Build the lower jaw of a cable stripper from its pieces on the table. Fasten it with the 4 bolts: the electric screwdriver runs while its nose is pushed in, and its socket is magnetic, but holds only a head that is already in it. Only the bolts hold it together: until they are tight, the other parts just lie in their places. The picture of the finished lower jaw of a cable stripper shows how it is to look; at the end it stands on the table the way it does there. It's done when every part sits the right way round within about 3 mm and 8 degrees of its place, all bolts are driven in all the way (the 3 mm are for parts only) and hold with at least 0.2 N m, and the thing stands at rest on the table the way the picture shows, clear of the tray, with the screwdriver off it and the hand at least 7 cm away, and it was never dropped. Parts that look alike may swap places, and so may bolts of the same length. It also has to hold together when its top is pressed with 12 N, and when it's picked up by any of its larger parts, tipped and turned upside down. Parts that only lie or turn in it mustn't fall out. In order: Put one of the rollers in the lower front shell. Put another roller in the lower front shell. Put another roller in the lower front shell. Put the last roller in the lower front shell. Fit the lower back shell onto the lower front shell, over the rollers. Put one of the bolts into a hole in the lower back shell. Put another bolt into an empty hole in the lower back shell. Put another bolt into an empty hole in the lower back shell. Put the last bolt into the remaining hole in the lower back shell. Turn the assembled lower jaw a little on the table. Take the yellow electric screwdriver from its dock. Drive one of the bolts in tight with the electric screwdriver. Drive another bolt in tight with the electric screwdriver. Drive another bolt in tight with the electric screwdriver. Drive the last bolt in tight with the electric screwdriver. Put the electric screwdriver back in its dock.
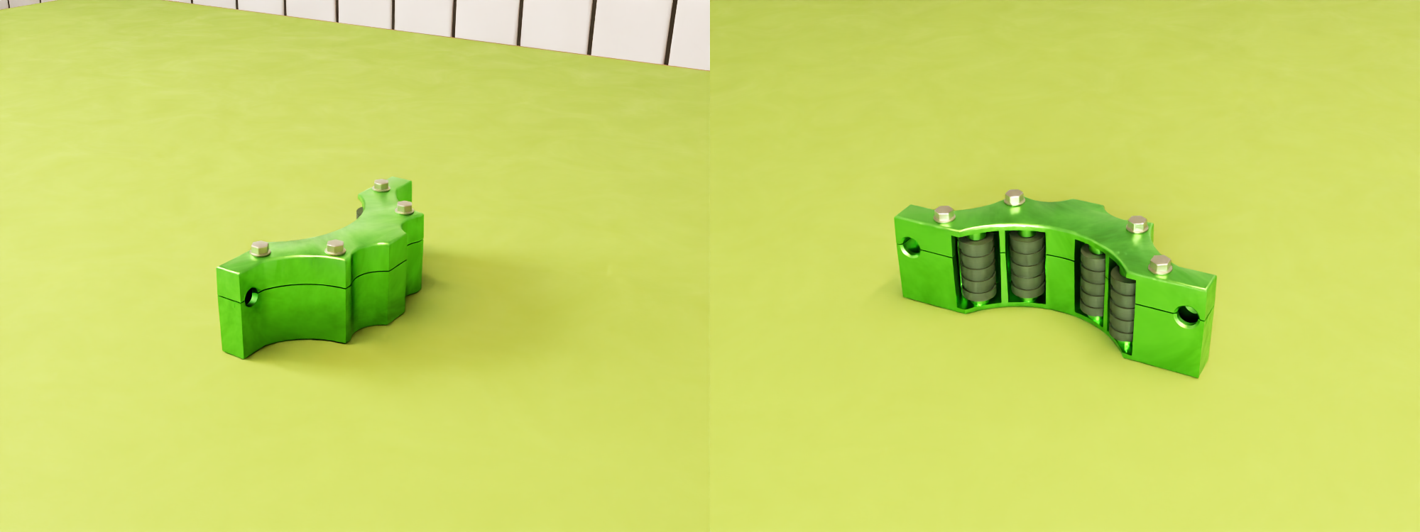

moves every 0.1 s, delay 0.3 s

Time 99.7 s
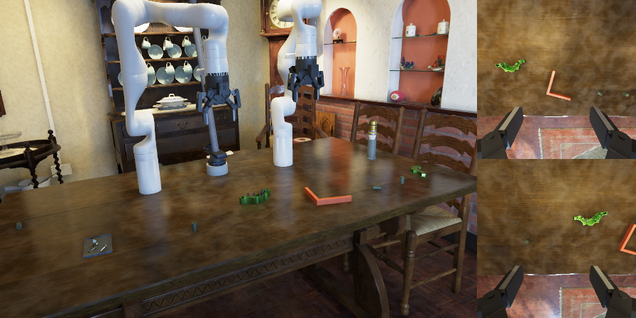C517 R484553531500600500591500542085e413463564 L562545576500600499591500542085e560458655

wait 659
R500500500500500500460 L500500500500500500460
R498503498502502501460 L502502500500497500460
R496507496504504502460 L505504499499493499460
R493514492507507503460 L508507499498488499460
R491519489509510503473 L510509499497484499480
R489523487511512504500 L512510499497481498500
R489523487513513504500 L513509499498481498500
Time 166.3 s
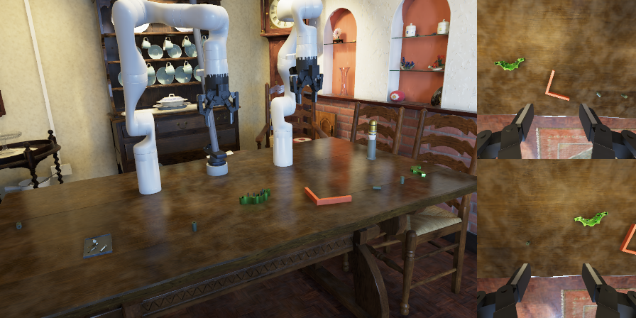C517 R483554530499600503592500540058e414463562 L563546576501600499589500546052e560458655

R489523486513513503500 L512509499498481498500
R488524486513513503500 L513511498498481497500
R490523487513513502500 L512511498498481497500
R489524487513513502500 L512510499498481497500
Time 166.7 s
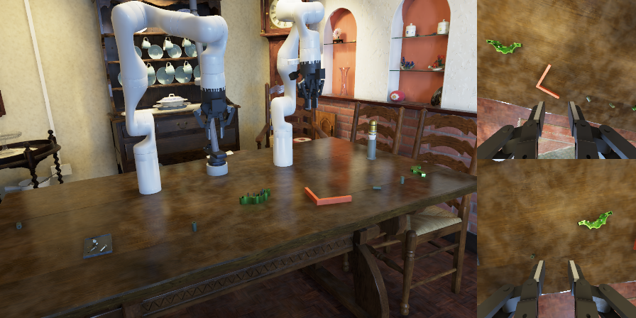C517 R479563525496598519597500524032e417468551 L568550575504600496574500567032e559458656

R489524487513513501500 L512510499498481497500
R489524487513513500500 L513511499498481497500
R489523487513513499500 L512511498498481497500
R490522487513513499500 L512510499499481497500
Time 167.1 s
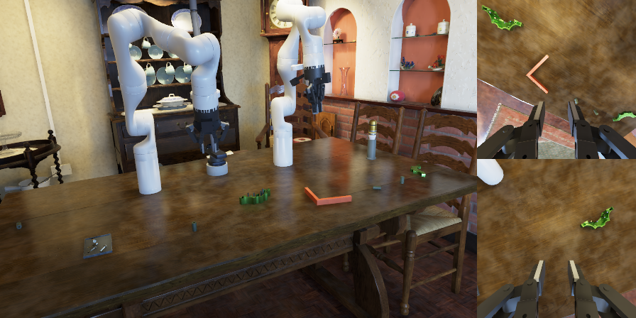C517 R474572520498593538600500505032e417476537 L573554575509599495553500585032e559458655

R489523487513513498500 L512510499499481497500
R489523486512513497500 L513510499499481496500
R489523486512513497500 L512511499500481496500
R490523487513513496500 L513511499500481497500
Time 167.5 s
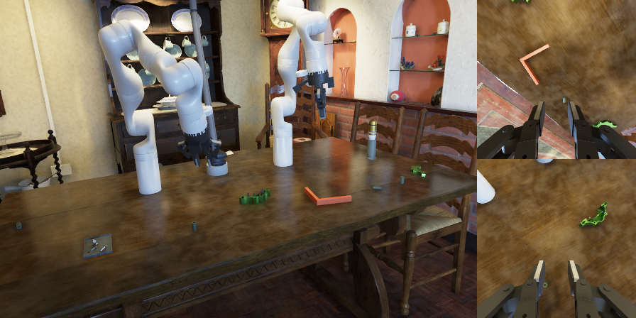C517 R470582515507584554599500486032e413486524 L578559574514599496527500596032e560458652

R489523486513513496500 L512510499500481497500
R489523485512513495500 L512510499500481496500
R490523486511513495500 L512511499501481496500
R489525486511513494500 L513510499501481497500
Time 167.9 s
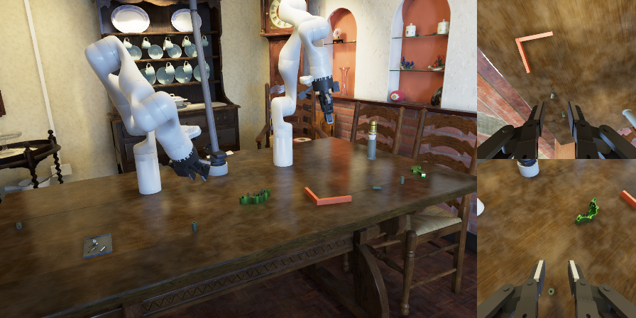C517 R465592509522572565595500468032e405498513 L584563573519598500499500600032e562459647

R491529488510511494500 L512510499501481497500
R492535489509510495500 L513510500501481497500
R496535494506507497500 L512510499501481497500
R497533497 L512510499501481497500
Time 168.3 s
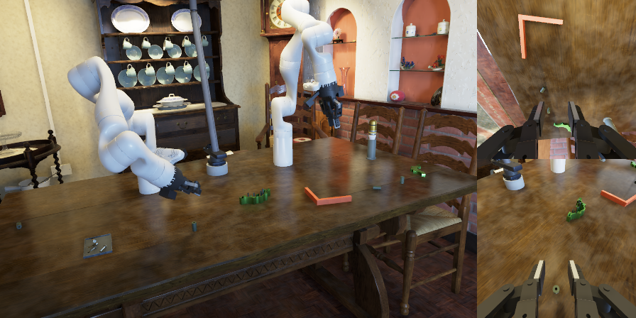C517 R460601503540558571587500451032e395513504 L589567573523597507471500596032e563461640

R500524499500501499500 L512511500502481497500
R500518500 L512511500502481497500
R500510500 L512511499502481498500
L512510499503481498500
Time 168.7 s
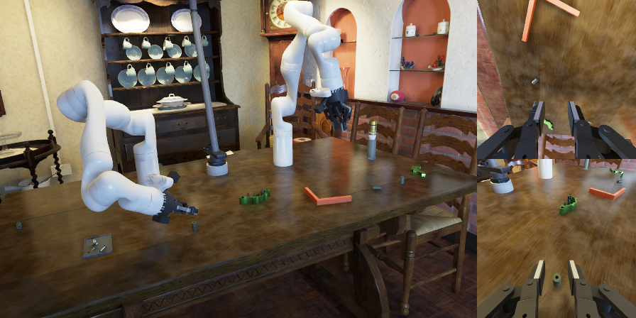C517 R458615500550550571582500442032e389528498 L594572572524596515445500584032e565463632

L512510500503481498500
L512511500503481498500
L512511499503481498500
L512511500503481499500
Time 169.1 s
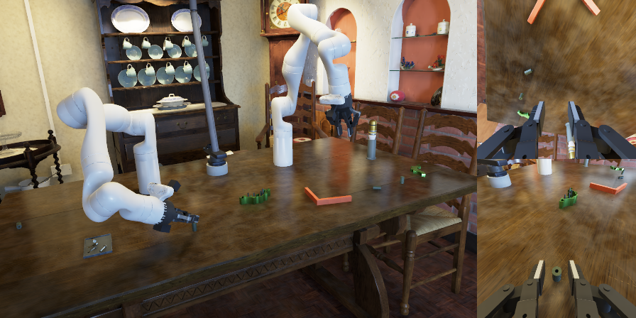C517 R458621500550549571582500442032e389531497 L600577572521594526422500562032e569469620

L511510499503482499500
L512511499503481499500
L511511499503481499500
L512510500503481499500
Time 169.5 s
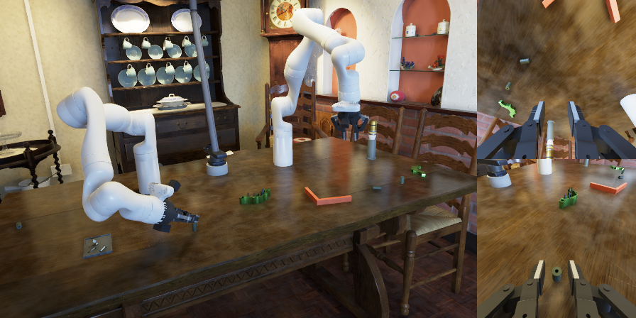C517 R458621500550550571582500442032e389531497 L605581572515593535408500538032e573475611

L511510499503481500500
L511511499503481500500
L512511499504481500500
L511511499504481500500
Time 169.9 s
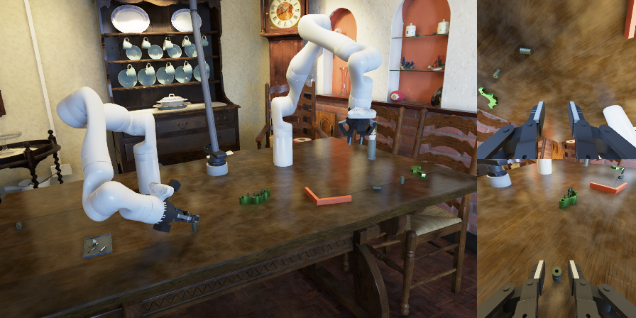C517 R458621500550550571582500442032e389531497 L609585572507591541401500515032e576480605

L511511499503481501500
L511511499503481501500
L512511499503480501500
L511511499503481502500
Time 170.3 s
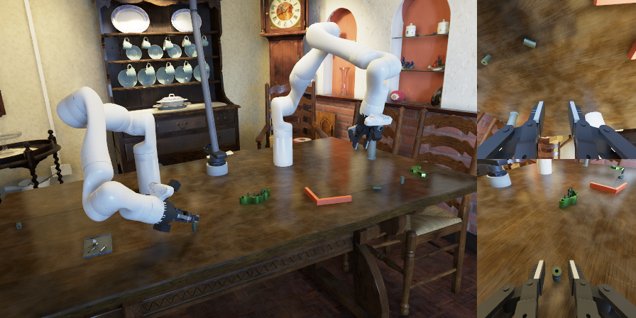C517 R458621500550550571582500442032e389531497 L614589571495589546401501487032e583488598

L512511499502481502500
L511511499502481502500
L511511499503480502500
L511511499503481502500
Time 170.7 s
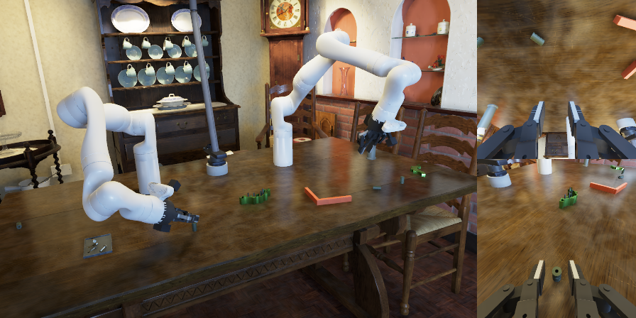C517 R458621500550550571582500442032e389531497 L618594570480586546408500460032e592497594

L511511499502481502500
L512510498502481502500
L512511498502481503500
L511511498502481503500
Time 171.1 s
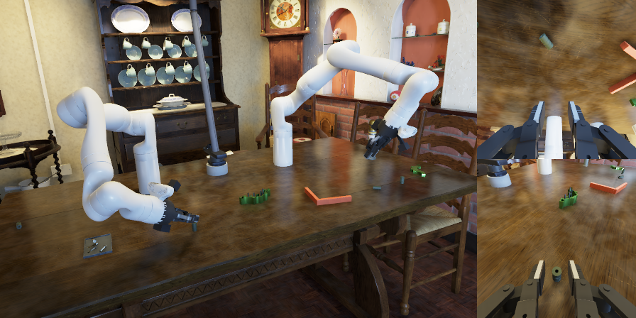C517 R458621500550550571582500442032e389531497 L623599570464584541425500433032e604507593

L511512499501480503500
L511513498501480503500
L511520498501482503500
L508527498500485503500
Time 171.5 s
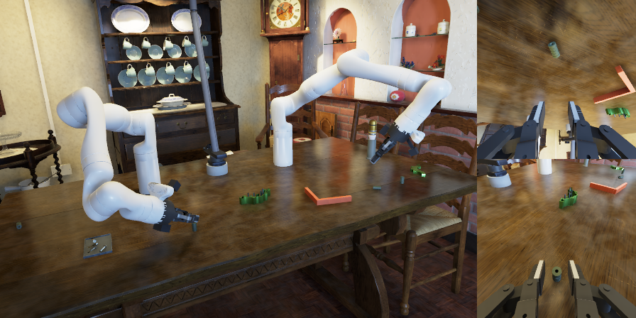C517 R458621500550550571582500442032e389531497 L628603569451581531447501415032e614515595

L505533499500491502500
L503534500500496500500
L500528499
L500520500
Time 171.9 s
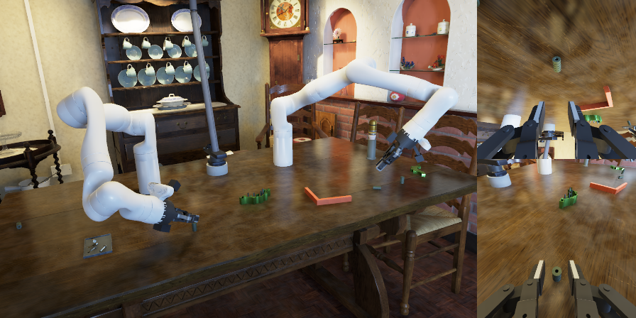C517 R458621500550550571582500442032e389531497 L632613568441578520469500405032e622523598

L500511500
hold
hold
L500500500
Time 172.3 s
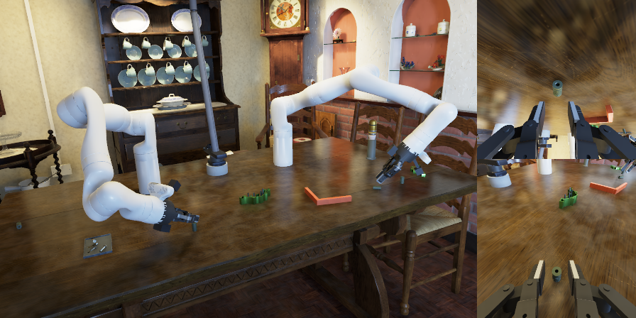C517 R458621500550550571582500442032e389531497 L632623568441578519470500405032e623527597

hold
hold
hold
hold
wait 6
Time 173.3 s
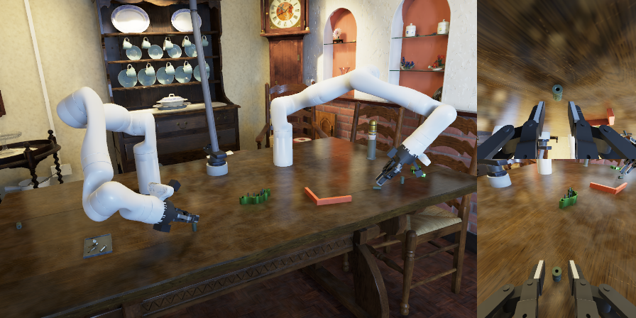C517 R458621500550550571582500442032e389531497 L632624568441579519470500405032e623528597

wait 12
R500501500
R500505499
R500510499
R500511500
R500510500
R500509499
R500508500
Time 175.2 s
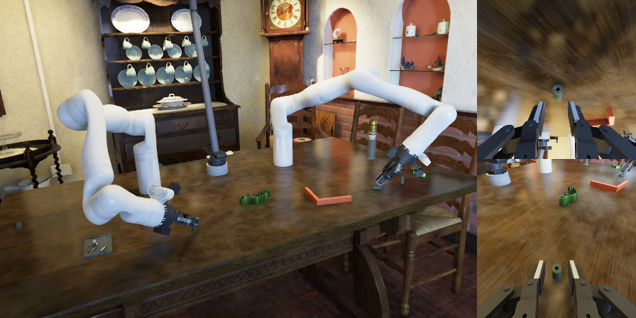C517 R458623500550550571582500442032e389533497 L632624568441579519470500405032e623528597

R501504500
hold
R500500500
hold
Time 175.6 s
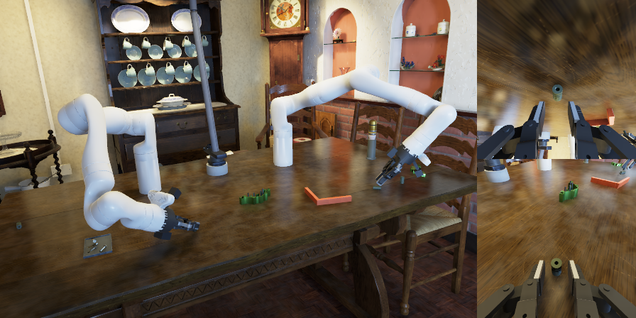C517 R458627500550550571582500442032e389536496 L632624568441579519470500405032e623528597

hold
hold
R500500500500500500476
hold
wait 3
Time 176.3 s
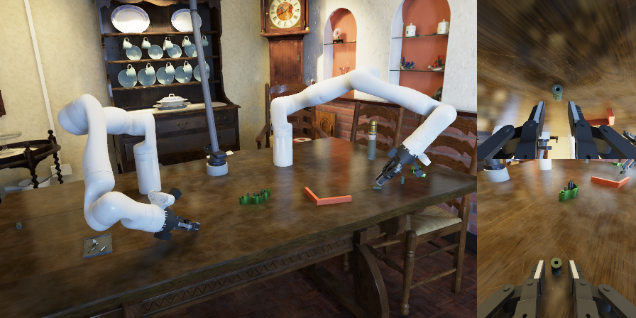C517 R458627500550550571582500442014e389536496 L632624568441579519470500405032e623528597

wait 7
R500498500e504496501
R500492500499500501500
R501488500496500503500
R501492501491500506500
R501498503487499508500
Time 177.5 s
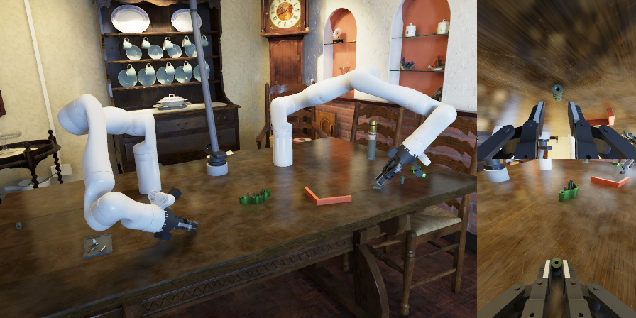C517 R458627500550550571582500442014e390535496 L632624568441579519470500405032e623528597

R501501502485500510500
R501500501484500511500
R501501502484500511500
R501500502484500511500
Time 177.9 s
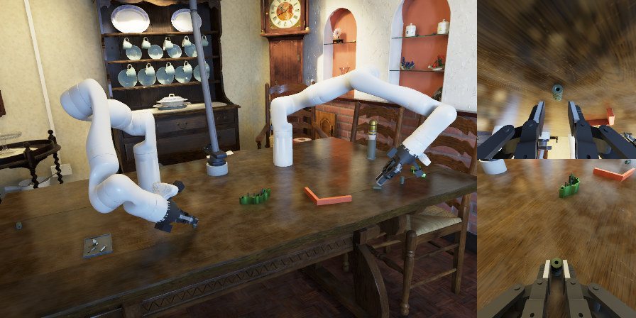C517 R458624500546560565582500443014e392523499 L632624568441579519470500405032e623528597

R501500502484500511500
R502500502484500511500
R501501502484500511500
R501500502484500511500
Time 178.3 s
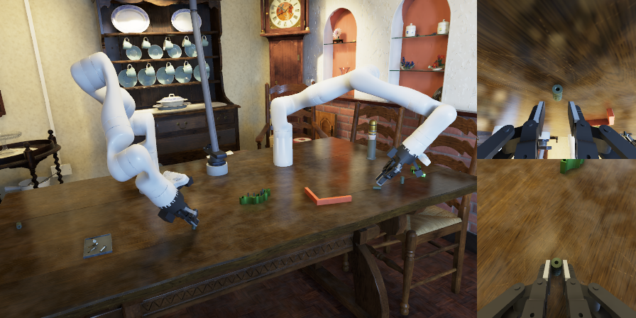C517 R459625501535580550582500442014e399506508 L632624568441579519470500405032e623528597

R501499502483500511500
R501499502483500510500
R501500502484500510500
R501500502484500511500
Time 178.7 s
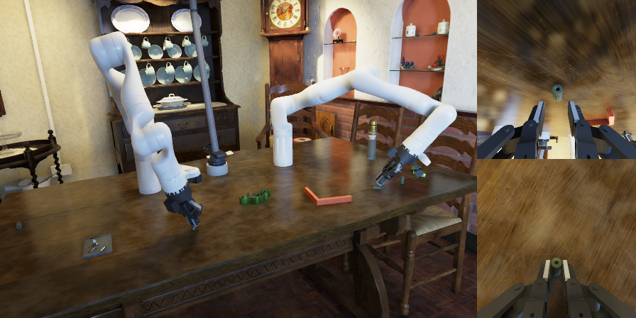C517 R459625502521593530582501442014e410492519 L632624568441579519470500405032e623528597

R502499502484500512500
R502499502484500511500
R501500502484499511500
R501500503484499511500
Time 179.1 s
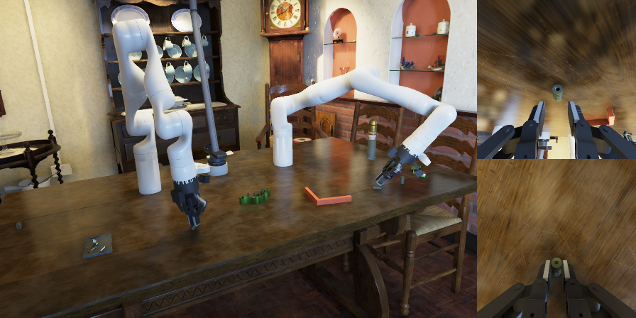C517 R460625503506599508582500442014e425482532 L632624568441579519470500405032e623528597

R502499502483500512500
R502499502483500512500
R501500503484500512500
R501501502485500511500
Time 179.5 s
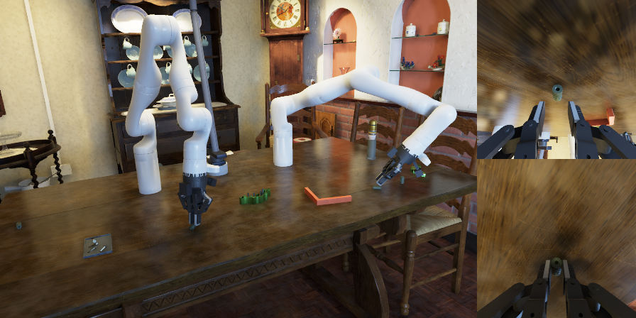C517 R460625504491599486582500443014e443479547 L632624568441579519470500405032e623528597

R501504501488500508500e544521543
R501507501492500505500
R499510500496500503500
R500510500
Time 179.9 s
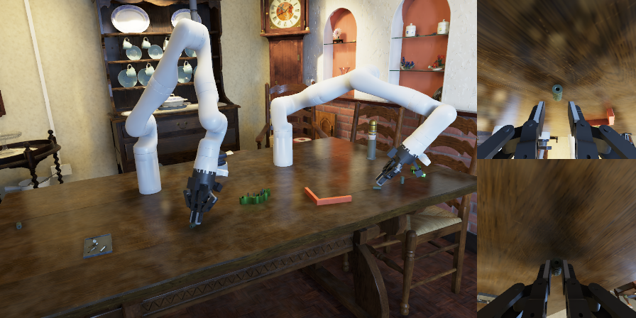C517 R461625504476591466582500442014e465483567 L632624568441579519470500405032e623528597

hold
R500502500500500500518
hold
hold
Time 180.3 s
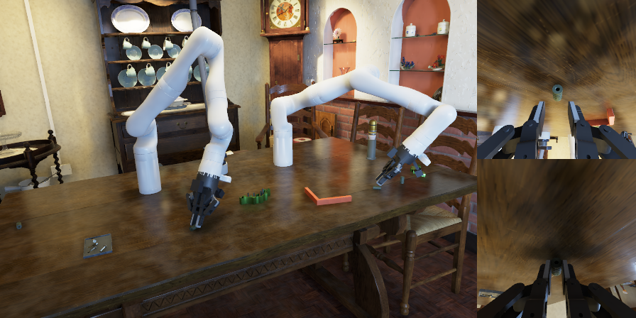C517 R461629505471587459582500442014e475490574 L632624568441579519470500405032e623528597

hold
hold
hold
hold
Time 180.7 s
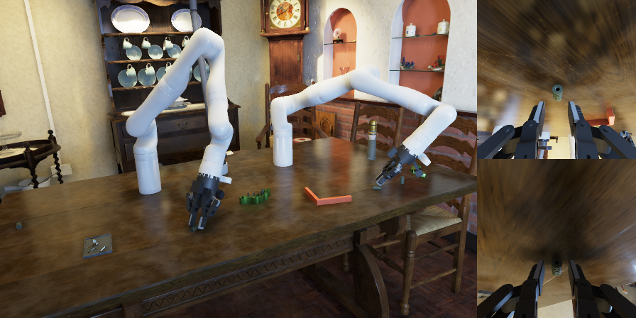C517 R461629505471587459582500442032e475490574 L632624568441579519470500405032e623528597

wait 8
R500495500
R500490500501500500500
R500488500503500498500
R499492499507500495500
R499496498511500493500
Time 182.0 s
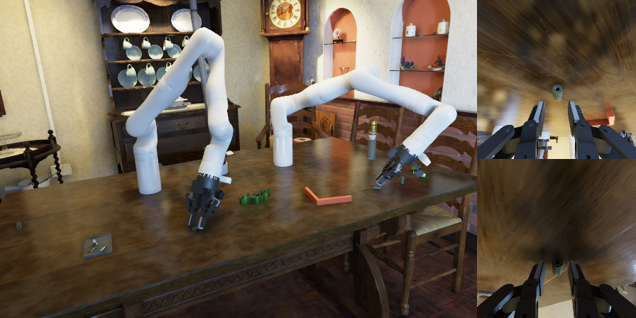C517 R461627505471587460582500442032e473488574 L632624568441579519470500405032e623528597

R499499497514500491500
R499500497515500490500
R498500497516500489500
R499500497516500489500
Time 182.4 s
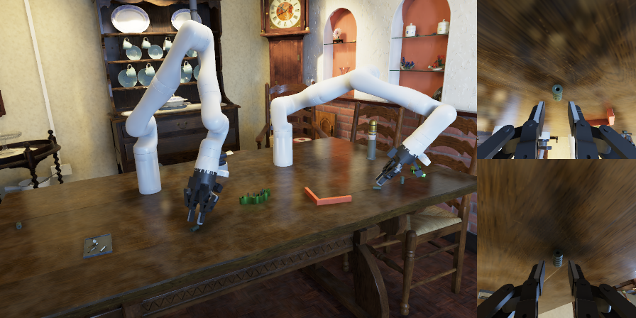C517 R461625504478593470582501443032e459481561 L632624568441579519470500405032e623528597

R498499497516501489500
R499500498516500489500
R499501498517500488500
R499501498517500488500
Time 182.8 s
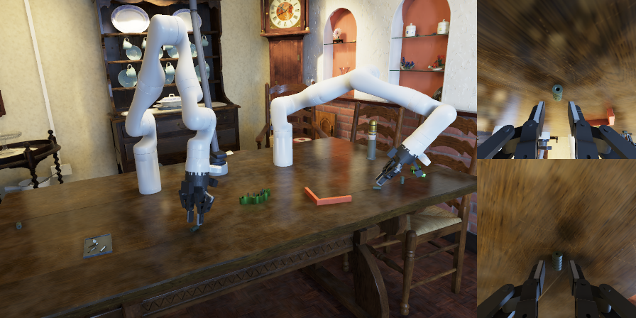C517 R460625503490599487582501443032e443479547 L632624568441579519470500405032e623528597

R498500497517501489500
R499500498517501489500
R499501498516500489500
R499501498516500489500e469528469
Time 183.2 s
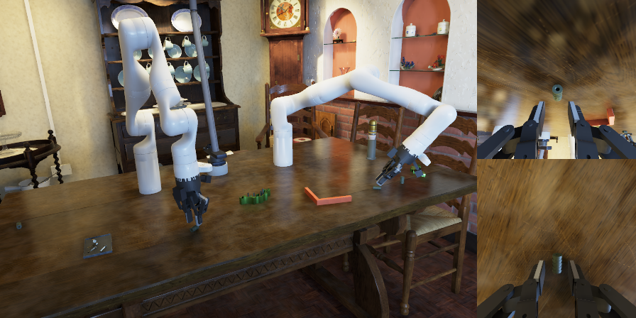C517 R460624503506599509582500443032e423482532 L632624568441579519470500405032e623528597

R499501498517500489500
R499500498517501488500
R499501498516500489500
R499501498516500489500
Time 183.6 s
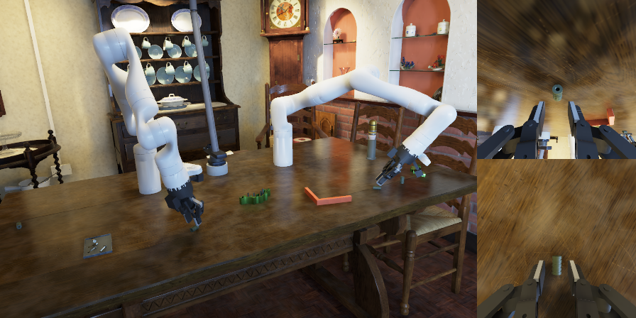C517 R459624502523592533582500443032e406495516 L632624568441579519470500405032e623528597

R499500498517500489500
R498500497517501489500
R499500498516500489500
R498500498515500490500
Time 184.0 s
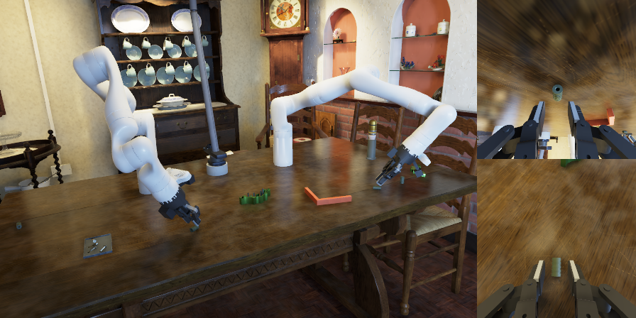C517 R459624501535580549582500443032e398505508 L632624568441579519470500405032e623528597

R498501499514500491500
R499501499511500493500
R500502500508500495500
hold
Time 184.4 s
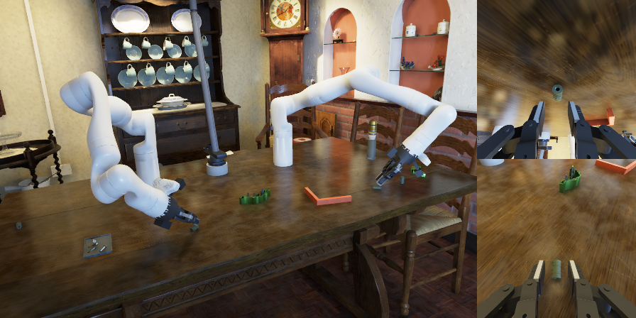C517 R458623499546561564582500442032e391523500 L632624568441579519470500405032e623528597

R500502501
hold
hold
hold
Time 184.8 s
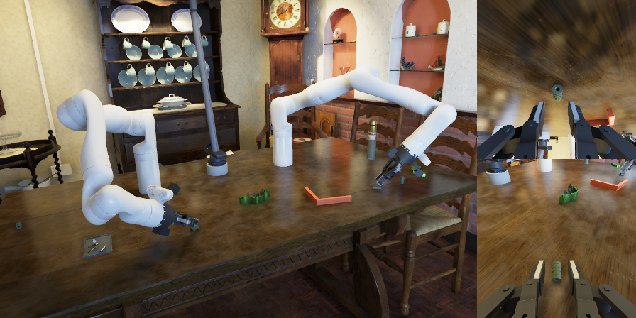C517 R457623499550550571582500442032e388533496 L632624568441579519470500405032e623528597

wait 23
R500503500
R500508499501501500500
R500513500501502499500
R500513500
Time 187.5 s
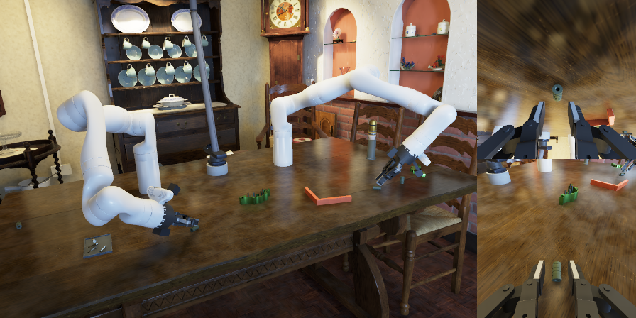C517 R457623499550550571582500442032e388533496 L632624568441579519470500405032e623528597

R500509500
R500505500
hold
hold
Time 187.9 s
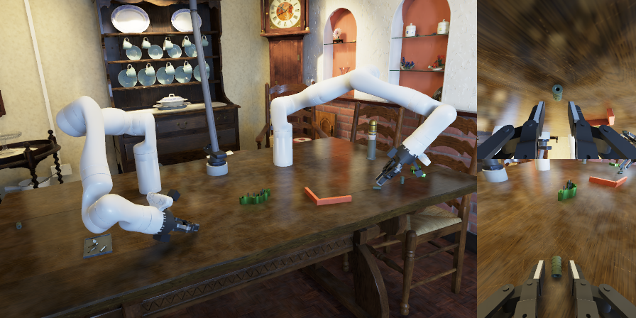C517 R458628499552549570581500441032e388537495 L632624568441579519470500405032e623528597

hold
hold
hold
R500500500500500500475
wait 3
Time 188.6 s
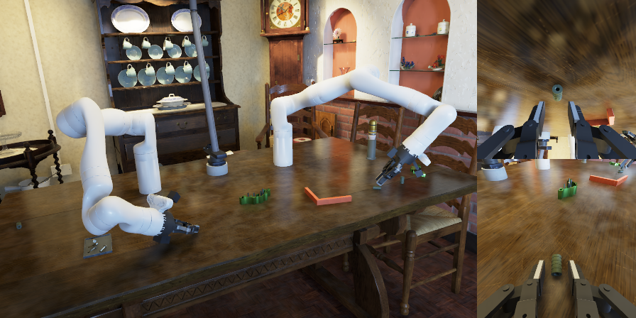C517 R457629499552549570581500441032e388538495 L632624568441579519470500405032e623528597

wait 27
R500498500
R500492500
R500485499
R500476499
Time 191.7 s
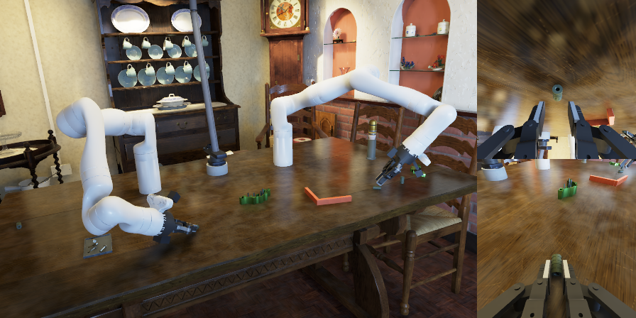C517 R457629499552549570581500441014e388538495 L632624568441579519470500405032e623528597

R500469501500500501500e502474508
R502463503498500502500
R505464506496500503500
R511471512493500505500
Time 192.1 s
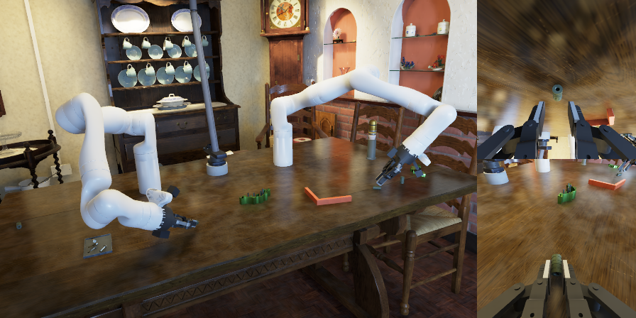C517 R457623499552549570581500441014e387534496 L632624568441579519470500405032e623528597

R516480517490500507500
R521490522486499509500
R521496523485500511500
R522500524484500511500
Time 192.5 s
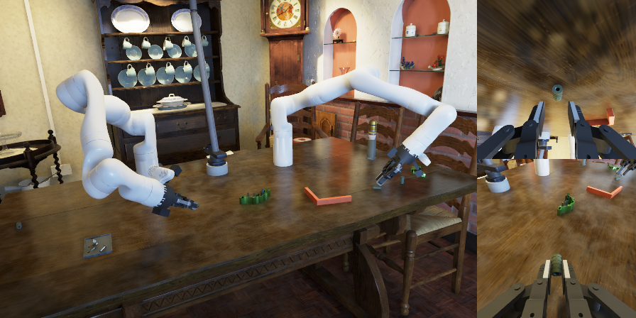C517 R460609501550555567580500440014e389517502 L632624568441579519470500405032e623528597

R521501523484501511500
R521500523484501511500
R521500523483500511500
R522500524483500511500
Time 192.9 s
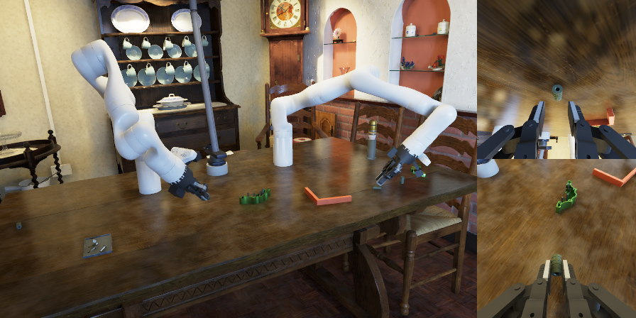C517 R469607511540574554581500441014e399497514 L632624568441579519470500405032e623528597

R522500524484500511500
R521499522484500511500
R520500523485500511500
R520500522485500510500
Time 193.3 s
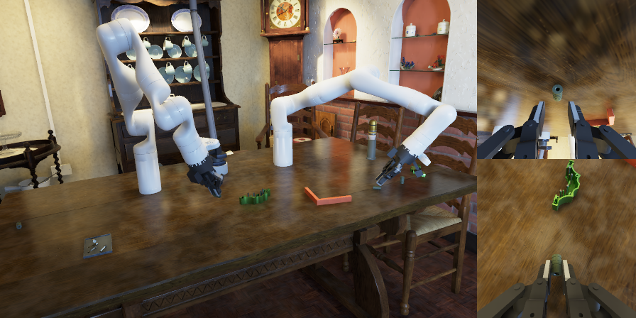C517 R478608521526590536580500440014e414482530 L632624568441579519470500405032e623528597

R519500520486500510500
R519499519486500510500
R519500520487500510500
R519500520486500509500
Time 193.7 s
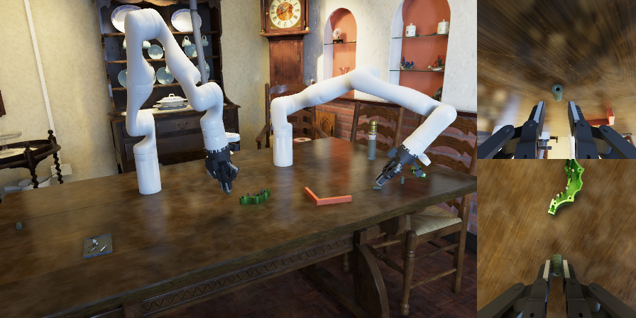C517 R487608530512598516580500440014e430474547 L632624568441579519470500405032e623528597

R520500521486500510500
R520499522485500511500
R521500523484500511500e543513546
R522501523484500511500
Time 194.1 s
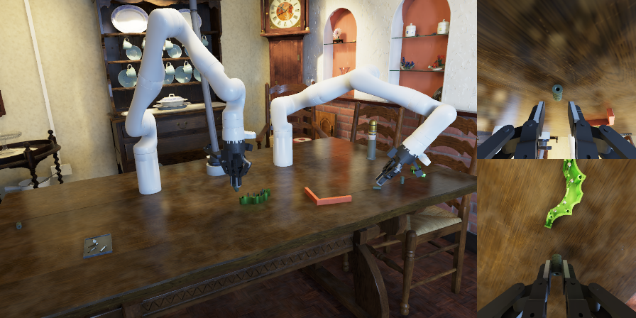C517 R495608538498600498580500440014e445473562 L632624568441579519470500405032e623528597

R522502523484500512500
R520504521485501511500
R515512517489500509500
R509517511493500506500
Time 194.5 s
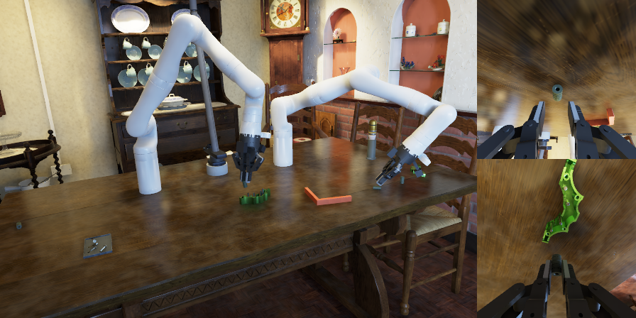C517 R505607548481595475580500440014e466480583 L632624568441579519470500405032e623528597

R503518504496500503500
R502514502
R500509500
hold
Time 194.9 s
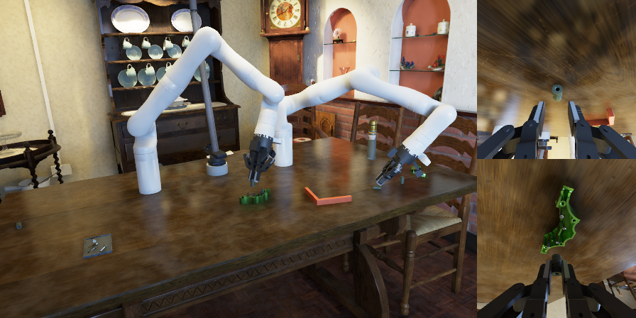C517 R510611554471588463579500439014e476488591 L632624568441579519470500405032e623528597

hold
hold
hold
hold
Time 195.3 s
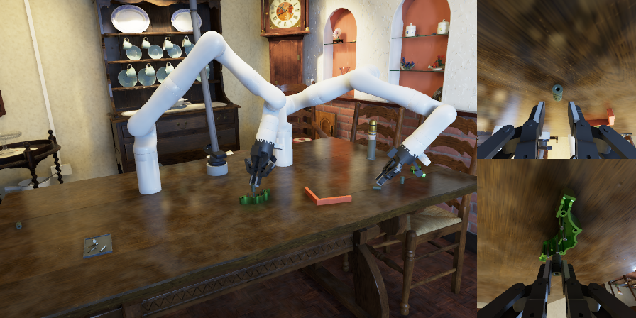C517 R511615555471587461580500439014e478490592 L632624568441579519470500405032e623528597

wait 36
R501502500
R501504500
R501504500
R500503500
R500502500
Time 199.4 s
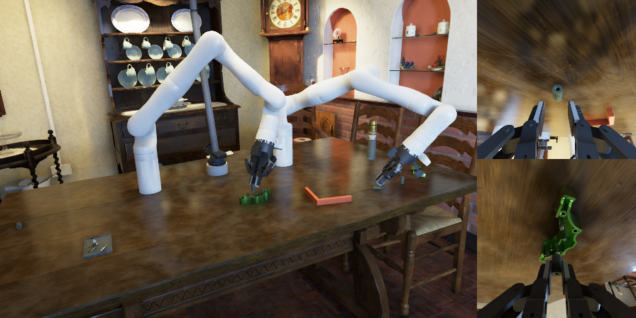C517 R511615555471588461580500439014e478490592 L632624568441579519470500405032e623528597

R500502500
R500502500
R500502500
hold
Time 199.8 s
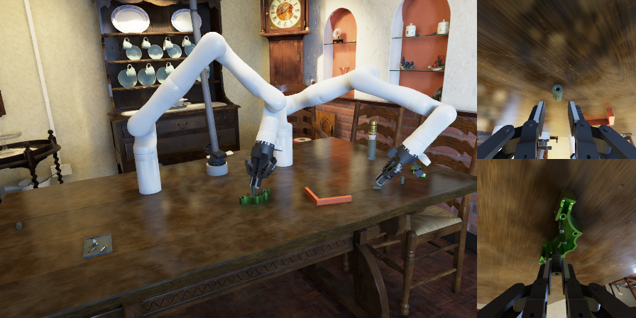C517 R511617555471587461579500439014e479491592 L632624568441579519470500405032e623528597

R500501500
R500502500
R500504500
R500505500
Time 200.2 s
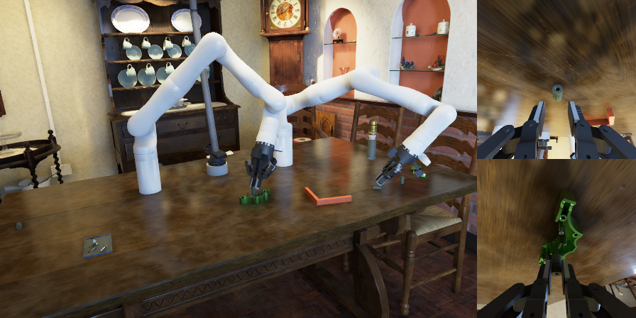C517 R511617555471587461579500439014e480492592 L632624568441579519470500405032e623528597

R500505500
R500504500
R500504500
R500505500
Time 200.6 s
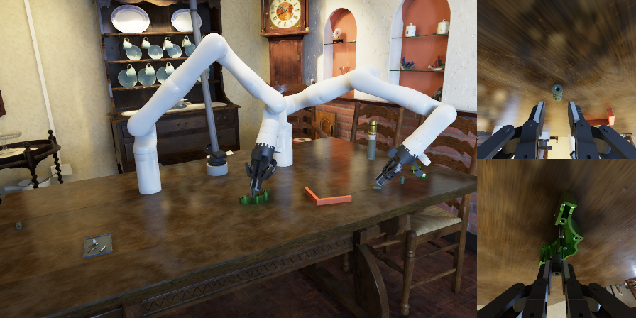C517 R511619555471587461579500439014e480492592 L632624568441579519470500405032e623528597

R500505500
R500505500
R500505500
R500505500
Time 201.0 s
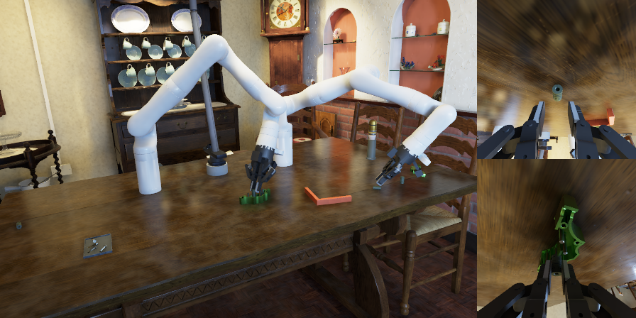C517 R511621555471587461579500439014e481494592 L632624568441579519470500405032e623528597

R500505500
hold
hold
hold
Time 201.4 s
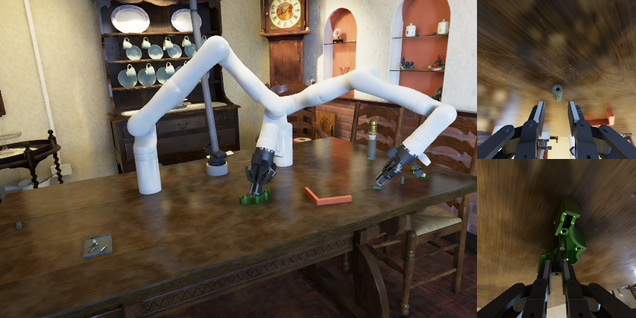C517 R511623555471587461580500439014e482495592 L632624568441579519470500405032e623528597

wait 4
R500500500500500501514
R500500500500500501506
hold
hold
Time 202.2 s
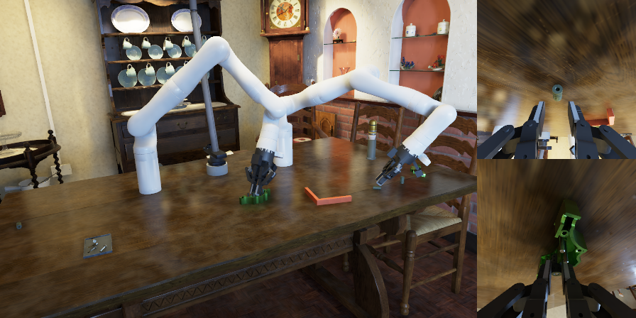C517 R511623555471588461580500439014e482495591 L632624568441579519470500405032e623528597

hold
hold
hold
hold
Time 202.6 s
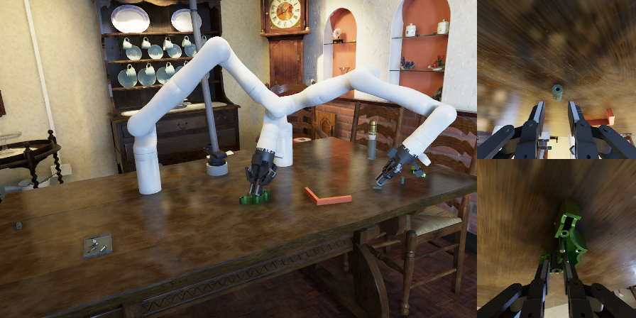C517 R511623555470587461579500439020e483495591 L632624568441579519470500405032e623528597

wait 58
L500505499
L501510499
L501513499
L501511499
L501506499
hold
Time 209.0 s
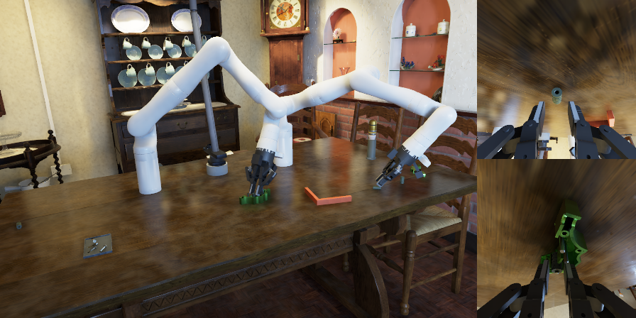C517 R511623555470587461580500439020e483495591 L633626568441579519470500405032e623529596

hold
hold
hold
hold
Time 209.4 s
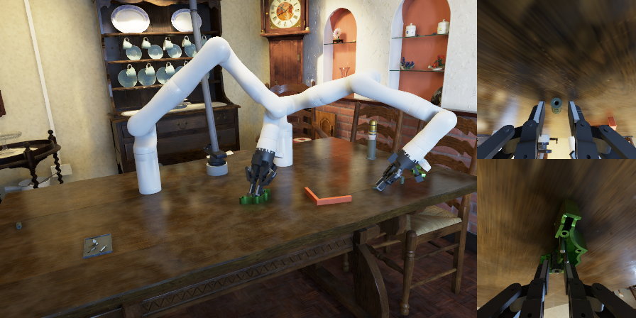C517 R511623555470587461579500439020e483495591 L633629567441579519470500405032e624532596

L500500500500500500475
hold
hold
hold
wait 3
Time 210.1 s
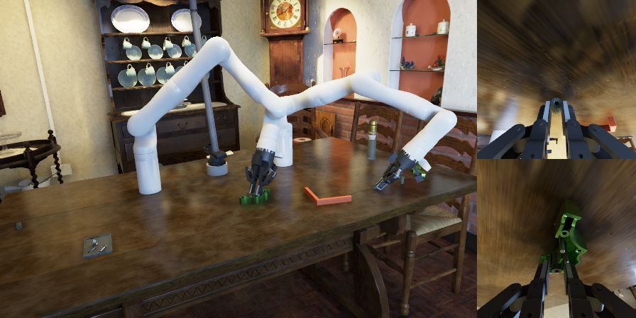C517 R511623555470587461579500439020e483495591 L633629567441579519470500405014e624531596

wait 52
R500499500 L500499500
R500494500 L500494501
R500487500 L500487500
R500477500500501499500 L500478500
R497471499501501499512 L499471500
R491470498502502499500 L496466499500499499500
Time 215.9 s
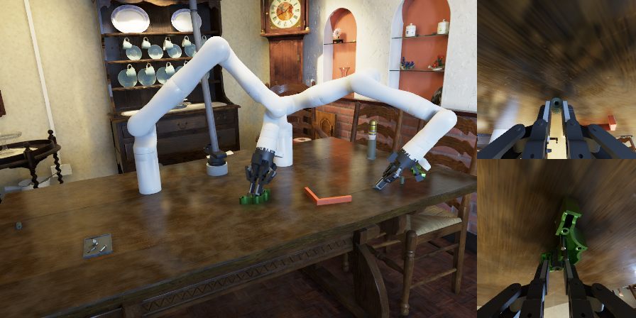C517 R511622555470587461580500439020e482495591 L633627568441579519470500405014e624531596

R483475498503505498500 L492465498499498497500
R473484497504508497500 L484472497498497494500
R465492495505509495500 L477479497498496492500
R460498494506510495500 L471489496498495490500
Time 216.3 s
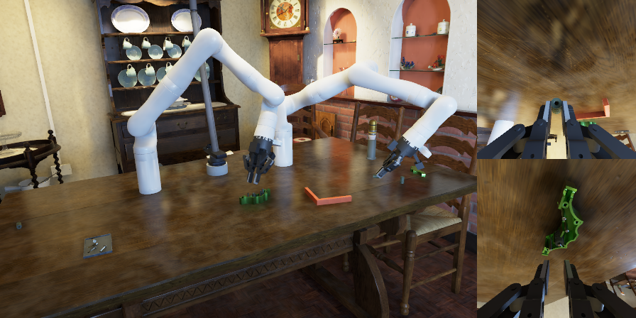C517 R508611554471588464578500438028e476488590 L632615567442580518471500404014e621523598

R460499495507510494500e468478488 L469494495498494488500
R459500495507511494500 L466498495498494487500e448455502
R455500494507512493500 L462499495498493485500e435458497
R451499494507513491500 L459499495498492484500e428460500
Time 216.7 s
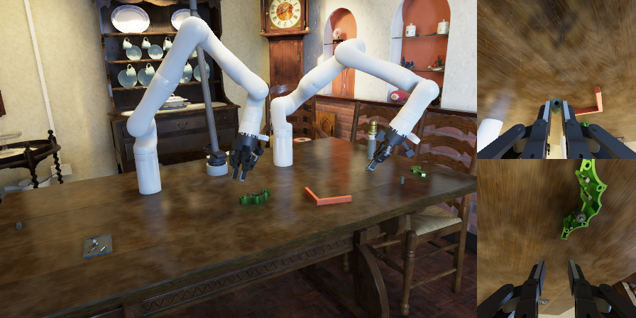C517 R494607553473593474569500428032e464478585 L622608566451586511478500403014e609503601

R448499493507514490500 L458499495498492483500
R448499493506514490500 L458499495499492483500
R450500492506513491500 L458500495500492483500
R453499493505512491500 L460500495500493484500
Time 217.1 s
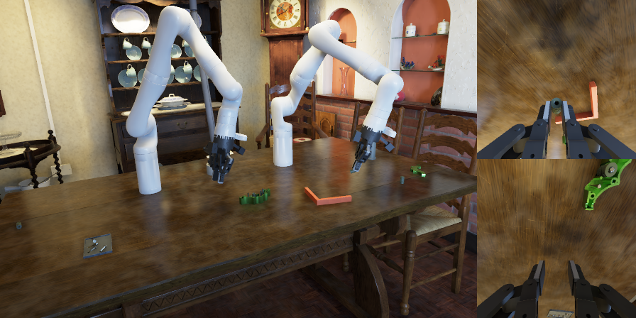C517 R475608551481597487555500417032e448469581 L605608564469595504488500401014e585486601

R457499493504512492500 L463500495500494485500
R461499494503511492500 L466499495501494486500
R463500494503510492500 L468500495501494487500
R466500494503509493500 L472500496501495489500
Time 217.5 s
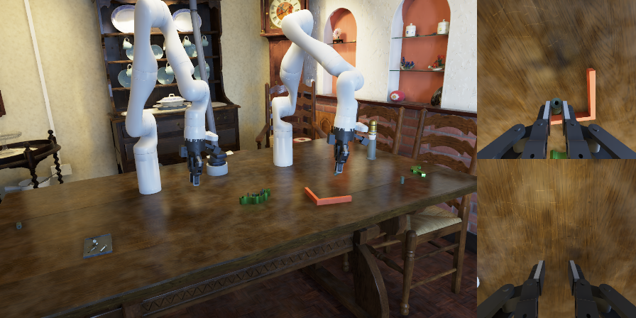C517 R454607548493600497539500408032e429462577 L589608562492600500500500400014e560476606

R469500495502508494500 L475500497501495490500
R471500495501508495500 L476501498502495491500
R472500495501507495500 L476501497502496491500
R472501496502507494500 L477500497502496491500
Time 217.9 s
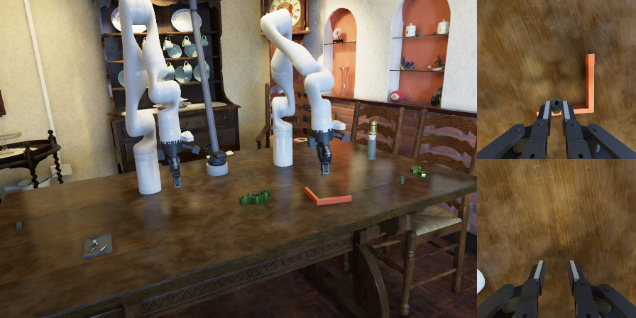C517 R437607546505600501524500403032e413459578 L575607561511599501509500400014e536474610

R472501496501507494500 L476500498502496491500
R472501496501508494500e479500498 L476500498502496491500
R472500495501508494500 L476500498502496491500
R471500496501508494500e477501496 L477500497502495491500
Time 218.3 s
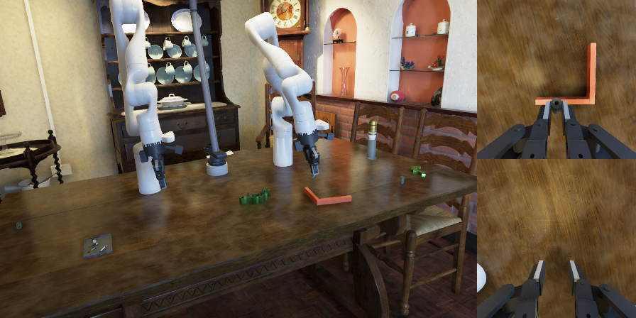C517 R427608544513599502515500401032e407459578 L566607560521598503515500401014e525477610

R471500496500508494500 L477501497502495491500
R472501496500507494500 L477500497503496491500
R469501495501508494500 L475500498503496490500
R466500494501509493500 L471500497504495489500
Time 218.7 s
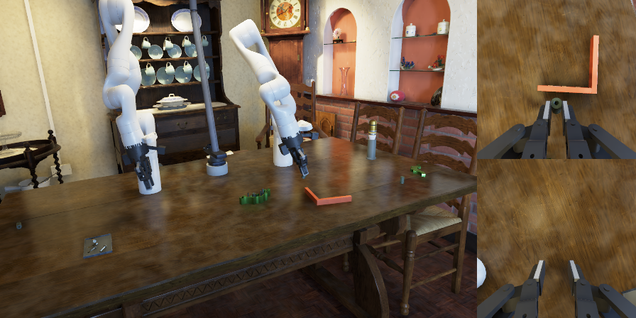C517 R415607543522598500504500400032e398459577 L556607559533594507521500402014e509483611

R463500493500510493500 L469500497504494489500
R460500493499511492500 L466500496505493488500
R456500492499512490500 L463500496506493487500e471541489
R454500492498512490500 L462501496506493486500e482539482
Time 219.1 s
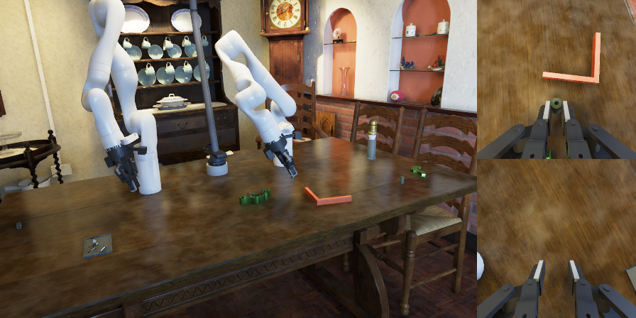C517 R400607540532595496490500401032e388460574 L543607558548587515529500404014e491496611

R455500492498511491500 L465501497506493487500e494534477
R457500492498511491500 L467501497506493488500
R454501491498512490500 L469503496506493489500
R449501491497514489500 L471507496506494491500
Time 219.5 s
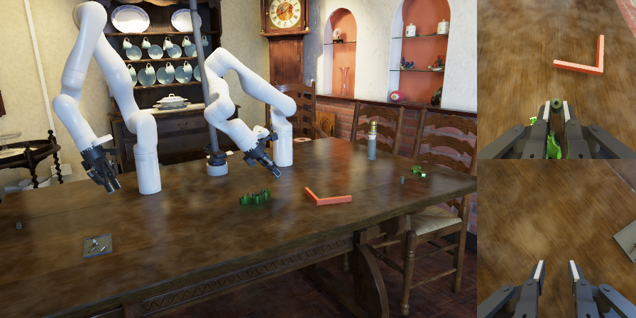C517 R384607538542590488475499403032e376463571 L529607557560576524537500407014e482507608

R446500491496514489500 L480514498505495493500
R446500491495514490500 L488519499504496496500
R447500491494514490500 L495520499
R447500490494515490500 L499515499501499500500
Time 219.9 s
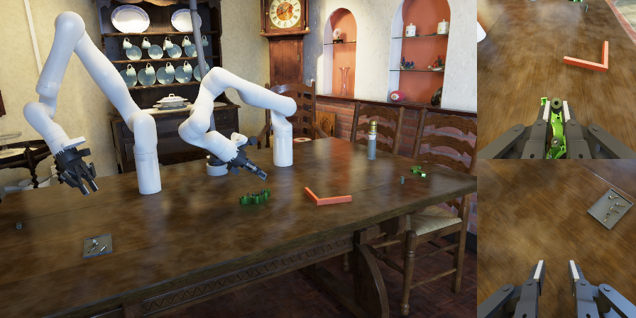C517 R364607535551582476458500409032e359470569 L516608556569564534545500411014e478525600

R447500490493515490500 L500509499
R447500489492514490500
R446499489492514490500
R447499489492514491500
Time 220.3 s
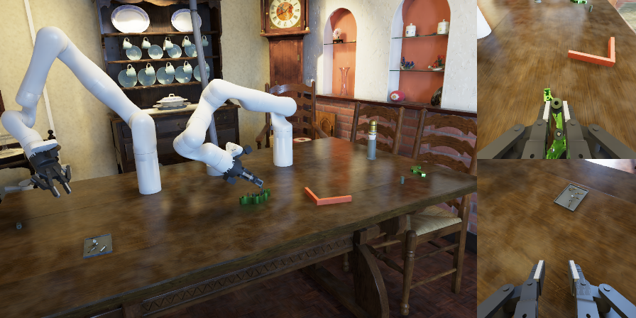C517 R341606532555572459440500420032e340480572 L514615556569561538547501412014e478536595

R450501490492514492500
R455503491492512493500
R464508492493510495500
R474514494495508497500
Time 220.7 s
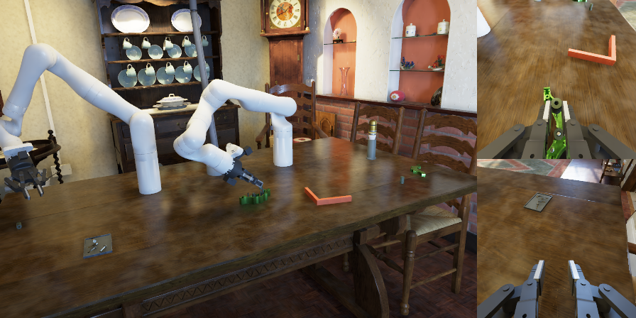C517 R319606528554560440425500433032e324493579 L514616556569562538547501412014e478536595

R485520496497505498500
R492524497498503499500
R497526498
R499525498
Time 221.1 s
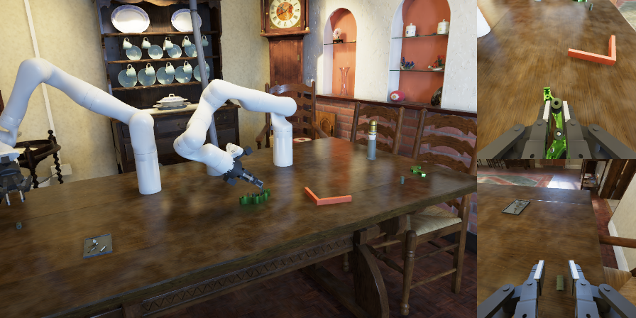C517 R304611526549551429417500444032e312507585 L514616556569562538547501412014e478536595

R500520499500500500500
R500516500
R500509500
hold
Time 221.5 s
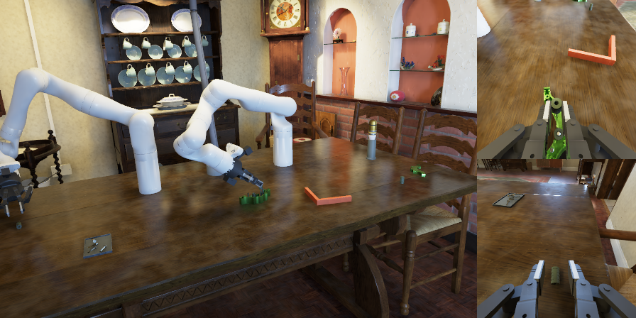C517 R303620526548549427417500445032e309514585 L514616556569562538547501412014e478536595

hold
hold
hold
hold
hold
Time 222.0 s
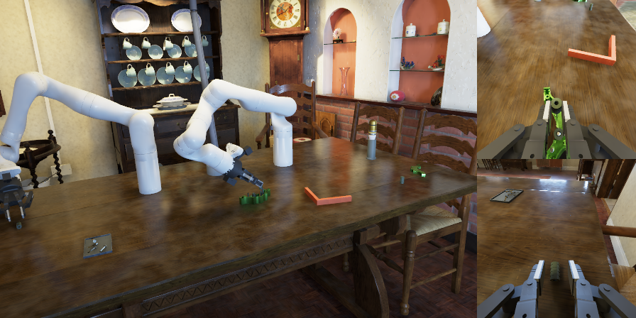C517 R303623526548550428417500445032e307517585 L514616556569562538547501412014e478536595

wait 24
L500501500
L500503501
L500504501
L500504501
hold
L500502500
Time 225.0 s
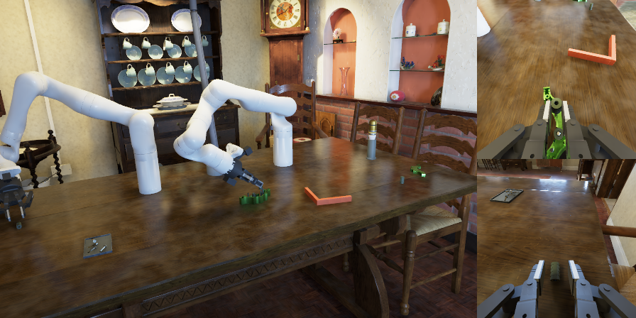C517 R303623526548550428417500445032e307517585 L514616556569562538547501412014e478536595

hold
L500502499
hold
L500501500
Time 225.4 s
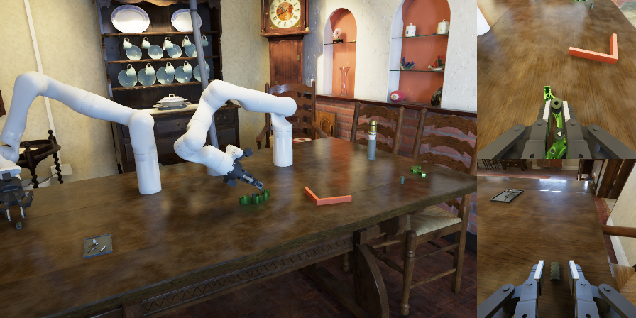C517 R303623526548550428417500445032e307517585 L514617556569562538547501412014e478537595

L500501500
L500502500
L500504500
L500505500
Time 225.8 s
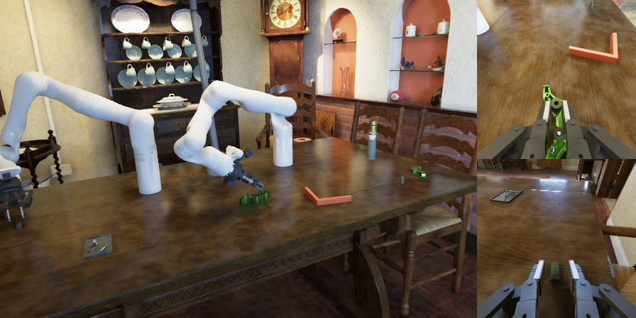C517 R303623526548550428417500445032e307517585 L514618556569562538547501412014e478538595

L500505500
L500505500
L500505500
L500505500
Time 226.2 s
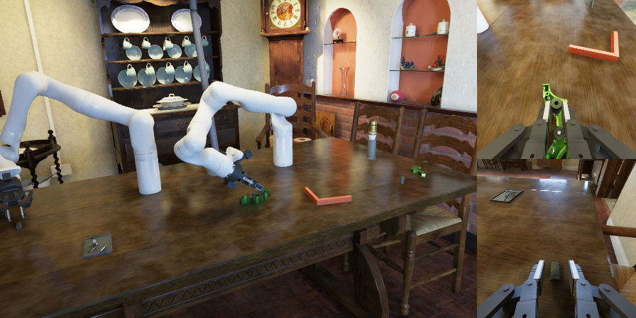C517 R303623526548550428417500445032e307517585 L514619556569562538547501412014e478539594

L500505499
L500505500
L500503500
hold
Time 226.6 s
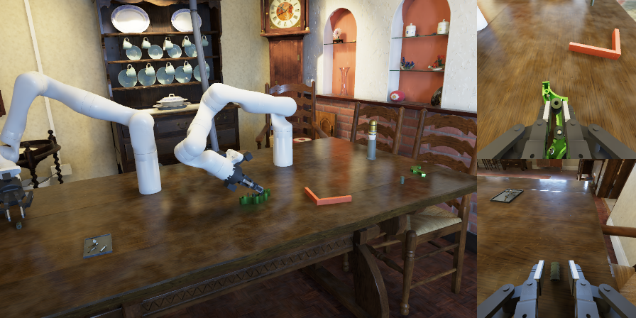C517 R303623526548550428417500445032e307517585 L514622556569561538547501412014e478540594

hold
L500500500
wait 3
L500500500500500500514
L500500500500500500506
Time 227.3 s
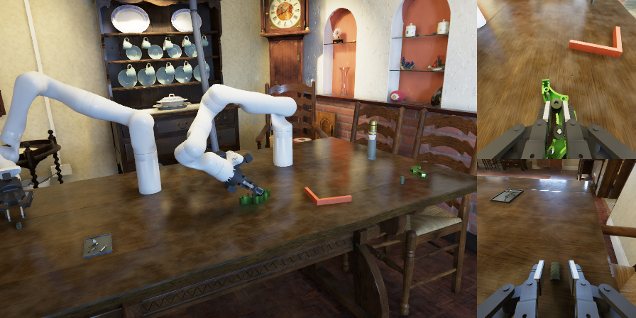C517 R303623526548550428417500445032e307517585 L514623556569562538547501412014e478541594

hold
hold
hold
hold
hold
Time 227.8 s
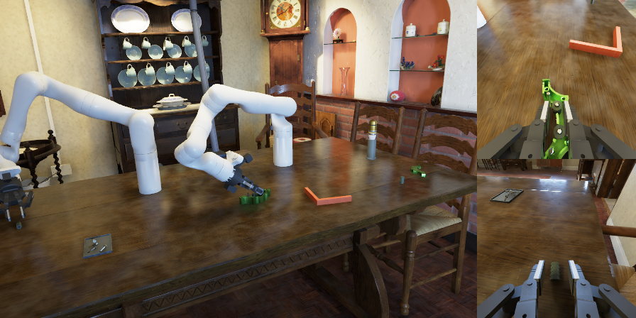C517 R303623526548550428417500445032e307517585 L514623556569562538547501412020e478541594

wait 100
R501504501e499503496
R501510502
R501514501
R500512500
R500508500
hold
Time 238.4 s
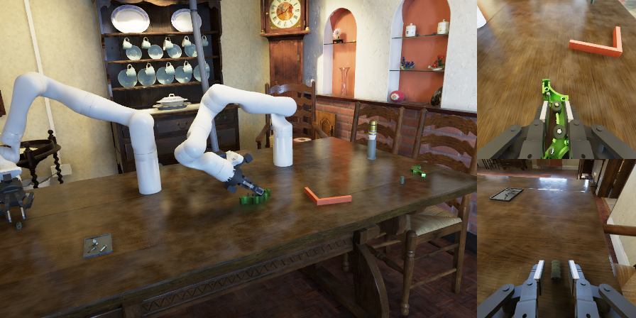C517 R304625526548550428417500445032e307518584 L514623556569562538547501412020e478541594

R499501500
hold
hold
hold
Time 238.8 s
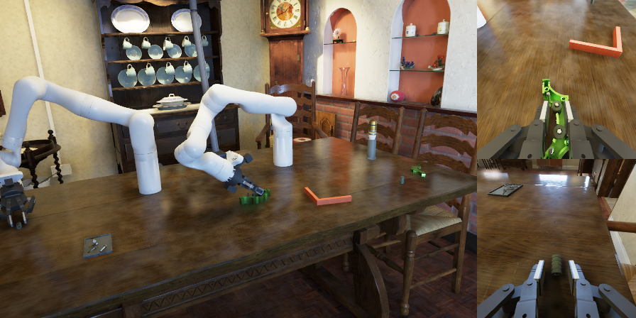C517 R303629526548550428417500445032e305521584 L514623556569562538547501412020e478541594

hold
R500500500500500500475
hold
hold
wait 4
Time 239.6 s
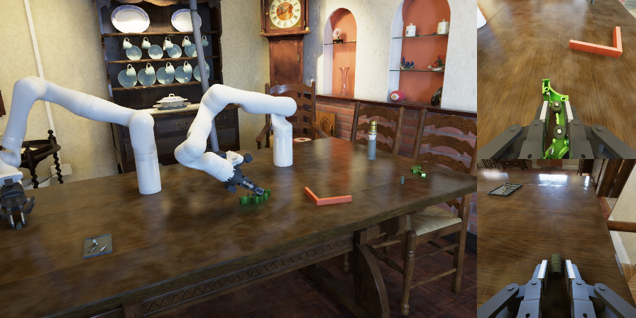C517 R303629526548550428417500445014e305521584 L514623556569562538547501412020e478541594

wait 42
R500497500 L500498500
R500492500 L500492500
R500483500 L500484500
R500475500 L500475500
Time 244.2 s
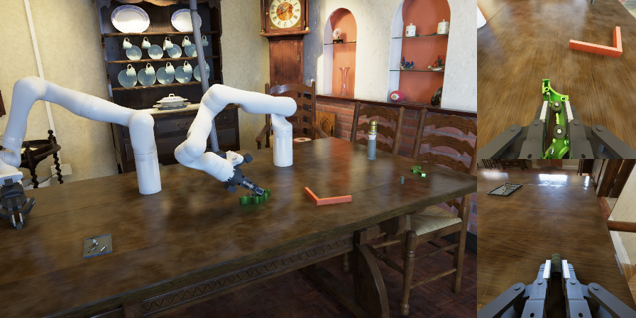C517 R303629526548550428417500445014e305521584 L514623556569562538547501412020e478541594

R502467500500499500500 L503470502499499501500
R505463500501498500500 L510468504498498502500
R510465501502496501500 L519470508497497505500
R518472504503492502500 L529474512496496508500
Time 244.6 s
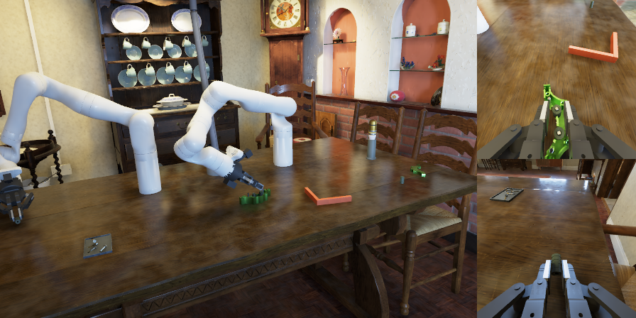C517 R303623526548550427417500445014e307516585 L514617556569562538547501412020e478537595

R527482506504488504500 L536477515494494509500
R534490506506485505500 L541481517493493510500
R539497506507484506500 L542483518492493511500
R540500507506483506500 L543482518491493512500
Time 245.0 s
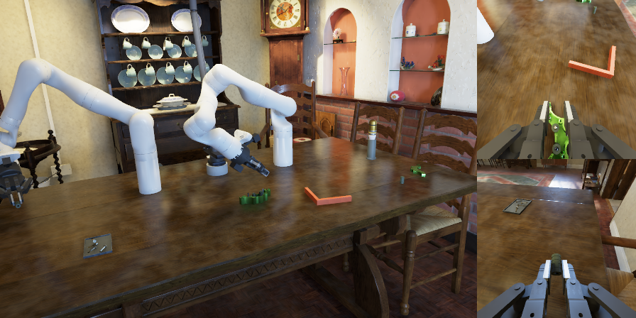C517 R308609527551552432420500440014e315504584 L521604559563568538551501414020e482519600

R540501508506482507500e525479478 L543482519491493511500
R540500508506482507500 L544482519491493510500
R540500508505483508500 L543482519491493510500
R540500508505483508500 L544481518490493510500
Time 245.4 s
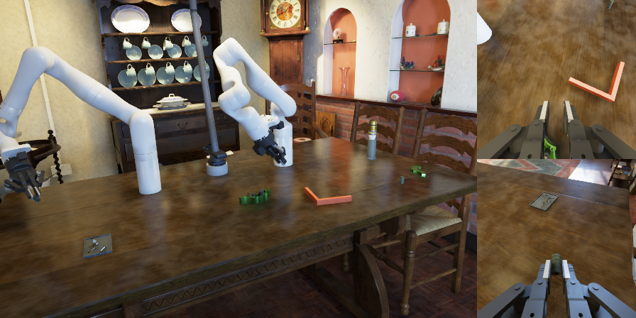C517 R325606530560563451437499422014e326492575 L541596567545582535560500420020e499491609

R540500507504483508500 L544482518490493510500
R539500507504483509500 L544482518490493510500
R539501508503483509500 L544482518490493509500
R539500507503483509500 L544481518490493509500
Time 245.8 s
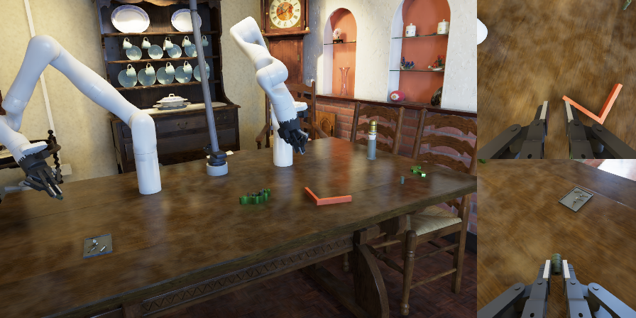C517 R340607532563571469456499410014e335485569 L558589573531591528567500426020e512478616

R538500508502483509500 L543482518490493508500
R539500507501483509500 L542482517489493508500
R539500507501483509500 L537485515490494507500
R539500507500483509500 L533487512492495505500
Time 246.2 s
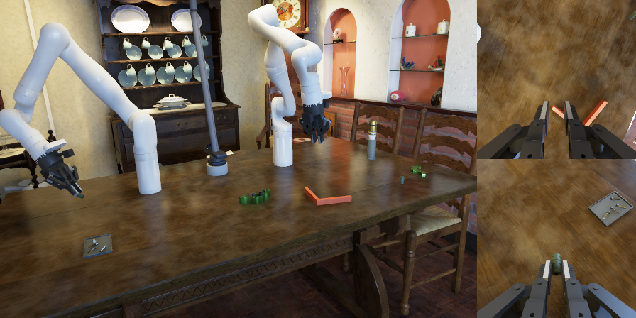C517 R357607535558580487479500402014e348477565 L576582580515597517574501433020e531466627

R538499507499483509500 L525493510494496504500
R538500507499483509500 L519499507495497503500
R538500507499483510500 L512506505497498502500
R539500507498484509500 L506510503
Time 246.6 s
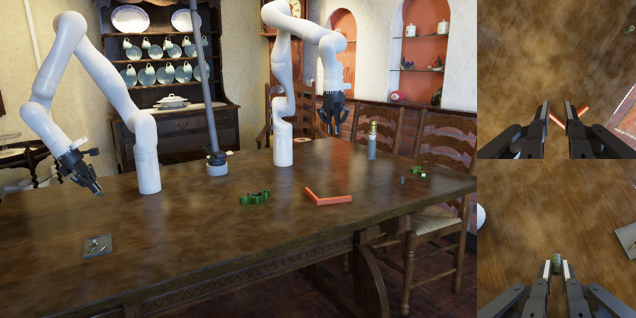C517 R373607538549587502504500400014e363470564 L592576586503600504580500440020e544461637

R539499506497484509500 L502510501
R539500507496483508500 L500506500
R539500507496483508500
R539499507496483508500
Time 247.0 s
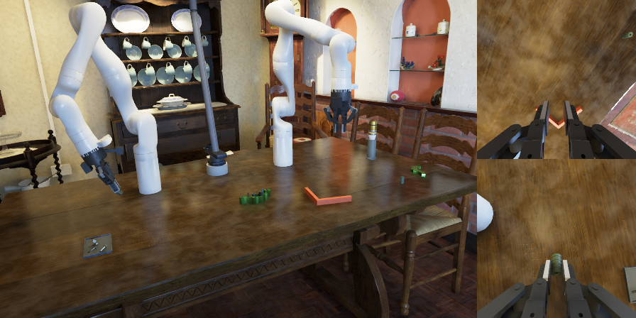C517 R391608541534594511531500405014e382463567 L598578589500600499582500442020e547461636

R538499505495483507500
R538499506494484507500
R538500506494484506500
R539500506494483506500
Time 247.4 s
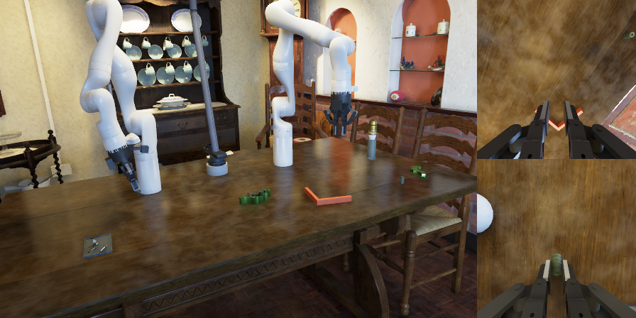C517 R408608543519597513553501415014e394460571 L598579589500600500582500442020e547461636

R539500506494483506500
R538499505493484505500
R538499505493484504500
R539500505493483504500
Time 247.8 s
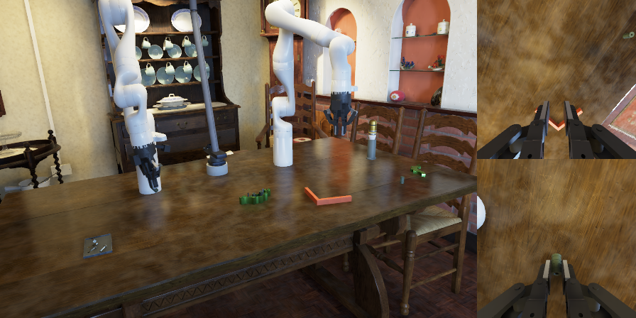C517 R422608545508599508570500428014e400459574 L598579589500600500582500442020e547461636

R540500506492483505500
R540500506492483504500
R539499507492483503500
R539499506491483502500
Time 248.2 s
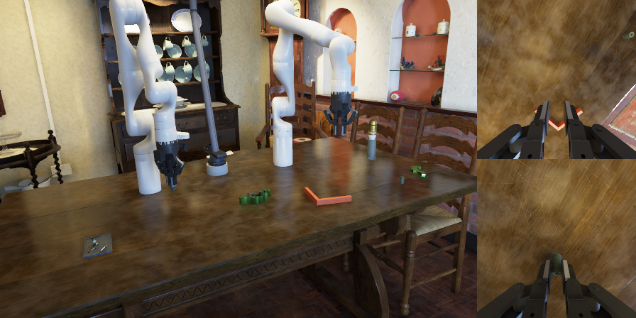C517 R440608547499600498587500450014e412460574 L598579589500600500582500442020e547461636

R539500506491483502500e529504509
R540500505491484502500
R540500506491484501500
R540499506491483500500
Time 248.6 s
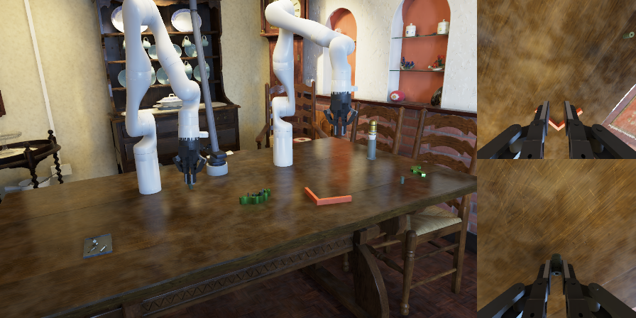C517 R454607549496599487595500470014e420461575 L598579589500600500582500442020e547461636

R539500506491483500500
R540499506490483500500
R541499506490483499500
R541499506491483498500
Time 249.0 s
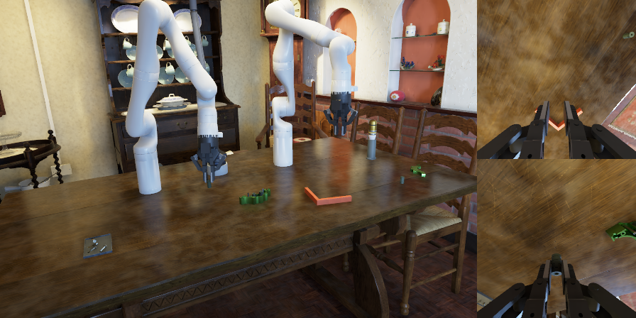C517 R471607551498596474600500493014e432463578 L598579589500600500582500442020e547461636

R538500505491484498500
R536501505492485497500
R531504504493487497500
R523511502495490498500
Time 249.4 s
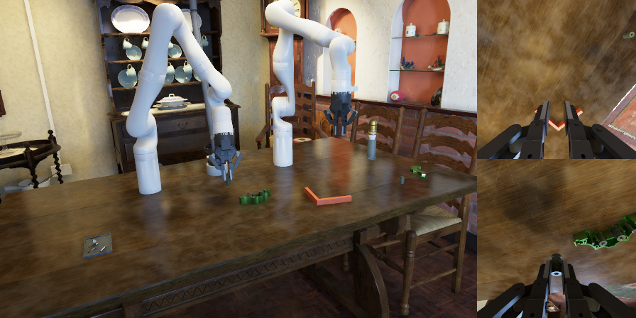C517 R490607553508592461598500521014e445467584 L598579589500600500582500442020e547461636

R514516501497494499500
R505517501498497499500
R500512500
R498506499
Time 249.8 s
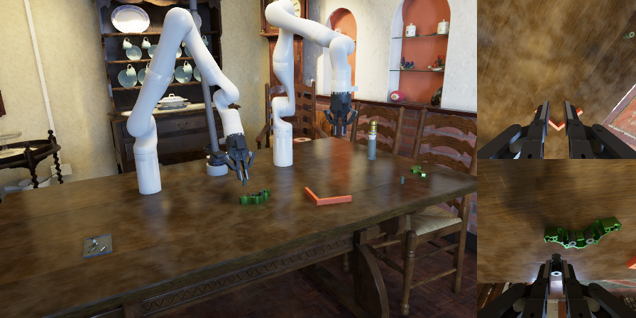C517 R502610555517588455593500537014e454471588 L598579589500600500582500442020e547461636

hold
hold
hold
hold
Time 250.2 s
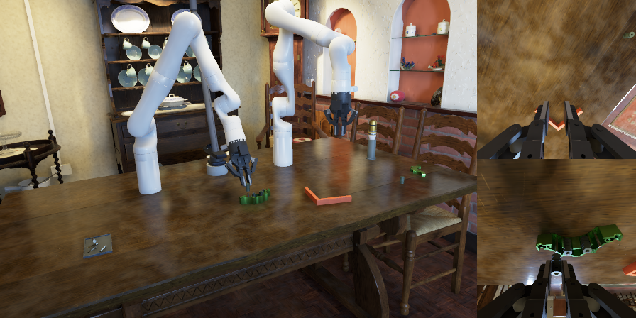C517 R503615555519587454592500538014e457473590 L598579589500600500582500442020e547461636

R500500500
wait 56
R500501500
R501503500
R501505499
R501504500
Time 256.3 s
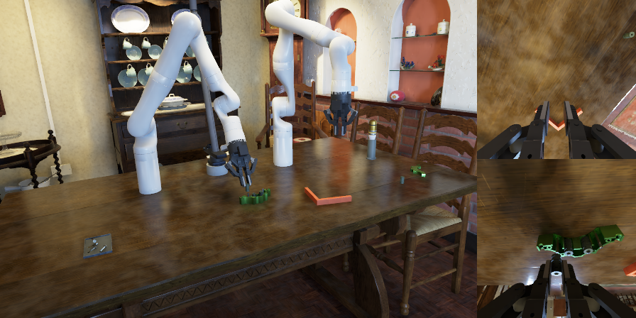C517 R503615555519587454592500538014e457473590 L598579589500600500582500442020e547461636

R500503500
R500502500
R500502499
R500502500
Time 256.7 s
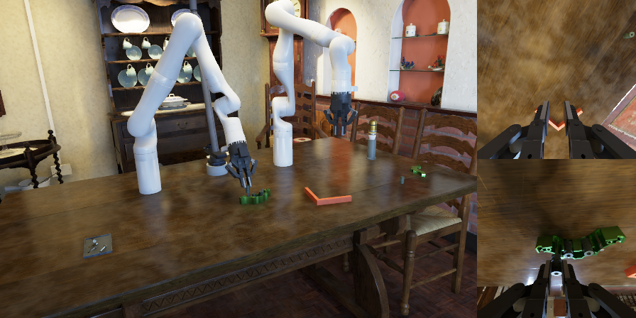C517 R503616555519587454592500538014e459474590 L598579589500600500582500442020e547461636

R500502500
hold
R500501500
R500503500
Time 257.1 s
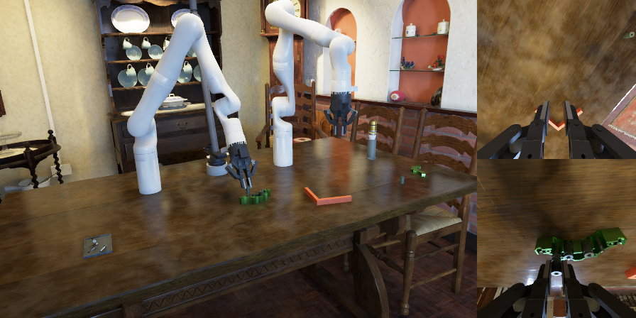C517 R503617555519587454592500538014e460474590 L598579589500600500582500442020e547461636

R500505500
R500505500
R500505500e505503504
R500505500
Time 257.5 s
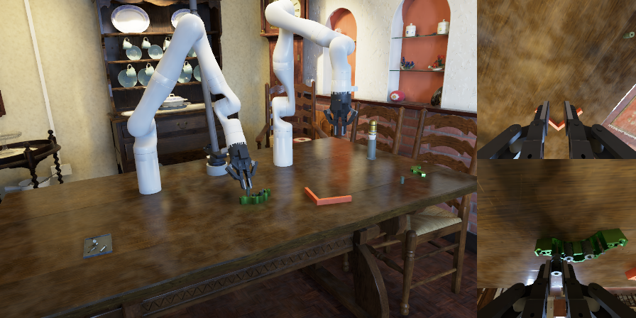C517 R503618555519587454592500538014e460475590 L598579589500600500582500442020e547461636

R500506500
R500505500
R500504500
R500502500
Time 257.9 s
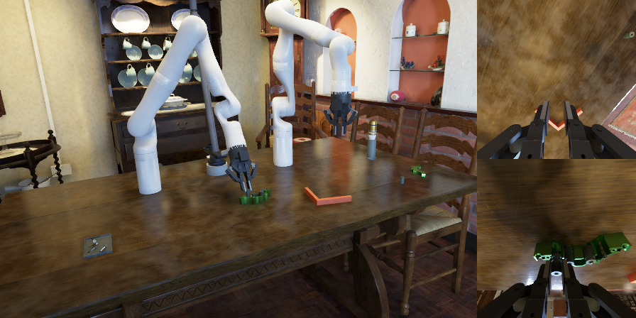C517 R503620555519587454592500538014e462476591 L598579589500600500582500442020e547461636

hold
hold
hold
hold
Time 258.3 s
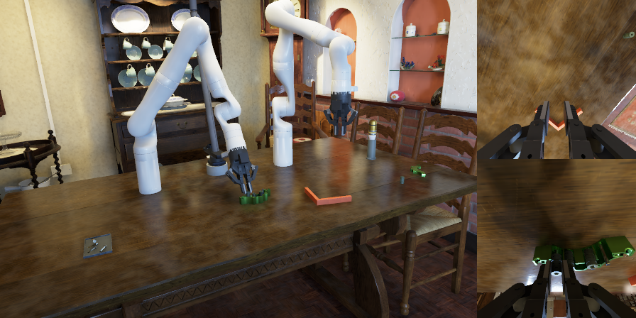C517 R503622555519587454592500538014e464478591 L598579589500600500582500442020e547461636

hold
R500500500500500500514
R500500500500500500506
hold
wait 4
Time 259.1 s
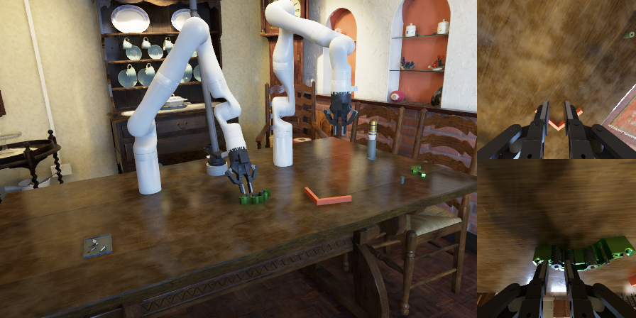C517 R503622555519587454592500538020e464478591 L598579589500600500582500442020e547461636

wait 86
L501500500500500500512
R500495500 L505502499502501499500
R500488500 L511505499504502497500
R500479500500501500500 L519510498508503494500
R498473499500502500494 L527513497511504492500
R493472495500505500500 L532515496513506491500
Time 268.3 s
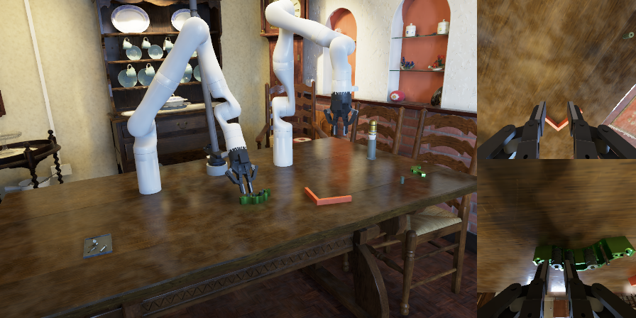C517 R503620555519587454592500538020e462476591 L600579588501600501581500442032e547462632

R486477491500509500500 L535516496514506489500
R479486487500514500504 L536517496514506488500
R475494484499518500500 L536517496514506488500
R472499483499519501500 L538517497514506487500
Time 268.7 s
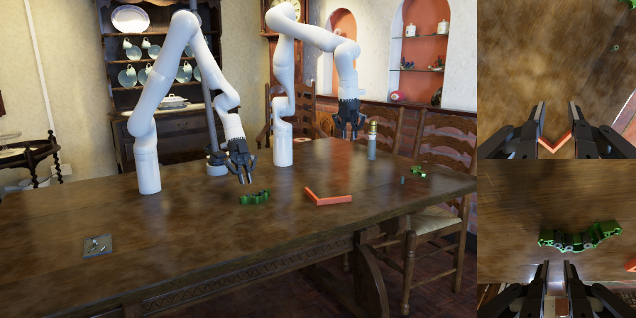C517 R501610553517587453594500534015e451470589 L611584587513598516577500436032e545471614

R472500483499519501500 L537517495513506487500
R472500483499519500500 L536517495513506487500
R473500483499519500500 L537516495513507486500
R472500483499519501500 L536517496512507486500
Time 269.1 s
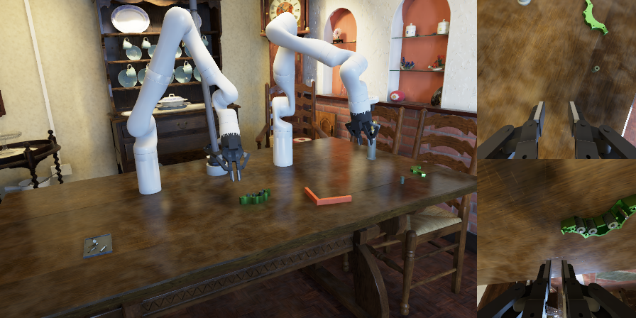C517 R492607548507586450599500513014e450469588 L625591585530590532572501431032e544481599

R473500484499519501500 L536516496512507486500
R472501484499519501500 L536517496512506485500
R473501484499519501500 L535518496511506485500
R472500483499519501500e503503495 L530523496509506487500
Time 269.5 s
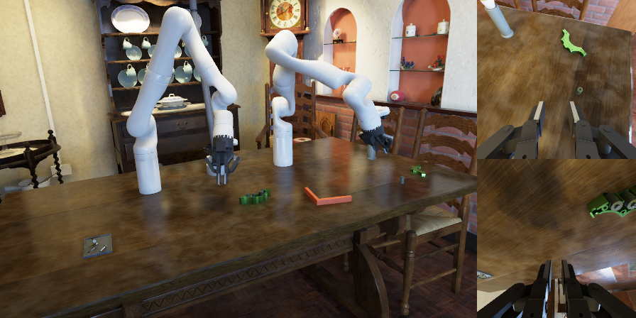C517 R480607541493586449599500485014e449469586 L640598583549576543566501424032e541498583

R474500484499519500500 L524528497507505489500
R472500484499519501500 L514532497505503493500
R472500484499519501500 L506531499
R473500484499519501500 L502524498500501499500
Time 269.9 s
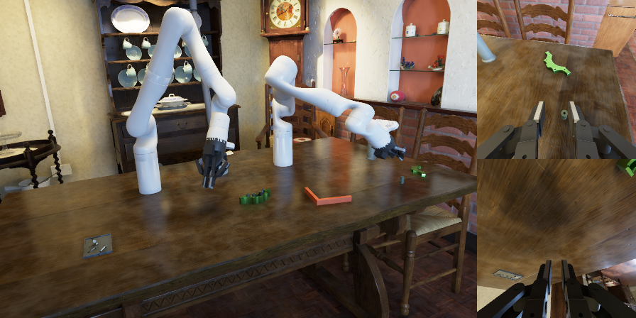C517 R467607534477585453590500456014e451470582 L655607581567555549559500419032e539527568

R473500484499519501500 L500518500
R472500485499518501500 L500509500
R472500485499519501500
R473500484500519500500 L500500500
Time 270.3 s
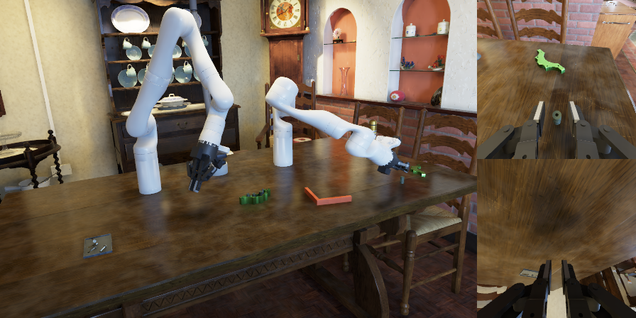C517 R457607528465584459576500435014e451471578 L658618581571550550557501418032e539537565

R474500484500519500500
R472500484500519501500
R473500485499518501500
R472499485499519501500
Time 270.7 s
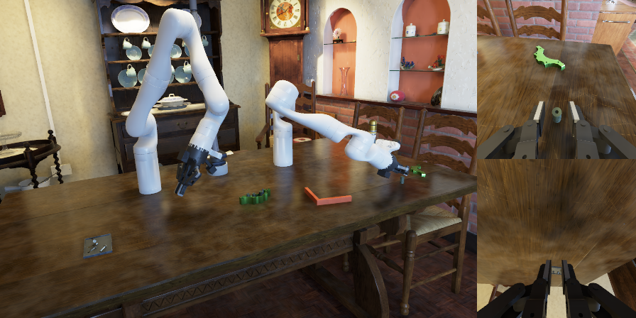C517 R445607522454584469556500417014e451473571 L658621581571551549557500418032e539538564

R474500485500519501500
R473500484500519501500
R473500484500518501500
R473500485500518502500
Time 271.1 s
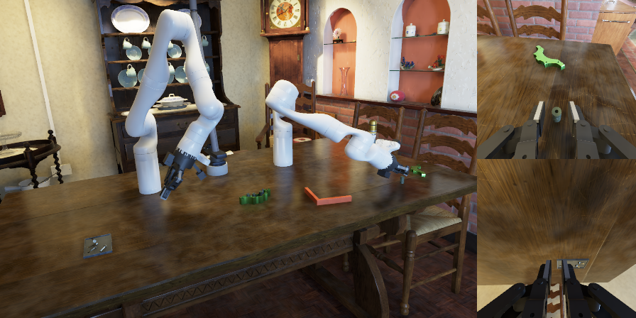C517 R434607516447583482531500405014e450475563 L658621580571551549557500418032e539538564

R474500485500519501500
R474500485500519501500
R473499484500519501500
R474500485500519501500
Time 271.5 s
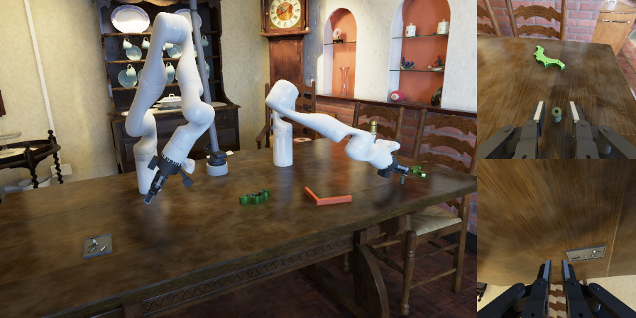C517 R422607510443582497505500400014e448478553 L658620580571551549557500418032e539538564

R473500485500519501500
R473501485501518501500
R473501484501518501500
R474501484500519501500e489517472
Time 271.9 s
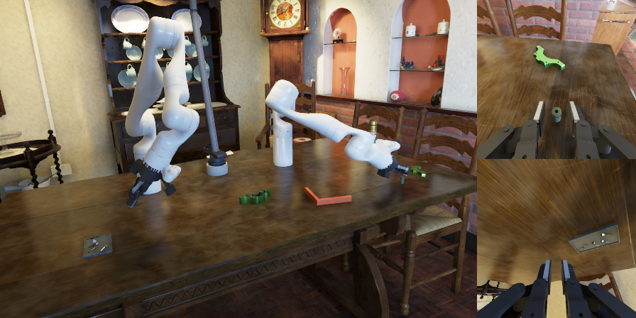C517 R411607504443581513477500403014e444482543 L658620580571551549557500418032e539538564

R474501485500519501500
R474501485501519500500
R473501485501519500500
R476506486501517501500
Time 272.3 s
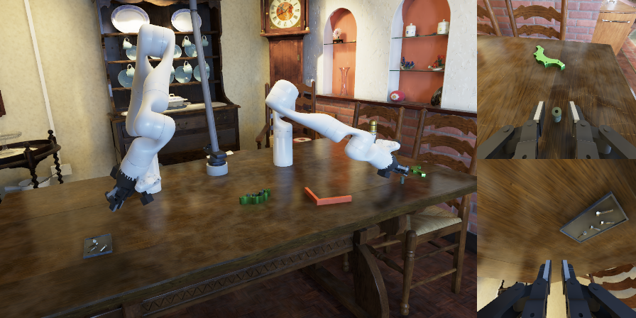C517 R399607497449580531448500414014e437491528 L658620580571551549557500418032e539538564

R479512488501515501500
R485518492500511500500
R490520494500507500500
R497520497
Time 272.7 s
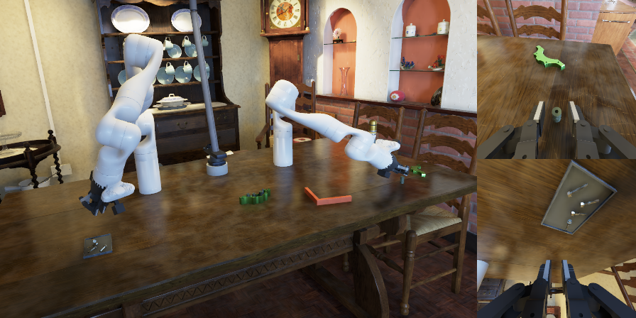C517 R389608491457579543430500429014e430497519 L658620580571551549557500418032e539538564

R499517499
R500509499
hold
hold
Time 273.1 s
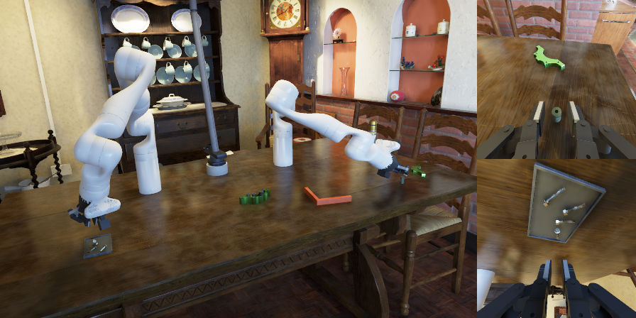C517 R385616489462579548422501437014e426505512 L658620580571551549557500418032e539538564

hold
hold
hold
hold
hold
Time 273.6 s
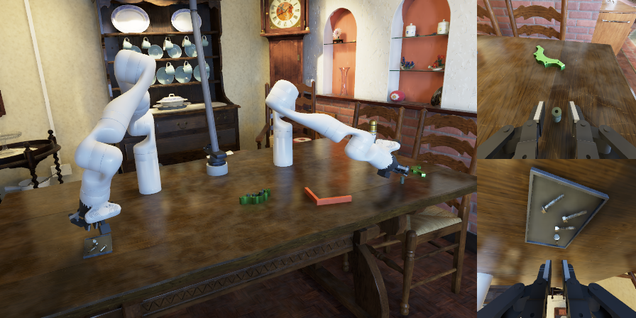C517 R385618489462579548422500437014e426506511 L658620580571551549557500418032e539538564

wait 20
L500503500
L500507500
L500511500
L501511500
L500510500
L500509500
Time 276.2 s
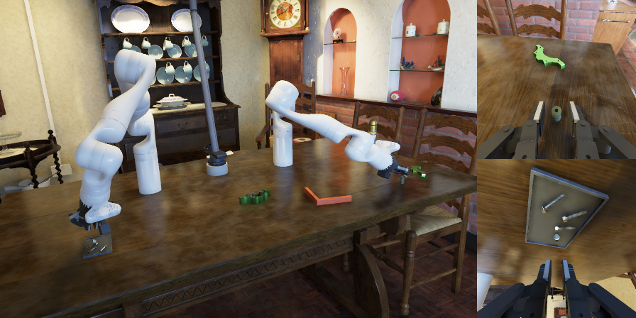C517 R385618489462579548422500437014e426506511 L658622580571551549557500418032e539539564

L500507500
hold
hold
hold
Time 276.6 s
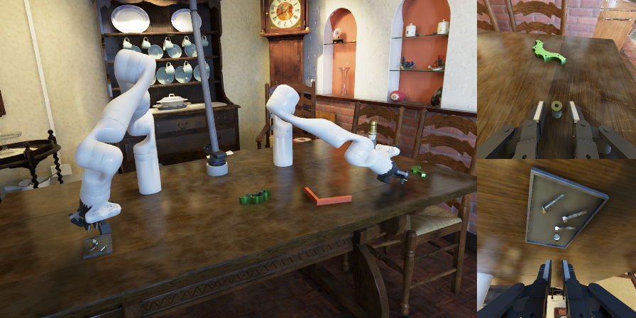C517 R385618489462579548422500437014e426506511 L658626580571551549557500418032e539543563

hold
hold
hold
L500500500500500500475
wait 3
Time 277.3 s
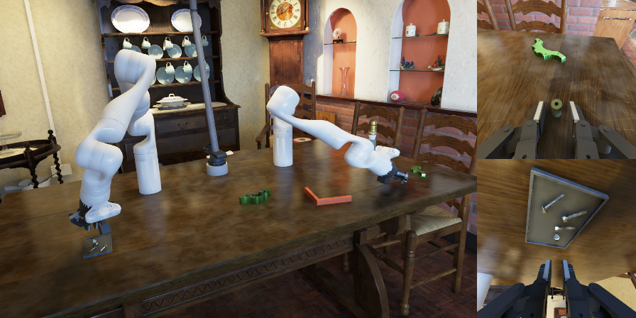C517 R385618489462579548422500437014e426506511 L658627580571551549557500418032e540543563

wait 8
L500496500
L500490500499500502500
L501489500496500505500
L502495501492500510500
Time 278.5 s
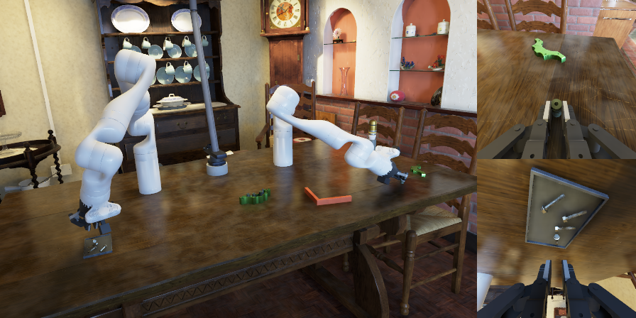C517 R385618489462579548422500437014e426506511 L658627580571551549557500418014e540543563

L502500503490500514500
L503500502489500515500
L503500501488500516500
L503501501488500516500
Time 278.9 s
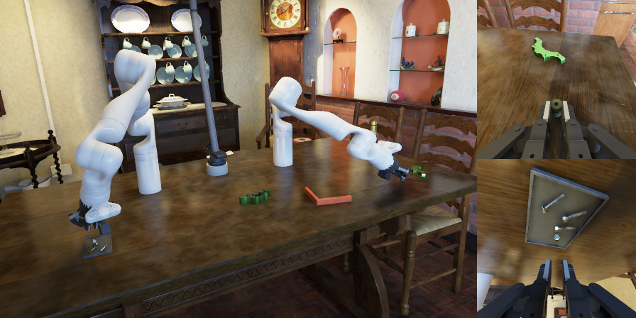C517 R385618489462579548422500437014e426506511 L659624581567558546557500418014e544533565

L502500501488500516500
L501501502489500515500
L502500502488500515500
L502501502488500516500
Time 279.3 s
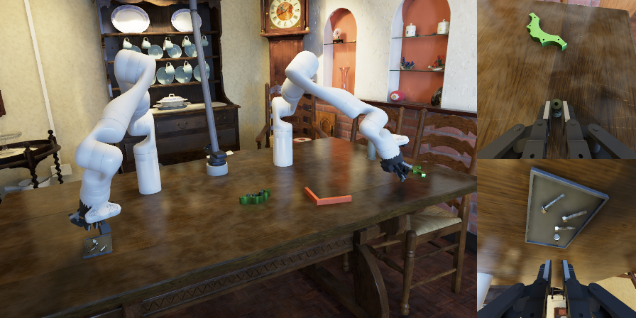C517 R385618489462579548422501437014e426506511 L660624581551578536557500418014e561513573

L503500502488500516500
L502500501489500516500
L502500501488500516500
L502500502488499516500
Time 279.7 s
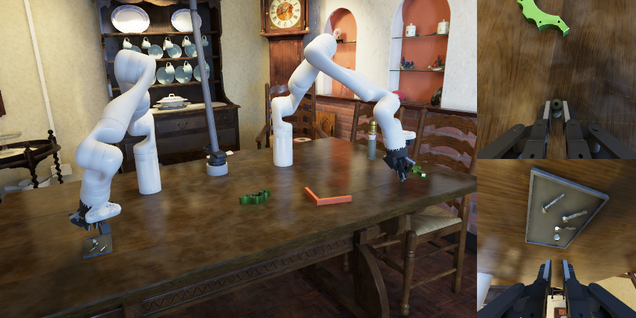C517 R385618489462579548422501437014e426506511 L661625582533592522557500418014e580499587

L503501502488499516500
L502500501488500516500
L502501502488500516500
L501501502488500516500
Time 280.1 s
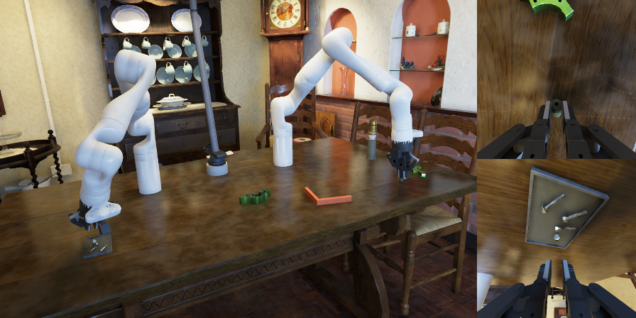C517 R385618489462579548422501437014e426506511 L661625583508600506557500418014e603493605

L501502502489500517500
L502501502489500517500
L502501502489500516500
L501501502488500516500
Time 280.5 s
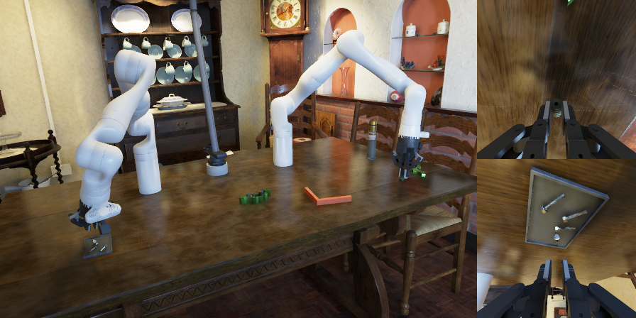C517 R385618489462579548422501437014e426506511 L662625583489599492557499418014e615496615

L500504502490500514500
L501508502493499509500
L500511500497499505500
L500512500499500502500
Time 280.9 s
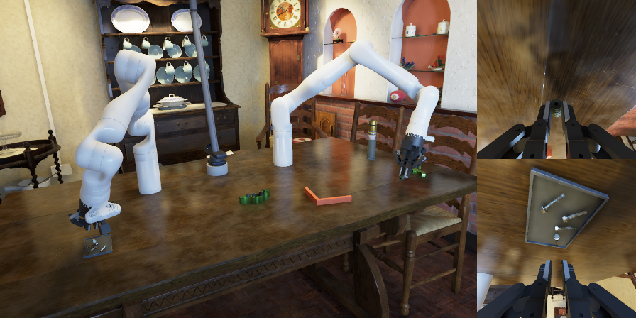C517 R385618489462579548422500437014e426506511 L663624583467592477557500417014e630505626

L500509501
L500504500500500500518
hold
hold
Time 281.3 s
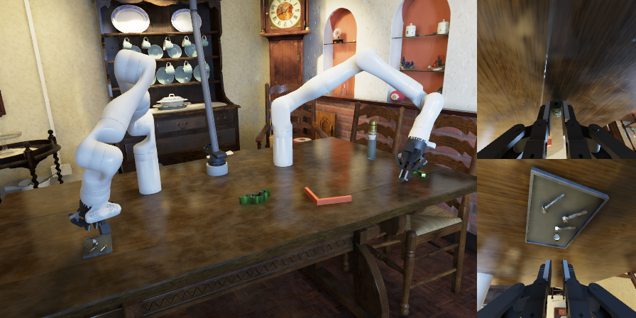C517 R385618489462579548422500437014e426506511 L663628584459587471557500418014e636512630

hold
hold
hold
hold
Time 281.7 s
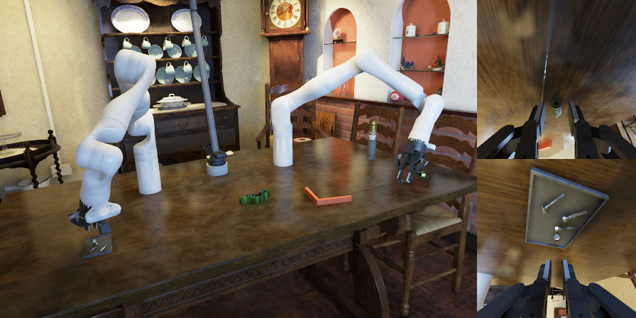C517 R385618489462579548422500437014e426506511 L663629584459587471557500418032e637513630

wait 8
L500496500
L500491500
L500488500502500497500
L499491500504500494500
L498495498507500491500
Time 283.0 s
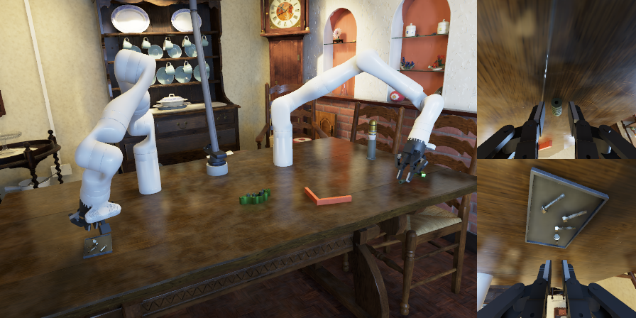C517 R385618489462579548422500437014e426506511 L663627584459587471557500418032e636512630

L498499499510500488500
L497499497511500485500
L498500498511500484500
L498500499511500485500
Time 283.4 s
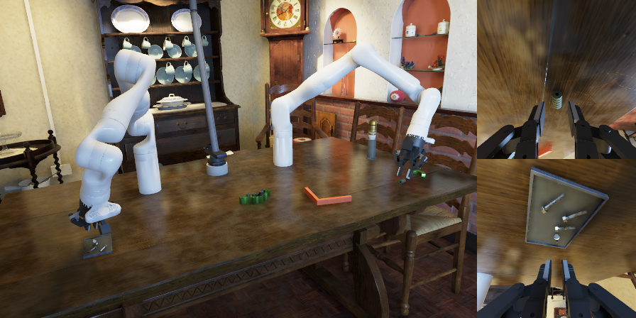C517 R385618489462579548422500437014e426506511 L663625584468592477557500418032e631506627

L498500499512500485500
L498499498512501484500
L498499498511501484500
L498500498511500484500
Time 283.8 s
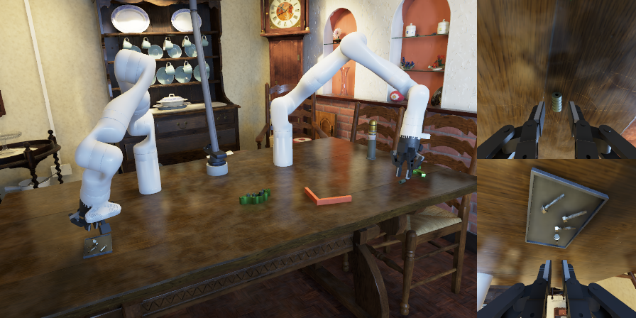C517 R385618489462579548422500437014e426506511 L662625583488599492557500418032e617497616

L497500498512500485500
L497499497512500485500
L498499499512500484500
L497501498512500484500
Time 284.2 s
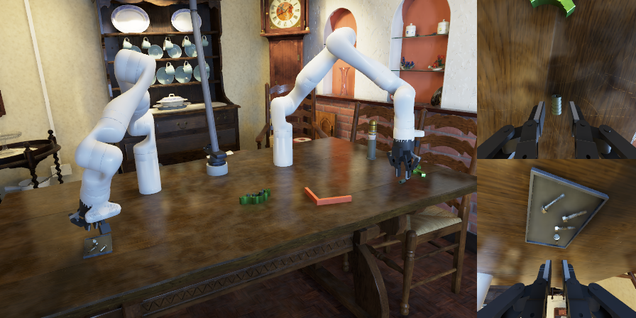C517 R385618489462579548422500437014e426506511 L661625582513599509557500418032e597493600

L497501498512500484500
L498500499512500484500
L498500498512500485500
L497500498512500485500
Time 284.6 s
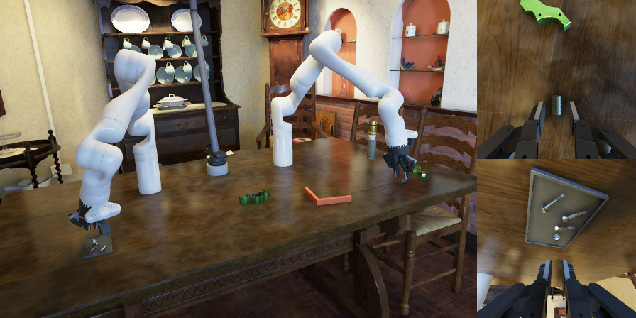C517 R385618489462579548422500437014e426506511 L660624582531592522557500418032e583497590

L498499498512500484500
L497499498512500484500
L498499498512500484500
L498499498511500485500
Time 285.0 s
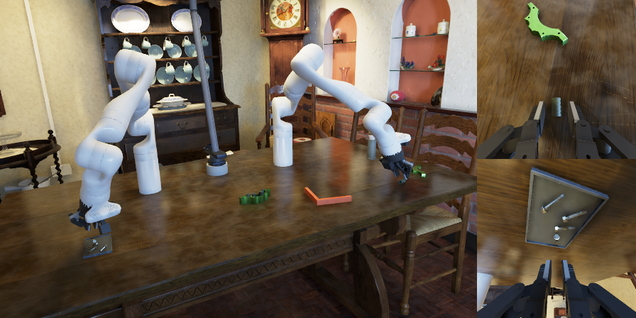C517 R385618489462579548422500437014e426506511 L659624581552577537557500418032e559514573

L498500498510500486500
L498500499508500489500
L498501499506501493500
L500500500503500496500
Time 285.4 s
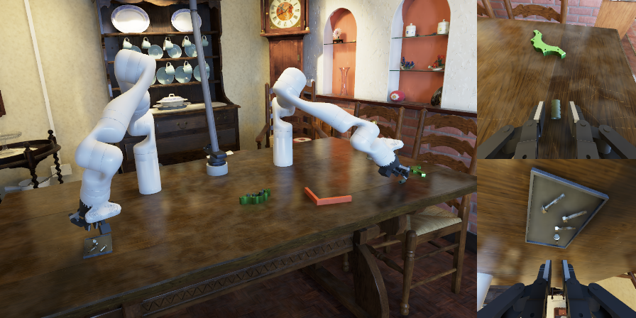C517 R385618489462579548422500437014e426506511 L658623580565560546557500418032e546528566

hold
hold
hold
hold
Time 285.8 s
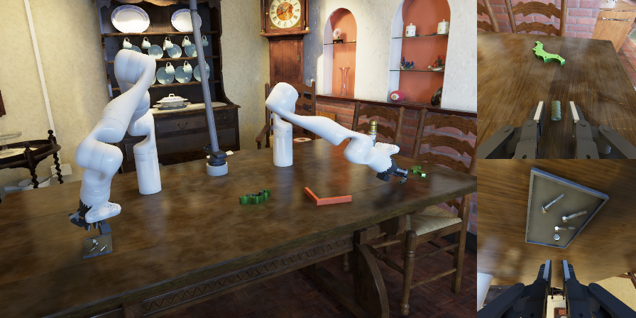C517 R385618489462579548422500437014e426506511 L658624580571551549557500418032e539541564

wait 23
L500501500
L500507501501500500500
L501512501501499500500
L501514501
L501511501
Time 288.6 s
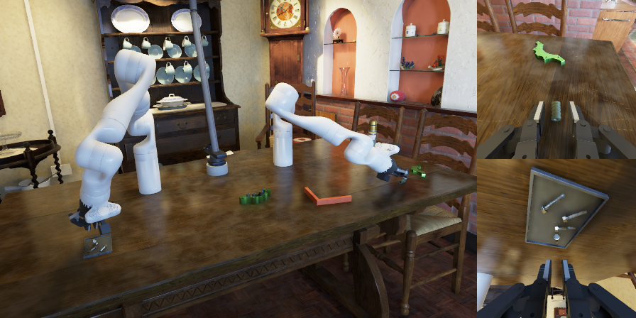C517 R385618489462579548422500437014e426506511 L658624580571551549557500418032e539541564

hold
L500502500
hold
hold
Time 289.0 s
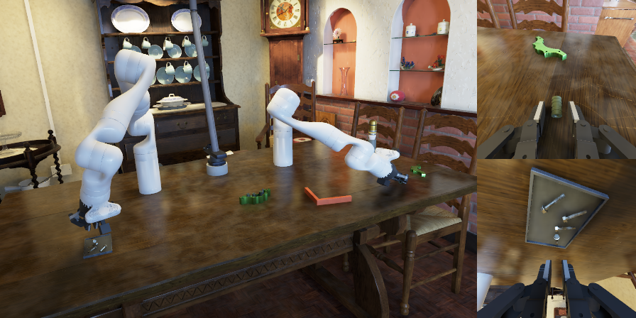C517 R385618489462579548422500437014e426506511 L658629580570550550558501419032e540545563

hold
hold
hold
L500500500500500500476
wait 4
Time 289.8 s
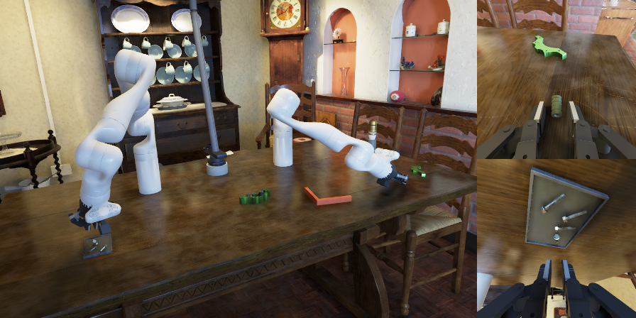C517 R385618489462579548422500437014e426506511 L658629580570550550558500418014e540545563

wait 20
L500495500
L500489500
L500480499
L500473499
L498466499
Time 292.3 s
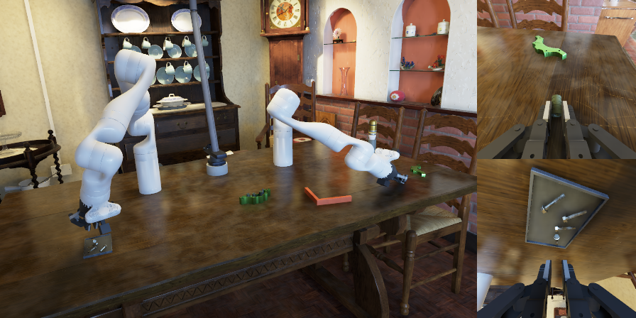C517 R385618489462579548422500437014e426506511 L658629580570550550558501418014e540545563

L495463500499500501500e497465509
L488468499498501503500
L480475498496501505500
L468486495494502508500
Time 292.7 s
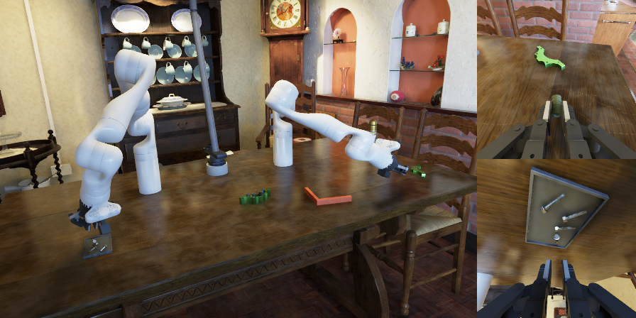C517 R385618489462579548422500437014e426506511 L658618580570551550558500418014e539537565

L460493493492503511500
L454498493492503513500
L450499492491503514500
L447501491490503515500
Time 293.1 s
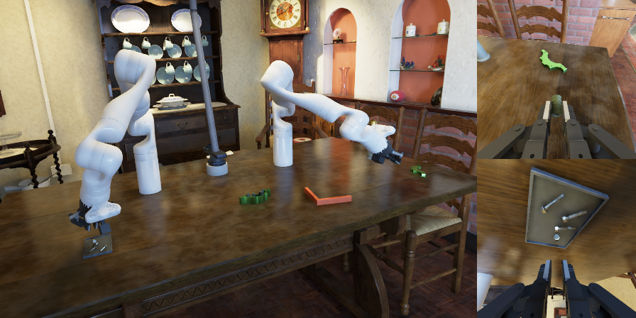C517 R385618489462579548422501437014e426506511 L649607579567558545556500417014e535519571

L446501491490504516500
L447501491491504516500
L447500491491503516500
L448501492491503516500
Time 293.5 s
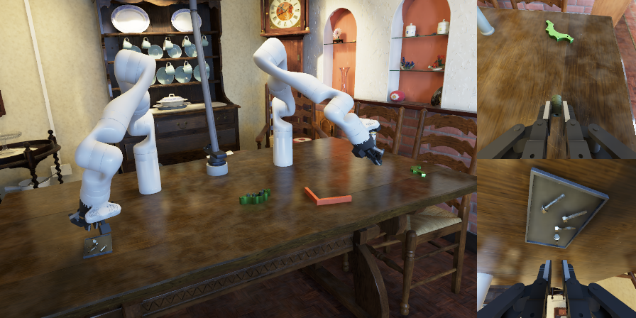C517 R385618489462579548422501437014e426506511 L629607576556576534552500414014e530500584

L448501492491504516500
L448501492492504516500
L447500492492504516500
L447501493492503516500
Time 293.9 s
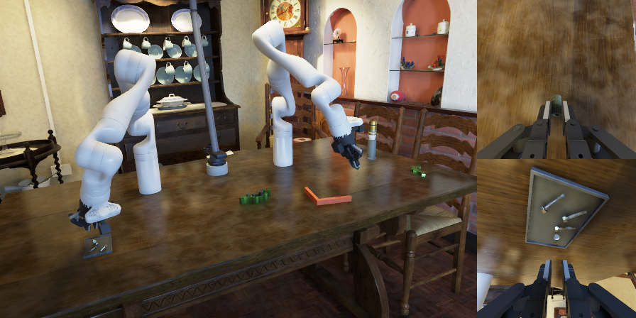C517 R385618489462579548422501437014e426506511 L606607573539590520547500412014e532484598

L448501493492503517500
L448501493492504517500
L448499491492504517500
L447499491493504517500
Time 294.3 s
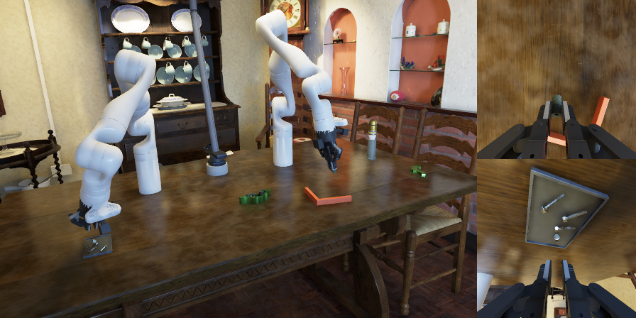C517 R385618489462579548422501437014e426506511 L584608570519598508542499409014e536474610

L447499491493504517500
L448500492493504517500
L449501493493503517500
L449500493494503518500
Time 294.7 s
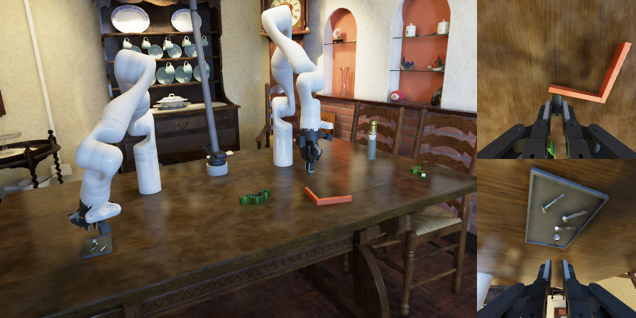C517 R385618489462579548422500437014e426506511 L559608567492600497536500407014e544469618

L450500493494503517500
L457501493495503515500
L464503495496503513500
L474509496497502510500
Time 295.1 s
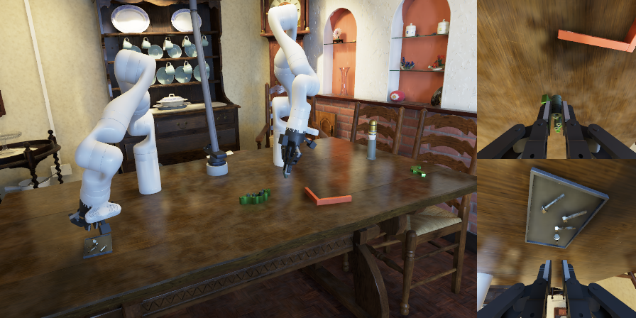C517 R385618489462579548422500437014e426506511 L539608565471595490531500405014e548468618

L483516497498501506500
L493518499499500503500
L498516500
L501510500
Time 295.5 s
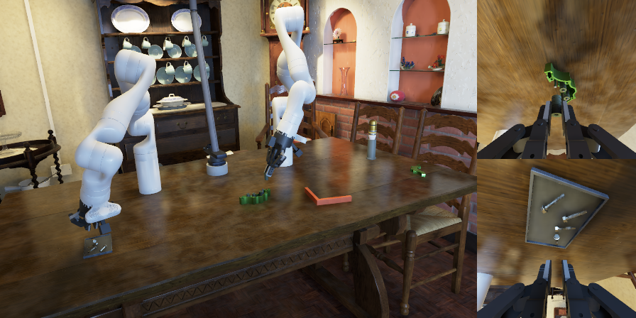C517 R385618489462579548422500437014e426506511 L523609563455588487527499404014e554471614

hold
hold
L500501500
hold
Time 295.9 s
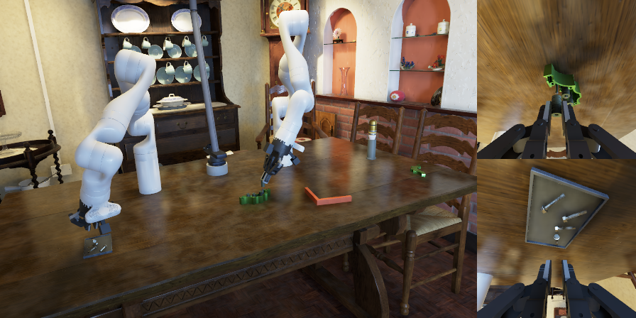C517 R385618489462579548422500437014e426506511 L521615563452587486527499404014e556474608

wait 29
L499502500
L498503500
L498504500
hold
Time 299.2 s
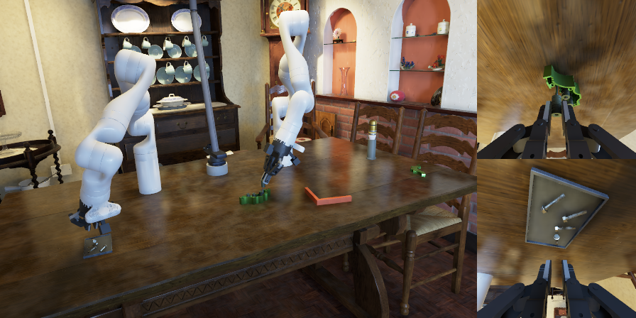C517 R385618489462579548422500437014e426506511 L521615563452587486527499404014e556474608

L500502500
hold
L500502500
L501502500
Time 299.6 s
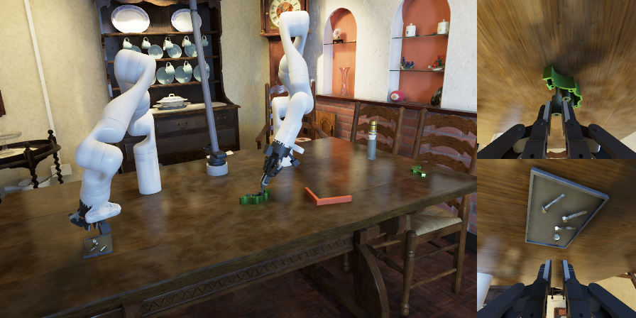C517 R385618489462579548422500437014e426506511 L521617563452587486527499404014e556475607

hold
hold
L500502500
L500504500
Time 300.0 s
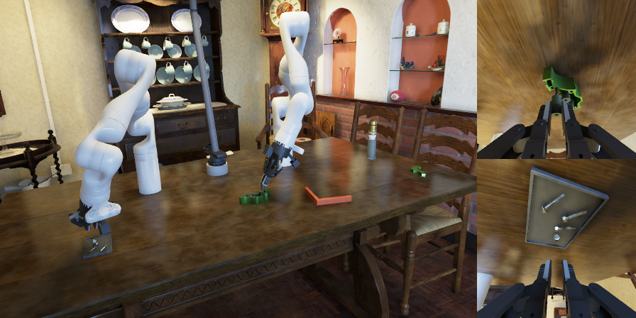C517 R385618489462579548422500437014e426506511 L521617563452587486527499404014e557476606

L500506500
L500506500
L500506500
L500505500
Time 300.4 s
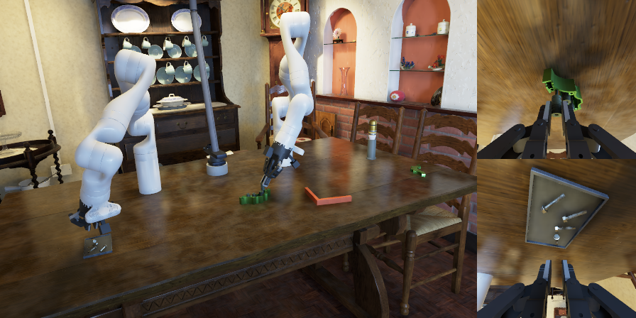C517 R385618489462579548422500437014e426506511 L521618563452587486527499404014e557476605

L500504500
L500504500
L500503500
hold
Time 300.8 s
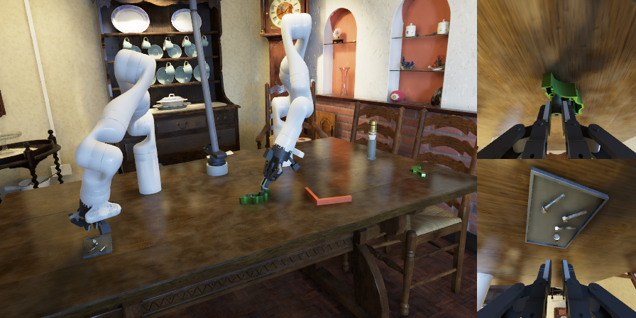C517 R385618489462579548422500437014e426506511 L521621563452587486527499404014e558478603

hold
hold
hold
hold
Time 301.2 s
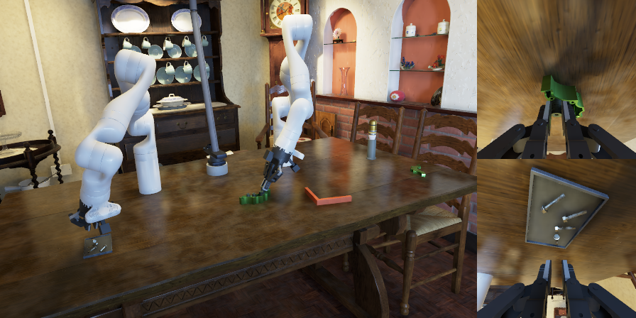C517 R385618489462579548422500437014e426506511 L521622563452587486527499404014e559479602

L500500500500500501515
L500500500500500501506
L500500500500500500500
hold
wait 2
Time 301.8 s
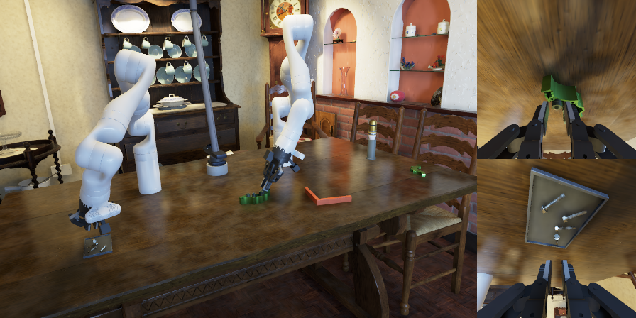C517 R385618489462579548422500437014e426506511 L521622563452586486527500404019e559479602

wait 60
L500498500
L500492500
L501484500
L502476500
L505473501500502499528
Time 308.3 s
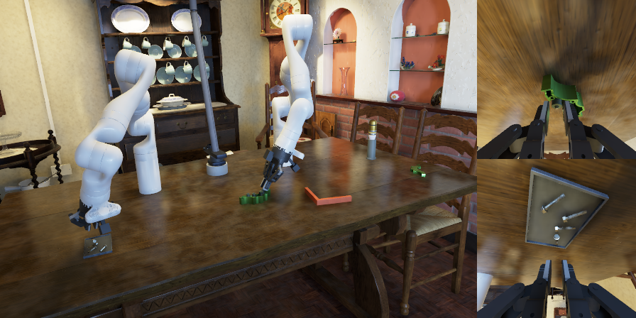C517 R385618489462579548422500437014e426506511 L521621563452587486527499404020e559479602

L513475503501505499500
L522481507501509498500
L533490511501512497500
L541496514501515497500
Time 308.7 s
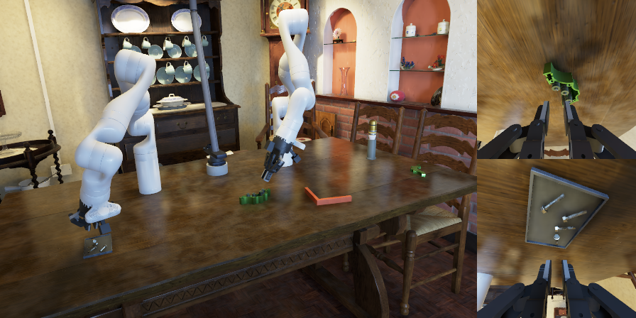C517 R385618489462579548422501437014e426506511 L522611563452587487525499403020e556473610

L547500517501518496500
L550501518501519496500
L551502519501519495500
L553502518500519495500
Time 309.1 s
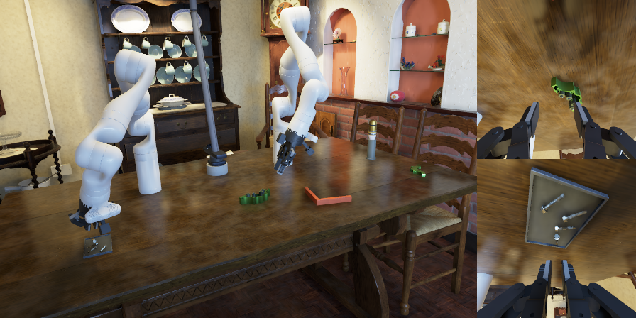C517 R385618489462579548422500437014e426506511 L537607568455589496507499400048e559471614

L552501517500520496500
L553502517500520495500
L552502518499519495500
L552502518499519495500
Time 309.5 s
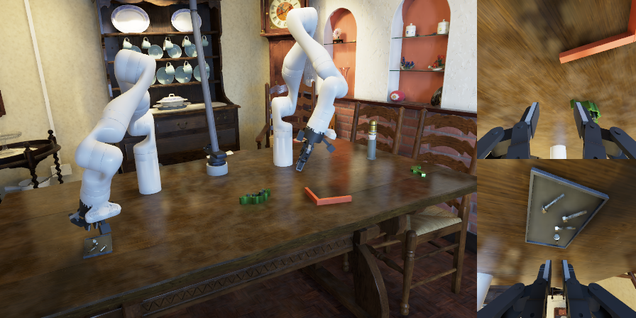C517 R385618489462579548422500437014e426506511 L558607575461592507479499402048e565472614

L552501518499519496500
L551501517498519496500
L552501518498519496500
L551500518498519496500
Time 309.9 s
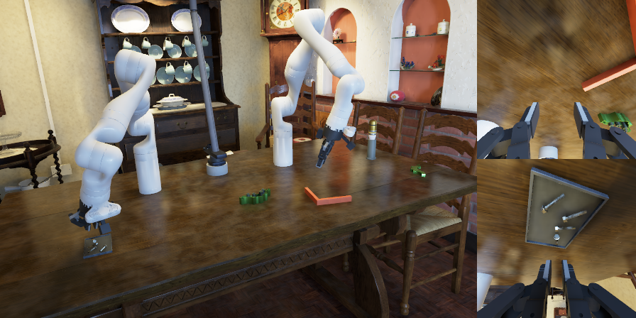C517 R385618489462579548422500437014e426506511 L580607582470594515453499412048e572473613

L551500518497519496500
L551500518497519496500
L551501518497519496500
L551500517497519497500
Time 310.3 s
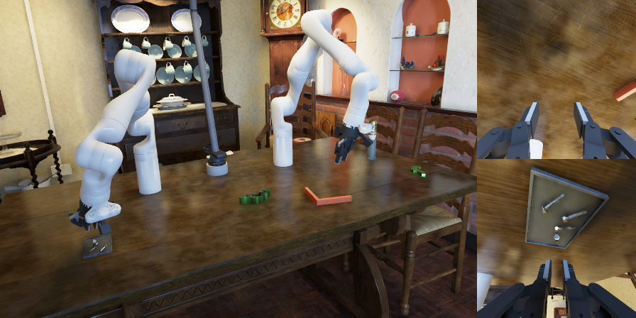C517 R385618489462579548422500437014e426506511 L602607589480596518431499428048e580474615

L551500517496519497500
L551499517496519497500
L551500517496519497500
L551500517496519498500
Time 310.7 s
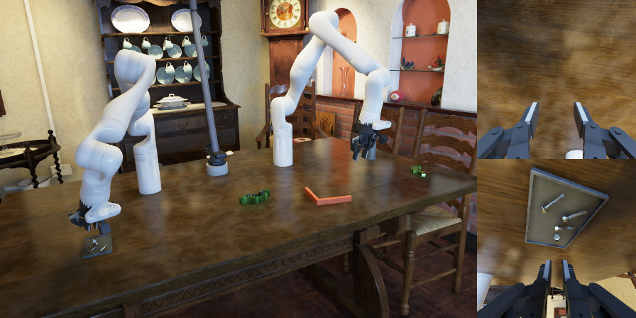C517 R385618489462579548422500437014e426506511 L627607597490598517412499453048e590475621

L551501517495518498500
L551500516495518499500
L551499516495518499500
L549500516496518499500
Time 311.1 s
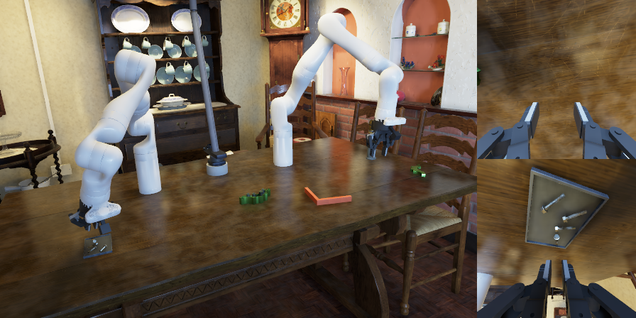C517 R385618489462579548422500437014e426506511 L646607602496599514403500476048e598477625

L549501516495518499500
L547502515495518500500
L545503516496516500500
L538505512496514500500
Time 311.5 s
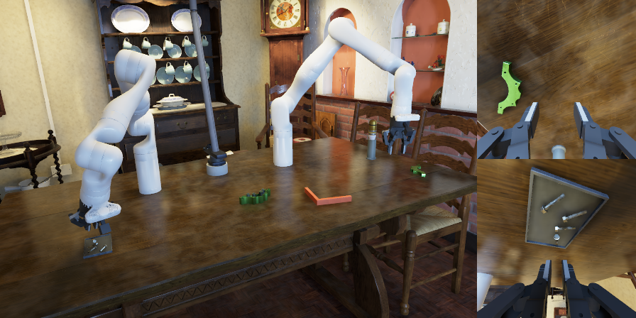C517 R385618489462579548422501437014e426506511 L669607609501600507400500506048e613482635

L529511510497510500500
L520517507498507500500
L510523502499504500500
L505524502500502500500
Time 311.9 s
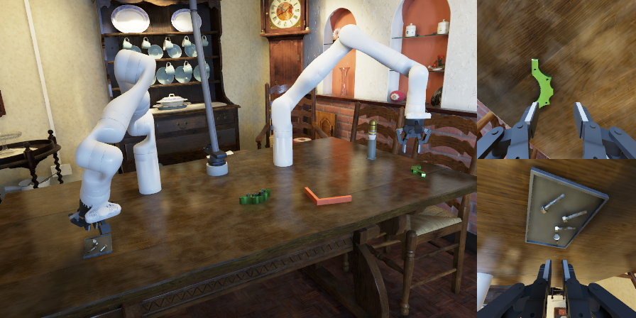C517 R385618489462579548422500437014e426506511 L686610615501600501404500526048e624490643

L501520500
L500515500
L500507499
hold
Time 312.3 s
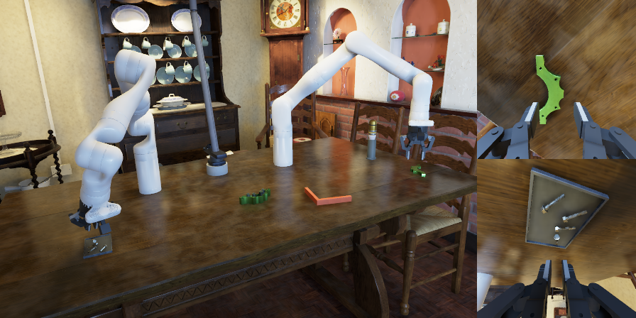C517 R385618489462579548422500437014e426506511 L689618615500600501405500531048e628494643

hold
hold
hold
hold
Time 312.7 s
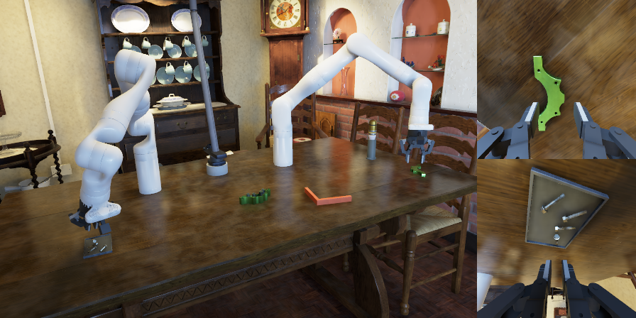C517 R385618489462579548422500437014e426506511 L689621615500600501405500530048e630496642

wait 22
L500502500
L501507501
L500512501
L500514501
L501512500
L501510500
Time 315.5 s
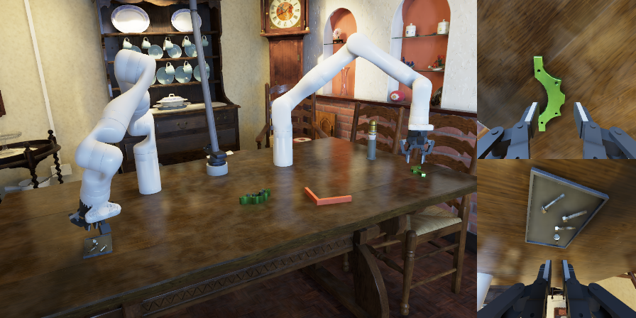C517 R385618489462579548422500437014e426506511 L689623615500600501405500530048e631497642

L500509500
hold
hold
hold
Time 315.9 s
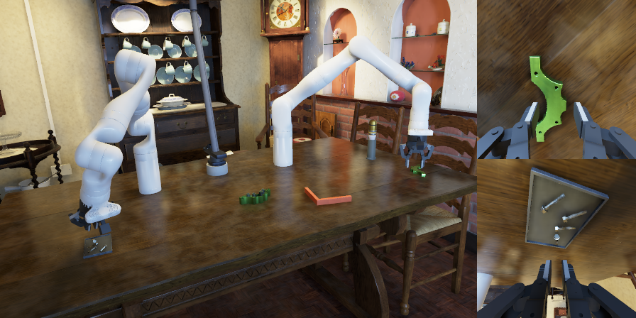C517 R385618489462579548422500437014e426506511 L689628615500600501405500530048e632500642

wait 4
L500500500500500500472
hold
hold
hold
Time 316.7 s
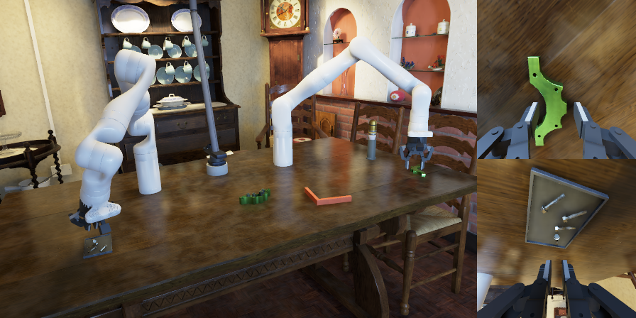C517 R385618489462579548422500437014e426506511 L689628615501600501405500530048e632500641

hold
hold
hold
hold
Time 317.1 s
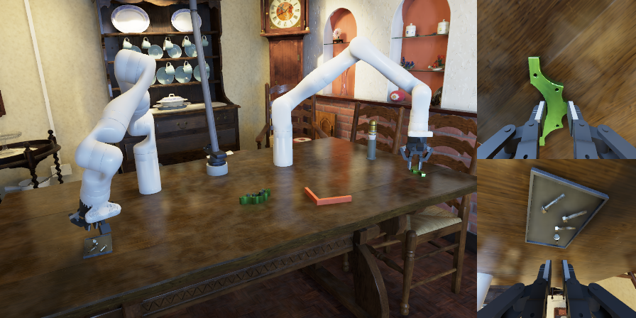C517 R385618489462579548422500437014e426506511 L689628615501600501405500530029e632500641

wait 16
L500497500
L500491500
L501480500
L502471499
L498467499500499500500
L493465497500497500500
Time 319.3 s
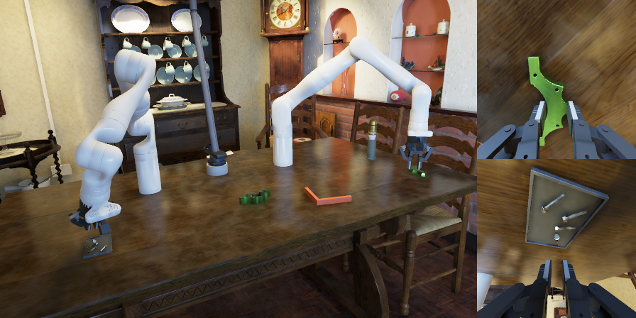C517 R385618489462579548422500437014e426506511 L689626615500600501405500530029e631498642

L485470493500494500500
L477478490500490500500
L467489488500487501500
L461494486500484500500
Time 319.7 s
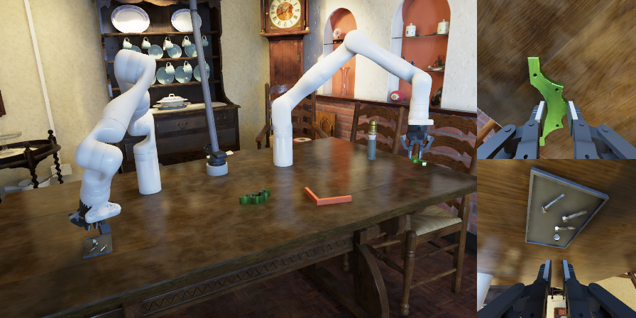C517 R385618489462579548422500437014e426506511 L688614615501600501404501529029e627492643

L455498482500482500500
L453500481500481500500
L454499482500481500500
L453499483500481500500
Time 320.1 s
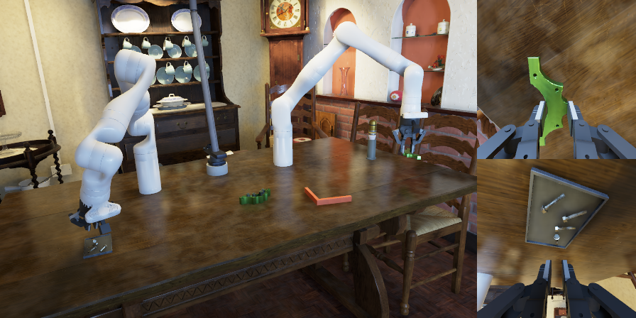C517 R385618489462579548422500437014e426506511 L675608610500600500401500511029e617484641

L453499483500482500500
L453499483500481500500
L454499482500481500500
L454500482501482500500
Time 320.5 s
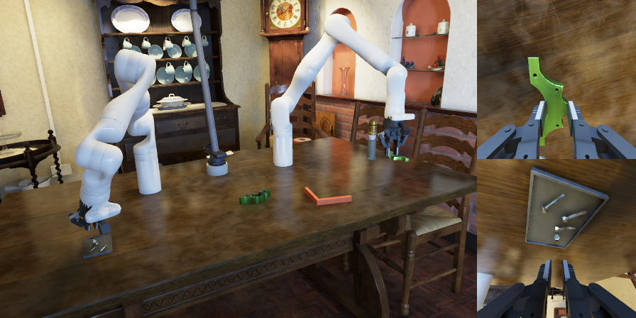C517 R385618489462579548422500437014e426506511 L655608603500600500402500483029e604476635

L455500483501483500500e469492486
L456499483500483500500
L458499483500483500500
L458499483500483500500
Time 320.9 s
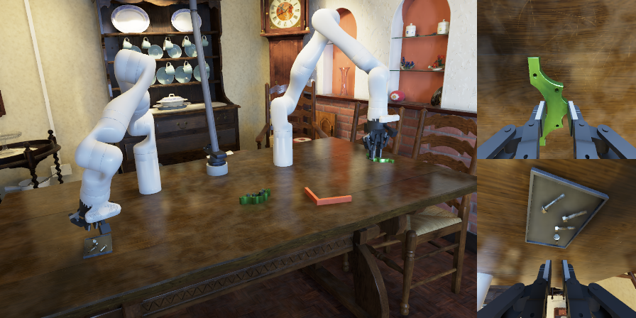C517 R385618489462579548422500437014e426506511 L636608596500600500410500456029e591472630

L458499483500483500500
L458500484500483500500
L459500484500484500500
L459500484500484500500
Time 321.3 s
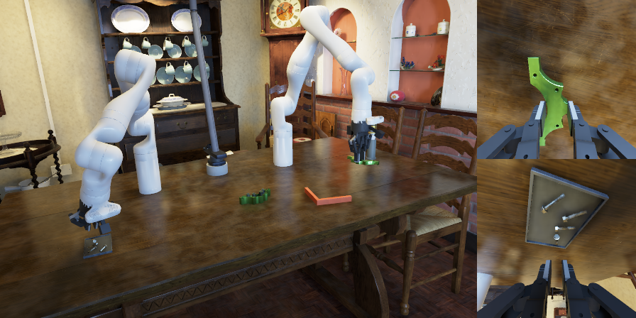C517 R385618489462579548422500437014e426506511 L617607590500600500424500435029e579469626

L459500484500484500500
L460500485500484500500
L461500485500484500500
L461500485500484500500
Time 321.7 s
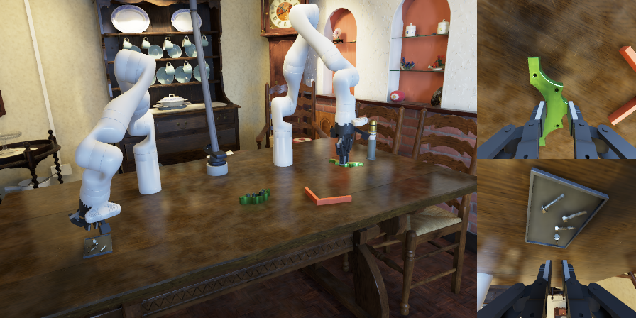C517 R385618489462579548422500437014e426506511 L597607582500600500444500417029e565467623

L460500485500484501500
L460500485500484501500
L460500484500484500500
L460500484500484500500
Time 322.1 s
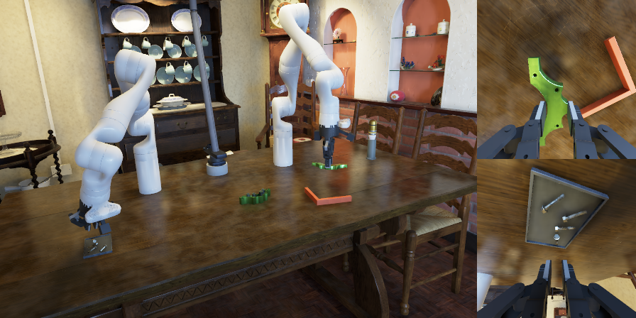C517 R385618489462579548422500437014e426506511 L583607577500600500463500407029e558467622

L460500485500484500500e470505493
L460500485500484500500
L459500484500483500500
L459500484500483500500
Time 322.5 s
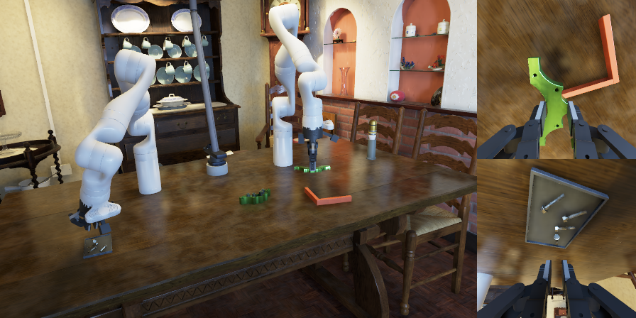C517 R385618489462579548422500437014e426506511 L566607571500600500486500401029e547468619

L457500484500483500500
L456501483500483500500
L456500482500482501500
L456501482501482501500
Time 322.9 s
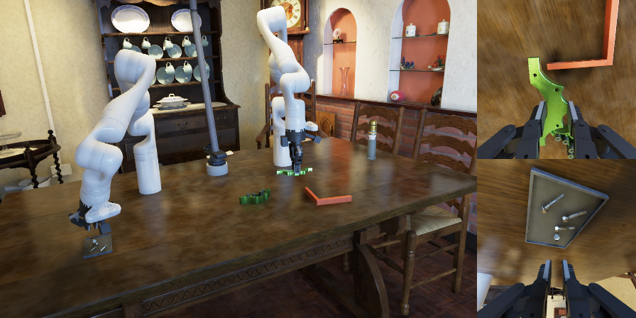C517 R385618489462579548422500437014e426506511 L549607565500600500511500401029e535470617

L456500482500483500500
L460503485500485500500
L468507488500487500500
L479514491500491501500
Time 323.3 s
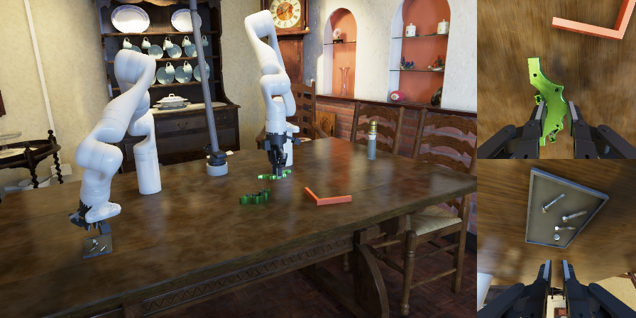C517 R385618489462579548422500437014e426506511 L530607558500600500536500407029e523474615

L487519494500495501500
L495519498
L499516500500499500500
L501508500
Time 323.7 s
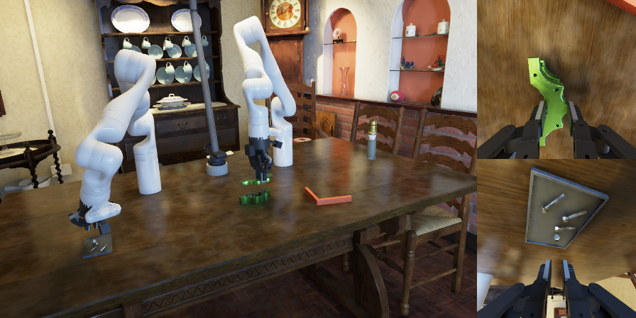C517 R385618489462579548422500437014e426506511 L516610553500600500553500415029e512480613

hold
hold
hold
L500500500
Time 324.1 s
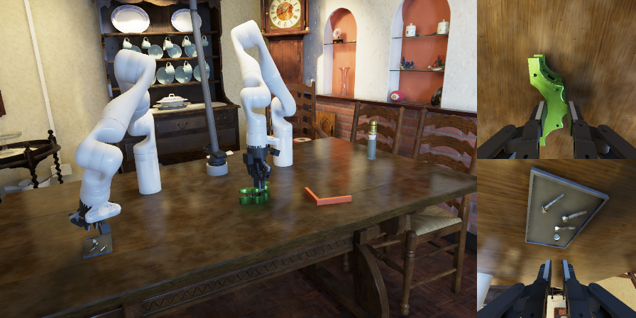C517 R385618489462579548422500437014e426506511 L514617552500600500555501416029e510483609

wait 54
L500502500
L500505500
L500506501
L500505500499501500500
L500504500
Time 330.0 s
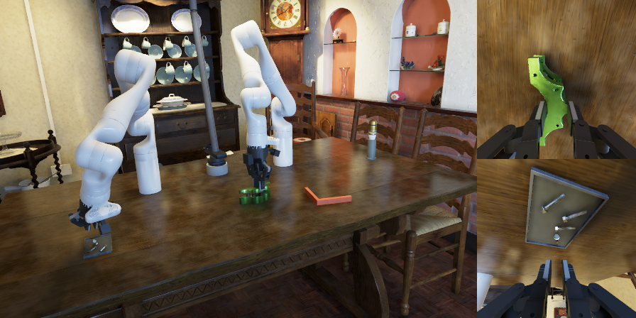C517 R385618489462579548422500437014e426506511 L514618552500600500555500416029e511483609

L500504501
L500503501
L500503500
hold
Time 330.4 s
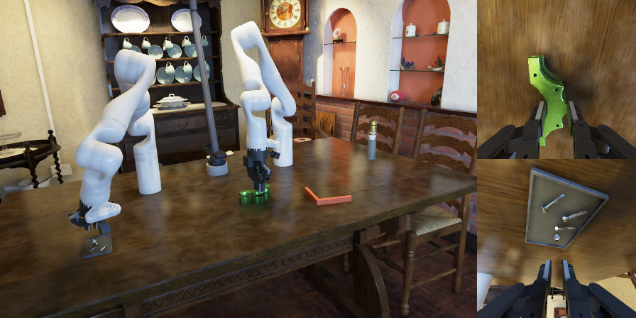C517 R385618489462579548422500437014e426506511 L514620553500600500554500416029e510484608

L500503500
L500503500
L500502500
L500500500
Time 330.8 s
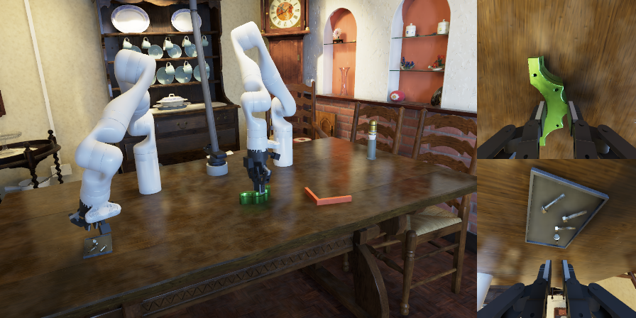C517 R385618489462579548422500437014e426506511 L515621553500600499554500416029e510484608

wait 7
L500500500500500500514
L500500500500500500509
hold
hold
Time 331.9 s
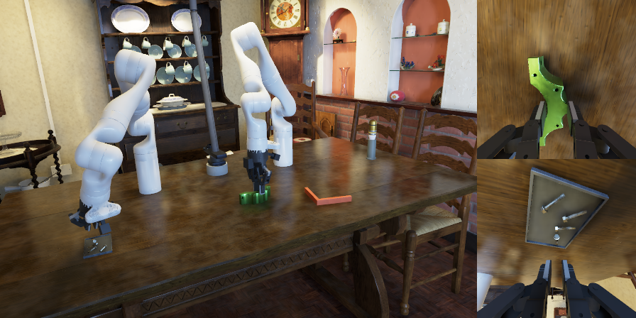C517 R385618489462579548422500437014e426506511 L515621553500600499554500416029e510485608

hold
hold
hold
hold
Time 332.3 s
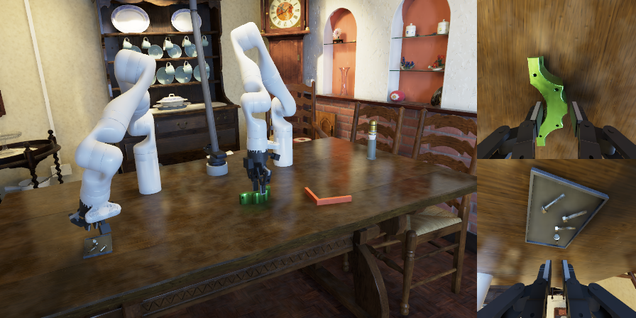C517 R385618489462579548422500437014e426506511 L515621553500600499554500416039e510485608

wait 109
R500505500
R500512500
R500518500
R499519500
R500516500
R500511500
R500508500
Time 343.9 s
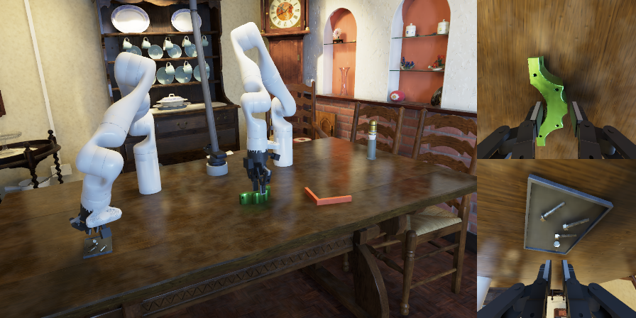C517 R385622489462579548422501437014e427509510 L515621553500600499554500416039e510485608

R500507500
R500505500
hold
hold
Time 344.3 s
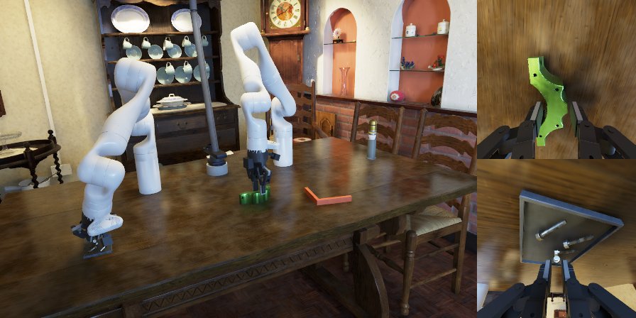C517 R385628489462579548422500437014e427512507 L515621553500600499554500416039e510485608

hold
hold
hold
R500502500500500500486
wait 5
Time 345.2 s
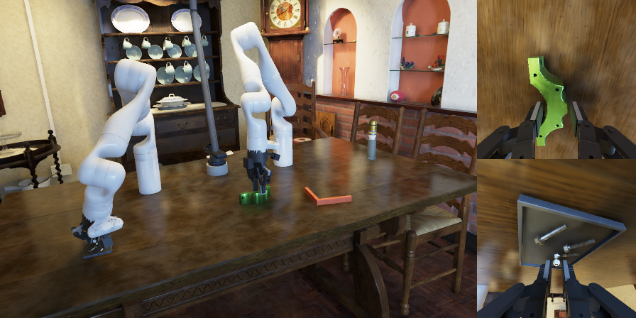C517 R385628489462579548422500437014e427513507 L515621553500600499554500416039e510485608

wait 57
R500499501 L500497500
R500493501 L500492500
R500484500 L500484500
R500473499 L501476501
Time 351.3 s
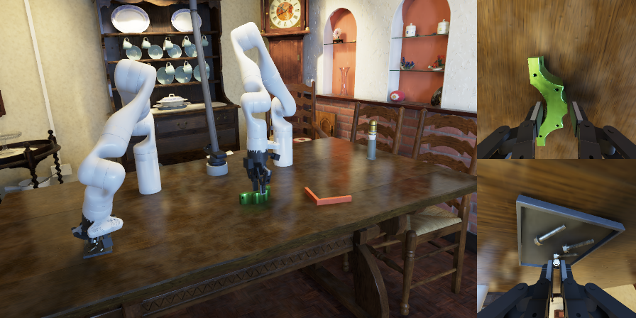C517 R384628489461579548422500437008e427513507 L515621553500600500554500416039e510485608

R502466500500499499500 L505472504500500500524
R505463502499498499500 L511474509501501500500
R511467506497496498500 L519480515
R519475510496493496500 L528485522500501500500
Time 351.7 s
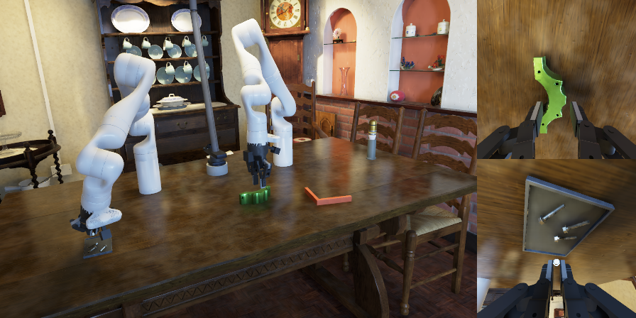C517 R384621489462579548423500437008e426509510 L515613553499600499554500416039e511482611

R527484514494490494500 L534490527500502500500
R534492517493487493500 L538491531500503500500
R538497519492486492500 L539491532
R539499519492485490500 L540490534500502500500
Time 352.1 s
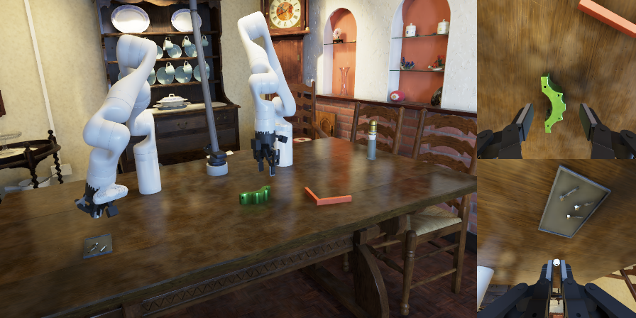C517 R390608492462583541428501431008e427496519 L524606560499600500553500415063e517475618

R539499519492485489500 L540490533500503499500
R539500519493485489500e498474538 L540490533500503499500
R540500519493485489500 L539491533501502500500
R540500519494486489500 L539491534501502500500
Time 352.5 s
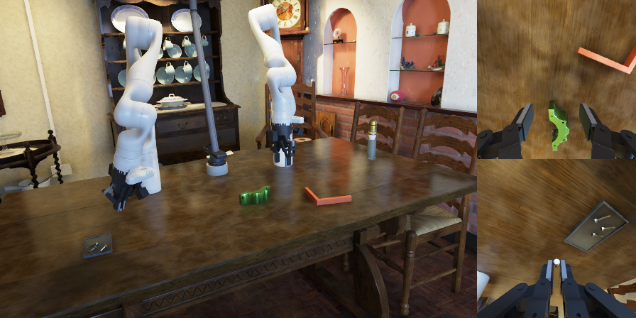C517 R406607499466591523444500417008e430481535 L541602574499600499549500413063e528467627

R540500519495486488500 L539491534500502499500
R539500519496485488500 L539490533500502499500
R539499519496485487500 L540490533501503500500
R539499519497485487500 L540490533501503500500
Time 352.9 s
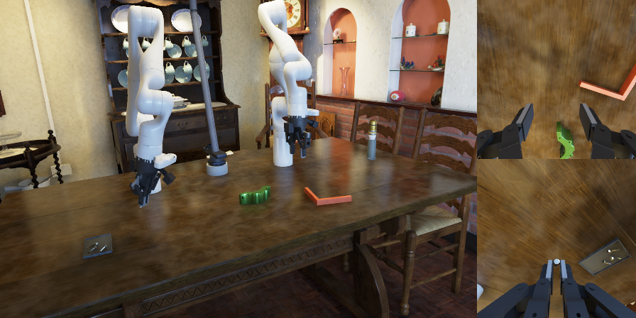C517 R423607507477597508462499407008e429472550 L558598587499600500546500411063e539461637

R538499519498485487500 L540491534
R538500519499485487500 L540491534500502499500
R539500520499486487500 L540491534500502499500
R540500520500486487500 L540491533500502499500
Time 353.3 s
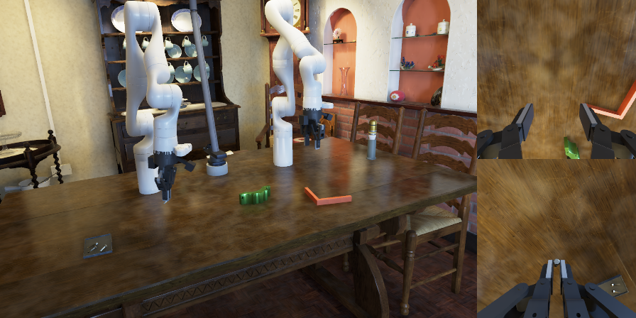C517 R440607514494600499484498401008e424467559 L575594601499600500542500409063e548458649

R540500520501485487500 L540491533501502499500
R539500521502485487500 L540491532501503499500
R539500520502485487500 L540491532501503500500
R538500519503486487500 L538491531
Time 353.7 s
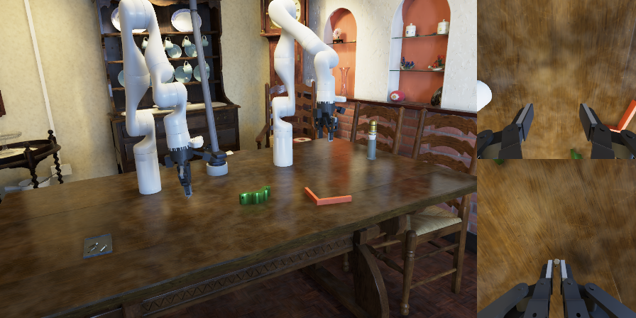C517 R457607522512599498505497400008e419465561 L592590615499600499540499408063e552457658

R537500518504486487500 L537492530501502500500
R536500518504487488500 L536492529500502499500
R535499518504487489500 L536492529500502499500
R535499518505487489500e495516469 L536492530500502499500e513504478
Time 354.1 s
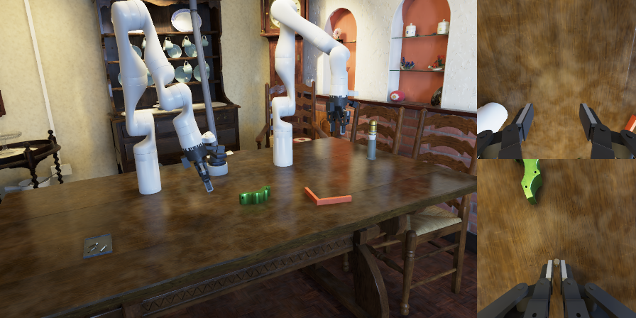C517 R473607531528596504525497403008e415466556 L608586628499600500536500407063e554457658

R536500518506486489500 L536492530501502500500
R536500520507486489500 L537491531500502500500
R538499520507486488500 L539491533500502500500
R538499520507485488500 L540491534500502500500
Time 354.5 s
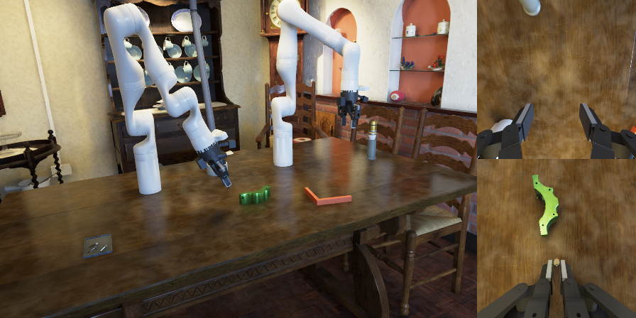C517 R488607538541590516543496410008e412470546 L624583640500600500533500406063e558458651

R539500520508485489500 L540491533500502500500
R537501519508486490500 L539491533500502499500
R534502518508486492500 L538491532500503499500
R527507515507489493500 L534492529
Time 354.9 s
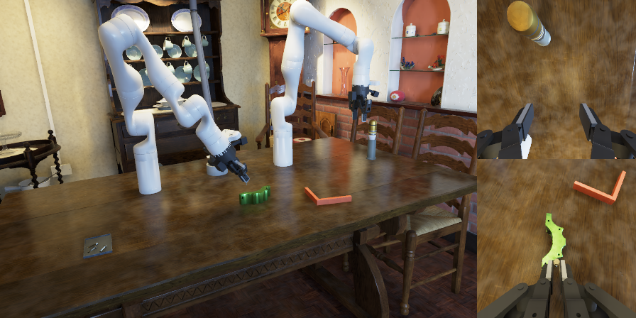C517 R503606547549581533561495421008e412481530 L640579654499600500530500405063e570461642

R519513511505493495500 L529494524500502500500
R510517506503497497500e511523485 L523499518
R504515503 L516505513
R501510500500500500500 L509510507
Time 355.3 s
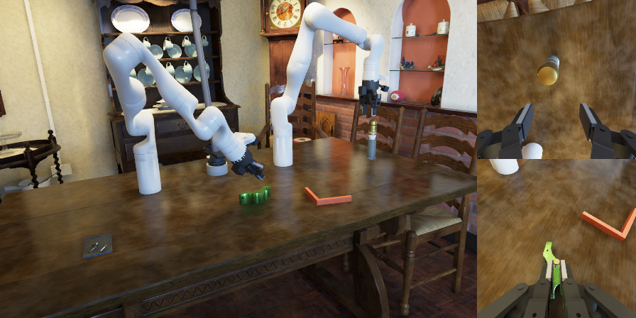C517 R517609553550570550574495433008e419500514 L657575667499600500526500403063e588467640

L504512504
L501510501
hold
hold
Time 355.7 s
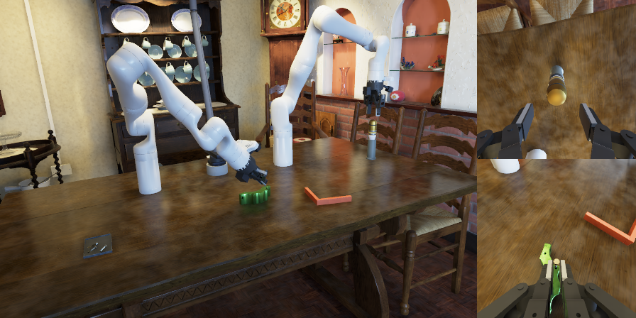C517 R518614554550569552575495434008e422503512 L662578671499600500526500403063e595470640

hold
hold
hold
hold
hold
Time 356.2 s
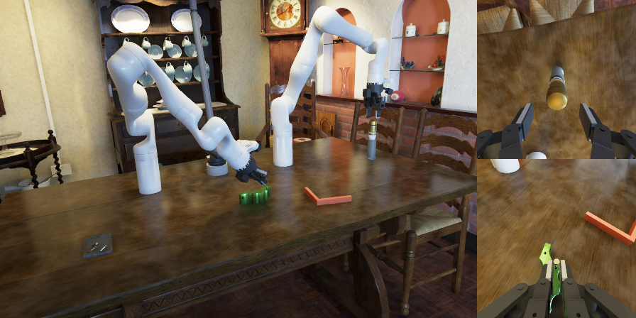C517 R518614554550569552575495434008e422503512 L662579671499600500526500403063e595470640

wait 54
R500502500
R500504499
R500505499
R500505499
R500504499
R500503500
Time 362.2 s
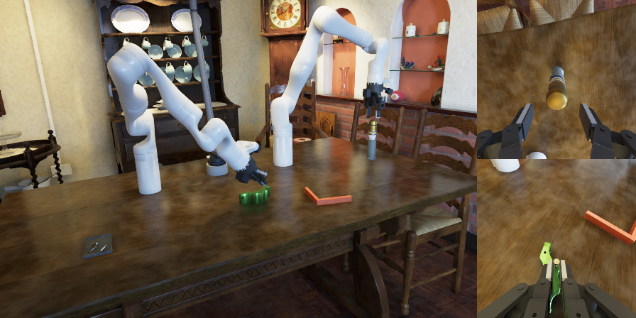C517 R518615554550569552575495434008e422504512 L662579671500600500526500403063e595470640

hold
R500502500
hold
R500502500
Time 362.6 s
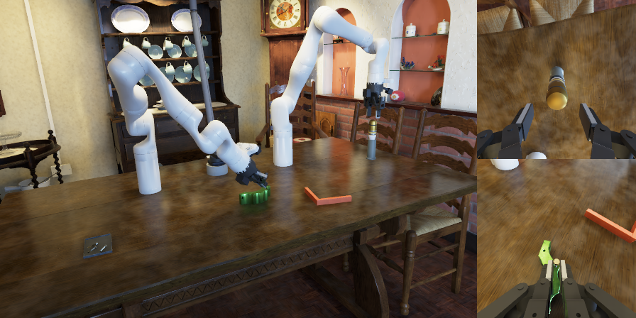C517 R518616554550569552575495434008e422505511 L662579671500600500526500403063e595470640

hold
R500501500
R500501500
R500502500
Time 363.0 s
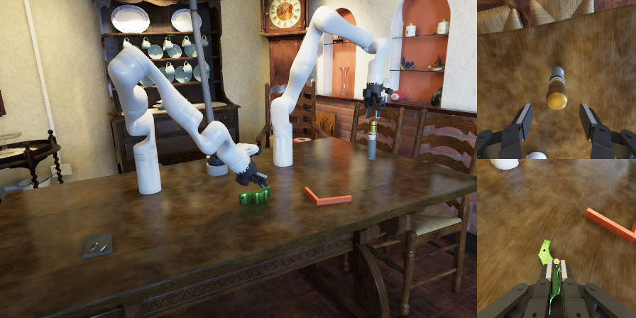C517 R518617554550569552575495434008e422506510 L662579671500600500526500403063e595470640

R500503500
R500503500
R500503500
hold
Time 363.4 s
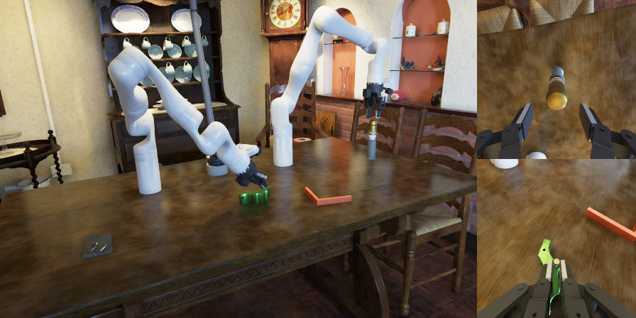C517 R518617554550569552575495434008e423506510 L662579671500600500526500403063e595470640

R500500500
hold
hold
hold
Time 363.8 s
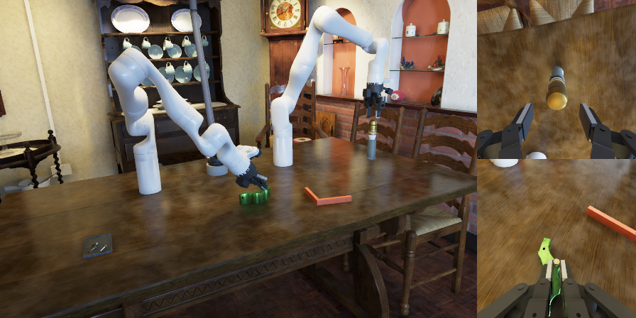C517 R518618554550569552575495434008e423507510 L662579671500600500526500403063e595470640

hold
R500500500500500500515
R500500500500500500506
hold
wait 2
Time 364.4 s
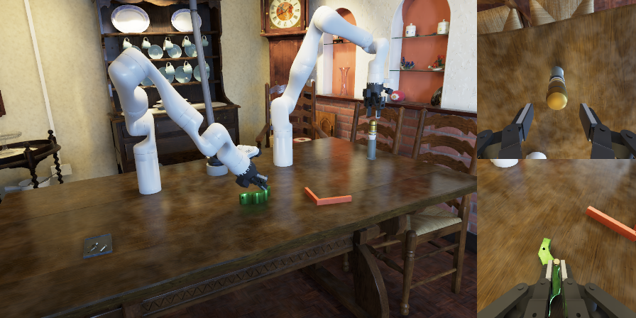C517 R518618554550569552575495434010e423507510 L662579671500600500526500403063e595470640

hold
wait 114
R500496500
R500490500
R499482499
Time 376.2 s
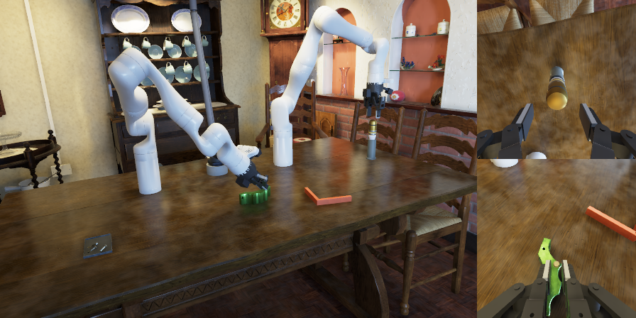C517 R518618554550569552575495434014e423507510 L662579671500600500526500403063e595470640

R497477499499500501503
R492477495498500502503
R485483492497501503497
R474491485495502505500
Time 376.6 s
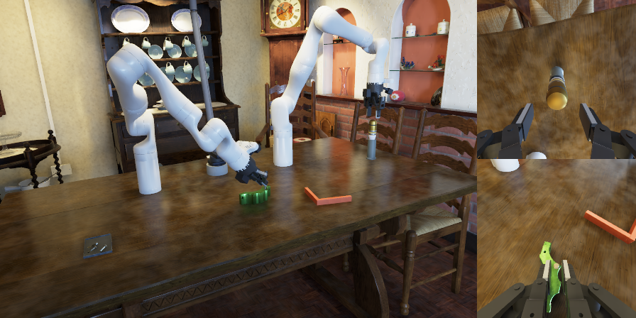C517 R518613554550570552575495434014e422504511 L662579671500600500526500403063e595470640

R466496482493502507500
R460499477491502508500
R455501474490502509500
R453501473490502510500
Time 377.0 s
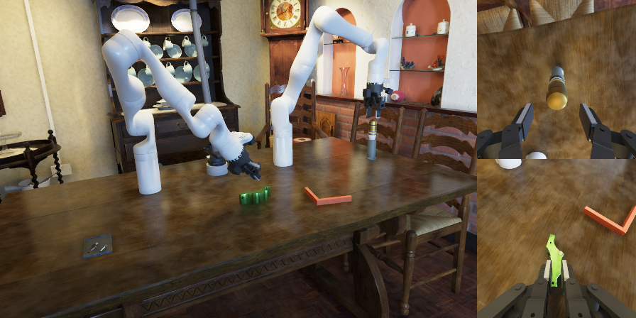C517 R508607548546577545574496433012e416490521 L662579671500600500526500403063e595470640

R452501473490503510500
R453500473490503510500
R452501473490502511500e497479529
R452501473490502511500
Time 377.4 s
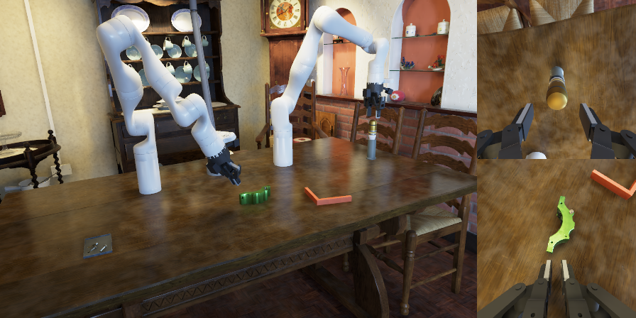C517 R491607539538586534572496431012e411482529 L662579671500600500526500403063e595470640

R451501474490502511500
R451500473490503511500
R452500474490503511500
R453500473490502511500
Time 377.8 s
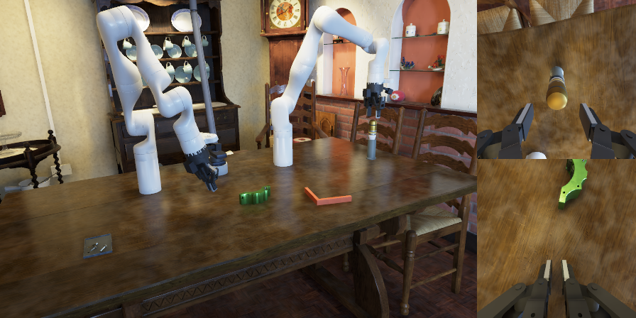C517 R468607527524595518570496428012e408471543 L662579671500600500526500403063e595470640

R453500474491502512500
R453500474491503512500
R453500473490502512500
R453501473490502512500
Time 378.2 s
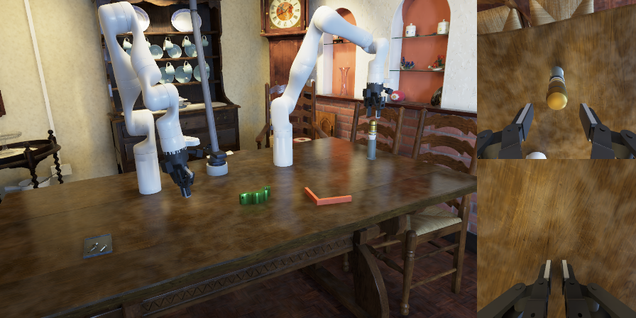C517 R450607518511599506568497426012e407468550 L662579671500600500526500403063e595470640

R453500473490502511500
R452500473490502511500
R453499473491502512500
R454500474491502512500
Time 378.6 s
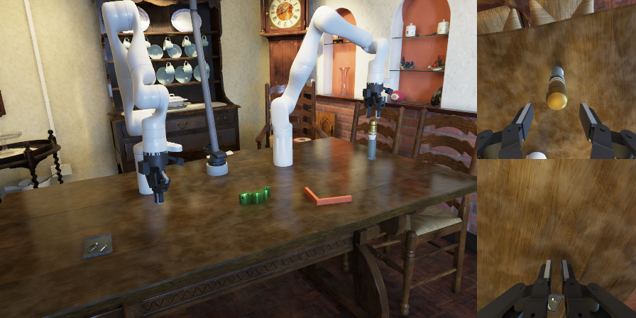C517 R430608507495600494565498424012e408466554 L662579671500600500526500403063e595470640

R453500472491503512500
R454501473491502512500e521506494
R457500474491502511500
R463504479492501510500
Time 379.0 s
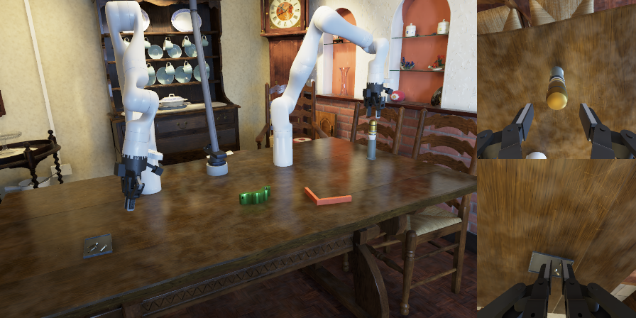C517 R410607496479596482563499422012e411466554 L662579671500600500526500403063e595470640

R470509484494501508500
R480515489496501506500
R488519492497500504500
R496521496498499503500
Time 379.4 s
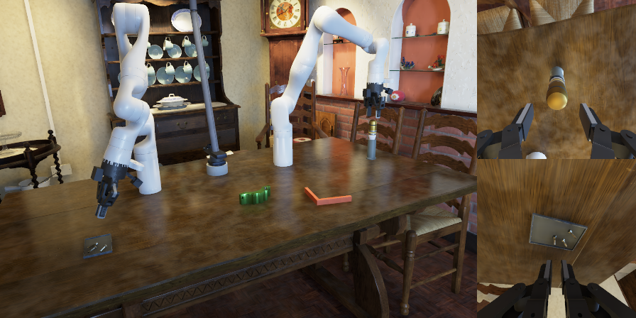C517 R392608487465590473561500420012e418469551 L662579671500600500526500403063e595470640

R499518498
R501512499
hold
R501501500500500500500
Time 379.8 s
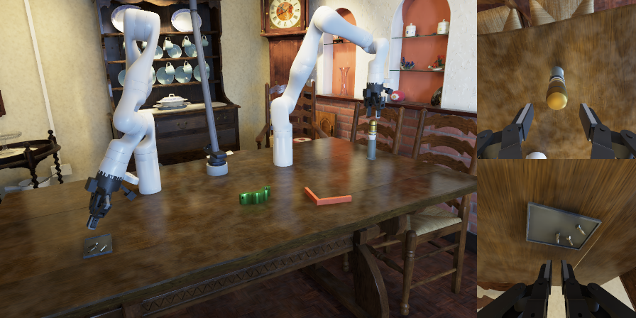C517 R387616485460587470560500420012e429477542 L662579671500600500526500403063e595470640

hold
hold
hold
hold
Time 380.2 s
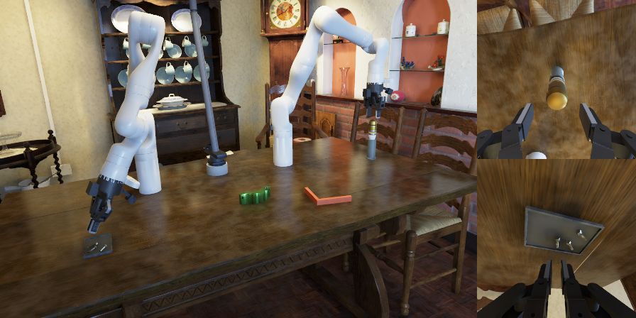C517 R387618484460587470560500420012e431478541 L662579671500600500526500403063e595470640

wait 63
R500504500
R500511499
R500517500
R500519500
R500517500
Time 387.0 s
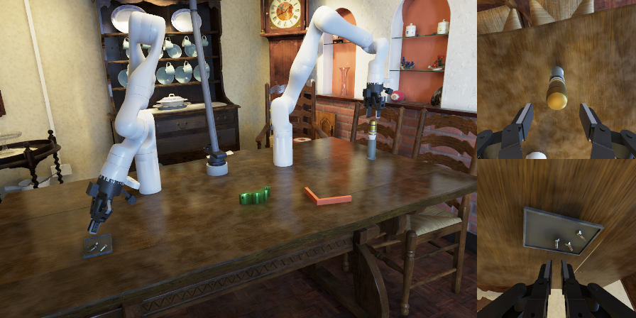C517 R387619484460587470560500420012e431478541 L662579671500600500526500403063e595470640

R500513500
R500508500
R500507500
R500506500
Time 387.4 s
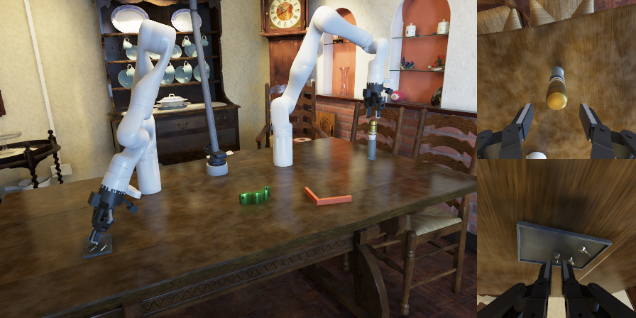C517 R387626484460587470560500420012e439485536 L662579671500600500526500403063e595470640

hold
hold
hold
hold
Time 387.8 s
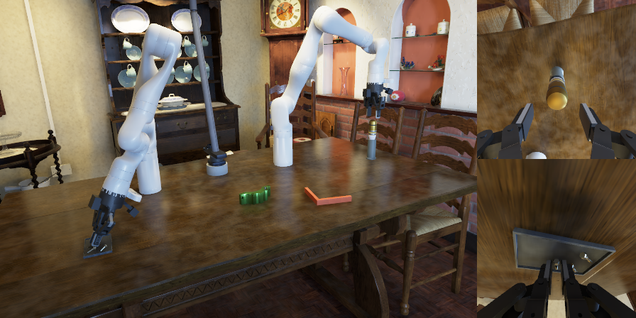C517 R387628484460587470560500420012e444489534 L662579671500600500526500403063e595470640

hold
hold
R500502500500500500494
R500502500500500500494
R500502500500500500494
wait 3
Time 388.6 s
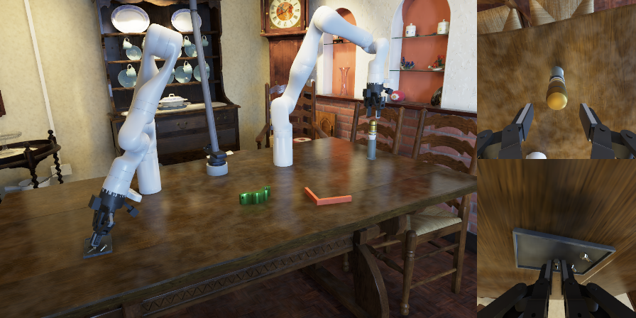C517 R387628484460587470560500420009e444489534 L662579671500600500526500403063e595470640

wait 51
R500498500
R500492500
R500482500
R500472500
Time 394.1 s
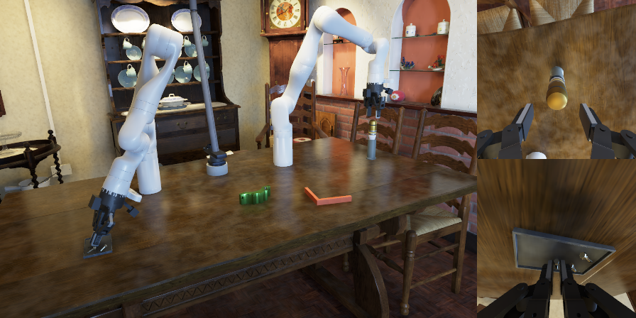C517 R387628484460587470560500420008e444489534 L662579671500600500526500403063e595470640

R502467501501500499500
R506464503501499498500
R513468507503497497500
R521476512505494495500
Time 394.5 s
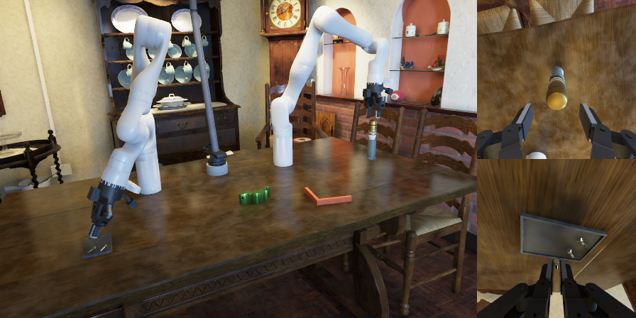C517 R387620484460587470560500420008e436481538 L662579671500600500526500403063e595470640

R531487518507492493500
R540495523509490491500
R546499527511488490500
R548500528512487490500
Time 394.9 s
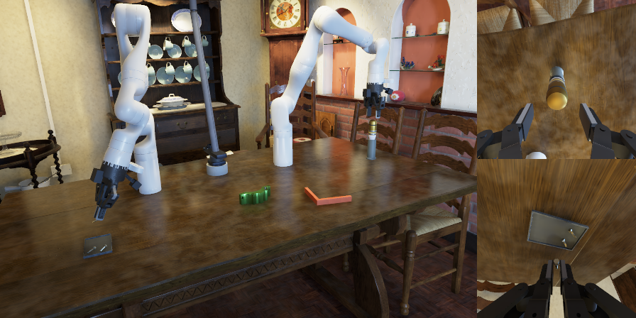C517 R394608488467590471565500424008e419469550 L662579671499600500526500403063e595470640

R548501529512487490500
R548501529513487490500
R548500528514488491500
R549501528514488491500
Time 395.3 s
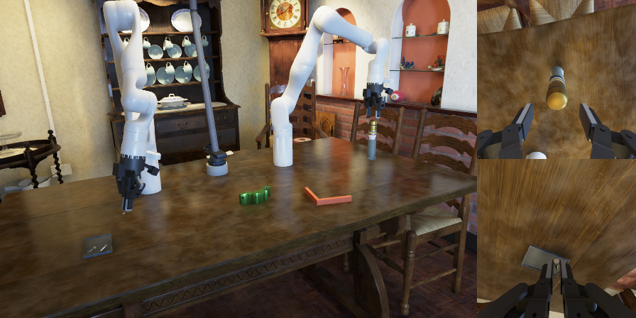C517 R413607499484597481577500436008e409466555 L662579671499600500526500403063e595470640

R549502528514487492500
R549501529515487493500
R549501529515487493500e505513475
R549501530515487494500
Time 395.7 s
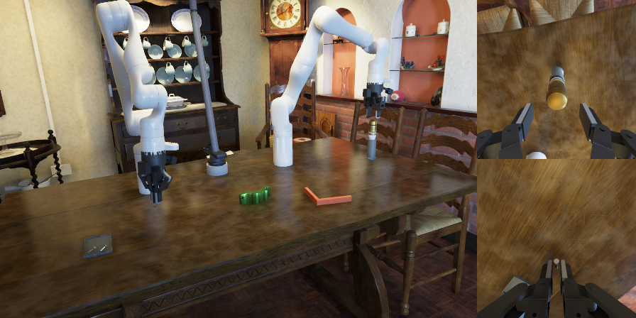C517 R436607511499600499588500453008e404467551 L662579671499600500526500403063e595470640

R549501530515487495500
R549501529515487496500
R548501529516488496500
R548501529516488497500
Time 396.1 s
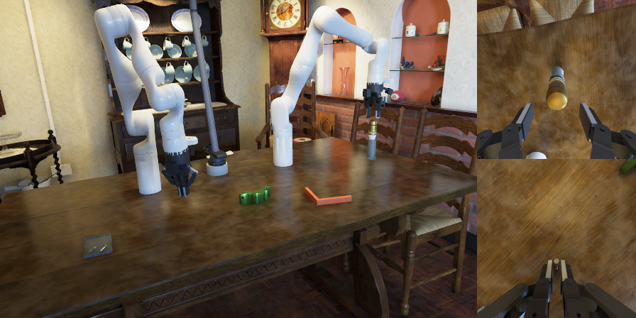C517 R456607523505598519596501471008e407473541 L662579671500600500526500403063e595470640

R546501529516487498500
R546500529515487499500
R546500529515487499500
R547500530516487500500
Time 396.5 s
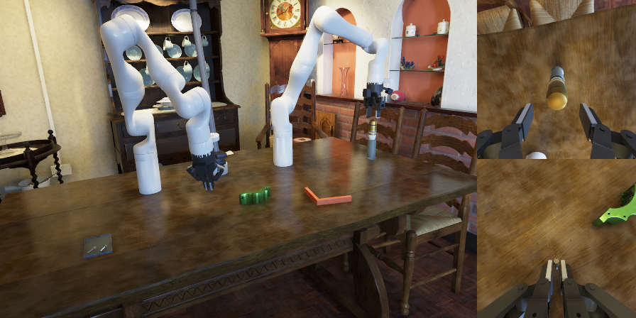C517 R474607533505592538599501486008e414481531 L662579671500600500526500403063e595470640

R546501530516488501500
R547501530515488502500
R546501528514488502500
R543501527514488503500
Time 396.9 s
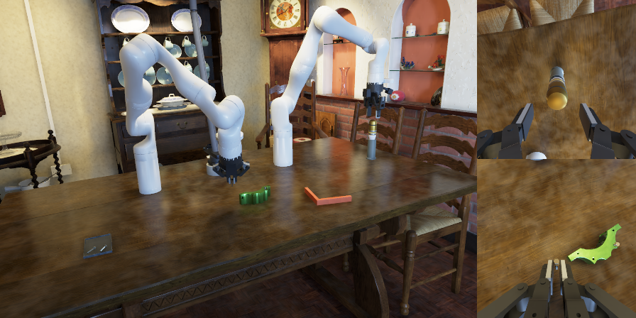C517 R495607546495580560600501507008e435501517 L662579671500600500526500403063e595470640

R538502524513489503500
R534503522511491503500
R527508517508493503500
R518515512506495502500
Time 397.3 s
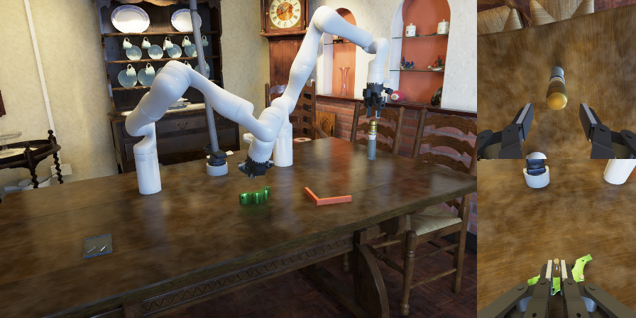C517 R511606555483568571598501522008e452517516 L662579671500600500526500403063e595470640

R510521507504497501500
R505519502
R501513501
hold
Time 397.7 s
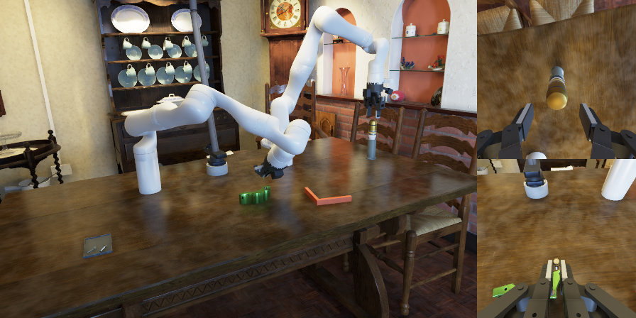C517 R521610561474559576595500532008e469536521 L662579671500600500526500403063e595470640

R500502500
hold
R500500500
hold
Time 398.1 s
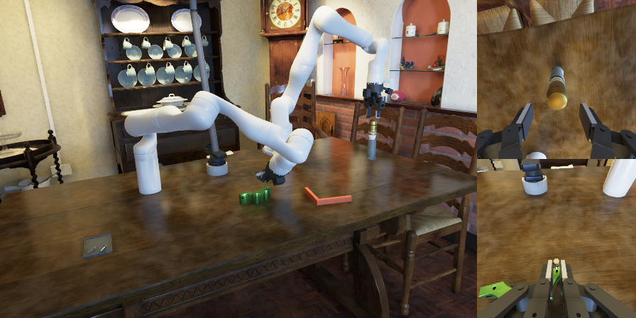C517 R522615562474558577595500532008e472541521 L662579671500600500526500403063e595470640

R500500500
hold
hold
hold
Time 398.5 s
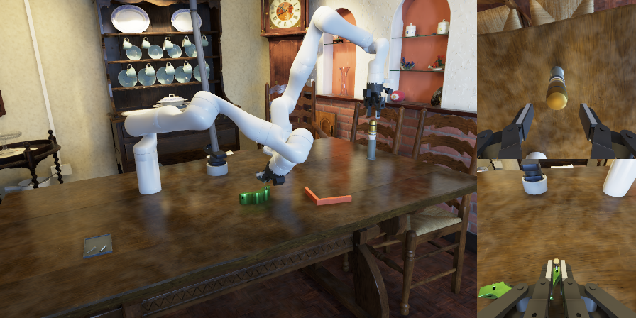C517 R522615562474559577595500532008e472541521 L662579671500600500526500403063e595470640

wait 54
R500501500
R500504499
R500505499
R500504500
R501502500
R500503500
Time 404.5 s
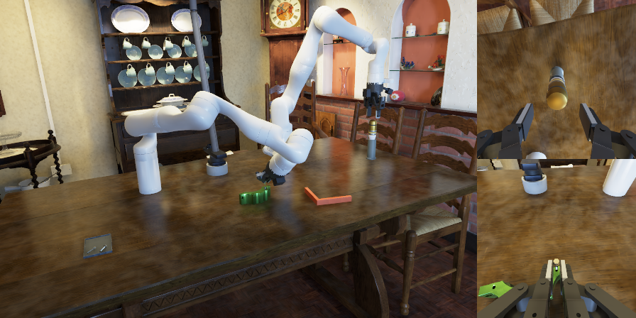C517 R522615561474559577595500532008e472541521 L662579671500600500526500403063e595470640

hold
R500502500
hold
R500501500
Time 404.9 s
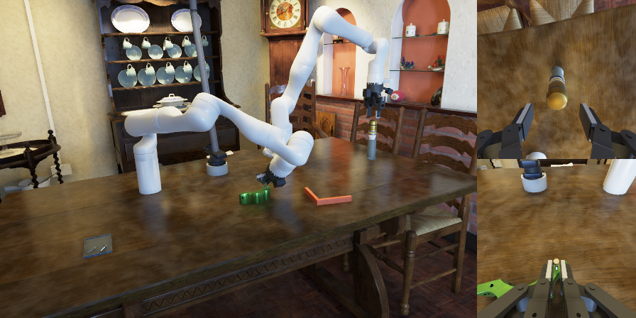C517 R522617561474559577595500532008e472543521 L662579671500600500526500403063e595470640

R500501500
R500503500
R500504500
hold
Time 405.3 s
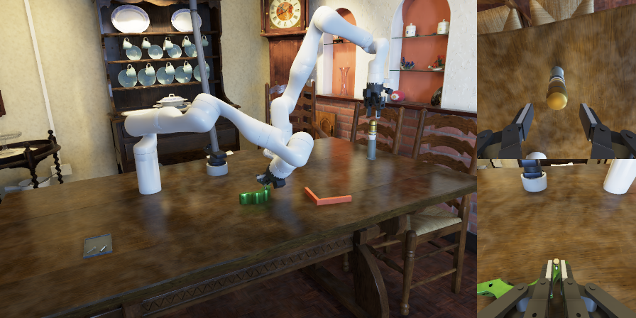C517 R522617561474559577595500532008e472543521 L662579671500600500526500403063e595470640

hold
hold
hold
hold
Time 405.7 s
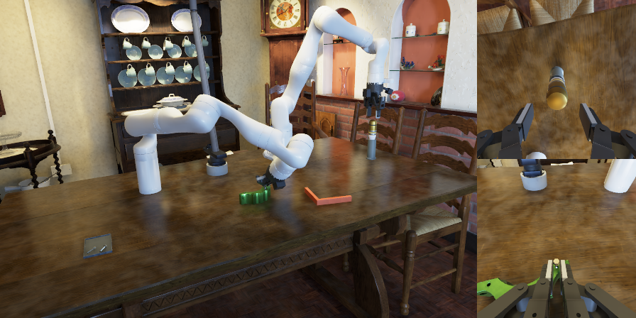C517 R522618561474559577595500532008e472544521 L662579671500600500526500403063e595470640

hold
R500500500500500500505
hold
hold
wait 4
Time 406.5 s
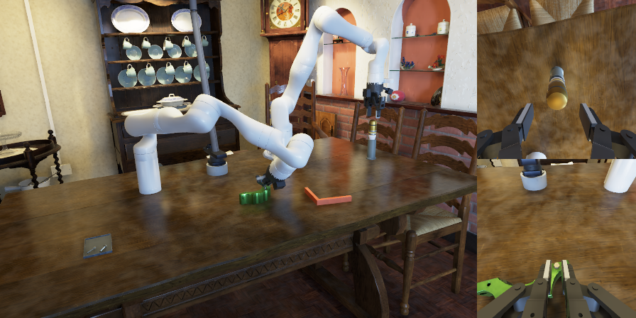C517 R522618561474559577595500532014e472544521 L662579671500600500526500403063e595470640

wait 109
R500498500
R500492500
R500485500
R498478499
R494476496499501500500
R488479491497502499500
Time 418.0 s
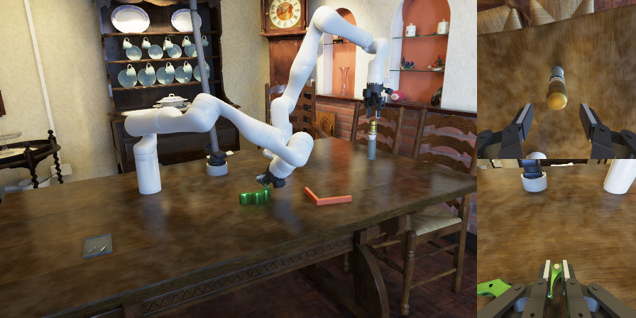C517 R522615561474559577595500532014e472542521 L662579671500600500526500403063e595470640

R480486486495504499500
R471495481492505498500
R465499476490507497500
R459501472490508497500
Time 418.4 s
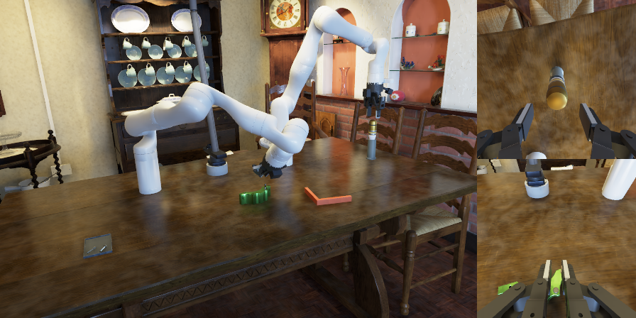C517 R518608559476561575595500530014e468534520 L662579671500600500526500403063e595470640

R456501470489508497500e448454495
R454500470488508497500
R455498471488508498500
R455499470488509498500
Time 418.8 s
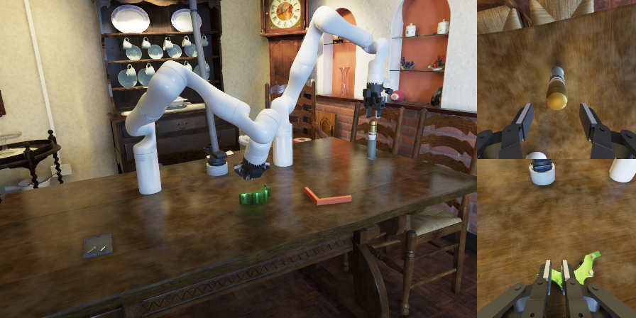C517 R503607549485572568598501520014e450517515 L662579671499600500526500403063e595470640

R456499470488509499500
R455501470488508499500
R455501470488508499500
R454500470487508500500
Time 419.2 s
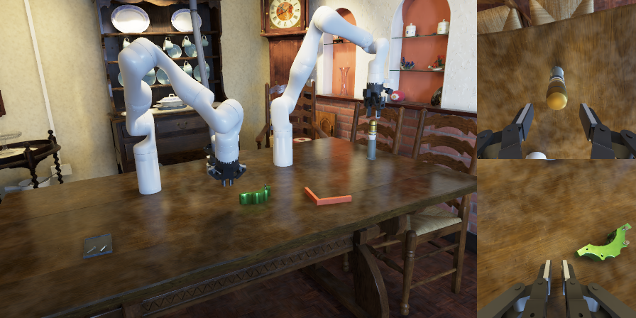C517 R484607538496583556600500508014e429500517 L662579671499600500526500403063e595470640

R455499471487508500500
R456499472488508501500
R455500471488509501500
R455500471488509501500
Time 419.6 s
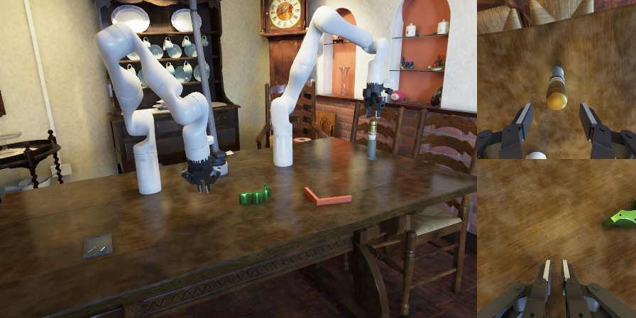C517 R465608526502591540600500496014e412487524 L662579671499600500526500403063e595470640

R454501470488508502500
R455501470488508502500
R456500470488508502500e488486521
R455499470488509503500
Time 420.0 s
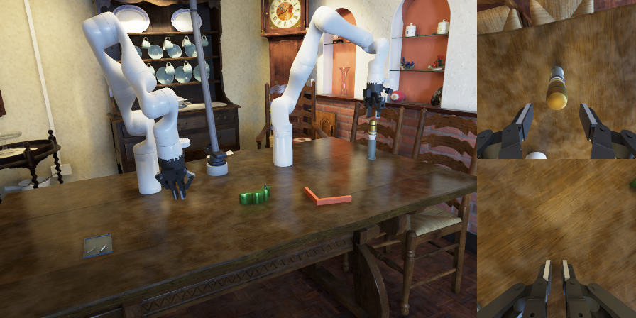C517 R445608514504597524599500483014e400478533 L662579671500600500526500403063e595470640

R455499471488508504500
R454499471488508504500
R454499471488508504500
R454499471488509504500
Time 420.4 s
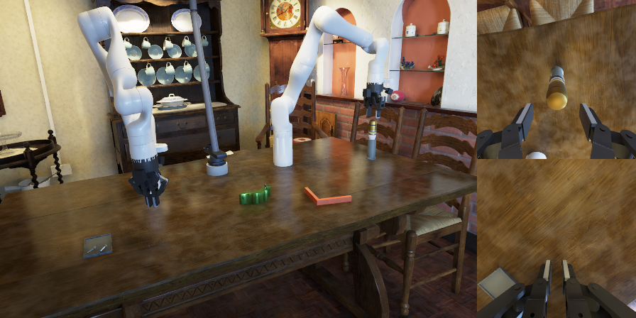C517 R424608500501600505595500470014e393472543 L662579671500600500526500403063e595470640

R455499471488509505500
R457499472489508505500
R462501475490507505500
R468506479492506504500
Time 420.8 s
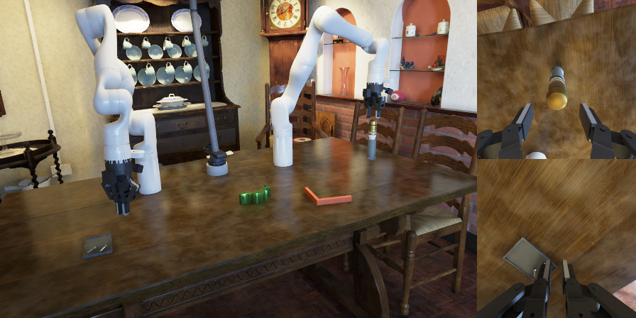C517 R404608488495599488591500458014e390470547 L662579671500600500526500403063e595470640

R477512485494504503500
R485519490496502502500
R494521495498501501500
R499519498499501501500
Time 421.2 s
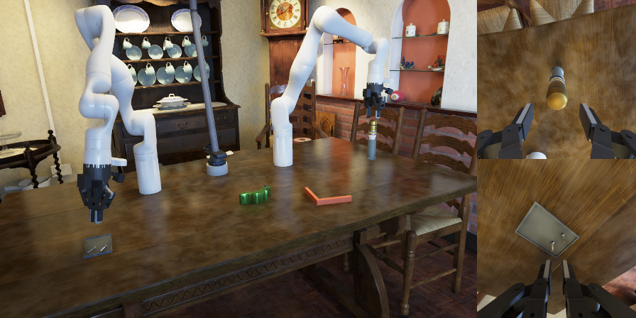C517 R390610480488597478587500450014e390471545 L662579671500600500526500403063e595470640

R501514500
R500507500
hold
hold
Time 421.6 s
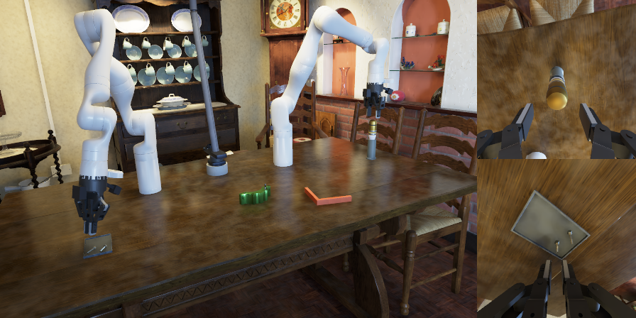C517 R388617478487596477586500449014e392474539 L662579671500600500526500403063e595470640

R501500500
hold
hold
hold
hold
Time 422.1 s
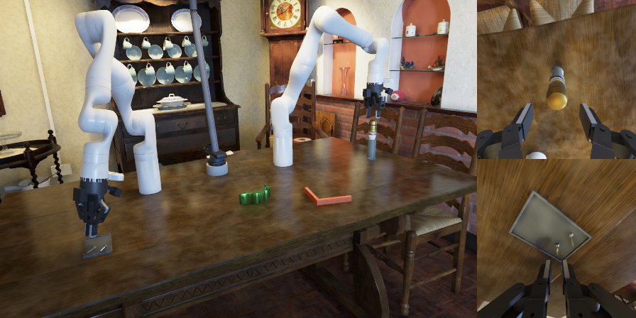C517 R388618478486596476586500449014e393474539 L662579671500600500526500403063e595470640

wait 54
R500502500
R499509499
R499516499
R500519498
R500518499
R500514499
R500510500
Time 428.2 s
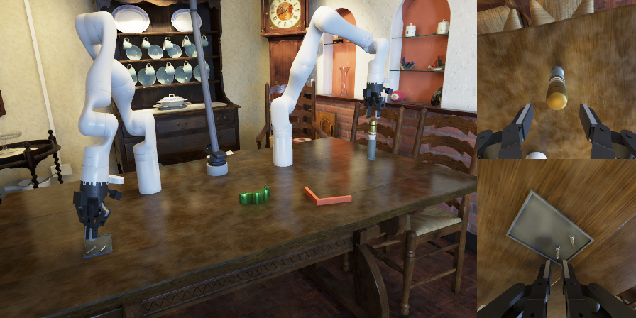C517 R388621478487596477586500449014e394476536 L662579671500600500526500403063e595470640

R501507499
R499507501
R500504500
hold
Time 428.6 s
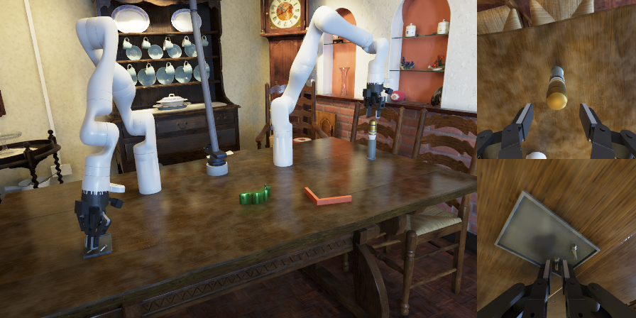C517 R388628477486596476586500449014e396480531 L662579671500600500526500403063e595470640

hold
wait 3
R500502500500500500493
R500502500500500500493
R500502500500500500493
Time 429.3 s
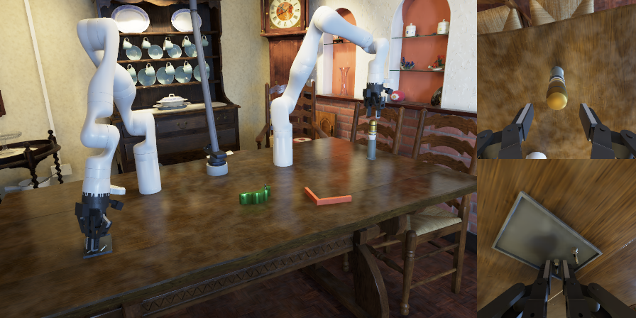C517 R388629478486596476586500449014e397481530 L662579671500600500526500403063e595470640

hold
hold
hold
hold
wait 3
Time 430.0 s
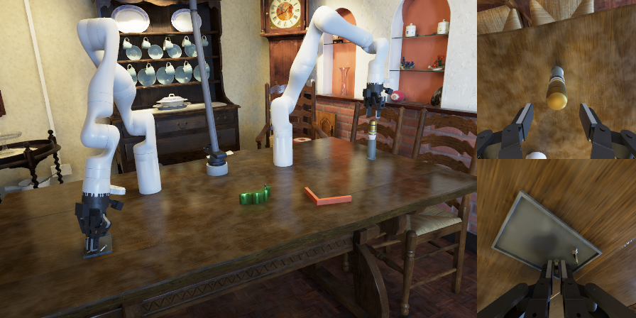C517 R388629477486596476586500449008e397481530 L662579671500600500526500403063e595470640

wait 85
R500497501
R500489501
R500478499
R501470499
R503466502501500499500
R507465504502500499500
R514471508505499498500
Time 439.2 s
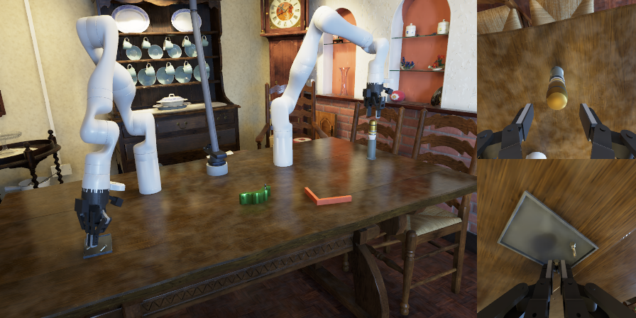C517 R388624478486596476586500449008e395478534 L662579671500600500526500403063e595470640

R522479513508499496500
R531489518510500494500e496498503
R539496522512500493500
R545500526514499493500
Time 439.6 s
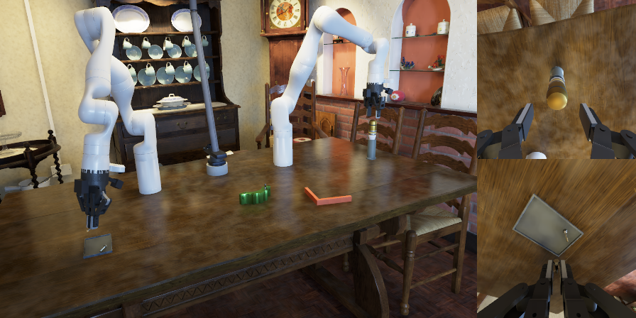C517 R391611479488597479586500450008e390471544 L662579671500600500526500403063e595470640

R546501527515499492500
R548501528516499492500
R547502529516499492500
R548501528515499492500
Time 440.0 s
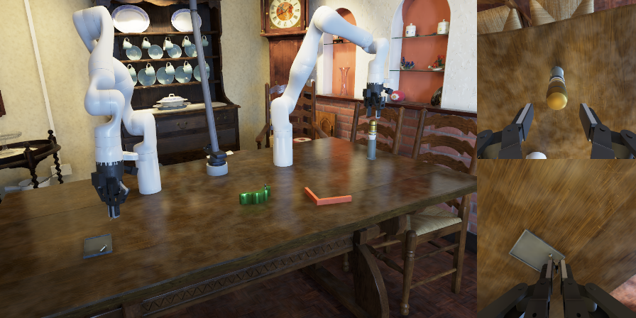C517 R406607488497600495587500450008e389472544 L662579671500600500526500403063e595470640

R547501528516499492500
R548501528516499492500
R547501528516500492500
R547500528515500492500
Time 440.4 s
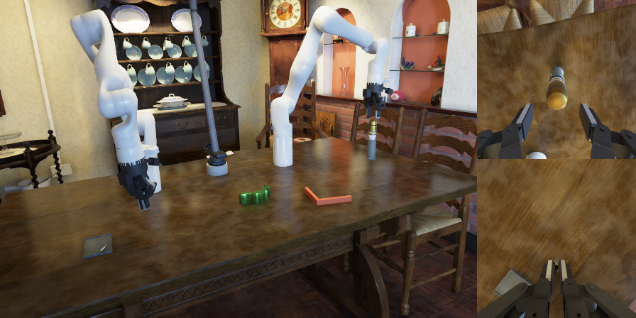C517 R426607499508598515587500451008e390476537 L662579671500600500526500403063e595470640

R546500528515499492500
R546499528515499492500
R547499528516500492500e513526474
R547499528516500492500
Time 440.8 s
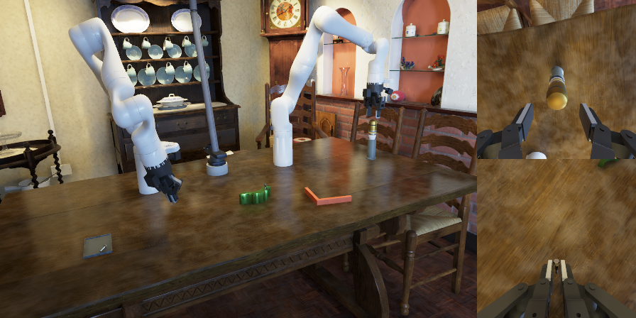C517 R446607511519591536588501452008e392483527 L662579671500600500526500403063e595470640

R546499527515500493500
R546499527515499493500
R546499527515499492500
R545500528516500492500
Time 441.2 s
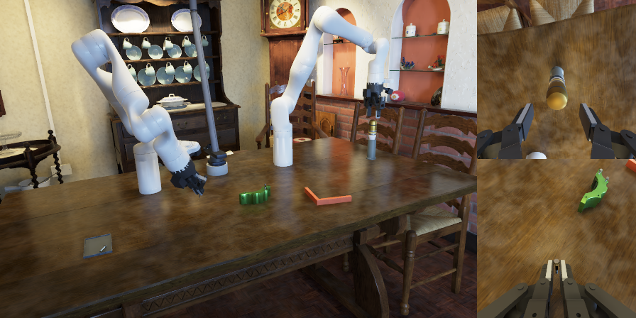C517 R468607523529577557588502453008e398497514 L662579671500600500526500403063e595470640

R546499527515500492500
R544499526514500493500
R540500524514500494500
R534504520512500495500
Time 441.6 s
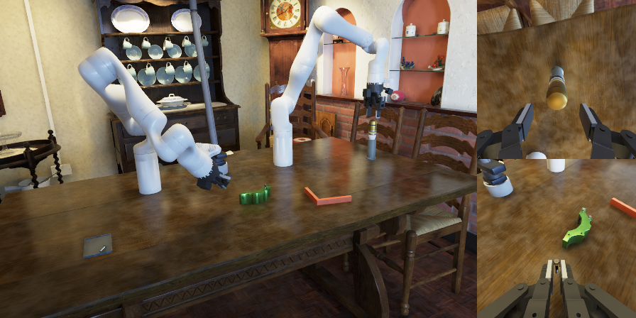C517 R485606533535562571589502454008e404508507 L662579671500600500526500403063e595470640

R527509516509500495500
R518514511506501496500
R510519506504501498500
R504519502
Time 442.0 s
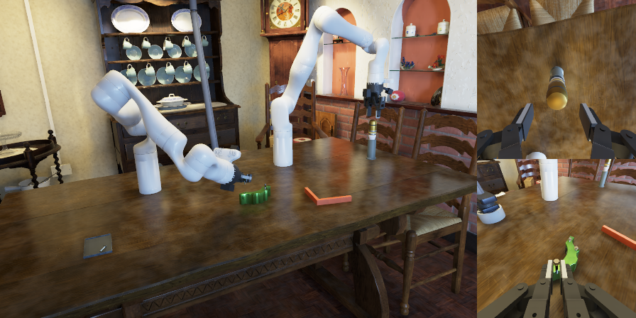C517 R502607542539544581590503456008e413524499 L662579671500600500526500403063e595470640

R501515501
R500508500
R500503500
hold
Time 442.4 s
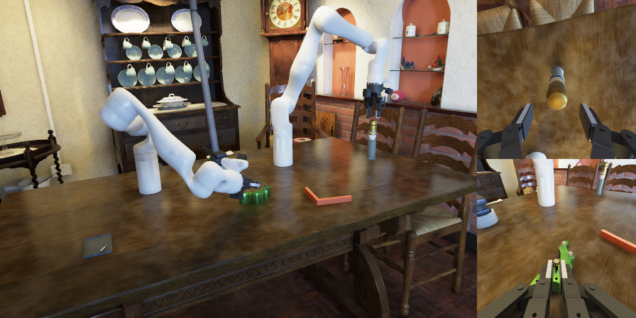C517 R508613546541537584590502455008e416534496 L662579671500600500526500403063e595470640

hold
hold
hold
hold
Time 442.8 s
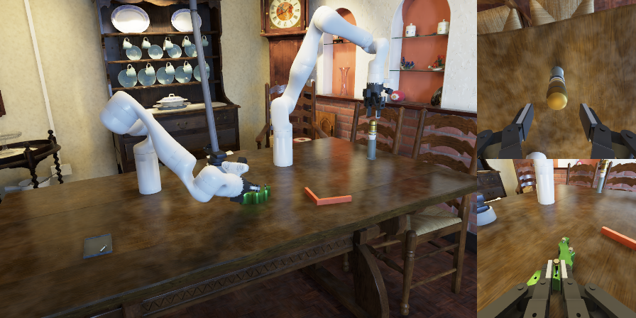C517 R508615546541537584589502455008e417536496 L662579671500600500526500403063e595470640

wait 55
R500501500
R499503500
R499504500e503500500
R499504500
R500503500
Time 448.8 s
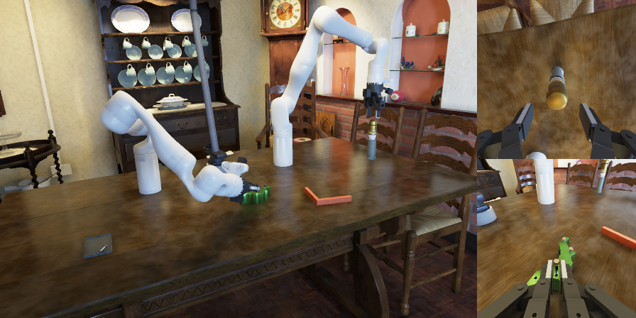C517 R508616546541537583589502455008e416536496 L662579671500600500526500403063e595470640

R500503500
hold
R500501500
R500502500
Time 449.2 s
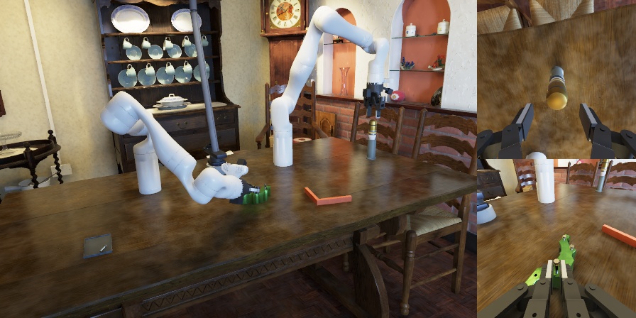C517 R507617546541537583589502455008e417536496 L662579671500600500526500403063e595470640

hold
hold
hold
R500501500
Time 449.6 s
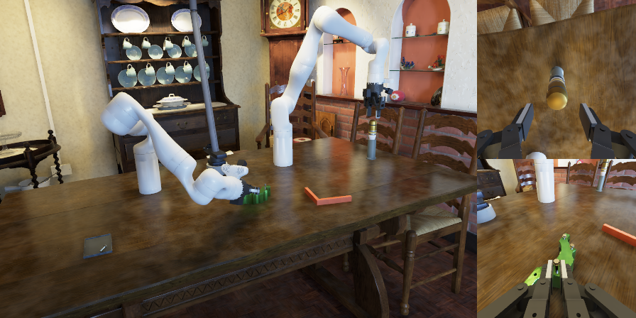C517 R507618546541537583589502455008e417537496 L662579671500600500526500403063e595470640

R500503500
hold
hold
R500500500
hold
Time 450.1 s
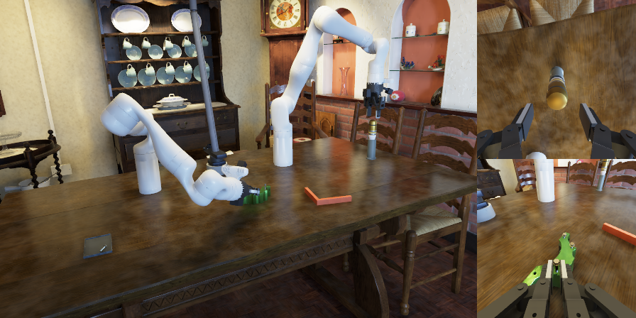C517 R507619546541537583589502455008e417538496 L662579671500600500526500403063e595470640

hold
hold
hold
hold
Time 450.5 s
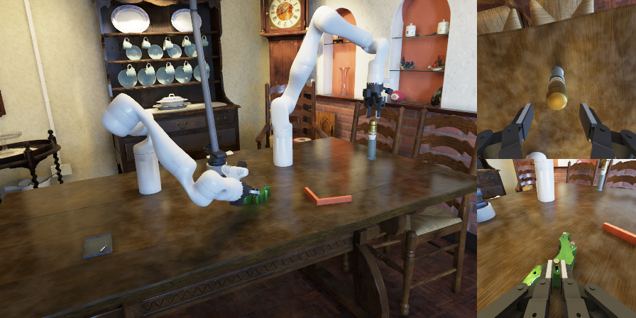C517 R507619546541537583589502455008e417538496 L662579671500600500526500403063e595470640

R500500500500500500505
hold
hold
hold
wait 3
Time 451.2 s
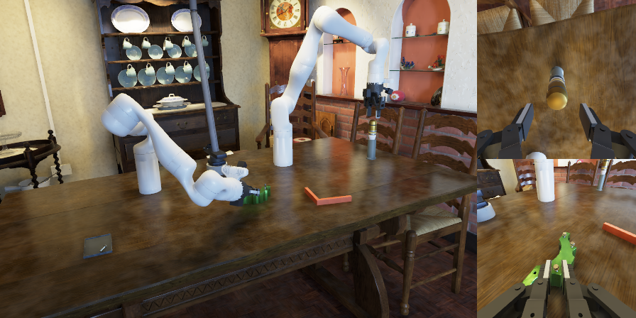C517 R507619546541537583589502455014e417538496 L662579671500600500526500403063e595470640

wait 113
R500496500
R500491500
R500482499
R498476499499500500503
R494474496497499501503
R488478493496499502503
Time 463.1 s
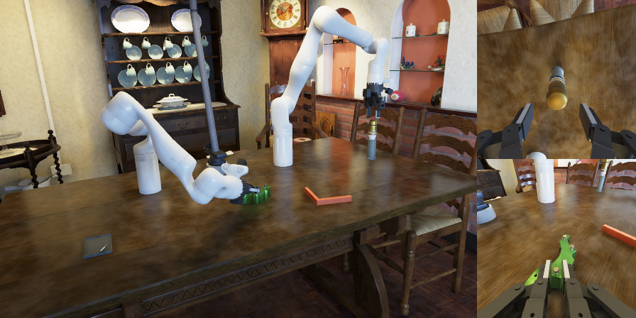C517 R507615546541537583589502455014e417535496 L662579671500600500526500403063e595470640

R479486487493499503503
R470493482490498504496
R463498477487498506500
R458501475486498507500
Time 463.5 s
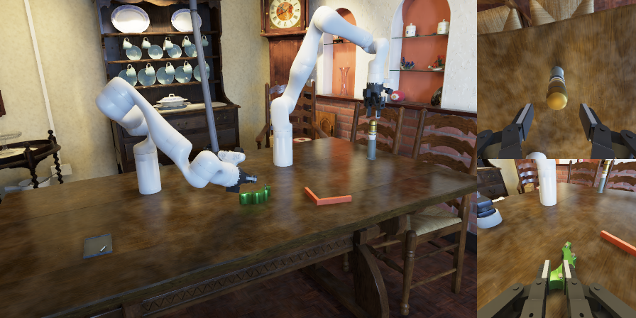C517 R504607544539542582590502456017e414526499 L662579671500600500526500403063e595470640

R456502473485497507507
R455501473484497507500
R456501473484497506500
R455501472484497506500
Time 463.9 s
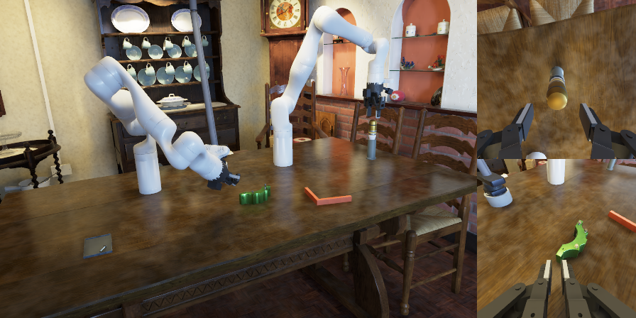C517 R488606534533559573591502458012e407512504 L662579671500600500526500403063e595470640

R455501472484497507500e491468525
R455500471483497507500
R455501471483497507500
R455501471483497506500
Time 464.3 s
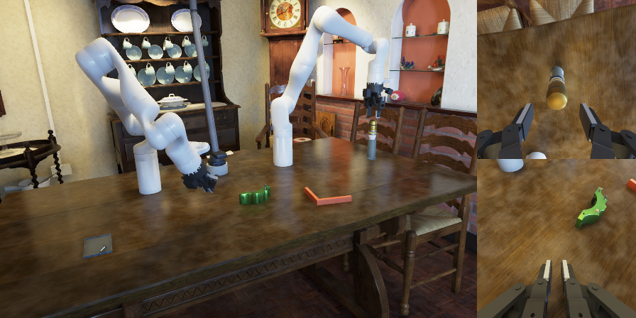C517 R468607523524577559592501461013e400498513 L662579671500600500526500403063e595470640

R454500472484498506500
R455500472484498506500
R455501472483498506500
R456500472483497506500
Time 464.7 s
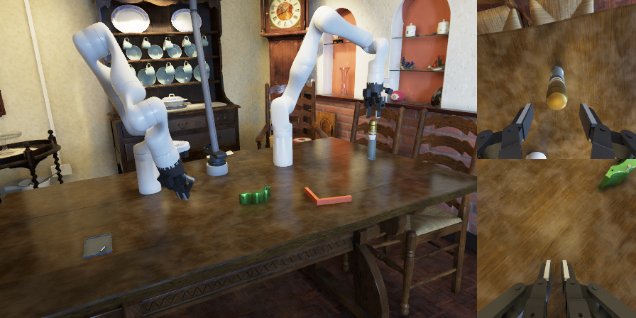C517 R449607512515591539593500464013e396487524 L662579671500600500526500403063e595470640

R456499471483497506500
R456499471483498505500
R456500472483498505500
R455500472483498505500
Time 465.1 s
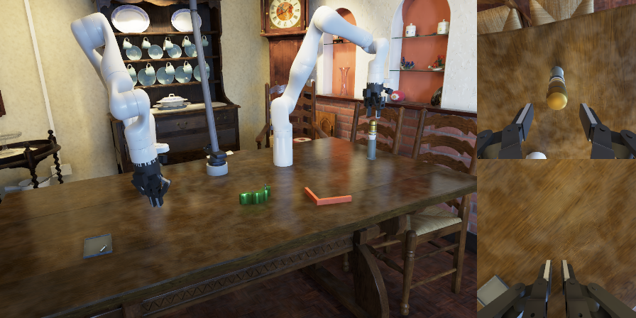C517 R430607500506598517595500467013e391478534 L662579671500600500526500403063e595470640

R458499473484498505500
R459500475484498504500
R467504479486498503500
R473509484489499503500
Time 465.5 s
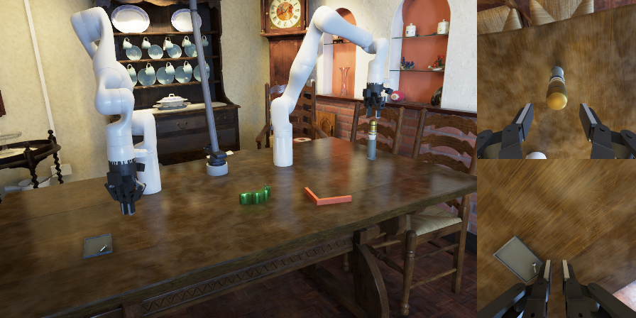C517 R411607488498600494595500470013e388473543 L662579671500600500526500403063e595470640

R483515489493499502500
R490520494496499501500
R495521498498500501500
R499517500
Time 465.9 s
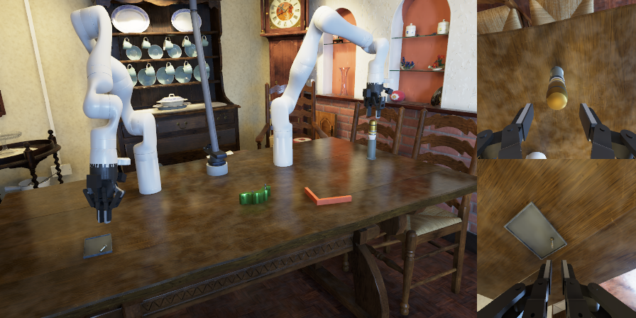C517 R397611480494597476596500473013e387471546 L662579671500600500526500403063e595470640

R501511500
R501505499
hold
hold
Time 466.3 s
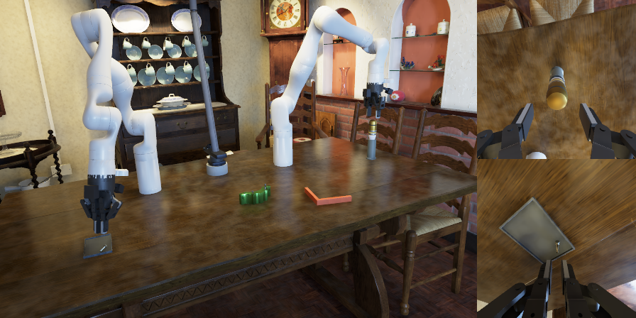C517 R395617480493596474596500473013e389473541 L662579671500600500526500403063e595470640

hold
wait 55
R500504500
R500511500
R501518500
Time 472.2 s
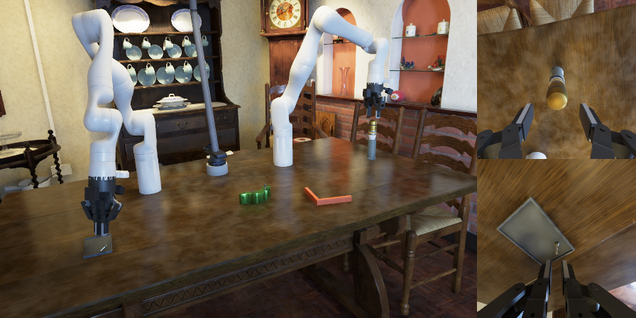C517 R396618479493596474596500473013e390474540 L662579671500600500526500403063e595470640

R501520500
R500517500
R499512500
R500508499
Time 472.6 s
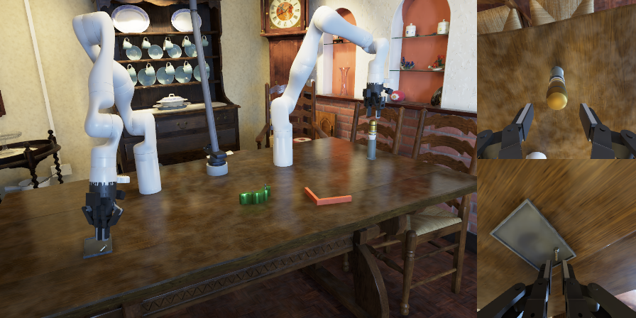C517 R396623479493596474596500473013e392476537 L662579671500600500526500403063e595470640

R500508500
R500505500
hold
R501502501
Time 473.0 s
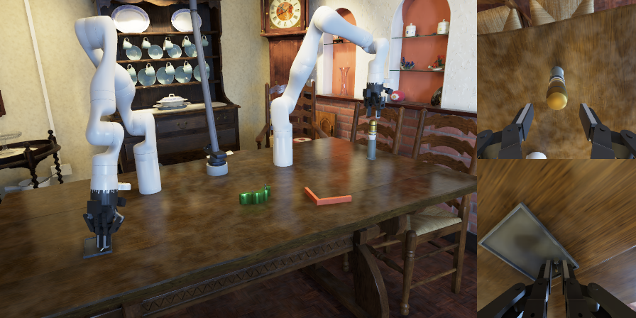C517 R395628479493596474596500473013e395479532 L662579671500600500526500403063e595470640

hold
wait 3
R501502501500500500494
R501502501500500500494
R501502501500499500494
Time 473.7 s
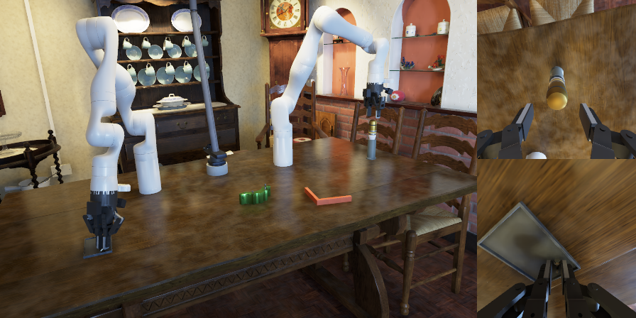C517 R395629479492596474596500473013e396480531 L662579671500600500526500403063e595470640

hold
hold
hold
hold
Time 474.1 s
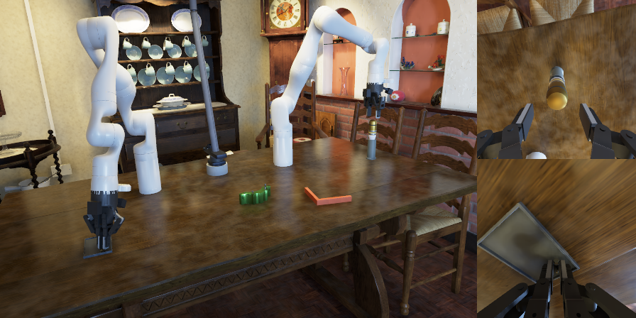C517 R396629479493596473596500473008e396480531 L662579671500600500526500403063e595470640

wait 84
R500502501501500500497
R500497501
R500491501500501500504
R500481499
R500472498500500499500
R501466501501500499500e480484526
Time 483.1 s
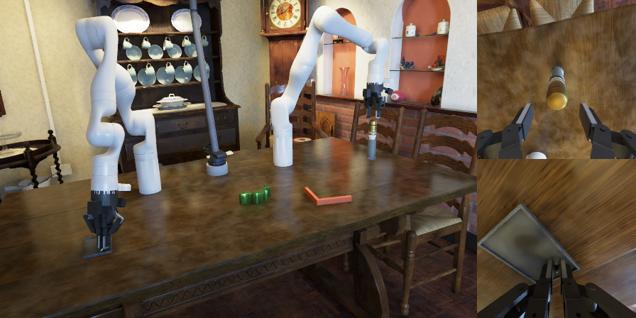C517 R395628480492596474596500473008e395480532 L662579671500600500526500403063e595470640

R505464504503500499490
R512470509505501499500
R518477513508503498500
R527487520512504497500
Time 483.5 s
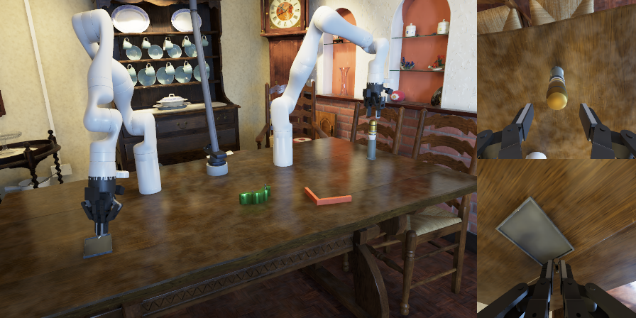C517 R396616480493596474596500473008e390474540 L662579671500600500526500403063e595470640

R535493524514505496500
R541500529517505495500
R544501531518505495500
R545501531518505494500
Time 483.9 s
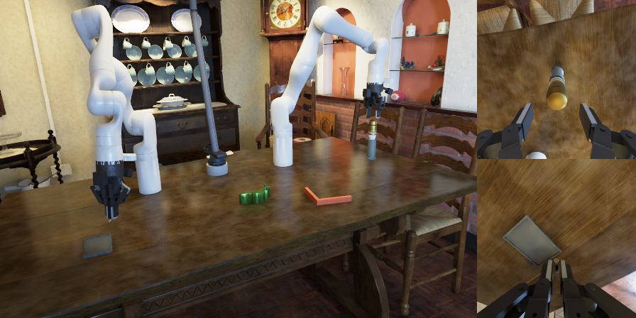C517 R405607486496599486595500469008e387470547 L662579671500600500526500403063e595470640

R545502531518506493500
R544502531518506493500
R544501532518506493500
R545500532517506492500
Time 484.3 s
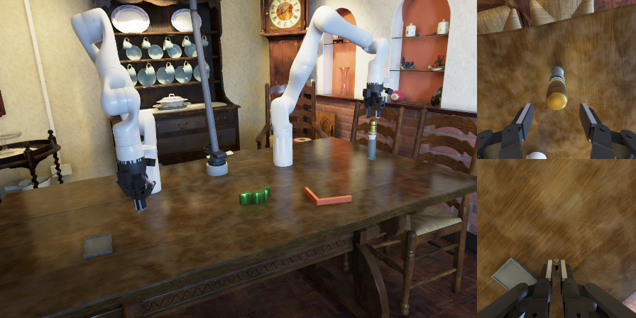C517 R423607498504599510592500462008e389474541 L662579671500600500526500403063e595470640

R544500532517506492500
R544500532517506492500
R544500531517506491500
R544500531517506491500e503523476
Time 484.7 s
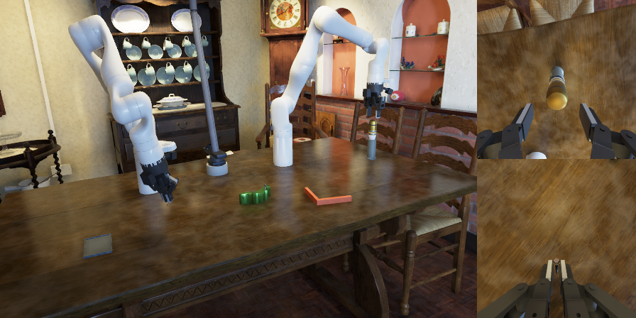C517 R442607511516593533589501454008e390480532 L662579671500600500526500403063e595470640

R544500531517506490500
R544500531516506490500
R543500530515506490500
R544499531515506490500
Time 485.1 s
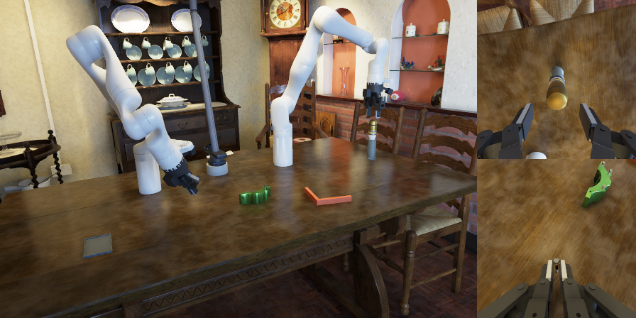C517 R461607524530580552585502447008e392489522 L662579671500600500526500403063e595470640

R544499530515507490500
R542499529515507490500
R539499528514506489500
R534503523512505491500e501539479
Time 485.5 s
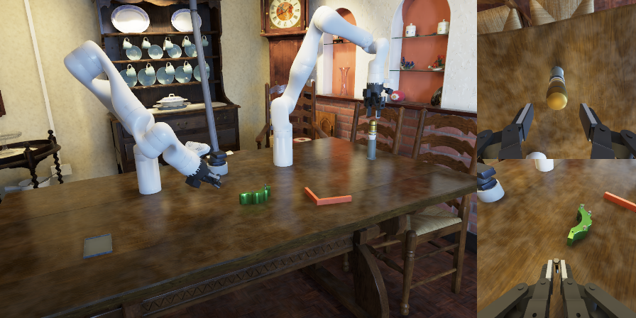C517 R479606536545562564581503441008e392500512 L662579671500600500526500403063e595470640

R527508518509505493500
R518515513506504495500
R510520508504502497500
R504520503502501498500
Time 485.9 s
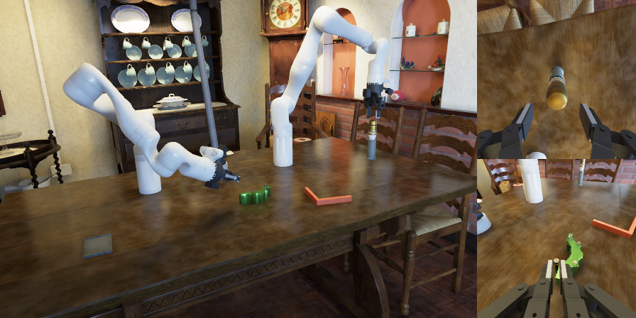C517 R495606546557543570576503435008e393516503 L662579671499600500526500403063e595470640

R501516501
R500510500
R500505500
hold
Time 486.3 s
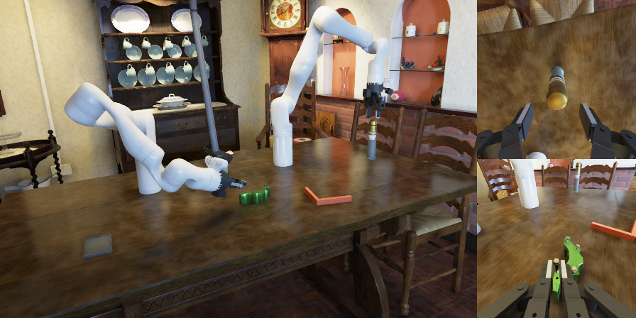C517 R499614549561537570575503434008e393529497 L662579671500600500526500403063e595470640

hold
hold
hold
hold
hold
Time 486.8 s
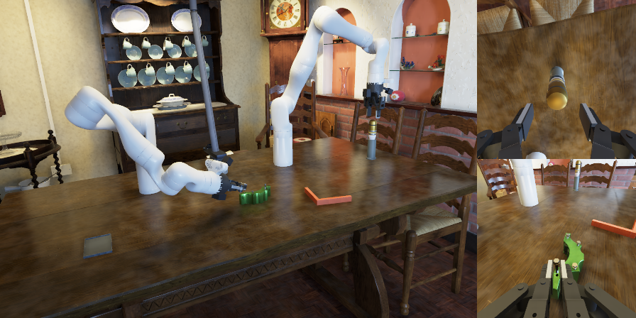C517 R499615549561537570575503433008e394531496 L662579671500600500526500403063e595470640

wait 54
R500501500
R500503500
R500504500
R500504500
R500504500
R500503500
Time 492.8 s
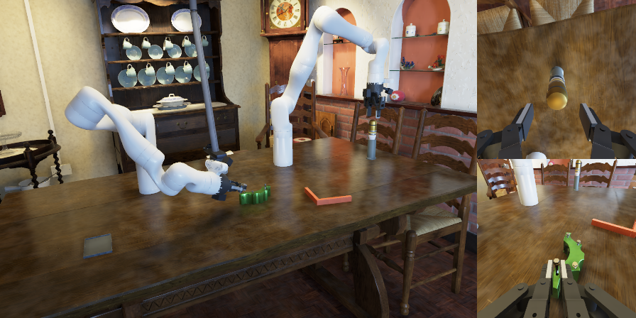C517 R499616549561537570575503433008e394532496 L662579671500600500526500403063e595470640

R500502500
R500502500
hold
R500502500
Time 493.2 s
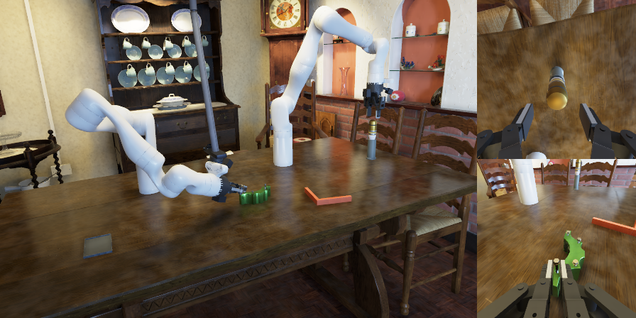C517 R499618549561537570575503433008e394533496 L662579671500600500526500403063e595470640

hold
hold
R500500500
R500501500
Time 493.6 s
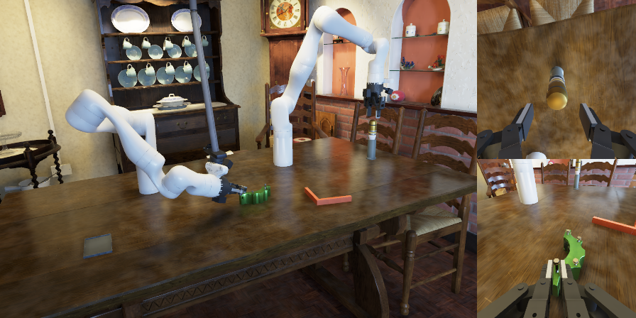C517 R499618549561537570575503433008e394534496 L662579671500600500526500403063e595470640

R500502500
hold
hold
hold
hold
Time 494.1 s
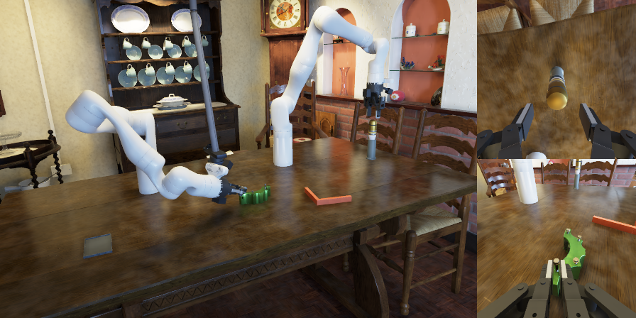C517 R499619549561537570575503433008e394534496 L662579671500600500526500403063e595470640

hold
hold
R500500500500500500514
R500500500500500500506
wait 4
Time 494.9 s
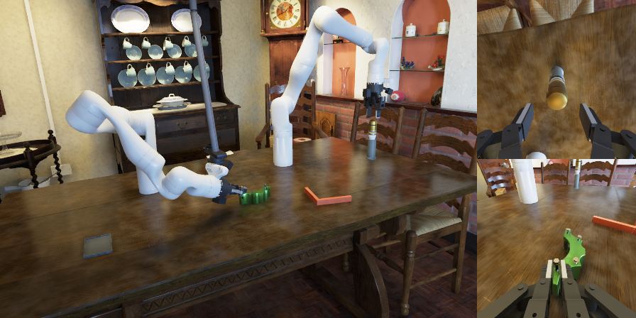C517 R499619549561537570575503433016e394534496 L662579671500600500526500403063e595470640

hold
hold
hold
hold
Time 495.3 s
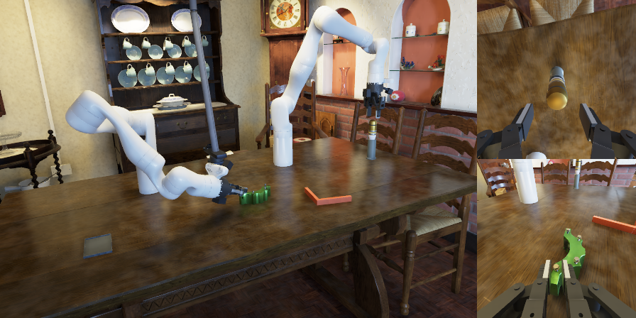C517 R499619549561537570575503433014e394534496 L662579671500600500526500403063e595470640

hold
hold
hold
hold
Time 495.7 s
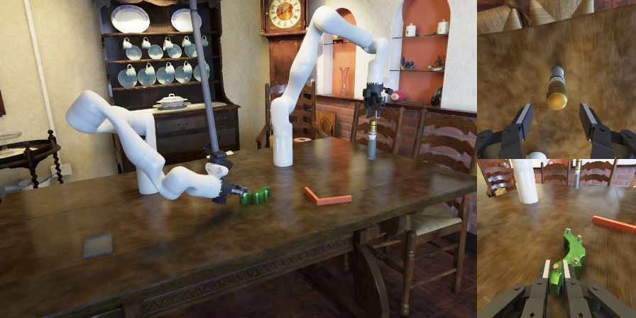C517 R499619549561537570575503433014e394534496 L662579671500600500526500403063e595470640

hold
hold
hold
hold
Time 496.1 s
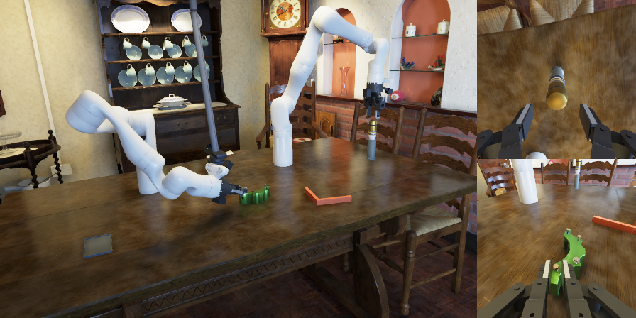C517 R499619549561537570575503433014e394534496 L662579671500600500526500403063e595470640

hold
hold
hold
hold
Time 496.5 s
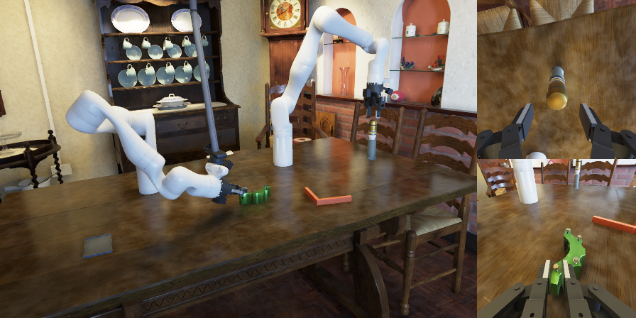C517 R499619549561537570575503433014e394534496 L662579671500600500526500403063e595470640

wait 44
R500496500
R500490500
R500482500
R500476500499500501532
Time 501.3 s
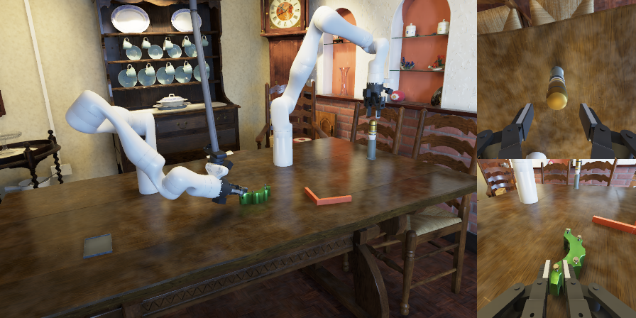C517 R499619549561537570575503433014e394534496 L662579671500600500526500403063e595470640

R502476500496501503500
R505479501493502506500e509455518
R507487502490502508500
R508494502488503510500
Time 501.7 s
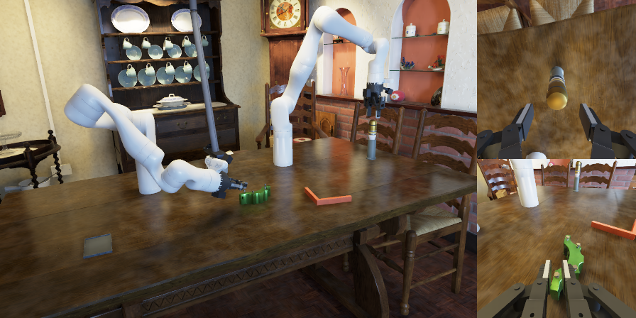C517 R499612549561538570575503433016e393528497 L662579671500600500526500403063e595470640

R507500502487504511500
R508500502487503512500
R508501502487503513500
R509500502487504513500
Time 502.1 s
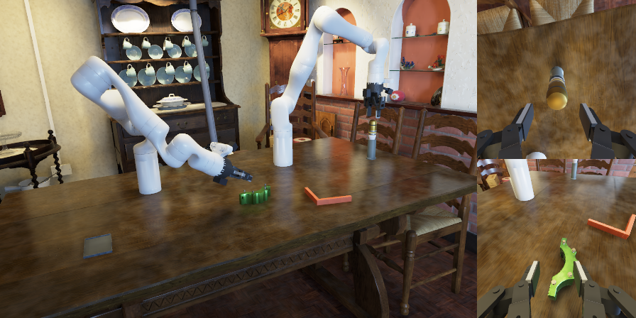C517 R502607549558553562572503431046e399509506 L662579671500600500526500403063e595470640

R508501503486504512500
R508501501486503512500
R508501502487503513500
R508500501487504514500
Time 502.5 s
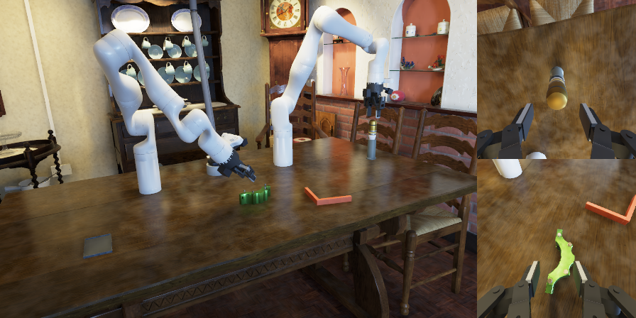C517 R505607550549573548568503427046e413491520 L662579671500600500526500403063e595470640

R508500502488504514500
R508500502488504513500
R508501502488503513500
R508500502488503514500
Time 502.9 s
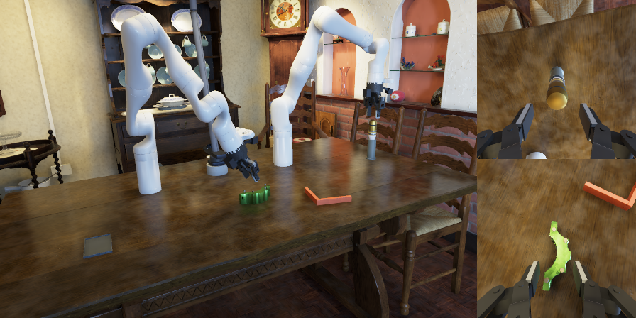C517 R508608551536588532564502423046e429478539 L662579671500600500526500403063e595470640

R507501502488504514500
R507501502488503514500
R506506501490503512500
R504512501492502510500
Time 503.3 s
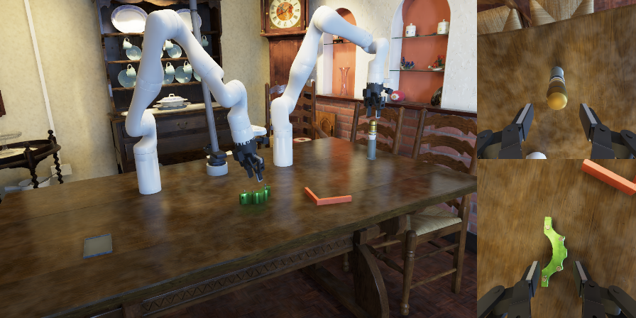C517 R512608552517598514559501419046e447474561 L662579671500600500526500403063e595470640

R502516500495502507500
R501515501
R500511500499500501500
R500506501
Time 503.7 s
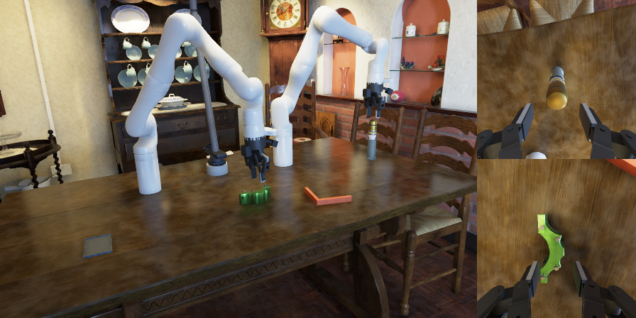C517 R514610552503600502555500417046e456477569 L662579671500600500526500403063e595470640

hold
hold
hold
hold
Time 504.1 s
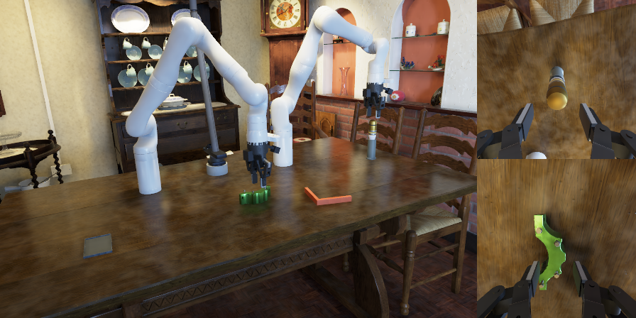C517 R515614552500600500555500416046e461479569 L662579671500600500526500403063e595470640

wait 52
R500503500
R500508500e505503502
R499514500
R500517500
R500517500
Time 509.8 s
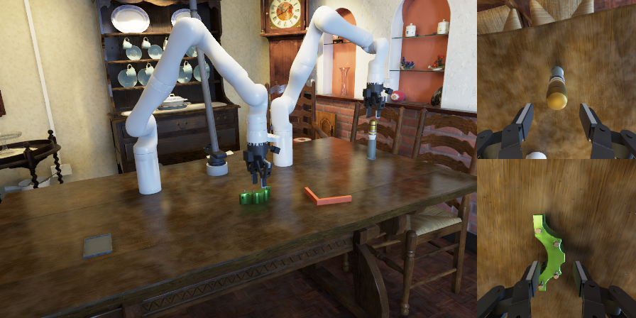C517 R515615552500600500555500416046e461480569 L662579671500600500526500403063e595470640

R500514500
R499511500
R500509500
R500508501
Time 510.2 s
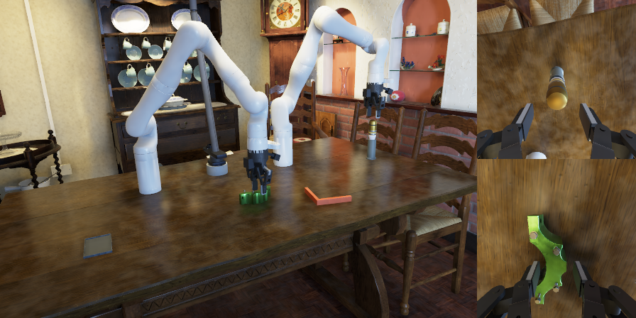C517 R514622552500600500555500416046e465483569 L662579671500600500526500403063e595470640

hold
hold
hold
hold
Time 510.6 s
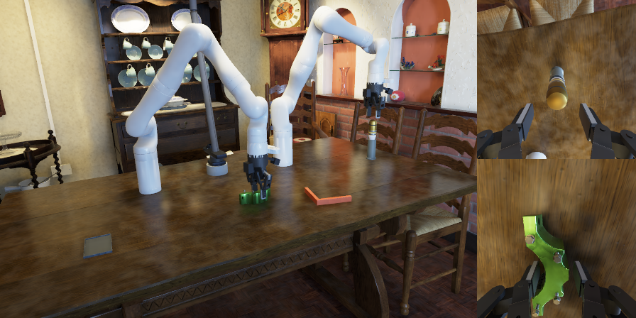C517 R514625552500600500555500416046e467485568 L662579671500600500526500403063e595470640

hold
hold
R500500500500500500474
hold
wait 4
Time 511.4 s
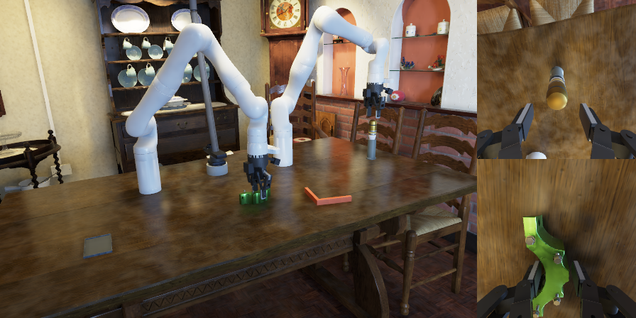C517 R514625552500600500555500416032e467485568 L662579671500600500526500403063e595470640

hold
hold
hold
hold
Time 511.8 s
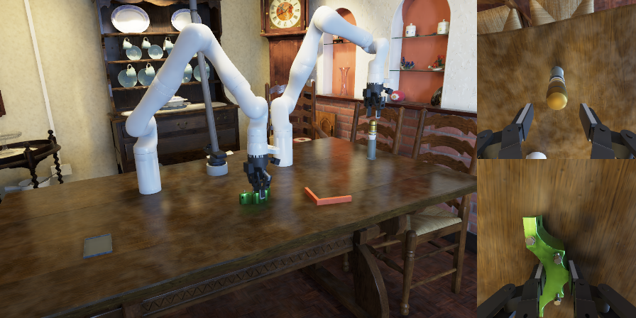C517 R514625552500600500555500416030e467485568 L662579671500600500526500403063e595470640

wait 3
R500500499500502500500
R499500499500506500500
R499500499500511500500
R498500499500514500500
R497500499500516500500
R497500499500517500500
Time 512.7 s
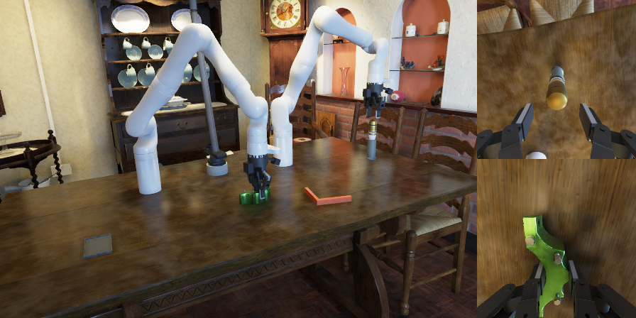C517 R514625552500600500550500413030e467485569 L662579671500600500526500403063e595470640

R498500500500517500500
R498500500500516500500
R498500500500517500500
R498500500500517500500
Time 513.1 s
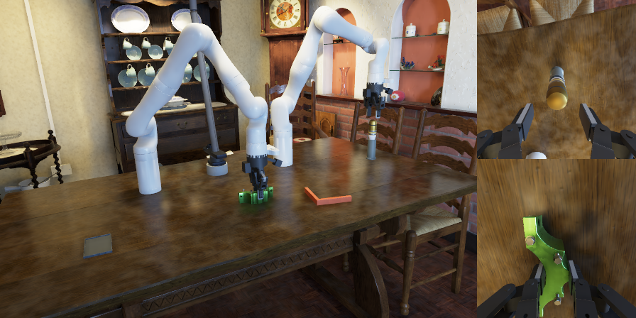C517 R514625552500600500531500405030e467484570 L662579671500600500526500403063e595470640

R498500500500517500500
R498500500500516500500
R498500500500516500500
R498500500500514500500
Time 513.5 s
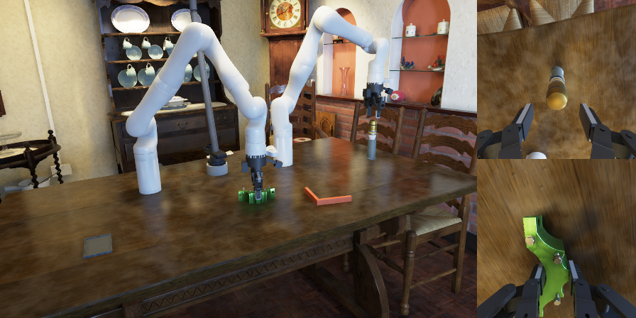C517 R513625551500600500504500400030e468484574 L662579671500600500526500403063e595470640

R498500500500510500500
R498500500500505500500
hold
hold
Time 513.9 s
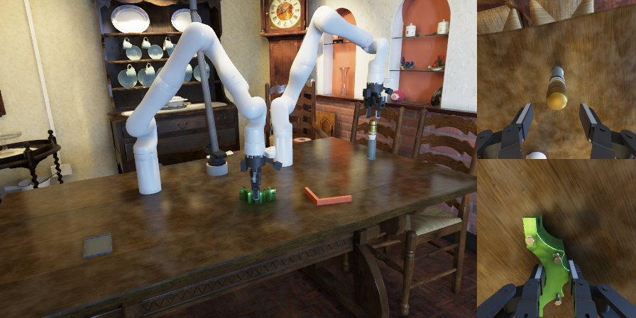C517 R512625552500600500484500401030e469484575 L662579671500600500526500403063e595470640

hold
hold
hold
R500500500500500500514
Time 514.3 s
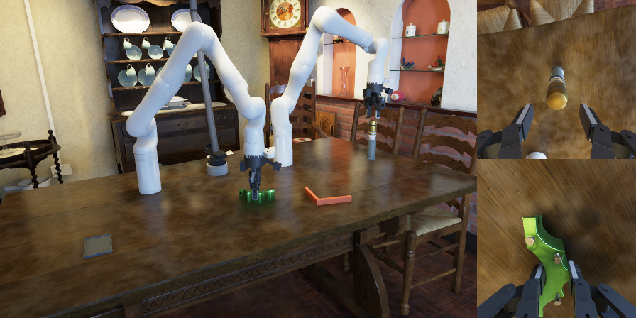C517 R512625552500600500479500402029e469484576 L662579671500600500526500403063e595470640

R500500500500500500512
hold
hold
hold
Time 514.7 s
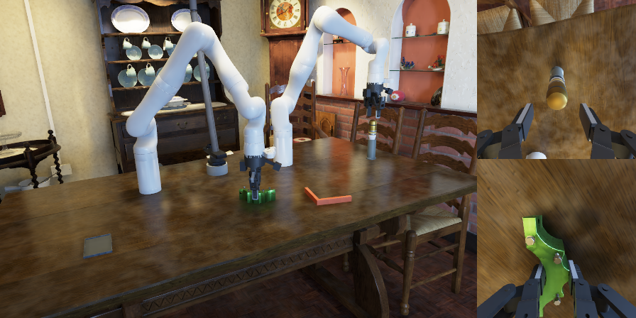C517 R512625552500600500479500402029e469484576 L662579671500600500526500403063e595470640

hold
hold
hold
hold
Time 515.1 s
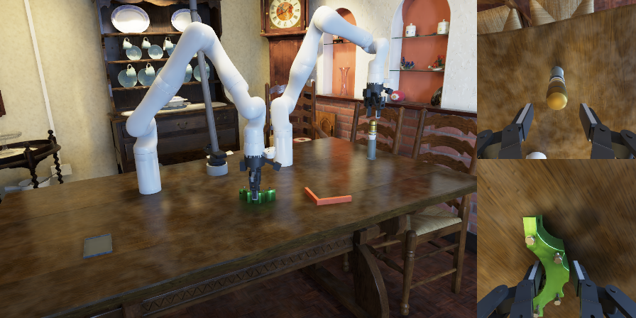C517 R512625552500600500480500402042e469484576 L662579671500600500526500403063e595470640

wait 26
R500498500
R500493500
R501486500
R500479500
R500476499500500500460e488489508
R500478499500499500460
R501483500500497498460
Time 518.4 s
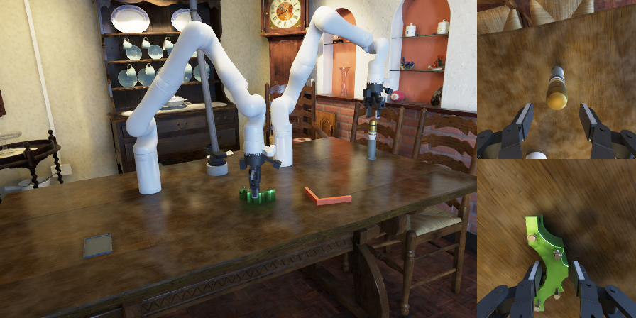C517 R512621552501600500480500402042e466481577 L662579671500600500526500403063e595470640

R501491500499494495468
R500497499499491492500
R500500500500488490500
R501499499500487488500
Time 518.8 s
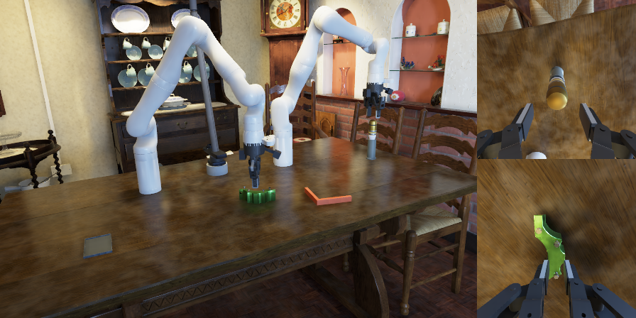C517 R512614552502600500481500402010e462478579 L662579671500600500526500403063e595470640

R500499499500486487500
R500500499501486487500
R500499499502486487500e470498457
R500499500502486488500
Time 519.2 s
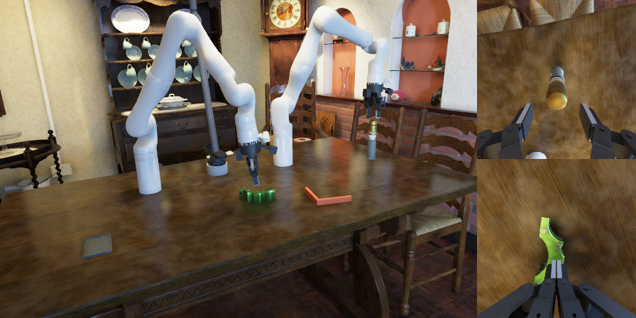C517 R512613551515599500497500400000e454474574 L662579671499600500526500403063e595470640

R500500499503487488500
R500500500504487488500
R500500499505486487500
R501500500506485487500
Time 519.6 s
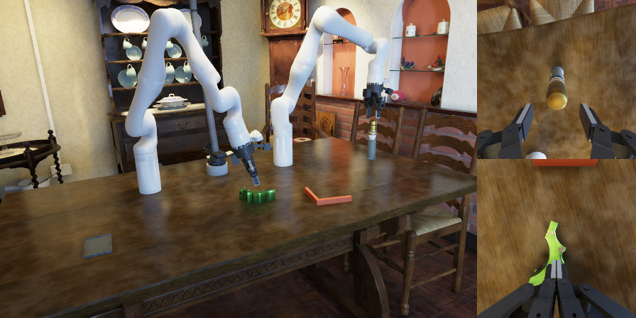C517 R512613551532595505518499402000e443473560 L662579671499600500526500403063e595470640

R501500498507485487500
R501499499507485488500
R500499499508486488500
R501499500508486488500
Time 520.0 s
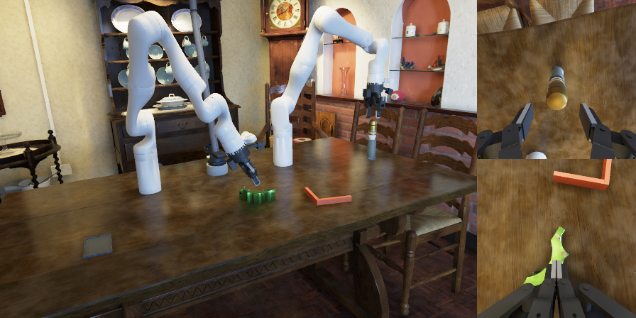C517 R512613551545587518537499407000e429479538 L662579671499600500526500403063e595470640

R500500500509485489500
R500499500509485489500
R499500499510485490500
R499500500510485491500e487549471
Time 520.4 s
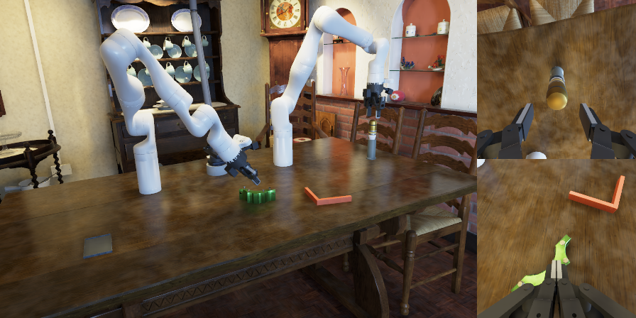C517 R512612551554577535555499417000e414495517 L662579671499600500526500403063e595470640

R499500500511485491500
R500500501511486492500
R499500500512486493500
R500499502512485493500
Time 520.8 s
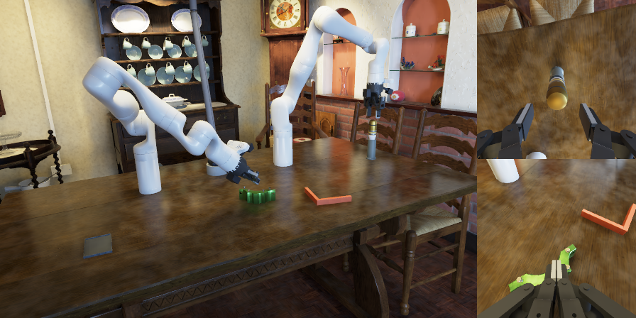C517 R512611551554563556572499431000e405515503 L662579671499600500526500403063e595470640

R499500501512485494500
R499500501512485495500
R499501501510487496500
R500500501508490497500
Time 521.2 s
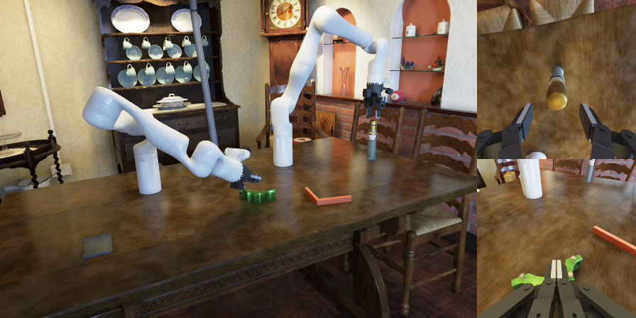C517 R512611550547547575585499447000e405535495 L662579671500600500526500403063e595470640

R501500502505493499500
R500501501
R500501501501499500500
hold
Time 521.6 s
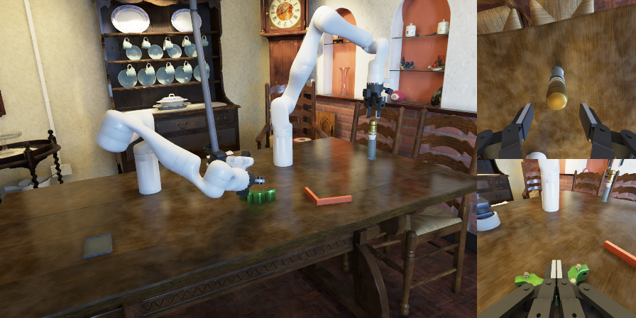C517 R511610550535531588593499463000e415551493 L662579671500600500526500403063e595470640

R500500500
hold
hold
hold
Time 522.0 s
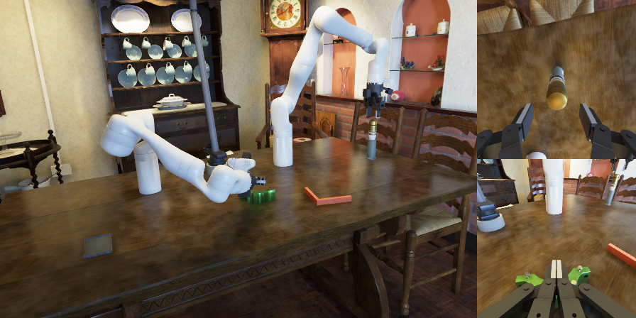C517 R511611551533530589594500465000e415552493 L662579671500600500526500403063e595470640

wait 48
R500504500
R500510500
R500515500 L500505500
R500515500 L500512500
R500514499 L500519500
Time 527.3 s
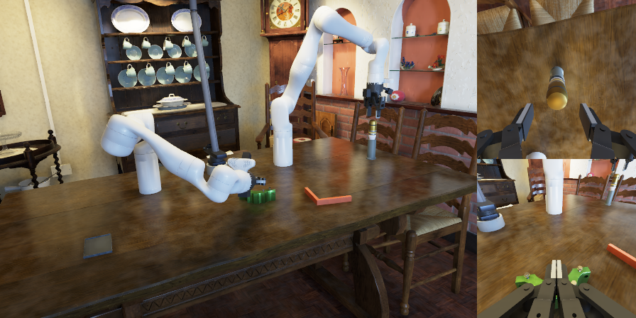C517 R511611551533530589594500465000e415552493 L662579671500600500526500403063e595470640

R500512500 L500521500
R500510500 L500522500
R500508500 L500521499e510507495
R499507500 L500517500
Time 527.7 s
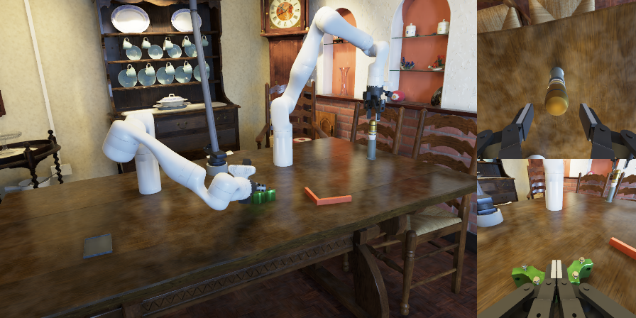C517 R511618550533530589594500465000e416557493 L662585671499600500526500403063e598472639

R499509500 L500513500
L500509500
R499509500
hold
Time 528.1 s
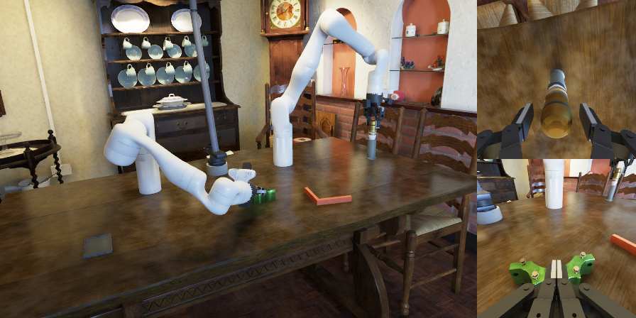C517 R511620551533530589594500465000e417559493 L662592671499600500526500403063e601474638

hold
hold
hold
hold
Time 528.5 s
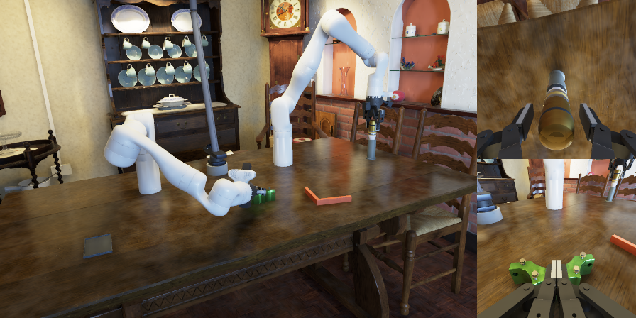C517 R511620550534529590594499465000e417559493 L662595671499600500526500403063e602475637

L500500500500500500460
L500500500500500500460
L500500500500500500460
L500500500500500500460
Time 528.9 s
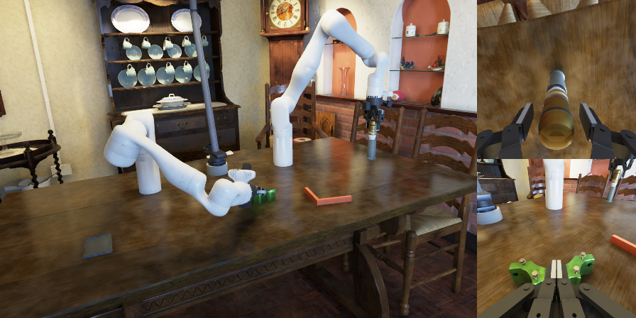C517 R511620550534529590594499465000e417559493 L662595671500600500526500403063e602474637

L500500500500500500490
L500500500500500500490
L500500500500500500490
hold
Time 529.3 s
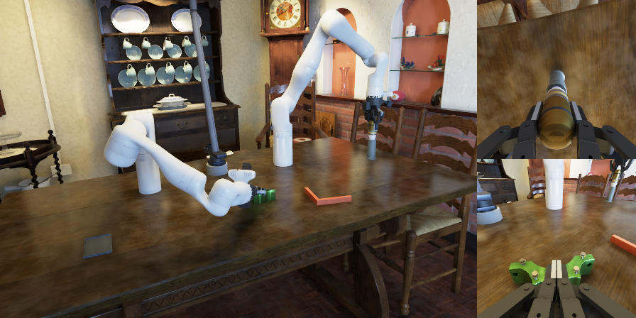C517 R511620550534529590594499465000e417559493 L662594671500600500526500403037e602474637

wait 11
L500498500
L500492500
L500483500
L501472500
L500466500
L500462499
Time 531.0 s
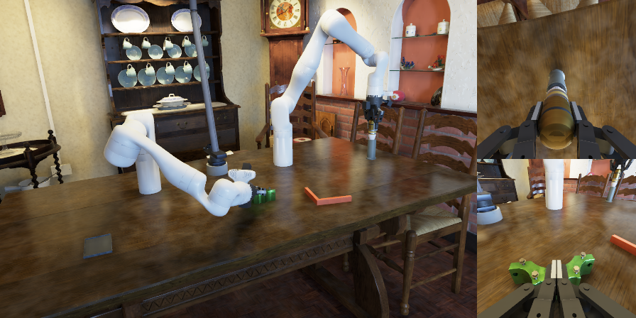C517 R511620550534529590594499465000e417559493 L662592671499600500526500403037e601473638

L500460499
L501460500
L500463499
L497467497
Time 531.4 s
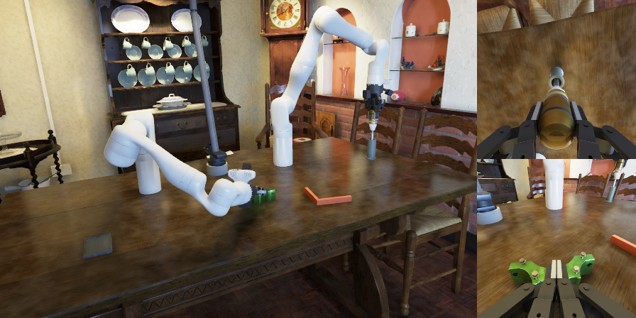C517 R511620550534529590594499465000e417559493 L662579671500600500526500403037e595470639

L493474493500499500500e485494500
L486483488500498500500
L478493480500497500500
L470498474500496500500
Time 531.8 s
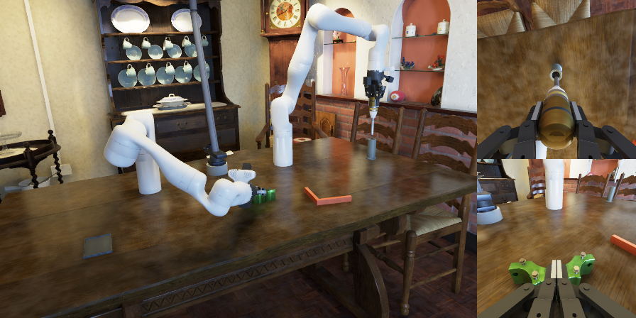C517 R511620550534529590594499465000e417559493 L661564670500600500526500403037e589467642

L467501470500495500500
L465501469500495501500
L465501469500496501500
L466500471500496501500
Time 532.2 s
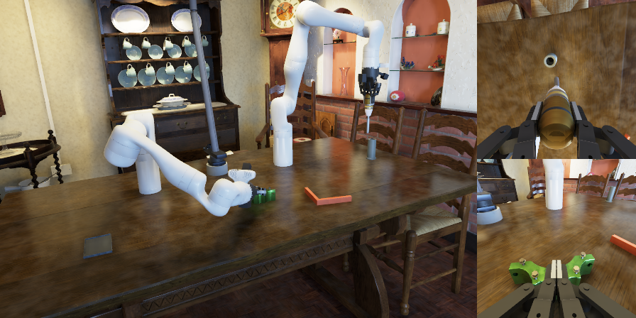C517 R511620550534529590594499465000e417559493 L650561661500600500531500405037e578463643

L468500473500496501500
L470500474500496500500e476495524
L472501475500496500500
L473501476500496501500
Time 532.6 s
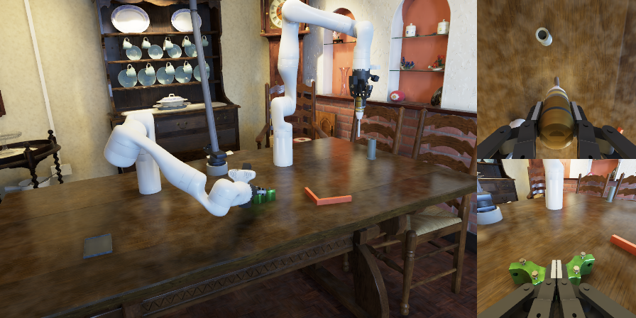C517 R511620550534529590594499465000e417559493 L636562649500600500537500407037e562458651

L474500476500497501500
L474500477500497501500
L473501477500496500500
L474500476499496500500e500501525
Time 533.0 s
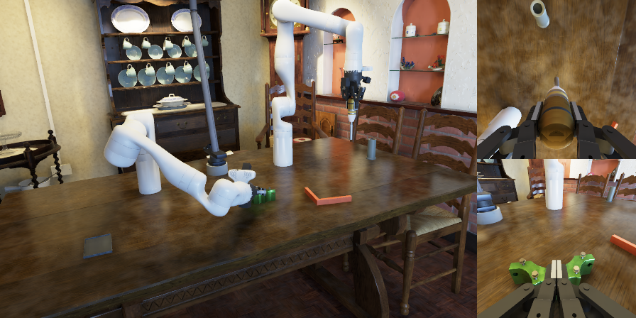C517 R511620550534529590594499465000e417559493 L624563639500600500543500410037e554457662

L471500474499496501500
L469500472500496501500
R499509500 L465501470500496500500
L464501468500495500500
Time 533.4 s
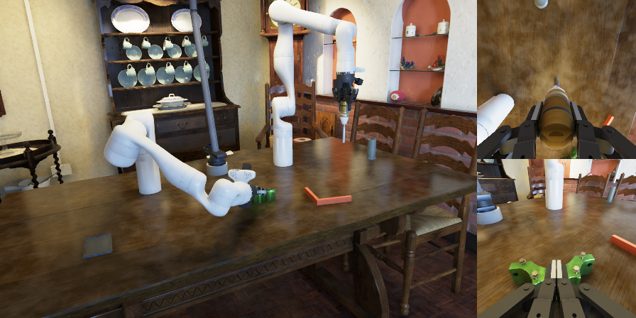C517 R511620550534529590594499465000e417559493 L613563629500600499548499412037e553457673

L461502467500495501500
L460502466500495501500
L460502466500495500500
L460502465500494500500
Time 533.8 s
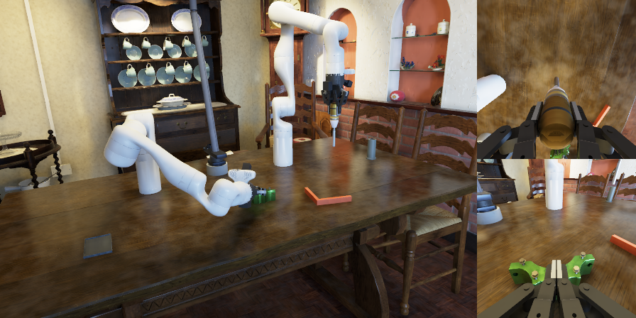C517 R511620550534529590594499465000e417559493 L598564617500600500554500416037e554457677

L459502464499494501500
L459502464499494501500
L460501464499495501500
L459501464500495501500
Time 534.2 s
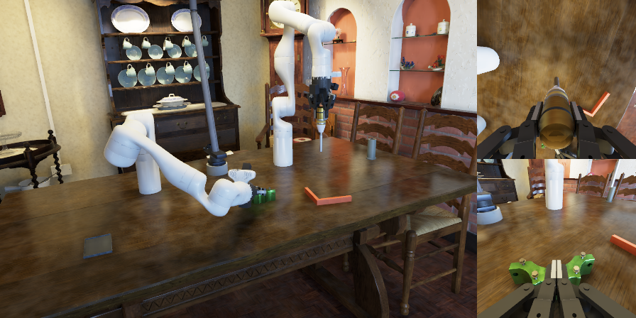C517 R511620550533529590594499465000e417559493 L581565602500600500561500421037e554457672

L460501464500495500500
L460501464500494500500
L460501464499494500500e484504469
L459501464499495501500
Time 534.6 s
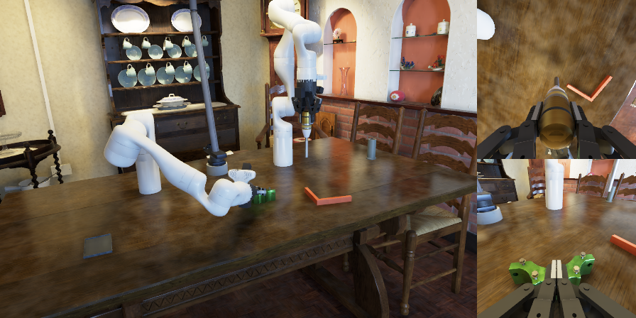C517 R511620550533529590594499465000e417559493 L563566588499600500567500426037e552457661

L460501464500495501500
L460501464500494501500
L460502465500494500500
L460502465499495500500
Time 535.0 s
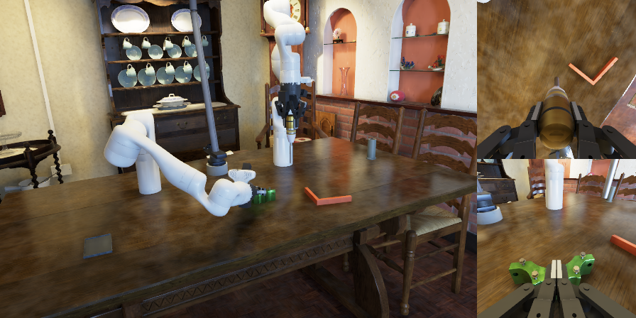C517 R511620550533529590594499465000e417559493 L546567573499600499573500432037e545458648

L464503467499495500500
L468504472500495501500
L475508478500497501500
L484514485499498500500
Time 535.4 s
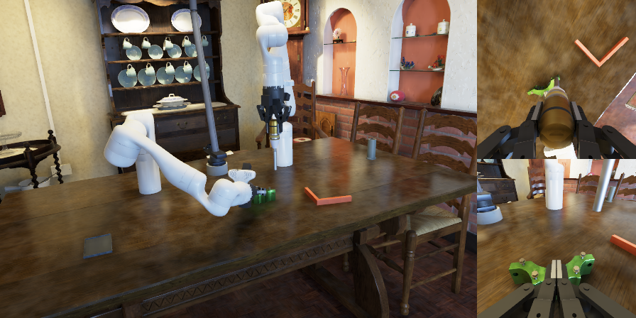C517 R511620550533529590594499465000e417559493 L529568559500600499578500438037e536463635

L491519491
L496521497
L499520499
L500516500
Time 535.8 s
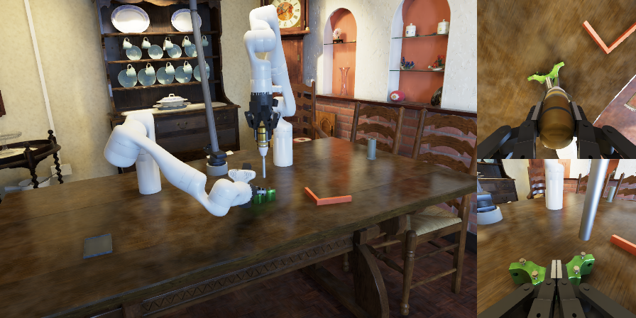C517 R511620550534529590594499465000e417559493 L519574550500600499581500442037e528468624

L501511500
L501505500
hold
hold
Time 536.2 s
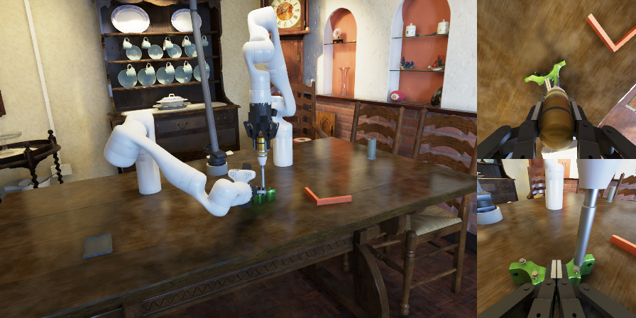C517 R511620550534529590594499465000e417559493 L518580550499600499581500442037e527469622

hold
hold
hold
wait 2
L500499500501499500500
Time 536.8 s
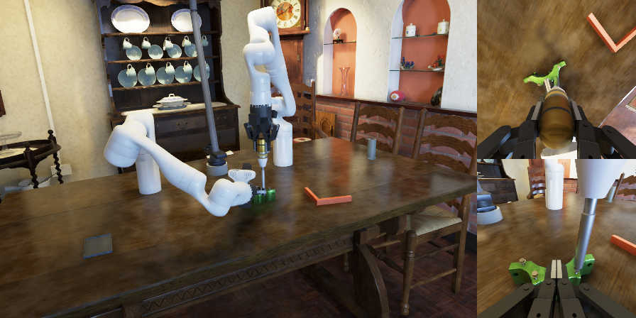C517 R511620550534529590594499465000e417559493 L518581550499600499581500442037e527470622

hold
hold
hold
hold
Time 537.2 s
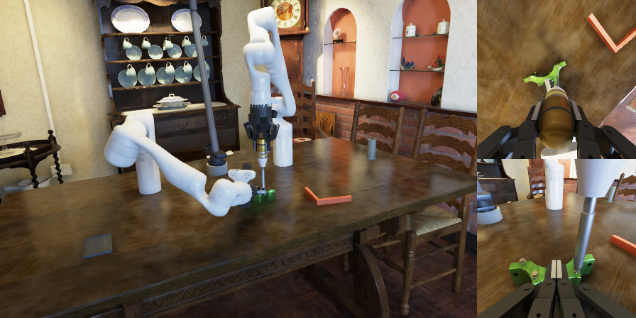C517 R511620550534529590594499465000e417559493 L518581550500600500582500442037e527470621

hold
hold
hold
hold
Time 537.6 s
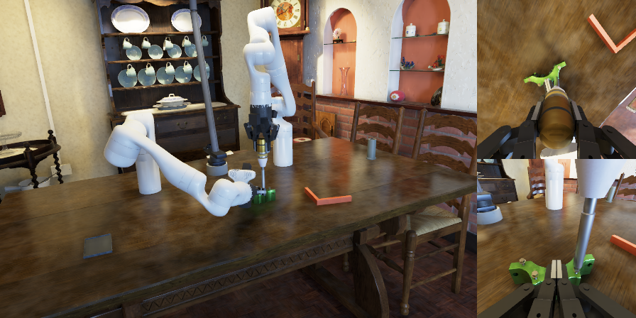C517 R511620550534529590594499465000e417559493 L518581550500600500582500442037e527470621

hold
hold
hold
hold
hold
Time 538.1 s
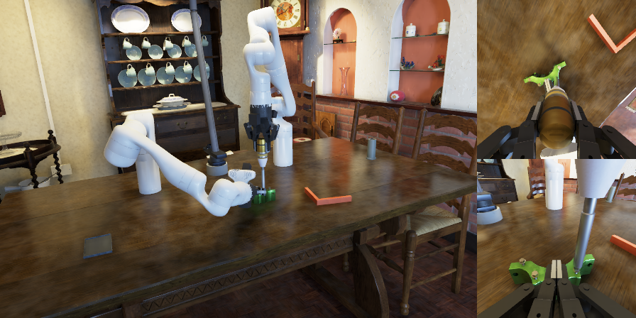C517 R511620550534529590594499465000e417559493 L518581550499600500582500442037e527470621

hold
hold
hold
hold
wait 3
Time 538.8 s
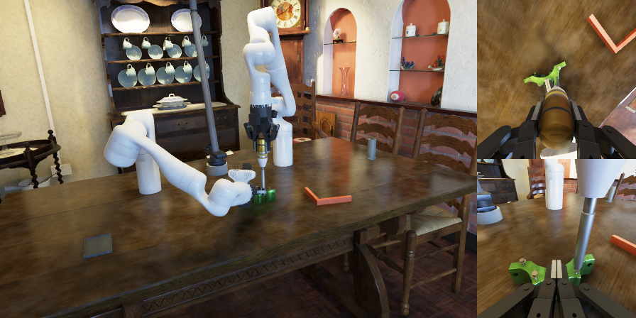C517 R511620550534529590594499465000e417559493 L518581550499600500582500442037e527470621

hold
hold
hold
hold
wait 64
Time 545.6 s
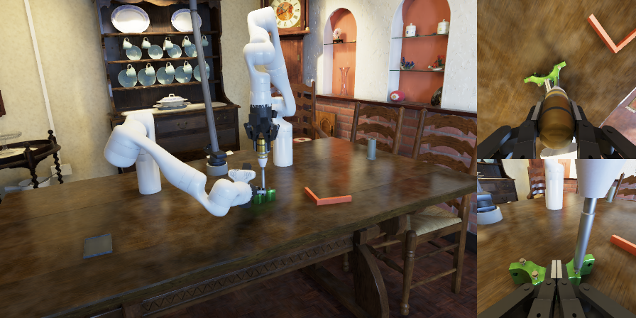C517 R511620550534529590594499465000e417559493 L518581550499600500582500442037e527470621

hold
hold
hold
hold
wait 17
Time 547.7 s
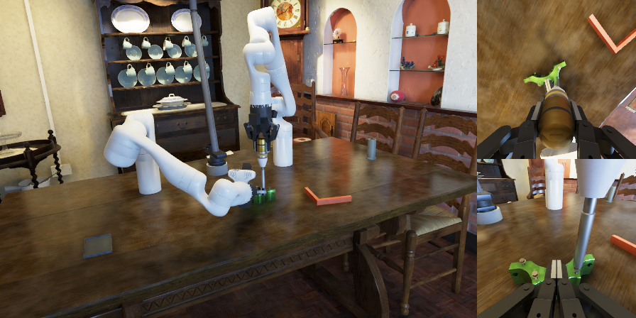C517 R511620550534529590594499465000e417559493 L518581550499600500582500442037e527470621

hold
hold
hold
hold
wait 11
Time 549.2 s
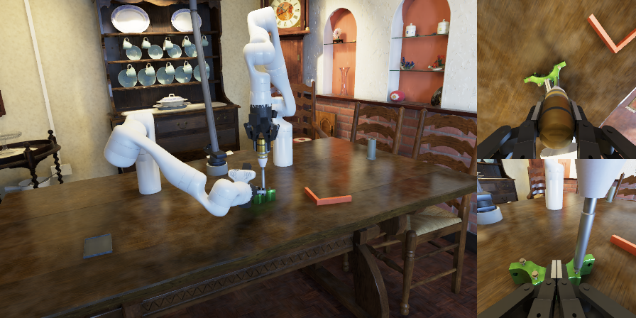C517 R511620550534529590594499465000e417559493 L518581550499600500582500442037e527470621

hold
hold
hold
hold
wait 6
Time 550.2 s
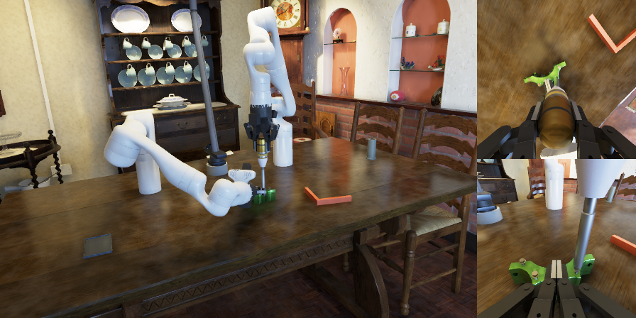C517 R511620550534529590594499465000e417559493 L518581550499600500582500442037e527470621

hold
hold
hold
hold
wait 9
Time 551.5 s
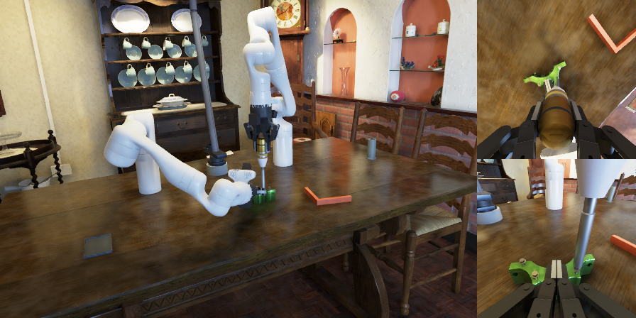C517 R511620550534529590594499465000e417559493 L518581550499600500582500442037e527470621

hold
hold
hold
hold
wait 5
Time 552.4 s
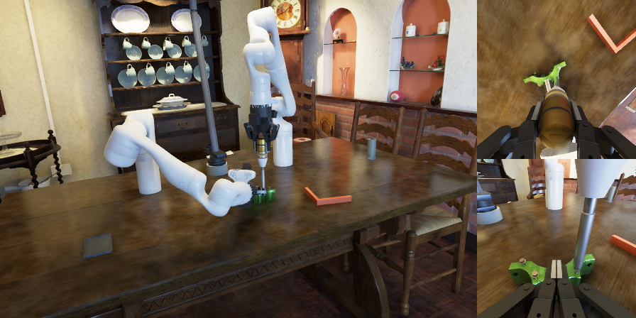C517 R511620550534529590594499465000e417559493 L518581550499600500582500442037e527470621

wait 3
L500501500
L500503500
L500504500
L500504500
L500504500
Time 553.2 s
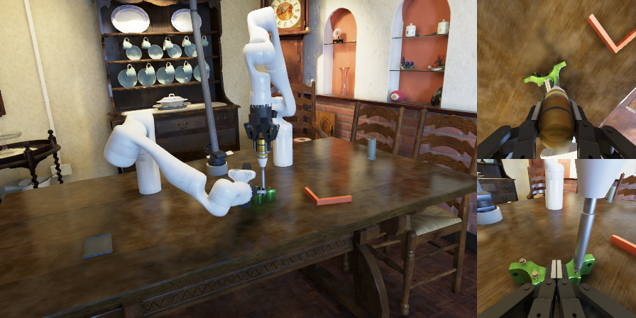C517 R511620550534529590594499465000e417559493 L518581550499600499582500442037e527470621

L500504500
L500504500
L500505500
L500506500
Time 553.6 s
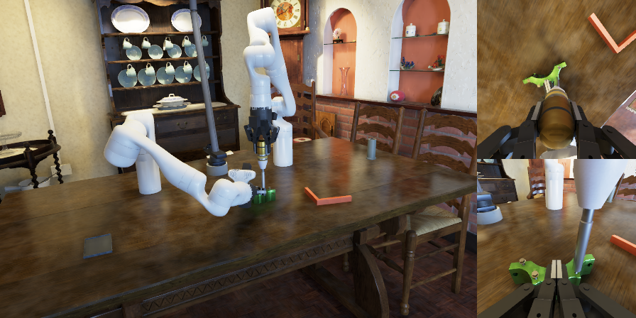C517 R511620550534529590594499465000e417559493 L518584550500600500582500442037e527470621

hold
hold
hold
L500505500
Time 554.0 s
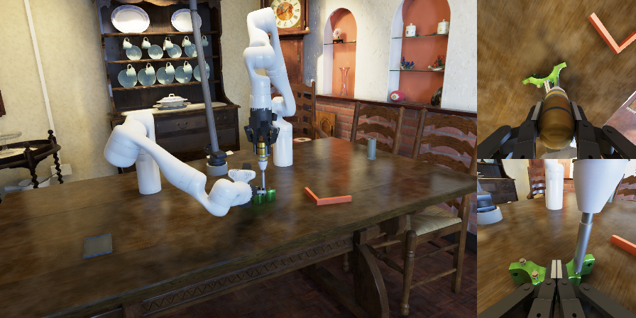C517 R511620550534529590594499465000e417559493 L518584550500600500582500442037e527471620

hold
hold
L500505501
hold
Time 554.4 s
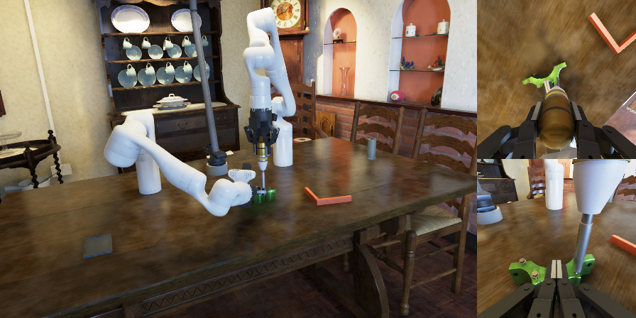C517 R511620550534529590594499465000e417559493 L518584550500600500582500442037e526471620

hold
L500505500
hold
hold
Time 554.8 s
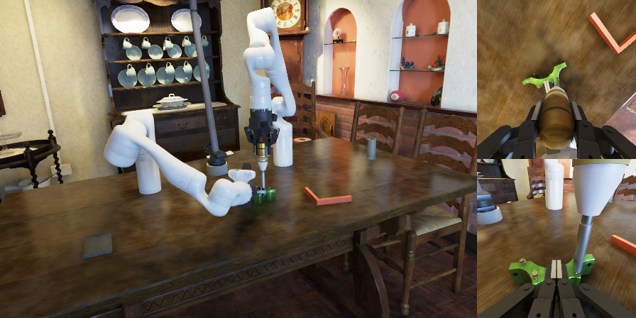C517 R511620550534529590594499465000e417559493 L518585550500600500582500442037e526471620

hold
hold
L500505501
hold
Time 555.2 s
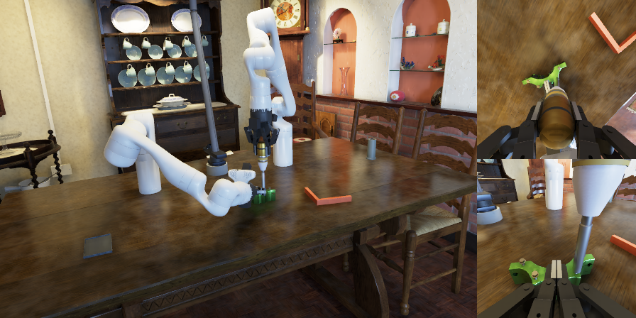C517 R511620550534529590594499465000e417559493 L518585550500600500582500442037e526471620

L500505500
L500505500
hold
hold
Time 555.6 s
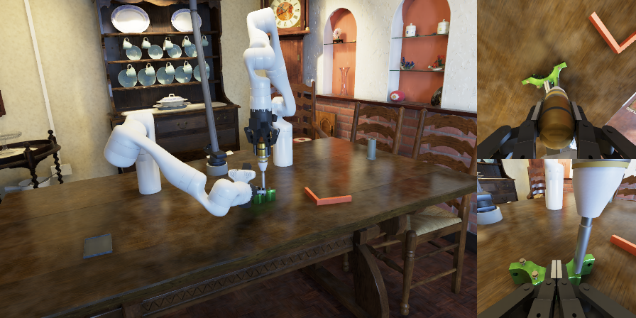C517 R511620550534529590594499465000e417559493 L518585550500600500582500442037e526471620

L500505500
hold
L500506501
hold
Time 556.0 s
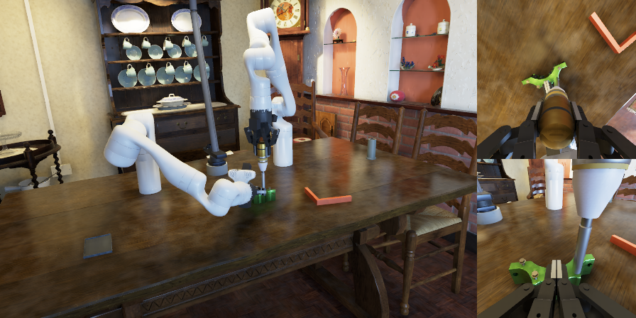C517 R511620550534529590594499465000e417559493 L518585550500600500582500442037e526471620

hold
hold
hold
hold
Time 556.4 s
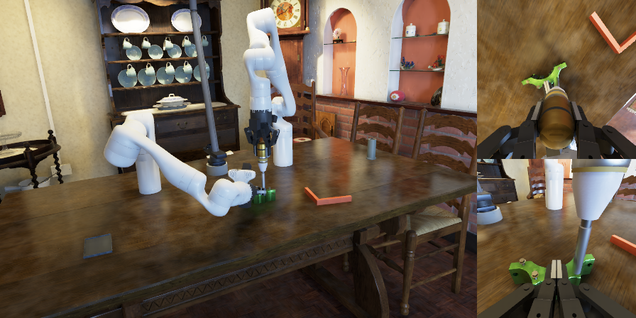C517 R511620550534529590594499465000e417559493 L518586550500600500582500442037e526471620

hold
L500506500
hold
hold
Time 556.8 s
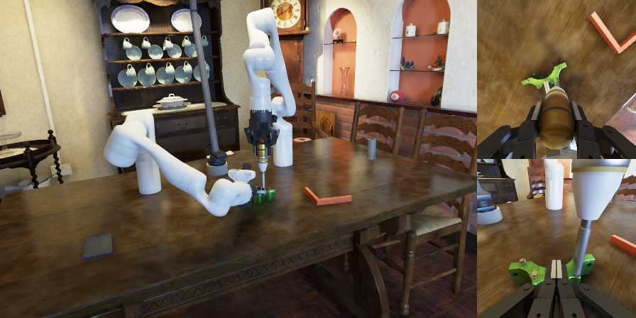C517 R511620550534529590594499465000e417559493 L518586550500600500582500442037e526471620

hold
hold
hold
L500506501
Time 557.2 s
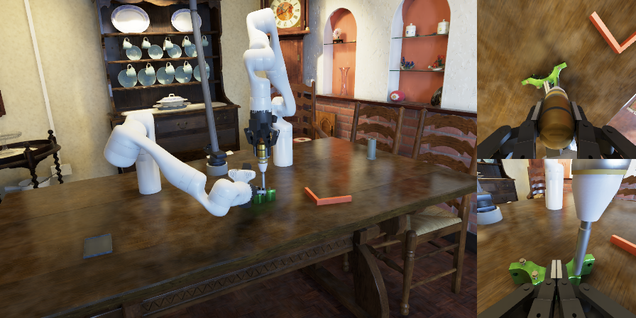C517 R511620550534529590594499465000e417559493 L518586550500600500582500442037e526471619

hold
hold
hold
L500506501
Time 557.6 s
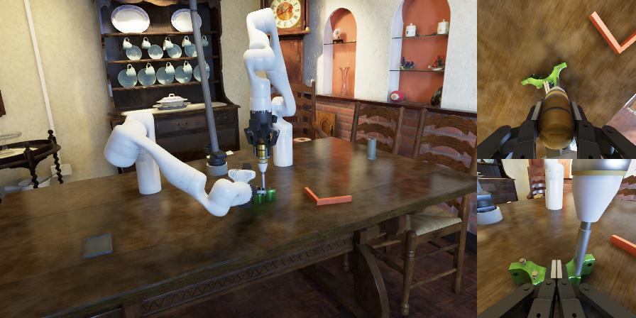C517 R511620550534529590594499465000e417559493 L518586550500600500582500442037e526471619

L500505501
hold
hold
hold
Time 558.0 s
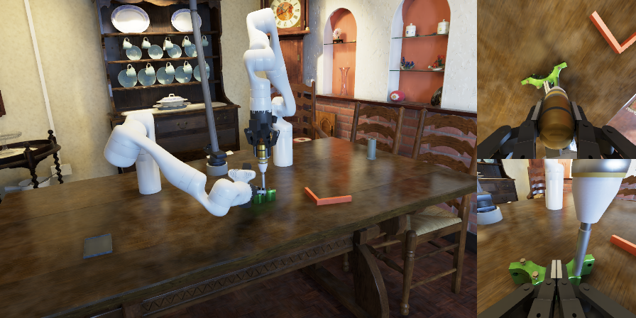C517 R511620550534529590594499465000e417559493 L518586550500600500582500443037e526471620

L500503501
L500499501
L500497501
L500495501
L500492500
L500488500
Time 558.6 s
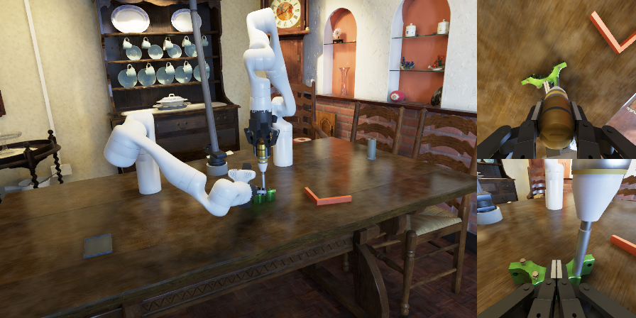C517 R511620550534529590594499465000e417559493 L518586550500600500582500442037e526471620

L500484499
L501481500500500500500
L498476501
L494474503
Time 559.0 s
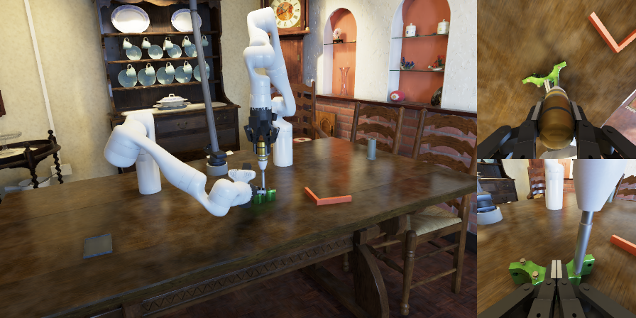C517 R511620550534529590594499465000e417559493 L518583550499600499582500442037e527470621

L486480507
L479487511
L473495515
L470498516
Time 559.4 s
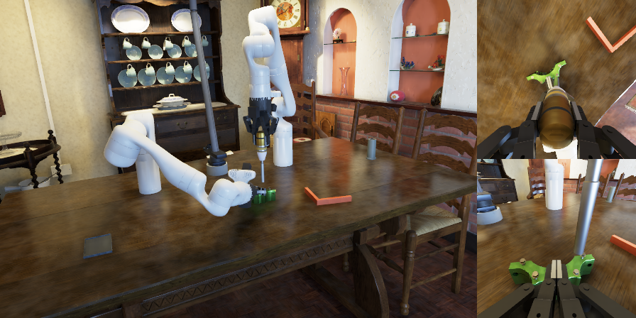C517 R511620550534529590594499465000e417559493 L517574551499600499582500442037e528468624

L474502514
L479508512
L487514508
L493519504
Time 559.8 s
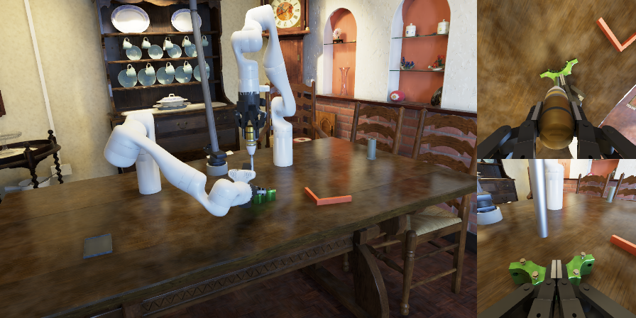C517 R511620550534529590594499465000e417559493 L507571556500600499582500442037e526467629

L498519501
L499516501
L500509500
L501504500
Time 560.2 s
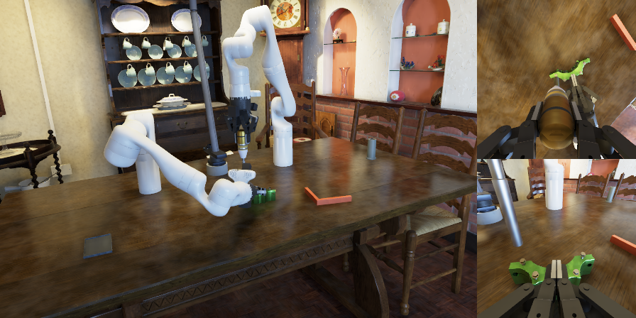C517 R511620550534529590594499465000e417559493 L501576560500600499582500442037e523467630

hold
L500499500
hold
hold
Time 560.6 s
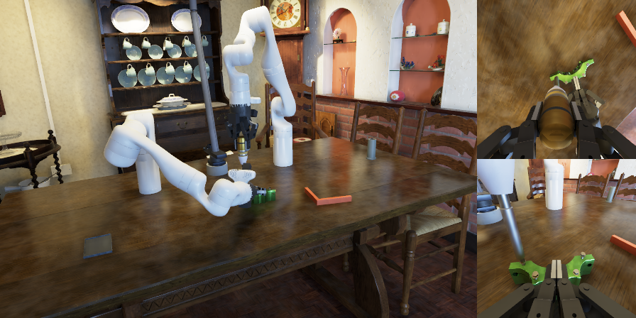C517 R511620550534529590594499465000e417559493 L501581560499600499582500442037e522468628

hold
hold
hold
hold
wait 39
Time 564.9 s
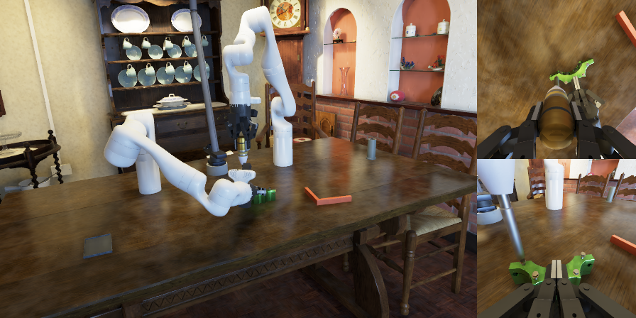C517 R511620550534529590594499465000e417559493 L501581560499600499582500442037e522468628

hold
hold
hold
hold
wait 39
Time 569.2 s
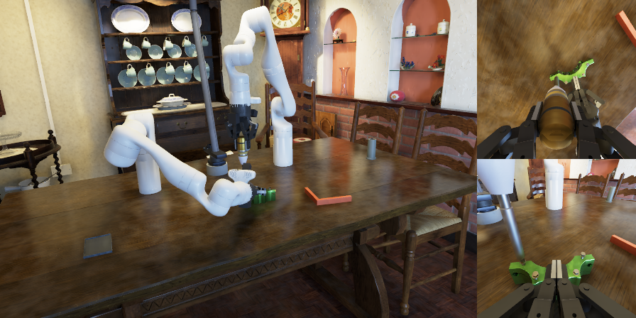C517 R511620550534529590594499465000e417559493 L501581560499600499582500442037e522468628

hold
hold
hold
hold
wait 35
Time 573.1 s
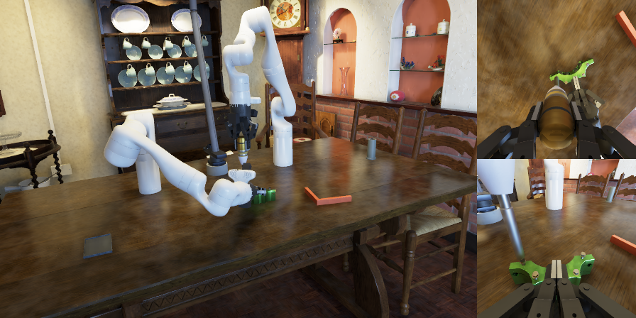C517 R511620550534529590594499465000e417559493 L501581560499600499582500442037e522468628

hold
hold
hold
hold
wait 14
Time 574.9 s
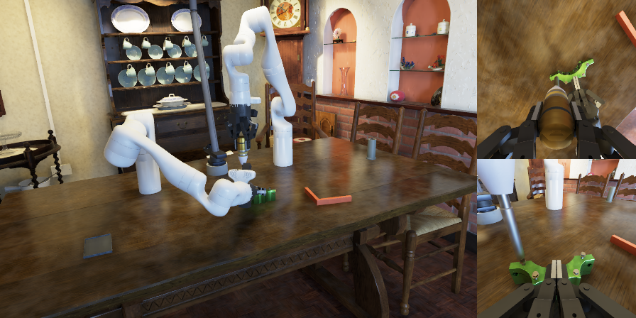C517 R511620550534529590594499465000e417559493 L501581560499600499582500442037e522468628

hold
hold
hold
hold
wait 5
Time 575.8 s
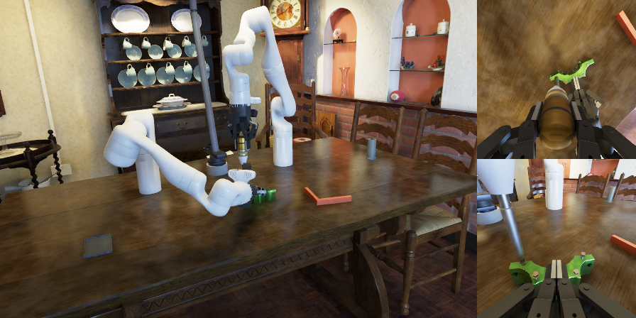C517 R511620550534529590594499465000e417559493 L501581560499600499582500442037e522468628

hold
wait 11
L500501499
L500503498501501499500
L500505499
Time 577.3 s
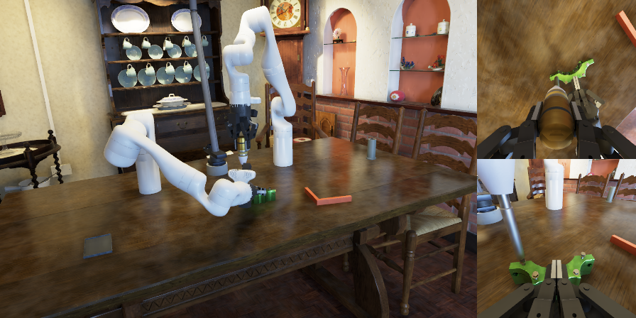C517 R511620550534529590594499465000e417559493 L501581560499600499582500442037e522468628

L500504499501500500500
L500503499
L500504500
L500504500
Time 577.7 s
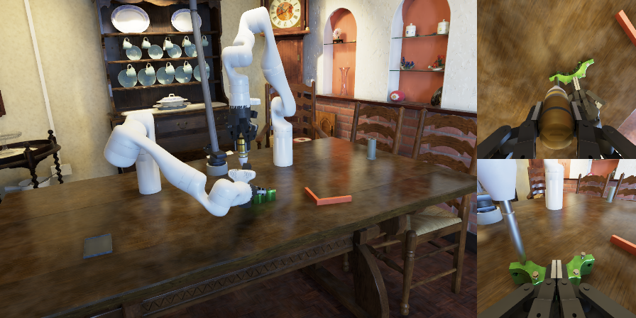C517 R511620550534529590594499465000e417559493 L501583560500600500581500441037e521469627

L500505500
L500506500
hold
hold
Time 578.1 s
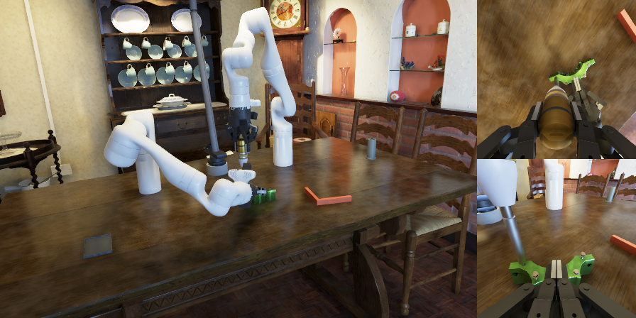C517 R511620550534529590594499465000e417559493 L501584560500600501581500442037e521469626

L501505500
hold
hold
hold
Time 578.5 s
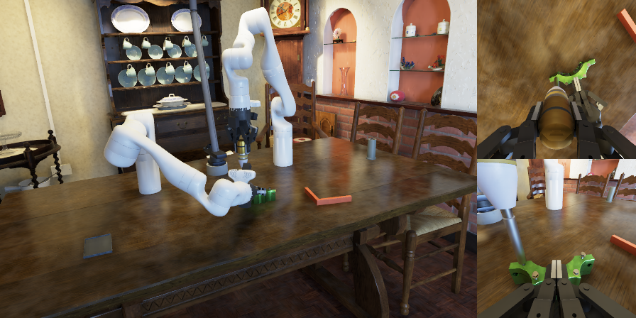C517 R511620550534529590594499465000e417559493 L501584559500600501581500442037e521470626

hold
L500505501
hold
L500505501
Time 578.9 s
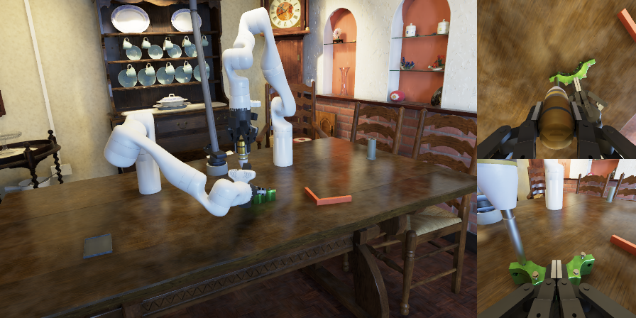C517 R511620550534529590594499465000e417559493 L501584559500600501581501442037e521470626

hold
L501505500
hold
hold
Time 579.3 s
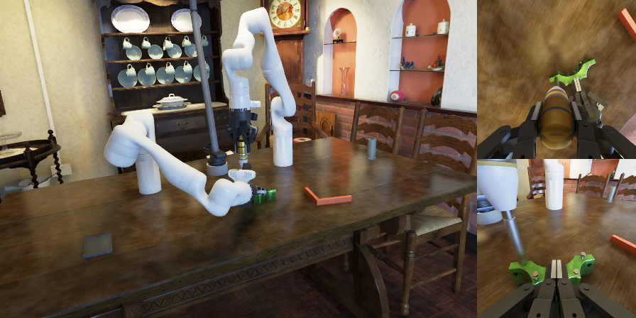C517 R511620550534529590594499465000e417559493 L501585559500600501581500442037e521470626

L501505501
hold
hold
L500505500
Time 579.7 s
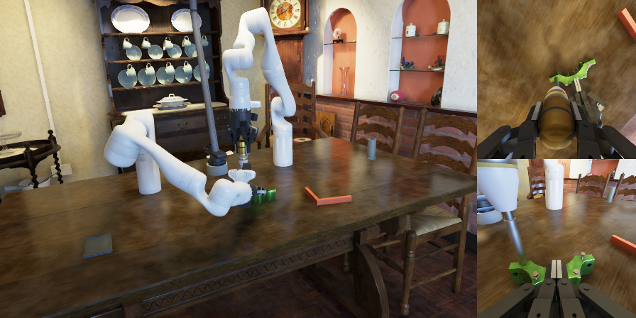C517 R511620550534529590594499465000e417559493 L501585559500600501581501442037e521470626

hold
hold
L501505501
hold
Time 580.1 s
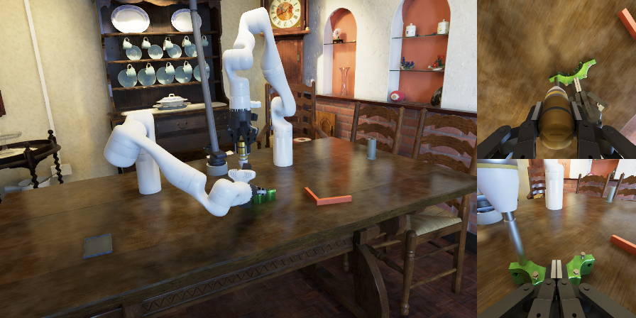C517 R511620550534529590594499465000e417559493 L501585559500600501581501442037e521470625

hold
hold
L500505500
hold
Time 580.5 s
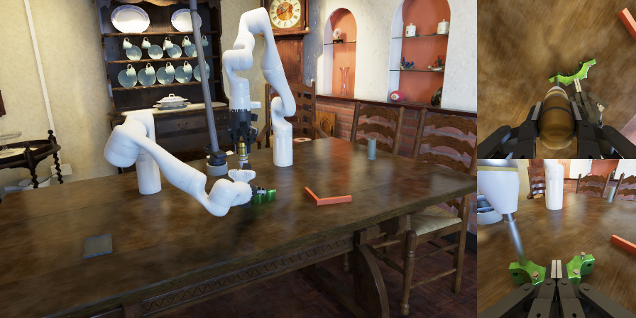C517 R511620550534529590594499465000e417559493 L501585559500600501581501442037e521470626

L500506501
hold
L501505501
hold
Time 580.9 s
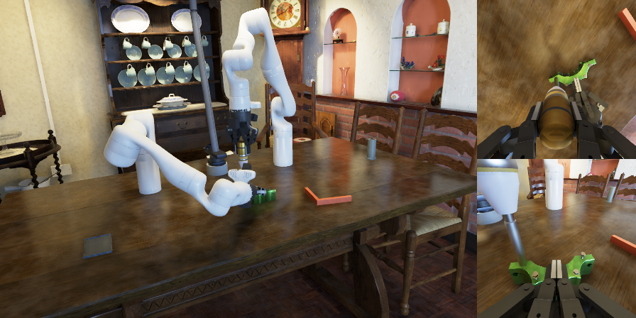C517 R511620550534529590594499465000e417559493 L501586559500600501581501442037e520470625

hold
hold
hold
L500505500
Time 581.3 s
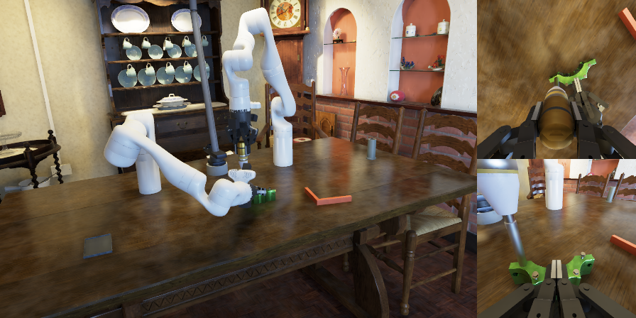C517 R511620550534529590594499465000e417559493 L501586560500600501581501442037e521470626

hold
L500506501
hold
hold
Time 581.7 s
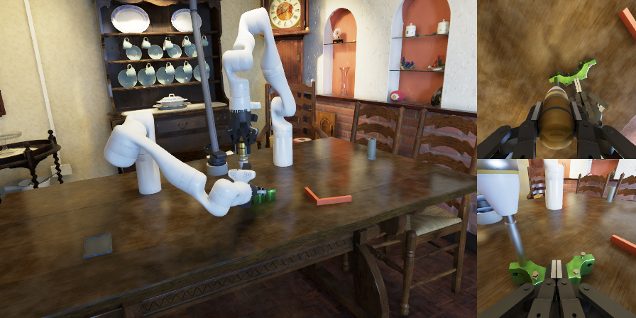C517 R511620550534529590594499465000e416559493 L501586559500600501581501442037e521470625

hold
hold
hold
hold
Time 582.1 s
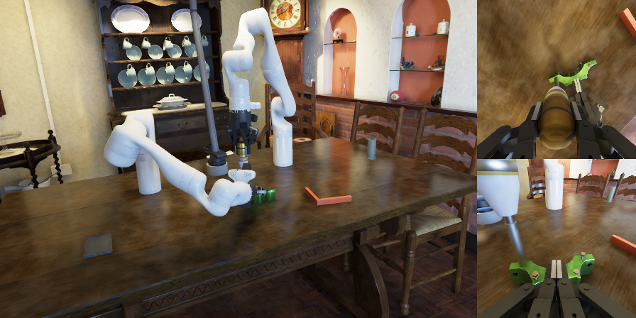C517 R511620550534529590594499465000e416559493 L501586559500600501581500442037e520470625

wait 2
L500504500
L500501501
L501499501
L501496501
L500495500
L500492500
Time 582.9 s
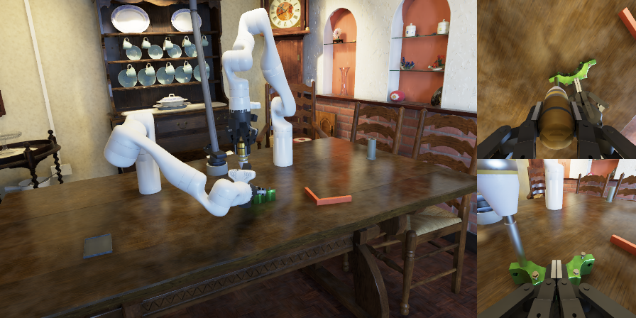C517 R511620550534529590594499465000e417559493 L501586559500600501581500442037e520470625

L500490499
L501492498
L503494494
L507496488
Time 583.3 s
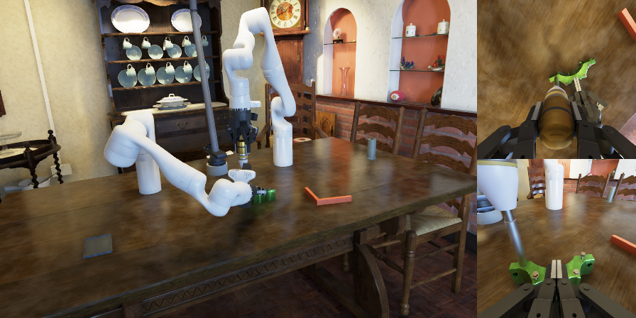C517 R511620550534529590594499465000e417559493 L501584560500600500581500442037e521469626

L509499485
L508500485
L505499489
hold
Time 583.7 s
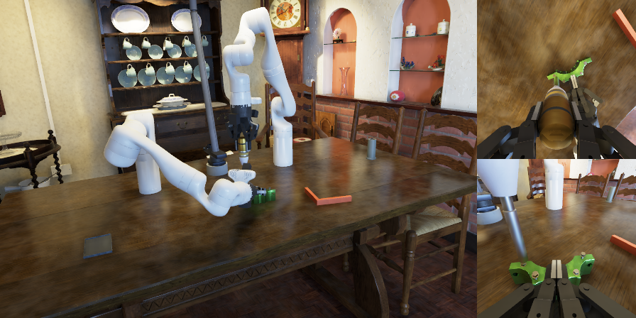C517 R511620550534529590594499465000e417559493 L502581557500600501581500442037e521470625

hold
L500499500
hold
hold
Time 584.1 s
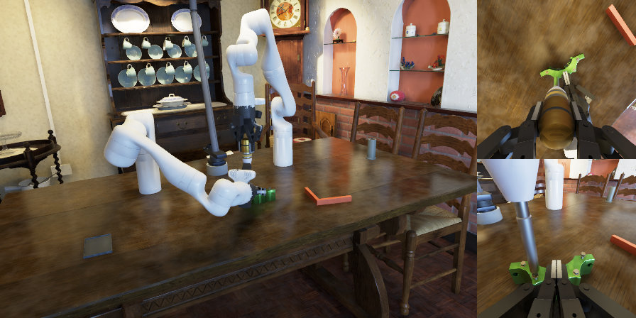C517 R511620550534529590594499465000e417559493 L505582552500600501581501442037e521471622

hold
hold
hold
hold
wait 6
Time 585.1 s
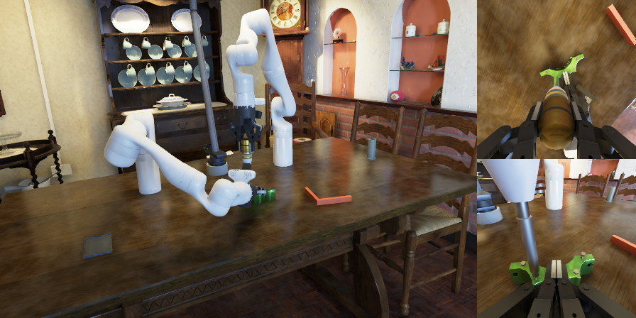C517 R511620550534529590594499465000e417559493 L505582552500600501581500442037e521471622

hold
hold
hold
hold
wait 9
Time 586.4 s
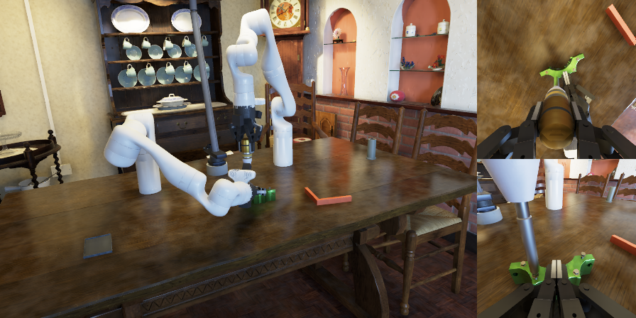C517 R511620550534529590594499465000e417559493 L505582552500600501581500442037e521471622

hold
hold
hold
hold
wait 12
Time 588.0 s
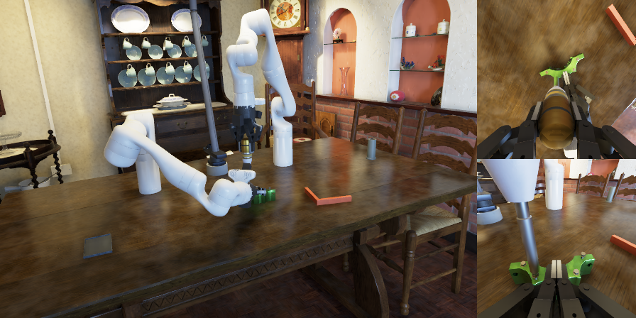C517 R511620550534529590594499465000e417559493 L505582552500600501581500442037e521471622

hold
hold
hold
hold
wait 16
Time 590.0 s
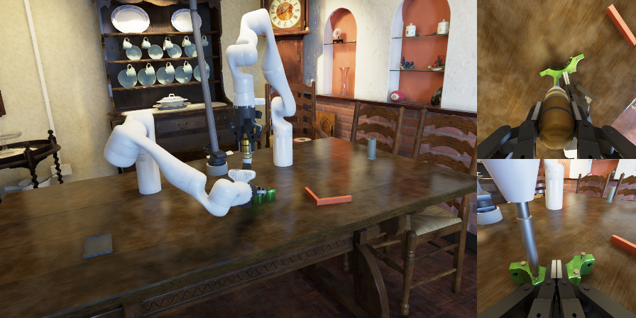C517 R511620550534529590594499465000e417559493 L505582552500600501581500442037e521471622

hold
hold
hold
hold
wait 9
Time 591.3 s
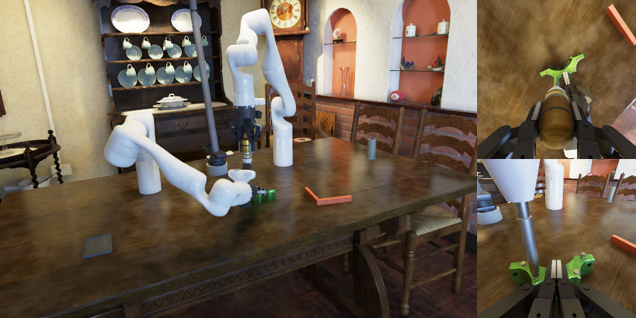C517 R511620550534529590594499465000e417559493 L505582552500600501581500442037e521471622

hold
hold
hold
hold
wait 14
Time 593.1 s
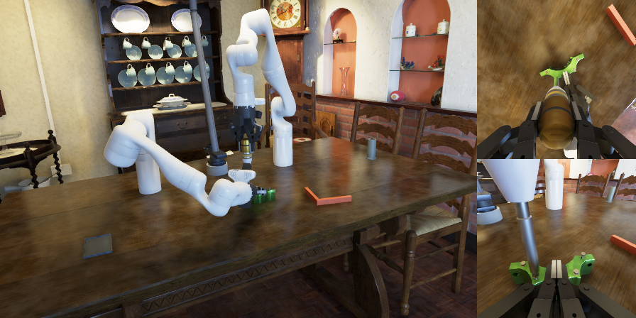C517 R511620550534529590594499465000e417559493 L505582552500600501581500442037e521471622

hold
hold
hold
hold
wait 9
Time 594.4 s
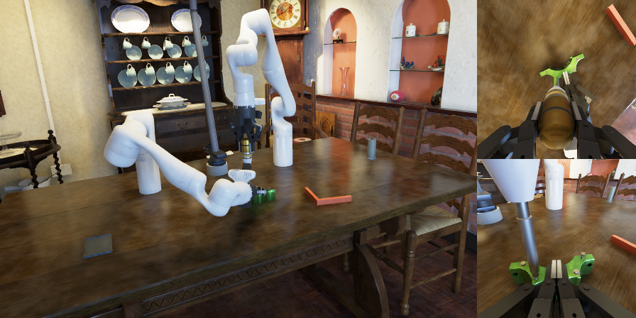C517 R511620550534529590594499465000e417559493 L505582552500600501581500442037e521471622

hold
hold
hold
hold
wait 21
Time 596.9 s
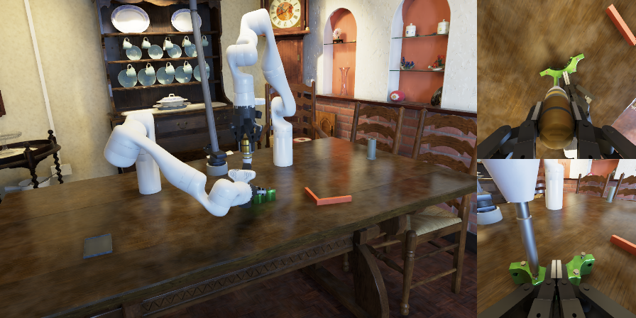C517 R511620550534529590594499465000e417559493 L505582552500600501581500442037e521471622

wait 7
L499501499
L499503499
L499505500
L500504500
L500504500
L500503500
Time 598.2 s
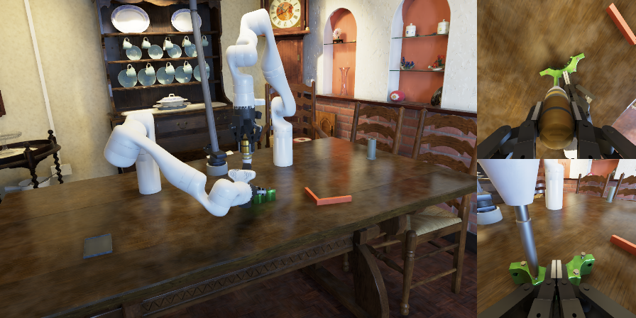C517 R511620550534529590594499465000e417559493 L504582552500600501581500442037e521472621

L500504500
L500506500
hold
hold
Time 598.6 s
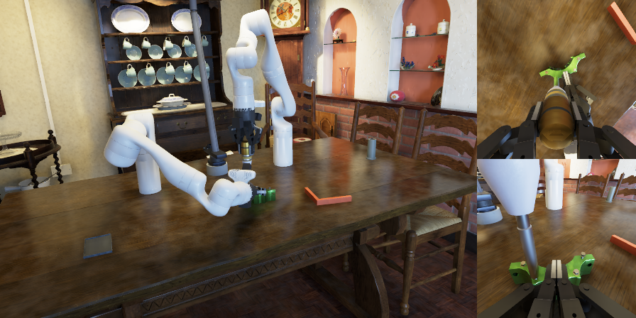C517 R511620550534529590594499465000e417559493 L504584552500600501581500442037e521472621

hold
L500505501
hold
hold
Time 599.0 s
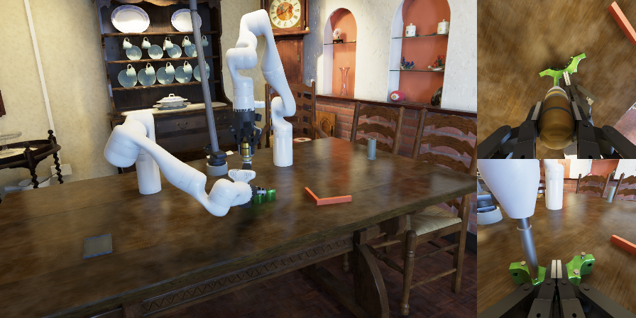C517 R511620550534529590594499465000e417559493 L504584552500600501581500442037e521472621

hold
L500505501
L500505500
hold
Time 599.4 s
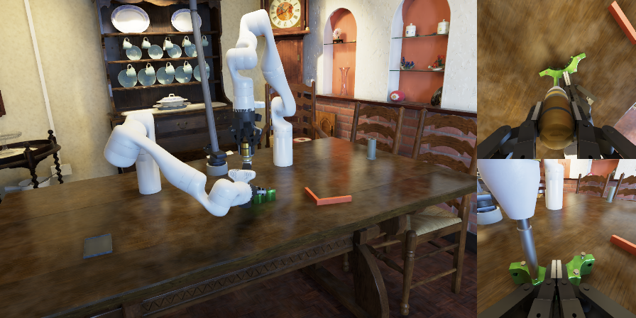C517 R511620550534529590594499465000e417559493 L504584552500600501581500442037e521472621

hold
hold
L500505501
hold
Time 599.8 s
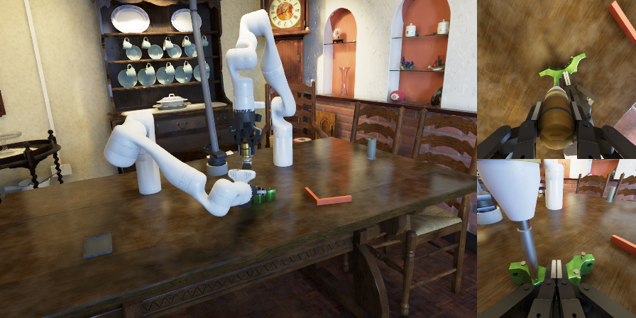C517 R511620550534529590594499465000e417559493 L504585552500600501581500442037e521472620

hold
hold
hold
L500505501
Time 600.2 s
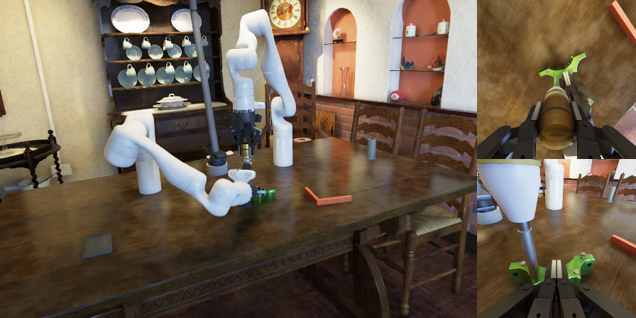C517 R511620550534529590594499465000e417559493 L504585552500600500581500442037e521472621

hold
L500505501
hold
hold
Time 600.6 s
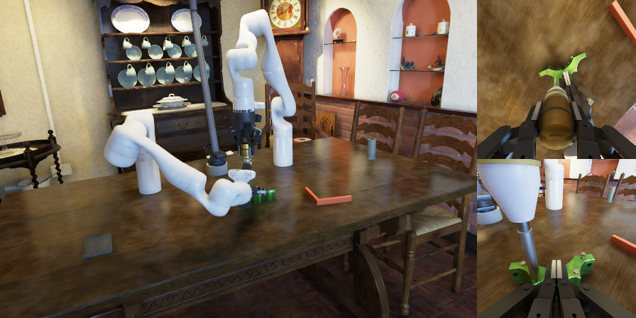C517 R511620550534529590594499465000e417559493 L504585552500600500581500442037e521472621

L501505501
hold
L500505501
hold
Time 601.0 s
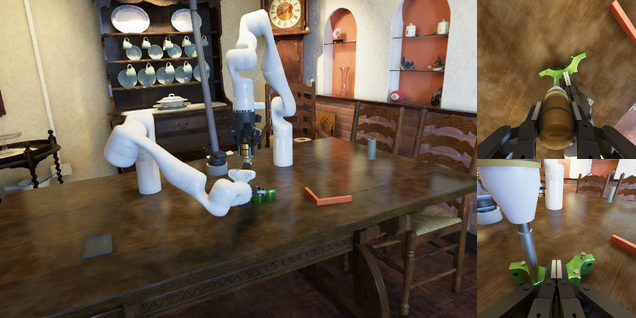C517 R511620550534529590594499465000e417559493 L504585552500600500581500442037e521472621

hold
L500505501
hold
L500505500
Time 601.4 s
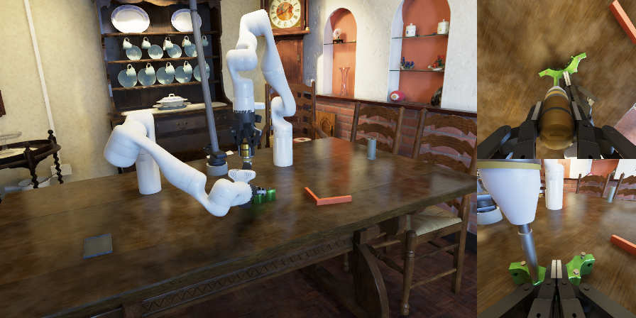C517 R511620550534529590594499465000e417559493 L504585552500600500581500442037e520472621

hold
L500505501
L501505501
L501505501
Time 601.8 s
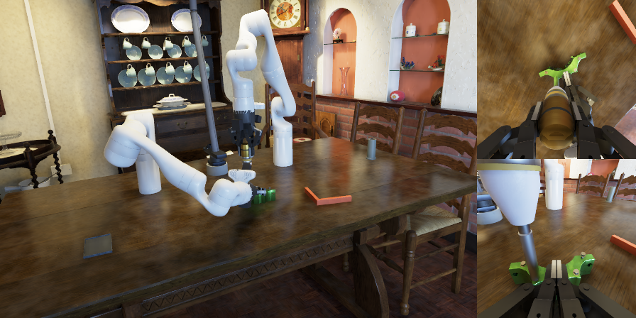C517 R511620550534529590594499465000e417559493 L504586552500600500581500442037e520472620

hold
L500505501
L500506501
hold
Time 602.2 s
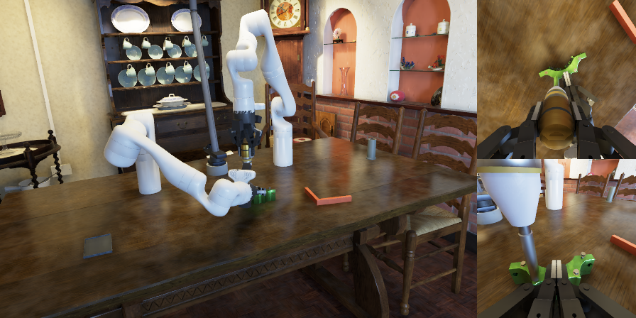C517 R511620550534529590594499465000e417559493 L504586552500600500581500442037e521472620

hold
hold
hold
hold
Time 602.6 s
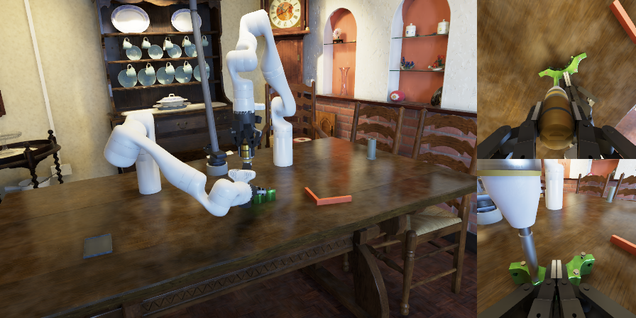C517 R511620550534529590594499465000e417559493 L504586552500600500581500442037e520472620

hold
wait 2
L500503500
L500500500
L500497500
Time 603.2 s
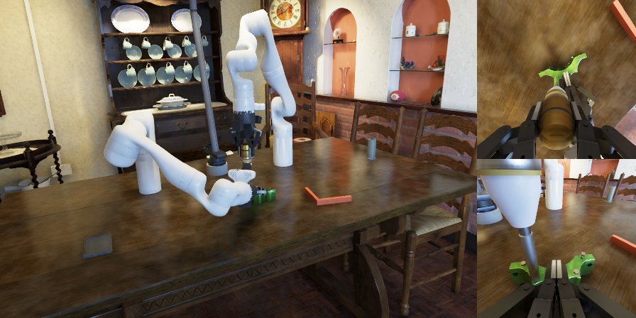C517 R511620550534529590594499465000e417559493 L504586552500600500581500442036e520472620

L501495501
L501492501
L500489500
L500485499
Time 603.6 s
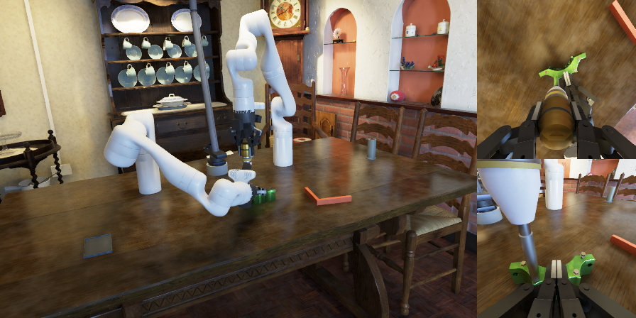C517 R511620550534529590594499465000e417559493 L504585552500600500581500442036e521472621

L500482500
L502476500
L506474501
L514479502
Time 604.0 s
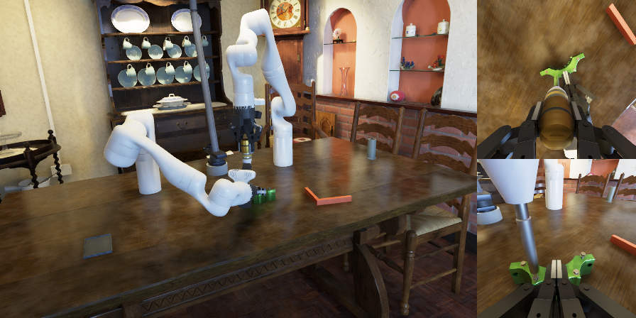C517 R511620550534529590594499465000e417559493 L504581552500600501581500442036e521471622

L524485503
L531494504
L533497505
L530502505
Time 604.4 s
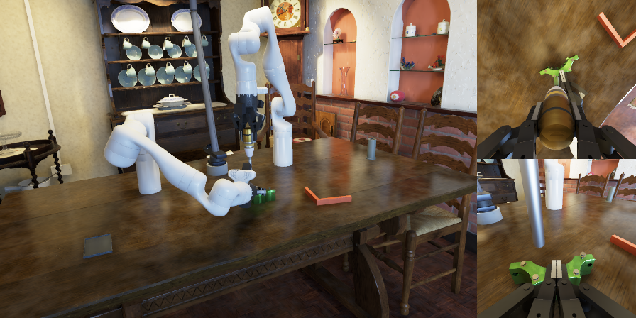C517 R511620550534529590594499465000e417559493 L508572553500600500581500442036e524469625

L525508505
L516514503
L507518501
L502519500
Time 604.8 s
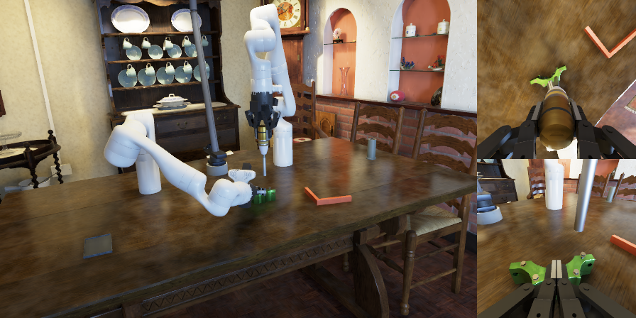C517 R511620550534529590594499465000e416560493 L522572555500600500581501442036e531466627

L501517500
L500510500
L500504500
hold
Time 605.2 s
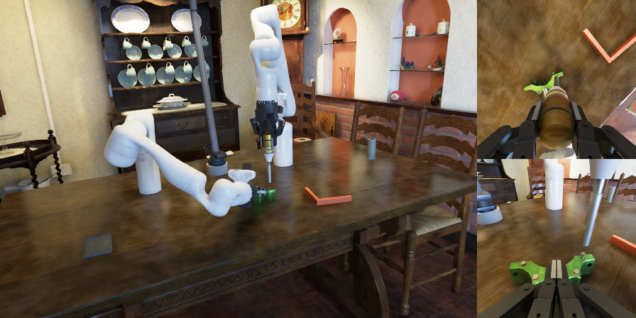C517 R511620550534529590594499465000e417559493 L524579555500600501581501442036e530467626

hold
hold
hold
hold
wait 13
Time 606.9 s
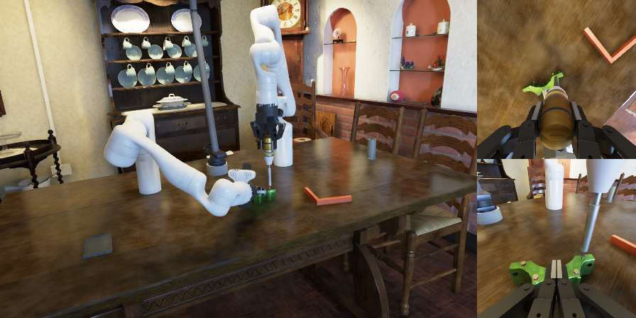C517 R511620550534529590594499465000e417559493 L524581555500600501581500442036e530468625

hold
hold
hold
hold
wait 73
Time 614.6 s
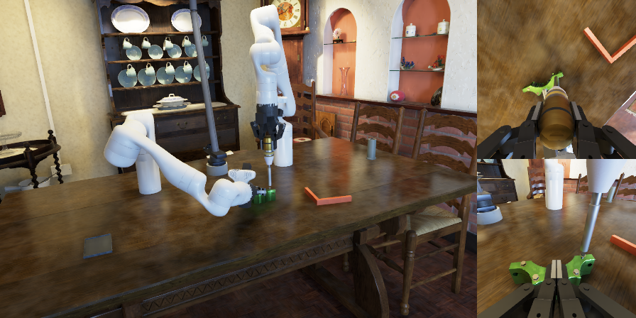C517 R511620550534529590594499465000e417559493 L524581555500600501581500442036e530468625

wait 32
L500500500
L500502501499500500500
L499504501498500500500
L499504501
L500503500
L500504500
L500506500
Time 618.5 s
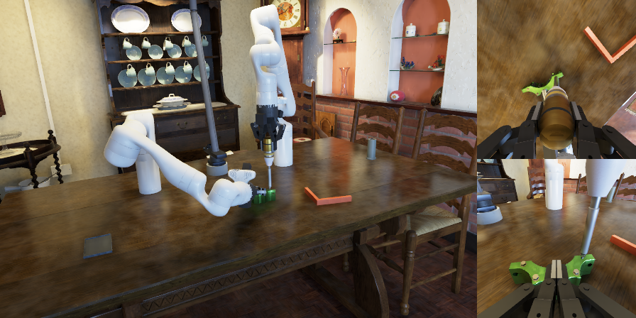C517 R511620550534529590594499465000e417559493 L524583555500600499581500442036e530467625

L500508501
L500508501
L500507501
hold
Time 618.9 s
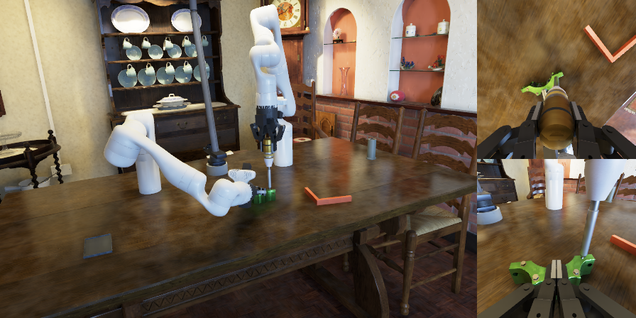C517 R511620550534529590594499465000e417559493 L524583555500600499581499442036e530467625

hold
L500505500
hold
hold
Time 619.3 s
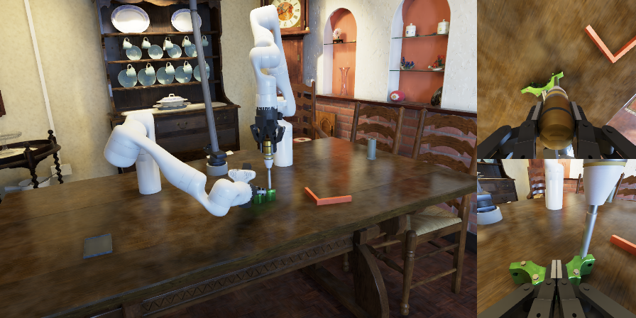C517 R511620550534529590594499465000e417559493 L524584555500600499581499442036e530468625

hold
L500505501
hold
hold
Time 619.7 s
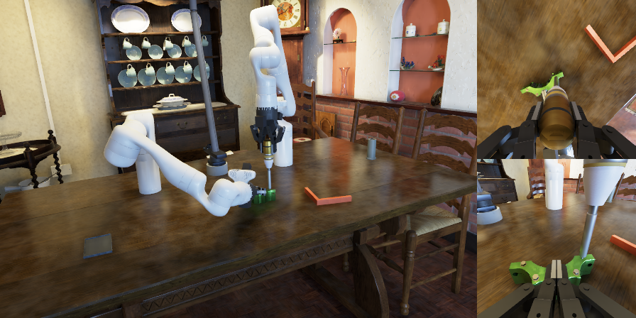C517 R511620550534529590594499465000e417559493 L524585555500600499581499442036e530468625

L500505501
hold
hold
L501505500
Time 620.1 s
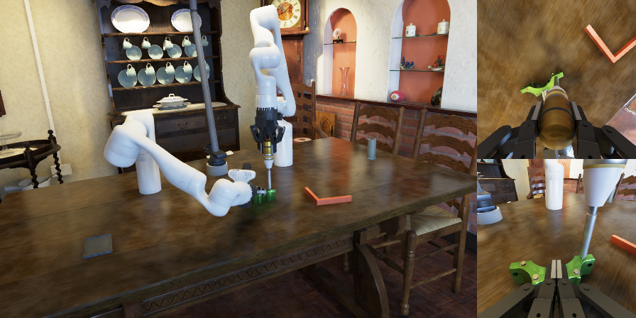C517 R511620550534529590594499465000e417559493 L524585555500600499581499442036e530468625

hold
L500506501
hold
hold
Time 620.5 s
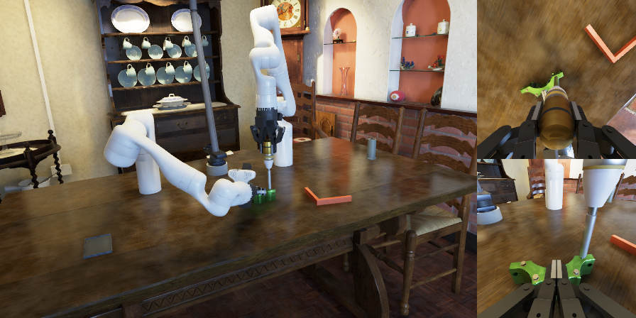C517 R511620550534529590594499465000e417559493 L524585555500600499581499442036e530468625

hold
hold
hold
L500505501
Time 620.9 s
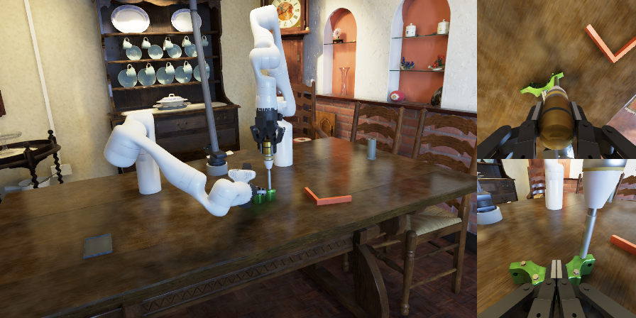C517 R511620550534529590594499465000e417559493 L524585555500600499581499442036e530468624

hold
L500506501
hold
hold
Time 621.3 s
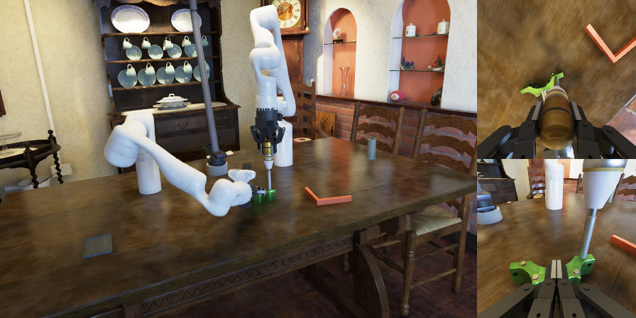C517 R511620550534529590594499465000e417560493 L524585555500600499581499442036e530468625

hold
L501506501
hold
hold
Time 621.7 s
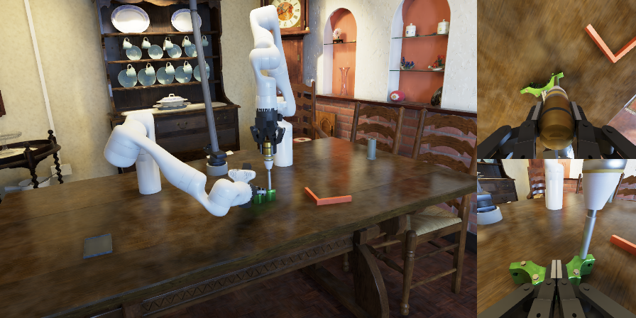C517 R511620550534529590594499465000e417559493 L524586555500600499581499442036e530468624

hold
hold
L500506501
hold
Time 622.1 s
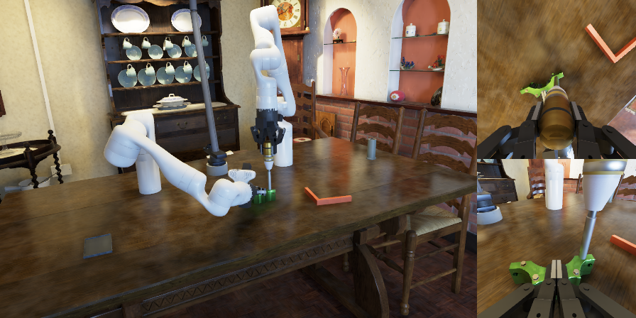C517 R511620550534529590594499465000e417559493 L524586555500600499581500442036e530468624

hold
hold
hold
L500506501
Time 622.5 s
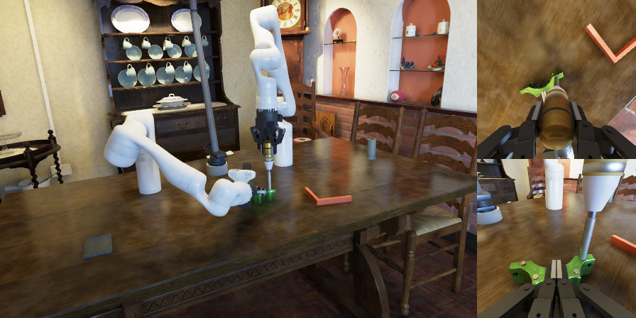C517 R511620550534529590594499465000e417559493 L524586555500600499581499442036e530468624

hold
hold
hold
hold
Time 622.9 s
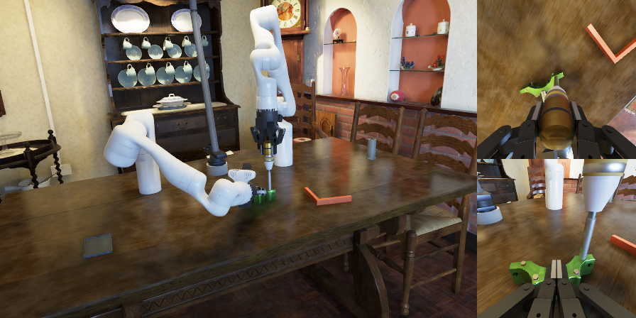C517 R511620550534529590594499465000e417560493 L524586555500600498582499442036e530468624

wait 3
L501503501
L501499501
L501497501
L500496501
L500493501
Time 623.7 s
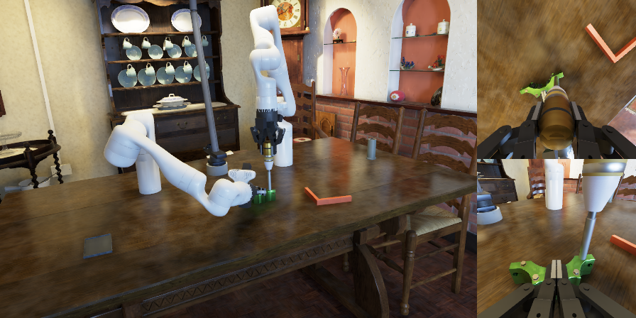C517 R511620550534529590594499465000e417559493 L524586555500600499581499442036e530468624

L500490501
L501489500
L500492500
L500494499
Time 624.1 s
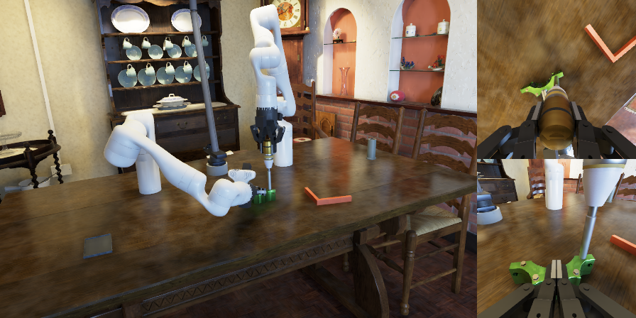C517 R511620550534529590594499465000e417559493 L524583555500600498581499442036e530467626

hold
hold
hold
hold
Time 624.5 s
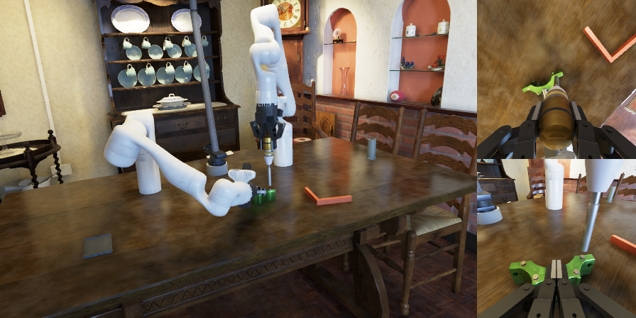C517 R511620550534529590594499465000e417559493 L524581555500600499581499442036e530467626

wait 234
R499508500 L500497500
R499505500 L500489500
R499500499498500501514 L501479501
R497496495498500501512 L504471504
R496491489 L510471510500501500500
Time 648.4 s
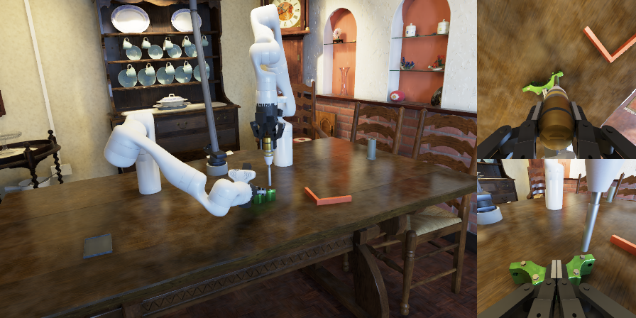C517 R511620550534529590594499465000e417559493 L524581555500600499581499442036e530467626

R494486483 L521479519500503500500
R493484480500500500532 L531489527500505500500
R493482480 L537494532500505501500
R494478482 L538494533500506500500
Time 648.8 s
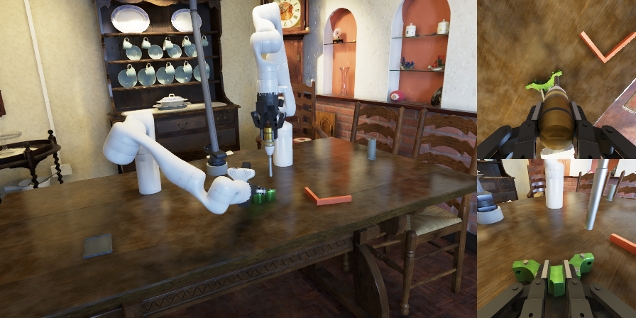C517 R510618548533530589594500465018e416557493 L526571557500600499581499441036e533464631

R495471481 L540496534501506499500
R494465481 L539496535501506500500
R494462482 L539496535500505500500
R494465484 L538497534500505500500
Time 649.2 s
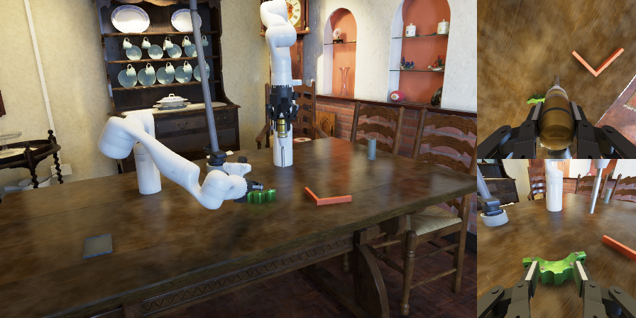C517 R507610540534531589594500465051e413552493 L541568569499600498576499435036e542460644

R495472488 L538497534501506499500
R497480492 L539497534501506499500
R499490496 L539496534500506500500
L539496534500505500500
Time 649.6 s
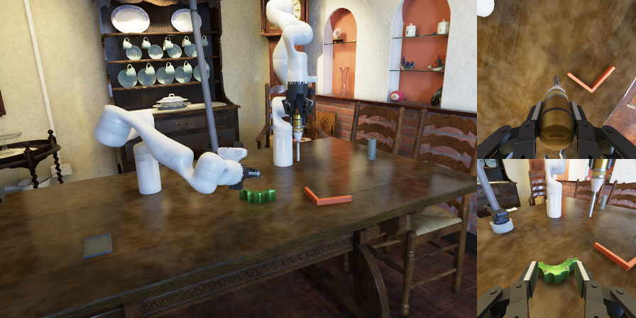C517 R505596533534531589594500465050e411544494 L557567583499600498571499429036e550457657

L539496534500505500500
L539496534501506499500
L540496534501506499500
L540497534500505499500
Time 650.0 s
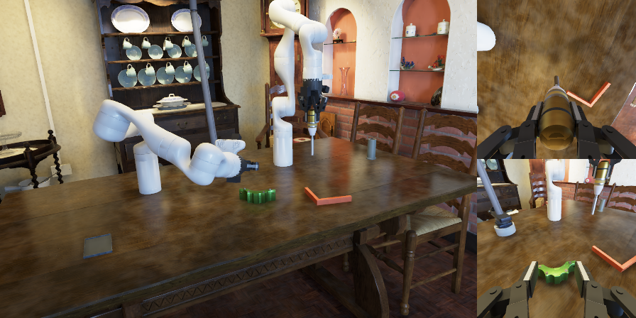C517 R504590531533531589594500465050e411541494 L576565599499600498563500423036e554457671

L539497534500505500500
L538496534500506500500e501501508
L537496532501505499500
L536497531500505499500
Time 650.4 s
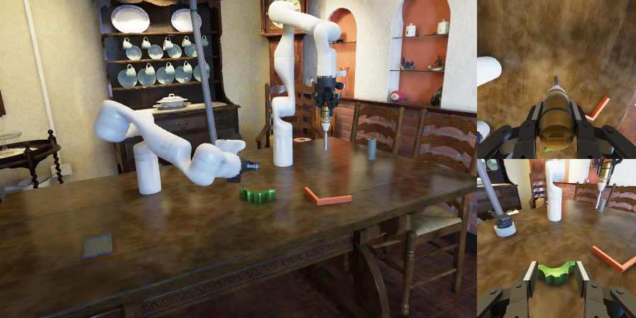C517 R504590531533531589594500465050e411541494 L591564611499600499557499418036e554457676

L534497529501505499500
L533497529500504500500
L530497525500504499500
L526497523500504499500
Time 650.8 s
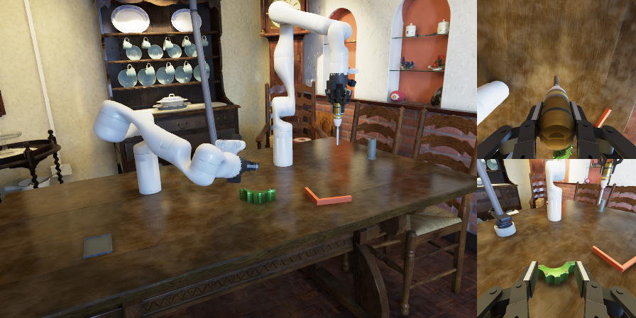C517 R504590531533530589594500465050e411542494 L609563627499600499550499413036e553457676

L524497520501503499500
L523497520501503500500
L524497520500503500500
L524498521500503499500
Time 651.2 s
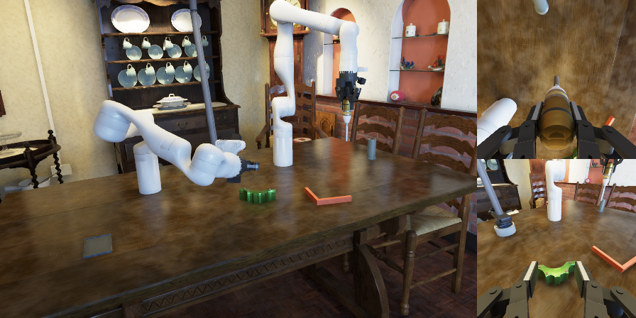C517 R504590531533531589594500465050e411541494 L621562637499600499544499410036e553457667

L525498521500503499500e516503474
L526498523500504500500
L528497525500504500500
L529497527500504499500
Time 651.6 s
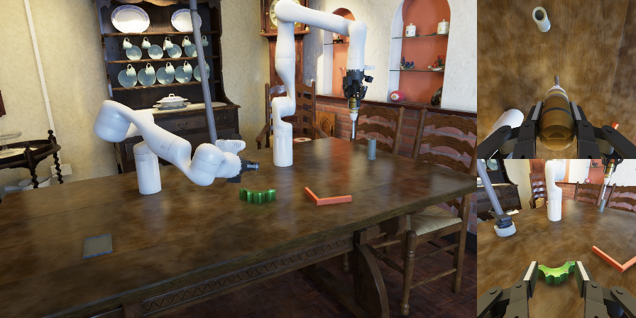C517 R504590531533531589594500465050e411541494 L630562644499600499541500409036e556457656

L534497530500505499500
L538496532500506500500
L538497533500505500500
L534500530500505499500
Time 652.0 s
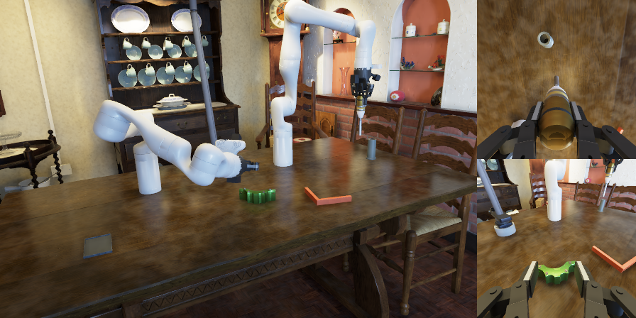C517 R504590531533531589594500465050e411541494 L641561654499600499535500406036e566460645

L525509523
L516516514500502499500
L507519506
L503515502
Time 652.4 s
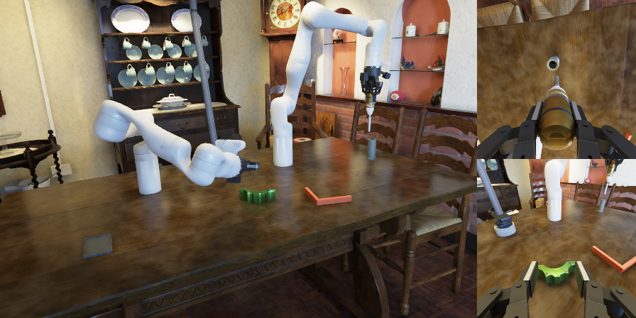C517 R504590531533531589594500465050e411541494 L658561668499600499527500404036e588467640

L500509500
hold
hold
hold
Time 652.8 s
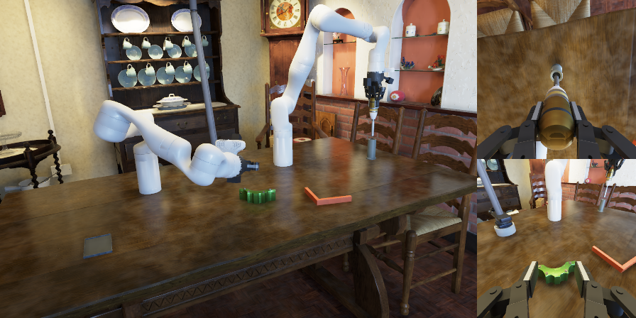C517 R504590531533531589594500465050e411542494 L661568671499600499526500403036e592469639

hold
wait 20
L500502500
L500507500
L500515499
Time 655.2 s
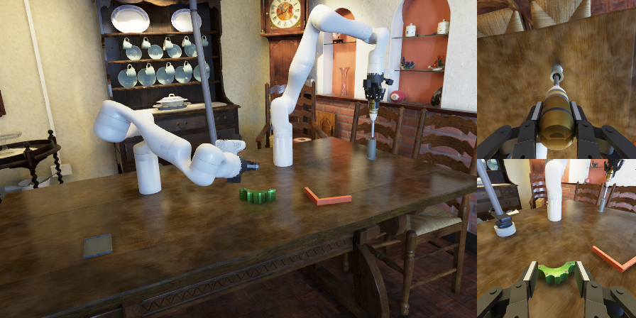C517 R504590531533530589594500465050e411542494 L661568671499600500526500403036e592469639

L500521499
L500525500
L499526500
L500526500
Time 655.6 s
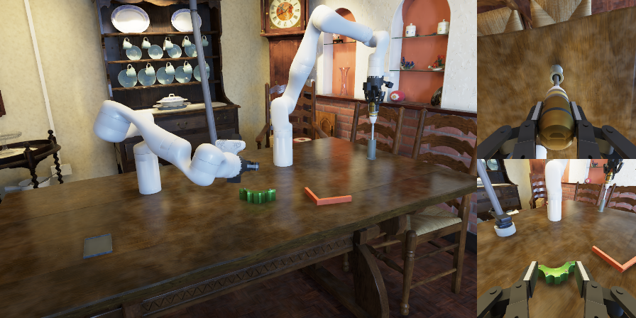C517 R504590531533530589594500465050e411542494 L662574671499600499526500403036e594470639

L500525500
L499524500
L500518500
L500513500e508506495
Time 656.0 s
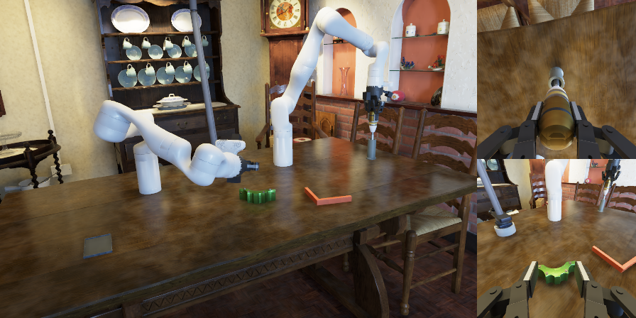C517 R504590531533530589594500465050e411542494 L661584671499600500526500403036e597472638

L500508500
L500506499
L500506500
L500505500
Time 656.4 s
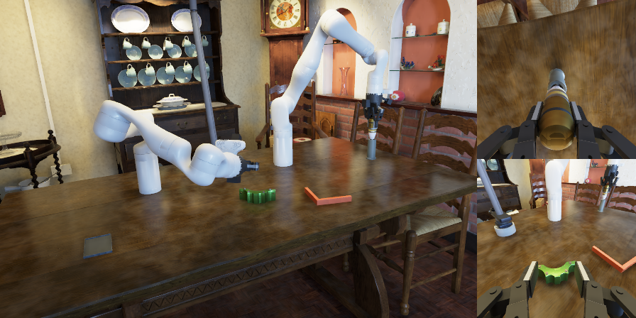C517 R504590531533531589594500465050e411542494 L661592671499600499526500403036e601474636

L500502500
hold
hold
hold
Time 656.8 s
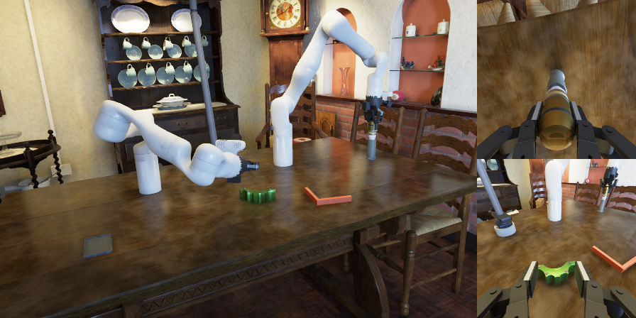C517 R504590531533530589594500465050e411542494 L661595671500600500526500403036e603475635

hold
hold
hold
hold
L500501500500500501526
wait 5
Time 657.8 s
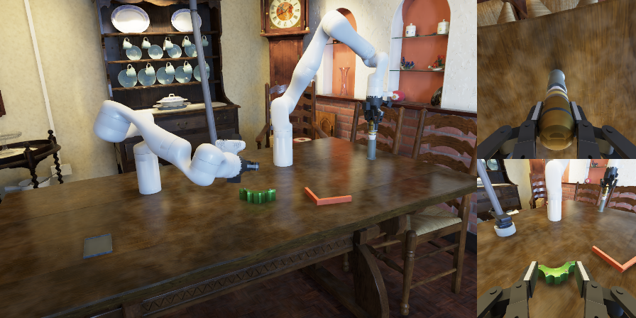C517 R504590531533530589594500465050e411542494 L661595671499600500526500403038e603476635

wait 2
L500498500
L500491500
L500483500
L500475500
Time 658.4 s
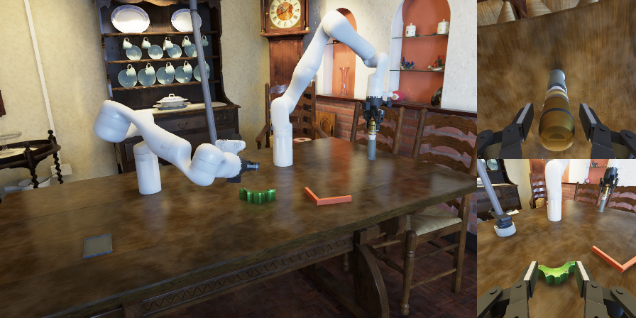C517 R504590531533530589594500465050e411542494 L661595671499600500526500403062e603476635

L499471500
L500468500
L500470499
L500475500
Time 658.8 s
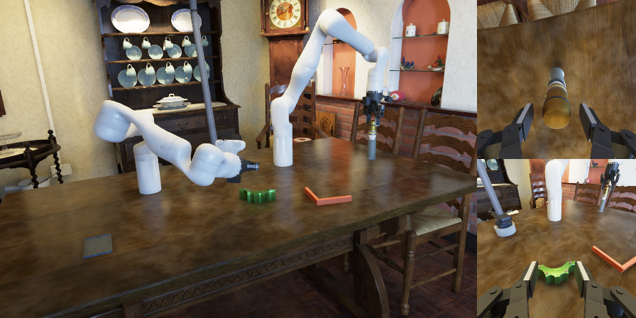C517 R504590531533530589594500465050e411542494 L661585671499600500526500403062e598472637

L500482500
L500490500
hold
hold
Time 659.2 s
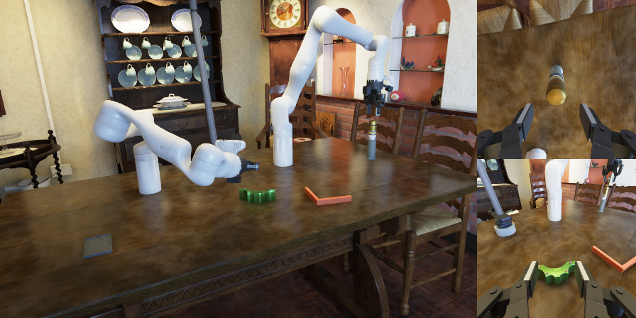C517 R504590531533530589594500465050e411542494 L661575671499600500526500403062e594470638

hold
hold
hold
hold
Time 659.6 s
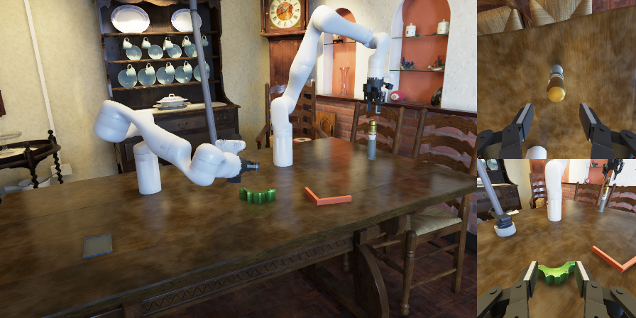C517 R504590531533530589594500465050e411542494 L661573671499600500526500403062e594470639

hold
hold
hold
hold
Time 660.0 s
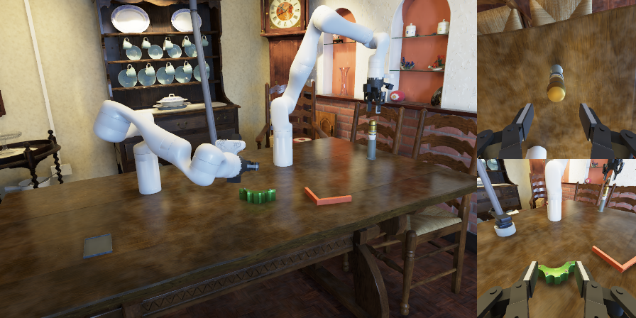C517 R504590531533530589594500465050e411542494 L661574671499600500526500403062e594470639

hold
hold
hold
hold
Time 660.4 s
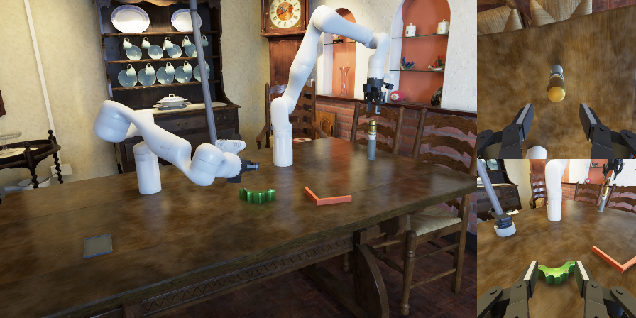C517 R504590531533530589594500465050e411542494 L661574671499600500526500403062e594470639

done
